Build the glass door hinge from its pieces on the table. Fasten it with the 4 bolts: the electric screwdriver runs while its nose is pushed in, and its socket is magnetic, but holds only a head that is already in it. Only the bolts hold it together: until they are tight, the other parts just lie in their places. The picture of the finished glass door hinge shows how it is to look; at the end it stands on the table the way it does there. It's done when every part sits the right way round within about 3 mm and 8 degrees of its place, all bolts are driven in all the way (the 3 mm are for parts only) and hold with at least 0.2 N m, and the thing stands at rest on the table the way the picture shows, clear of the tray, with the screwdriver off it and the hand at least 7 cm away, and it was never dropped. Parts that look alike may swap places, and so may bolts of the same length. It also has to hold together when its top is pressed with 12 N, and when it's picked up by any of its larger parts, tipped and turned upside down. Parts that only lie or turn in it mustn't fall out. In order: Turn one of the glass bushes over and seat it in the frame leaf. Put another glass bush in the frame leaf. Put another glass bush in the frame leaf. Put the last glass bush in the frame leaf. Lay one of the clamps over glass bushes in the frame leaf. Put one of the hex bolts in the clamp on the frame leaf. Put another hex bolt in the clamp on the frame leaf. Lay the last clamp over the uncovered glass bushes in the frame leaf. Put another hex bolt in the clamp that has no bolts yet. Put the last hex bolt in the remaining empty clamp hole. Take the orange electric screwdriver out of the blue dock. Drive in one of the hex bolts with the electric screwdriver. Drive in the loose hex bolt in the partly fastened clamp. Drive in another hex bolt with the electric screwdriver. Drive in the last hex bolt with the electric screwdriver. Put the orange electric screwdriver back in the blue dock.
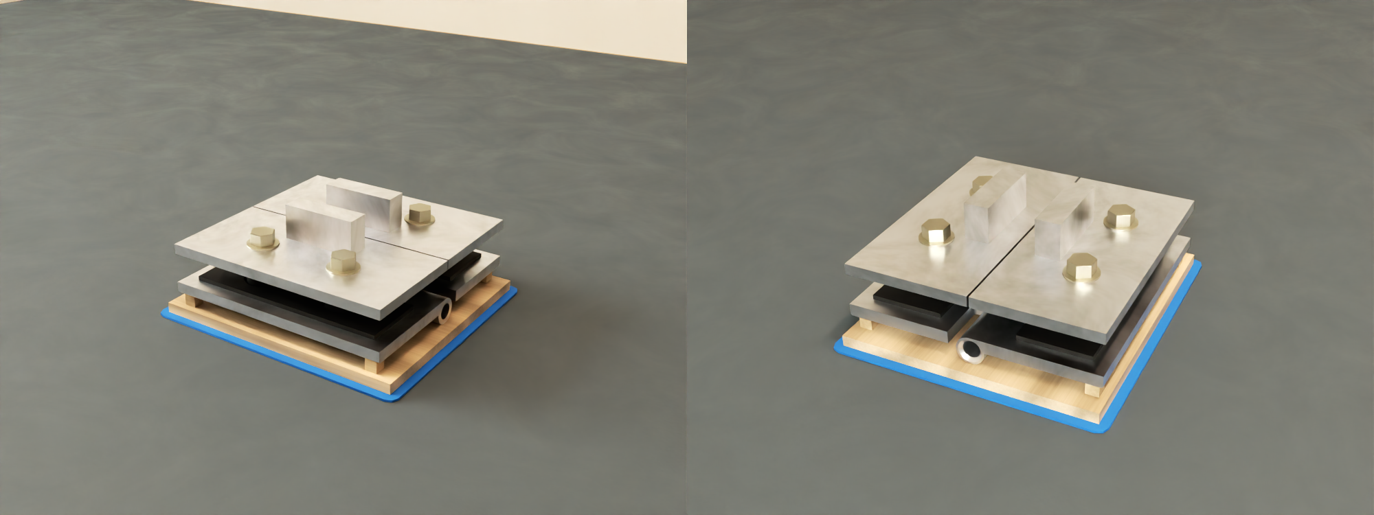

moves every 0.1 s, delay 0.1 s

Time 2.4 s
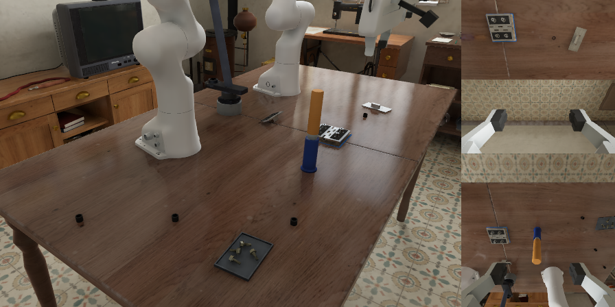C528 R581545457500600500441500419080e473471504 L636540550500600500558500581080e568469647

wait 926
L500501500500500500460
L500505502500500500460
L499511505500500500460
L498522510500500500460
L497533513500500500471
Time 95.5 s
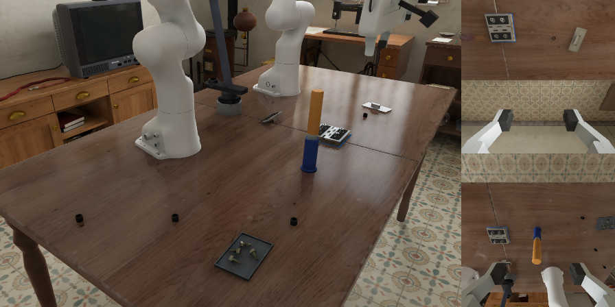C528 R581545457500600500442500419080e473471504 L636542551500600500558500581057e567469647

L497543516
L496548517
L496551518
L496552517
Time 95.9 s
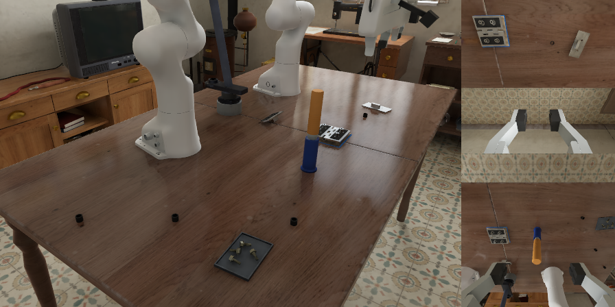C528 R581545457500600500441500419080e473471504 L634559557499600500558500581028e567469648

L497553518
L496552519
L496552519
L496552518
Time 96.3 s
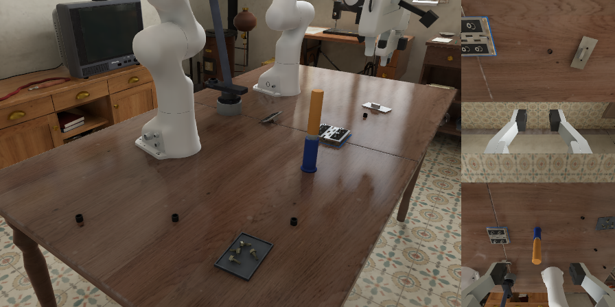C528 R581545457500600500442500419080e473471504 L633581565499600500558500581028e570470645

L497553518
L497554518
L497552517
L496548516
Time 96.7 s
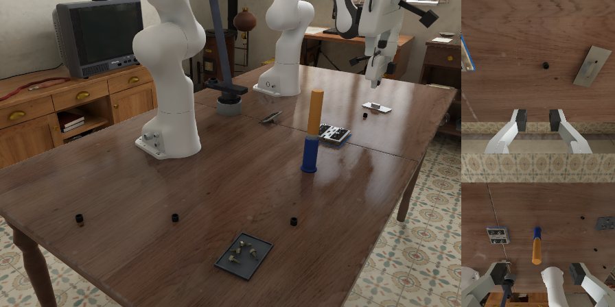C528 R581545457500600500441500419080e473471504 L631604572499600500558500581028e579473637

L496540513
L497532509
L499521504
L500513501
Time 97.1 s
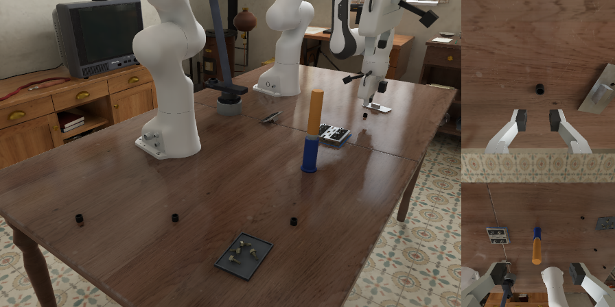C528 R581545457500600500442500419080e473471504 L630622578499600500558500581028e589479628

L501506499
hold
hold
hold
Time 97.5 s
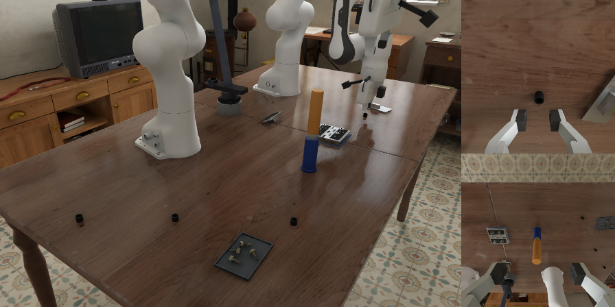C528 R581545457500600500441500419080e473471504 L630625578500600500558500581028e591481626

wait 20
L500501501
L500504501
L500509501
L500513501
L501514501
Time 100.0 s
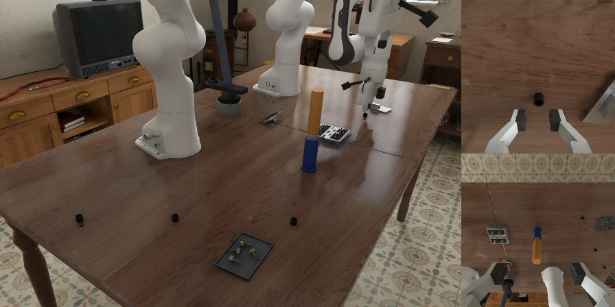C528 R581545457500600500441500419080e473471504 L630627578500600500558500581028e592482625

L501510500
L501506500
L500503500
L500502500
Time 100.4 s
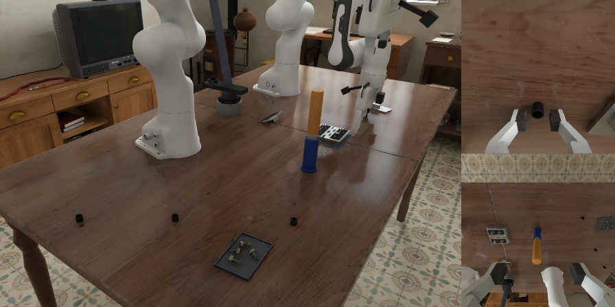C528 R581545457500600500442500419080e473471504 L630631578500600500558500581028e595484622

hold
hold
L501500500500500500472
hold
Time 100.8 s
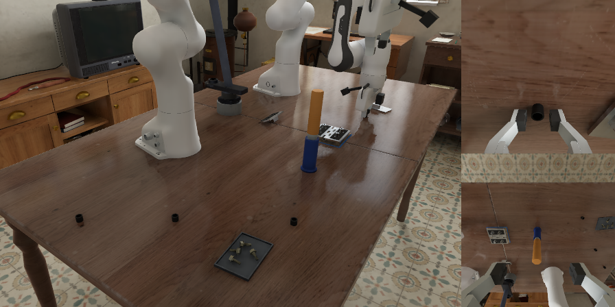C528 R581545457500600500441500419080e473471504 L630632578500600500558500581028e595485621

L500500500
hold
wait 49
R501500500500500500460 L500499500
R504502502500500500460 L500494500
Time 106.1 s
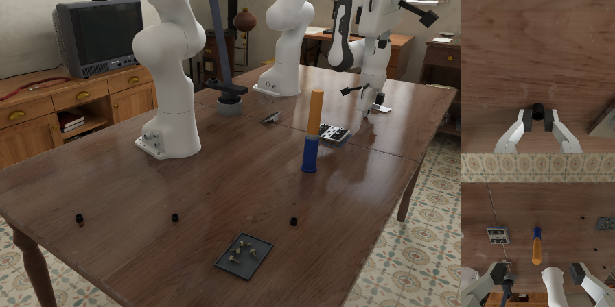C528 R581545457500600500441500419080e473471504 L630632578500600500558500581015e595485621

R510505504501499499460 L500488499
R519510507504496497461 L500480499
R526514509508493494500 L500472500500498500500
R533518511513489489500 L501460497500495500500
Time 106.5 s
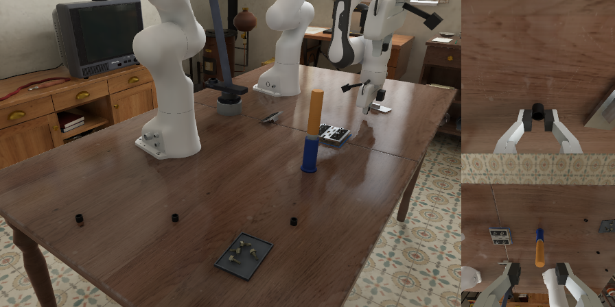C528 R586547459502600503444503418040e476471503 L630627578500600500558500581015e592482624

R536519512517486484500 L500451493500492501500
R536520513518484481500 L499448485498489503500
R534519515518484479500 L497452477494488506500
R531519520517485477500 L495460468489489511500
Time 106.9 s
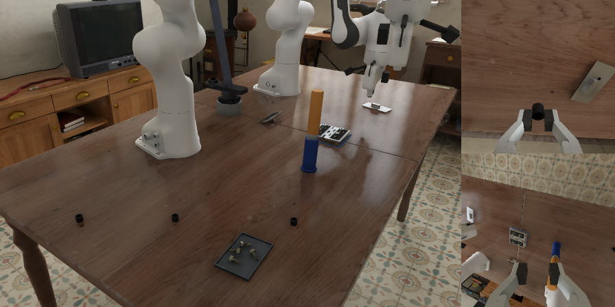C528 R600555464519595527464532412027e485475498 L630608575499600498549502587015e580473636

R527519524516486476500 L494468463484489515500
R521521529515487475500 L493476461480490519500
R514522531515488474500 L492482461476491521500
R506522534514489473500 L493486462474492524500
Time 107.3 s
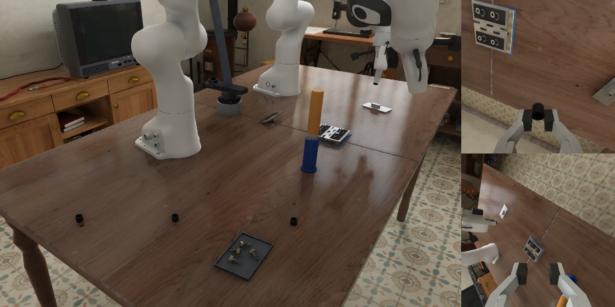C528 R612563475538575554500559419027e492479493 L628594561481595475531530590015e576472639

R499521535514490473500 L494486463473493525500
R493519536513492472500 L494487465472494527500
R491518536513494471500 L494488467472495527500
R491515536513495471500 L495489469471496528500
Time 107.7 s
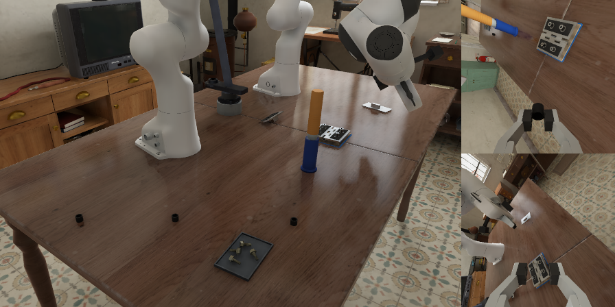C528 R613572489552544573537566434027e495482488 L624588545456567440505568573015e582474635

R491514535512496472500 L495488470472497528500
R494512535510498476500 L495489471475498525500
R498512534508499482500 L494490472478499521500
R504508529505500490500 L492494475485499514500
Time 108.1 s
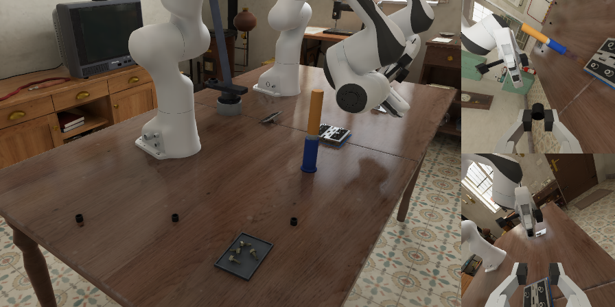C528 R610578505558509581565554447027e500486483 L622583532443520421472586542015e596482628

R507505523502500496500 L491497480492499508500
R508501516 L490497485
R506501509501500500500 L492499490
L495499495
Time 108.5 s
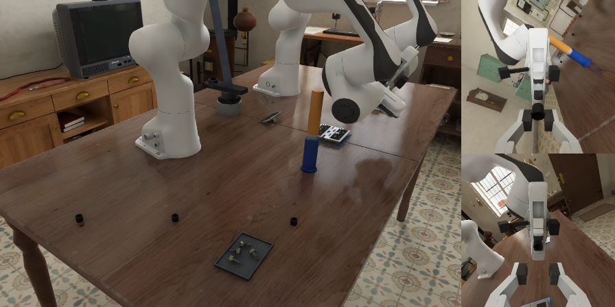C528 R612580515559500581570550449027e504490482 L618580523442500419460587529015e601487624

L498500498
hold
hold
hold
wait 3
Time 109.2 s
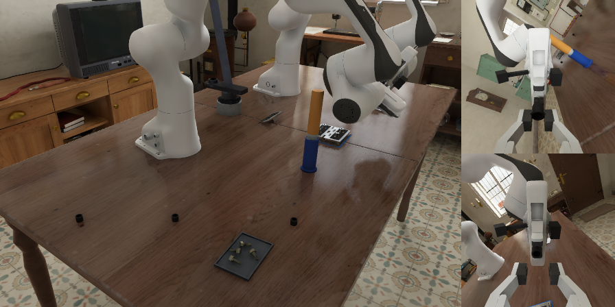C528 R613580516559500581570550449027e505490482 L617580521442500419460587529015e601487623

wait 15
R500500501
R501499503
R502499506
R505499509
R507500511500499500500
R506501509
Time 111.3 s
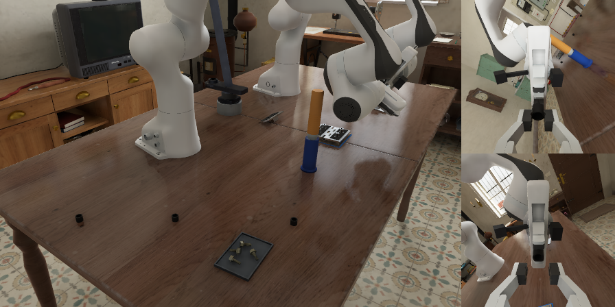C528 R614580518559500581570550449027e505491483 L617580521442500419460587529015e601487623

R504501505
R502500502
R501499502
hold
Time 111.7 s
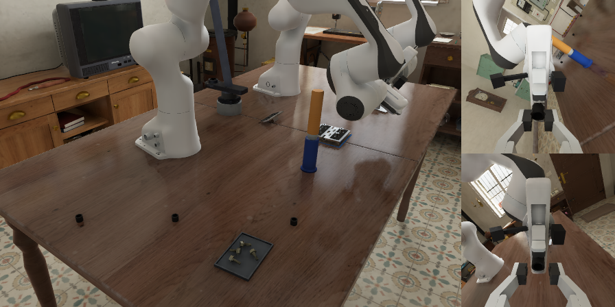C528 R616580521558500581571550450027e506492483 L617580521442500419460587529015e601487623

hold
R500500500500500500473
hold
hold
hold
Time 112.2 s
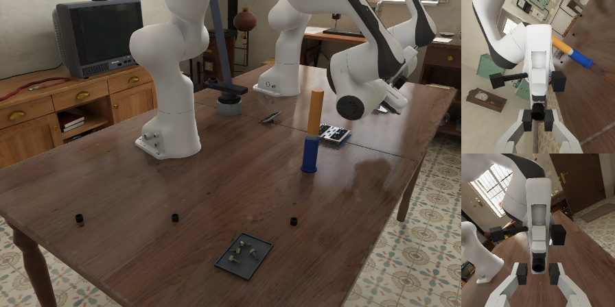C528 R616580521558500581571550450026e506491483 L617580521442500419460587529015e601487623

hold
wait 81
L500500500500500500515
L500500500500500500512
hold
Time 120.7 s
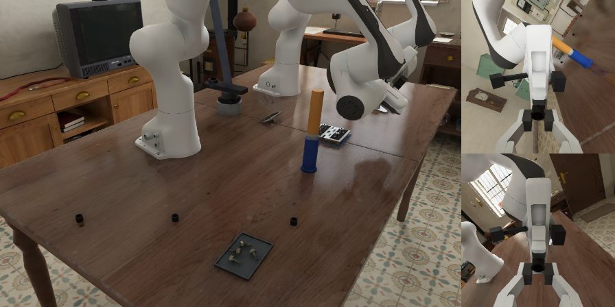C528 R616580521558500581571550450015e506491483 L617580521442500419460587529015e601487623

hold
R499500498 L501500501
R497500494 L503499506
R492501489499499501500 L506499511
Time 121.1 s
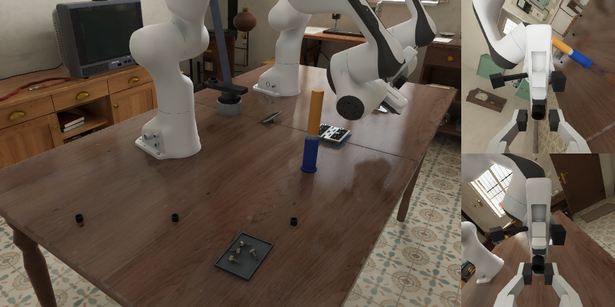C528 R616580521558500582571550450015e506491483 L617580522442500419460587529027e601487623

R486503486498497504500 L510499514
R481507487495493508500 L512501518501501500500
R476514496489487516500 L514503526505500497500
R474519505484482523500 L514504534510500493503
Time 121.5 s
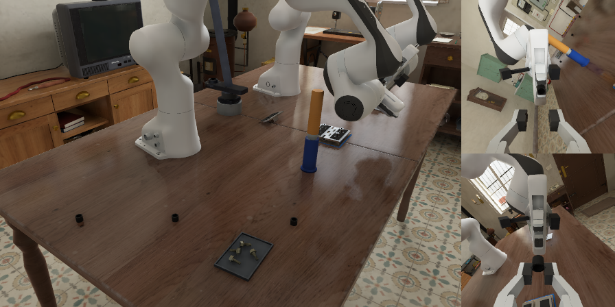C528 R610582516554506584570553452015e504489483 L621580527442501419460587530027e601486626

R474521510479481525500 L513505538516501488500
R474522512475481525500 L513507541521501485500
R475523514472483523500 L513506543523500483500
R475524514470485521500 L513507543524500483500
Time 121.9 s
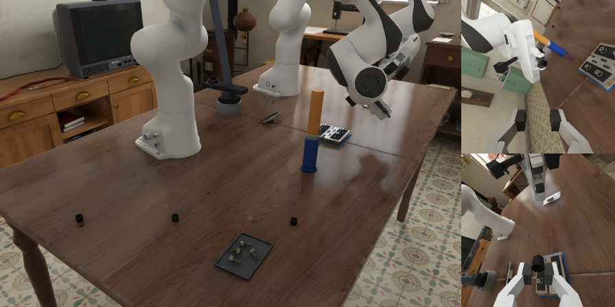C528 R599590518523543587562563453015e502486490 L626582543444526422473583548030e594479633

R474525515468486517500 L514509543524500483500
R474526515466487513500 L514511543524501482500
R474526516465488507500 L514511543524501482500
R474526515465489502500 L513509543524500482500
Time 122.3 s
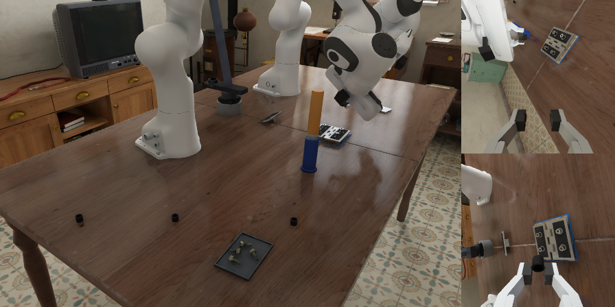C528 R588601524491579561557554438015e502483500 L632586562455564437491567574030e582473642

R476527514468490497500 L512508544524500482500
R480528512474491495500 L512507544525501482500
R485528511483493495500 L513508545525500483500
R490526508491496496500 L514507544523500483500
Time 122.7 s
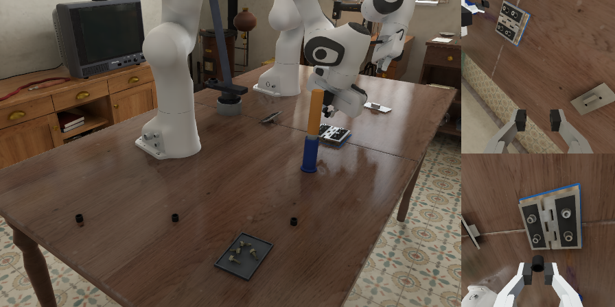C528 R578613529487597518566522428015e501481510 L638590581474590465505538593030e573470648

R494520504 L514507541521500484500
R498512501 L511506536517501487500
L508505531512501492500
L506504525507500495500
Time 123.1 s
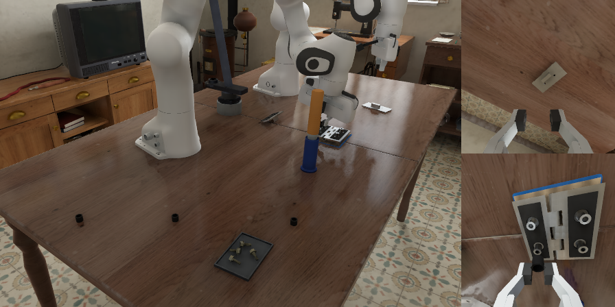C528 R575621531490599510569514429015e504484513 L643593599495600493510507599030e568469651

R500500500 L504503516
L503502509501500499500
L502500504
hold
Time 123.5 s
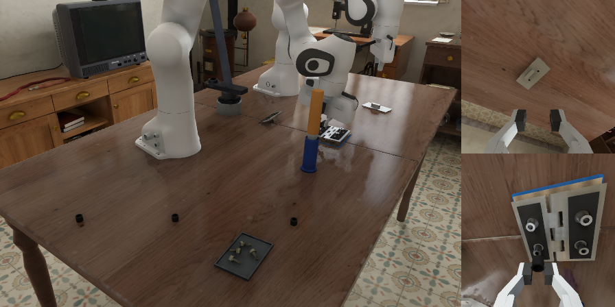C528 R575621531490599510569514429015e505484513 L645594606499600500510501600030e567469652

hold
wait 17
R500502500
R501506501500500499500
R501508502
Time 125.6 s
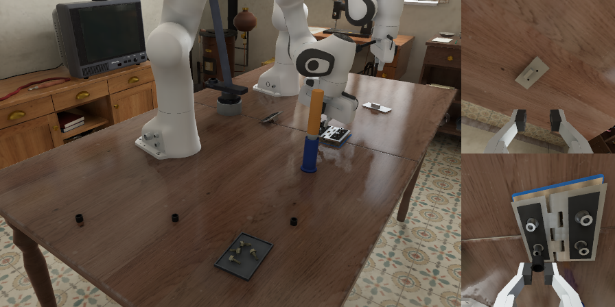C528 R575622531490599510569514429015e505484513 L645594607500600500510500600030e567469652

R500507501
R500504500
R499504500
R498503501
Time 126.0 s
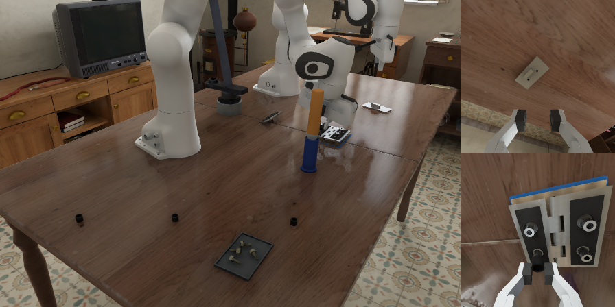C528 R575624532491599510569514429015e506485513 L645594607500600500510500600030e567469652

R497503502
R497503502498500499500
R497503502496500496500
R497503501494500494500
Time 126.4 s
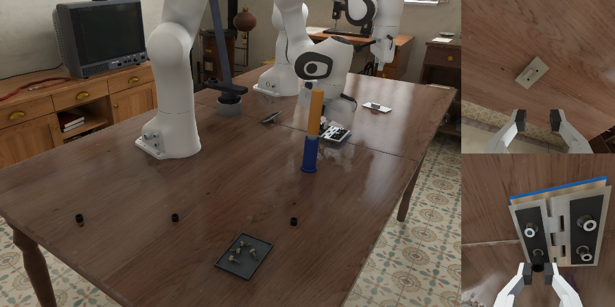C528 R575624532493599508569511429015e506485513 L645594607500600500510500600030e567469652

R498503501494500494500
R498504500495500496500
R499504500
R499505500
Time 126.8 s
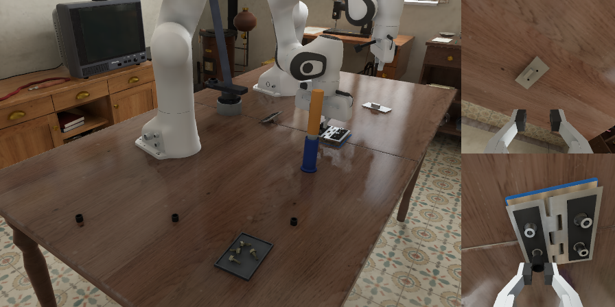C528 R575624532501600500570499429015e504484517 L645594607500600500510500600030e567469652

hold
hold
hold
R499504500
hold
hold
R499503500
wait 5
Re504502487
hold
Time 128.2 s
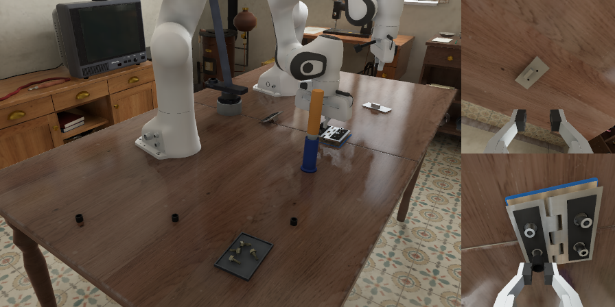C528 R575624532501600500570499429015e504484518 L645594607500600500510500600030e567469652

hold
hold
R499502499501500502500
R500499498504500505500
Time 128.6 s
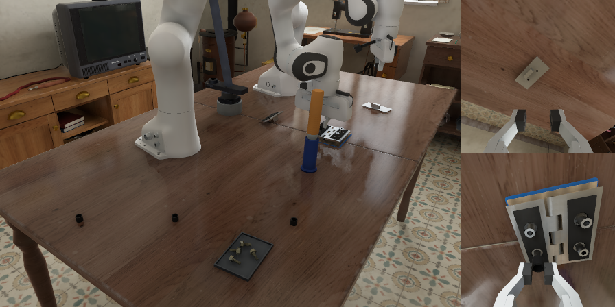C528 R575624532501600500570499429015e505484514 L645594607500600500510500600030e567469652

R500497497506500506500
R501495498507500506500
R500495500505500505500
hold
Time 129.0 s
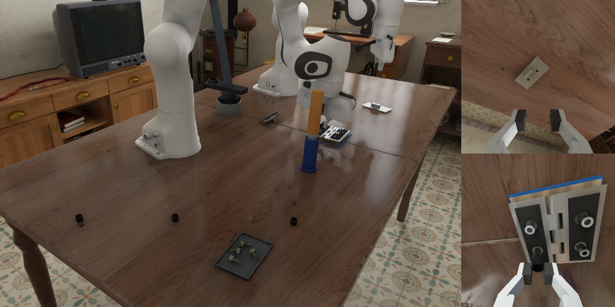C528 R575623532494599508570510429015e505485510 L645594607500600500510500600030e567469652

hold
hold
hold
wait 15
R500501500501500500500
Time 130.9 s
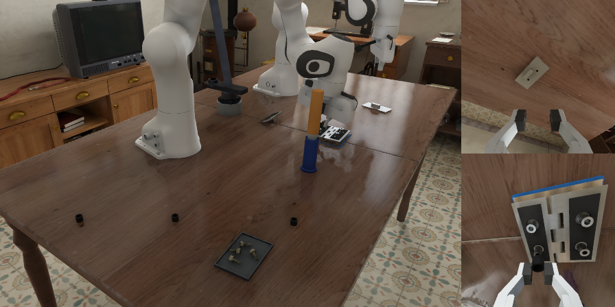C528 R575622532491599510570513429015e505484509 L645594607500600500510500600030e567469652

R501504500502501500500
R501506500502501499500
R500506501
R499505501
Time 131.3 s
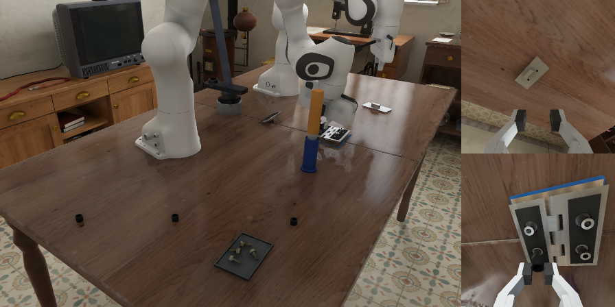C528 R575624532492599512569514429015e506485508 L645594607500600500510500600030e567469652

R499504501
R498504502
R498503503
R497502503
R497502503497500497500
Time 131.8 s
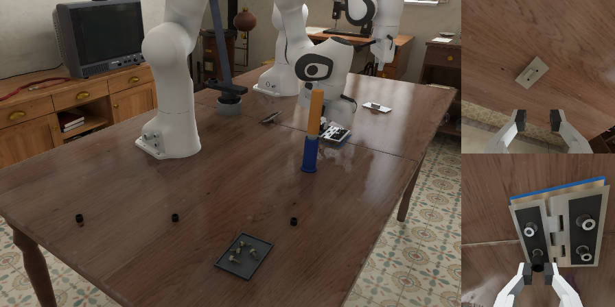C528 R575624532493599512569513429015e507485508 L645594607500600500510500600030e567469652

R498502502494500494500
R499501501493499493500
R500502500495499495500
R500503500497500497500
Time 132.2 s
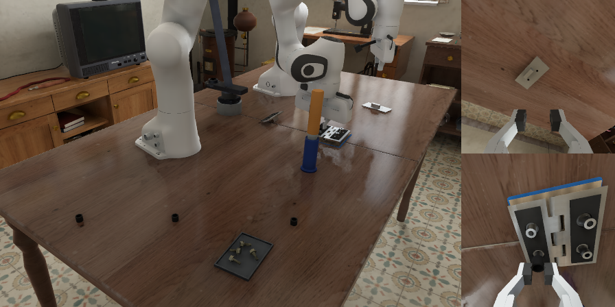C528 R575624532501600504570502429015e506485512 L645594607500600500510500600030e567469652

R500505500
R500505500
hold
R501501500
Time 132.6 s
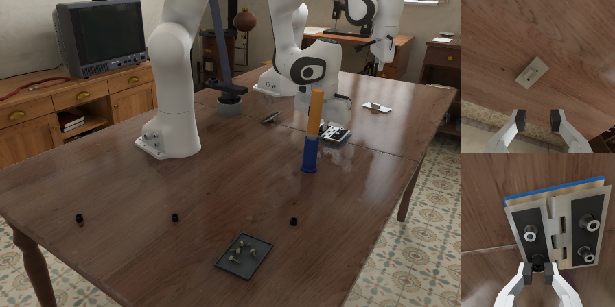C528 R575626532502600502570500428015e507486514 L645594607500600500510500600030e567469652

R500502500
R500503500
hold
R500501500
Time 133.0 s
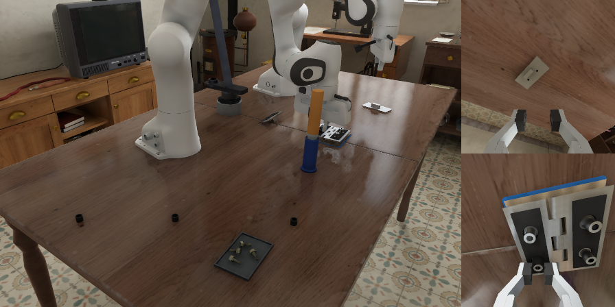C528 R575627532502600502570500428015e507486514 L645594607500600500510500600030e567469652

R500501500
hold
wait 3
Re502502490
hold
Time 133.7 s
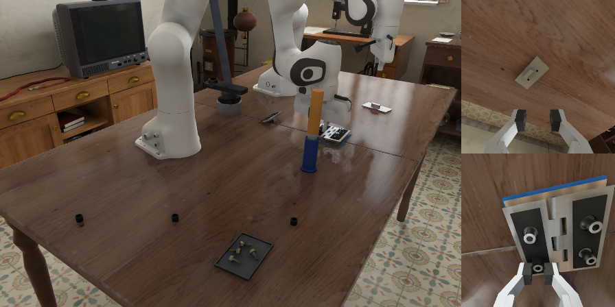C528 R575627532502600502570500428015e508486514 L645594607500600500510500600030e567469652

hold
hold
hold
hold
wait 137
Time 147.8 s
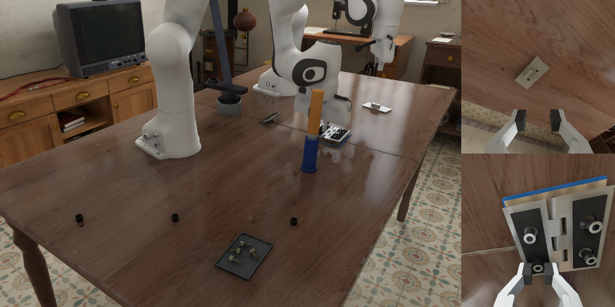C528 R575627532502600502570500428015e508487512 L645594607500600500510500600030e567469652

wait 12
R500500500
R500500500500500500515
R500500500500500500510
hold
hold
R500498500
R500494500
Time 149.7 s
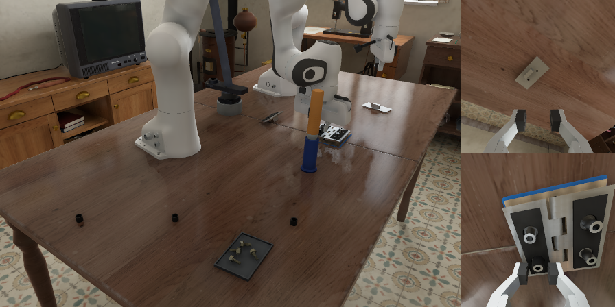C528 R575627532502600502570500428025e508487512 L645594607500600500510500600030e567469652

R500488500
R500480500
R501470499500500500504
R501458499
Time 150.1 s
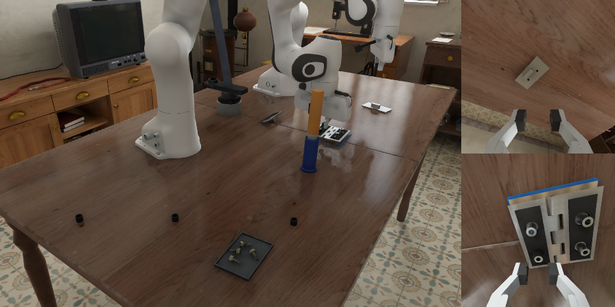C528 R574622532502600502570500428025e504484511 L645594607500600500510500600030e567469652

R501449499500501501500
R500445497499502501500 L500500500
R500445493499503501500
R498448489500503501500
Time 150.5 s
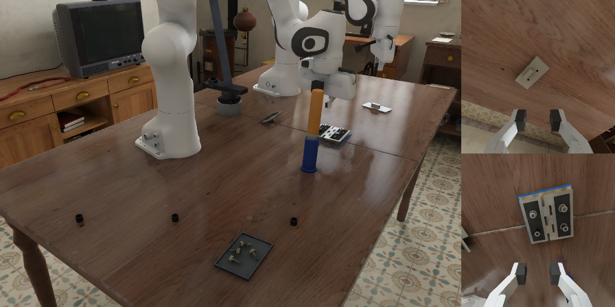C528 R575602531503600502569500427029e488475512 L645594607499600500510500600030e567469652

R496451482500503501500
R495456474499503501500
R494460466499504501500
R490464458500504501500
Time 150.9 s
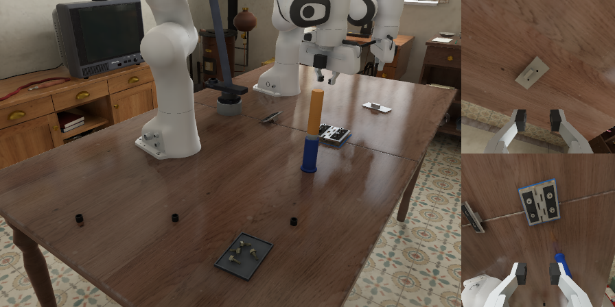C528 R573582524502600501566499425029e471470514 L645594607499600500510500600030e567469652

R487468453500504501500
R486474450499504501500
R485478449499504501500
R483483447499503501500
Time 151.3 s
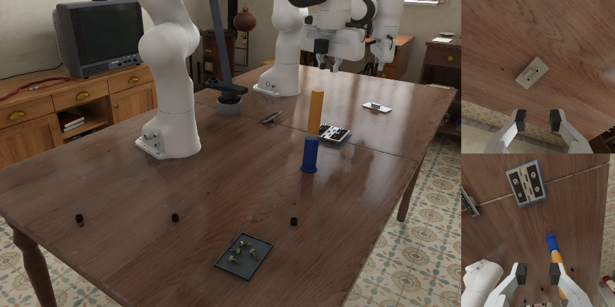C528 R568568505502600501561500421029e458469515 L645594607499600500510500600030e567469652

R482488446500503501500
R480495447500504501500
R480499449499504501500
R481502451499504501500
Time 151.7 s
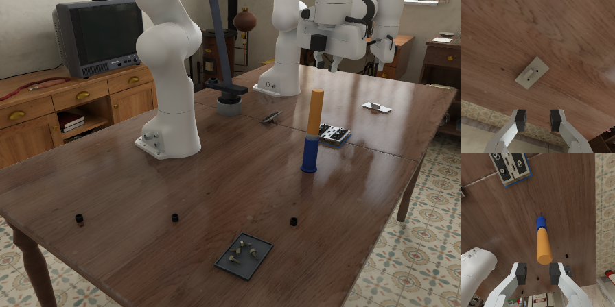C528 R561563483501600501558500418029e453469514 L645594607500600500510500600030e567469652

R481505451500504501500
R481510450500503501500
R481514450499503501500
R483520452499504500500
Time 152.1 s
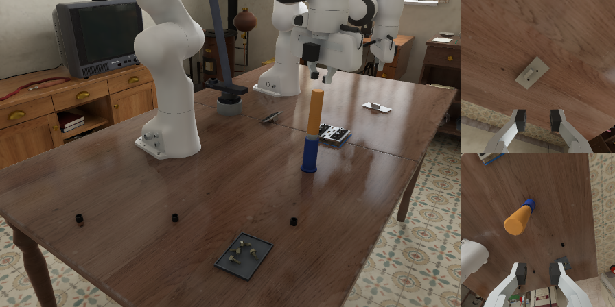C528 R553565462500600501554501416029e453469512 L645594607500600500510500600030e567469652

R484525454499504500500
R483530457499503500500
R483533460500503500500
R485537463500504500500
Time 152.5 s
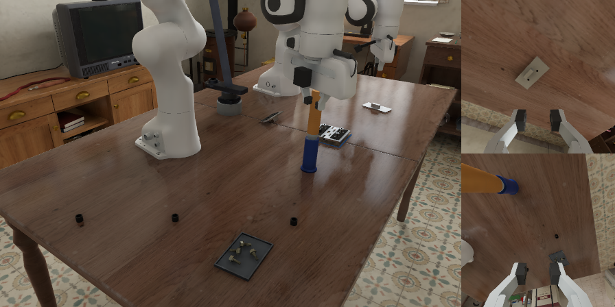C528 R545575442500600501550501413029e461469506 L645594607500600500510500600030e567469652

R488540465499504500500
R490542465499503500500
R492544467499503500500
R493547471499503500500
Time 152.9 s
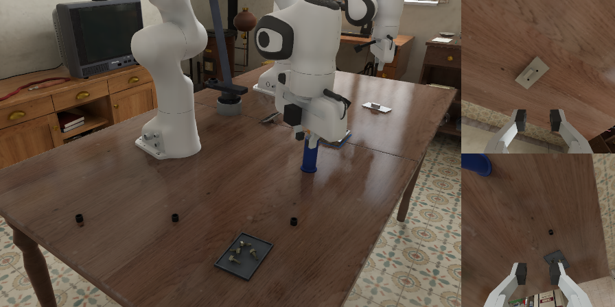C528 R540591427500600501545501411029e473472495 L645594607500600500510500600030e567469652

R495548477499503499500
R495547483
R496544488499501500500
R496537493499501500500
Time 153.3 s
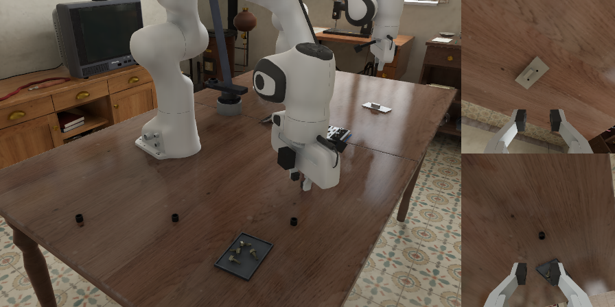C528 R537611417500600501542501409029e486479483 L645594607500600500510500600030e567469652

R498528497
R500519499
R500513500
R500506500500500500500
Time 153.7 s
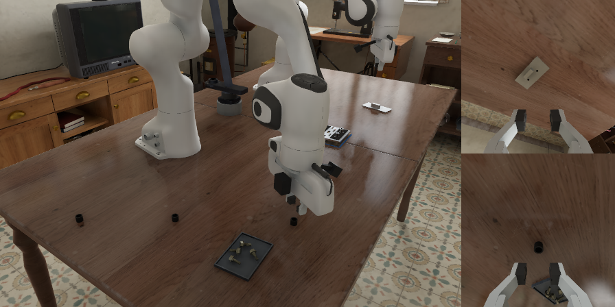C528 R536623415500600500541500409029e493486476 L645594607500600500510500600030e567469652

hold
hold
hold
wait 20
R499504500
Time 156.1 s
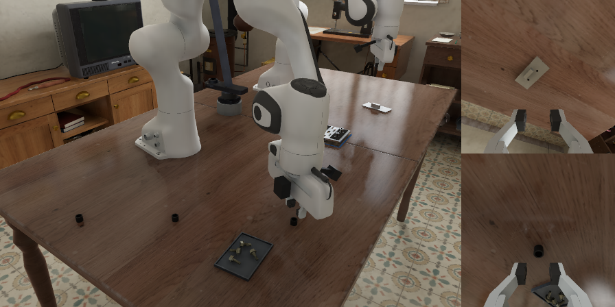C528 R536625415500600500541500409029e494487475 L645594607500600500510500600030e567469652

R499508500
R499514500
R500516499
R499514499
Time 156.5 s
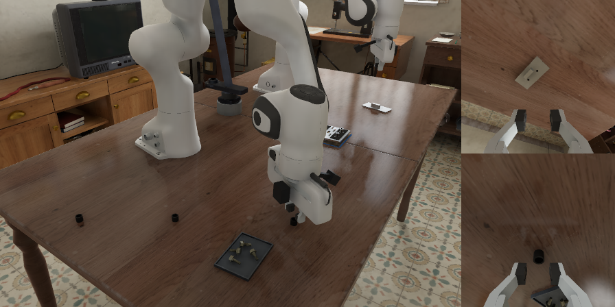C528 R535629415500600500541500409029e495488473 L645594607500600500510500600030e567469652

R499508499
R500503499
hold
R501501500
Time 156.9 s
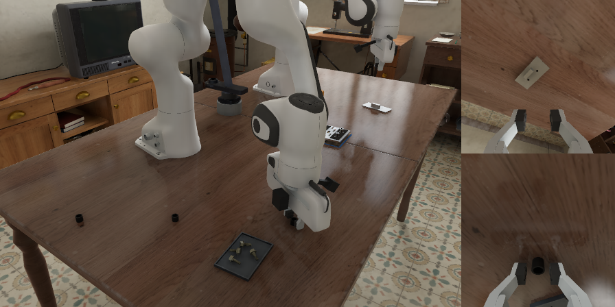C528 R535632414500600500541500409029e497491471 L645594607500600500510500600030e567469652

R500501500500500500472
hold
hold
hold
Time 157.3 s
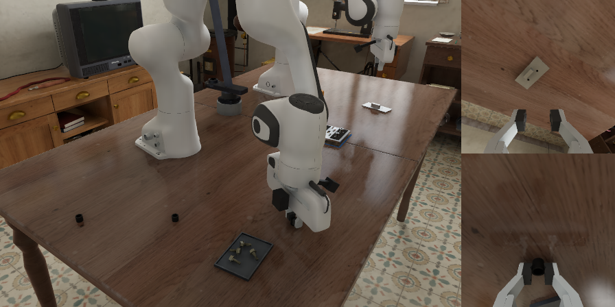C528 R535632414500600500541500409015e497491471 L645594607500600500510500600030e567469652

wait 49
R500499500
R500494500
R500488500e497493508
R501479499
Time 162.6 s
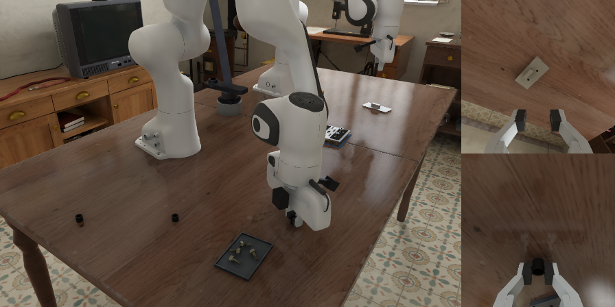C528 R535631414500600500541500409015e497491471 L645594607500600500510500600030e567469652

R502471500
R502460500500501500500
R502452502
R503447504501502500500
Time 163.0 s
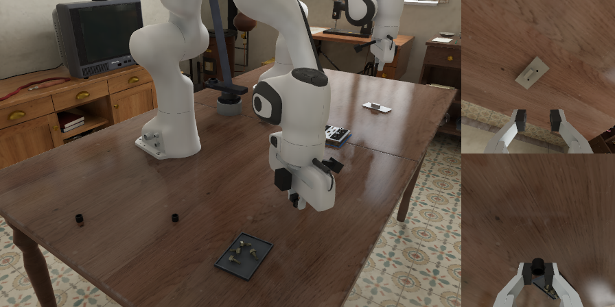C528 R536617414500600500541500409015e491484478 L645594607499600500510500600030e567469652

R505447509501502501500
R508447514501503501500
R512448520501503501500
R517451527501503501500
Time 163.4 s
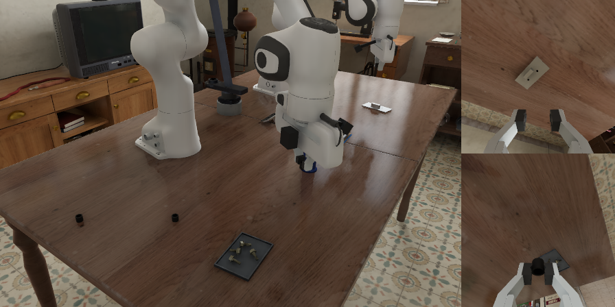C528 R539594419500600501537501407015e479475489 L645594607499600500510500600030e567469652

R521455533501503501500
R522461535502503501500
R522467536502503501500
R523472540501503501500
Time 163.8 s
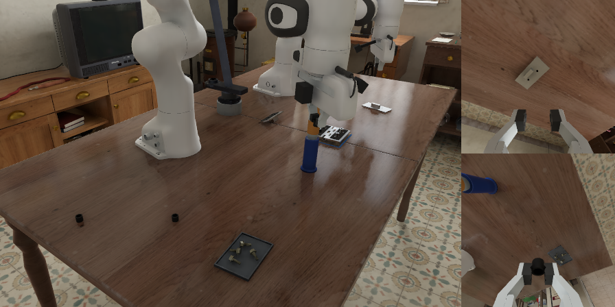C528 R547576432499600502532502405015e468470499 L645594607499600500510500600030e567469652

R525474544501503500500
R525479547502503500500
R524484548502503500500
R524490550502503501500
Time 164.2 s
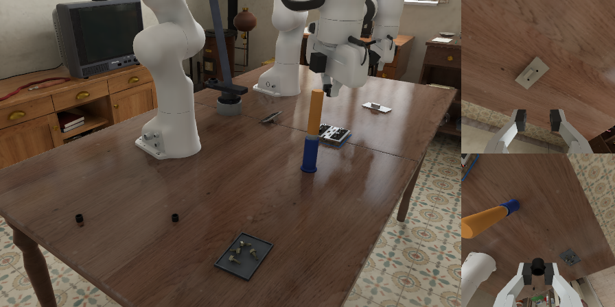C528 R557566451499600504527504404015e463469506 L645594607499600500510500600030e567469652

R524494551502502500500
R523499549502502500500
R522502547501503500500
R523506550502503500500
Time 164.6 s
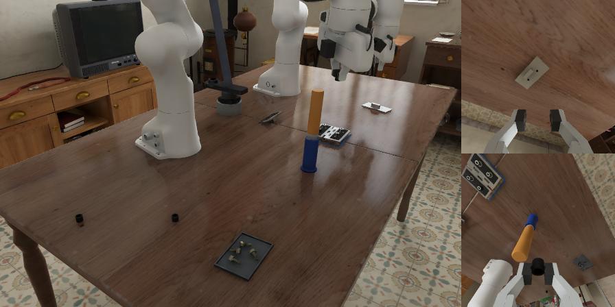C528 R567564472498600505523506403015e463469509 L645594607500600500510500600030e567469652

R524509554502503500500
R523512552502503500500
R521513549502503500500
R520513548502503499500
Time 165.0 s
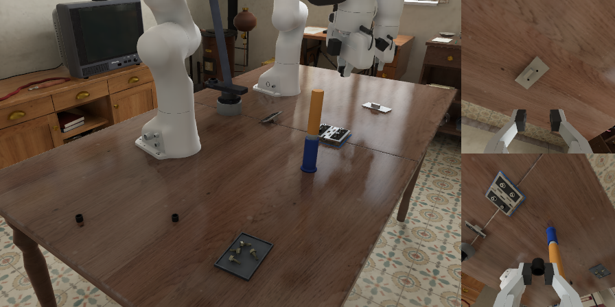C528 R577568494498600508518508402015e468470510 L645594607500600500510500600030e567469652

R519515549502503499500
R517524546502503500500
R515534539502503500500
R513544530502502500500
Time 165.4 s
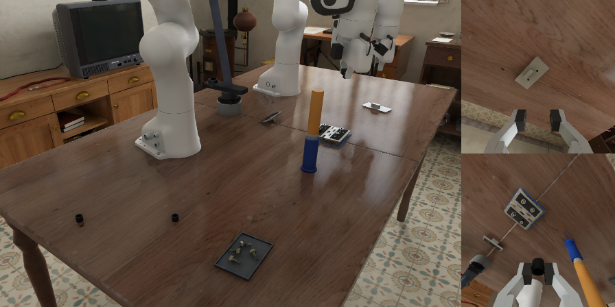C528 R584577514498599510513510401015e477471510 L645594607500600500510500600030e567469652

R511550522502502499500
R508555512502503499500
R504556506502503499500
R500554501
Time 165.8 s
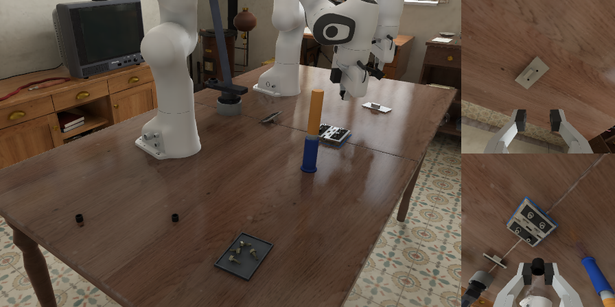C528 R589598523498599513509513401015e493477509 L645594607500600500510500600030e567469652

R498550499501501499500
R499542498
R499533498
R500522499
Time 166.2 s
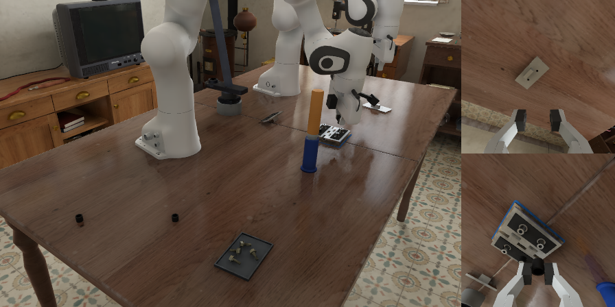C528 R588617523498599514508514401015e506485507 L645594607500600500510500600030e567469652

R499514499
R500506500
R500502500
hold
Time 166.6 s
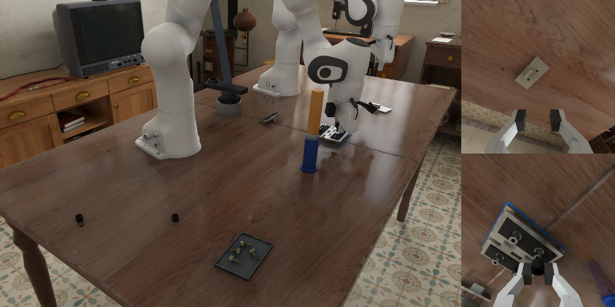C528 R588622523499599514508514401015e510488506 L645594607500600500510500600030e567469652

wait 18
R500502500
R499505500
R499506500499500499500
R499503500
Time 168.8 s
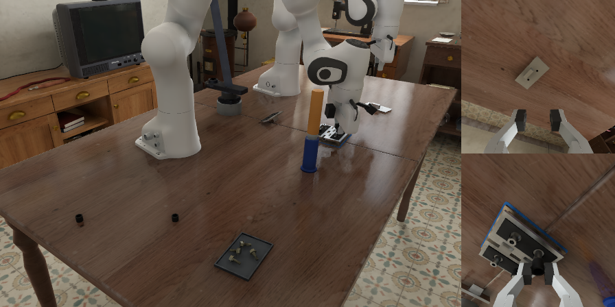C528 R588624523499599514508514401015e511489506 L645594607500600500510500600030e567469652

R500502501
R500502501
R499503502
R499502503
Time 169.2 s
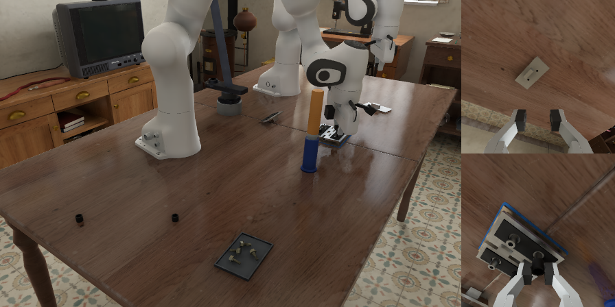C528 R588625523500599513508513401015e511489506 L645594607500600500510500600030e567469652

R499503503499500500500
R499503503495500500500
R499503502492500500500
R500503502491500500500
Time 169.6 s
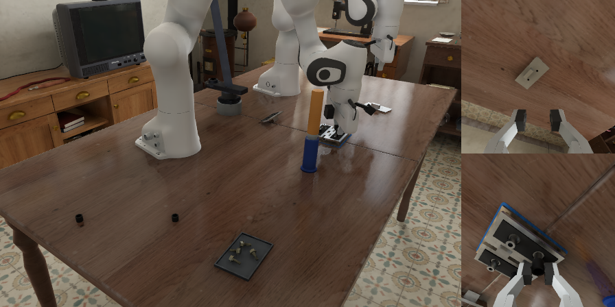C528 R588625523500600508508508401015e511489508 L645594607500600500510500600030e567469652

R500504501493500499500
R500505500
hold
hold
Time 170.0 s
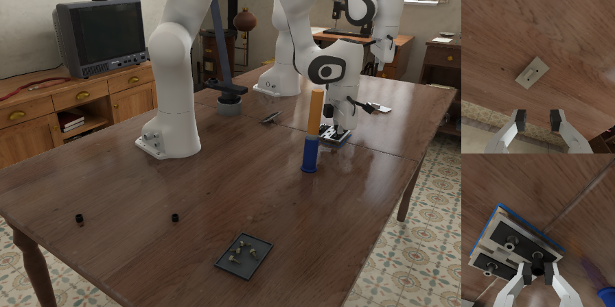C528 R588625523501600500508500400015e511489513 L645594607500600500510500600030e567469652

hold
hold
hold
hold
R499504500
hold
R499503500
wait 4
Re502502497
hold
hold
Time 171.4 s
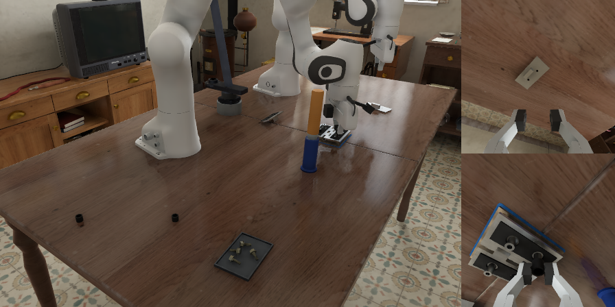C528 R588625523501600500508500400015e511489513 L645594607500600500510500600030e567469652

hold
R499501499502500501500
R499498499507500501500
R500496498509501501500
R501495498509501501500
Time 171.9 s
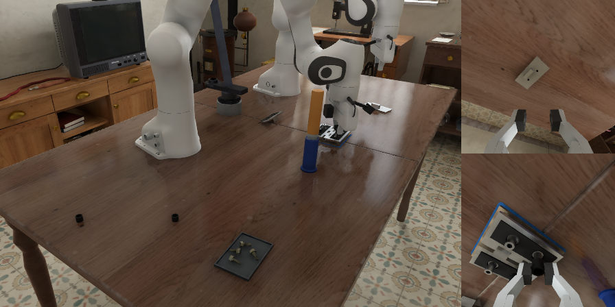C528 R588625523500600504508504400015e511489510 L645594607500600500510500600030e567469652

R500496499507500501500
hold
hold
hold
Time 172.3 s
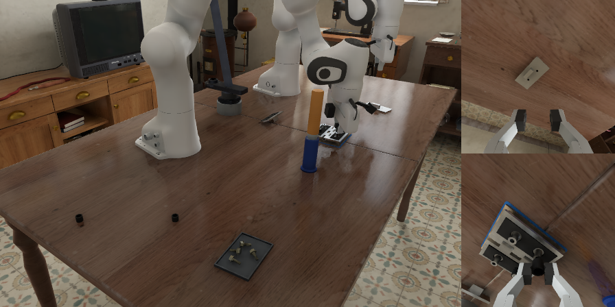C528 R588623523500599514508514401015e510489505 L645594607500600500510500600030e567469652

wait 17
R500501501500500499500
R500504501500500498500
R500505501500500497500
R500504500
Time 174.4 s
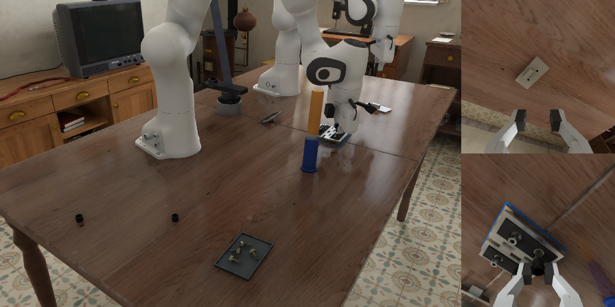C528 R588624523501599514508513401015e510489506 L645594607500600500510500600030e567469652

hold
R500501501
R500501502
R500503503
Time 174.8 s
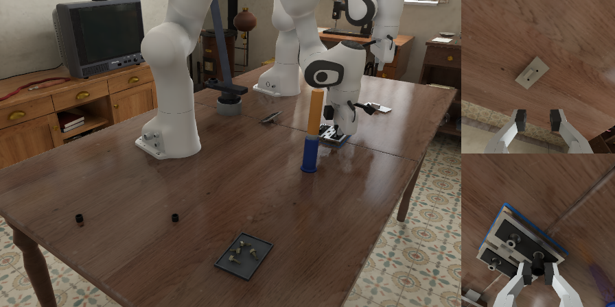C528 R588625523503599513508513401015e511489505 L645594607500600500510500600030e567469652

R500504503499500500500
R500503502495500499500
R500502502492500499500
R500502501491500499500
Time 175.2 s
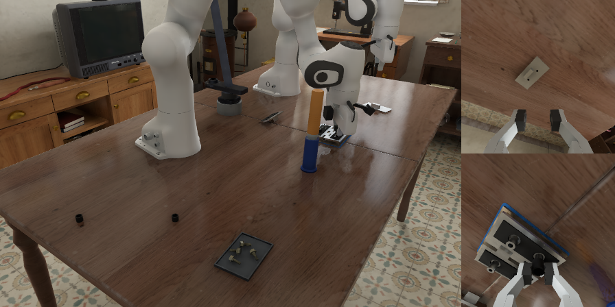C528 R588625523503599510507510401015e511490507 L645594607500600500510500600030e567469652

R501502501492500499500
R501503500
R500504500
R500505500
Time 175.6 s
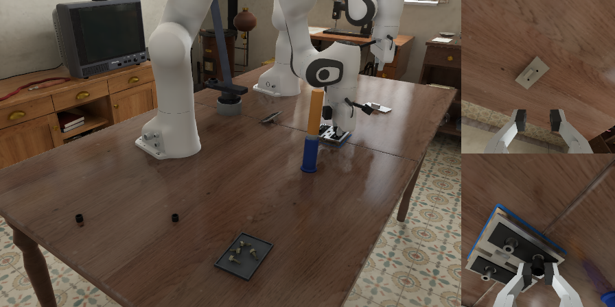C528 R588626524504600499507499400015e512490514 L645594607500600500510500600030e567469652

R501504500
R501503500
R501503500
R501503500
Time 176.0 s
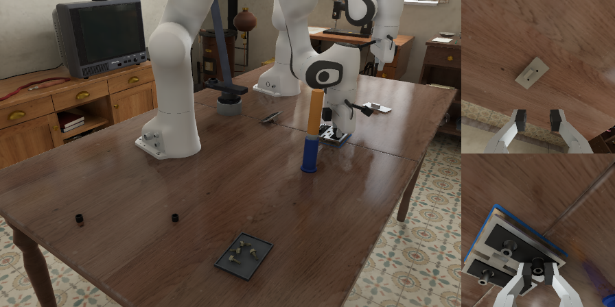C528 R588628524504600500507499400015e512490514 L645594607500600500510500600030e567469652

R501503500
hold
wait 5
Re502502495
hold
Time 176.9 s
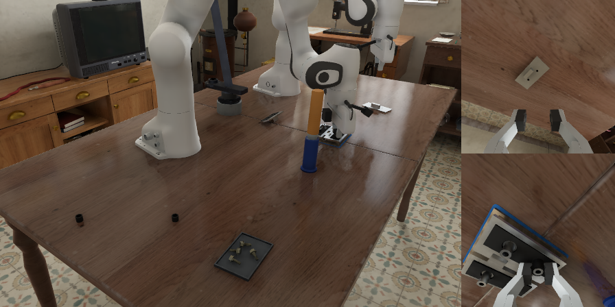C528 R588628524504600499507499400015e513491514 L645594607500600500510500600030e567469652

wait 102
R500501500
R500500500
R500499500500500500515
R500499500500500500510
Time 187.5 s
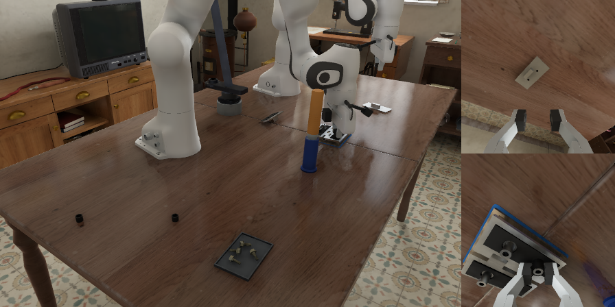C528 R588628524504600500507499400015e513491512 L645594607500600500510500600030e567469652

hold
hold
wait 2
R500498499
R500494499
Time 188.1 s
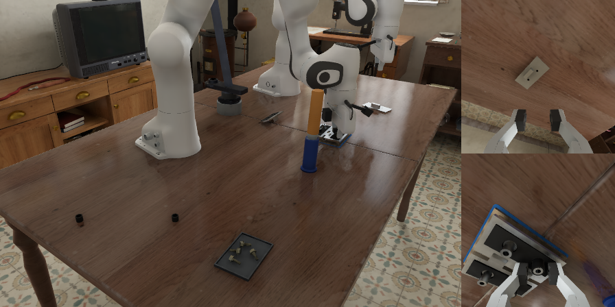C528 R588628524504600500507499400025e513491512 L645594607500600500510500600030e567469652

R500486500
R500478501
R501467500499499500503
R500457499497499500500
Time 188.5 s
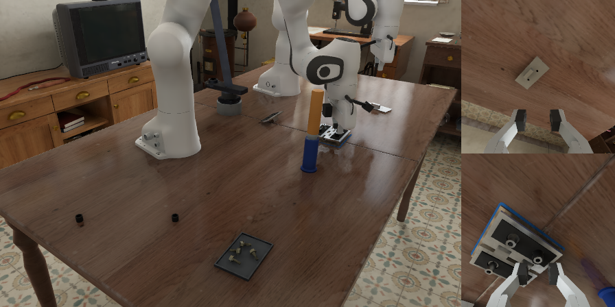C528 R588622524504600500507499400025e509487512 L645594607500600500510500600030e567469652

R499449498496498499500
R497447497495498498500
R494446492493498498500
R489447484492497498500
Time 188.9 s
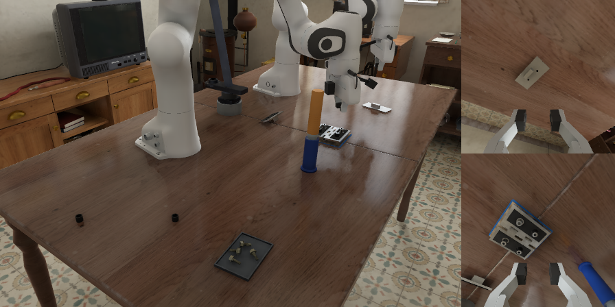C528 R587602523507600494510494401028e495478513 L645594607499600500510500600030e567469652

R485450476491497498500
R479457470491497499500
R474465466491497500500
R471473461491498500500
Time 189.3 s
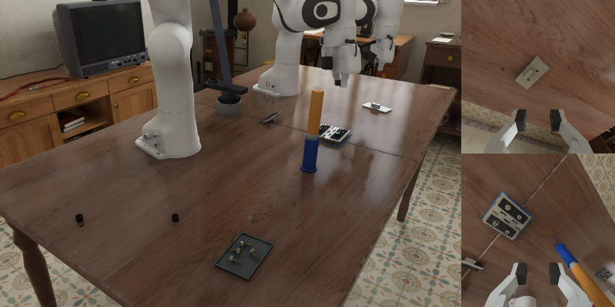C528 R581581514511598482514481403028e475471512 L645594607499600500510500600030e567469652

R470477459492498500500
R469479458492499500500
R470479459493499501500
R472479458494499502500
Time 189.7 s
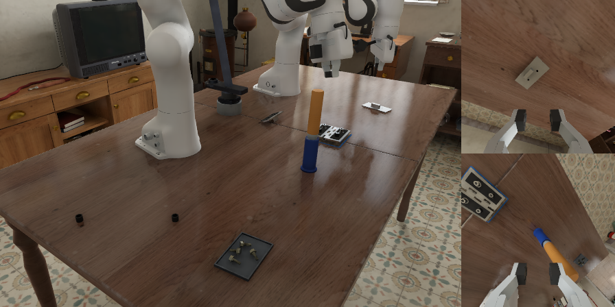C528 R568571497512595471517470406028e457469511 L645594607499600500510500600030e567469652

R472479458494499502500
R470480458495500502500
R467482459496500502500
R464484459496500502500
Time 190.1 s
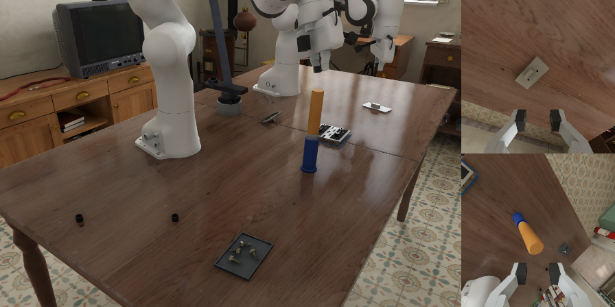C528 R556562480511593464519463409028e441470512 L645594607499600500510500600030e567469652

R463486459497501502500
R461488458498501503500e468512504
R460490459499500503500
R460493462500500503500
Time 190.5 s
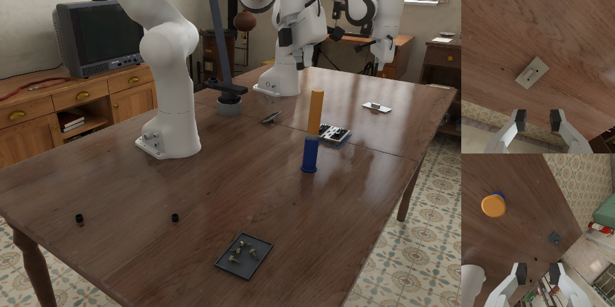C528 R541556462509592461520460411028e426475514 L645594607499600500510500600030e567469652

R460497464500500503500
R460500466501500503500
R458504467502500503500
R456510468503500503500
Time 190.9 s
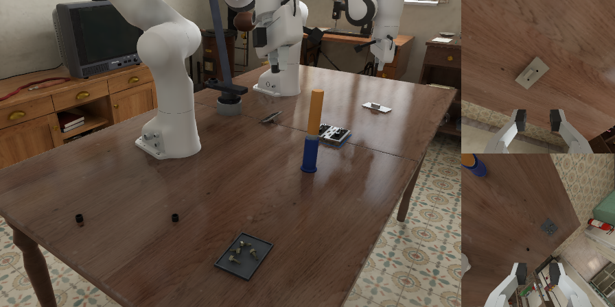C528 R524554447506592462523461411028e416480518 L645594607499600500510500600030e567469652

R455514470503500503500
R455515474504499503500
R454517478505499503500e490508507
R454521479505499503500
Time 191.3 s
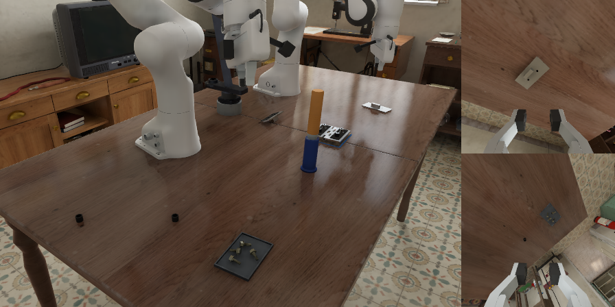C528 R505559434503594467526467409028e411484522 L645594607499600500510500600030e567469652

R454526479506498503500
R455528480507498502500
R457531481507498502500
R461534482507497502500e507493485
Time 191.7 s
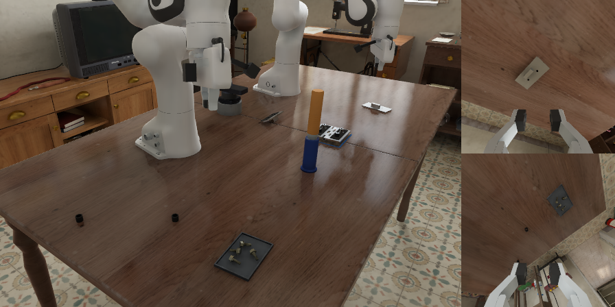C528 R486569426501597476530477407028e410485523 L645594607500600500510500600030e567469652

R467540485508496502500
R473547489508496501500
R479551493508496501500
R485551495508497500500e531486453
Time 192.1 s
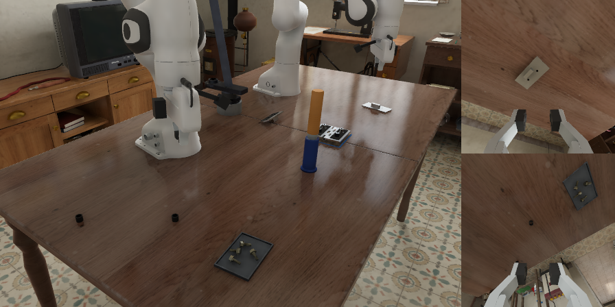C528 R472586419500599488536489407028e415481513 L645594607500600500510500600030e567469652

R491548497506498500500
R495542499504498501500e535493455
R497536499502498501500e523501460
R498532497501499500500e503510463
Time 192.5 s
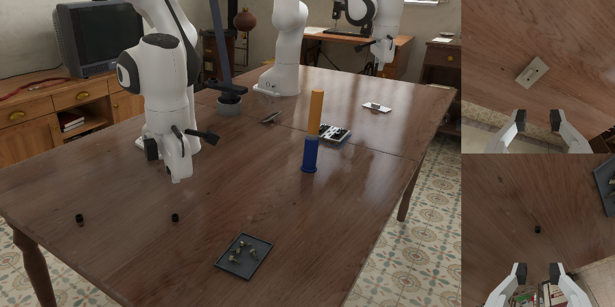C528 R467607418500600498540498408028e428476493 L645594607500600500510500600030e567469652

R499531497
R500529498
R501525500500499501500 L500500500
R500517501
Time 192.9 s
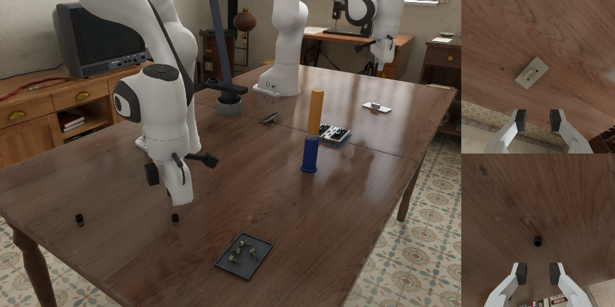C528 R467620417501600500541499409028e427482478 L646594607500600500510500600030e567469652

R500510501
R500504500
hold
hold
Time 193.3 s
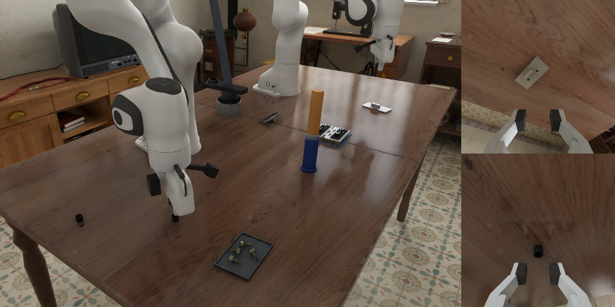C528 R467625418500600500542500409028e425485473 L645594607500600500510500600030e567469652

hold
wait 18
R500502500
R500505501
R500509501
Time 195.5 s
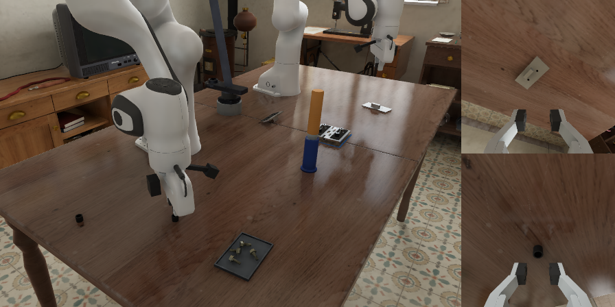C528 R467626418500600500542500409028e425485473 L645594607500600500510500600030e567469652

R500514501
R500514501
R501510501
R500505500
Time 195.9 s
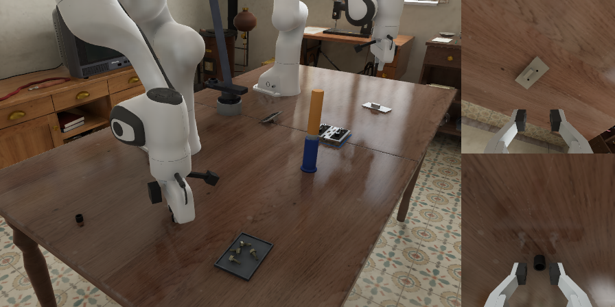C528 R467631418500600500542500409028e422489469 L645594607500600500510500600030e567469652

R500503499
hold
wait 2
R500500500500500500472
hold
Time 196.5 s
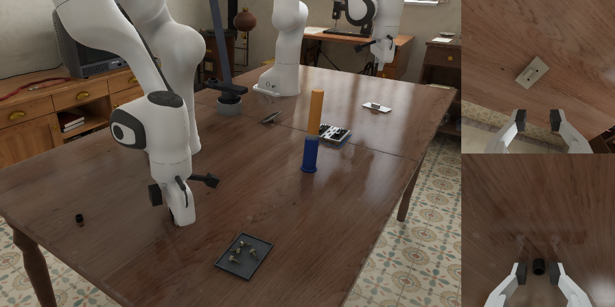C528 R467632418500600500542500409028e422491467 L645594607500600500510500600030e567469652

hold
hold
hold
hold
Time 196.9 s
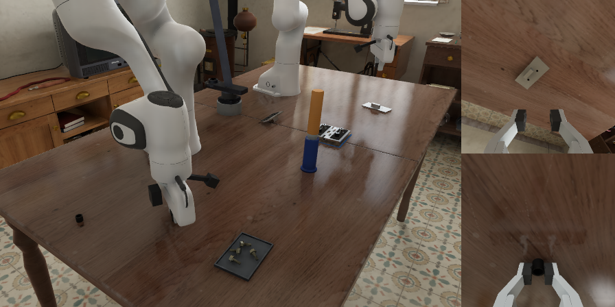C528 R467632418500600500542500409015e422491467 L645594607500600500510500600030e567469652

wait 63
R500499500
R500494500
R500489500
R502480500
R506472501500499500500
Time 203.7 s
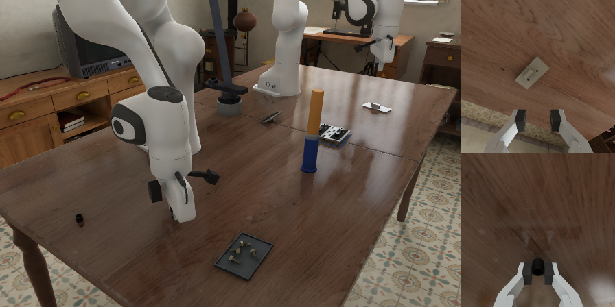C528 R467629418500600500541500409015e423489469 L645594607500600500510500600030e567469652

R515466502500496500500
R524464504500493501500
R532466507500489502500
R538469509500485502500
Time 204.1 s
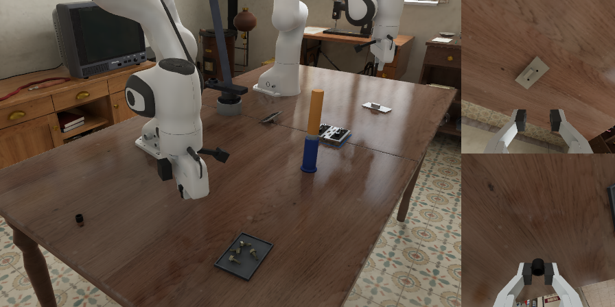C528 R475614419499600499548500412015e431479481 L645594607500600500510500600030e567469652

R543474508500481502500
R545478506500477503500
R546482504500475504500
R546483504500475504500
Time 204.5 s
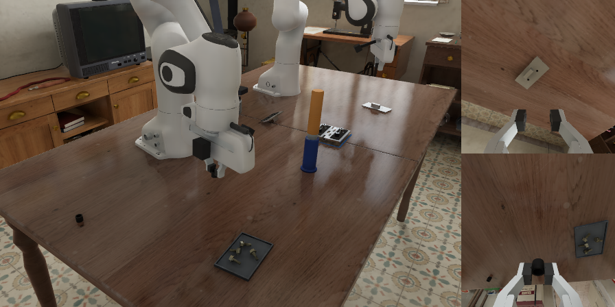C528 R493604422494600498572503431015e434476486 L646594607500600500510500600030e567469652

R546483506500475504500
R546483508501475504500
R546483509501474504500
R545484509502475504500
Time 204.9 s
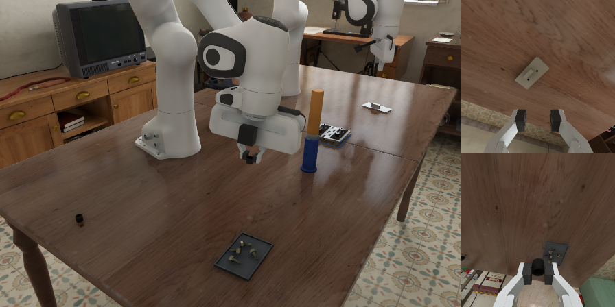C528 R512597425489599496592509463015e439476483 L645594607500600500510500600030e567469652

R545483508502475504500
R545482508502475504500
R544482508503475503500e520503488
R544483509503475504500
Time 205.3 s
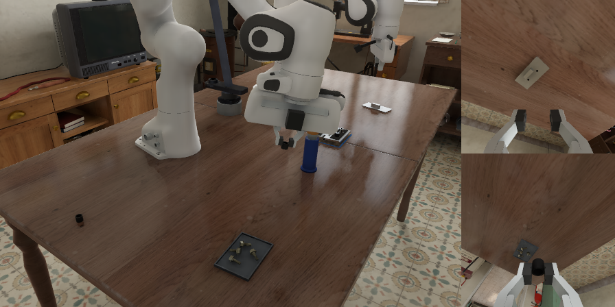C528 R531589429485599494599515501015e448476479 L645594607500600500510500600030e567469652

R544484511504475504500
R545484514504475503500
R544486516504475503500
R543487519504475503500
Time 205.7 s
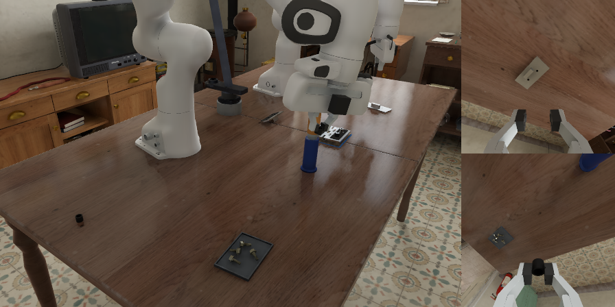C528 R550582434482598494590519538015e457478473 L645594607500600500510500600030e567469652

R542489523504475503500
R541491526505475503500
R539493530505475503500
R536494532506476502500
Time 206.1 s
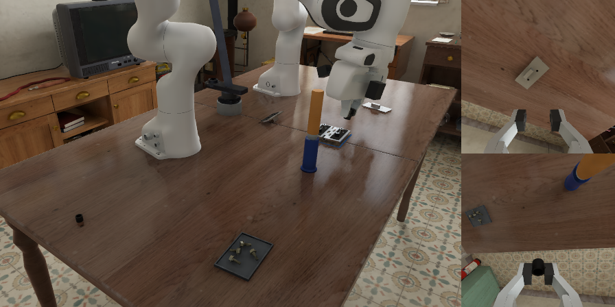C528 R568578444480598493568519571015e466483466 L645594607500600500510500600030e567469652

R532496535506476501500
R528498538506475501500
R523502542506475501500
R519504544506475501500
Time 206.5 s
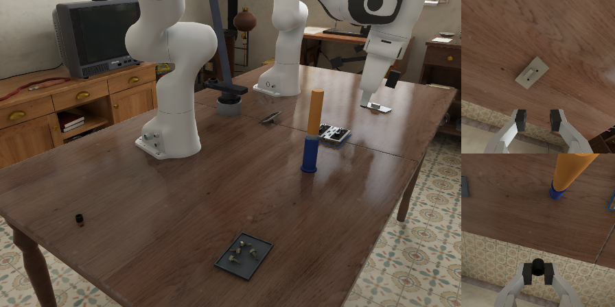C528 R581576460480598494537513592015e476489460 L645594607500600500510500600030e567469652

R513507546507475501500e517509498
R508509548507475501500
R503512547507476500500
R501513546507476499500
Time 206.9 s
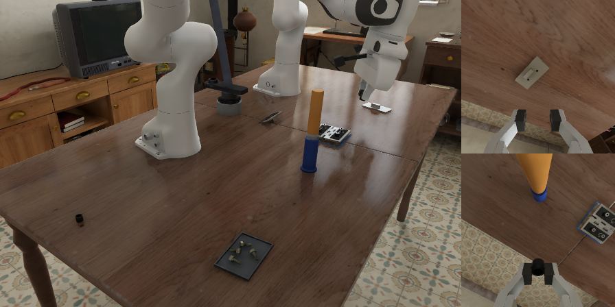C528 R586580480480598496500504600015e483493459 L645594607500600500510500600030e567469652

R499514545507475499500
R497514545507475499500
R497514544507475499500
R497514544507475498500
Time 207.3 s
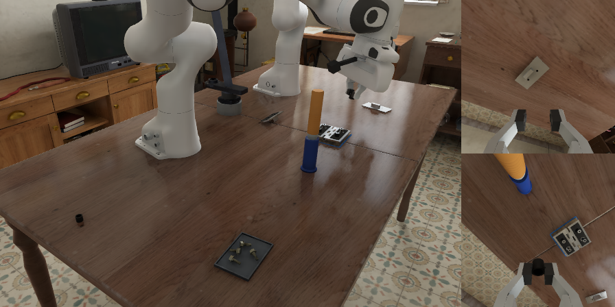C528 R585586499482598499463494593015e488498456 L645594607500600500510500600030e567469652

R496516546507475498500
R495517547506476498500
R495519548506476498500
R496522547506477497500
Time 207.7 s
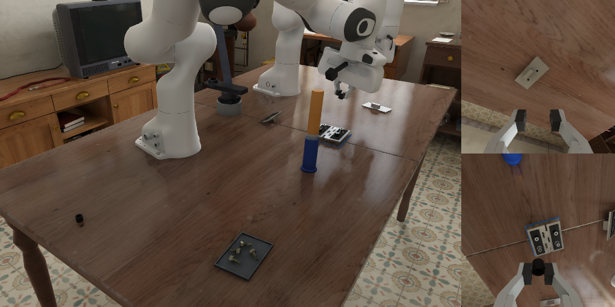C528 R584593519484599502431488572015e495504455 L645594607500600500510500600030e567469652

R496528545506481497500
R497534542505484497500
R498539532503488498500
R498540522502492498500
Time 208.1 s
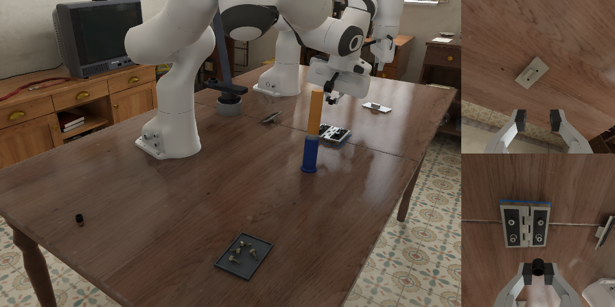C528 R582606537486599505414486549015e505512457 L645594607500600500510500600030e567469652

R498536512501496499500e515523501
R499530505501498499500e510526495
R500520500
R500512499
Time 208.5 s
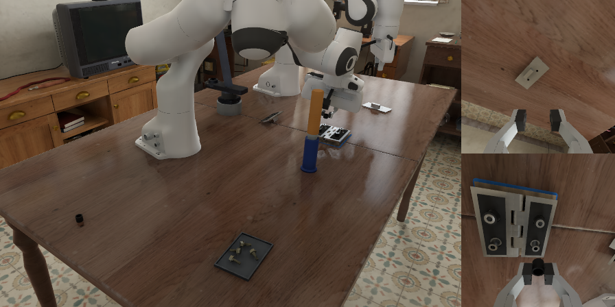C528 R582620542487599506411486543015e513522458 L645594607500600500510500600030e567469652

hold
R500502500
hold
hold
hold
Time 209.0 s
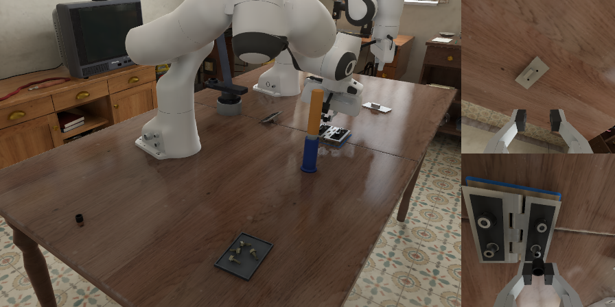C528 R581622542488599506411486543015e514524458 L645594607500600500510500600030e567469652

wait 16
R500502499
R500505497499499500500
R500507497
R500507499
R499505500
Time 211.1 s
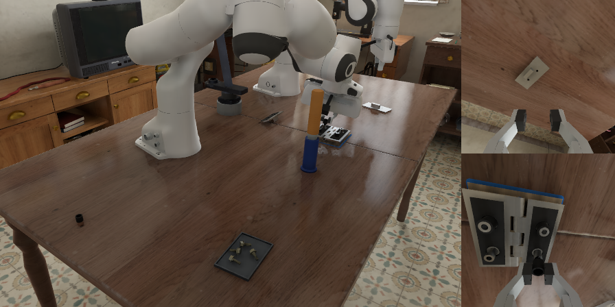C528 R582624541487599505410487542015e514525458 L645594607500600500510500600030e567469652

hold
R498502501
R497502501
R496502502500500499500
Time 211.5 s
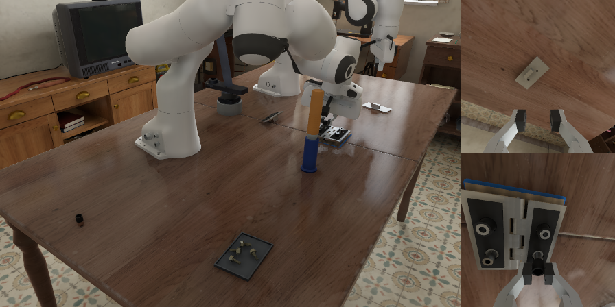C528 R581625541488599505410487542015e514525458 L645594607500600500510500600030e567469652

R498502502498500495500
R499502501496500493500
R499502501496500492500
R500502501498500494500
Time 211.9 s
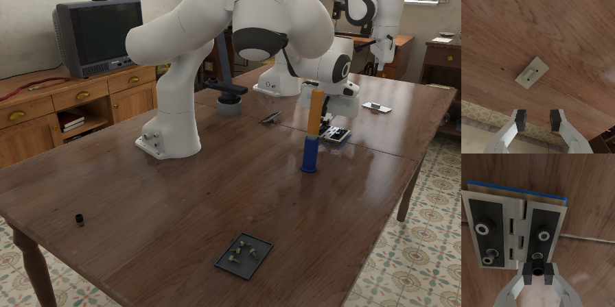C528 R581625541496600501410496543015e514523459 L645594607500600500510500600030e567469652

R500503501499500497500
R500504500
hold
R500503501
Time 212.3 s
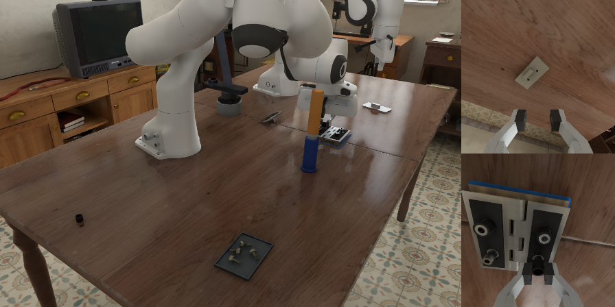C528 R581626541500600499410500543015e514522459 L645594607500600500510500600030e567469652

R500503501
R500503501
R500503501
hold
hold
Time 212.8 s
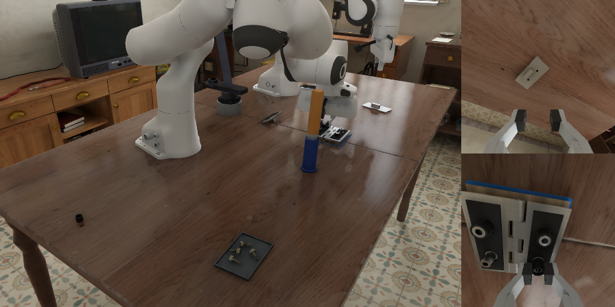C528 R581627541500600499410500543015e514522459 L645594607500600500510500600030e567469652

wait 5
Re500511494
hold
hold
hold
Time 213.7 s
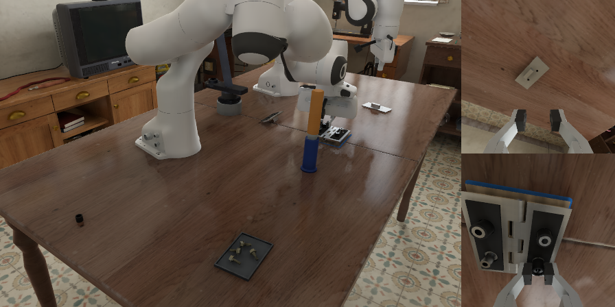C528 R581627541500600499410500543015e514525458 L645594607500600500510500600030e567469652

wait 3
R500502501501500499500
R500502501503500499500
R500502501503500499500
hold
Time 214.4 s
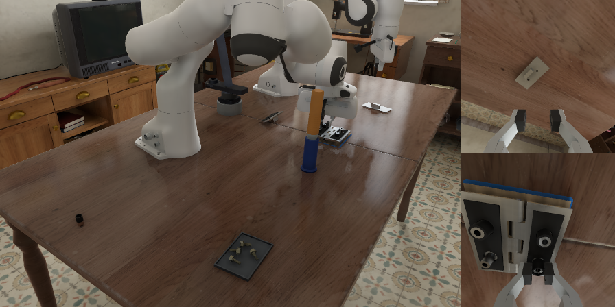C528 R581627541501600501410500543015e513525457 L645594607500600500510500600030e567469652

R500502501
R500503501
hold
R500503501
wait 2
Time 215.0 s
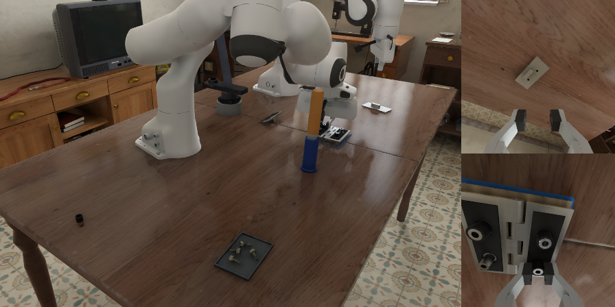C528 R581628541501600502410500543015e513526457 L645594607500600500510500600030e567469652

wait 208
R500501501
R500500501500500500515
R500500501500500500510
hold
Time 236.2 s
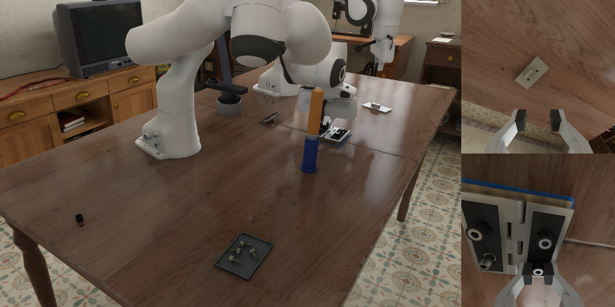C528 R581628541501600502410500543016e513526457 L645594607500600500510500600030e567469652

hold
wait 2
R500499500
R500495500
R501489499
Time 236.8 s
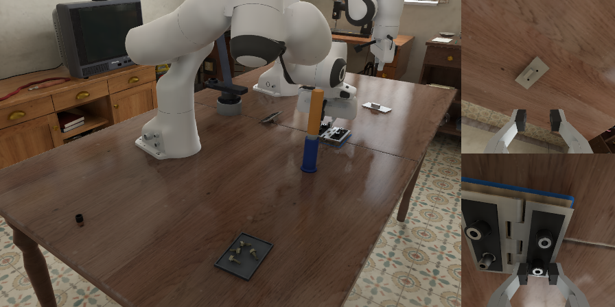C528 R581628541501600502410500543025e513526457 L645594607500600500510500600030e567469652

R502479495
R503470489501502499503
R506463479502506499500
R509461469503509499500
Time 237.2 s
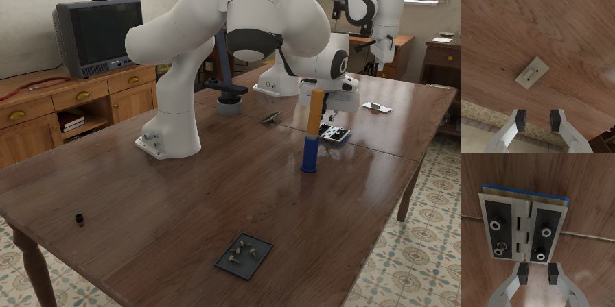C528 R582619539502600502410501544025e509521455 L645594607500600500510500600030e567469652

R512463461504514498500
R512466458506518497500
R512468458506521497500
R512469458506523496500
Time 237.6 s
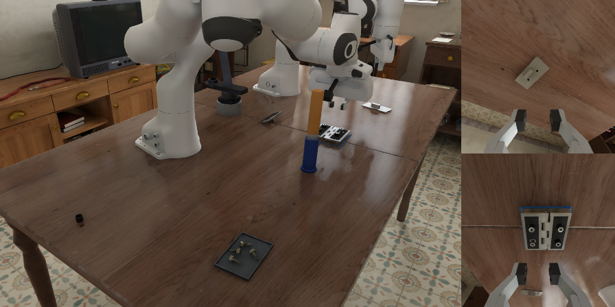C528 R586604524506599508421500561028e496515448 L645594607499600500510500600030e567469652

R512471459505523496500
R512473457505523496500
R513473457504523496500e475497492
R513474454504523496500
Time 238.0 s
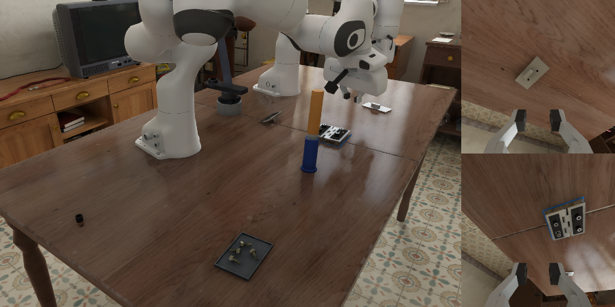C528 R591591507516598512445499584028e483511444 L645594607499600500510500600030e567469652

R511475455503522496500
R507476454502522496500
R499479454502521497500
R492482452502521498500
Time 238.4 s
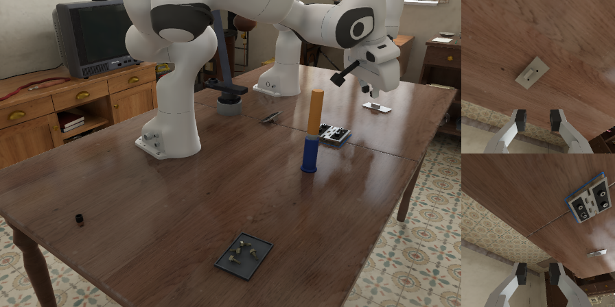C528 R596580487525596509477497597028e473509442 L645594607499600500510500600030e567469652

R487486451501521498500
R484490451501521499500
R478497452501521500500
R472503454501521500500e468495504
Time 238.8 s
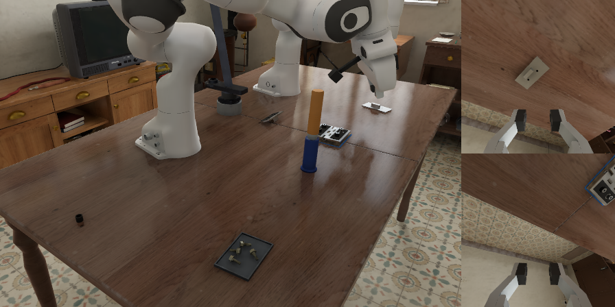C528 R591574466530595503508494600028e460505443 L646594607499600500510500600030e567469652

R467508457500521501500
R464511460501521501500
R463513465501521502500
R461516469502521503500e473495510
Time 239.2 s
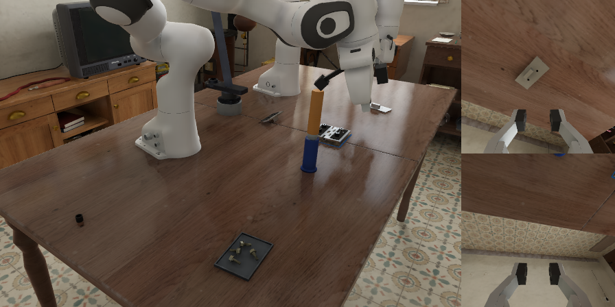C528 R577576448529596495539493592028e447502446 L645594607499600500510500600030e567469652

R461517474502521503500
R459519474502522503500
R459518474502522504500
R458518472503522504500e480497510
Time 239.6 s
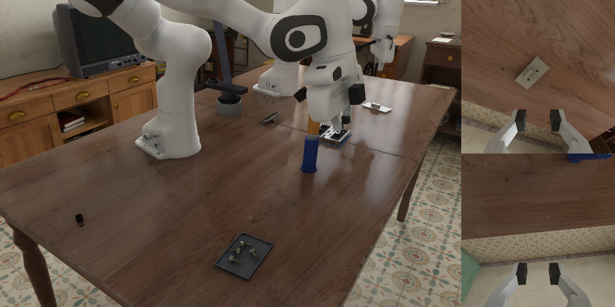C528 R560583436523597489567493574028e436499451 L645594607499600500510500600030e567469652

R458517473504522504500
R456516474504522504500
R453512479505522504500
R450508484505523504500
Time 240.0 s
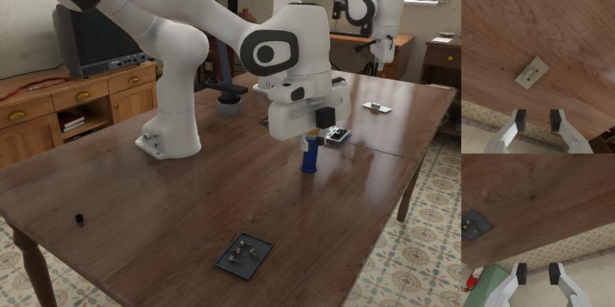C528 R542591424513598489588494548028e428498455 L645594607500600500510500600030e567469652

R449501492505523504500
R448495501506522504500e470495531
R447488509506520504500
R449484515506518503500e463500543
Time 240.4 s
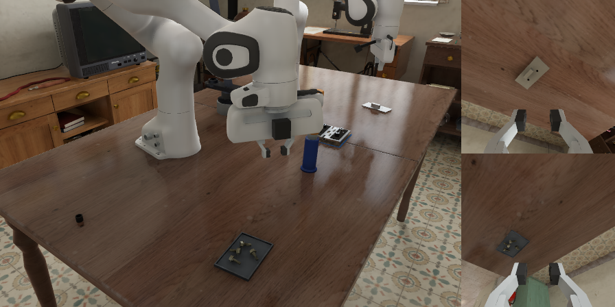C528 R520592420505600494599496515028e416495466 L645594607499600500510500600030e567469652

R453484518504514503500
R457485517503510502500e467509542
R466487515503506502500
R474489511502503501500
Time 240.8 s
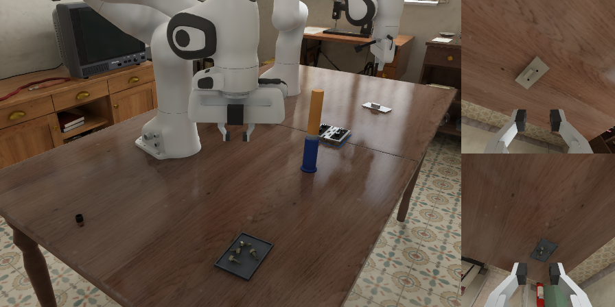C528 R500585427501600499600499493028e401496485 L646594607499600500510500600030e567469652

R484492508
R491494504 L500500500
R497497501
R499499500
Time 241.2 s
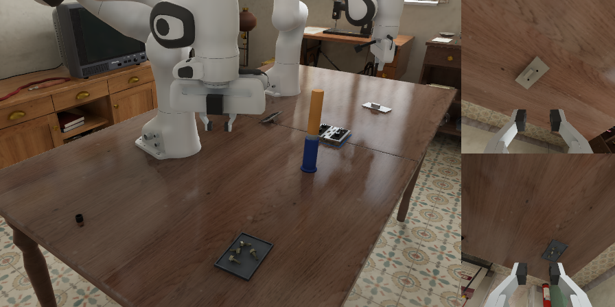C528 R492582431500600500599500490028e395500495 L645594607500600500510500600030e567469652

hold
hold
hold
hold
R500500500
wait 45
R499500499500501500500
R497498498500502500500
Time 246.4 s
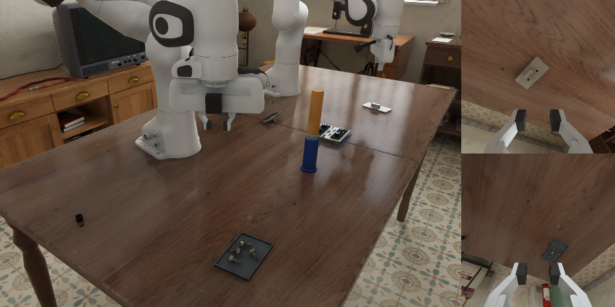C528 R492581431500600500599500490028e395500495 L645594607500600500510500600030e567469652

R494496495499504500500e502495508
R492494493498506500500e505490514
R488493491498509500500e509486518
R485492489498511500500e511484521
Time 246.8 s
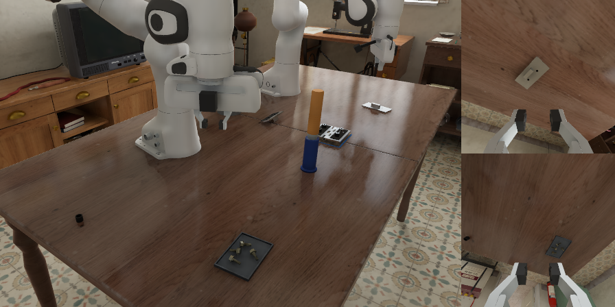C528 R489580429500600499599500483028e396498498 L645594607500600500510500600030e567469652

R482490487497513500500e515482524
R479490486497514501500e519480526
R477490485497516501500e524478526
R476492485496518501500e529477526
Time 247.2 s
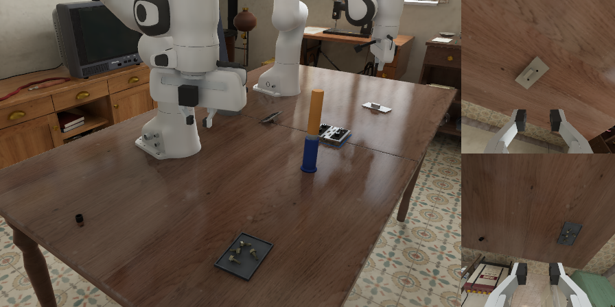C528 R481575423499600495593499463028e402490508 L645594607500600500510500600030e567469652

R474493485496519501500e533477524
R472496485497519501500e537477520
R470499484497520501500e541478514
R469503485497521502500e544480508
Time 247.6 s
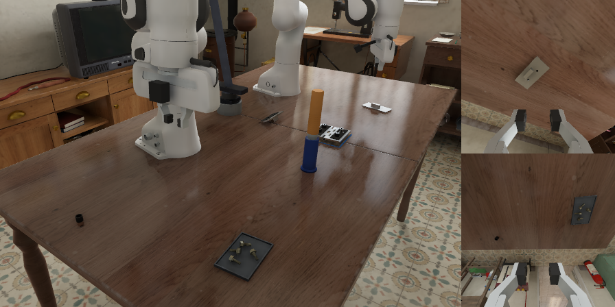C528 R469573416495599491579498439028e416480518 L645594607500600500510500600030e567469652

R467506486498522502500e544482501
R466511487499522501500e544484494
R465516488499522500500e541487486
R464521490499522500500e537490480
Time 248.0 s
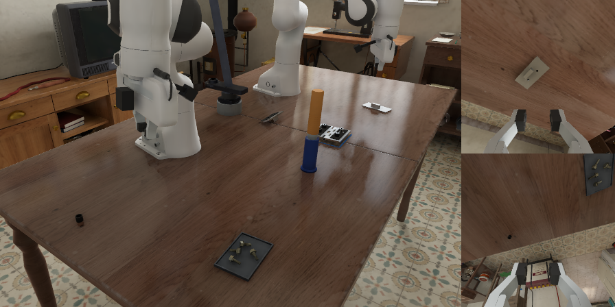C528 R455576410491599491555497416028e435472519 L645594607500600500510500600030e567469652

R463524493499522500500e532493474
R463528495500522500500e526496470
R464530498501522499500e519499466
R465532501501521498500
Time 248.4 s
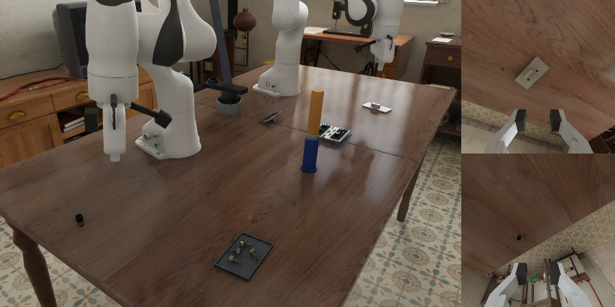C528 R439587407489599494524497403028e448469508 L645594607500600500510500600030e567469652

R466533504500521498500
R467534507500520498500
R470533508500519497500
R474532509500517497500e492509471
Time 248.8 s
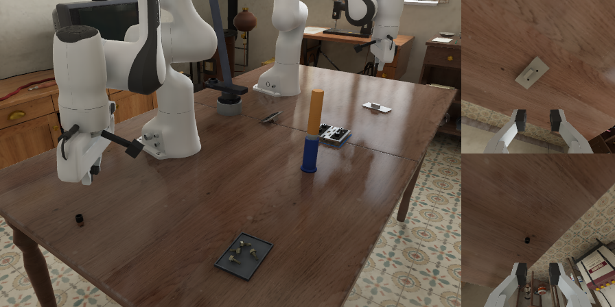C528 R425601409492600498493498400028e451471493 L646594607500600500510500600030e567469652

R477529511500516497500
R478528511500516497500
R480526512500515497500e483509481
R486519509500511498500
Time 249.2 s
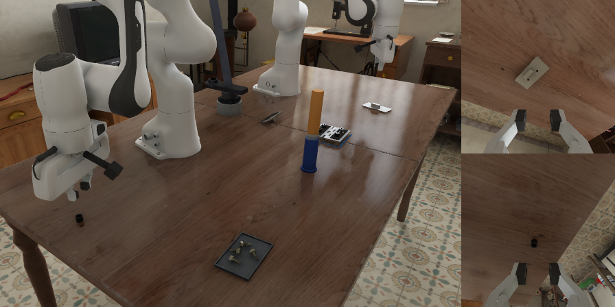C528 R416613413497600500470499405028e447475481 L646594607500600500510500600030e567469652

R489516509500509498500
R492512506500507498500
R494508504500505499500e491503496
R497504503500503500500
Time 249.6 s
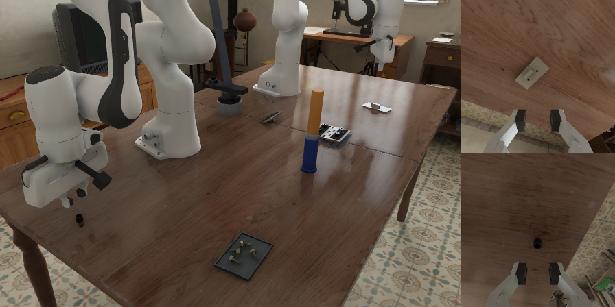C528 R411620417500600500458500409028e442478477 L645594607500600500510500600030e567469652

R499501501
hold
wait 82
R500501500
R500505500
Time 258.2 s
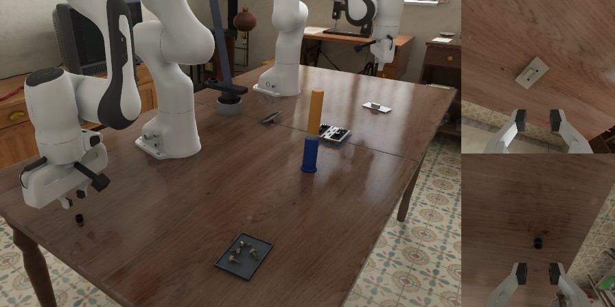C528 R411620417500600500456500410028e441478476 L646594607500600500510500600030e567469652

R500509501
R500515500
R500519499
R501520500
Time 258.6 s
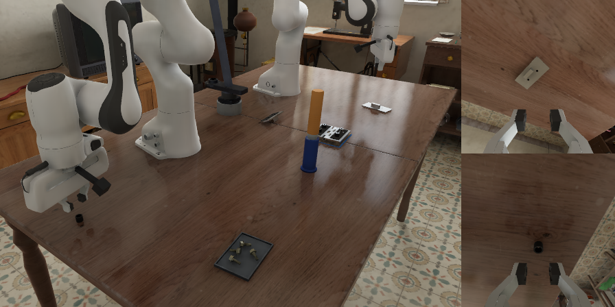C528 R411624417500600500456500410028e439480473 L645594607500600500510500600030e567469652

R501517499
R500512499
R500507500
R500503501
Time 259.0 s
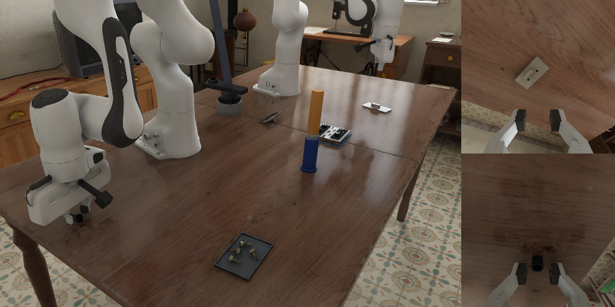C528 R411631417500600501456500410028e436485467 L645594607500600500510500600030e567469652

hold
R500501500
R500500500500500500472
hold
R500500500
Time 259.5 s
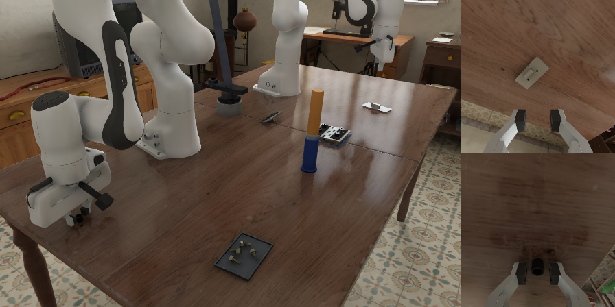C528 R411632417500600500456500410028e436485466 L645594607500600500510500600030e567469652

hold
hold
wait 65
R500499500
R500495500
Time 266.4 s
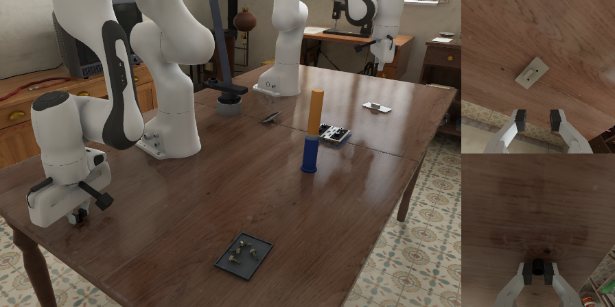C528 R411632417500600500456500410015e436485466 L645594607500600500510500600030e567469652

R500489500
R501478500500499499500
R505469500500498499500
R517460502500496500500
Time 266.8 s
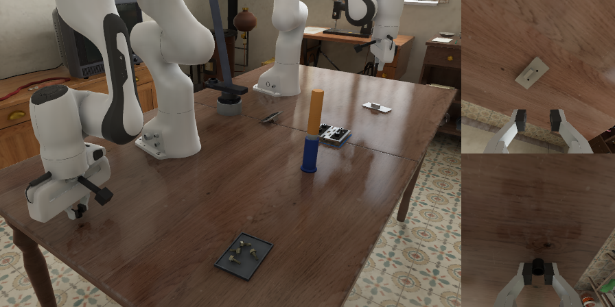C528 R411628417500600500457500410015e437482470 L645594607500600500510500600030e567469652

R530459505501492500500
R540464504501488499500
R546473504501485498500
R550480503501482498500
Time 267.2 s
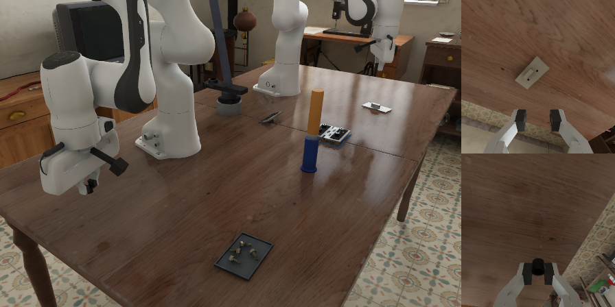C528 R422611418501600500467500406015e448473487 L645594607500600500510500600030e567469652

R552484503501479498500
R552486504501477498500
R550486504501475498500
R548485504502474498500
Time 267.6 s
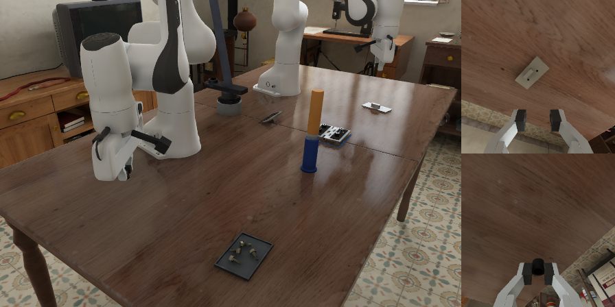C528 R444604420502600502496502400015e456470498 L646594607500600500510500600030e567469652

R547485504502474498500
R548485506501475498500
R550486508501475497500
R549485509501474497500
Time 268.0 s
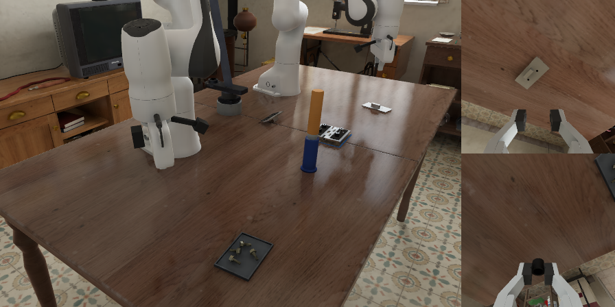C528 R464597422503600504533503406015e461469507 L646594607500600500510500600030e567469652

R547483510501474498500
R546482511501474498500
R546482512502475498500
R546483513502475497500e501501513
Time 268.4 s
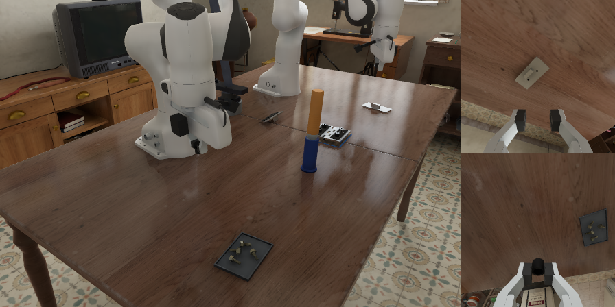C528 R484591426503600506566503425015e462469516 L646594607500600500510500600030e567469652

R545484515501475497500
R546484517501474497500
R547484519501474498500
R546483521501475498500
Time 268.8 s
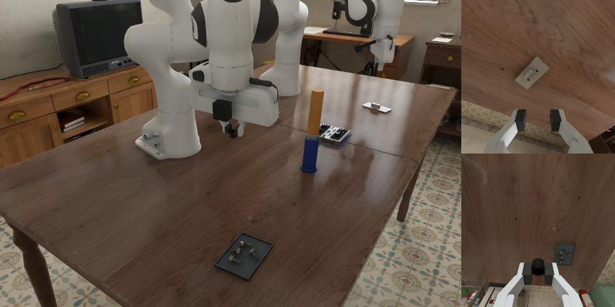C528 R503584433503600509589501455015e461469521 L645594607500600500510500600030e567469652

R545483522502475498500
R545482523502475497500
R545482525502475497500
R544481525501475498500e501500502
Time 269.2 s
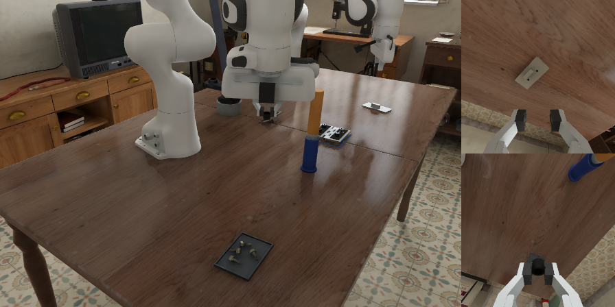C528 R522576442502599512600499490015e460470523 L645594607500600500510500600030e567469652

R542481525501475498500
R541483525501475497500
R540485526502475497500
R539485528502475498500
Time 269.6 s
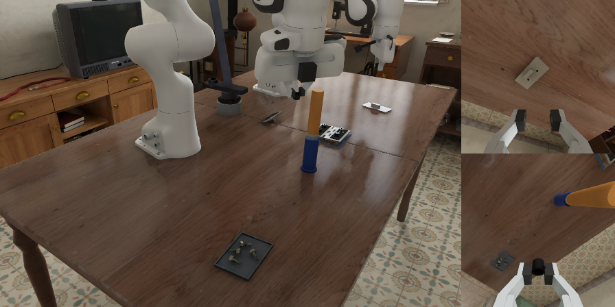C528 R539568453500599513596496527015e460470523 L645594607500600500510500600030e567469652

R538484529501475498500
R538486530501475498500
R537490532501476498500
R535496534501476498500
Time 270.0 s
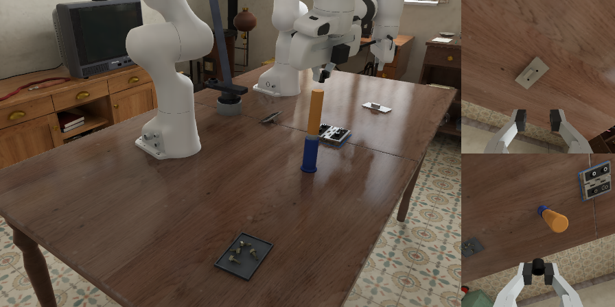C528 R556562465498599514579493561015e462469519 L645594607500600500510500600030e567469652

R533501536502476497500
R532505538502476497500
R531508540501476497500
R529512541501476497500
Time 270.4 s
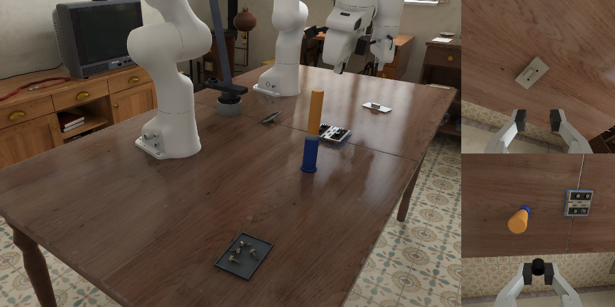C528 R570562480496599514552490585015e467469514 L645594607500600500510500600030e567469652

R526516540501476498500
R523520539501476498500
R519524539501476497500
R515528539502476497500
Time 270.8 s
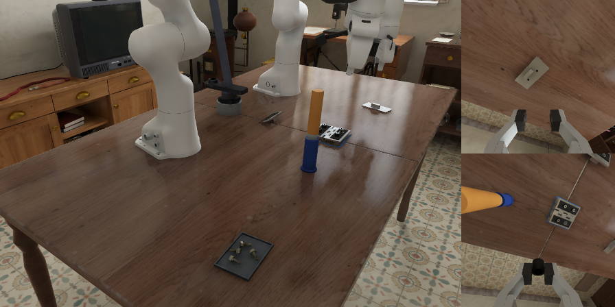C528 R582568498493599513518488598015e476471509 L645594607500600500510500600030e567469652

R512530539502477497500
R512531539501477497500
R514531538501477497500e528512483
R515534536501479497500
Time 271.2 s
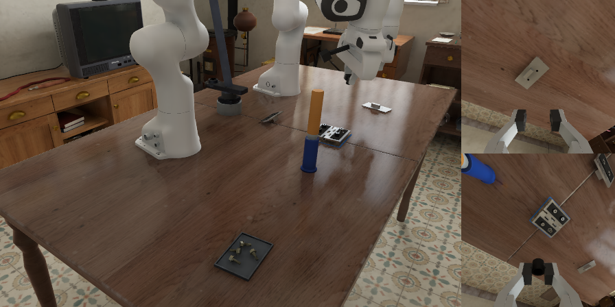C528 R588580514492599513482486597015e486474504 L645594607500600500510500600030e567469652

R514538532502481498500
R510544529501484498500
R506548521501487498500
R503548513501491498500
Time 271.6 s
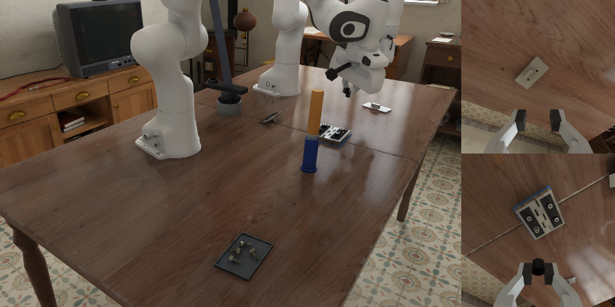C528 R593597529491599512454485588015e501483497 L645594607500600500510500600030e567469652

R501545505501494498500
R500538501500497499500
R500530499
R500520498500500499500
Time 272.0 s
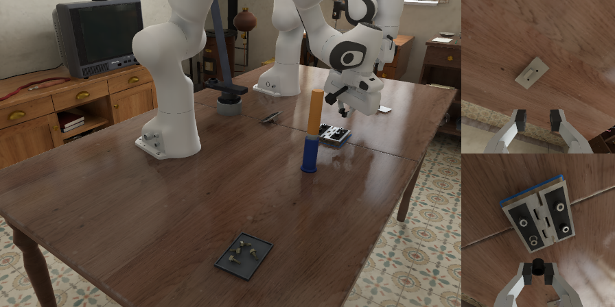C528 R594615533491599512445485582015e512492494 L645594607500600500510500600030e567469652

R500513499
hold
hold
hold
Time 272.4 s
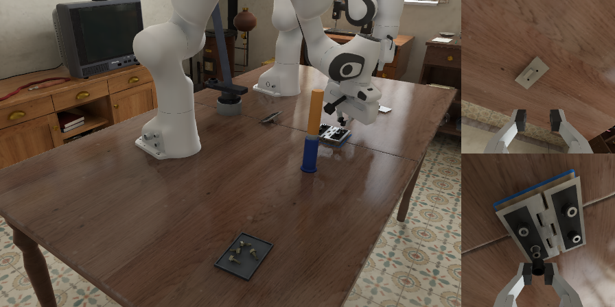C528 R594622532492599512444486582015e515496493 L646594607500600500510500600030e567469652

hold
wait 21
R500502500
R500506499
R499510499499500501500
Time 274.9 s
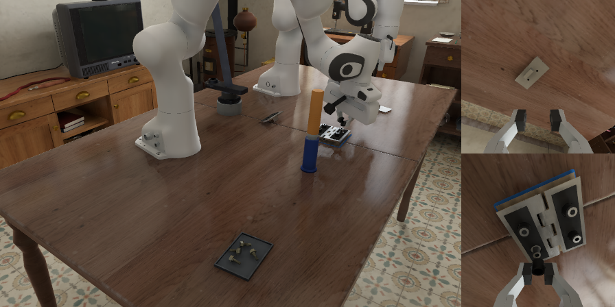C528 R594622532492599512444486582015e515496493 L646594607500600500510500600030e567469652

R499508499
R500504500
R500501501
R498501502
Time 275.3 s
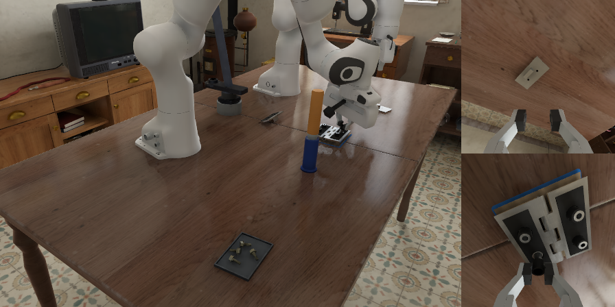C528 R594625532491599511445486582015e517497493 L645594607500600500510500600030e567469652

hold
R499502502
R499503502497500498500
R499504502493500495500
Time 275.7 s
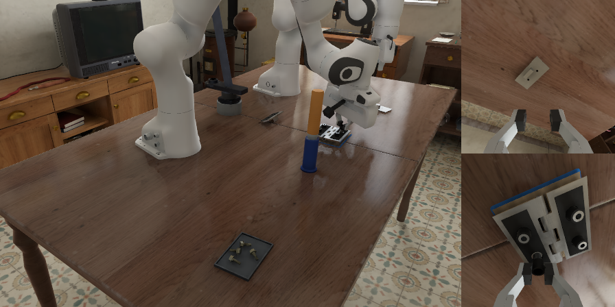C528 R594625532491599511445486582015e517497493 L646594607500600500510500600030e567469652

R499503501492500495500
R499502501494499496500
R500503500
R500503500499500499500
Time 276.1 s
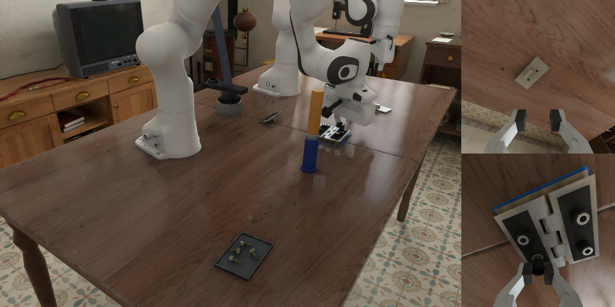C528 R594626532498600501444498583015e516496499 L646594607500600500510500600030e567469652

R500503500
R500502500
R500503500
R500504500
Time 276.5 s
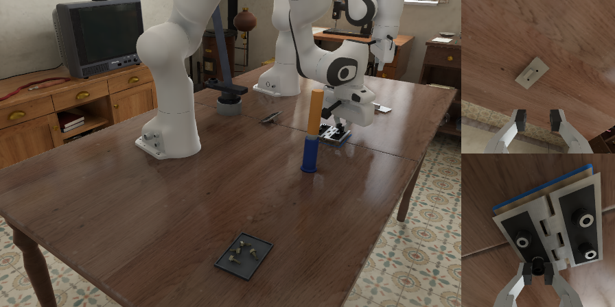C528 R594627532499600500444500583015e517496499 L645594607500600500510500600030e567469652

hold
R500502500
hold
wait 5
Re503510474
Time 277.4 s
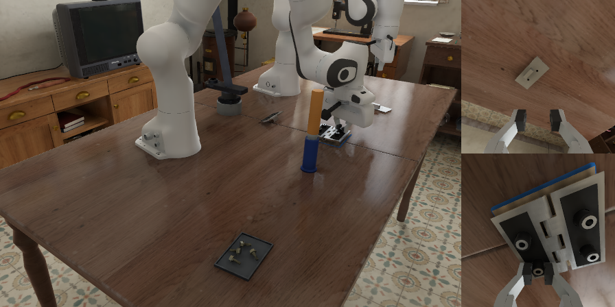C528 R594628532499600500444500583015e517497499 L645594607500600500510500600030e567469652

hold
hold
L500500500
hold
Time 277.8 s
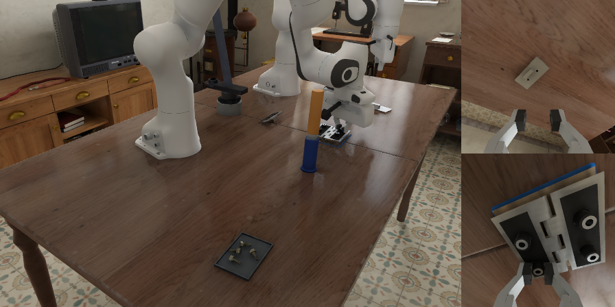C528 R594628532499600500444500583015e518499493 L645594607500600500510500600030e567469652

hold
hold
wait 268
R499500500500500500514
R499500500500500500510
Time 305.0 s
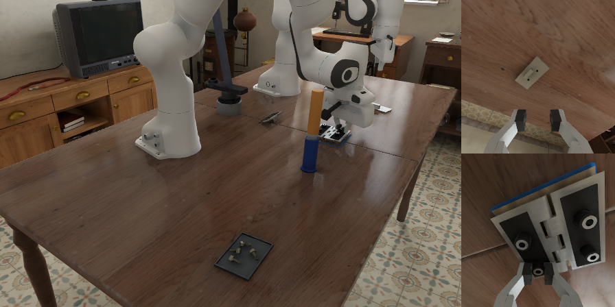C528 R594628532499600500444500583015e518499493 L645594607500600500510500600030e567469652

hold
hold
hold
R501495500
R500490500
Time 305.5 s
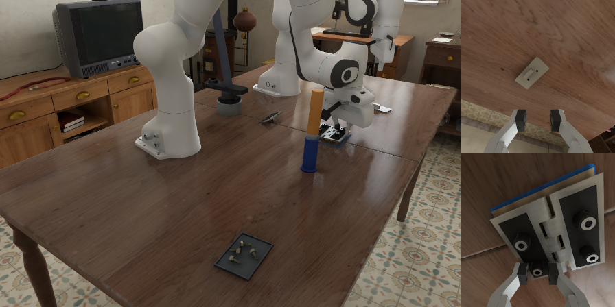C528 R593628532499600500444500583025e518499493 L645594607500600500510500600030e567469652

R495484503500504501500
R488483508501511502504
R482484512501522503500
R478488513502532505500
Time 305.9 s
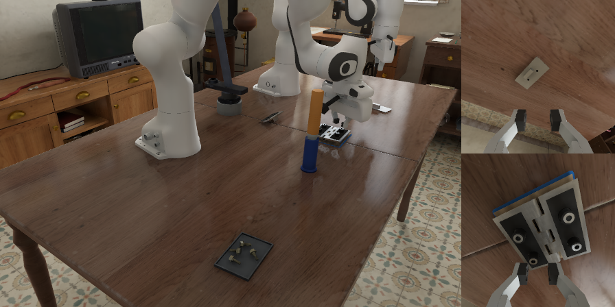C528 R591622534498600500450499587025e514494494 L645594607500600500510500600030e567469652

R477493514502537507497
R478496514501538508500
R478497515500538508500
R477497516500538508500
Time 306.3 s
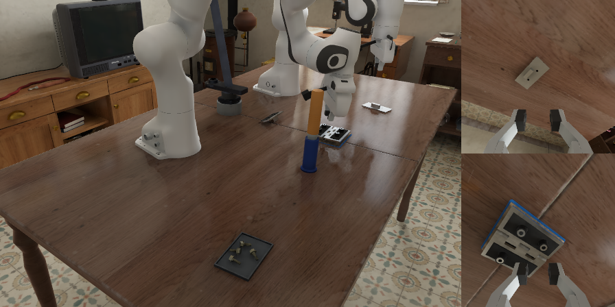C528 R582618540491599505501495600026e509489498 L645594607499600500510500600030e567469652

R476498516499538509500
R477499515498538510500
R478499515497538510500
R478498514496538511500
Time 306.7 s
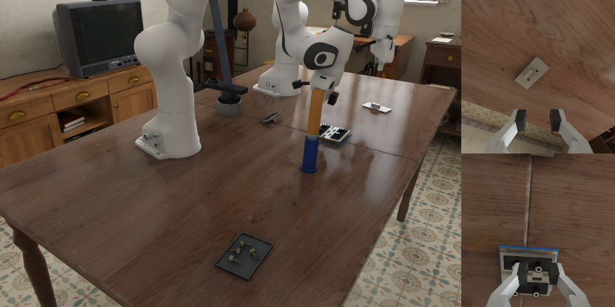C528 R572618546483598511556500583026e506486502 L645594607500600500510500600030e567469652

R477498514496537511500
R478497514495537511500
R479498514495536512500
R480499515494536513500
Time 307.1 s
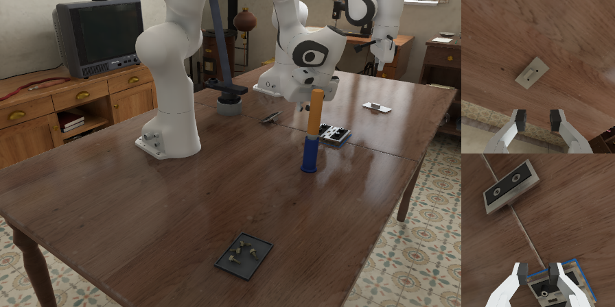C528 R562617552476596517591516538026e503483506 L645594607500600500510500600030e567469652

R479501515493536514500
R478501515492535514500
R479501513492533513500
R479503513492529512500
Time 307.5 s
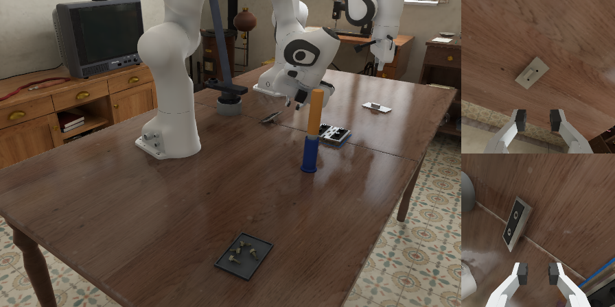C528 R553617559468592523592536483026e501481510 L645594607500600500510500600030e567469652

R480507512494522510500
R481510510496514507500
R487511507498507503500
R493510505
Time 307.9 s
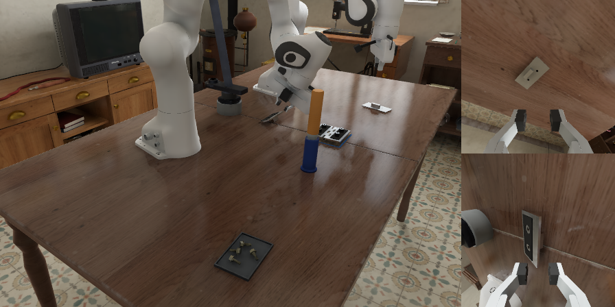C528 R545619564463589526574545450026e501482513 L645594607500600500510500600030e567469652

R497506502
hold
hold
R500500500
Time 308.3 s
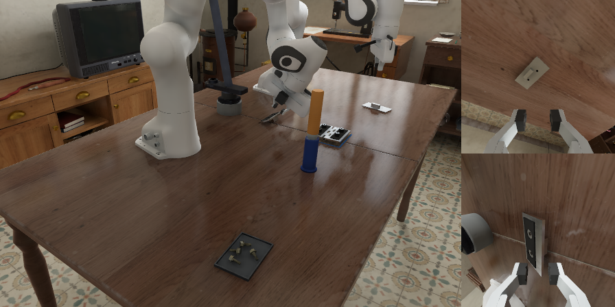C528 R543622565463589526573545448026e503483513 L645594607500600500510500600030e567469652

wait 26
R499503501
R498508502
R496514504
R495517505e513510504
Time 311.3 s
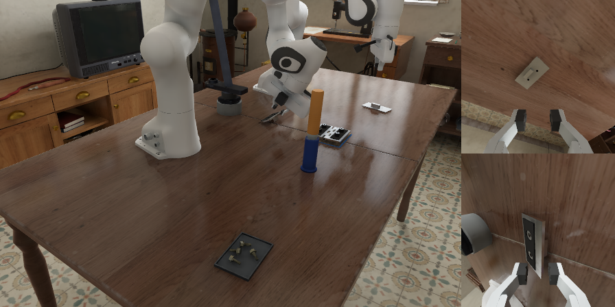C528 R542624565463589526573545448026e504484513 L645594607500600500510500600030e567469652

R495515505
R497510502
R499505501
hold
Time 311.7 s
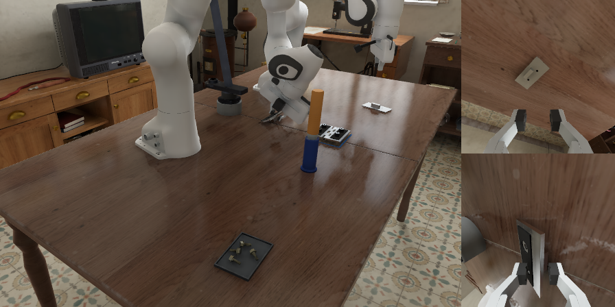C528 R541630567463589526573545448026e509487514 L645594607500600500510500600030e567469652

R500501501
R500500500500500500474
R500500500
hold
R501501499500501500500
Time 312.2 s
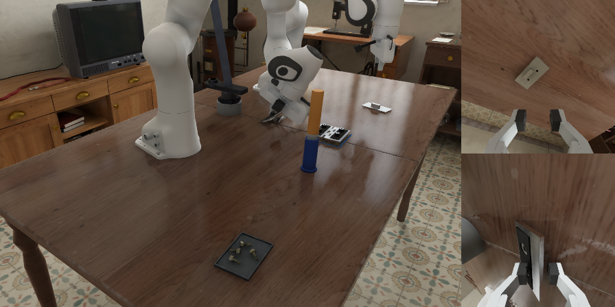C528 R540630567463589526573546449022e509488514 L645594607500600500510500600030e567469652

hold
hold
hold
hold
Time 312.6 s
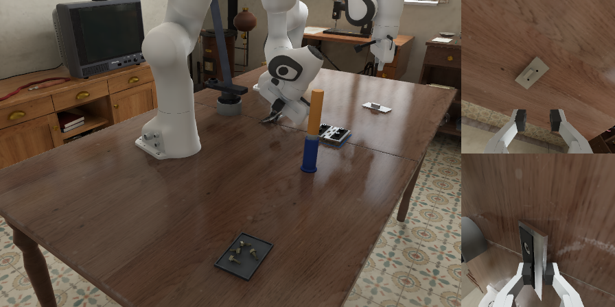C528 R540630568462588527572547449016e509488514 L645594607500600500510500600030e567469652

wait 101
R501502499 L500500500500500500520
R501500500
R500497501
R499495502
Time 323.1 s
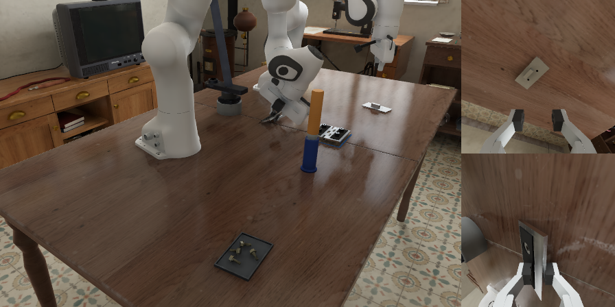C528 R540629568462588527572547449015e509487514 L645594607500600500510500600042e567469652

R496495502
R495493503
R495491502
R496489502
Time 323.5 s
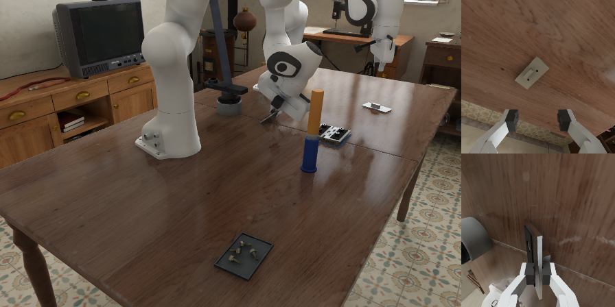C528 R539627568463589527572546448009e506485514 L645594607500600500510500600050e567469652

R498484501501498499500
R500472500502496497500
R501460500504493494500
R505453498508487490500
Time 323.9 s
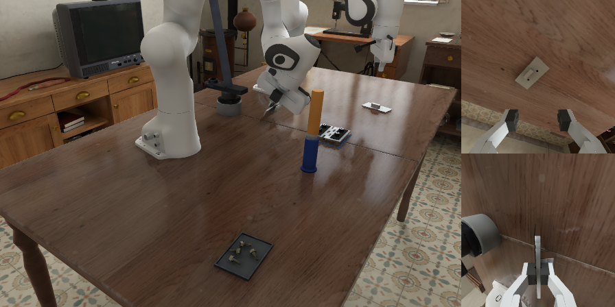C528 R538619569464589527574545451005e499480515 L645594607499600500510500600050e567469652

R510453494511481488500 L499500498
R518455488512479486500 L497499494
R525460483512479486500 L493498488500501500500
R531467479513479486500 L487496479498504501500
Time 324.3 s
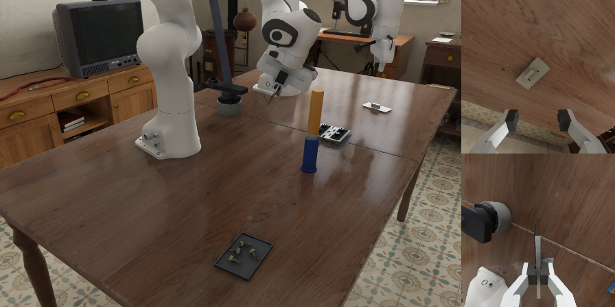C528 R542600566473591532591535477005e477472519 L645594606499600500510500600050e567469652

R534474477514479486500 L481495470496508502500
R537479474515479487500 L479493462493513503500
R538481474515479488500 L477492458491516504500
R538483473517480489500 L475492457489518505500
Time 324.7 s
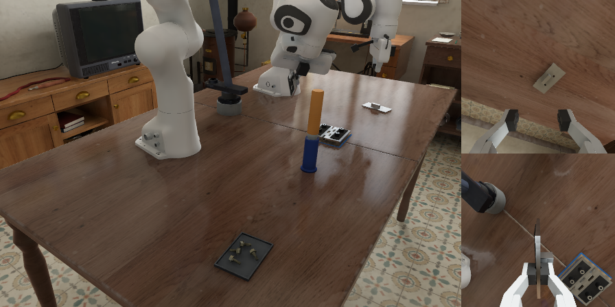C528 R556588557479588543598516514005e473471518 L638592594497600494521506598050e565469652

R536484473518480489500 L472492457487519505500
R535485473520481490500 L472492457486519504500
R535487473521482491500 L473492457485518504500
R533490469523482492500 L475491457484518504500
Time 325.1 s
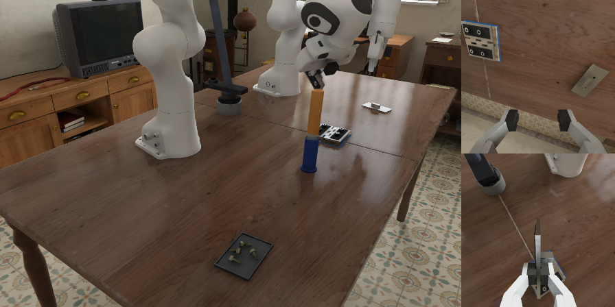C528 R571581546478578558589492545005e484473509 L626588575487597479546525586050e565469651

R530494465525483492500 L476489457483517504500
R526500462527485492500 L475489457483517504500
R522505461528486492500 L474490458482516503500
R516510460528487492500 L473491459481515503500
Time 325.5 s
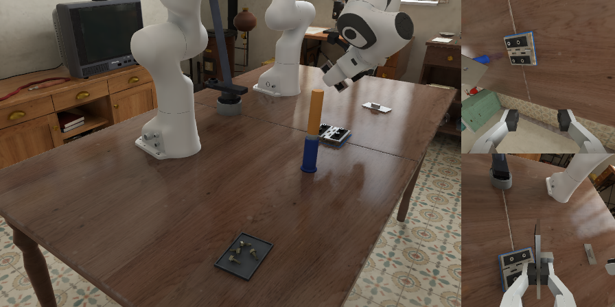C528 R584579531469558576572463558005e500483493 L616584557474589462563545563050e567469647

R511515460527489493500 L474491459481514503500
R509521461523493495500 L474494459481513502500
R505524469517496497500 L474496460481511502500
R499521487509498498500 L475499463485508502500
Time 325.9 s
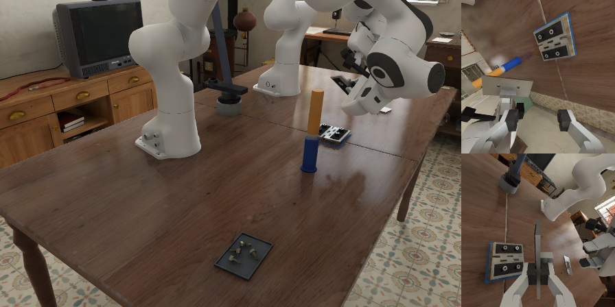C528 R590585514461531587557434549005e512502475 L604581540462575446572561533050e570471641

R494515503504499499500 L479502468489505501500
R494507510 L482506475494502501500
R496503509 L488509482
R498499505 L493509488499500500500
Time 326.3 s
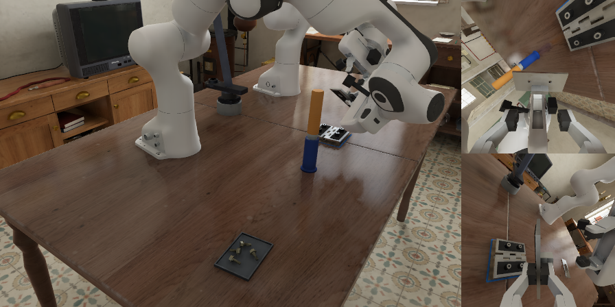C528 R588592512460523588555429544005e515509470 L595581526455565438573566516050e573473633

L496506492
L498503497
L500501499
hold
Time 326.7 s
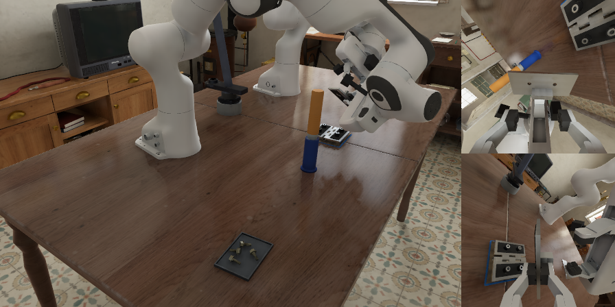C528 R588592513460524588555429544005e514508471 L593584522455564438573566516050e574474629

hold
hold
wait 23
L499503498
L497507495500501499500
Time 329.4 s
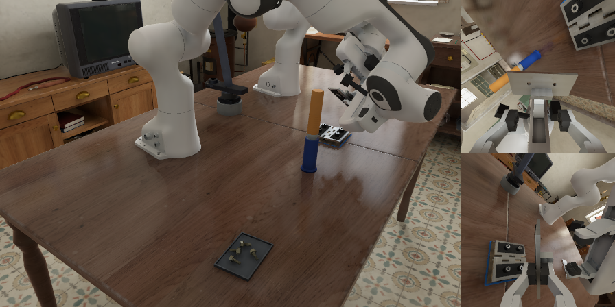C528 R588592513460524588555429544005e514508471 L593584522455564438573566516050e574474629

L495512491500502499500
L494515488500503498500
L494515489500503498500
L495509492
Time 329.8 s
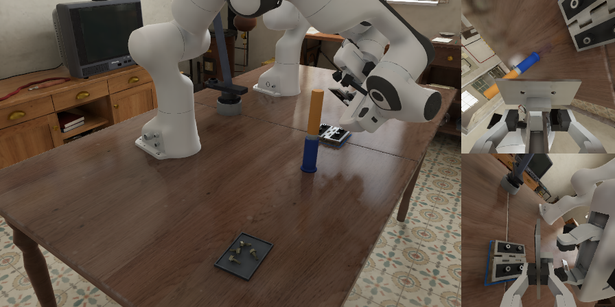C528 R588592513460524588555429544005e514508471 L591590518454565440575565513050e576477625

L497504495
R500500500 L498502497
L499501499
hold
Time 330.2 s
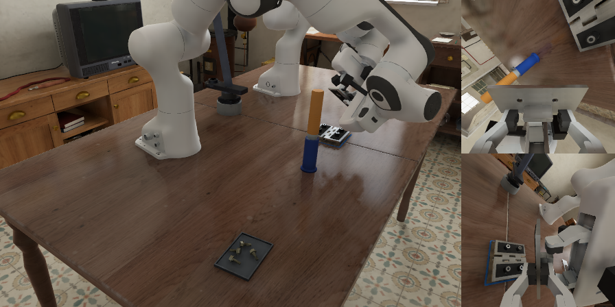C528 R588592513460524588555429544005e514508471 L590591516454566440576564513050e577478621

L500500500500501500460
L500500500500501500460
L500500500500500500460
L500500500500500500460
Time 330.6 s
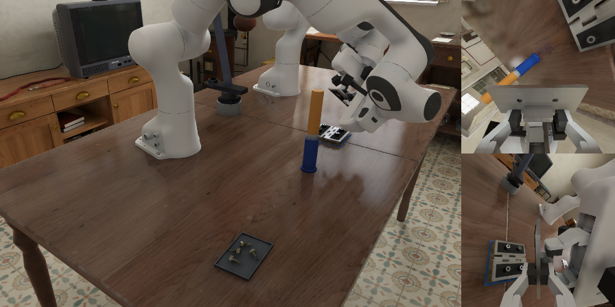C528 R588592513460524588555429544005e514508471 L590591516454565440576564512036e577478621

L500500500500500500490
L500500500500500500490
L500500500500500500490
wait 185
R501499500500500500514
R501499500500500500511
hold
hold
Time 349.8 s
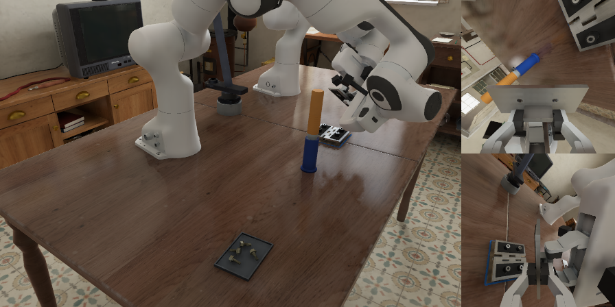C528 R588592513459524588555429544006e515508471 L590591516454565440576564512034e577478621

hold
hold
R500500498
R503499494
R505497489
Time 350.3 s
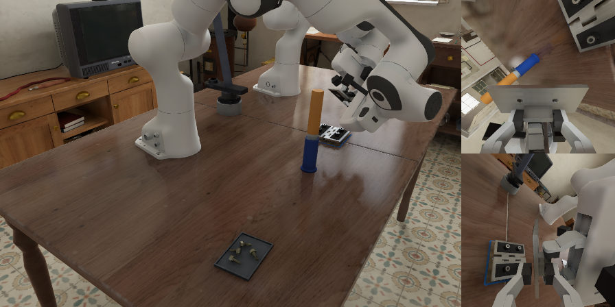C528 R588592513459524588555429544016e515508471 L589592516454566440576564512034e577478621

R507495486
R509494481500500501500e503507498 L501498502
R510493474499502503500 L503495504
R509492466497506507503 L506492508501499500500
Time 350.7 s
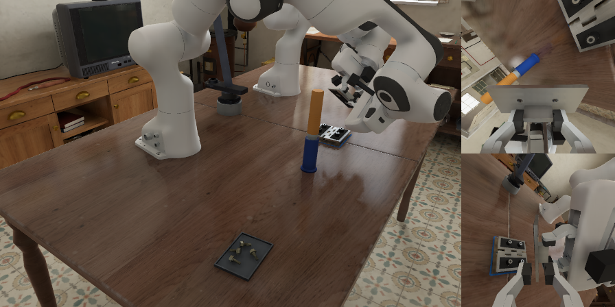C528 R591590507460524588555430544016e515510470 L590591516454566440576564512034e577478621

R506491457495512512500 L507491515503497498500
R504490454493517518500 L505497520508494496500
R503490455491520522500 L496511523516489492500
R502492460492522525500 L488524522520485488500
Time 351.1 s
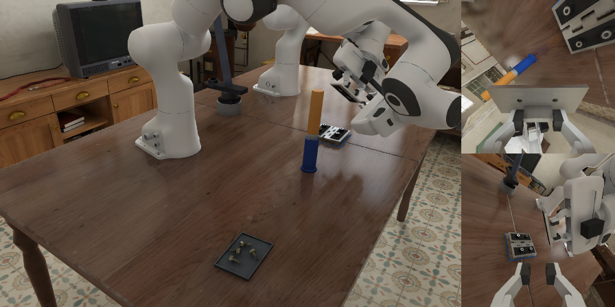C528 R594586490470524592573444539019e513511466 L592589522459570442577561519034e574475627

R501493463493523526500 L484527518519483486500
R499494464494523526500 L485526513517483487500
R495494464496523525500 L488521509513486488500e485505485
R491497463498523525500 L490517507510488490500
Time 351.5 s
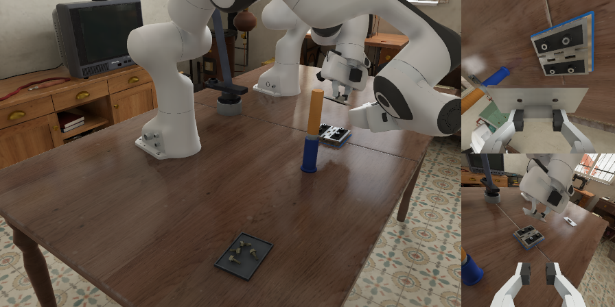C528 R595583474491527596597481514019e507506464 L587600530485589458576538552034e569476624

R488501464499523526500 L492514506507490491500
R486504466500524527500 L492513505506491492500
R483506466501524527500 L493512504505492492500
R481507467503524527500 L494513504505492492500
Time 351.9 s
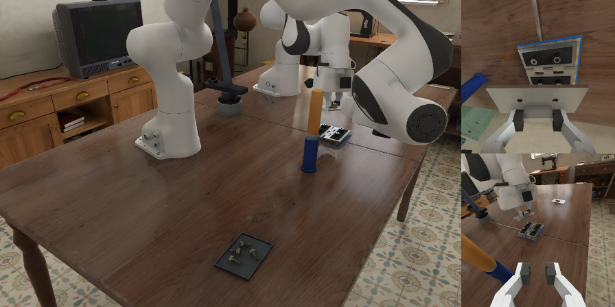C528 R590583458514530594596521479019e501500463 L583607533503595469570520568034e562478619

R479509471504525526500 L495515505506491491500
R478511474505525526500 L496516505506490491500
R477513476507524526500 L498519504504492492500
R476514477508525525500 L499521503502494494500
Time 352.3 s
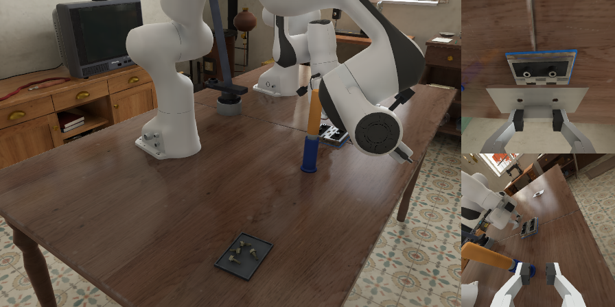C528 R581587445535534587566557451019e495495464 L581613535519596479562505579034e547482614

R475515479509525524500 L500517502501497496500
R475514481511525524500 L500510501
R475515482512525523500
R475515482513526522500
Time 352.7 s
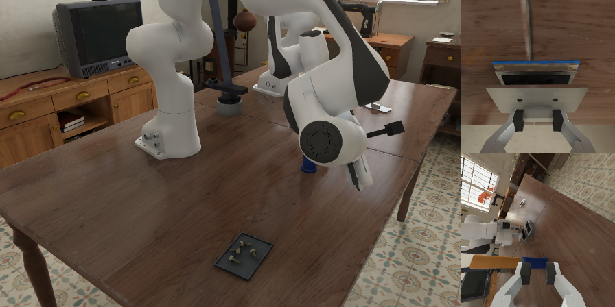C528 R571593436552539576519582446019e490491465 L581620536526595482557500582034e539488609

R475517481514526522500
R473517480515526521500
R472515480515526520500
R471514480516527519500e496496503
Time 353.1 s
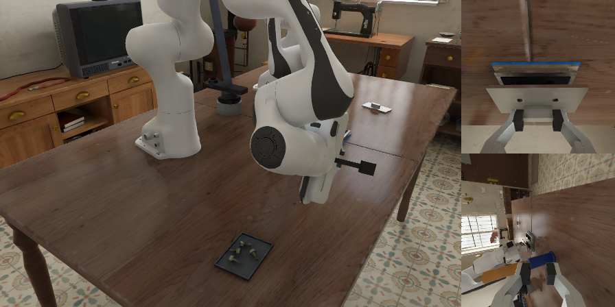C528 R560600428566543562472590467019e486488466 L581620536526595482557500582034e540488609

R471513480517527518500
R471512480518527518500
R470512480519527517500
R470511481519527515500
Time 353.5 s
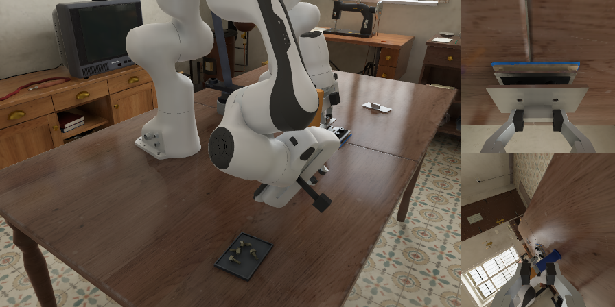C528 R547606419574549545442581508019e484487467 L581620536525595482557500582034e540488609

R470511482519528514500
R471509481519528513500
R470508482520528512500
R469508482520529512500
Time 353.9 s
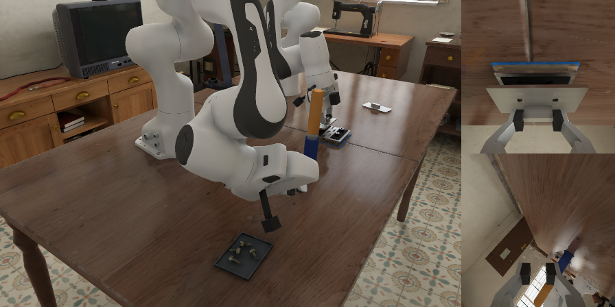C528 R534610411579555528440558555019e481486466 L581620536525595482557500582034e540488609

R468509481520528511500
R467512480519527509500
R464515481516523507500
R465515482512518505500
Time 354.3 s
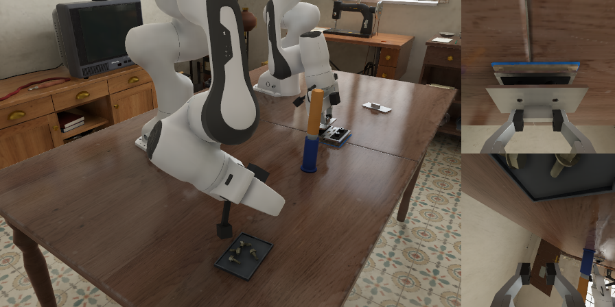C528 R520614403578561513464527589019e478486465 L581620536525595482557500582034e540488609

R470517486507511503500
R479517490503506501500
R489514495
R497509498500500500500
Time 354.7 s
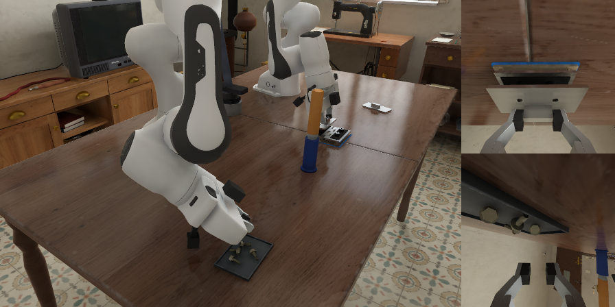C528 R508621397577564506481514597019e477490459 L581620536525595482557500582034e540488609

hold
hold
hold
R500500500
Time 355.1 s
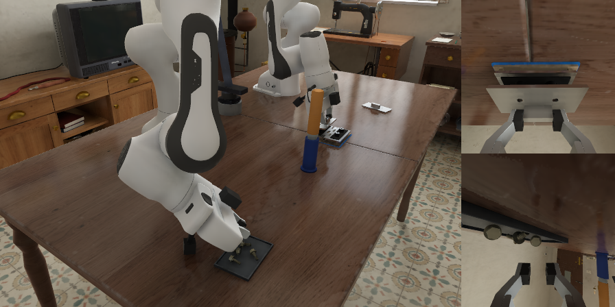C528 R507624396577564506481514597019e477492458 L581620536526595482557500582034e540488609

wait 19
L500500499
L499502499500500499500
L498503499500499498500
L499503499
L500502500
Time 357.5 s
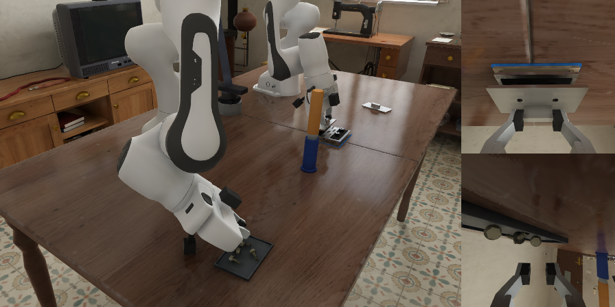C528 R507624396577564506481514597019e478492458 L581621535527595482557499582034e538489608

L500502500
L500501500
L502500499
L503500498
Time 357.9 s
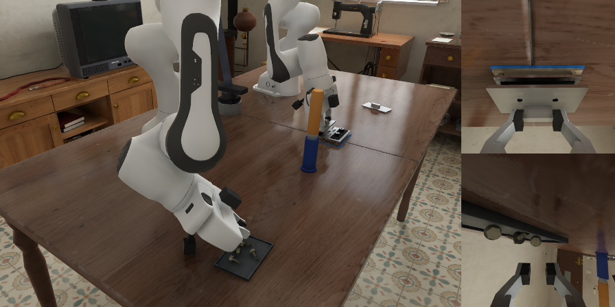C528 R507624396577564506481514597019e478492458 L581622535527595483557499582034e538490607

L502500498
L502500498500500500500
L502501498501500503500
L502502499503500505500
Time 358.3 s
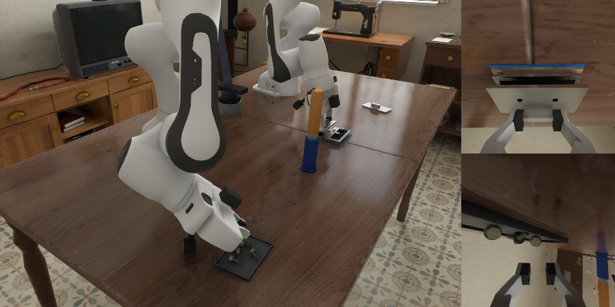C528 R507624396577564506481514597019e478492458 L581623535527595483557499582034e539490607

L501502499503500505500
L500502500503500504500
L499502501
L498501502
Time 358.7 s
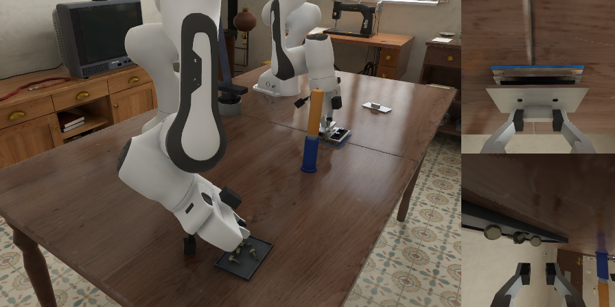C528 R507624396577564506481514597019e478492458 L582623535519597487557499582034e545488606

hold
L498501501501500500500
L499501501
L499500500
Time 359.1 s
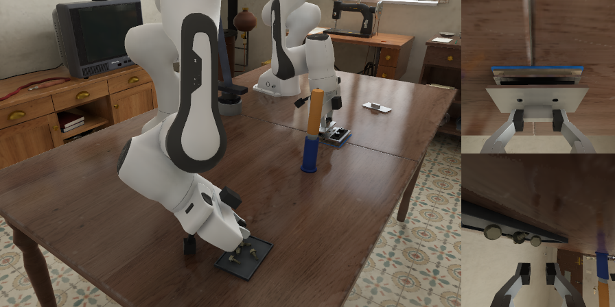C528 R507624396577564506481514597019e478492458 L581623535519597487557500582034e545488607

hold
hold
hold
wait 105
R500502499
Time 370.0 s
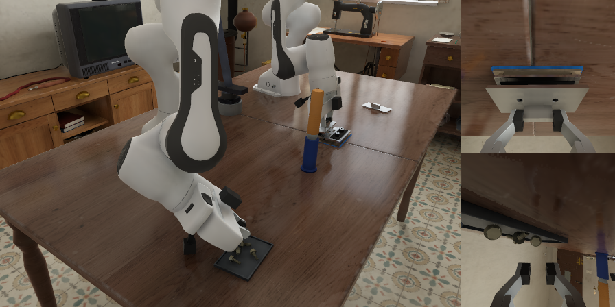C528 R507624396577564506481514597019e478492458 L581623535519597488557499582034e545488607

R500505498
R500508497500501500500
R501511496
R500512497
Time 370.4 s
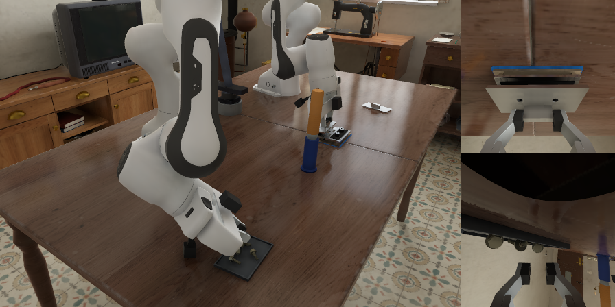C528 R507626395577564505482514597019e478493456 L581623535519597488557499582034e545488607

R500510499
R500505499500501500500
R500503500
hold
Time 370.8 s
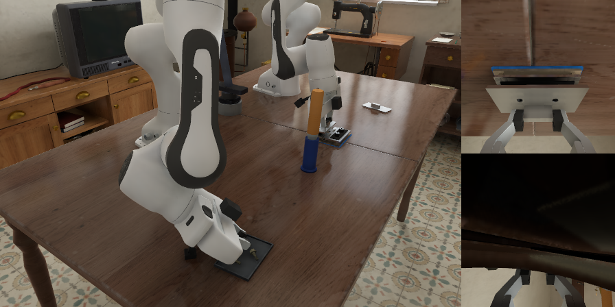C528 R507630395577564505483513598019e479496454 L581623535519597488557499582034e545488607

hold
R500500500500500500481
hold
hold
hold
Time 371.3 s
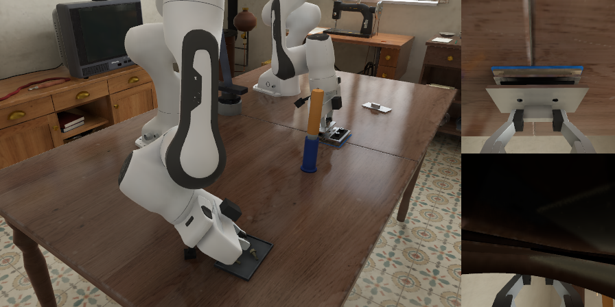C528 R507630395577564505483513598014e479496454 L581623535519597488557499582034e545488607

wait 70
L500501500500500500514
L500501500500500500511
hold
hold
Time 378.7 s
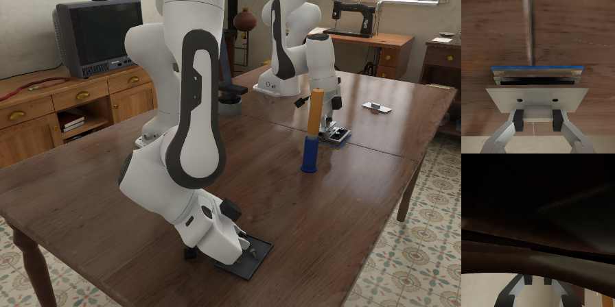C528 R507630395577564505483513598014e479496454 L581623535519597488557499582039e545488607

hold
R500496501 L500495500
R500490501 L500490501
R500480500 L502484502
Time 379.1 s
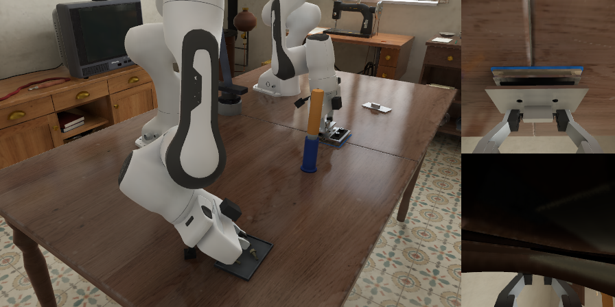C528 R507630395577564505483513598014e479496454 L581623535519597488557499582045e545488607

R500472500500499501500 L506482506501501500500
R501461500500497502500 L517482514503507500500
R502453501500495503500 L528487522505513500505
R502447501500491504500 L535494528508519501500
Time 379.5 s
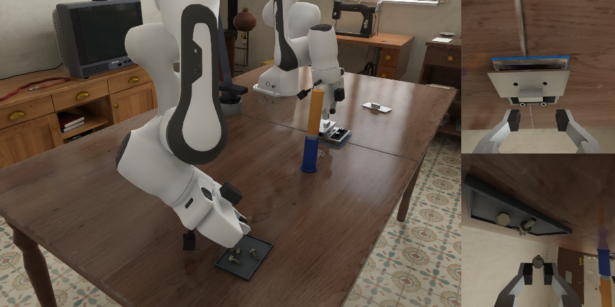C528 R507618395576564506481513597014e476488461 L584616538519598489561498580045e547483613

R501447501500488505500 L535499530509524501500
R501448501500485507500 L535501529509526502500
R501448501499483508500 L535501528508527503500
R500447500498481508500 L535501528507527503500
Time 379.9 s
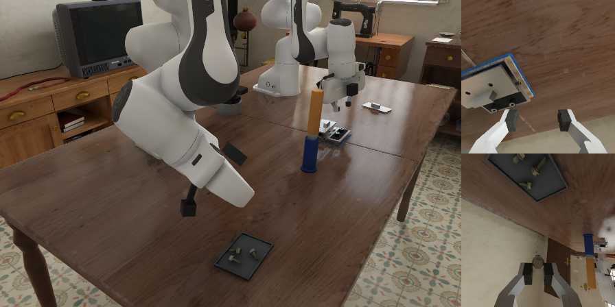C528 R508596396569570517465511593014e470478474 L599614550514599495584491554050e559478618

R498447500497479509500 L535501529506527503500
R499448501497478509500 L534500531505528503500
R502450504496478508500 L534499532504528504500
R508455512496477507500 L533501533503528503500
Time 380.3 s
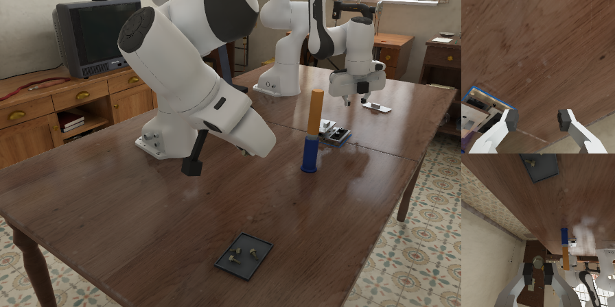C528 R507573396552579532438509578014e466474483 L614614562508600499599492514050e570476623

R515461521495477507500 L532502532503528503500
R523470529495477506500 L530503533502528503500
R528479535494477505500 L529502534501528503500e511499507
R530490540494477505500 L529503535501528502500
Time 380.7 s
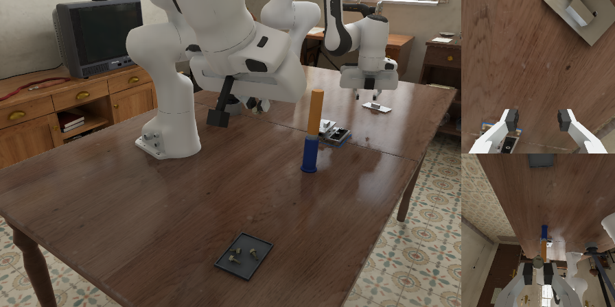C528 R513557404532586540416507554014e463471491 L628615576503600501596497471050e577476628

R529496542493478504500 L529503534500528501500
R529500541493477503500 L529506534500525501500
R530501538493477502500 L527508531500520501500
R531501539493477502500 L522512525501513500500
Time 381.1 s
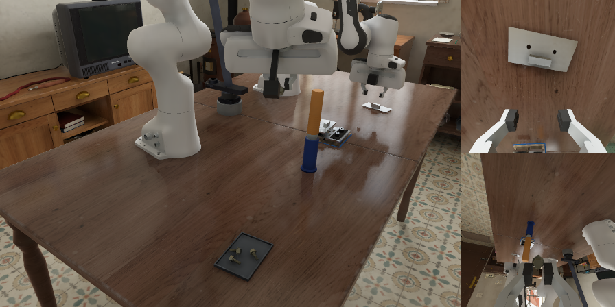C528 R525554421514591538403505522014e460469500 L640617591500600500576500435050e583476630

R531499542492478501500 L516514518500507500500
R530498543492478500500 L508513511500503500500
R529498544493477499500 L503510504
R528500545493477498500 L500506500
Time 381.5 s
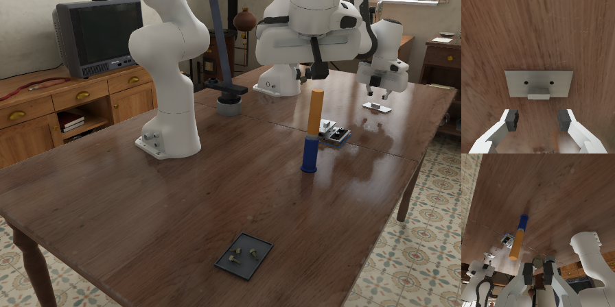C528 R538554439500595530401504487014e459469506 L647622600499600500566500425050e589479628

R526501545493477497500
R522501544493477496500
R520500543494477495500
R519501544494477495500
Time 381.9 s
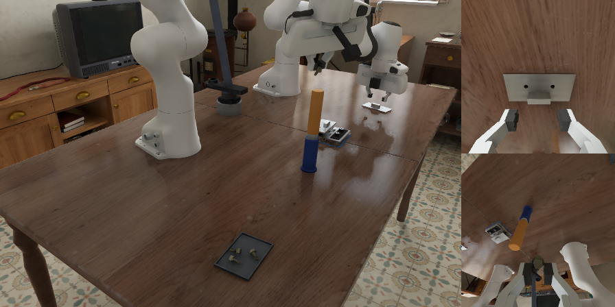C528 R549554458495598519412504454014e456469512 L647623600500600500566500425050e590480627

R519502546494477495500
R519500547495477494500
R519498547495477493500
R518498547496477493500
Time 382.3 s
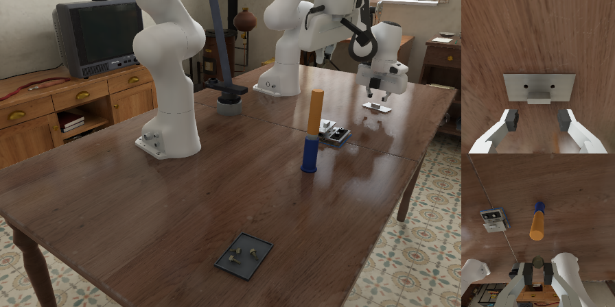C528 R558555477498600508433505426014e452469516 L647623600500600500566500425050e590480627

R517499548496477492500
R515500549497477492500
R513499550497477492500
R513500550498477492500
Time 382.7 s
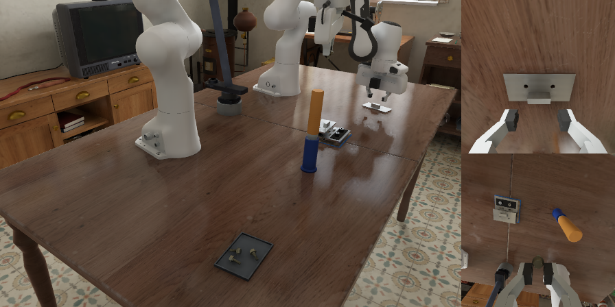C528 R565554498507600503464505407014e448470518 L647623600500600500566500425050e590480627

R513503549499477491500
R512512545500477491500
R511521541500477491500
R510533533501476491500
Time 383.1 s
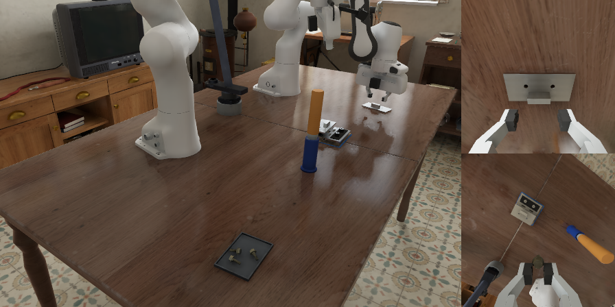C528 R570556519518598504498504400014e448470518 L647623600500600500566500425050e590480627

R509541525502476491500
R506548515503477491500
R504550508503478491500
R502547502502481492500
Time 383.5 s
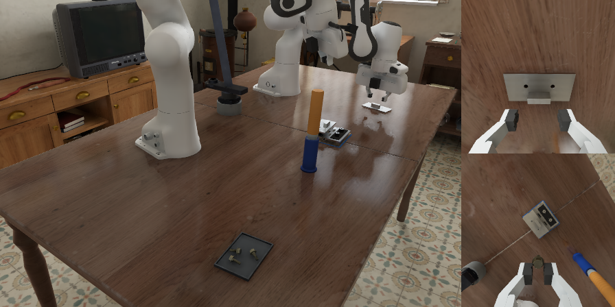C528 R574572530527595514535504406014e458469515 L647623600500600500566500425050e590480627

R501543499502485494500
R501541498502487495500
R500543499501489496500
R500545500501491497500
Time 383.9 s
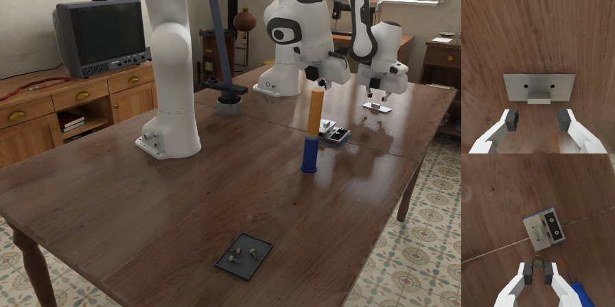C528 R575590531531592525558503418014e475471515 L647623600500600500566500425050e590480627

R499545500501493498500
R499543500501495498500
R499537501500497499500
R499529502500498500500
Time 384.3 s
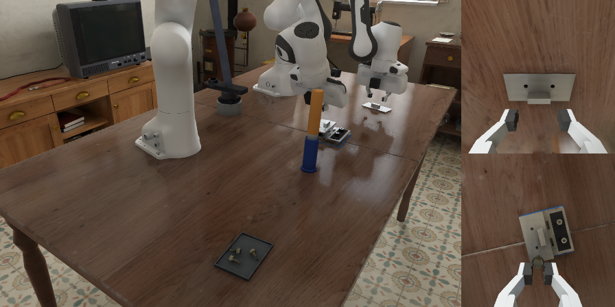C528 R574609531532590530567501425014e493477518 L647623600500600500566500425050e590480627

R499519501
R500511500
hold
hold
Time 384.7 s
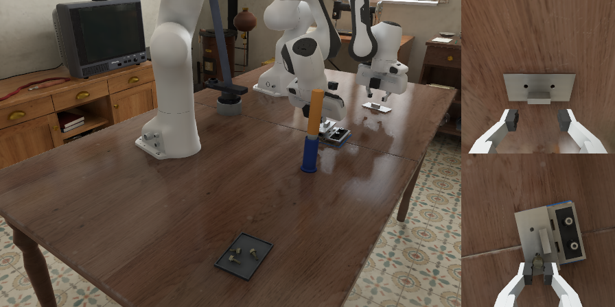C528 R574618531532590530568501427014e501482518 L647623600500600500566500425050e590480627

hold
hold
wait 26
R500501500501500500500
R499502500505500497500
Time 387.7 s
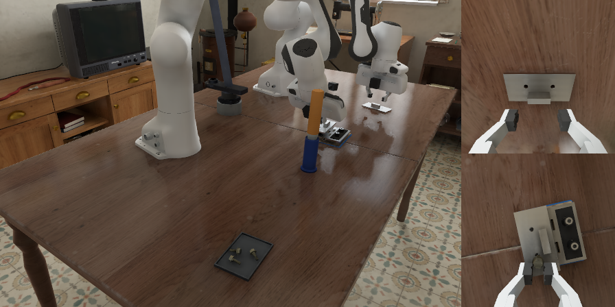C528 R574619531532590531568501427014e501482518 L647623600500600500566500425050e590480627

R498503500509500493500
R498503500510500491500
R499504499509500492500
R500504499508500493500
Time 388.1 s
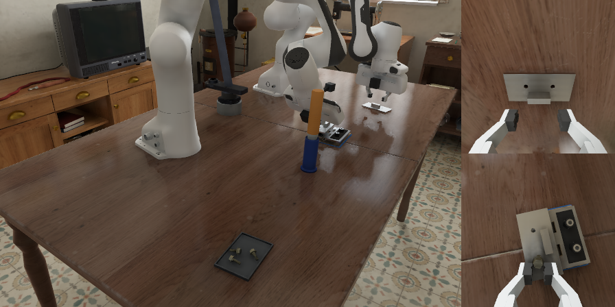C528 R574620532540582540568502427014e502482516 L647623600500600500566500425050e590480627

R500504499505500495500
R499504500
R499503500
R499502499
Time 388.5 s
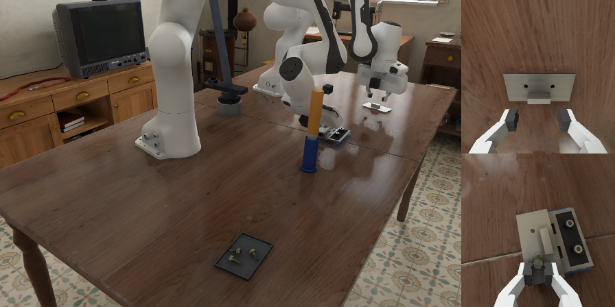C528 R573622531545577545568503427014e503483515 L647623600500600500566500425050e590480627

hold
R499502499
R499501498499500501500
R499501498498500503500
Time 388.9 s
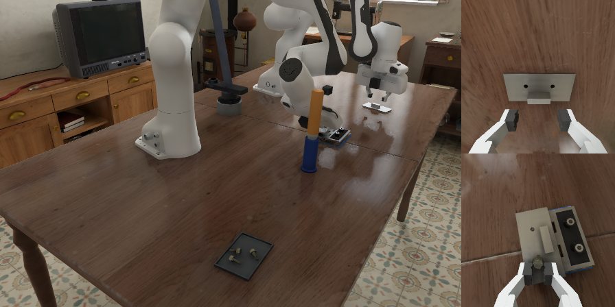C528 R573622531545577545568503427014e503483515 L647623600500600500566500425050e590480627

R500501500496500505500
R500500501494500506500
R500500501493500507500
R501501501492500508500
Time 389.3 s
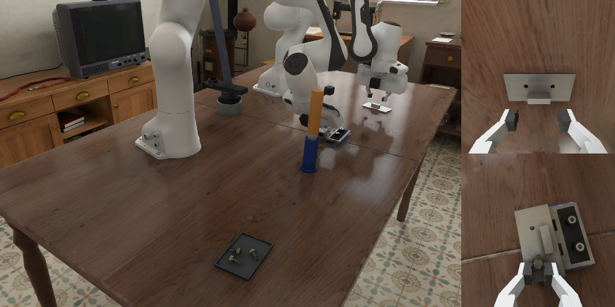C528 R573622531539583540568503427014e503483516 L647623600500600500566500425050e590480627

R501502501491500509500
R501501501491500509500
R501500501
hold
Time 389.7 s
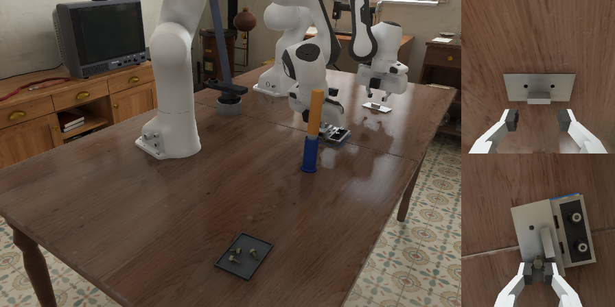C528 R574623531526592529568504427014e504484518 L647623600500600500566500425050e590480627

hold
hold
hold
hold
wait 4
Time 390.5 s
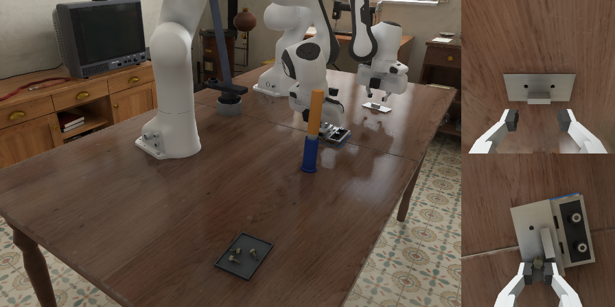C528 R574623531527592529568503426014e504484518 L647623600500600500566500425050e590480627

hold
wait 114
R500500500499500500514
R500500500499500500506
R500500501500500500500
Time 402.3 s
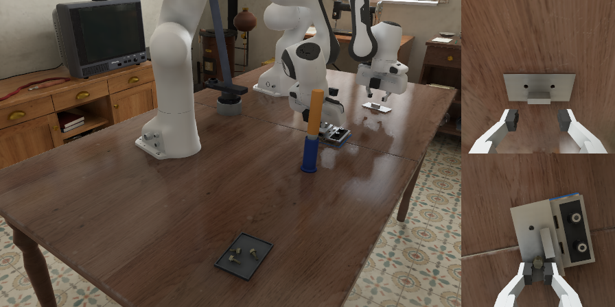C528 R574623531527592528568503426014e504484518 L647623600500600500566500425050e590480627

hold
R500498500
R500493499
R500486499
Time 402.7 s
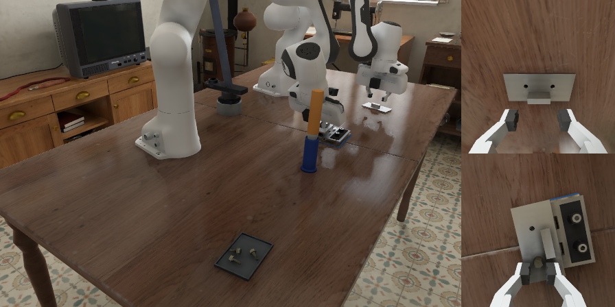C528 R574623532527592528568503426020e504484518 L647623600500600500566500425050e590480627

R500478500
R500470501500501500503
R500458501500503501500
R500450501501505501500
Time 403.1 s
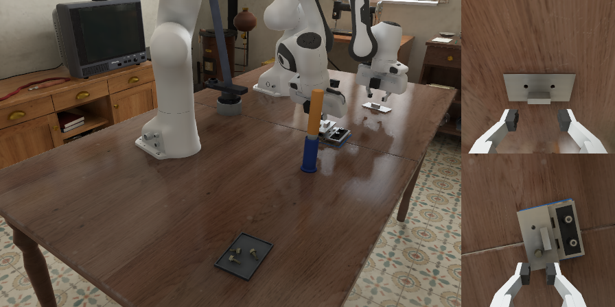C528 R574614532527592528567503426021e496479518 L647623600500600500566500425050e590480627

R500446502501507501495
R500447502502509501500
R499446501502511502500
R499447496502512502500
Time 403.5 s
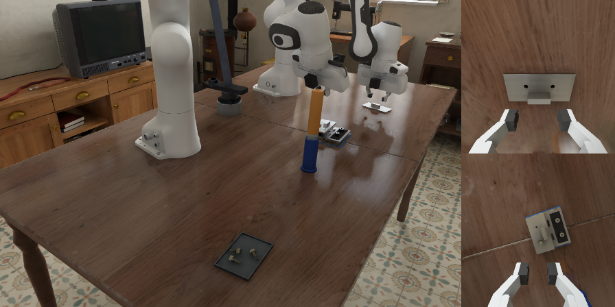C528 R574592532528592527559505420020e475471515 L647623600500600500566500425050e590480627

R499449488502513502500
R499453479503514503500
R497461468503514503500
R494472459503513503500
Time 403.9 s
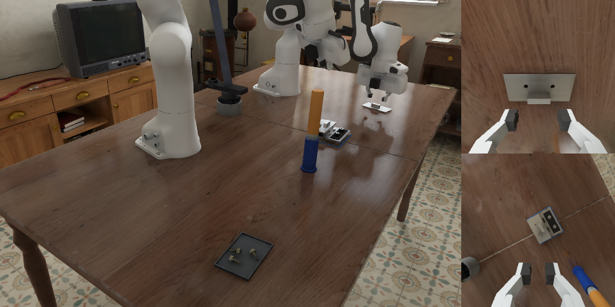C528 R573570528530592524542510410018e456469513 L647623600500600500566500425050e590480627

R493484451502513503500
R493491447502514503500
R492494445502514503500
R491496445502514503500
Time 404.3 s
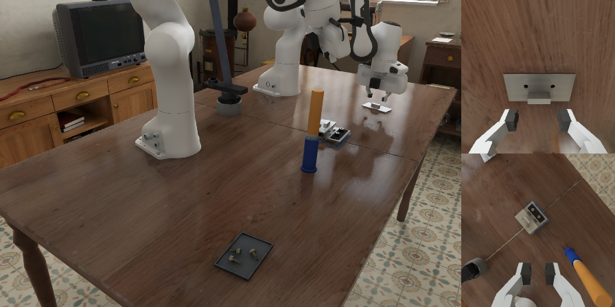C528 R570562508531593521522515404018e447469512 L647623600500600500566500425050e590480627

R489499445502514503500
R488502446502514503500
R487504446502514503500
R486506446501514504500
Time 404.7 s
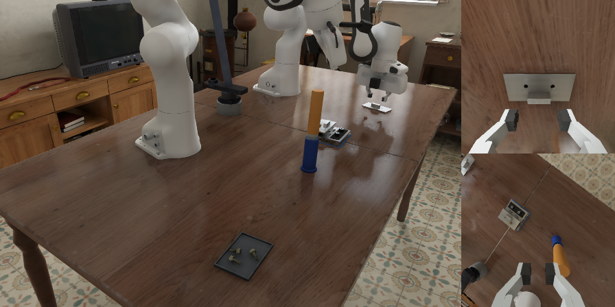C528 R565561484532593518501519402018e446469512 L647623600500600500566500425050e590480627

R484508448501514504500
R483511451502514504500
R481514453502514504500
R481517455501514503500
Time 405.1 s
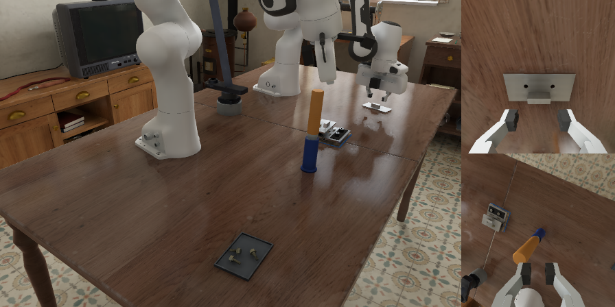C528 R559564462530594515480521404018e450469510 L647623600500600500566500425050e590480627

R480521456501515503500
R479524457502515504500
R478526458502514504500
R476526459501514504500
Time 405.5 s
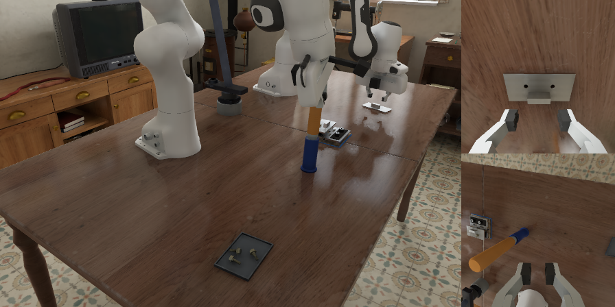C528 R550573443527595512459523412018e457469505 L647623600500600500566500425050e590480627

R474526460501515504500
R473526463501515505500
R474529465501515505500
R475530466502514504500
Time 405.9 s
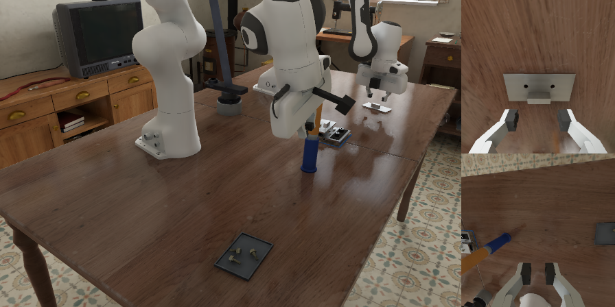C528 R539584426524597509439522424018e465470498 L647623600500600500566500425050e590480627

R474532466502515504500
R474532466501515505500
R472533466501514505500
R472533465501513504500
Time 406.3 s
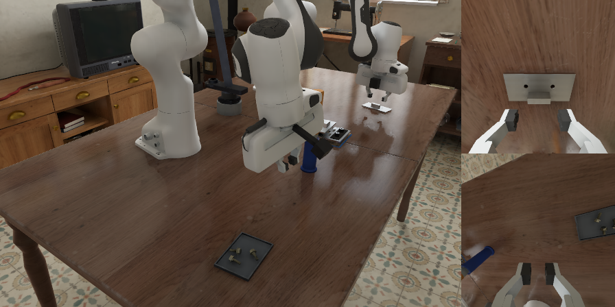C528 R528597411519598507423519439018e476474489 L647623600500600500566500425050e590480627

R471533466501512504500
R473533470501510504500
R476532473500508503500
R481532476500505501500
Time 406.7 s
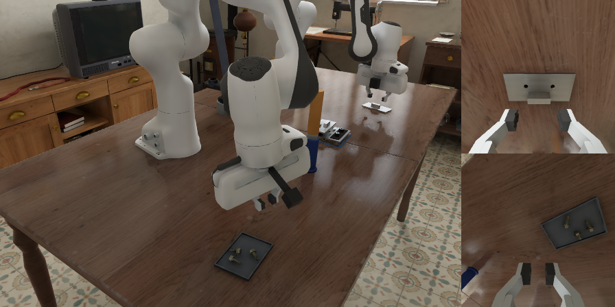C528 R516611397514599507412515454018e485482476 L647623600500600500566500425050e590480627

R487529481
R492524487499501500500
R497515494
R499509499
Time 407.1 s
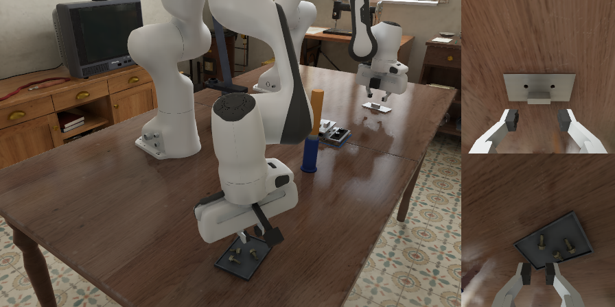C528 R510623389513599506410515459018e490490466 L647623600500600500566500425050e590480627

hold
hold
R500500500
hold
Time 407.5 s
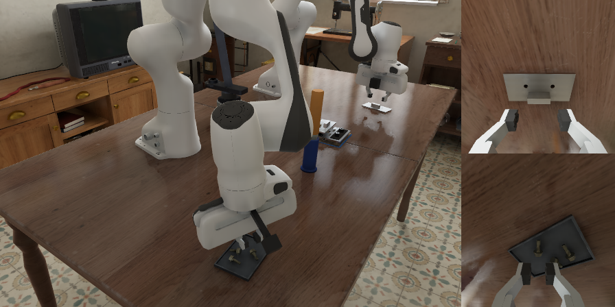C528 R509626389513599506410514459018e491492465 L647623600500600500566500425050e590480627

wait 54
R501502499
R503506498
R504510498
R503512498500501501500
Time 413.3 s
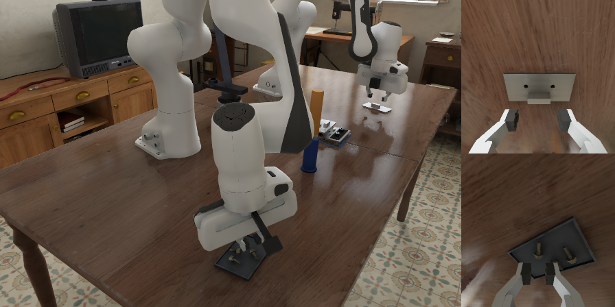C528 R510627388513599506410514459018e491493464 L647623600500600500566500425050e590480627

R501511499
R501507499e506505498
R501503499
R501502500
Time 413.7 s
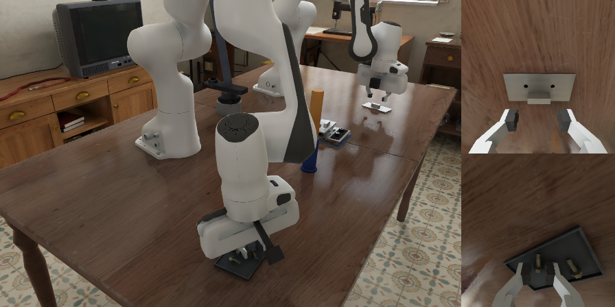C528 R511631387512599506409514460018e493496462 L647623600500600500566500425050e590480627

hold
hold
R500500500500500500482
hold
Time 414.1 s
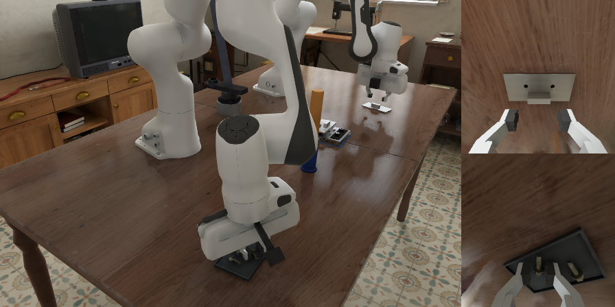C528 R511632387512599505409514460018e494496462 L647623600500600500566500425050e590480627

hold
hold
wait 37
R500497500
R500492500
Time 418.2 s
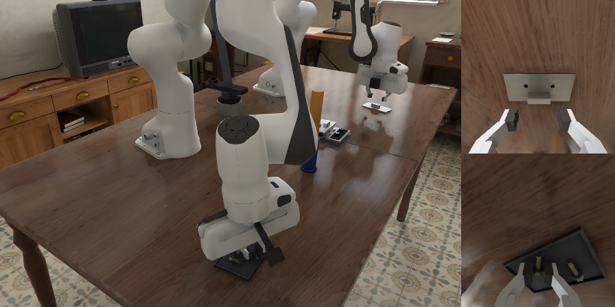C528 R511632387512599506409514460014e494496462 L647623600500600500566500425050e590480627

R500486500500495500500
R500483501500488500500
R501486504500480500500
R502491509500474500500
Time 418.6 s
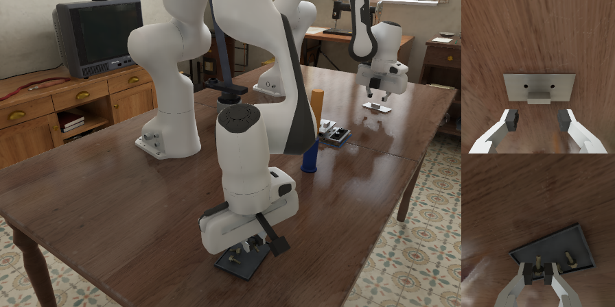C528 R511626388512599506415514449014e492493464 L647623600500600500566500425050e590480627

R502500511501474500500
R502508507501478500500
R501513503501485500500
R500513500500493500500
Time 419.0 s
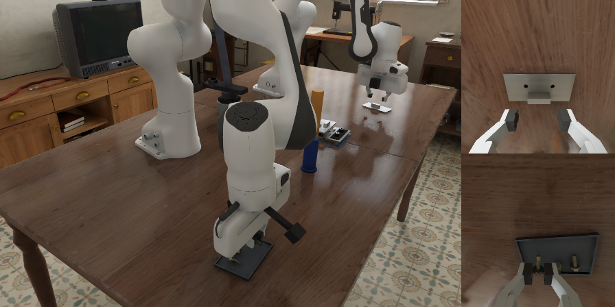C528 R512627391508599511439514422014e490492465 L647623600500600500566500425050e590480627

R499511499
R499510500
R500507500
hold
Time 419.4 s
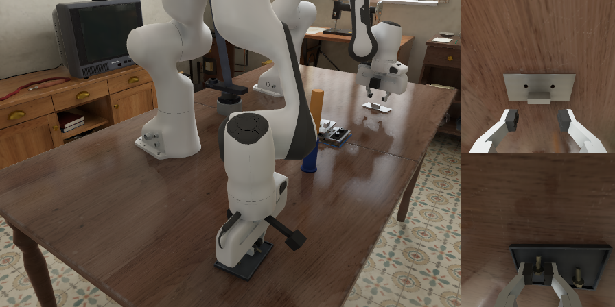C528 R512631391508599511441514420014e492495462 L647623600500600500566500425050e590480627

R500500500500499500500
hold
hold
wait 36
R500500500500500500514
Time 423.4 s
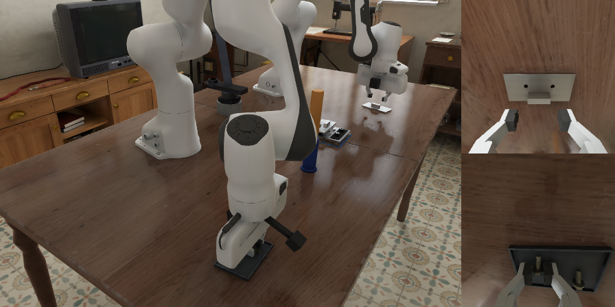C528 R512632391508599511442514420014e492495462 L647623600500600500566500425050e590480627

R500500500500500500505
hold
hold
hold
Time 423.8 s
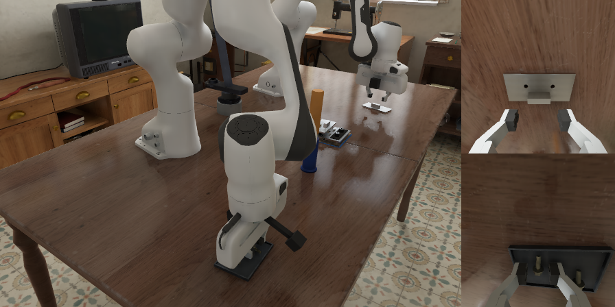C528 R512632391508599511442514420020e492495462 L647623600500600500566500425050e590480627

hold
R500498500
R500493500
R500488500500504499500
R501487500502511497500
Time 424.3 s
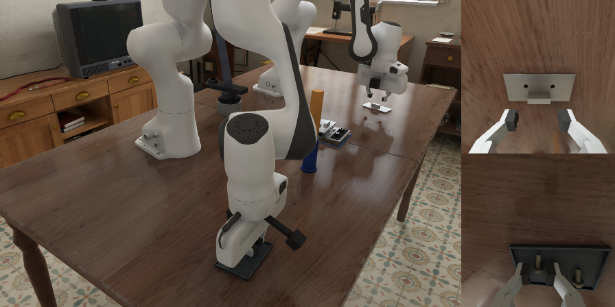C528 R512631391508599511442514420019e491494462 L647623600500600500566500425050e590480627

R501490500504521495500
R501493500506531494500
R501494500507537492500
R501494501508539491500
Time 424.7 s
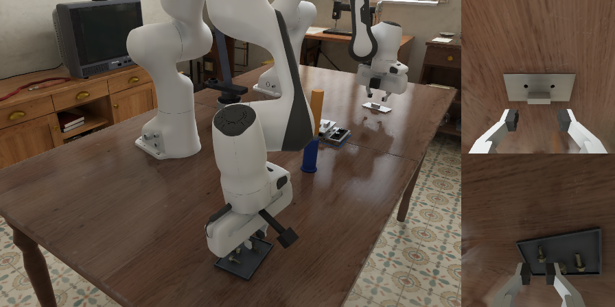C528 R512626391518598512422522441019e488492463 L647623600500600500566500425050e590480627

R501493500510539491500
R501493499510538490500
R500494499511538490500
R500494500512539490500
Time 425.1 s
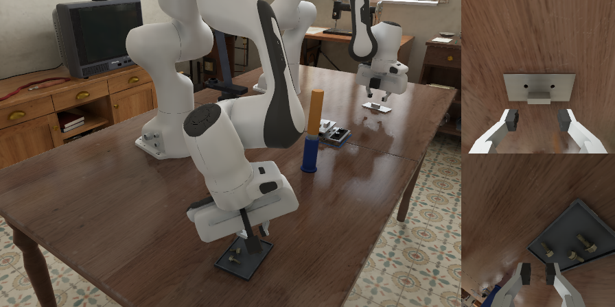C528 R513623391537592509407538497019e484490463 L647623600500600500566500425050e590480627

R501493500512538490500
R501493500513537490500
R500494500514537489500
R500494500514537488500
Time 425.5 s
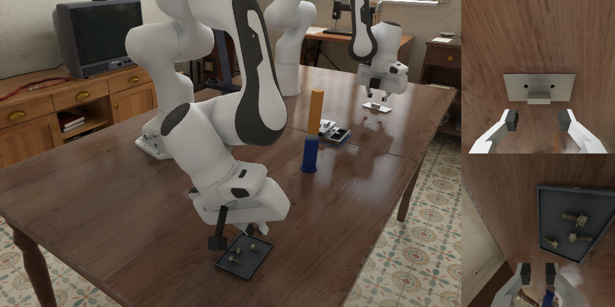C528 R513621391553585499429545555019e481488464 L647623600500600500566500425050e590480627

R499495500514536488500
R499498500514536487500
R499501500514536487500
R500503500515535486500
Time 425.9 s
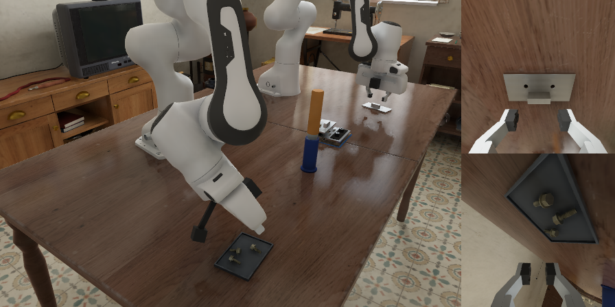C528 R513619391563576483480538590019e479486465 L647623600500600500566500425050e590480627

R501504500515534485500
R500505498513533486500
R500505498511528487500
R500506499510522489500
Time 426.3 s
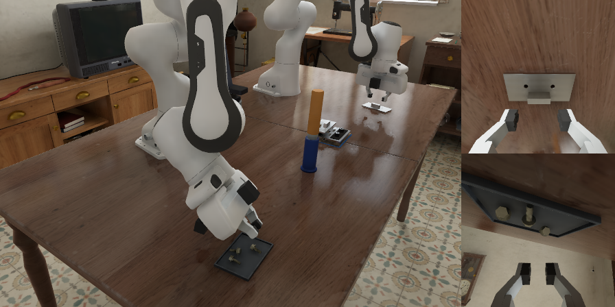C528 R513620391564568464535516592019e478487464 L647623600500600500566500425050e590480627

R499506499507516492500
R500507500503508495500
R499506500501503498500
R499504500
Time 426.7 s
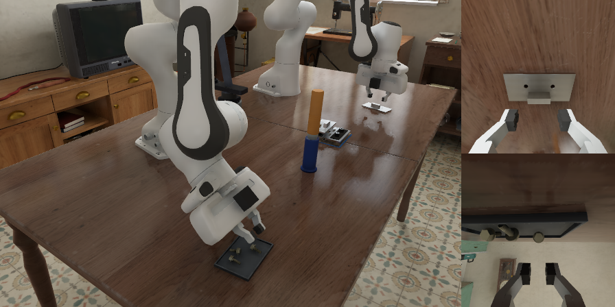C528 R513623390562564455558500581019e478488462 L647623600500600500566500425050e590480627

hold
hold
hold
hold
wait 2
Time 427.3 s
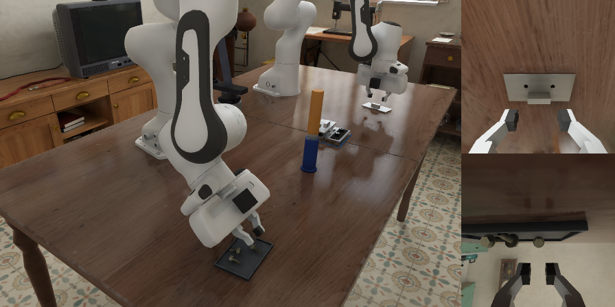C528 R512624390562564455559500581019e479489461 L647623600500600500566500425050e590480627

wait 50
R500502501
R499505502
R498511502
R498514501500501500500e507509493
R499513500
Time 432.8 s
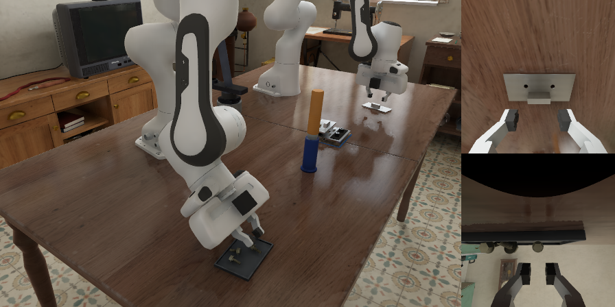C528 R512626391562564455559500581019e479490460 L647623600500600500566500425050e590480627

R500508500
R500504500
R499502501
hold
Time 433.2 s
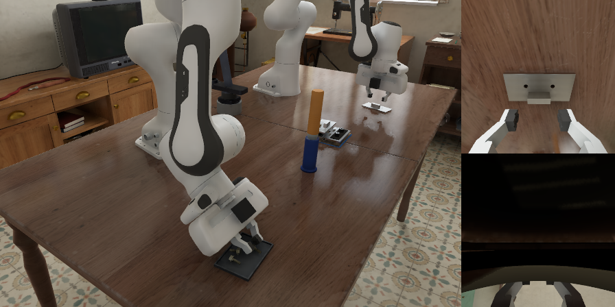C528 R512630391562564455559500580019e481493458 L647623600500600500566500425050e590480627

R500500500
R500500500500500500482
hold
R500500500
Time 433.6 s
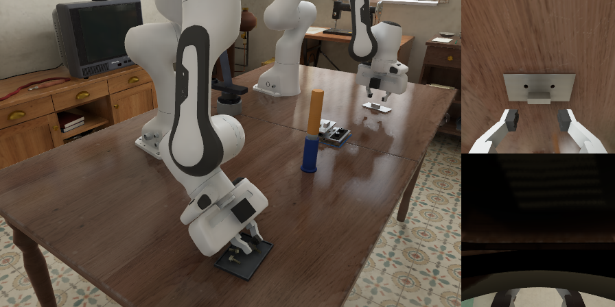C528 R512630391562564455559500580018e481493458 L647623600500600500566500425050e590480627

hold
hold
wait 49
R500497500
R500492500
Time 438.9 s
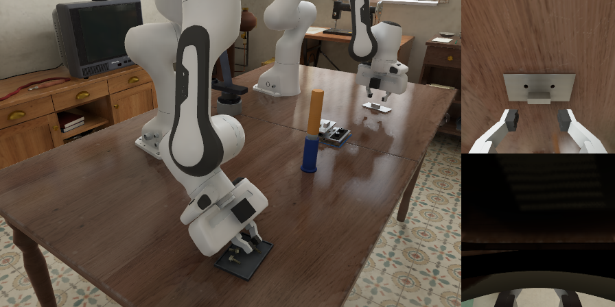C528 R512630391562564455559500580014e481493458 L647623600500600500566500425050e590480627

R503482501
R506473503500499500500
R514464508501497501500
R522461515502493502500
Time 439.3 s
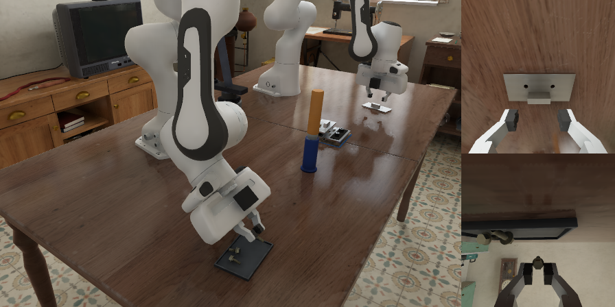C528 R513621392562564455559500581014e479488463 L647623600500600500566500425050e590480627

R531462521503488502500
R535466525504485503500
R537468527505481505500
R538469527505478506500
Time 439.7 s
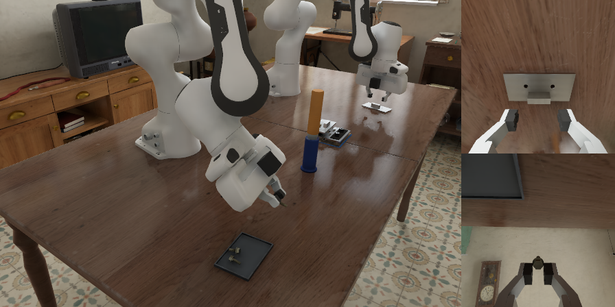C528 R526606401567568470543497590014e477479476 L647623600500600500566500425050e590480627

R536470527505477507500
R534472528504477507500
R533473529503478508500
R534474529503478509500
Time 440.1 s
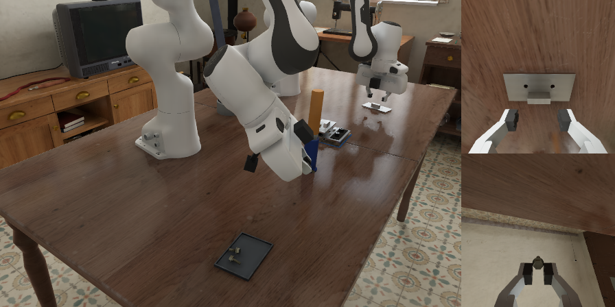C528 R541593413565576498511493599014e474474486 L647623600500600500566500425050e590480627

R535474529502478510500
R534476528501478510500
R533476529500478510500
R532475532500478510500
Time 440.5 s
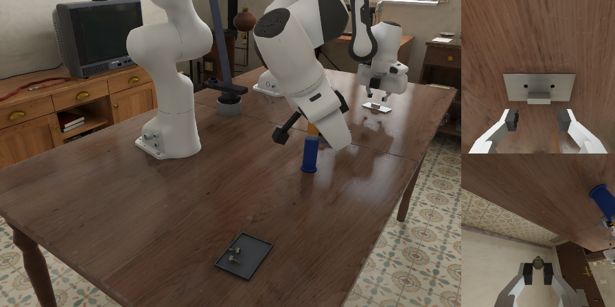C528 R556583425550585519480490597014e473472493 L647623600500600500566500425050e590480627

R532475535499479510500
R530477536497480510500
R529479539496479510500
R527480541495479510500
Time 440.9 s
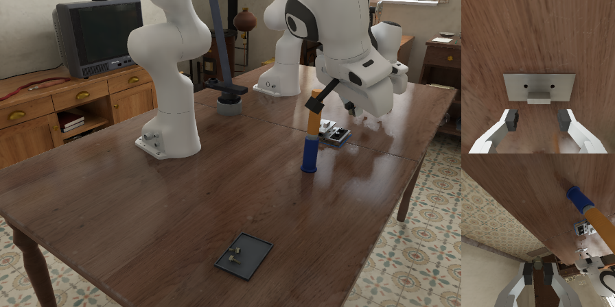C528 R569572441528592529453487587014e474472496 L647623600500600500566500425050e590480627

R525484543494480510500
R522488545493480510500
R517494547493480509500
R513500548492481508500
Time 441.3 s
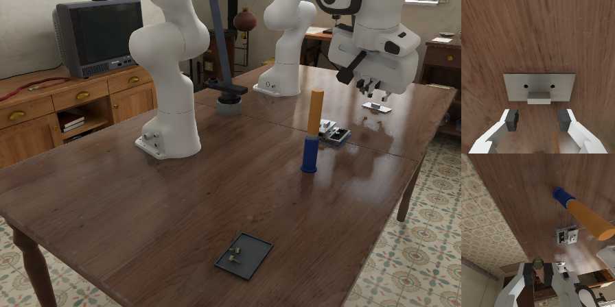C528 R579566459506597525431486571014e477472499 L647623600500600500566500425050e590480627

R510506548491481507500
R508510548490480506500
R505514548489480505500
R502519548489481504500
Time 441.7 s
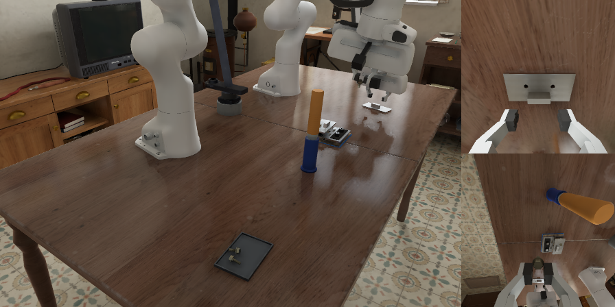C528 R583569480491599510414487550014e480472503 L647623600500600500566500425050e590480627

R501523547488481503500
R502524545488481502500
R502526545488481501500
R500529544488480500500
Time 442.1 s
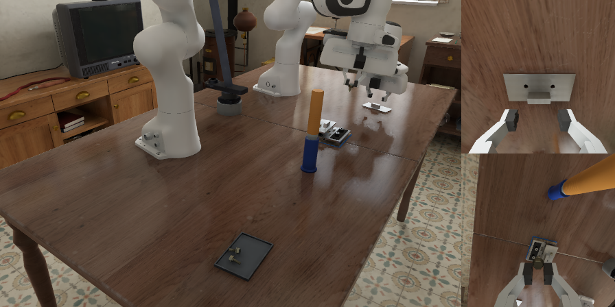C528 R584579499486598489404490526014e483473506 L647623600500600500566500425050e590480627

R499528542489481498500
R498525538490483497500
R498521531492486497500
R498517525494488498500
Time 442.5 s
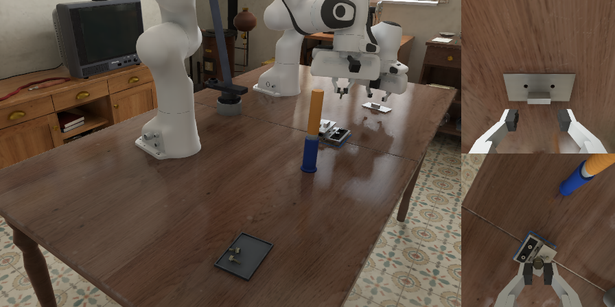C528 R583590517494595470400494501014e489475509 L647623600500600500566500425050e590480627

R499513520495491498500e506503514
R499512517496493498500e503502522
R498512517497493498500e501502525
R497512517497494498500e501503525
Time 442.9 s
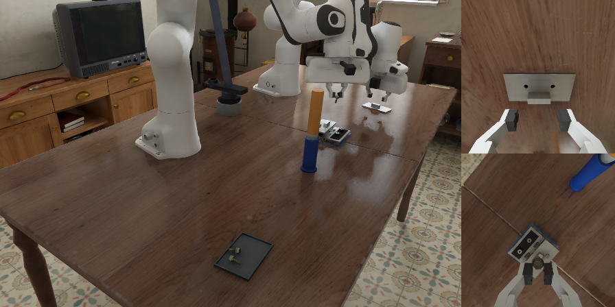C528 R583596525501593464401496488014e492477515 L647623600500600500566500425050e590480627

R497515520496494498500e502505528
R498518521496494498500e503507531
R498523524497494498500e505511536
R498528526497494498500e506515540
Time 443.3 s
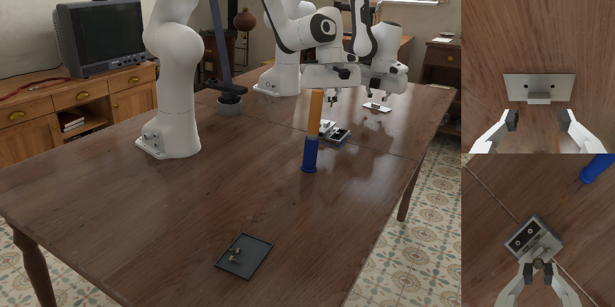C528 R582603533506591460402498480014e493479526 L647623600500600500566500425050e590480627

R498529522498495499500e507517537
R498526515499497499500
R498520507e505512519
R498514503
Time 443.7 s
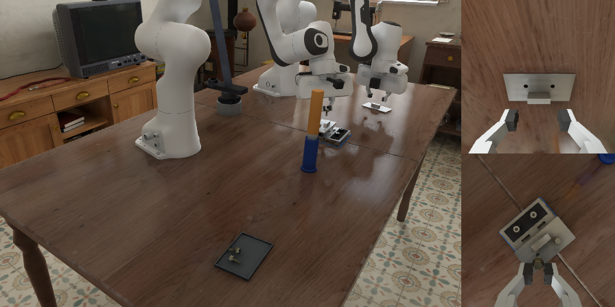C528 R581615541510590458403499474014e496485541 L647623600500600500566500425050e590480627

R499508501
hold
R500501500
hold
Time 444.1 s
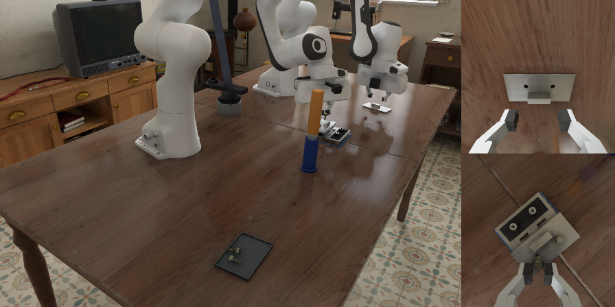C528 R581617542510590458403499474014e497487544 L647623600500600500566500425050e590480627

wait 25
R500501500499500500500e498502506
R500503500494500498500e492509523
R500504502489500496500e485517540
R500504503487500495500e481522546
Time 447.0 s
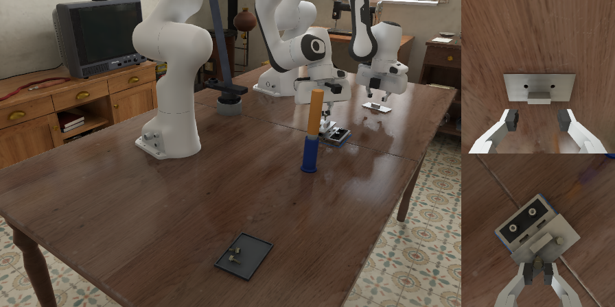C528 R581618542511588454403499474014e496489548 L647623600500600500566500425050e590480627

R501504502487500495500e481525543
R501504502488499496500e484524536
R500504502e489518524
R499504501
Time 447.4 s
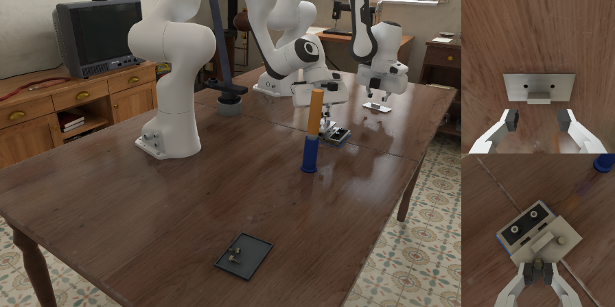C528 R581620543517578440404500474014e489498565 L647623600500600500566500425050e590480627

R500503499e497507507
R500503500
R500502501e496506507
R500502502
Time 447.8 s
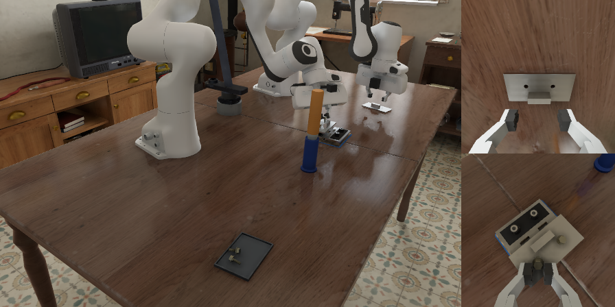C528 R581621543517578439404500474014e487501569 L647623600500600500566500425050e590480627

R500502503501500500500e498503504
R500501501503500501500e500500500
R500500501506500502500
R500499500509500502500e504491491
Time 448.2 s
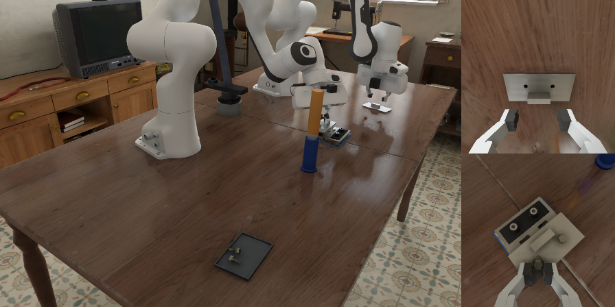C528 R581622543516579441404500474014e486503570 L647623600500600500566500425050e590480627

R500500500511500502500
R500501500512500503500
R500502499512500504500
R500502499511500503500
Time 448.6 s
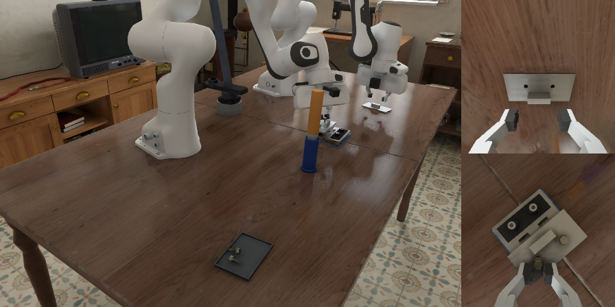C528 R581622543513588455404500474014e489498564 L647623600500600500566500425050e590480627

R500501499507500502500
hold
R500500500
hold
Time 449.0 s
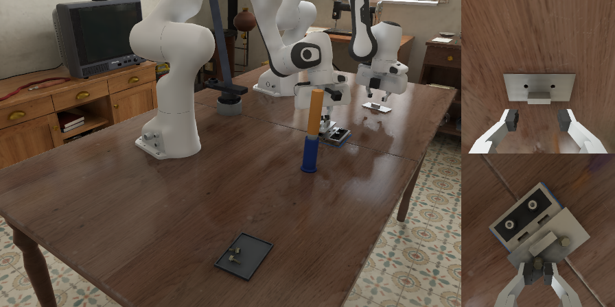C528 R581622542511592463404500474014e493494558 L647623600500600500566500425050e590480627

hold
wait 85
L501502500
L501506500
L500511499
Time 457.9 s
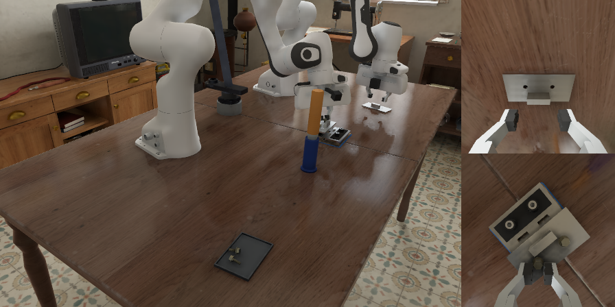C528 R581622542510592463404500474014e493495558 L647624600500600500566500425050e590480627

L500516499
L500516500500501500500
L499511500
L500505499
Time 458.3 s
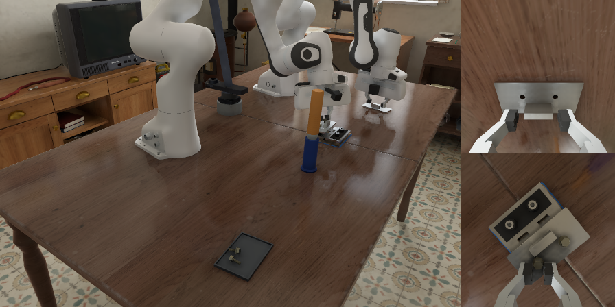C528 R581622542510592463404500474014e493495558 L647630599500600500565500424050e595483623

L500503499
hold
hold
L500500500500500500460
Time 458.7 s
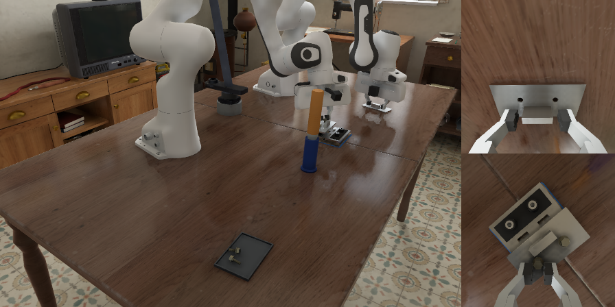C528 R581622542510592463404500474014e493495558 L647631599500600500565500424050e596484622

L500500500500500500460
L500500500500500500460
L501500500500500500466
hold
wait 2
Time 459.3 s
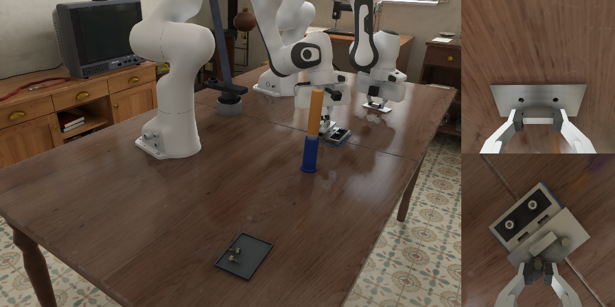C528 R581622542510592463404500474014e493495558 L647631599500600500565500424034e596484622

L500500500
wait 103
R500500500500500500515
R500500500500500500507
hold
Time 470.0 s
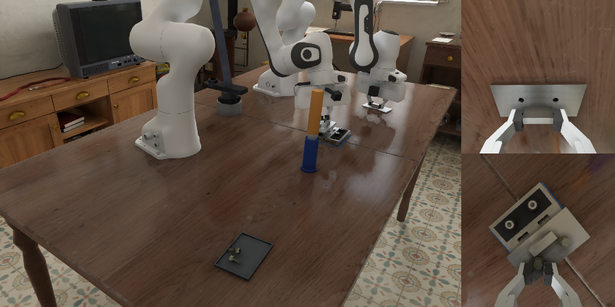C528 R581622542510592463404500474014e493495558 L647631599500600500565500424034e596484622

hold
hold
hold
R500499500 L500499500
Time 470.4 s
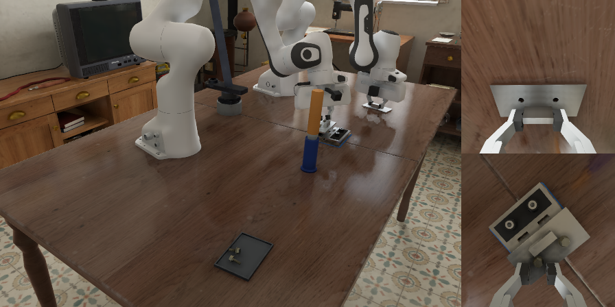C528 R581623542510592463404500474021e493495558 L647631599500600500565500424034e596484622

R501494500 L499494500
R501488498 L499487499
R502481494 L500478498
R504476487500499501509e492487490 L498471497500503500500
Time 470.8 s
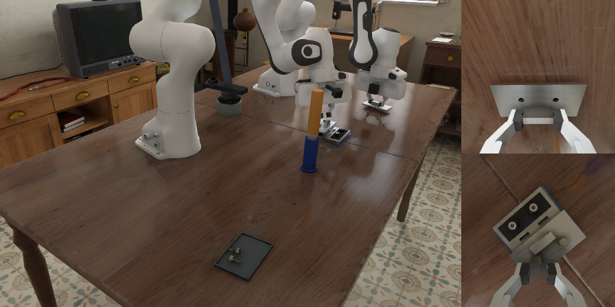C528 R581619542510592463404500474021e492493557 L647628599500600500565500424034e594483624

R509470476500498502500 L491465491500508501500
R513466467500496504500 L484464483499513502500
R514467460500493506500 L477471473499517502500
R514470459500491507500 L472480466499520503500
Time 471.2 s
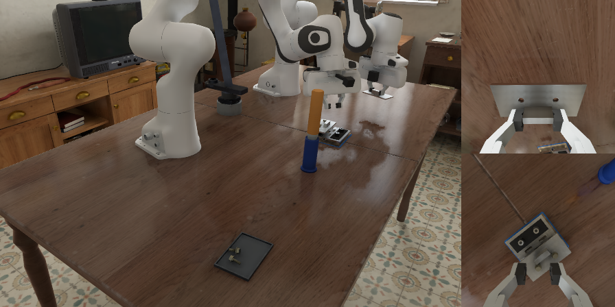C528 R585606531509593463405496468030e490487550 L642614594498600499554500416034e584475633

R515473457500489509500 L468488463499522503500
R516474459501487510500 L468492463499522503500
R516474458501486511500 L468497462499521502500
R516473459502485510500 L469499462499521502500
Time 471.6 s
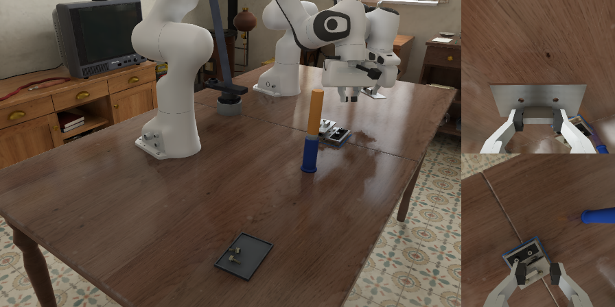C528 R592594513502594465414484452030e492482537 L629609578494600499525501403034e579473636

R515472458503485510500 L468501461500521502500
R512472457503485510500 L468500460500521502500
R509474456504485509500 L467499461499521501500
R506478454504485508500 L467498462499521501500e491505484
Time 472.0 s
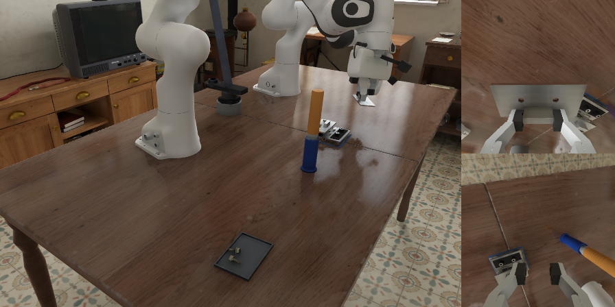C528 R597583495495595469431474432030e494480528 L615610561492600502493501400034e577475629

R505480453504484508500 L467498462500521501500
R504482452505484508500 L467499461500521500500
R498487450505485507500 L467501460499520500500
R491493449505485506500 L467505461499520500500
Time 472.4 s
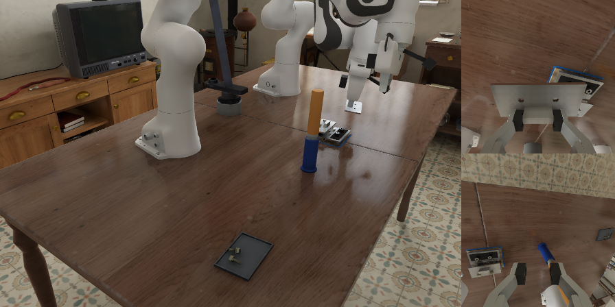C528 R599574474490596475453473416030e497480521 L601610545492600504462501407034e574477622

R485498449506484505500e502500486 L471510466499516500500
R480501452506484505500 L476514472500511500500
R477506455506484505500 L485518482500506500500
R474511458506484504500 L493519491499502500500
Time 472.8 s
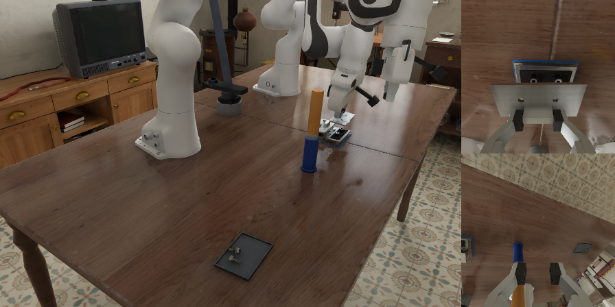C528 R592574453488597481477478405030e498480514 L589614531493600507444501417034e572483612

R471515461506484504500 L497516497
R468516464506483503500 L499509499
R466518466506483502500 L501504501
R465518466505484501500
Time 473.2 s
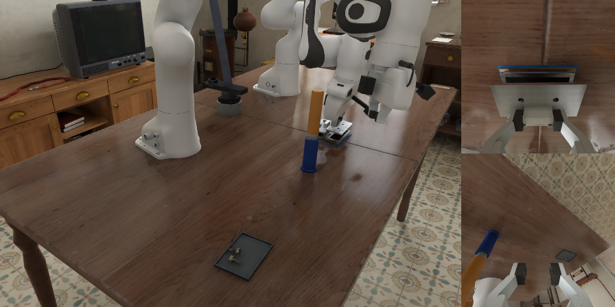C528 R579580437487598487503487401030e497480507 L588620530493600506443500418034e573487607

R464519467505484501500
R463519468506483500500
R461520468506483500500e499501487
R460519469505483499500
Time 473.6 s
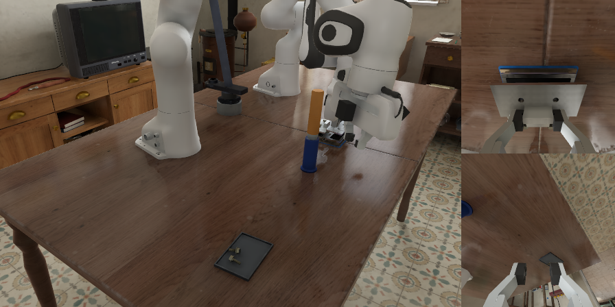C528 R564588423489599492529496404030e496479500 L588621530493600505443500418034e573487607

R459518469504483499500 L500499499
R458517468504484499500
R458519471504483499500
R458519472504483498500
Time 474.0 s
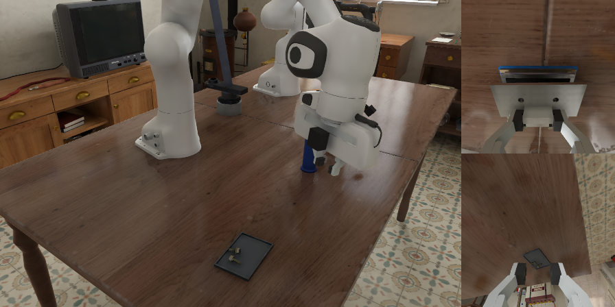C528 R546596409491600497552502415030e495480493 L588621530493600506443500418034e573487607

R458519474503483497500
R458520476502483497500
R459521477502483497500e500507481
R459522477502484497500
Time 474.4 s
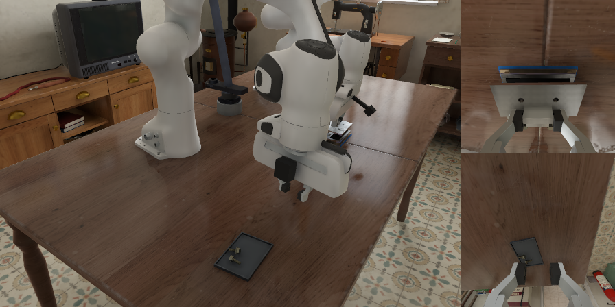C528 R528605399496600499573503432030e493482485 L588621530493600505443500418034e573487607

R459523476501486497500
R459523476500489498500
R462523479500492499500
R466523482500495499500
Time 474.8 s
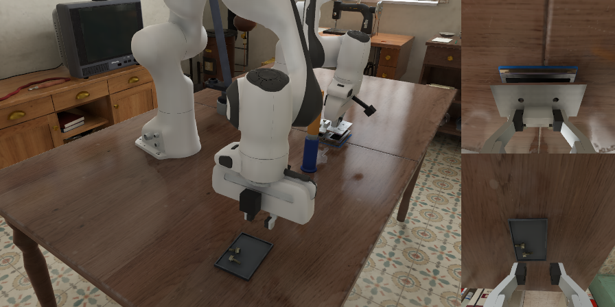C528 R511615389499600500585501448030e493486475 L588621530493600505443500418034e573487607

R475523487
R484522492500499499500
R493517496
R497511498 L500499500
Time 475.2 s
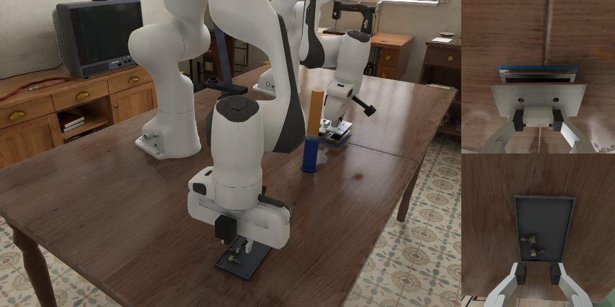C528 R501624384501600501587500451030e492492466 L588621530493600506443500418034e573487607

hold
hold
hold
hold
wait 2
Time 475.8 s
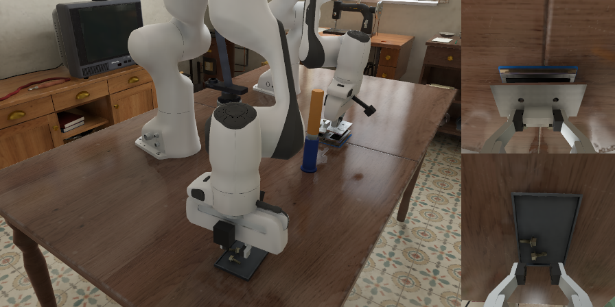C528 R501626383501600501587500451030e492493464 L588621530493600506443500418034e573487607

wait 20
L500501501500501500500
L500504501501501501500
L500505501
L500503500
L500501499
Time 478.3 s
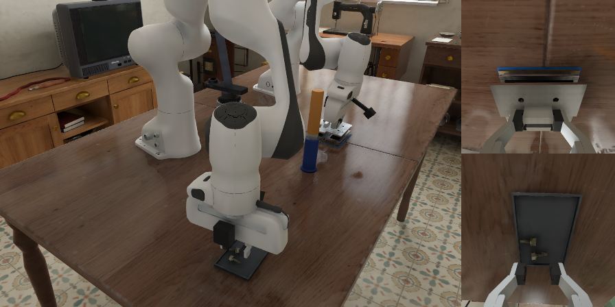C528 R501626383501600501587500451030e493493464 L588622530492599507442501418034e574488606

hold
L500500500
L499500501
L498500501
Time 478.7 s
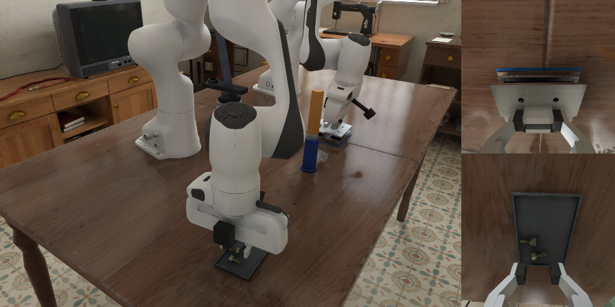C528 R501626383501600501587500451030e493493464 L588623530492599507442501418034e574488605

L498500501
L498500501499500498500
L498501501497500496500
L499502501496500495500
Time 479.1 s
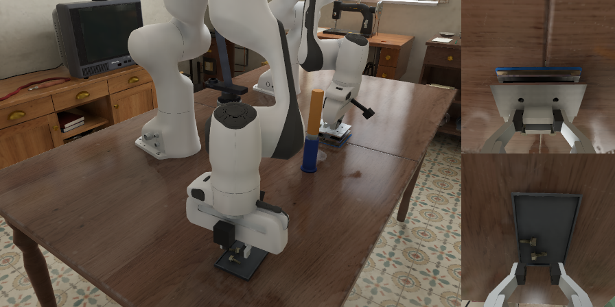C528 R501626383501600501587500451030e492493464 L588623530494600505442501418034e573488605

L500502500497500495500
L501502499498500497500
L503501498
L503501498
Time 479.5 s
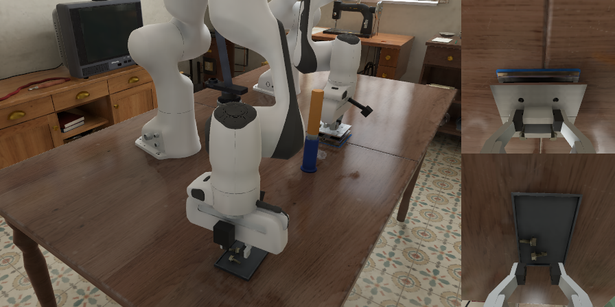C528 R501626383501600501587500451030e492493464 L588624530500600500442500418034e571487605

L503501498500500499500
hold
L502500499
hold
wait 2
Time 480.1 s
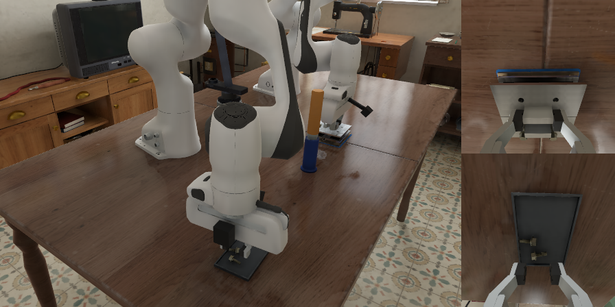C528 R501626383501600501587500451030e492493464 L588624530500600501442501418034e571487605

hold
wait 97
R500503499
R500506499
R500510499
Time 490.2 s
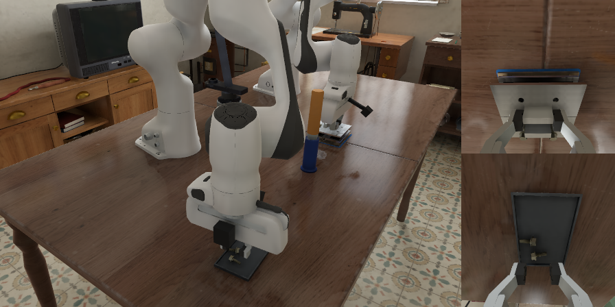C528 R501626383501600500587500451030e493494464 L588624530500600501442501418034e571487605

R501513499e508509495
R501513499499499501500
R501508499
R500504499
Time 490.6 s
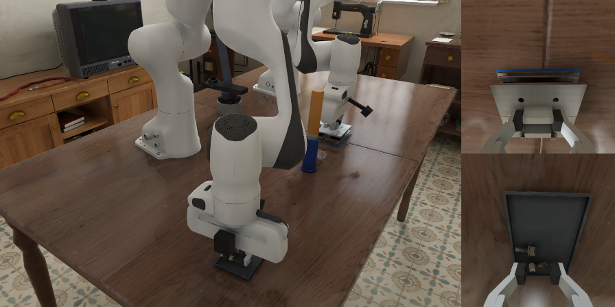C528 R501632383500600500587500452030e495497462 L588624530500600501442501418034e571487605

hold
R500501500
R499500500500500500471
hold
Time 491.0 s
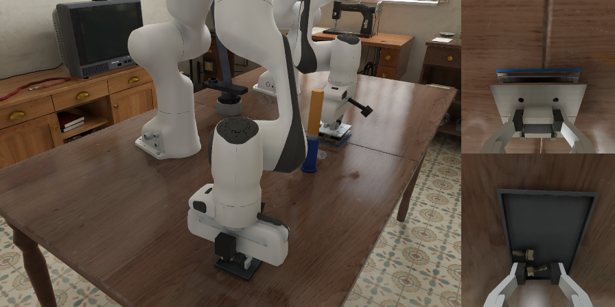C528 R501633383500600500588500452030e496498461 L588624530500600501442501418034e571487605

R500500500
hold
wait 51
L502501499500500500515
L502501499500500500511
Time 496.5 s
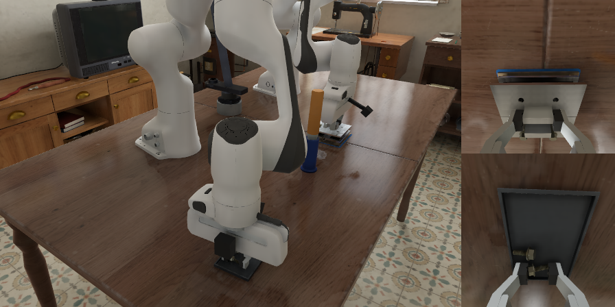C528 R501633383500600500588500452024e495498461 L588624530500600501442501418034e571487605

hold
hold
R500498500 L500498500
R500494500 L500493500
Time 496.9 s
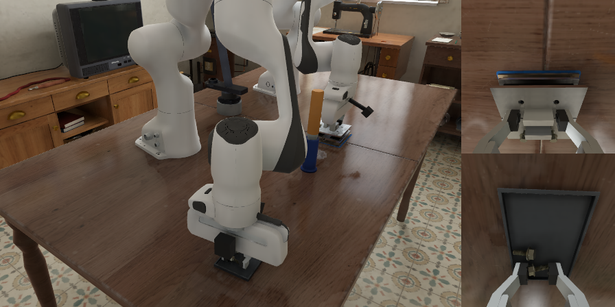C528 R501633383500600500588500452024e495498461 L588624530500600501442501418045e571488605

R498487501 L501487501
R493480505 L503481503
R484479510 L508478509500500500485e497486518
R474487518 L516479520
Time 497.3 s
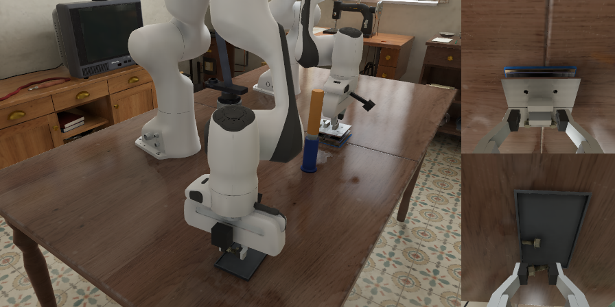C528 R499626384500600499588500452024e494494464 L589618531501600500442501418045e571485609

R470498522 L524482531
R474509518 L529483538
R483515511 L530485541
R492517506 L531489542
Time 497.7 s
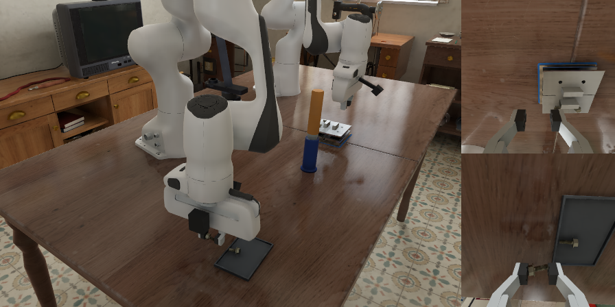C528 R488627392500600500588500452024e488489467 L599610545501600500442500419030e572478620

R498514502 L532491542
R501511500 L532490543
R500508500 L533489544
L533490543
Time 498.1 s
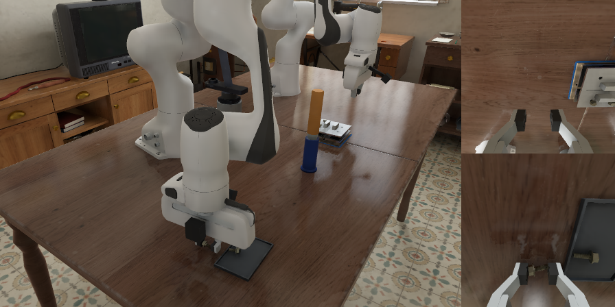C528 R487632393500600500588500452024e488492463 L613605563500600500442500419030e573473633

L532490542
L532491542
R500500500 L533491542
L533491542
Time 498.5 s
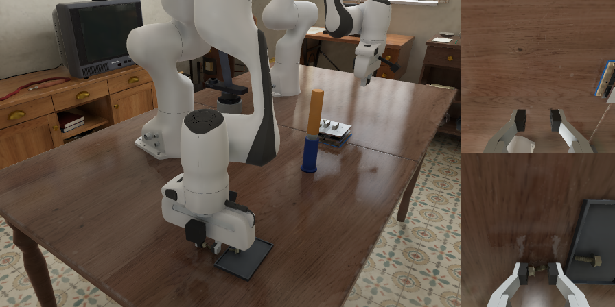C528 R487633393500600500588500452024e488493462 L627601581500600500442500419030e573470645

L532491540
L530491536
L527491532
L522492527
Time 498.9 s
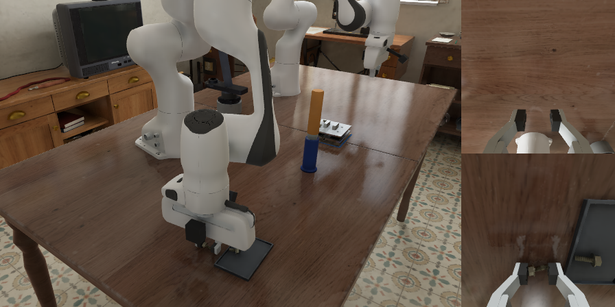C528 R487633393500600500588500452024e488493462 L639597597500600500442500419030e573469653

L516494521
L511496514
L507498509
hold
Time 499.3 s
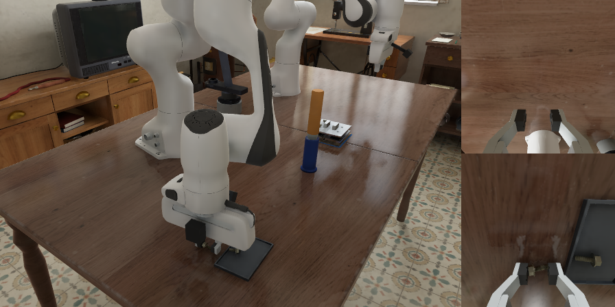C528 R487633393500600500588500452024e488493462 L646595606500600500442500419030e572469657

L501500501
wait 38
R500500500500500500515
R500500500500500500506
hold
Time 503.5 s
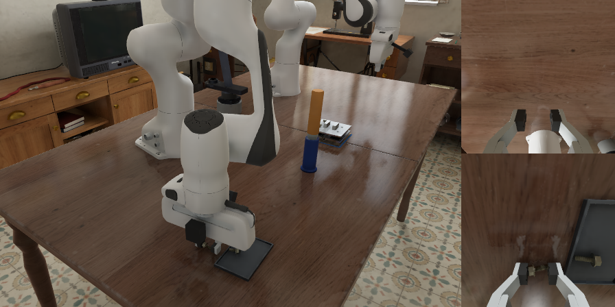C528 R487633393500600500588500452024e488493462 L646595606500600500442500418030e572469657

hold
R500499500
R500495500
R501491500500502499500
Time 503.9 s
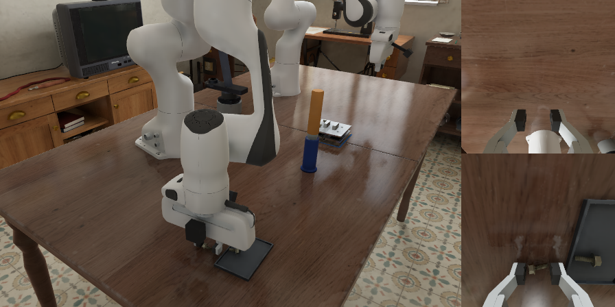C528 R487633393500600500588500452030e488492462 L646595606500600500442500418030e572469657

R501489500499509498500
R500491500499518497500
R500493499499528495500e501496505
R500495499499535494500
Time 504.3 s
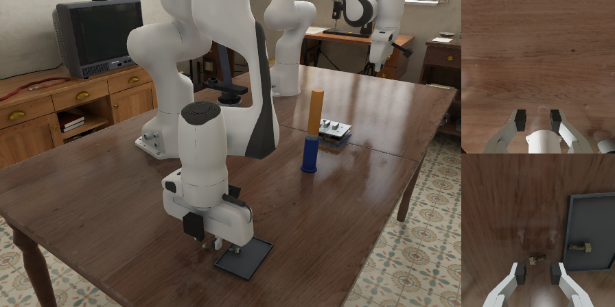C528 R487629393502600499580497440030e487490465 L646595606500600500442500418030e572469657

R500496500499538493500
R500496501500538492500
R500496501501538491500
R500496500502539490489
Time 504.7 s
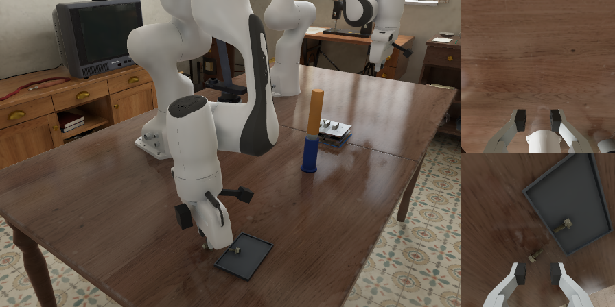C528 R487627393511599494536490407030e486489466 L646595606500600500442500418030e572469657

R501497500503539490500
R501497499504538490500
R500498499505537489500e499499501
R500497500506537488500
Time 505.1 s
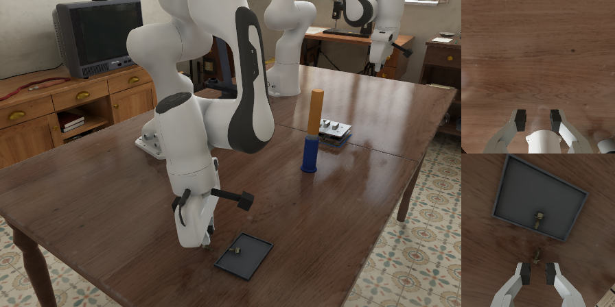C528 R488625393520597488477493403019e484487466 L646595606500600500442500418030e572469657

R501497501507537488500
R500496500508537488500
R500496500508536487500
R499496500509535486500
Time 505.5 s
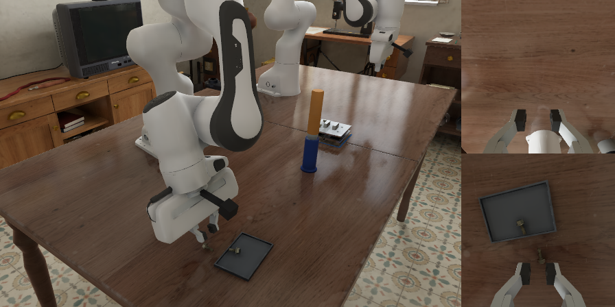C528 R488624393530594484428511431019e483487467 L646595606500600500442500418030e572469657

R499497500510535486500
R500497500511535486500
R500496500512535485500
R500496500513534484500
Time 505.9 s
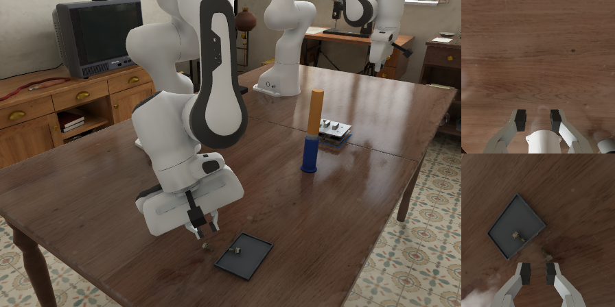C528 R488623393539590478408535481019e480485467 L646595606500600500442500418030e572469657

R500497500514533484500
R500497501515533484500
R499497501515532483500
R498497500516532483500
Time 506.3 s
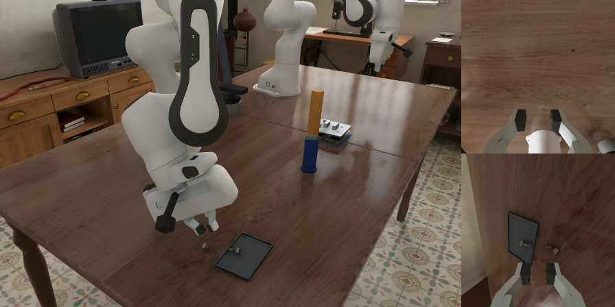C528 R488621393547584474423554535019e477484467 L646595606500600500442500418030e572469657

R498499500517531483500
R499500501517531482500
R498502501518530481500
R499502500519529481500
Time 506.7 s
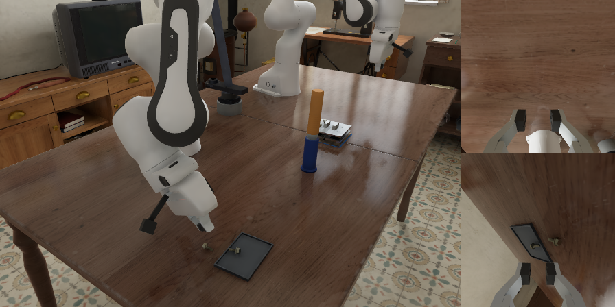C528 R487621393555578470466554577019e474484466 L646595606500600500442500418030e572469657

R500503500520528481500
R501503501520527481500
R500503501519525482500
R500502500517522483500
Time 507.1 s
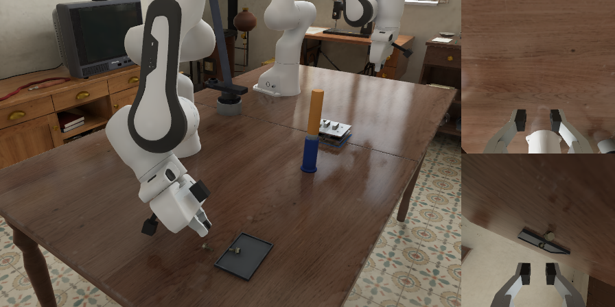C528 R487622393562570466517530594019e472485464 L646595606500600500442500418030e572469657

R499503500515518486500
R500504500511512489500
R500506500506506494500
R500506500502502498500
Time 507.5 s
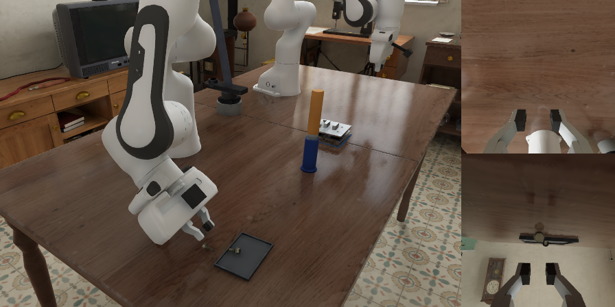C528 R487623393567565463546502589019e470486462 L646595606500600500442500418030e572469657

R500504500
hold
R500500500500500500500
hold
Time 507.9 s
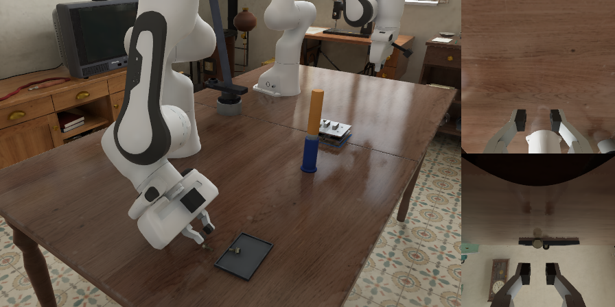C528 R487625393567564463548500588019e470488460 L646595606500600500442500418030e572469657

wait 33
R500501500
R500504500
R500509500
R500513501
R500513501
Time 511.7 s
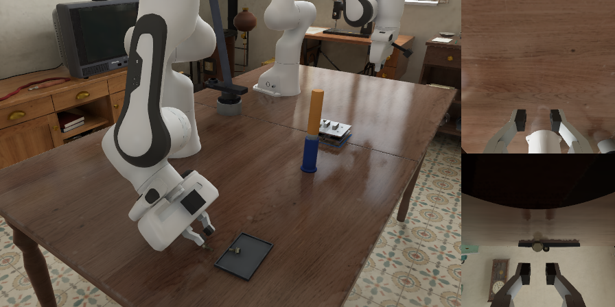C528 R487627393567564463548500588019e470489459 L646595606500600500442500418030e572469657

R500509500
R500505499
R499502500
hold
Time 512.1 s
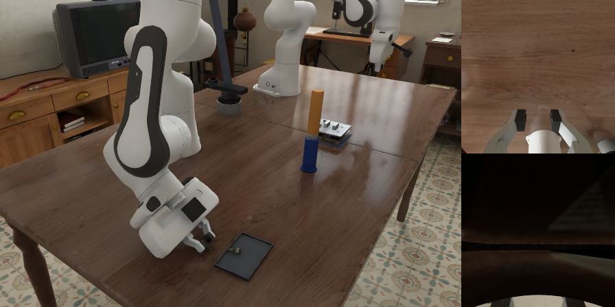C528 R487631393567564463548500588019e471492456 L646595606500600500442500419030e572469657

hold
R500500500500501500481
hold
hold
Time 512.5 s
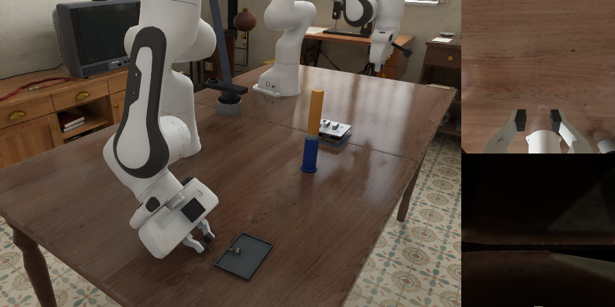C528 R487631393567564463549500587019e471492456 L646595606500600500442500418030e572469657

hold
hold
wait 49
R500495499
R501488500
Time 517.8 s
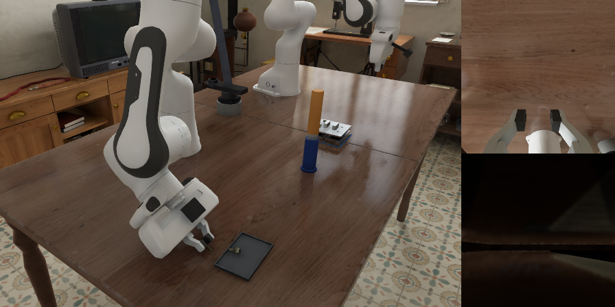C528 R487631393567564463549500587014e471492456 L646595606500600500442500418030e572469657

R502479502499499500500
R505473507499497501500
R512467514497494501500
R521463523495489502500
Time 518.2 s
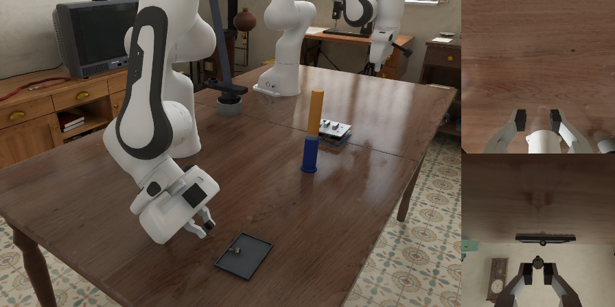C528 R488621395568564464546501589014e470486462 L646595606500600500442500418030e572469657

R525464528493483503500
R526466529491479504500
R527471528489474504500
R527473527487471504500
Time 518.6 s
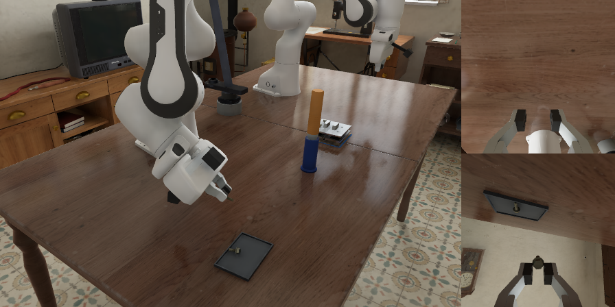C528 R499606407573563474522515596014e466476479 L646595606500600500442500418030e572469657

R526476527486470503500
R525476527485470502500
R525476527485469502500
R525475527485469501500
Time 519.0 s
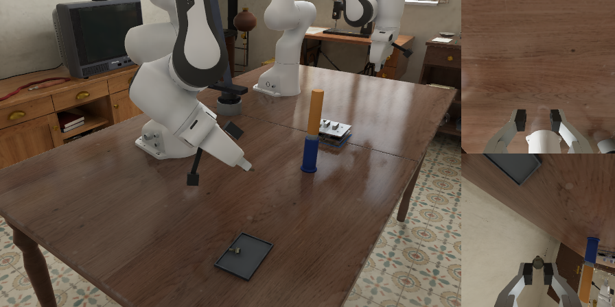C528 R509596418577563493478536591014e462471491 L646595606500600500442500418030e572469657

R525476528485469500500
R525476528485469499500
R526476526485469498500
R525477525486469497500
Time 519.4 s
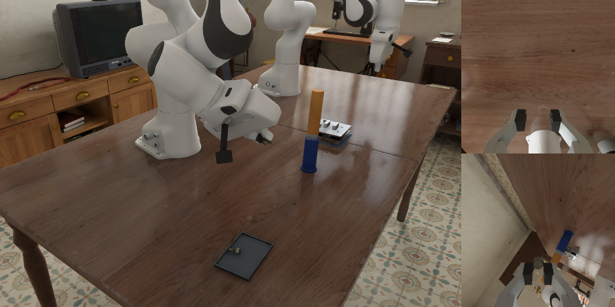C528 R520585430575564514442554561014e458469502 L646595606500600500442500418030e572469657

R525477524486470496500
R525477525486470495500
R524478527486470495500
R523479529487469494500
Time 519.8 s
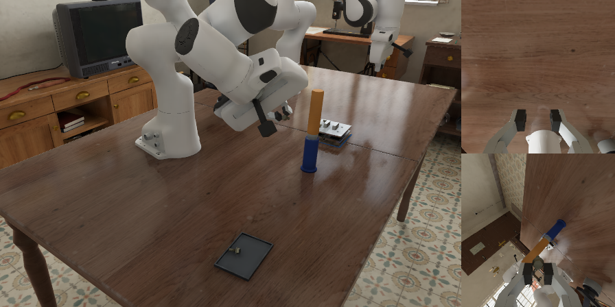C528 R531576441568565533428567517014e456469508 L646595606500600500442500418030e572469657

R524478528488469493500
R525479527488469493500
R525479527488470492500
R524480528489470491500
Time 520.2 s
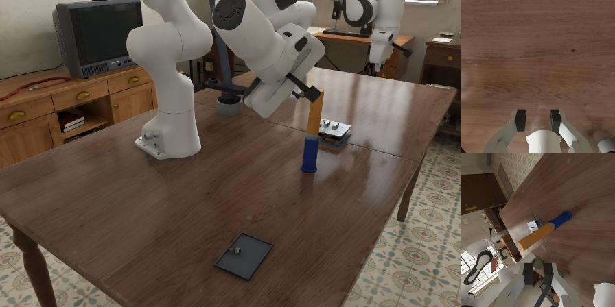C528 R541567453556568549437572471014e455469512 L646595606500600500442501418030e572469657

R523481528490469491500
R523483527490469490500
R525484528490470490500
R526485529491470490500
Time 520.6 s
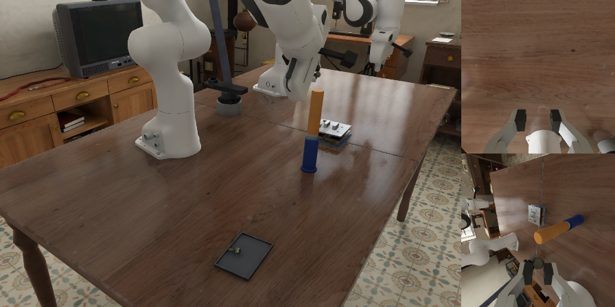C528 R551559465540570559470571437014e456469512 L646595606500600501442501418030e572469657

R525486530492469490500
R524488531493469489500
R525489532493469489500
R525491533494469489500
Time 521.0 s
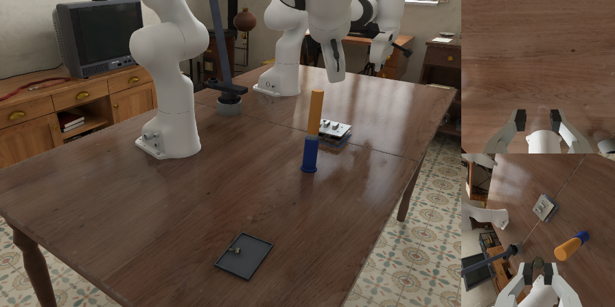C528 R562553478522573565514563424014e460469510 L646595606500600501442501418030e572469657

R525493533495470489500
R524496534495470489500
R523500534496469488500
R522504535497469488500
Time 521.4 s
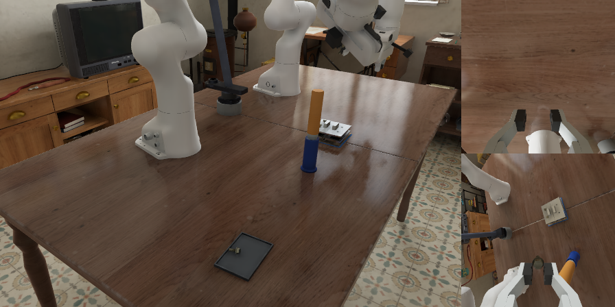C528 R572551492504576565558551436014e467469507 L646595606500600500442501418030e572469657

R521510535497469489500
R520514535497469489500
R518518534498469489500
R517520532498469489500
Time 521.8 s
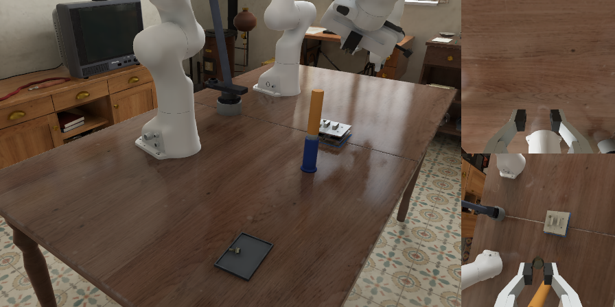C528 R581555507487579559588536470014e477471505 L646595606500600500442501418030e572469657

R515522530499469490500
R514524529500468490500
R513528527500468490500
R513531526500468491500
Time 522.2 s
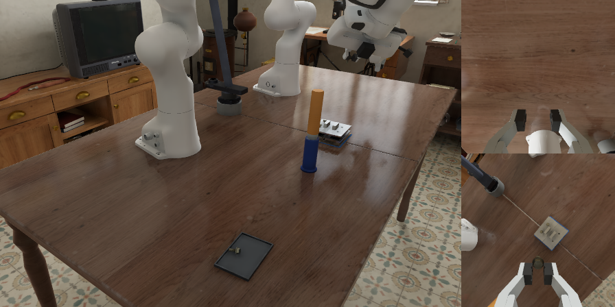C528 R588565520473583549596521516014e489476504 L646595606500600500442501418030e572469657

R512533524500469491500
R511536521501469491500
R510539517501469492500
R508543513501470493500
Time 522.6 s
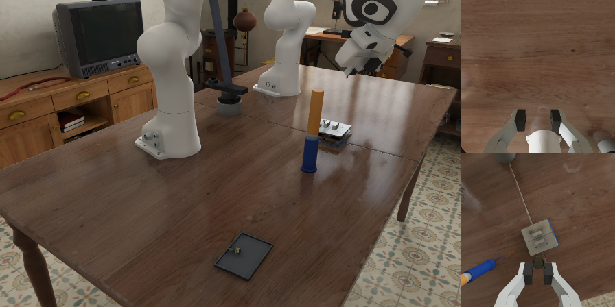C528 R593580530464587535580509560014e501482503 L646595606500600500442501418030e572469657

R505547508501473494500
R502551503501477495500
R501550500501483496500
R500546499500488496500
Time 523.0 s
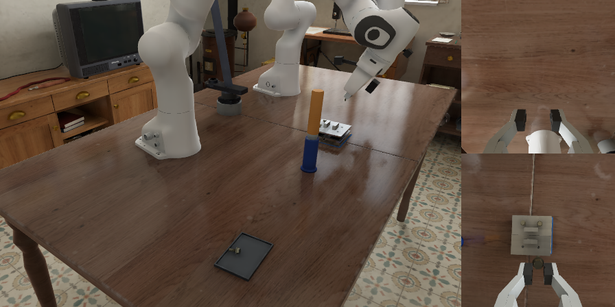C528 R594600533460589522551502586014e513491503 L646595606500600500442501418030e572469657

R500539498500494497500
R500531500500497499500
R500521499
R499513499
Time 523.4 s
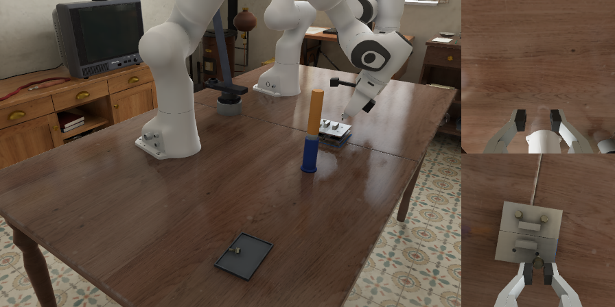C528 R595616533460590519543500590014e520499502 L646595606500600500442501418030e572469657

R499506499
hold
hold
hold
hold
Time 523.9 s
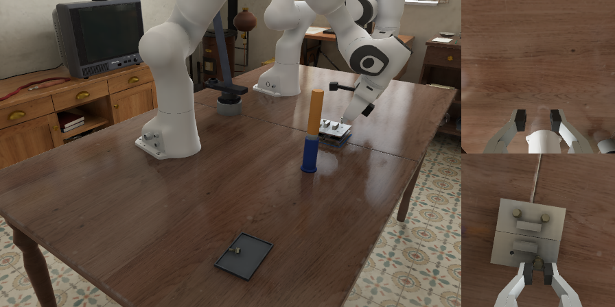C528 R594618532460590519543500590014e521500502 L646595606500600500442500418030e572469657

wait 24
R501500499501500502500
R502501499505500505500
R502503498507500509500
R502505498507501511500
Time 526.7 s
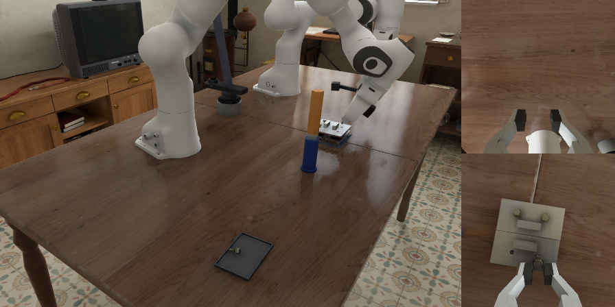C528 R595618532456587522543499590014e522502501 L646595606500600500442501418030e572469657

R502505499506500511500
R501504500504500507500
R501504501501500503500
R501504500
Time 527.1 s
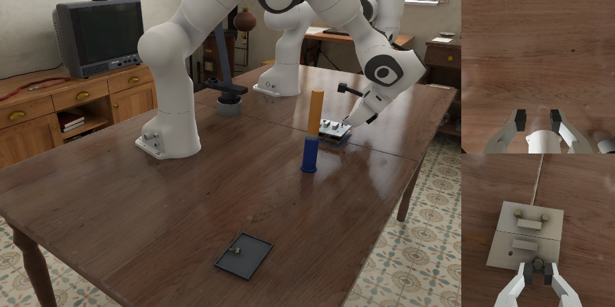C528 R596620532446579528543497590014e527510498 L646595606500600500442501419030e572469657

R501504500
R501502499
R501501499
R501501499500500499500
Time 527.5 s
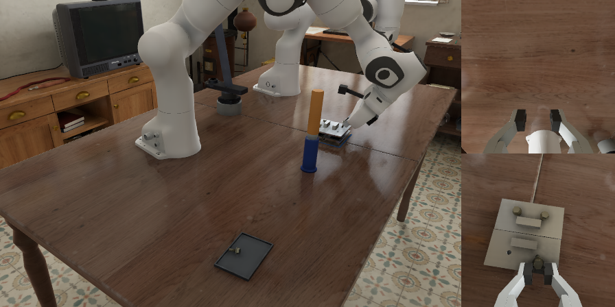C528 R596621531445579528543498590014e528511498 L646595606500600500442500418030e572469657

R501501499499500498500
R501501499498500496500
R500501498497500493500
R500502498496500491500
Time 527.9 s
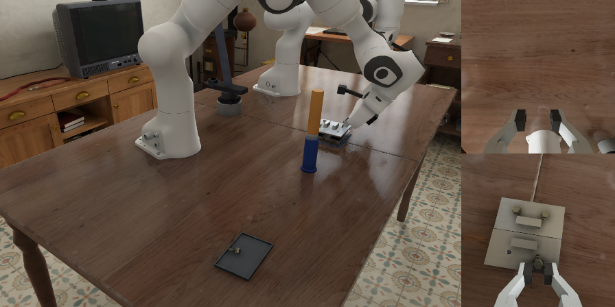C528 R596621531448581527543498590014e527510498 L646595606500600500442500418030e572469657

R499502499496500490500
R499503499495500488500
R498505500494500488500
R498505500496500491500
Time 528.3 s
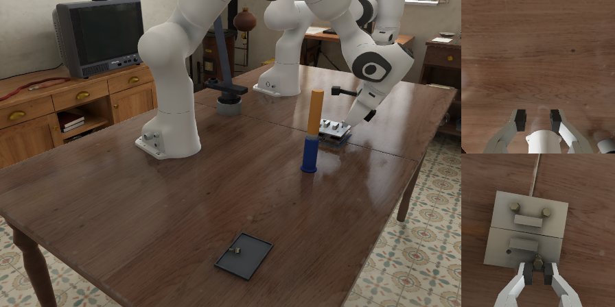C528 R596621531461590522543497590014e523503500 L646595606500600500442500418030e572469657

R498504500498500496500
hold
R500500499
hold
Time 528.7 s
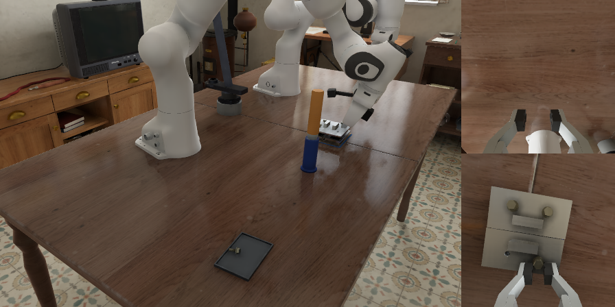C528 R595622532466592519543497590014e521501501 L646595606500600500442500419030e572469657

hold
hold
hold
hold
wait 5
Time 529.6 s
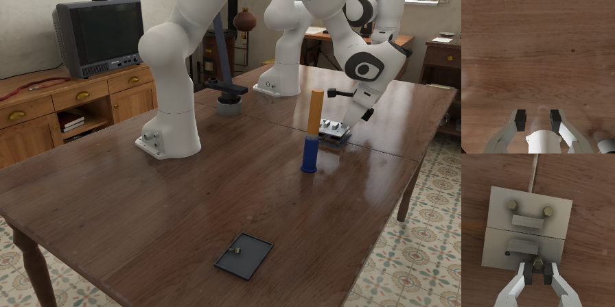C528 R595623532466592519543497590014e521501501 L646595606500600500442500418030e572469657

hold
hold
hold
hold
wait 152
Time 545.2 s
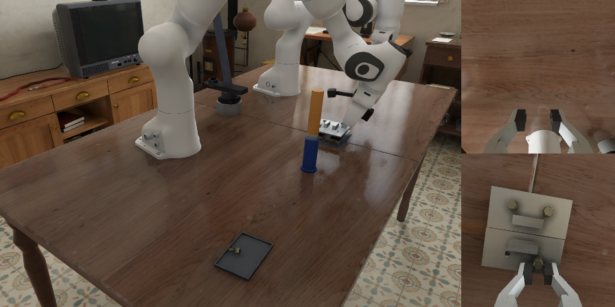C528 R595623532466592519543497590014e521501501 L646595606500600500442500418030e572469657

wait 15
R500500500500500500515
R500500500500500500507
hold
hold
hold
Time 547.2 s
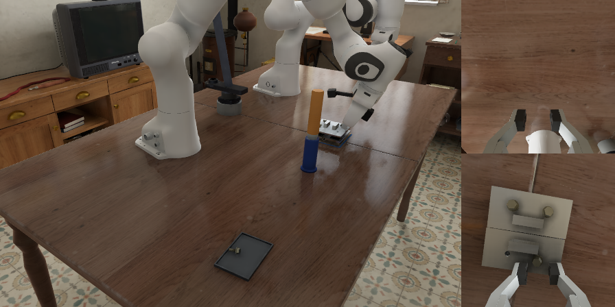C528 R595623531466592519543497590021e521501501 L646595606500600500442500418030e572469657

hold
R500499500
R500495500
R500490500
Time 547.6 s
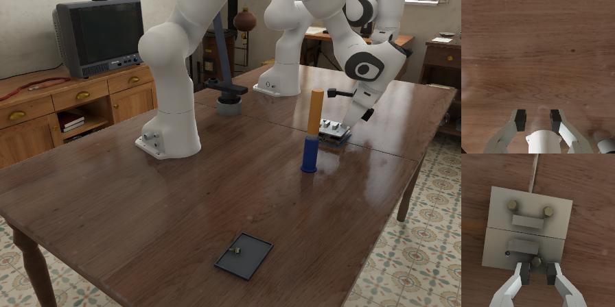C528 R595622531466592519543497590021e521501501 L646595606500600500442500418030e572469657

R500480500
R500470500499501501503
R501458499498504501500
R499451497497507502500
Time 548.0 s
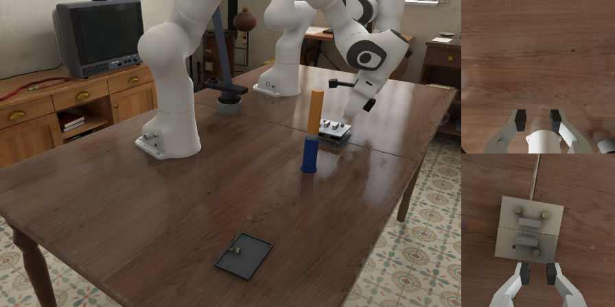C528 R595612532466592519544498590024e518497501 L646595606500600500442500418030e572469657

R496449491495511504495
R491452485494514505500
R489456477492518506500
R487460470491520507500
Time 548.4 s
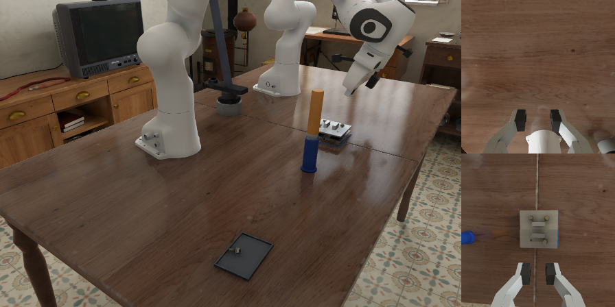C528 R593592527465592518559507580019e508487503 L646595606500600500442500418030e572469657

R484467463490521507500
R481473457490521507500
R480478455490521507500
R480481456490521508500
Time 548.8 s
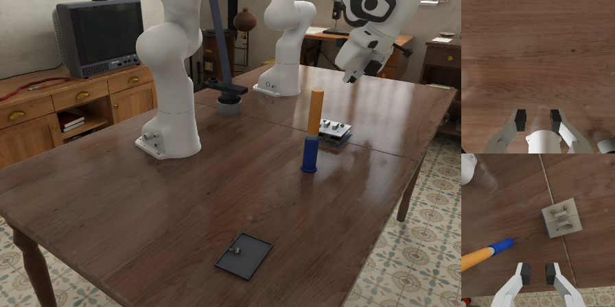C528 R586578511462591516579524556019e498480503 L646595606500600500442500418030e572469657

R480480458490521508500
R479479459490521507500
R478480459489521507500
R478483458489521508500
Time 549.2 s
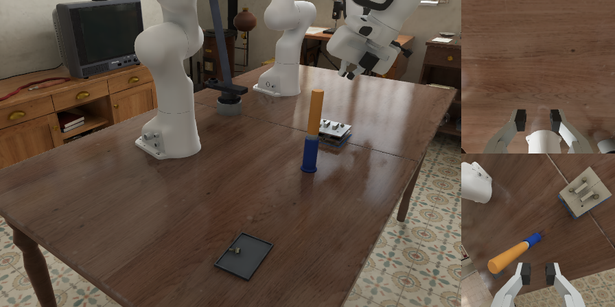C528 R577570493458589515589538524019e491477502 L646595606500600500442500418030e572469657

R477488457489520508500
R476493455489520508500
R474497454489521507500
R473500454489521508500
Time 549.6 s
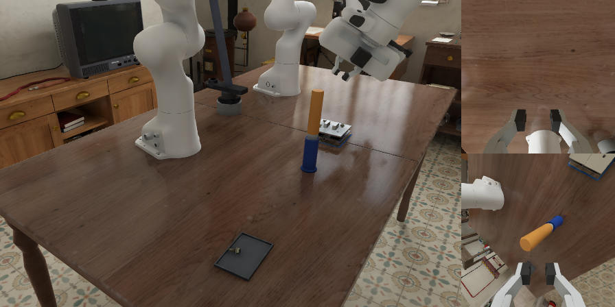C528 R567565475452587515586549490019e486475500 L646595606500600500442500418030e572469657

R472503455489520508500
R471508457488519508500
R472510458488520508500
R473512460488520508500
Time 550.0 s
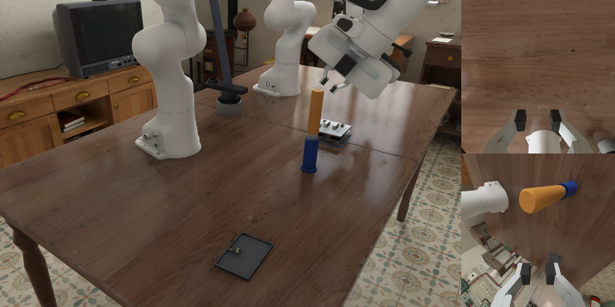C528 R555567456448584516572553456019e484475497 L646595606500600500442500418030e572469657

R472515460488519508500
R471518461489519508500
R471521463489519509500
R472524465488519509500
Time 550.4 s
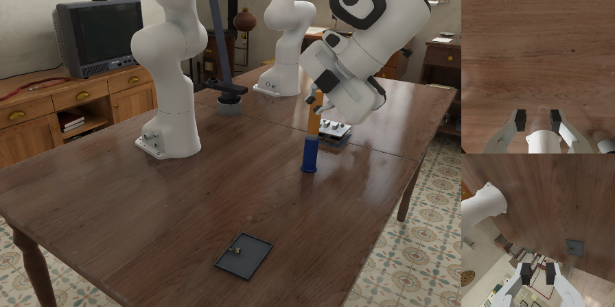C528 R543574439443580519548551429019e486476491 L646595606500600500442500418030e572469657

R474527468487519509500
R474528469487519509500
R474528470488518509500
R475526469488518509500
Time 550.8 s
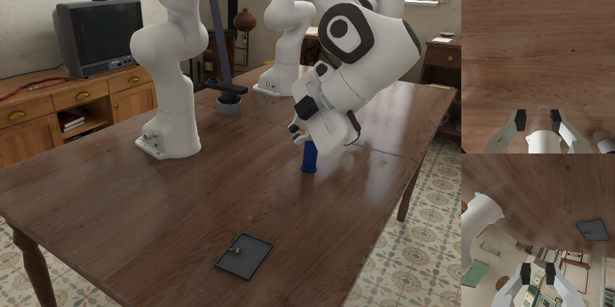C528 R531585425438575522517540410019e490481484 L646595606500600500442500418030e572469657

R475526469488518510500e516516483
R473527469488518510500
R473528469487517510500
R473530467488517510500
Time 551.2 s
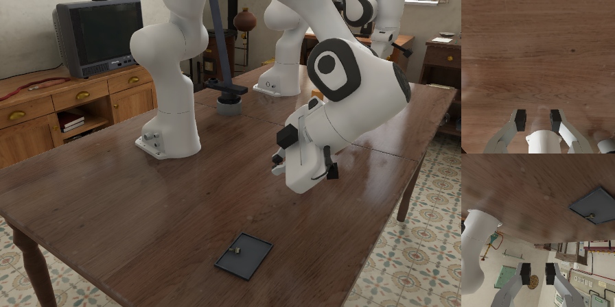C528 R520596412434570527486524404019e496488476 L646595606500600500442501419030e572469657

R473531466489515509500
R471532466490513508500
R473532469493510506500
R476532472495507505500
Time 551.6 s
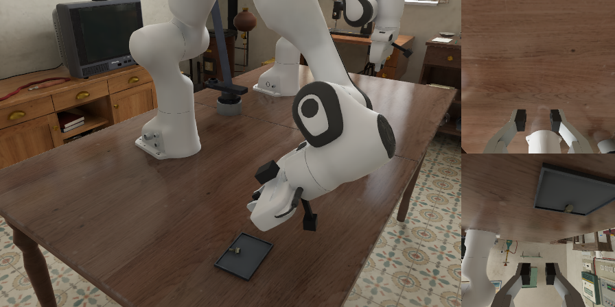C528 R508610398431565531463505407019e501499466 L646595606500600500442501418030e572469657

R482529479497503503500
R489525486498501501500
R495519493
R498513499
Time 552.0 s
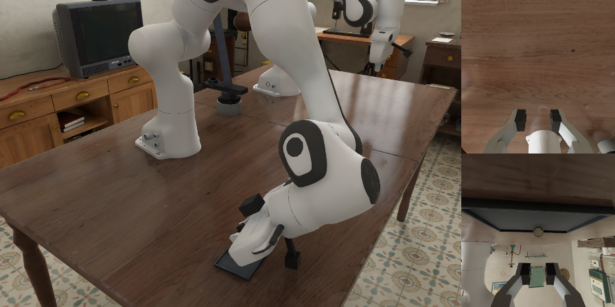C528 R501621389430564533458500409019e504509458 L646595606500600500442501418030e572469657

R501506501
R501502501
hold
R500500500
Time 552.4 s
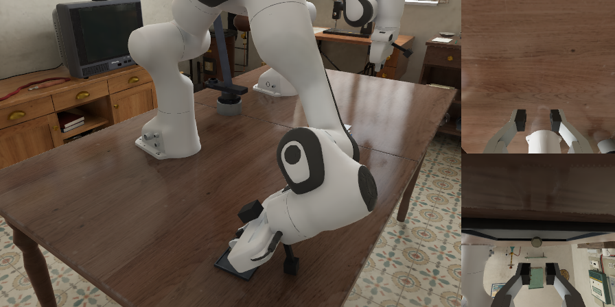C528 R501624389430564532458500409019e504511457 L646595606500600500442500418030e572469657

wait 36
R500501500
R500505501
R500509501
R500513501500499500500
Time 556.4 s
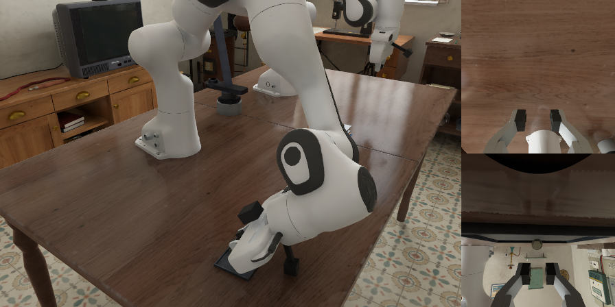C528 R501625390430564532458500409019e504512457 L646595606500600500442500418030e572469657

R500513500
R501510500
R501505500
R501503500
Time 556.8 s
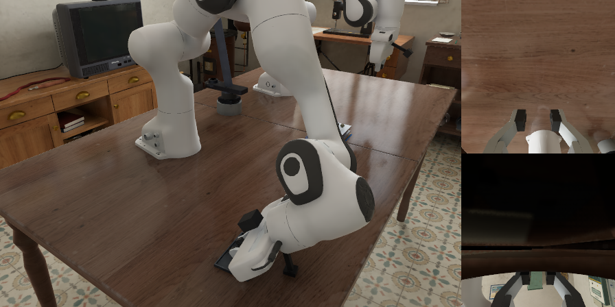C528 R502630390430564532459500409019e505515455 L646595606500600500442500418030e572469657

hold
R500501500
R500500500500500500482
hold
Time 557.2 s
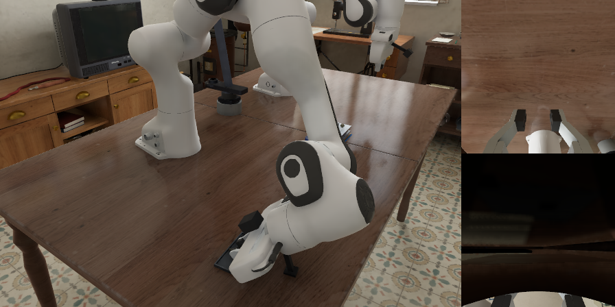C528 R502631390430564531459500409019e506515455 L646595606500600500442500418030e572469657

hold
hold
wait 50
R499495500
R499490500
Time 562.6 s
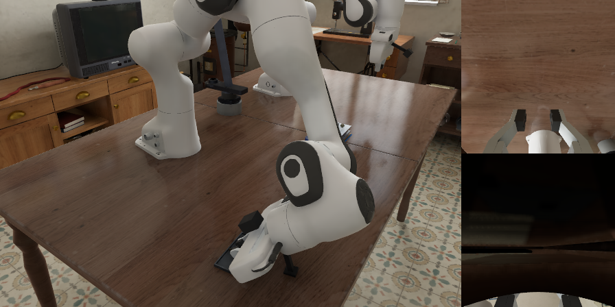C528 R502630390430564532459500409014e506515455 L646595606500600500442500418030e572469657

R500480502
R502472506501499499500
R509464515502497498500
R515461525504496496500
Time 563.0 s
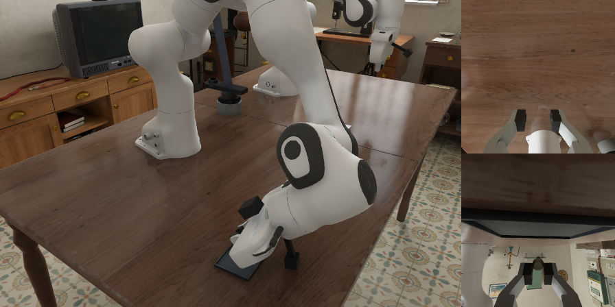C528 R502621392431565531460501408014e504509458 L646595606500600500442500418030e572469657

R519461533506494494500
R519463537507492492500
R520466539509490490500
R520468538511488489500
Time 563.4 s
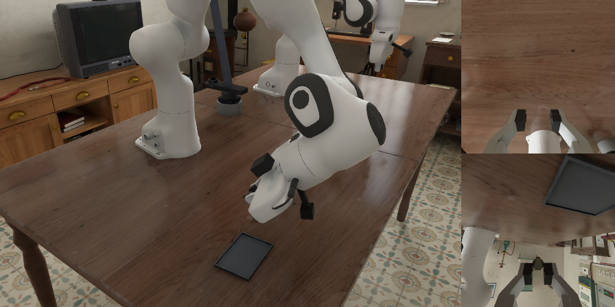C528 R510605406434569529471513405014e498494469 L646595606500600500442500418030e572469657

R521469537511487488500
R522470537511487488500
R521469537511486488500
R520469538511486489500
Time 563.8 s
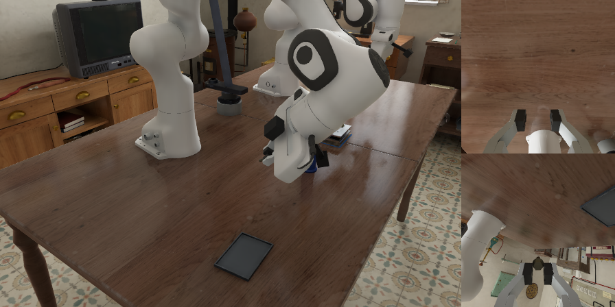C528 R519592422441576528494531405014e489482480 L646595606500600500442500418030e572469657

R521469538510486488500
R521471538510486489500
R521472538510486489500
R522473539511485489500
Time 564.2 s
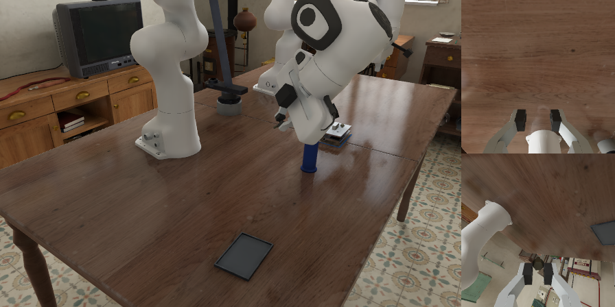C528 R527579438448581527521543412014e480474491 L646595606500600500442500418030e572469657

R523472538510485489500
R524473538510485489500
R525476539510485489500
R525479540510485489500
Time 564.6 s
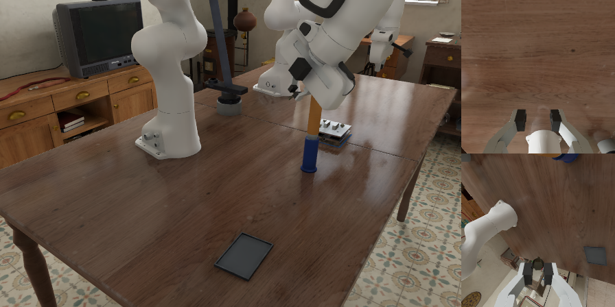C528 R537567454455585528547549427014e472471500 L646595606500600500442500418030e572469657

R526483542509485489500
R527485544508485489500
R528489545508485490500
R528492544509485490500
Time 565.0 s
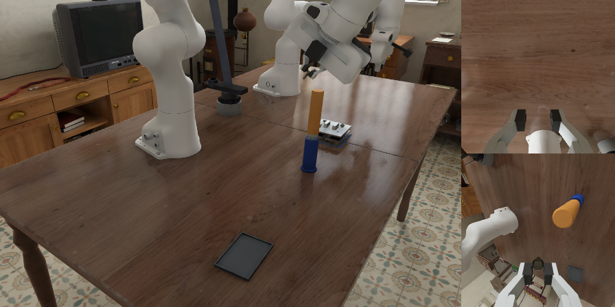C528 R548560472462588529570548446014e468470505 L646595606500600500442500418030e572469657

R530497544509485490500
R532499543508485490500
R534504543507484490500
R534508542508484489500
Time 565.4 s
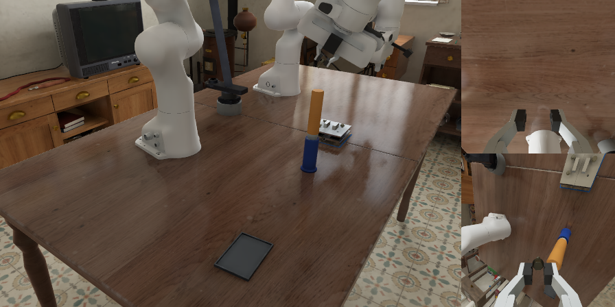C528 R561559491468589532586542470014e470470507 L646595606500600500442501418030e572469657

R535511541508485489500
R535512539507485490500
R534516539507484490500
R532521538507484490500
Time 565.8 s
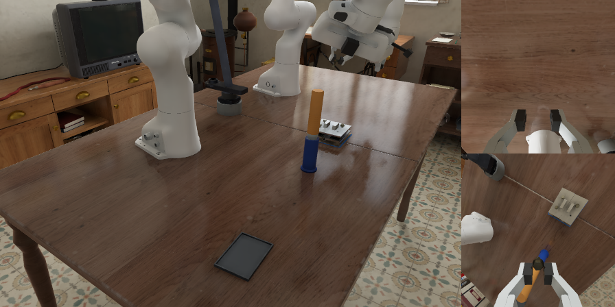C528 R575563508473590534595530496014e478471507 L646595606500600500442501418030e572469657

R528529533507485490500
R523537527506485490500
R516545519506486490500
R511551513506486490500
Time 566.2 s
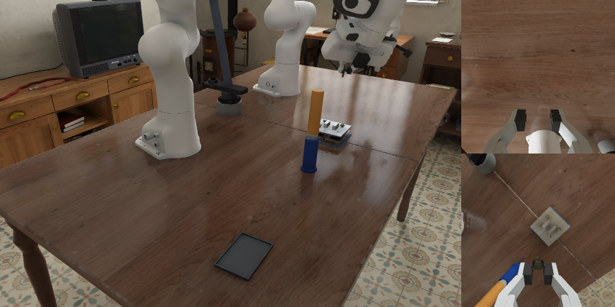C528 R586576522477590537596516521014e489475507 L646595606500600500442501418030e572469657

R505555506505488491500
R502557502504490493500
R500554499502493495500
R499549499501495496500
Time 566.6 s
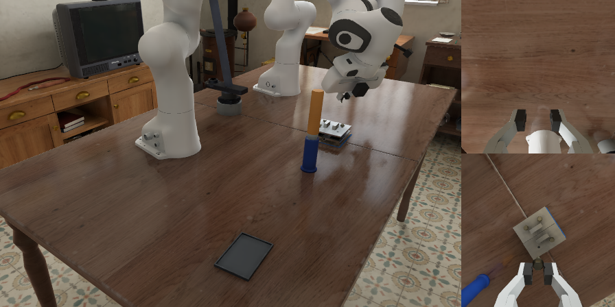C528 R588599524480590540592503539014e500481504 L646595606500600500442501418030e572469657

R499539499e519514498
R498532498500499499500
R500522498
R500514499
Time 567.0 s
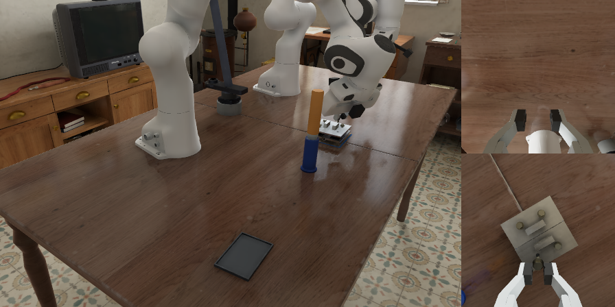C528 R588615524481590540591500542014e509488502 L646595606500600500442501418030e572469657

R501507500
hold
hold
hold
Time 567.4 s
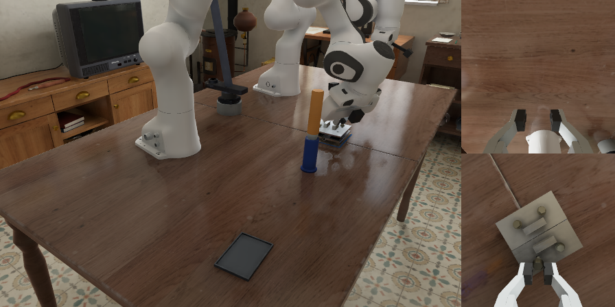C528 R588617524482590540591500542014e511490502 L646595606500600500442500418030e572469657

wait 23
R500500499502500501500
R500502498505500503500
R501503497508500504500
R501504497510500505500
R501504497511500505500
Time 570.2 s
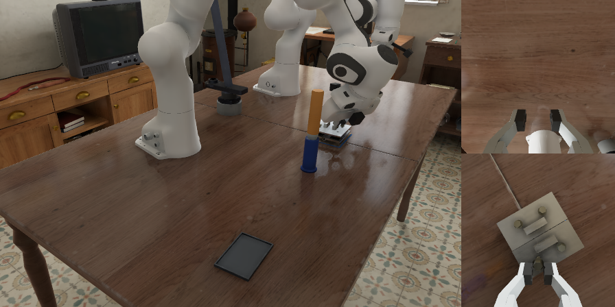C528 R588618523478587545590500543014e513492500 L646595606500600500442500418030e572469657

R501505498511500505500
R502505499507500503500
R501505499
R500504500
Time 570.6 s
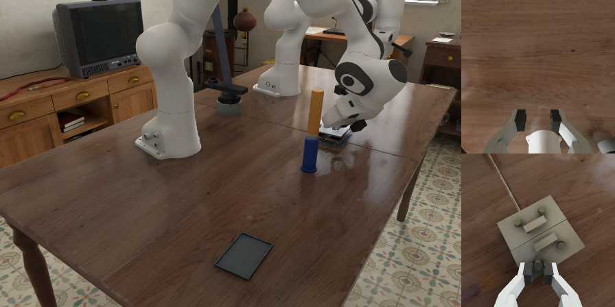C528 R589620522473578556590500543014e516497494 L646595606500600500442501418030e572469657

R500503499
R500502499
R500501498
R500501498499500500500
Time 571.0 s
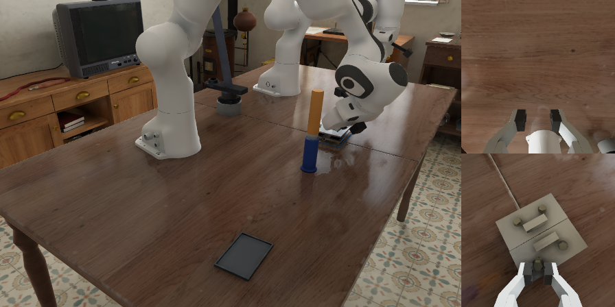C528 R589621522473578557590500543014e517497494 L646595606500600500442500418030e572469657

R500501498497500499500
R500500499495500498500
R501500499492501497500
R501500499490501496500
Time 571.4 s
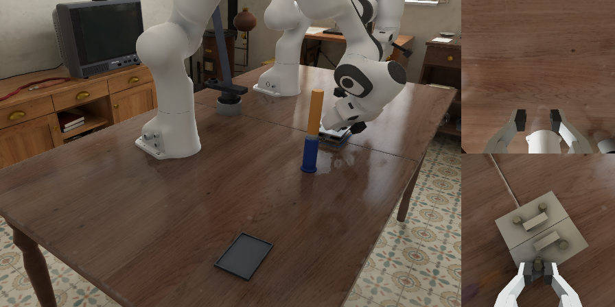C528 R589622522474580554590500543014e516497495 L646595606500600500442500418030e572469657

R500500500489500495500
R500502500489500494500
R500503501489500495500
R500502500493500497500
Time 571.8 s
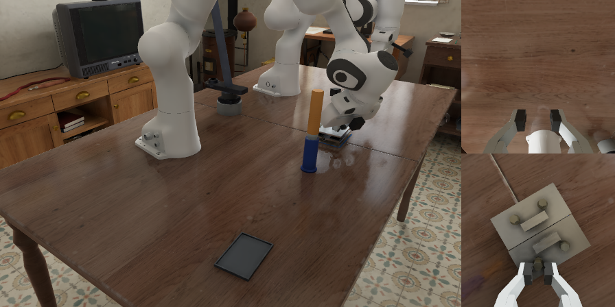C528 R588622522480589541591501542014e514493500 L646595606500600500442500418030e572469657

R500500500
R500500500499500499500
hold
hold
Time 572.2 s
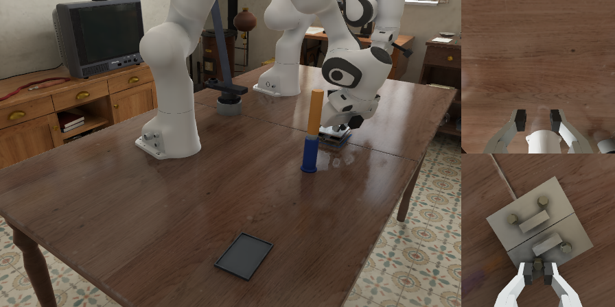C528 R588623523483592535591501542014e514492502 L646595606500600500442500418030e572469657

hold
hold
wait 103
R500500500500500500515
R500500500500500500507
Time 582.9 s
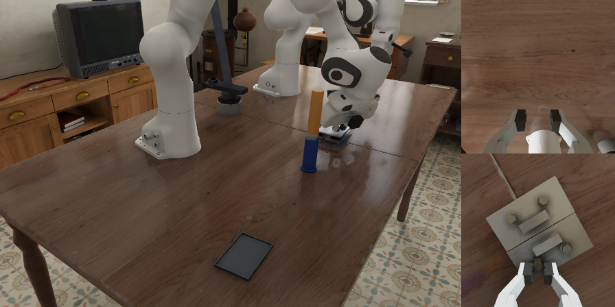C528 R588623523483592535591501542014e513492502 L646595606500600500442500418030e572469657

hold
hold
hold
hold
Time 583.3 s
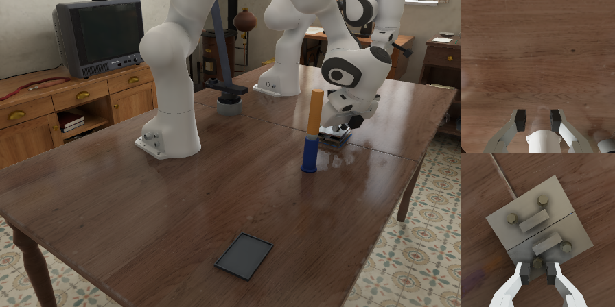C528 R588623522483592535591501542021e513492502 L646595606500600500442500418030e572469657

R500498500
R500493499
R500486499
R500478500
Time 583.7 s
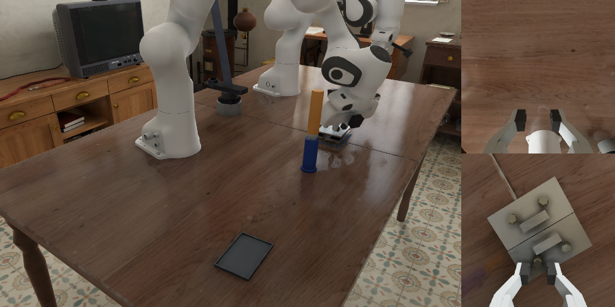C528 R588621522483592535591501542021e513491502 L646595606500600500442500418030e572469657

R501468500498500500530
R502457499496502500500
R502449499494503499500
R499445497492504498500
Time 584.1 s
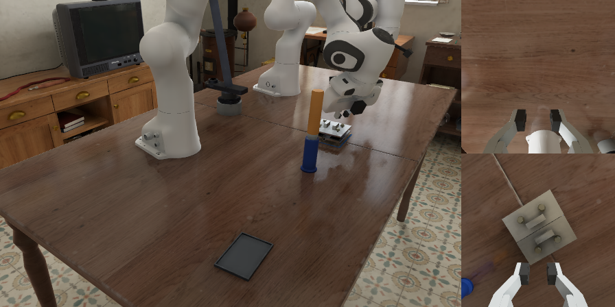C528 R589608522484593533591502541029e505485504 L646595606500600500442500418030e572469657

R495444493491505498500
R490446485491506498500
R484450477492506498500
R479456471492506498500
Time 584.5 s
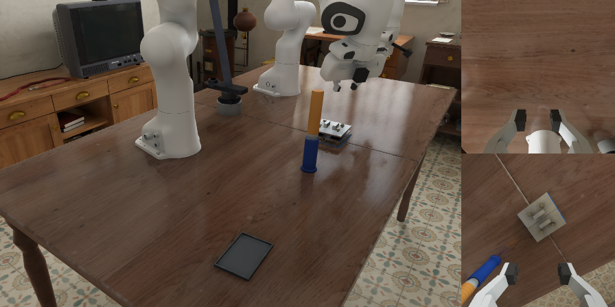C528 R587585519489597522594503533051e489475508 L646595606500600500442500418030e572469657

R475462466492507498500
R472470461493507498500
R470477457493507498500
R468483455493508498500
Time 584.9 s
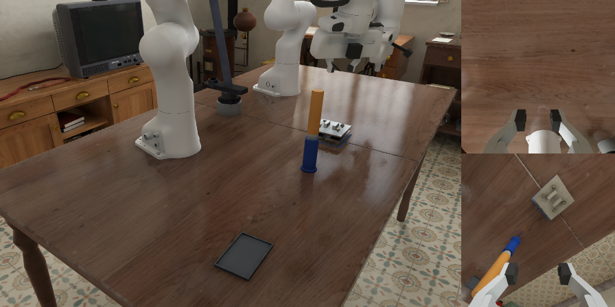C528 R576568505495599511597502524051e470470511 L646595606500600500442500418030e572469657

R468488456494508498500
R469496457495507498500e472500501
R472503462495506499500
R478510471
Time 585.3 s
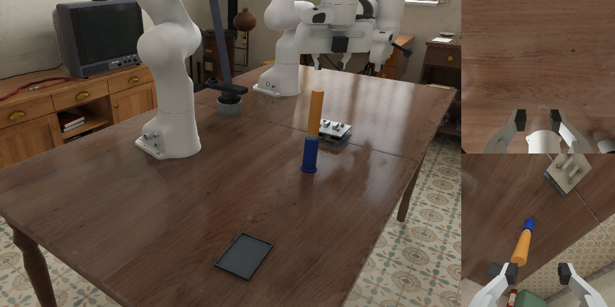C528 R563563487500600503599500512051e455469513 L646595606500600500442500418030e572469657

R484514481498502500500
R491514490
R497510497
hold
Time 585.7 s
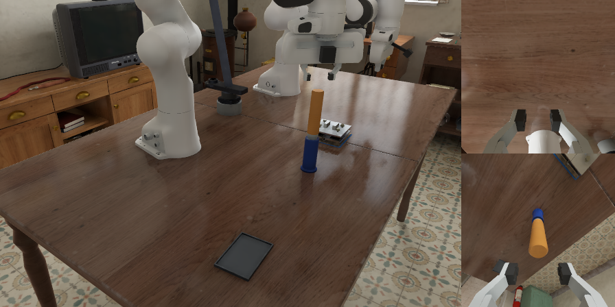C528 R556568478500600500600500509051e452469513 L646595606500600500442500418030e572469657

R500502500
hold
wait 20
R500501500
R500506500
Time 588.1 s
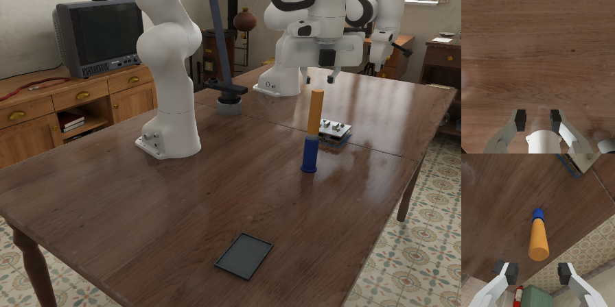C528 R556569478500600500600500509051e453469512 L646595606500600500442500418030e572469657

R500512499
R501518499
R501522500
R501523501
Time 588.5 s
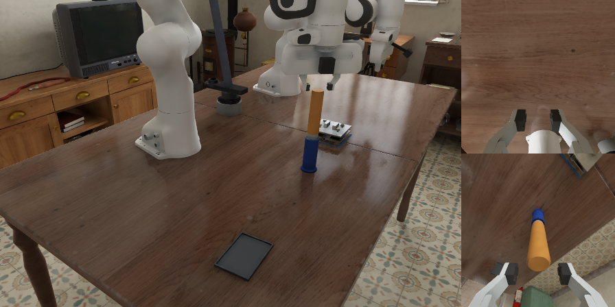C528 R556575477500600500600500509051e455469511 L646595606500600500442500418030e572469657

R501521501499500500500
R500515500
R499509499
R499504499
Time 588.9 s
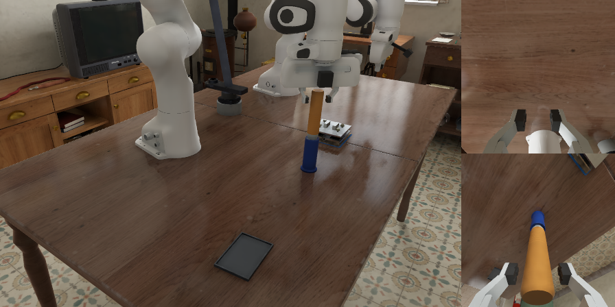C528 R556583477500600499600500508051e461469510 L646595606500600500442501419030e572469657

hold
hold
R500500500500500500460
R500501500500500500460
R500501500500500500460
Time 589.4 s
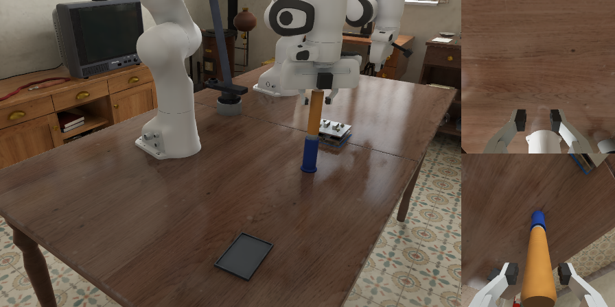C528 R556584477500600499600500508051e462469509 L646595606500600500442500418030e572469657

R500500500500500500460
R500499500500500500490
R500499500500500500490
R500499500500500500490
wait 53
R500498500
R500494500
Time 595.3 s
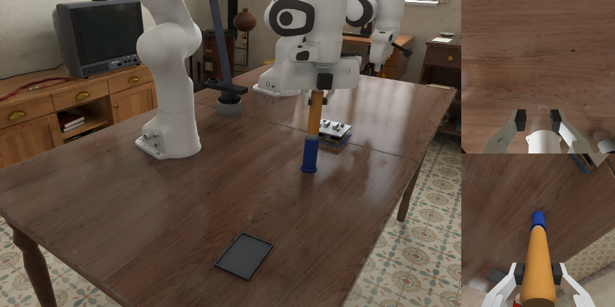C528 R556584477500600499600500508033e462469509 L646595606500600500442500418030e572469657

R500486500
R500474500
R501463501
R502458501
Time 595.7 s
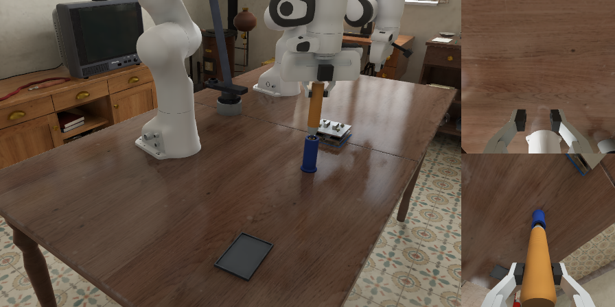C528 R556576477500600499600500508033e458469511 L646595606500600500442500418030e572469657

R501459501
R501458501
R505459504500499500500
R518466515500497500500
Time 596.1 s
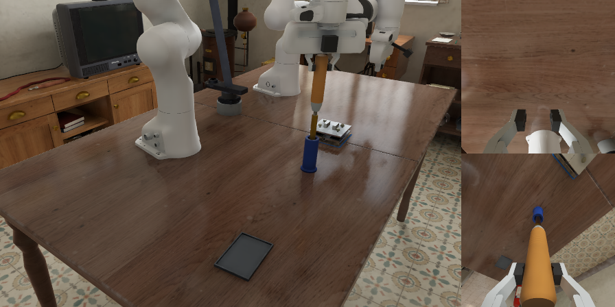C528 R556559478500600499600500509033e449469514 L646595606500600500442500418030e572469657

R531476528500495501500
R537486537499493501500
R537493542499492500500
R532498547500492499500
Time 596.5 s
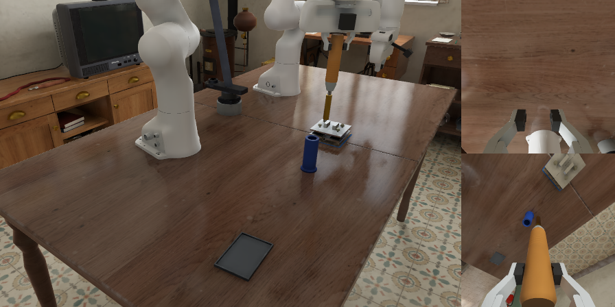C528 R569550490499600498599502517033e454469513 L646595606500600500442501419030e572469657

R525500552501492499500 L500500500
R517501554501491499500
R510501556500491499500
R507502556501491499500
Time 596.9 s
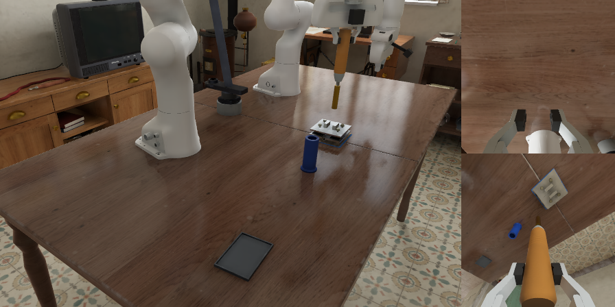C528 R579551512500600498596501529033e462469513 L646595606500600500442501418030e572469657

R506503556501492500500
R504508551501493500500
R502512544501494500500
R501518529501496500500
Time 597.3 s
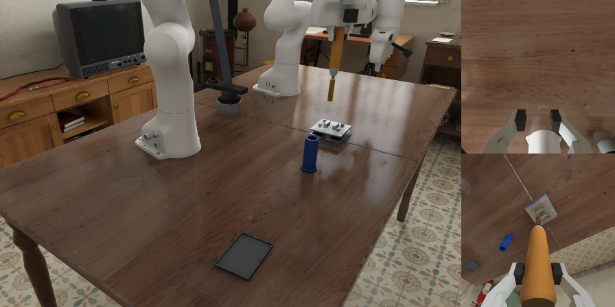C528 R581553535500600499592500539033e466469515 L646595606500600500442501418030e572469657

R500523515501498500500
R499520505
R500511500
R501504499
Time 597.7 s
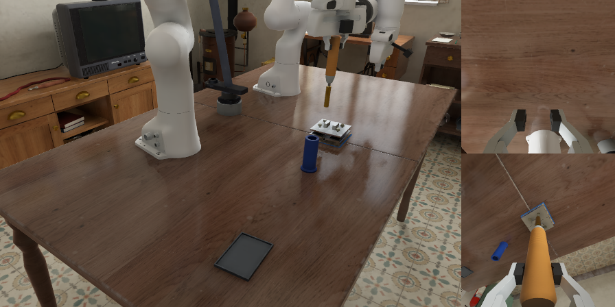C528 R581562541500600500591500542033e471470516 L646595606500600500442500418030e572469657

hold
hold
hold
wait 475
R500501500
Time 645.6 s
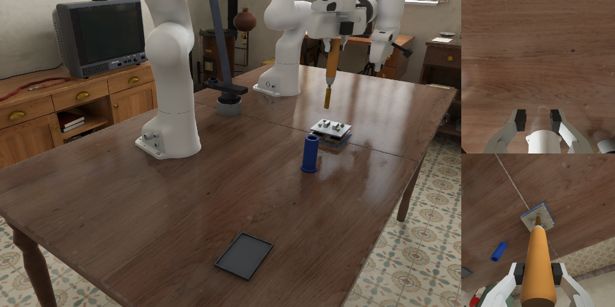C528 R581562541500600500591500542033e471470516 L646595606500600500442500418030e572469657

R500506500
R500513499
R501519499
R501519499
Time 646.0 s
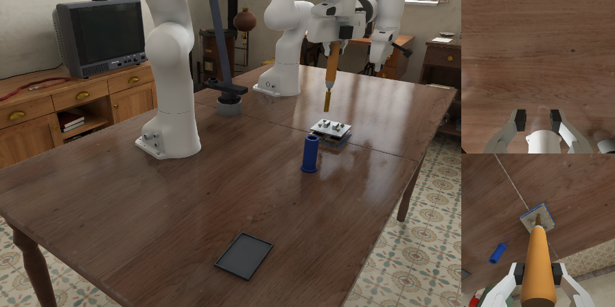C528 R581566541500600500591500542033e472470516 L646595606500600500442500418030e572469657

R501514499
R501506499
hold
hold
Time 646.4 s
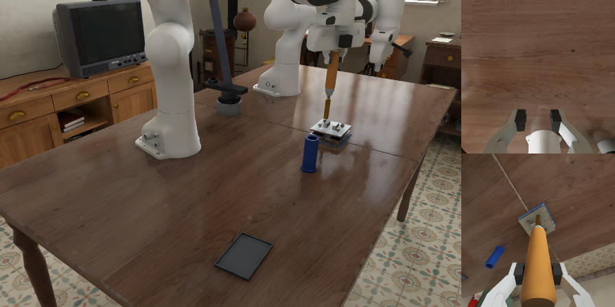C528 R582572541500600500591500542033e476471516 L646595606500600500442500418030e572469657

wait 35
R500500501
R500501502
R499503502
R499503501
R499503500
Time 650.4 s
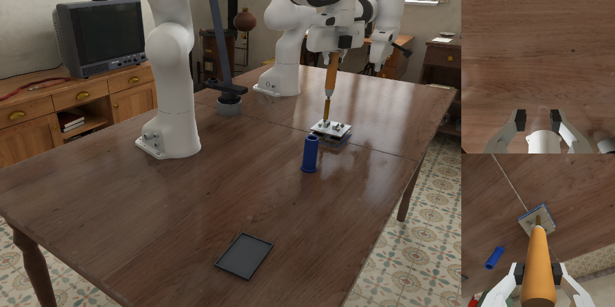C528 R581573541500600500591500542033e476471516 L646595606500600500442500418030e572469657

R499502500
hold
R500502499
R501502500
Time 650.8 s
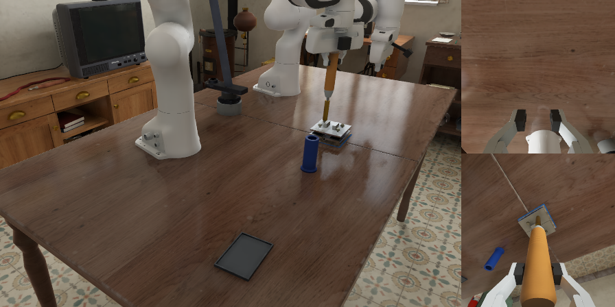C528 R581573541500600500591500542033e476471516 L646595606500600500442500418030e572469657

hold
R501502501
R500500501
R499499500
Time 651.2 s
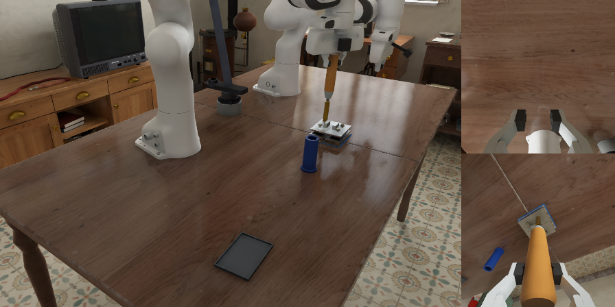C528 R581574541500600500591500542033e477471516 L646595606500600500442500418030e572469657

R499499499
hold
R500500498
hold
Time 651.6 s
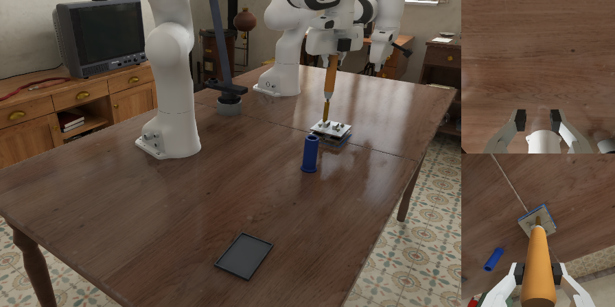C528 R581575541500600500591500542033e477471516 L646595606500600500442500418030e572469657

R500501499
R500502501
R500503500
R499504500
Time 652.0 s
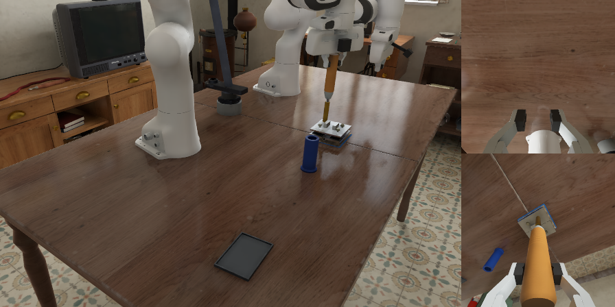C528 R581575541500600500591500542033e477471515 L646595606500600500442500418030e572469657

R499504500
hold
R500503501
hold
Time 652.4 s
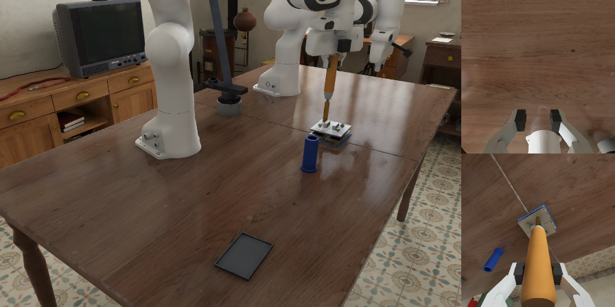C528 R581575541500600500591500542033e477471515 L646595606500600500442500418030e572469657

R500504501
hold
hold
hold
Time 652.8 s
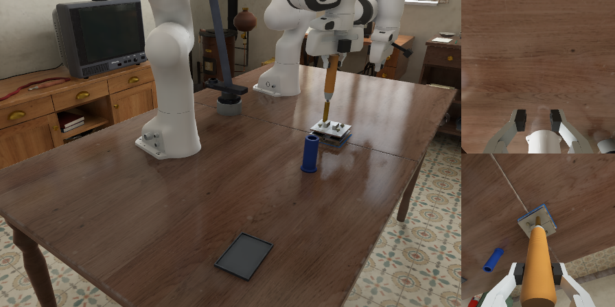C528 R581575541500600500591500542033e478471516 L646595606500600500442500418030e572469657

R499504500
hold
hold
hold
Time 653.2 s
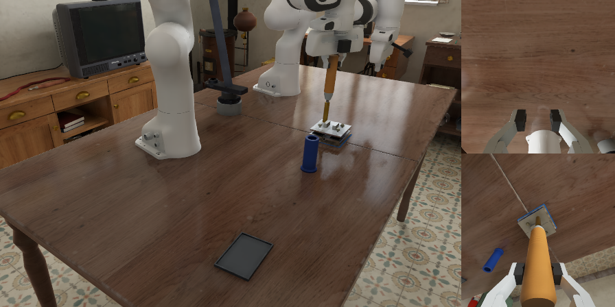C528 R581576541500600500591500542033e478471516 L646595606500600500442500418030e572469657

hold
hold
R500504500
hold
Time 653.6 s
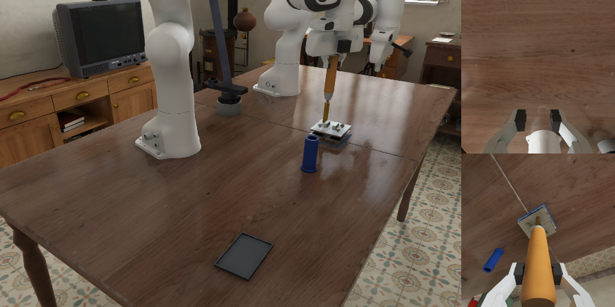C528 R581576541500600500591500542033e478471516 L646595606500600500442500418030e572469657

hold
R499504500
hold
hold
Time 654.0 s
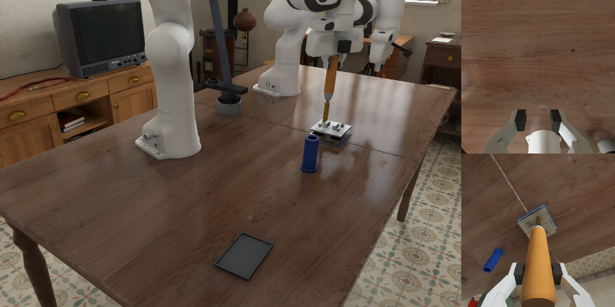C528 R581576541500600500591500542033e478472515 L646595606500600500442500418030e572469657

hold
R500504500
R500505500
hold
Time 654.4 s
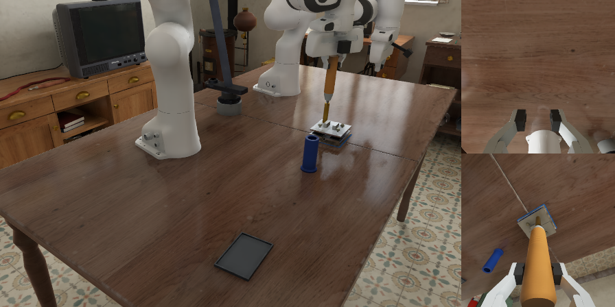C528 R581576541500600500591500542033e478472515 L646595606500600500442500418030e572469657

R499504499
hold
hold
hold
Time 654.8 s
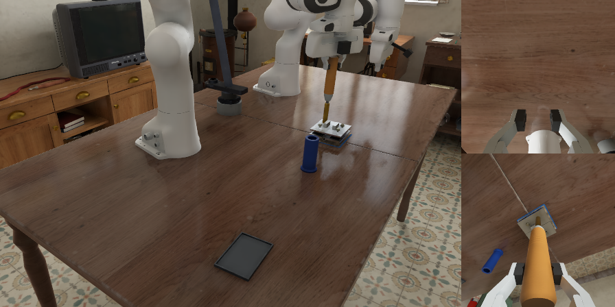C528 R581577541500600500591500542033e478472515 L646595606500600500442500418030e572469657

hold
R500504500
hold
hold
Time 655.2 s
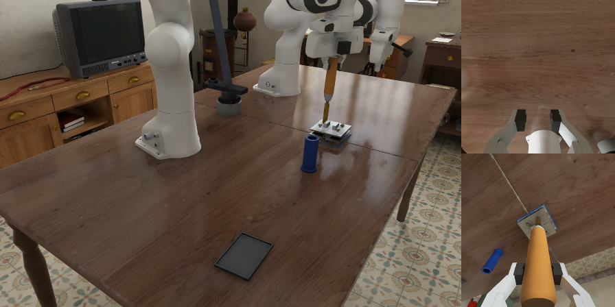C528 R581577541500600500591500542033e478472515 L646595606500600500442500418030e572469657

hold
hold
hold
hold
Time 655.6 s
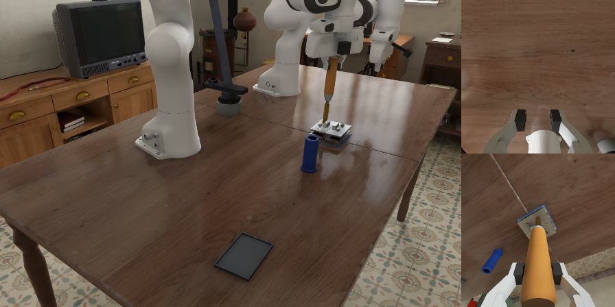C528 R581577541500600500591500542033e478472515 L646595606500600500442500418030e572469657

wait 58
R499502500
R499497500
R500491500
R500485500
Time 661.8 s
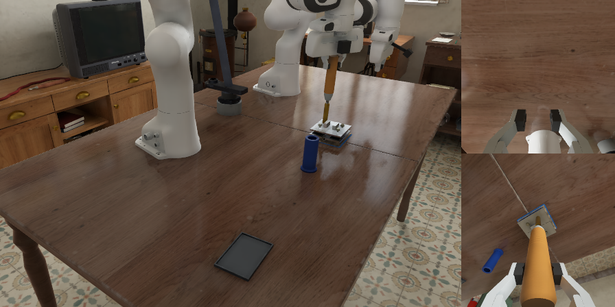C528 R581576541500600500591500542033e478472515 L646595606500600500442500418030e572469657

R498480497
R492481489
R487488482
R486497481
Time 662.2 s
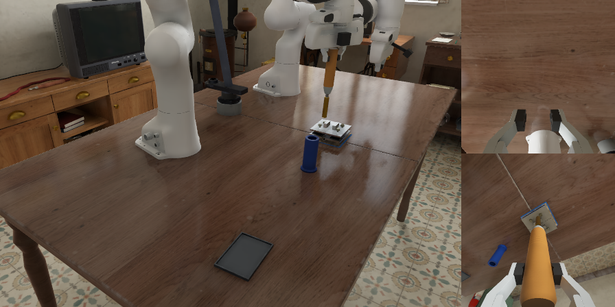C528 R579569538500600500591500542033e473470516 L646595606500600500442500418030e572469657

R488505484
R493508491
R498506496
R500503499
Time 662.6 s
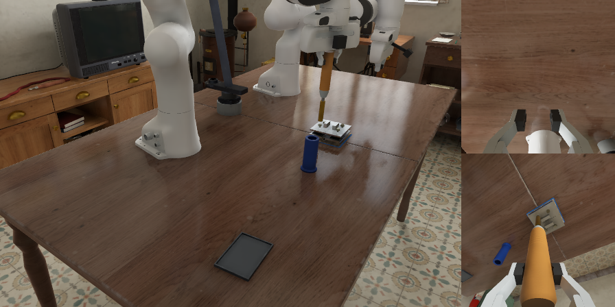C528 R575571532500600500591500542033e468470515 L646595606500600500442500418030e572469657

hold
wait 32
R500501500
R500503500
R500504501
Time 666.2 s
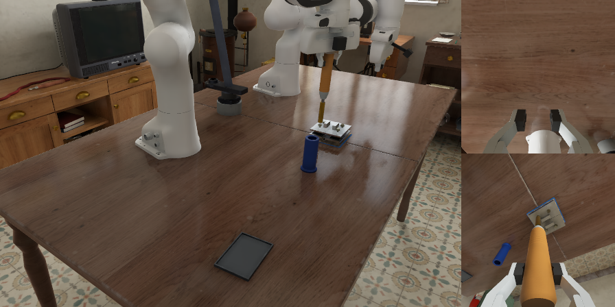C528 R575572532500600500591500542033e468470515 L646595606500600500442500418030e572469657

R500502501
R499501501
R499501500
R500501499
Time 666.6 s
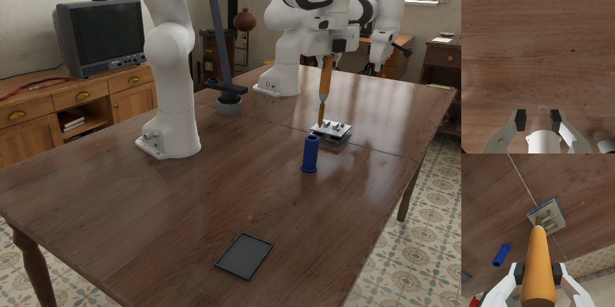C528 R575574533500600500591500542033e469470515 L646595606500600500442500418030e572469657

R501501499
R501500500
R501500501
hold
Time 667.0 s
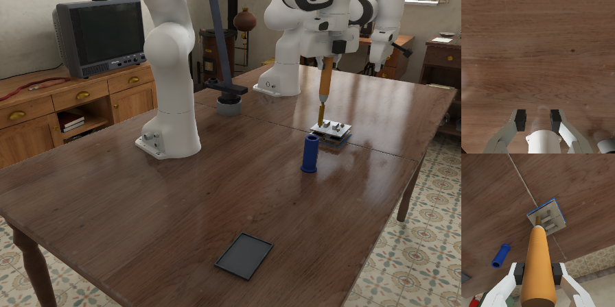C528 R575574532500600500591500542033e470470515 L646595606500600500442500418030e572469657

R499500501
hold
R499500500
hold
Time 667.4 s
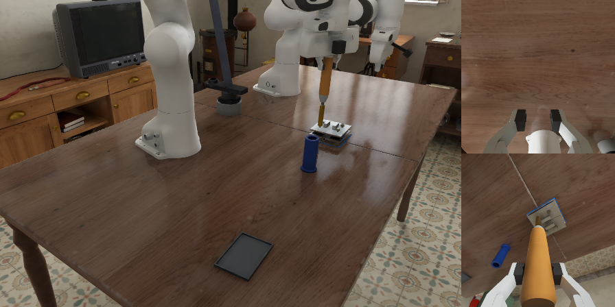C528 R575575533500600499591500542033e470470515 L646595606500600500442500418030e572469657

R500500499
R500502499
R500503500
R500504500
R500504500
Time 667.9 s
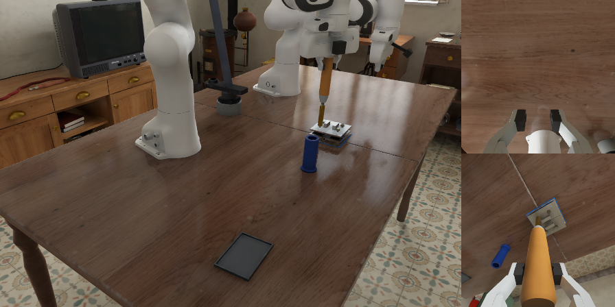C528 R575575532500600500591500542033e470470515 L646595606500600500442500418030e572469657

hold
R500504500
hold
R500504500
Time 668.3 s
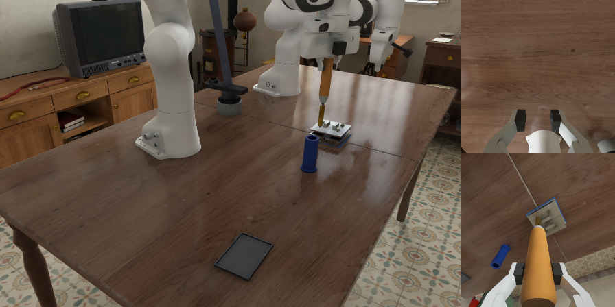C528 R575575532500600500591500542033e470470515 L646595606500600500442500418030e572469657

R500505500
hold
R499505500
hold
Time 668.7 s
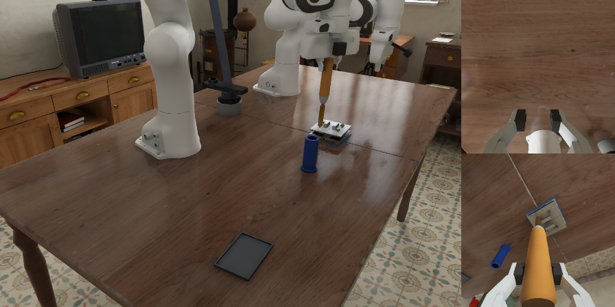C528 R575576532500600500591500542033e471470515 L646595606500600500442500418030e572469657

hold
hold
R499504500
hold
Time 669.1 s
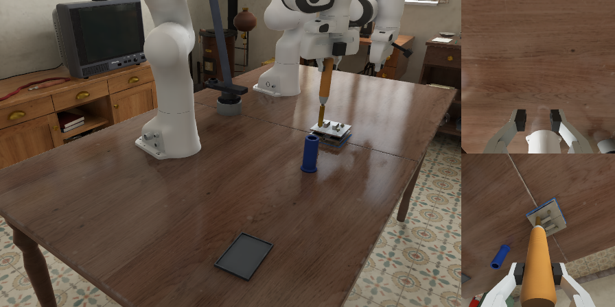C528 R575576532500600500591500542033e471470515 L646595606500600500442500418030e572469657

hold
R500504500
hold
hold
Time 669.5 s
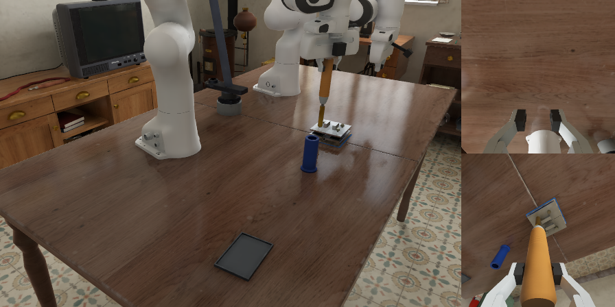C528 R575576532500600500591500542033e471470515 L646595606500600500442500418030e572469657

R499504500
hold
hold
hold
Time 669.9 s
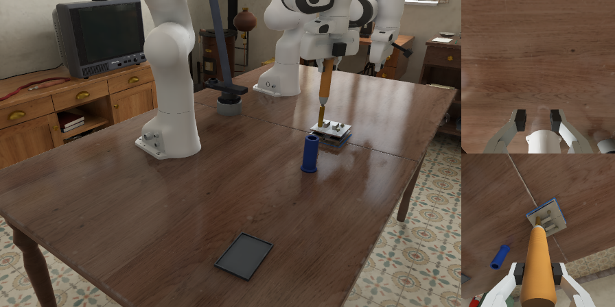C528 R575576532500600500591500542033e471470515 L646595606500600500442500418030e572469657

R499504500
hold
hold
hold
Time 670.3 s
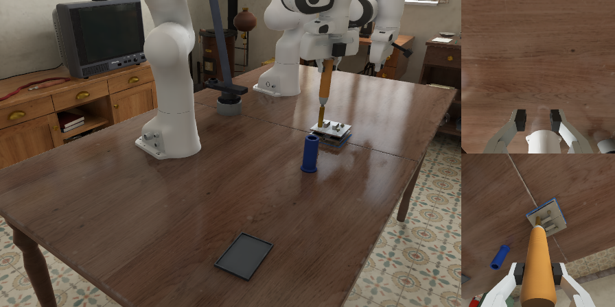C528 R575576532500600500591500542033e471470515 L646595606500600500442500418030e572469657

R500504500
hold
hold
hold
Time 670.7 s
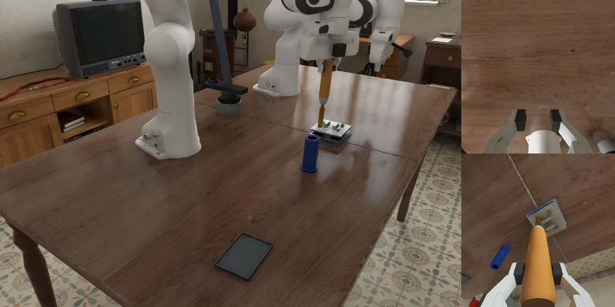C528 R575577532500600500591500542033e471470515 L646595606500600500442500418030e572469657

R500504499
hold
R499504500
R499504501
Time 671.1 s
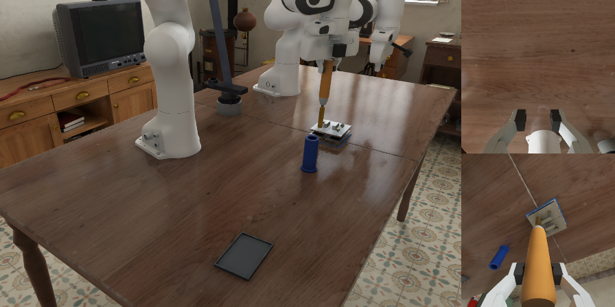C528 R575577532500600500590500543033e472470515 L646595606500600500442500418030e572469657

hold
hold
hold
hold
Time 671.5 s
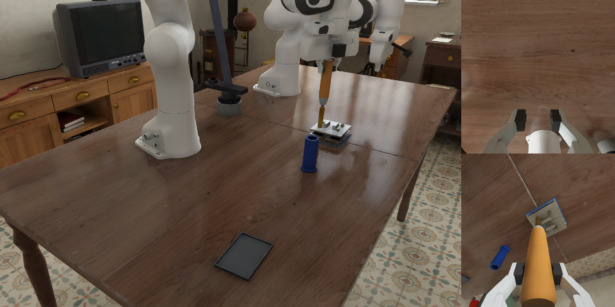C528 R575577532500600500591500542033e471470515 L646595606500600500442500418030e572469657

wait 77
R500503500
R500500500
R500496500
R500489500
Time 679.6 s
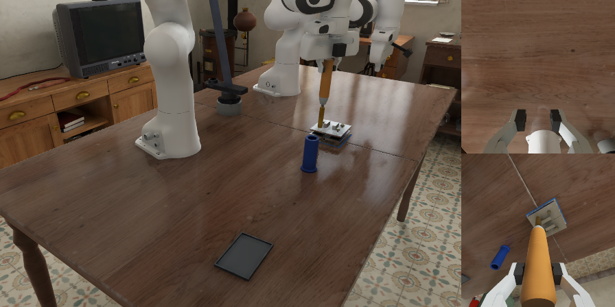C528 R575576532500600500591500542033e471470515 L646595606500600500442500418030e572469657

R501483499
R506479496
R513484491
R520491486
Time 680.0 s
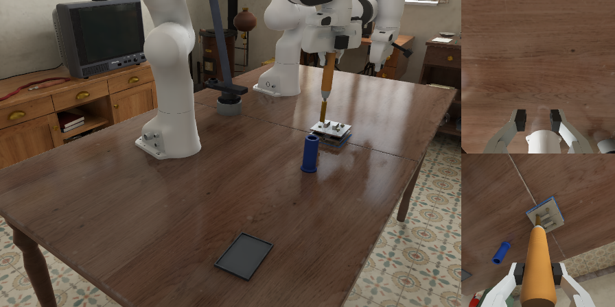C528 R577570531500600500591500542033e469470515 L646595606500600500442500418030e572469657

R524497482
R522502483
R517506487
R510507494
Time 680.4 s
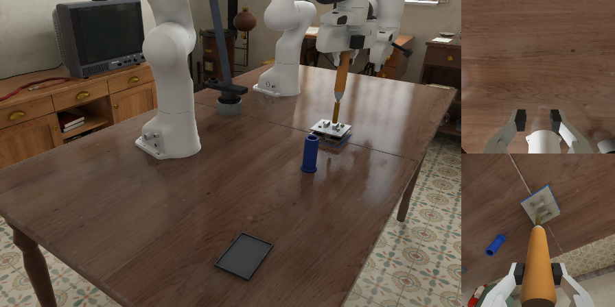C528 R586570524500600500591500542033e476471513 L646595606500600500442501419030e572469657

R504506498
R501503500
hold
hold
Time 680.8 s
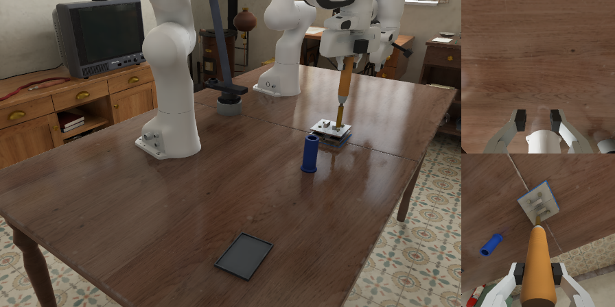C528 R588572523500600500591500542033e479472512 L646595606500600500442500418030e572469657

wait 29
R500500500
R499502499
R499503499
R499502499
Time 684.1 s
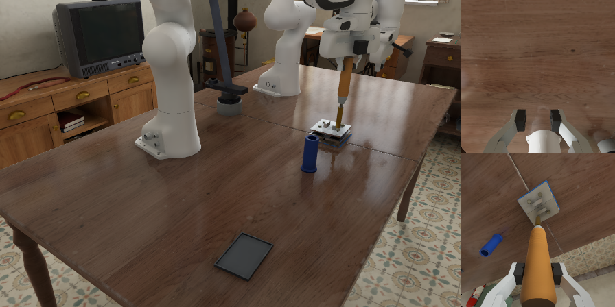C528 R588573523500600500591500542033e480472512 L646595606500600500442500418030e572469657

R499501499
R499502499
R500503499
R501503499
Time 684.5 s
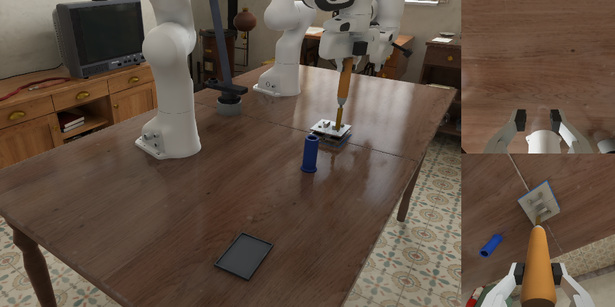C528 R587573523500600500591500542033e479472512 L646595606500600500442500418030e572469657

R501503499
R501503500
R501504501
R500504501
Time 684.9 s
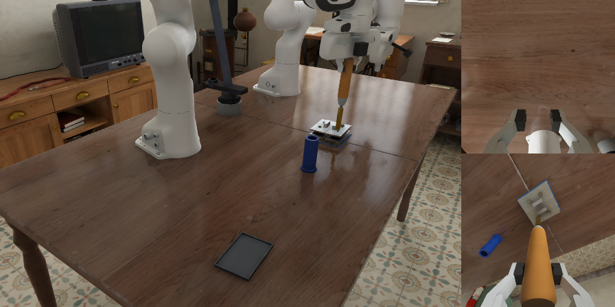C528 R588574523500600500591500542033e480472512 L646595606500600500442500418030e572469657

hold
R498504500
R499504499
hold
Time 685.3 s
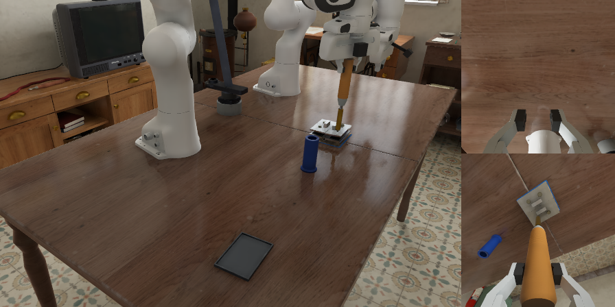C528 R588575523501600501591499542033e480472512 L646595606500600500442500418030e572469657

R500502499
R500503500
R501504501
R500505501
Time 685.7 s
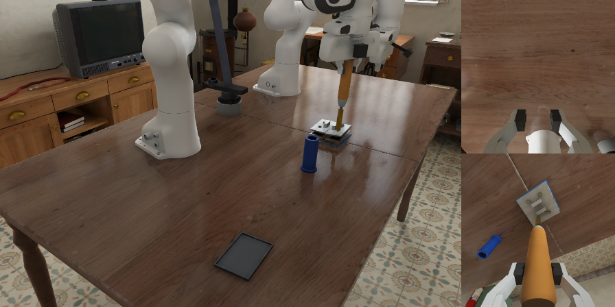C528 R588575523500600501591500542033e481472512 L646595606500600500442500418030e572469657

hold
R499504501
hold
R499504500
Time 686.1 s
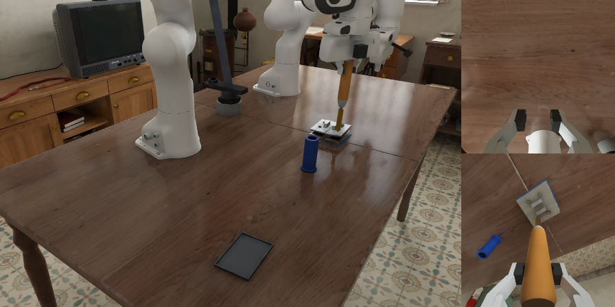C528 R588576523500600500591500542033e481472512 L646595606500600500442500418030e572469657

hold
R500504499
hold
hold
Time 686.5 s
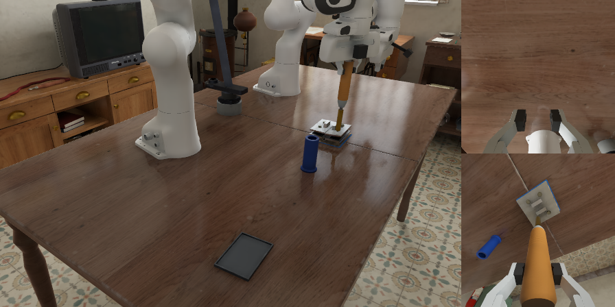C528 R588576523500600500591500542033e481472512 L646595606500600500442500418030e572469657

hold
R499504499
hold
hold
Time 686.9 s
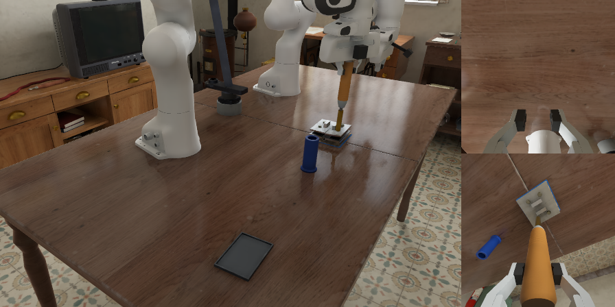C528 R588576523500600501591500542033e481472512 L646595606500600500442500418030e572469657

R500504500
hold
hold
hold
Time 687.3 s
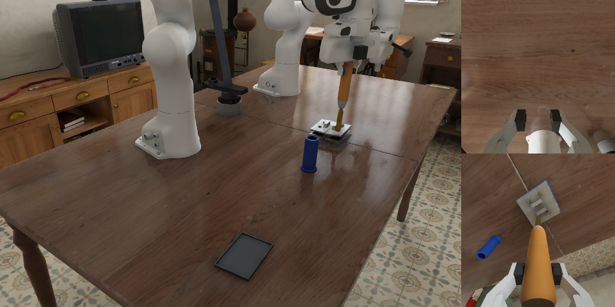C528 R588576523500600501591500542033e482473512 L646595606500600500442500418030e572469657

hold
hold
hold
R499504499
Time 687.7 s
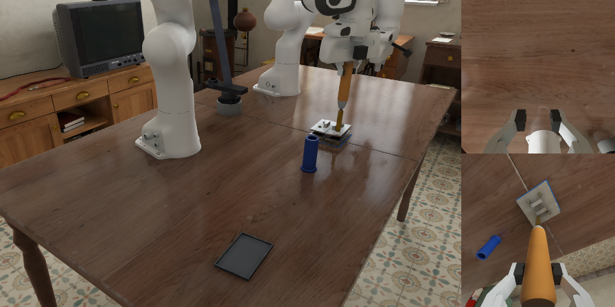C528 R588576523500600501591500542033e482473512 L646595606500600500442500418030e572469657

hold
hold
R500503500
R500504501
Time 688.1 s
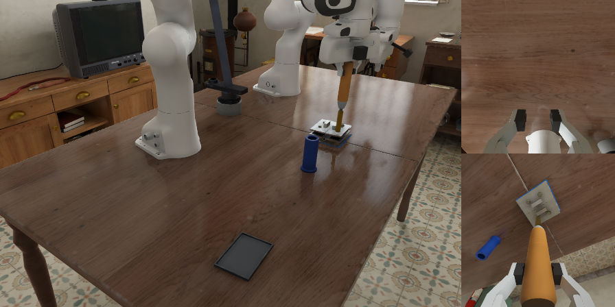C528 R588577523500600501591500542033e482473512 L646595606500600500442500418030e572469657

hold
hold
hold
hold
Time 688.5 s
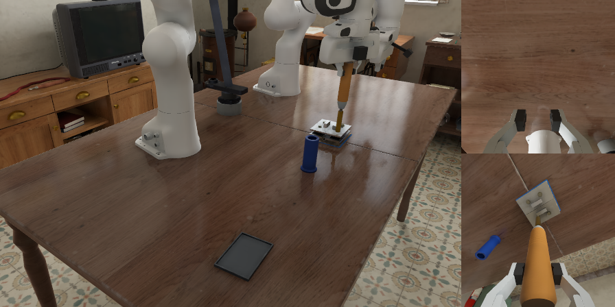C528 R588577523500600500591500542033e482473512 L646595606500600500442500418030e572469657

hold
R499504500
hold
hold
hold
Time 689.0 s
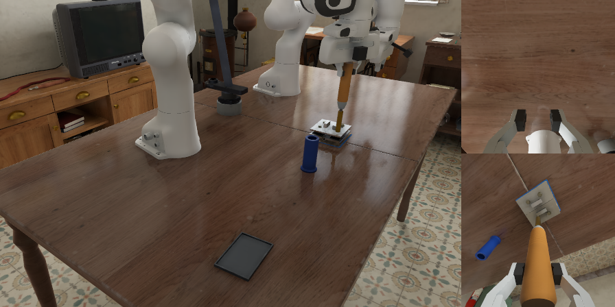C528 R588577523500600500591500542033e482473512 L646595606500600500442500418030e572469657

hold
hold
hold
hold
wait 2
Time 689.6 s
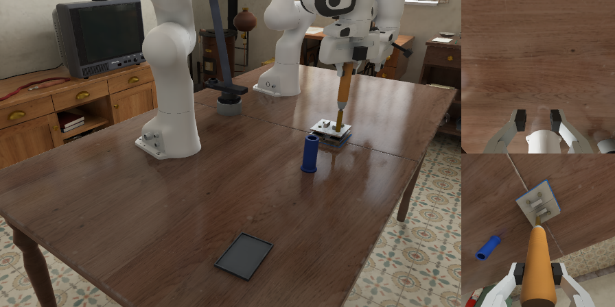C528 R588577523500600500591500542033e482473512 L646595606500600500442500418030e572469657

hold
hold
hold
hold
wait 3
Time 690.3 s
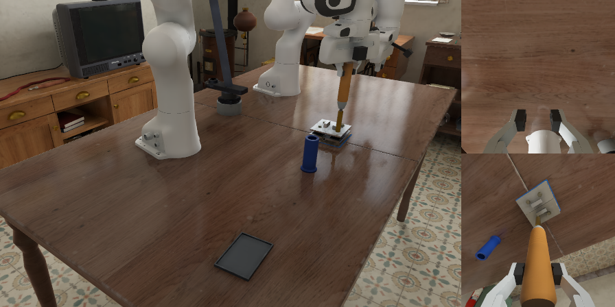C528 R588577523500600500591500542033e482473512 L646595606500600500442500418030e572469657

hold
hold
hold
R500504500
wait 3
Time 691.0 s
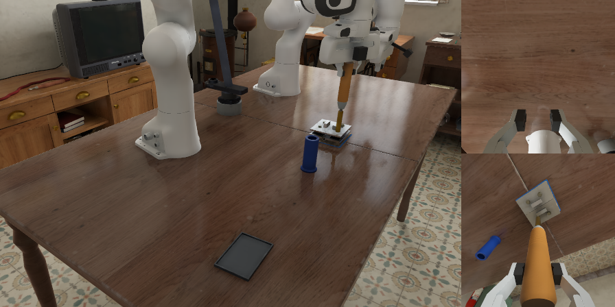C528 R588577523500600500591500542033e482473512 L646595606500600500442500418030e572469657

hold
hold
hold
hold
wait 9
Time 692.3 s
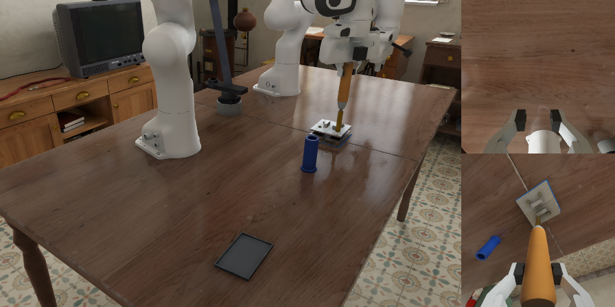C528 R588577523500600500591500542033e482473512 L646595606500600500442500418030e572469657

hold
hold
hold
hold
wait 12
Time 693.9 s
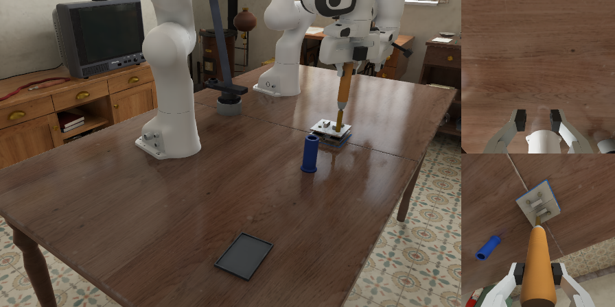C528 R588577523500600500591500542033e482473512 L646595606500600500442500418030e572469657

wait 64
R499503499
R499498499
R500493500
R505493505
R510493509
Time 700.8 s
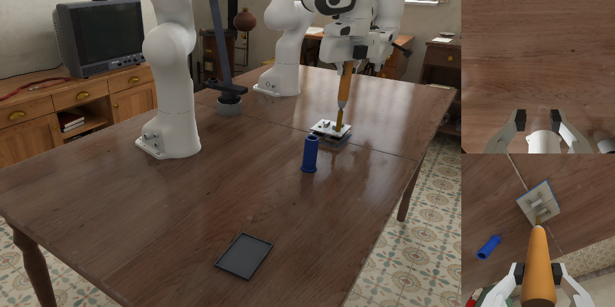C528 R588576523500600500591500542033e481472512 L646595606500600500442500418030e572469657

R512494511
R511496510
hold
hold
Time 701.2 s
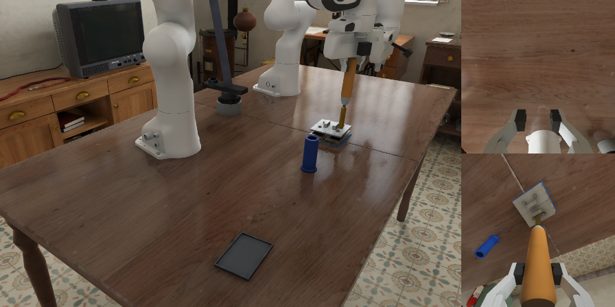C528 R592574527500600500591500542033e484473512 L646595606500600500442501419030e572469657

hold
hold
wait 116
R501498502
R502497503
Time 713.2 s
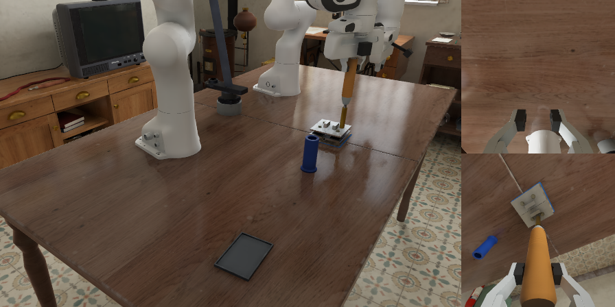C528 R592575527500600500591500542033e484473512 L646595606500600500442500418030e572469657

R502498504
R501499503
R501500502
R501499501
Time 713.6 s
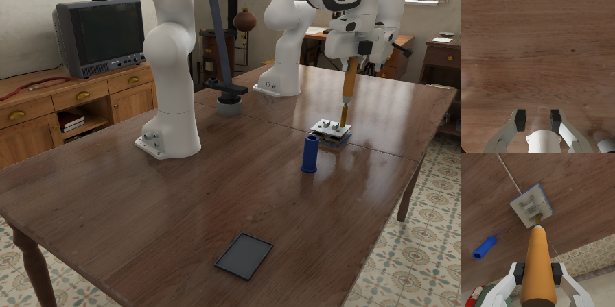C528 R593574528500600500591500542033e485474512 L646595606500600500442500418030e572469657

R500499501
R500499502
hold
R501499500
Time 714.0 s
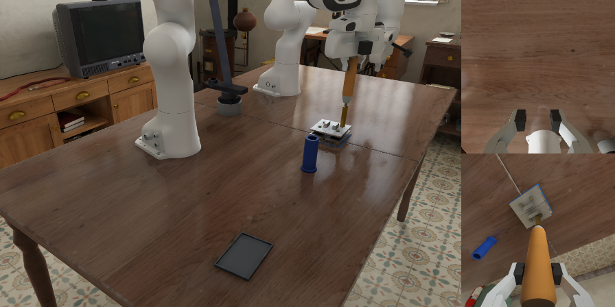C528 R593574529500600500591500542033e485474512 L646595606500600500442500418030e572469657

R501498499
R500497498
R499495498
R500494499
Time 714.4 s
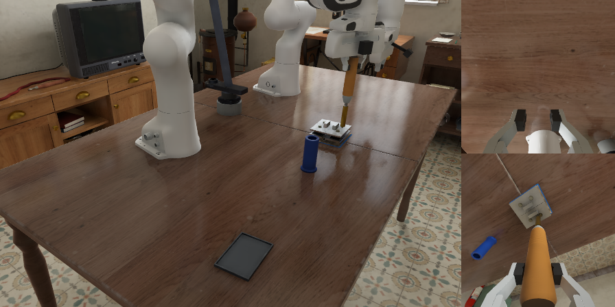C528 R593574529500600500591500542033e485474512 L646595606500600500442500418030e572469657

R501495503
R502496507
R503497508
R503498506
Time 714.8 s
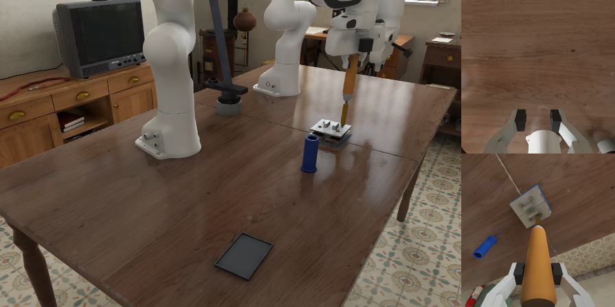C528 R593572530500600500591500542033e485474513 L646595606500600500442500418030e572469657

R502499504
R501499503
R501499502
hold
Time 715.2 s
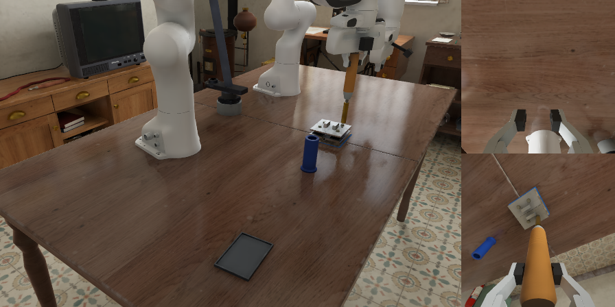C528 R594572532500600500591500542033e486474513 L646595606500600500442500418030e572469657

hold
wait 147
R499501500
R499502500
R499503501
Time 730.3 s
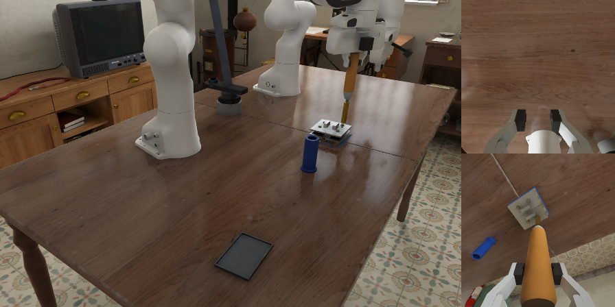C528 R594572532500600500591500542033e486474513 L646595606500600500442500418030e572469657

R499502501
R499502500
R499501499
R500501499
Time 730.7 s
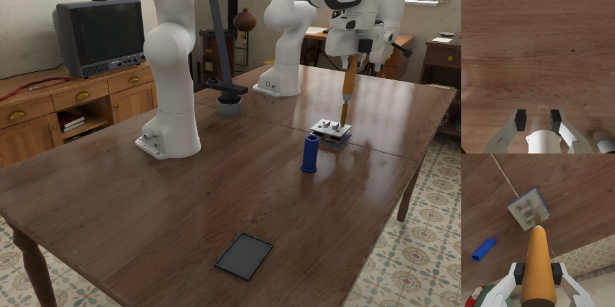C528 R594573532500600500591500542033e486474513 L646595606500600500442500418030e572469657

R500502498
R501502499
hold
R500503501
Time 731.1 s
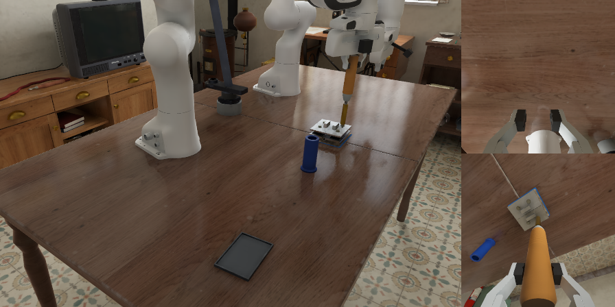C528 R594574532500600501591500542033e486474513 L646595606500600500442500418030e572469657

hold
R499504500
hold
R499503499
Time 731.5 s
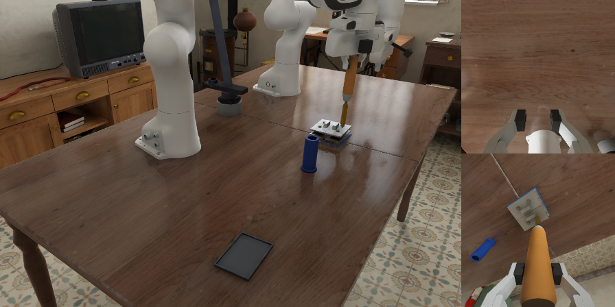C528 R594574532500600500591500542033e487474513 L646595606500600500442500418030e572469657

R499503499
R499504499
R500505501
R501506500
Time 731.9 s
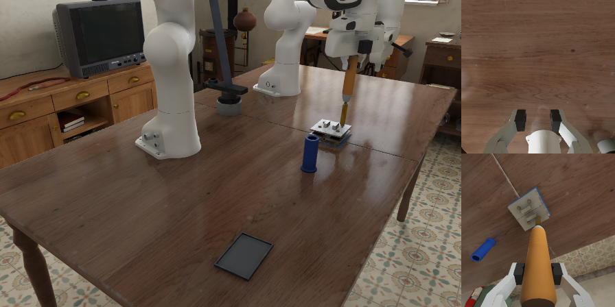C528 R594574532499600500591500542033e487474513 L646595606500600500442500418030e572469657

R500506499
R499502499
hold
R499503500
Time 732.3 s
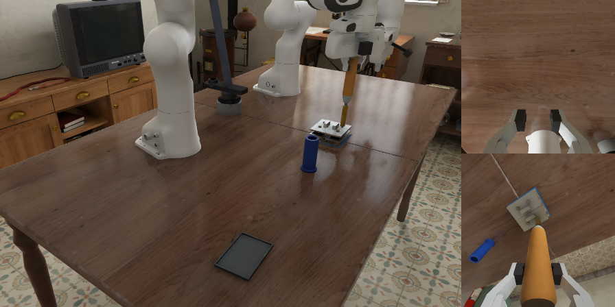C528 R594575532500600500591500542033e487475513 L646595606500600500442500418030e572469657

R500503500
hold
hold
hold
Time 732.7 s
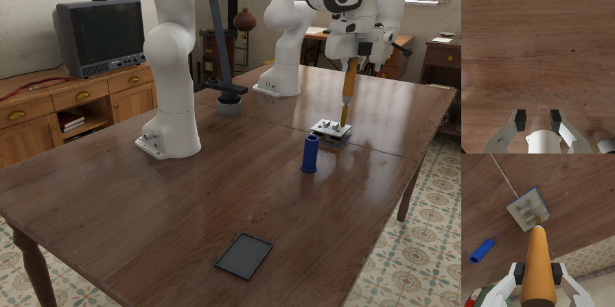C528 R594576532500600500591500542033e487475513 L646595606500600500442500418030e572469657

hold
hold
hold
hold
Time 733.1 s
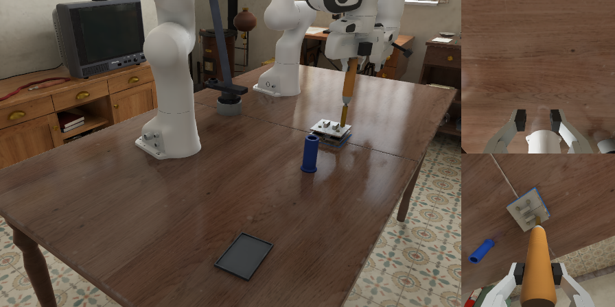C528 R594576532500600500591500542033e487475513 L646595606500600500442500418030e572469657

R500503500
hold
hold
R500503500
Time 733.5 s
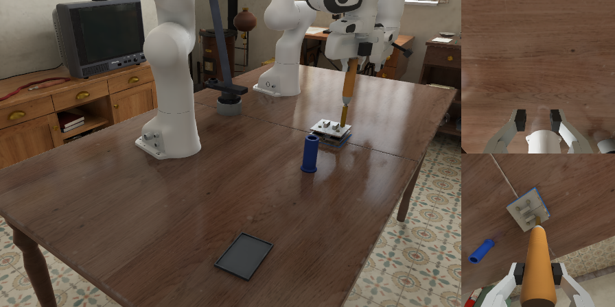C528 R594576532500600500591500542033e487475513 L646595606500600500442500418030e572469657

hold
R500503500
R499503500
hold
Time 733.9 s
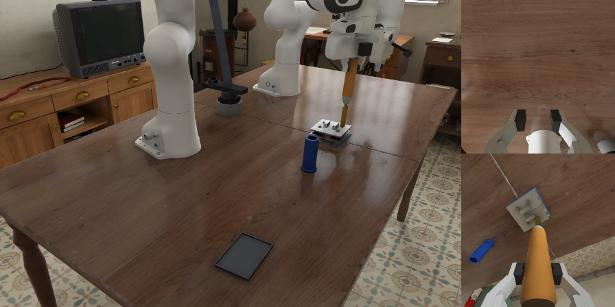C528 R594576532500600500591500542033e488475513 L646595606500600500442500418030e572469657

R499503500
hold
R500504500
hold
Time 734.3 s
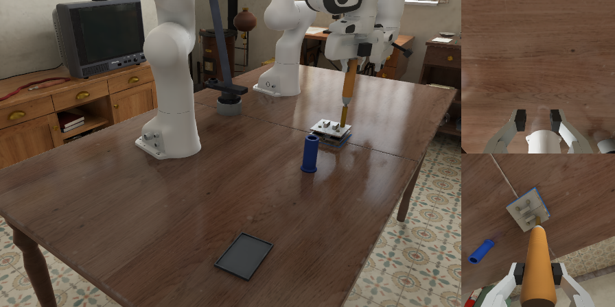C528 R594576532500600500591500542033e487475513 L646595606500600500442500418030e572469657

hold
hold
R500503499
R499503499
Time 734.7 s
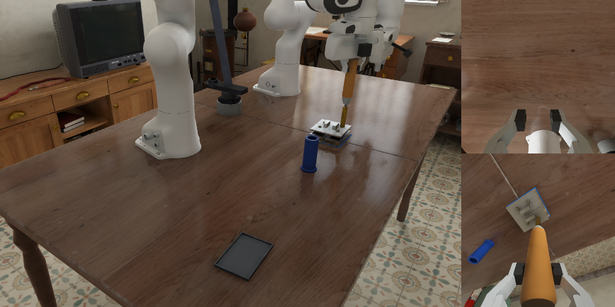C528 R594577532500600500591500542033e488475513 L646595606500600500442500418030e572469657

hold
hold
R500503500
hold
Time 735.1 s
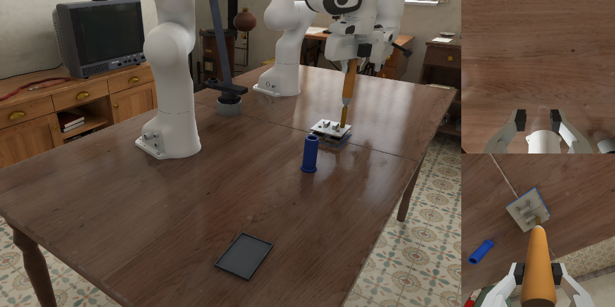C528 R594577532500600500591500542033e488475513 L646595606500600500442500418030e572469657

hold
R499503500
hold
hold
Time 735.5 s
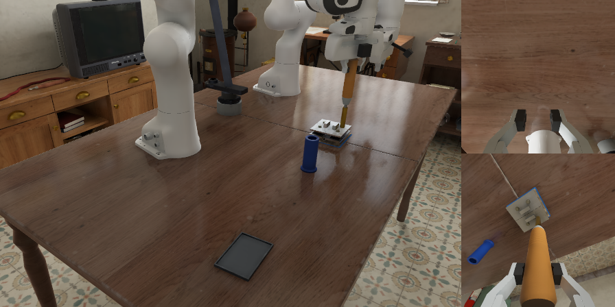C528 R594577532500600500591500542033e488475513 L646595606500600500442500418030e572469657

hold
hold
hold
hold
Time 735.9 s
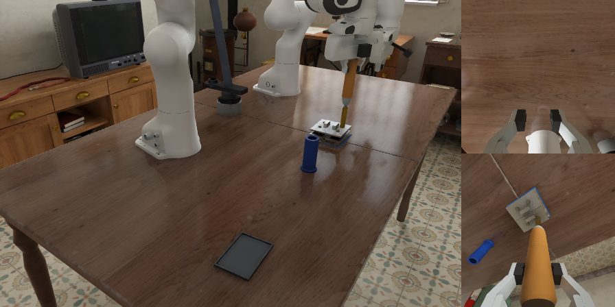C528 R594577532500600500591500542033e488475513 L646595606500600500442500418030e572469657

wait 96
R499501499
R499496500
R499489500
R499481500
R499469500
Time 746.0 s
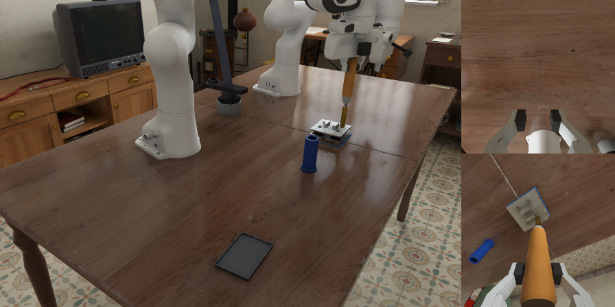C528 R594574532501600500591499542033e487474513 L646595606500600500442500418030e572469657

R501460501499501500500
R502451501497502499500
R501446499495504498500
R499445496495505498500
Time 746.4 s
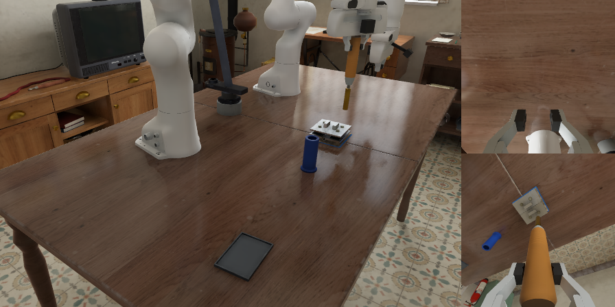C528 R594557532501600497592500540033e481472514 L646595606500600500442500418030e572469657

R498448490495506498500
R496454480496506499500
R492466467497506499500
R487478456498506498500
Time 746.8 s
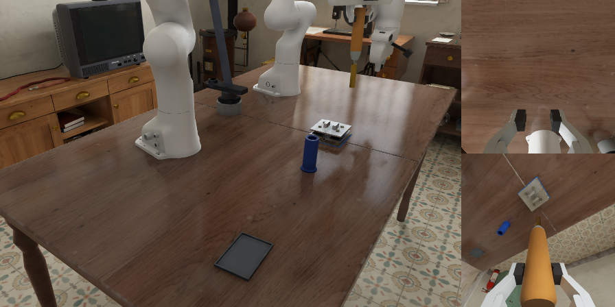C528 R592537526503599490595501532033e473470514 L646595606500600500442500419030e572469657

R483491451498506499500
R480497449499506499500
R476501451500506500500
R472499452501506500500
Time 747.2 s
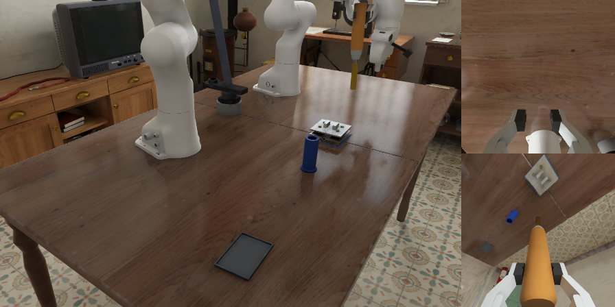C528 R585534505504599488597499524033e464469513 L646595606500600500442500418030e572469657

R469499455501506500500
R465499457502506500500
R462499463504505501500
R460503469505504501500
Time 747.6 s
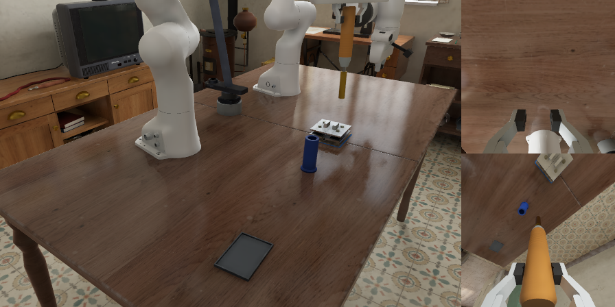C528 R571534486503600491599498515033e453469514 L646595606500600500442500418030e572469657

R464517477505504502500
R470532484504504502500
R481542491504503502500
R490542495
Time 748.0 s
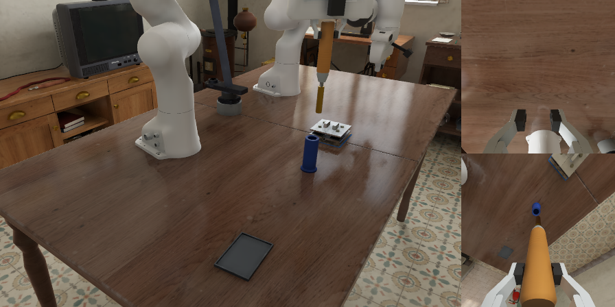C528 R557543477501600498600499510033e444470515 L646595606500600500442500418030e572469657

R497538498501501501500
R500531500
R500527500
R500527500
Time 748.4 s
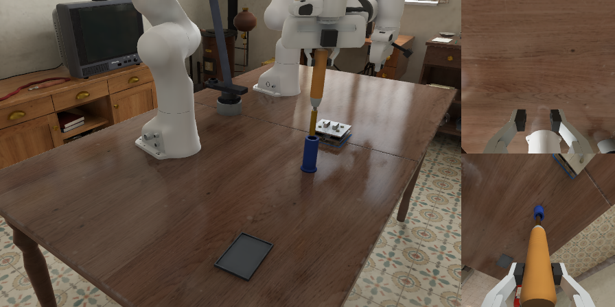C528 R555559476500600500600500508033e447469513 L646595606500600500442500419030e572469657

R501528500
R500528500
R500528500
R500527500
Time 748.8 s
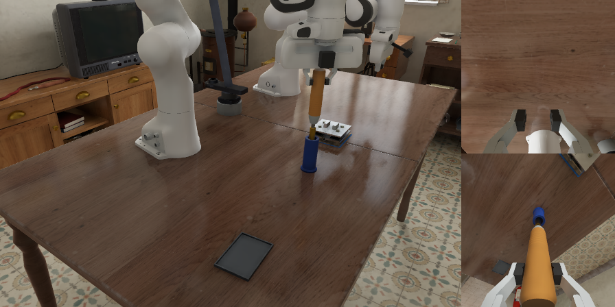C528 R555571476500600500600500508033e453469511 L646595606500600500442501418030e572469657

R500526501
R501522501
R501516501
R500509501
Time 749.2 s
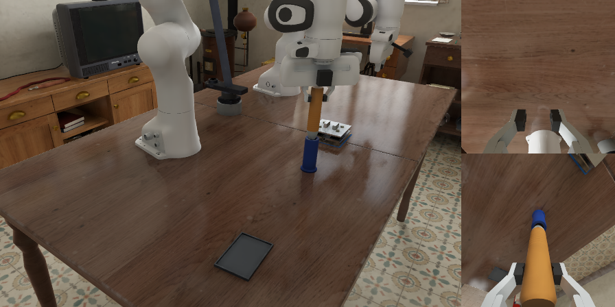C528 R556582476500600500600500508033e460469509 L646595606500600500442501418030e572469657

hold
hold
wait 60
R499500499500500501517
hold
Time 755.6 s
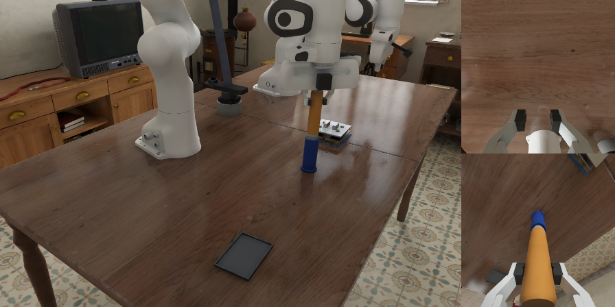C528 R556584477501600501600499509033e461469509 L646595606500600500442500418030e572469657

hold
R500500500
hold
R500497501
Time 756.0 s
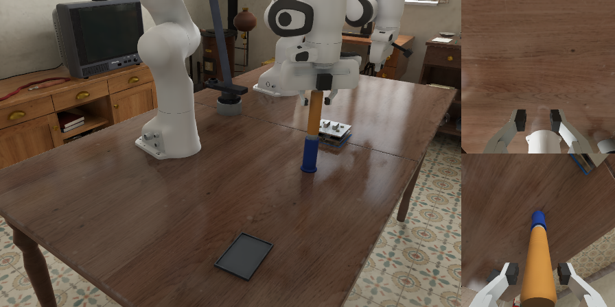C528 R556584477500600501600500509050e461469508 L646595606500600500442500418030e572469657

R500492501
R501484500
R500477500
R501472500
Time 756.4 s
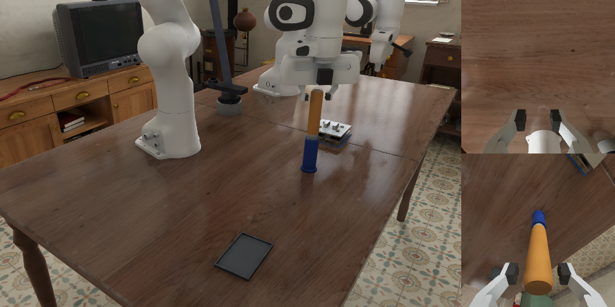C528 R556579477500600501600500509050e459469509 L646595606500600500442500418030e572469657

R502470500
R502473500
R501476499
R499483499
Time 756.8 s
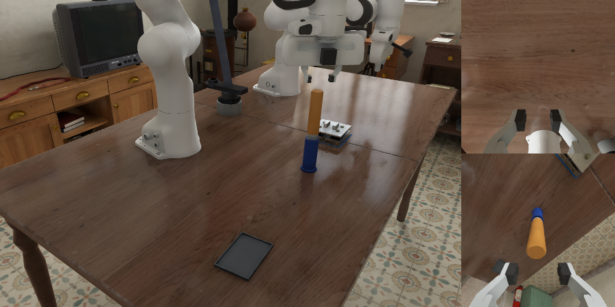C528 R556567477500600501600500509050e452469511 L646595606500600500442500418030e572469657

R499488499
R499494500
hold
hold
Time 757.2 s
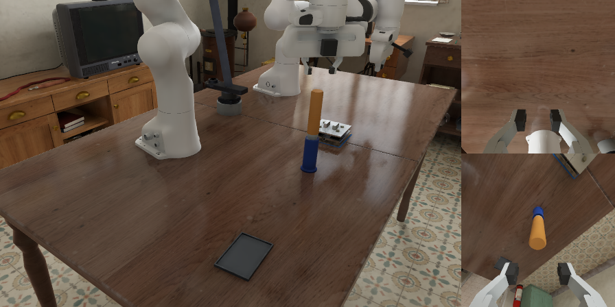C528 R556563477500600501600500509050e450469512 L646595606500600500442500418030e572469657

hold
hold
hold
hold
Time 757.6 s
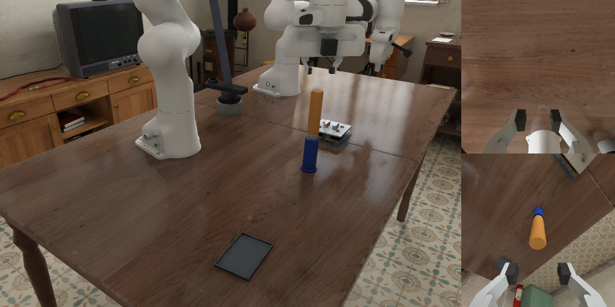C528 R556563477500600501600500509050e450469512 L646595606500600500442500418030e572469657

hold
hold
hold
hold
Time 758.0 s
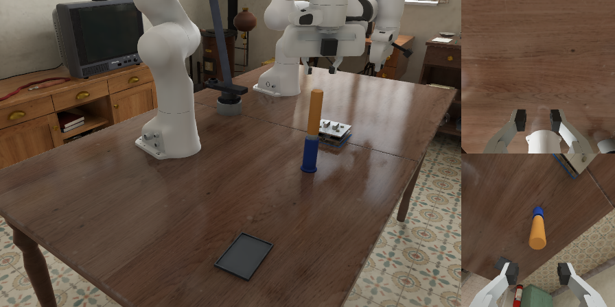C528 R556563477500600501600500509050e450469512 L646595606500600500442500418030e572469657

done
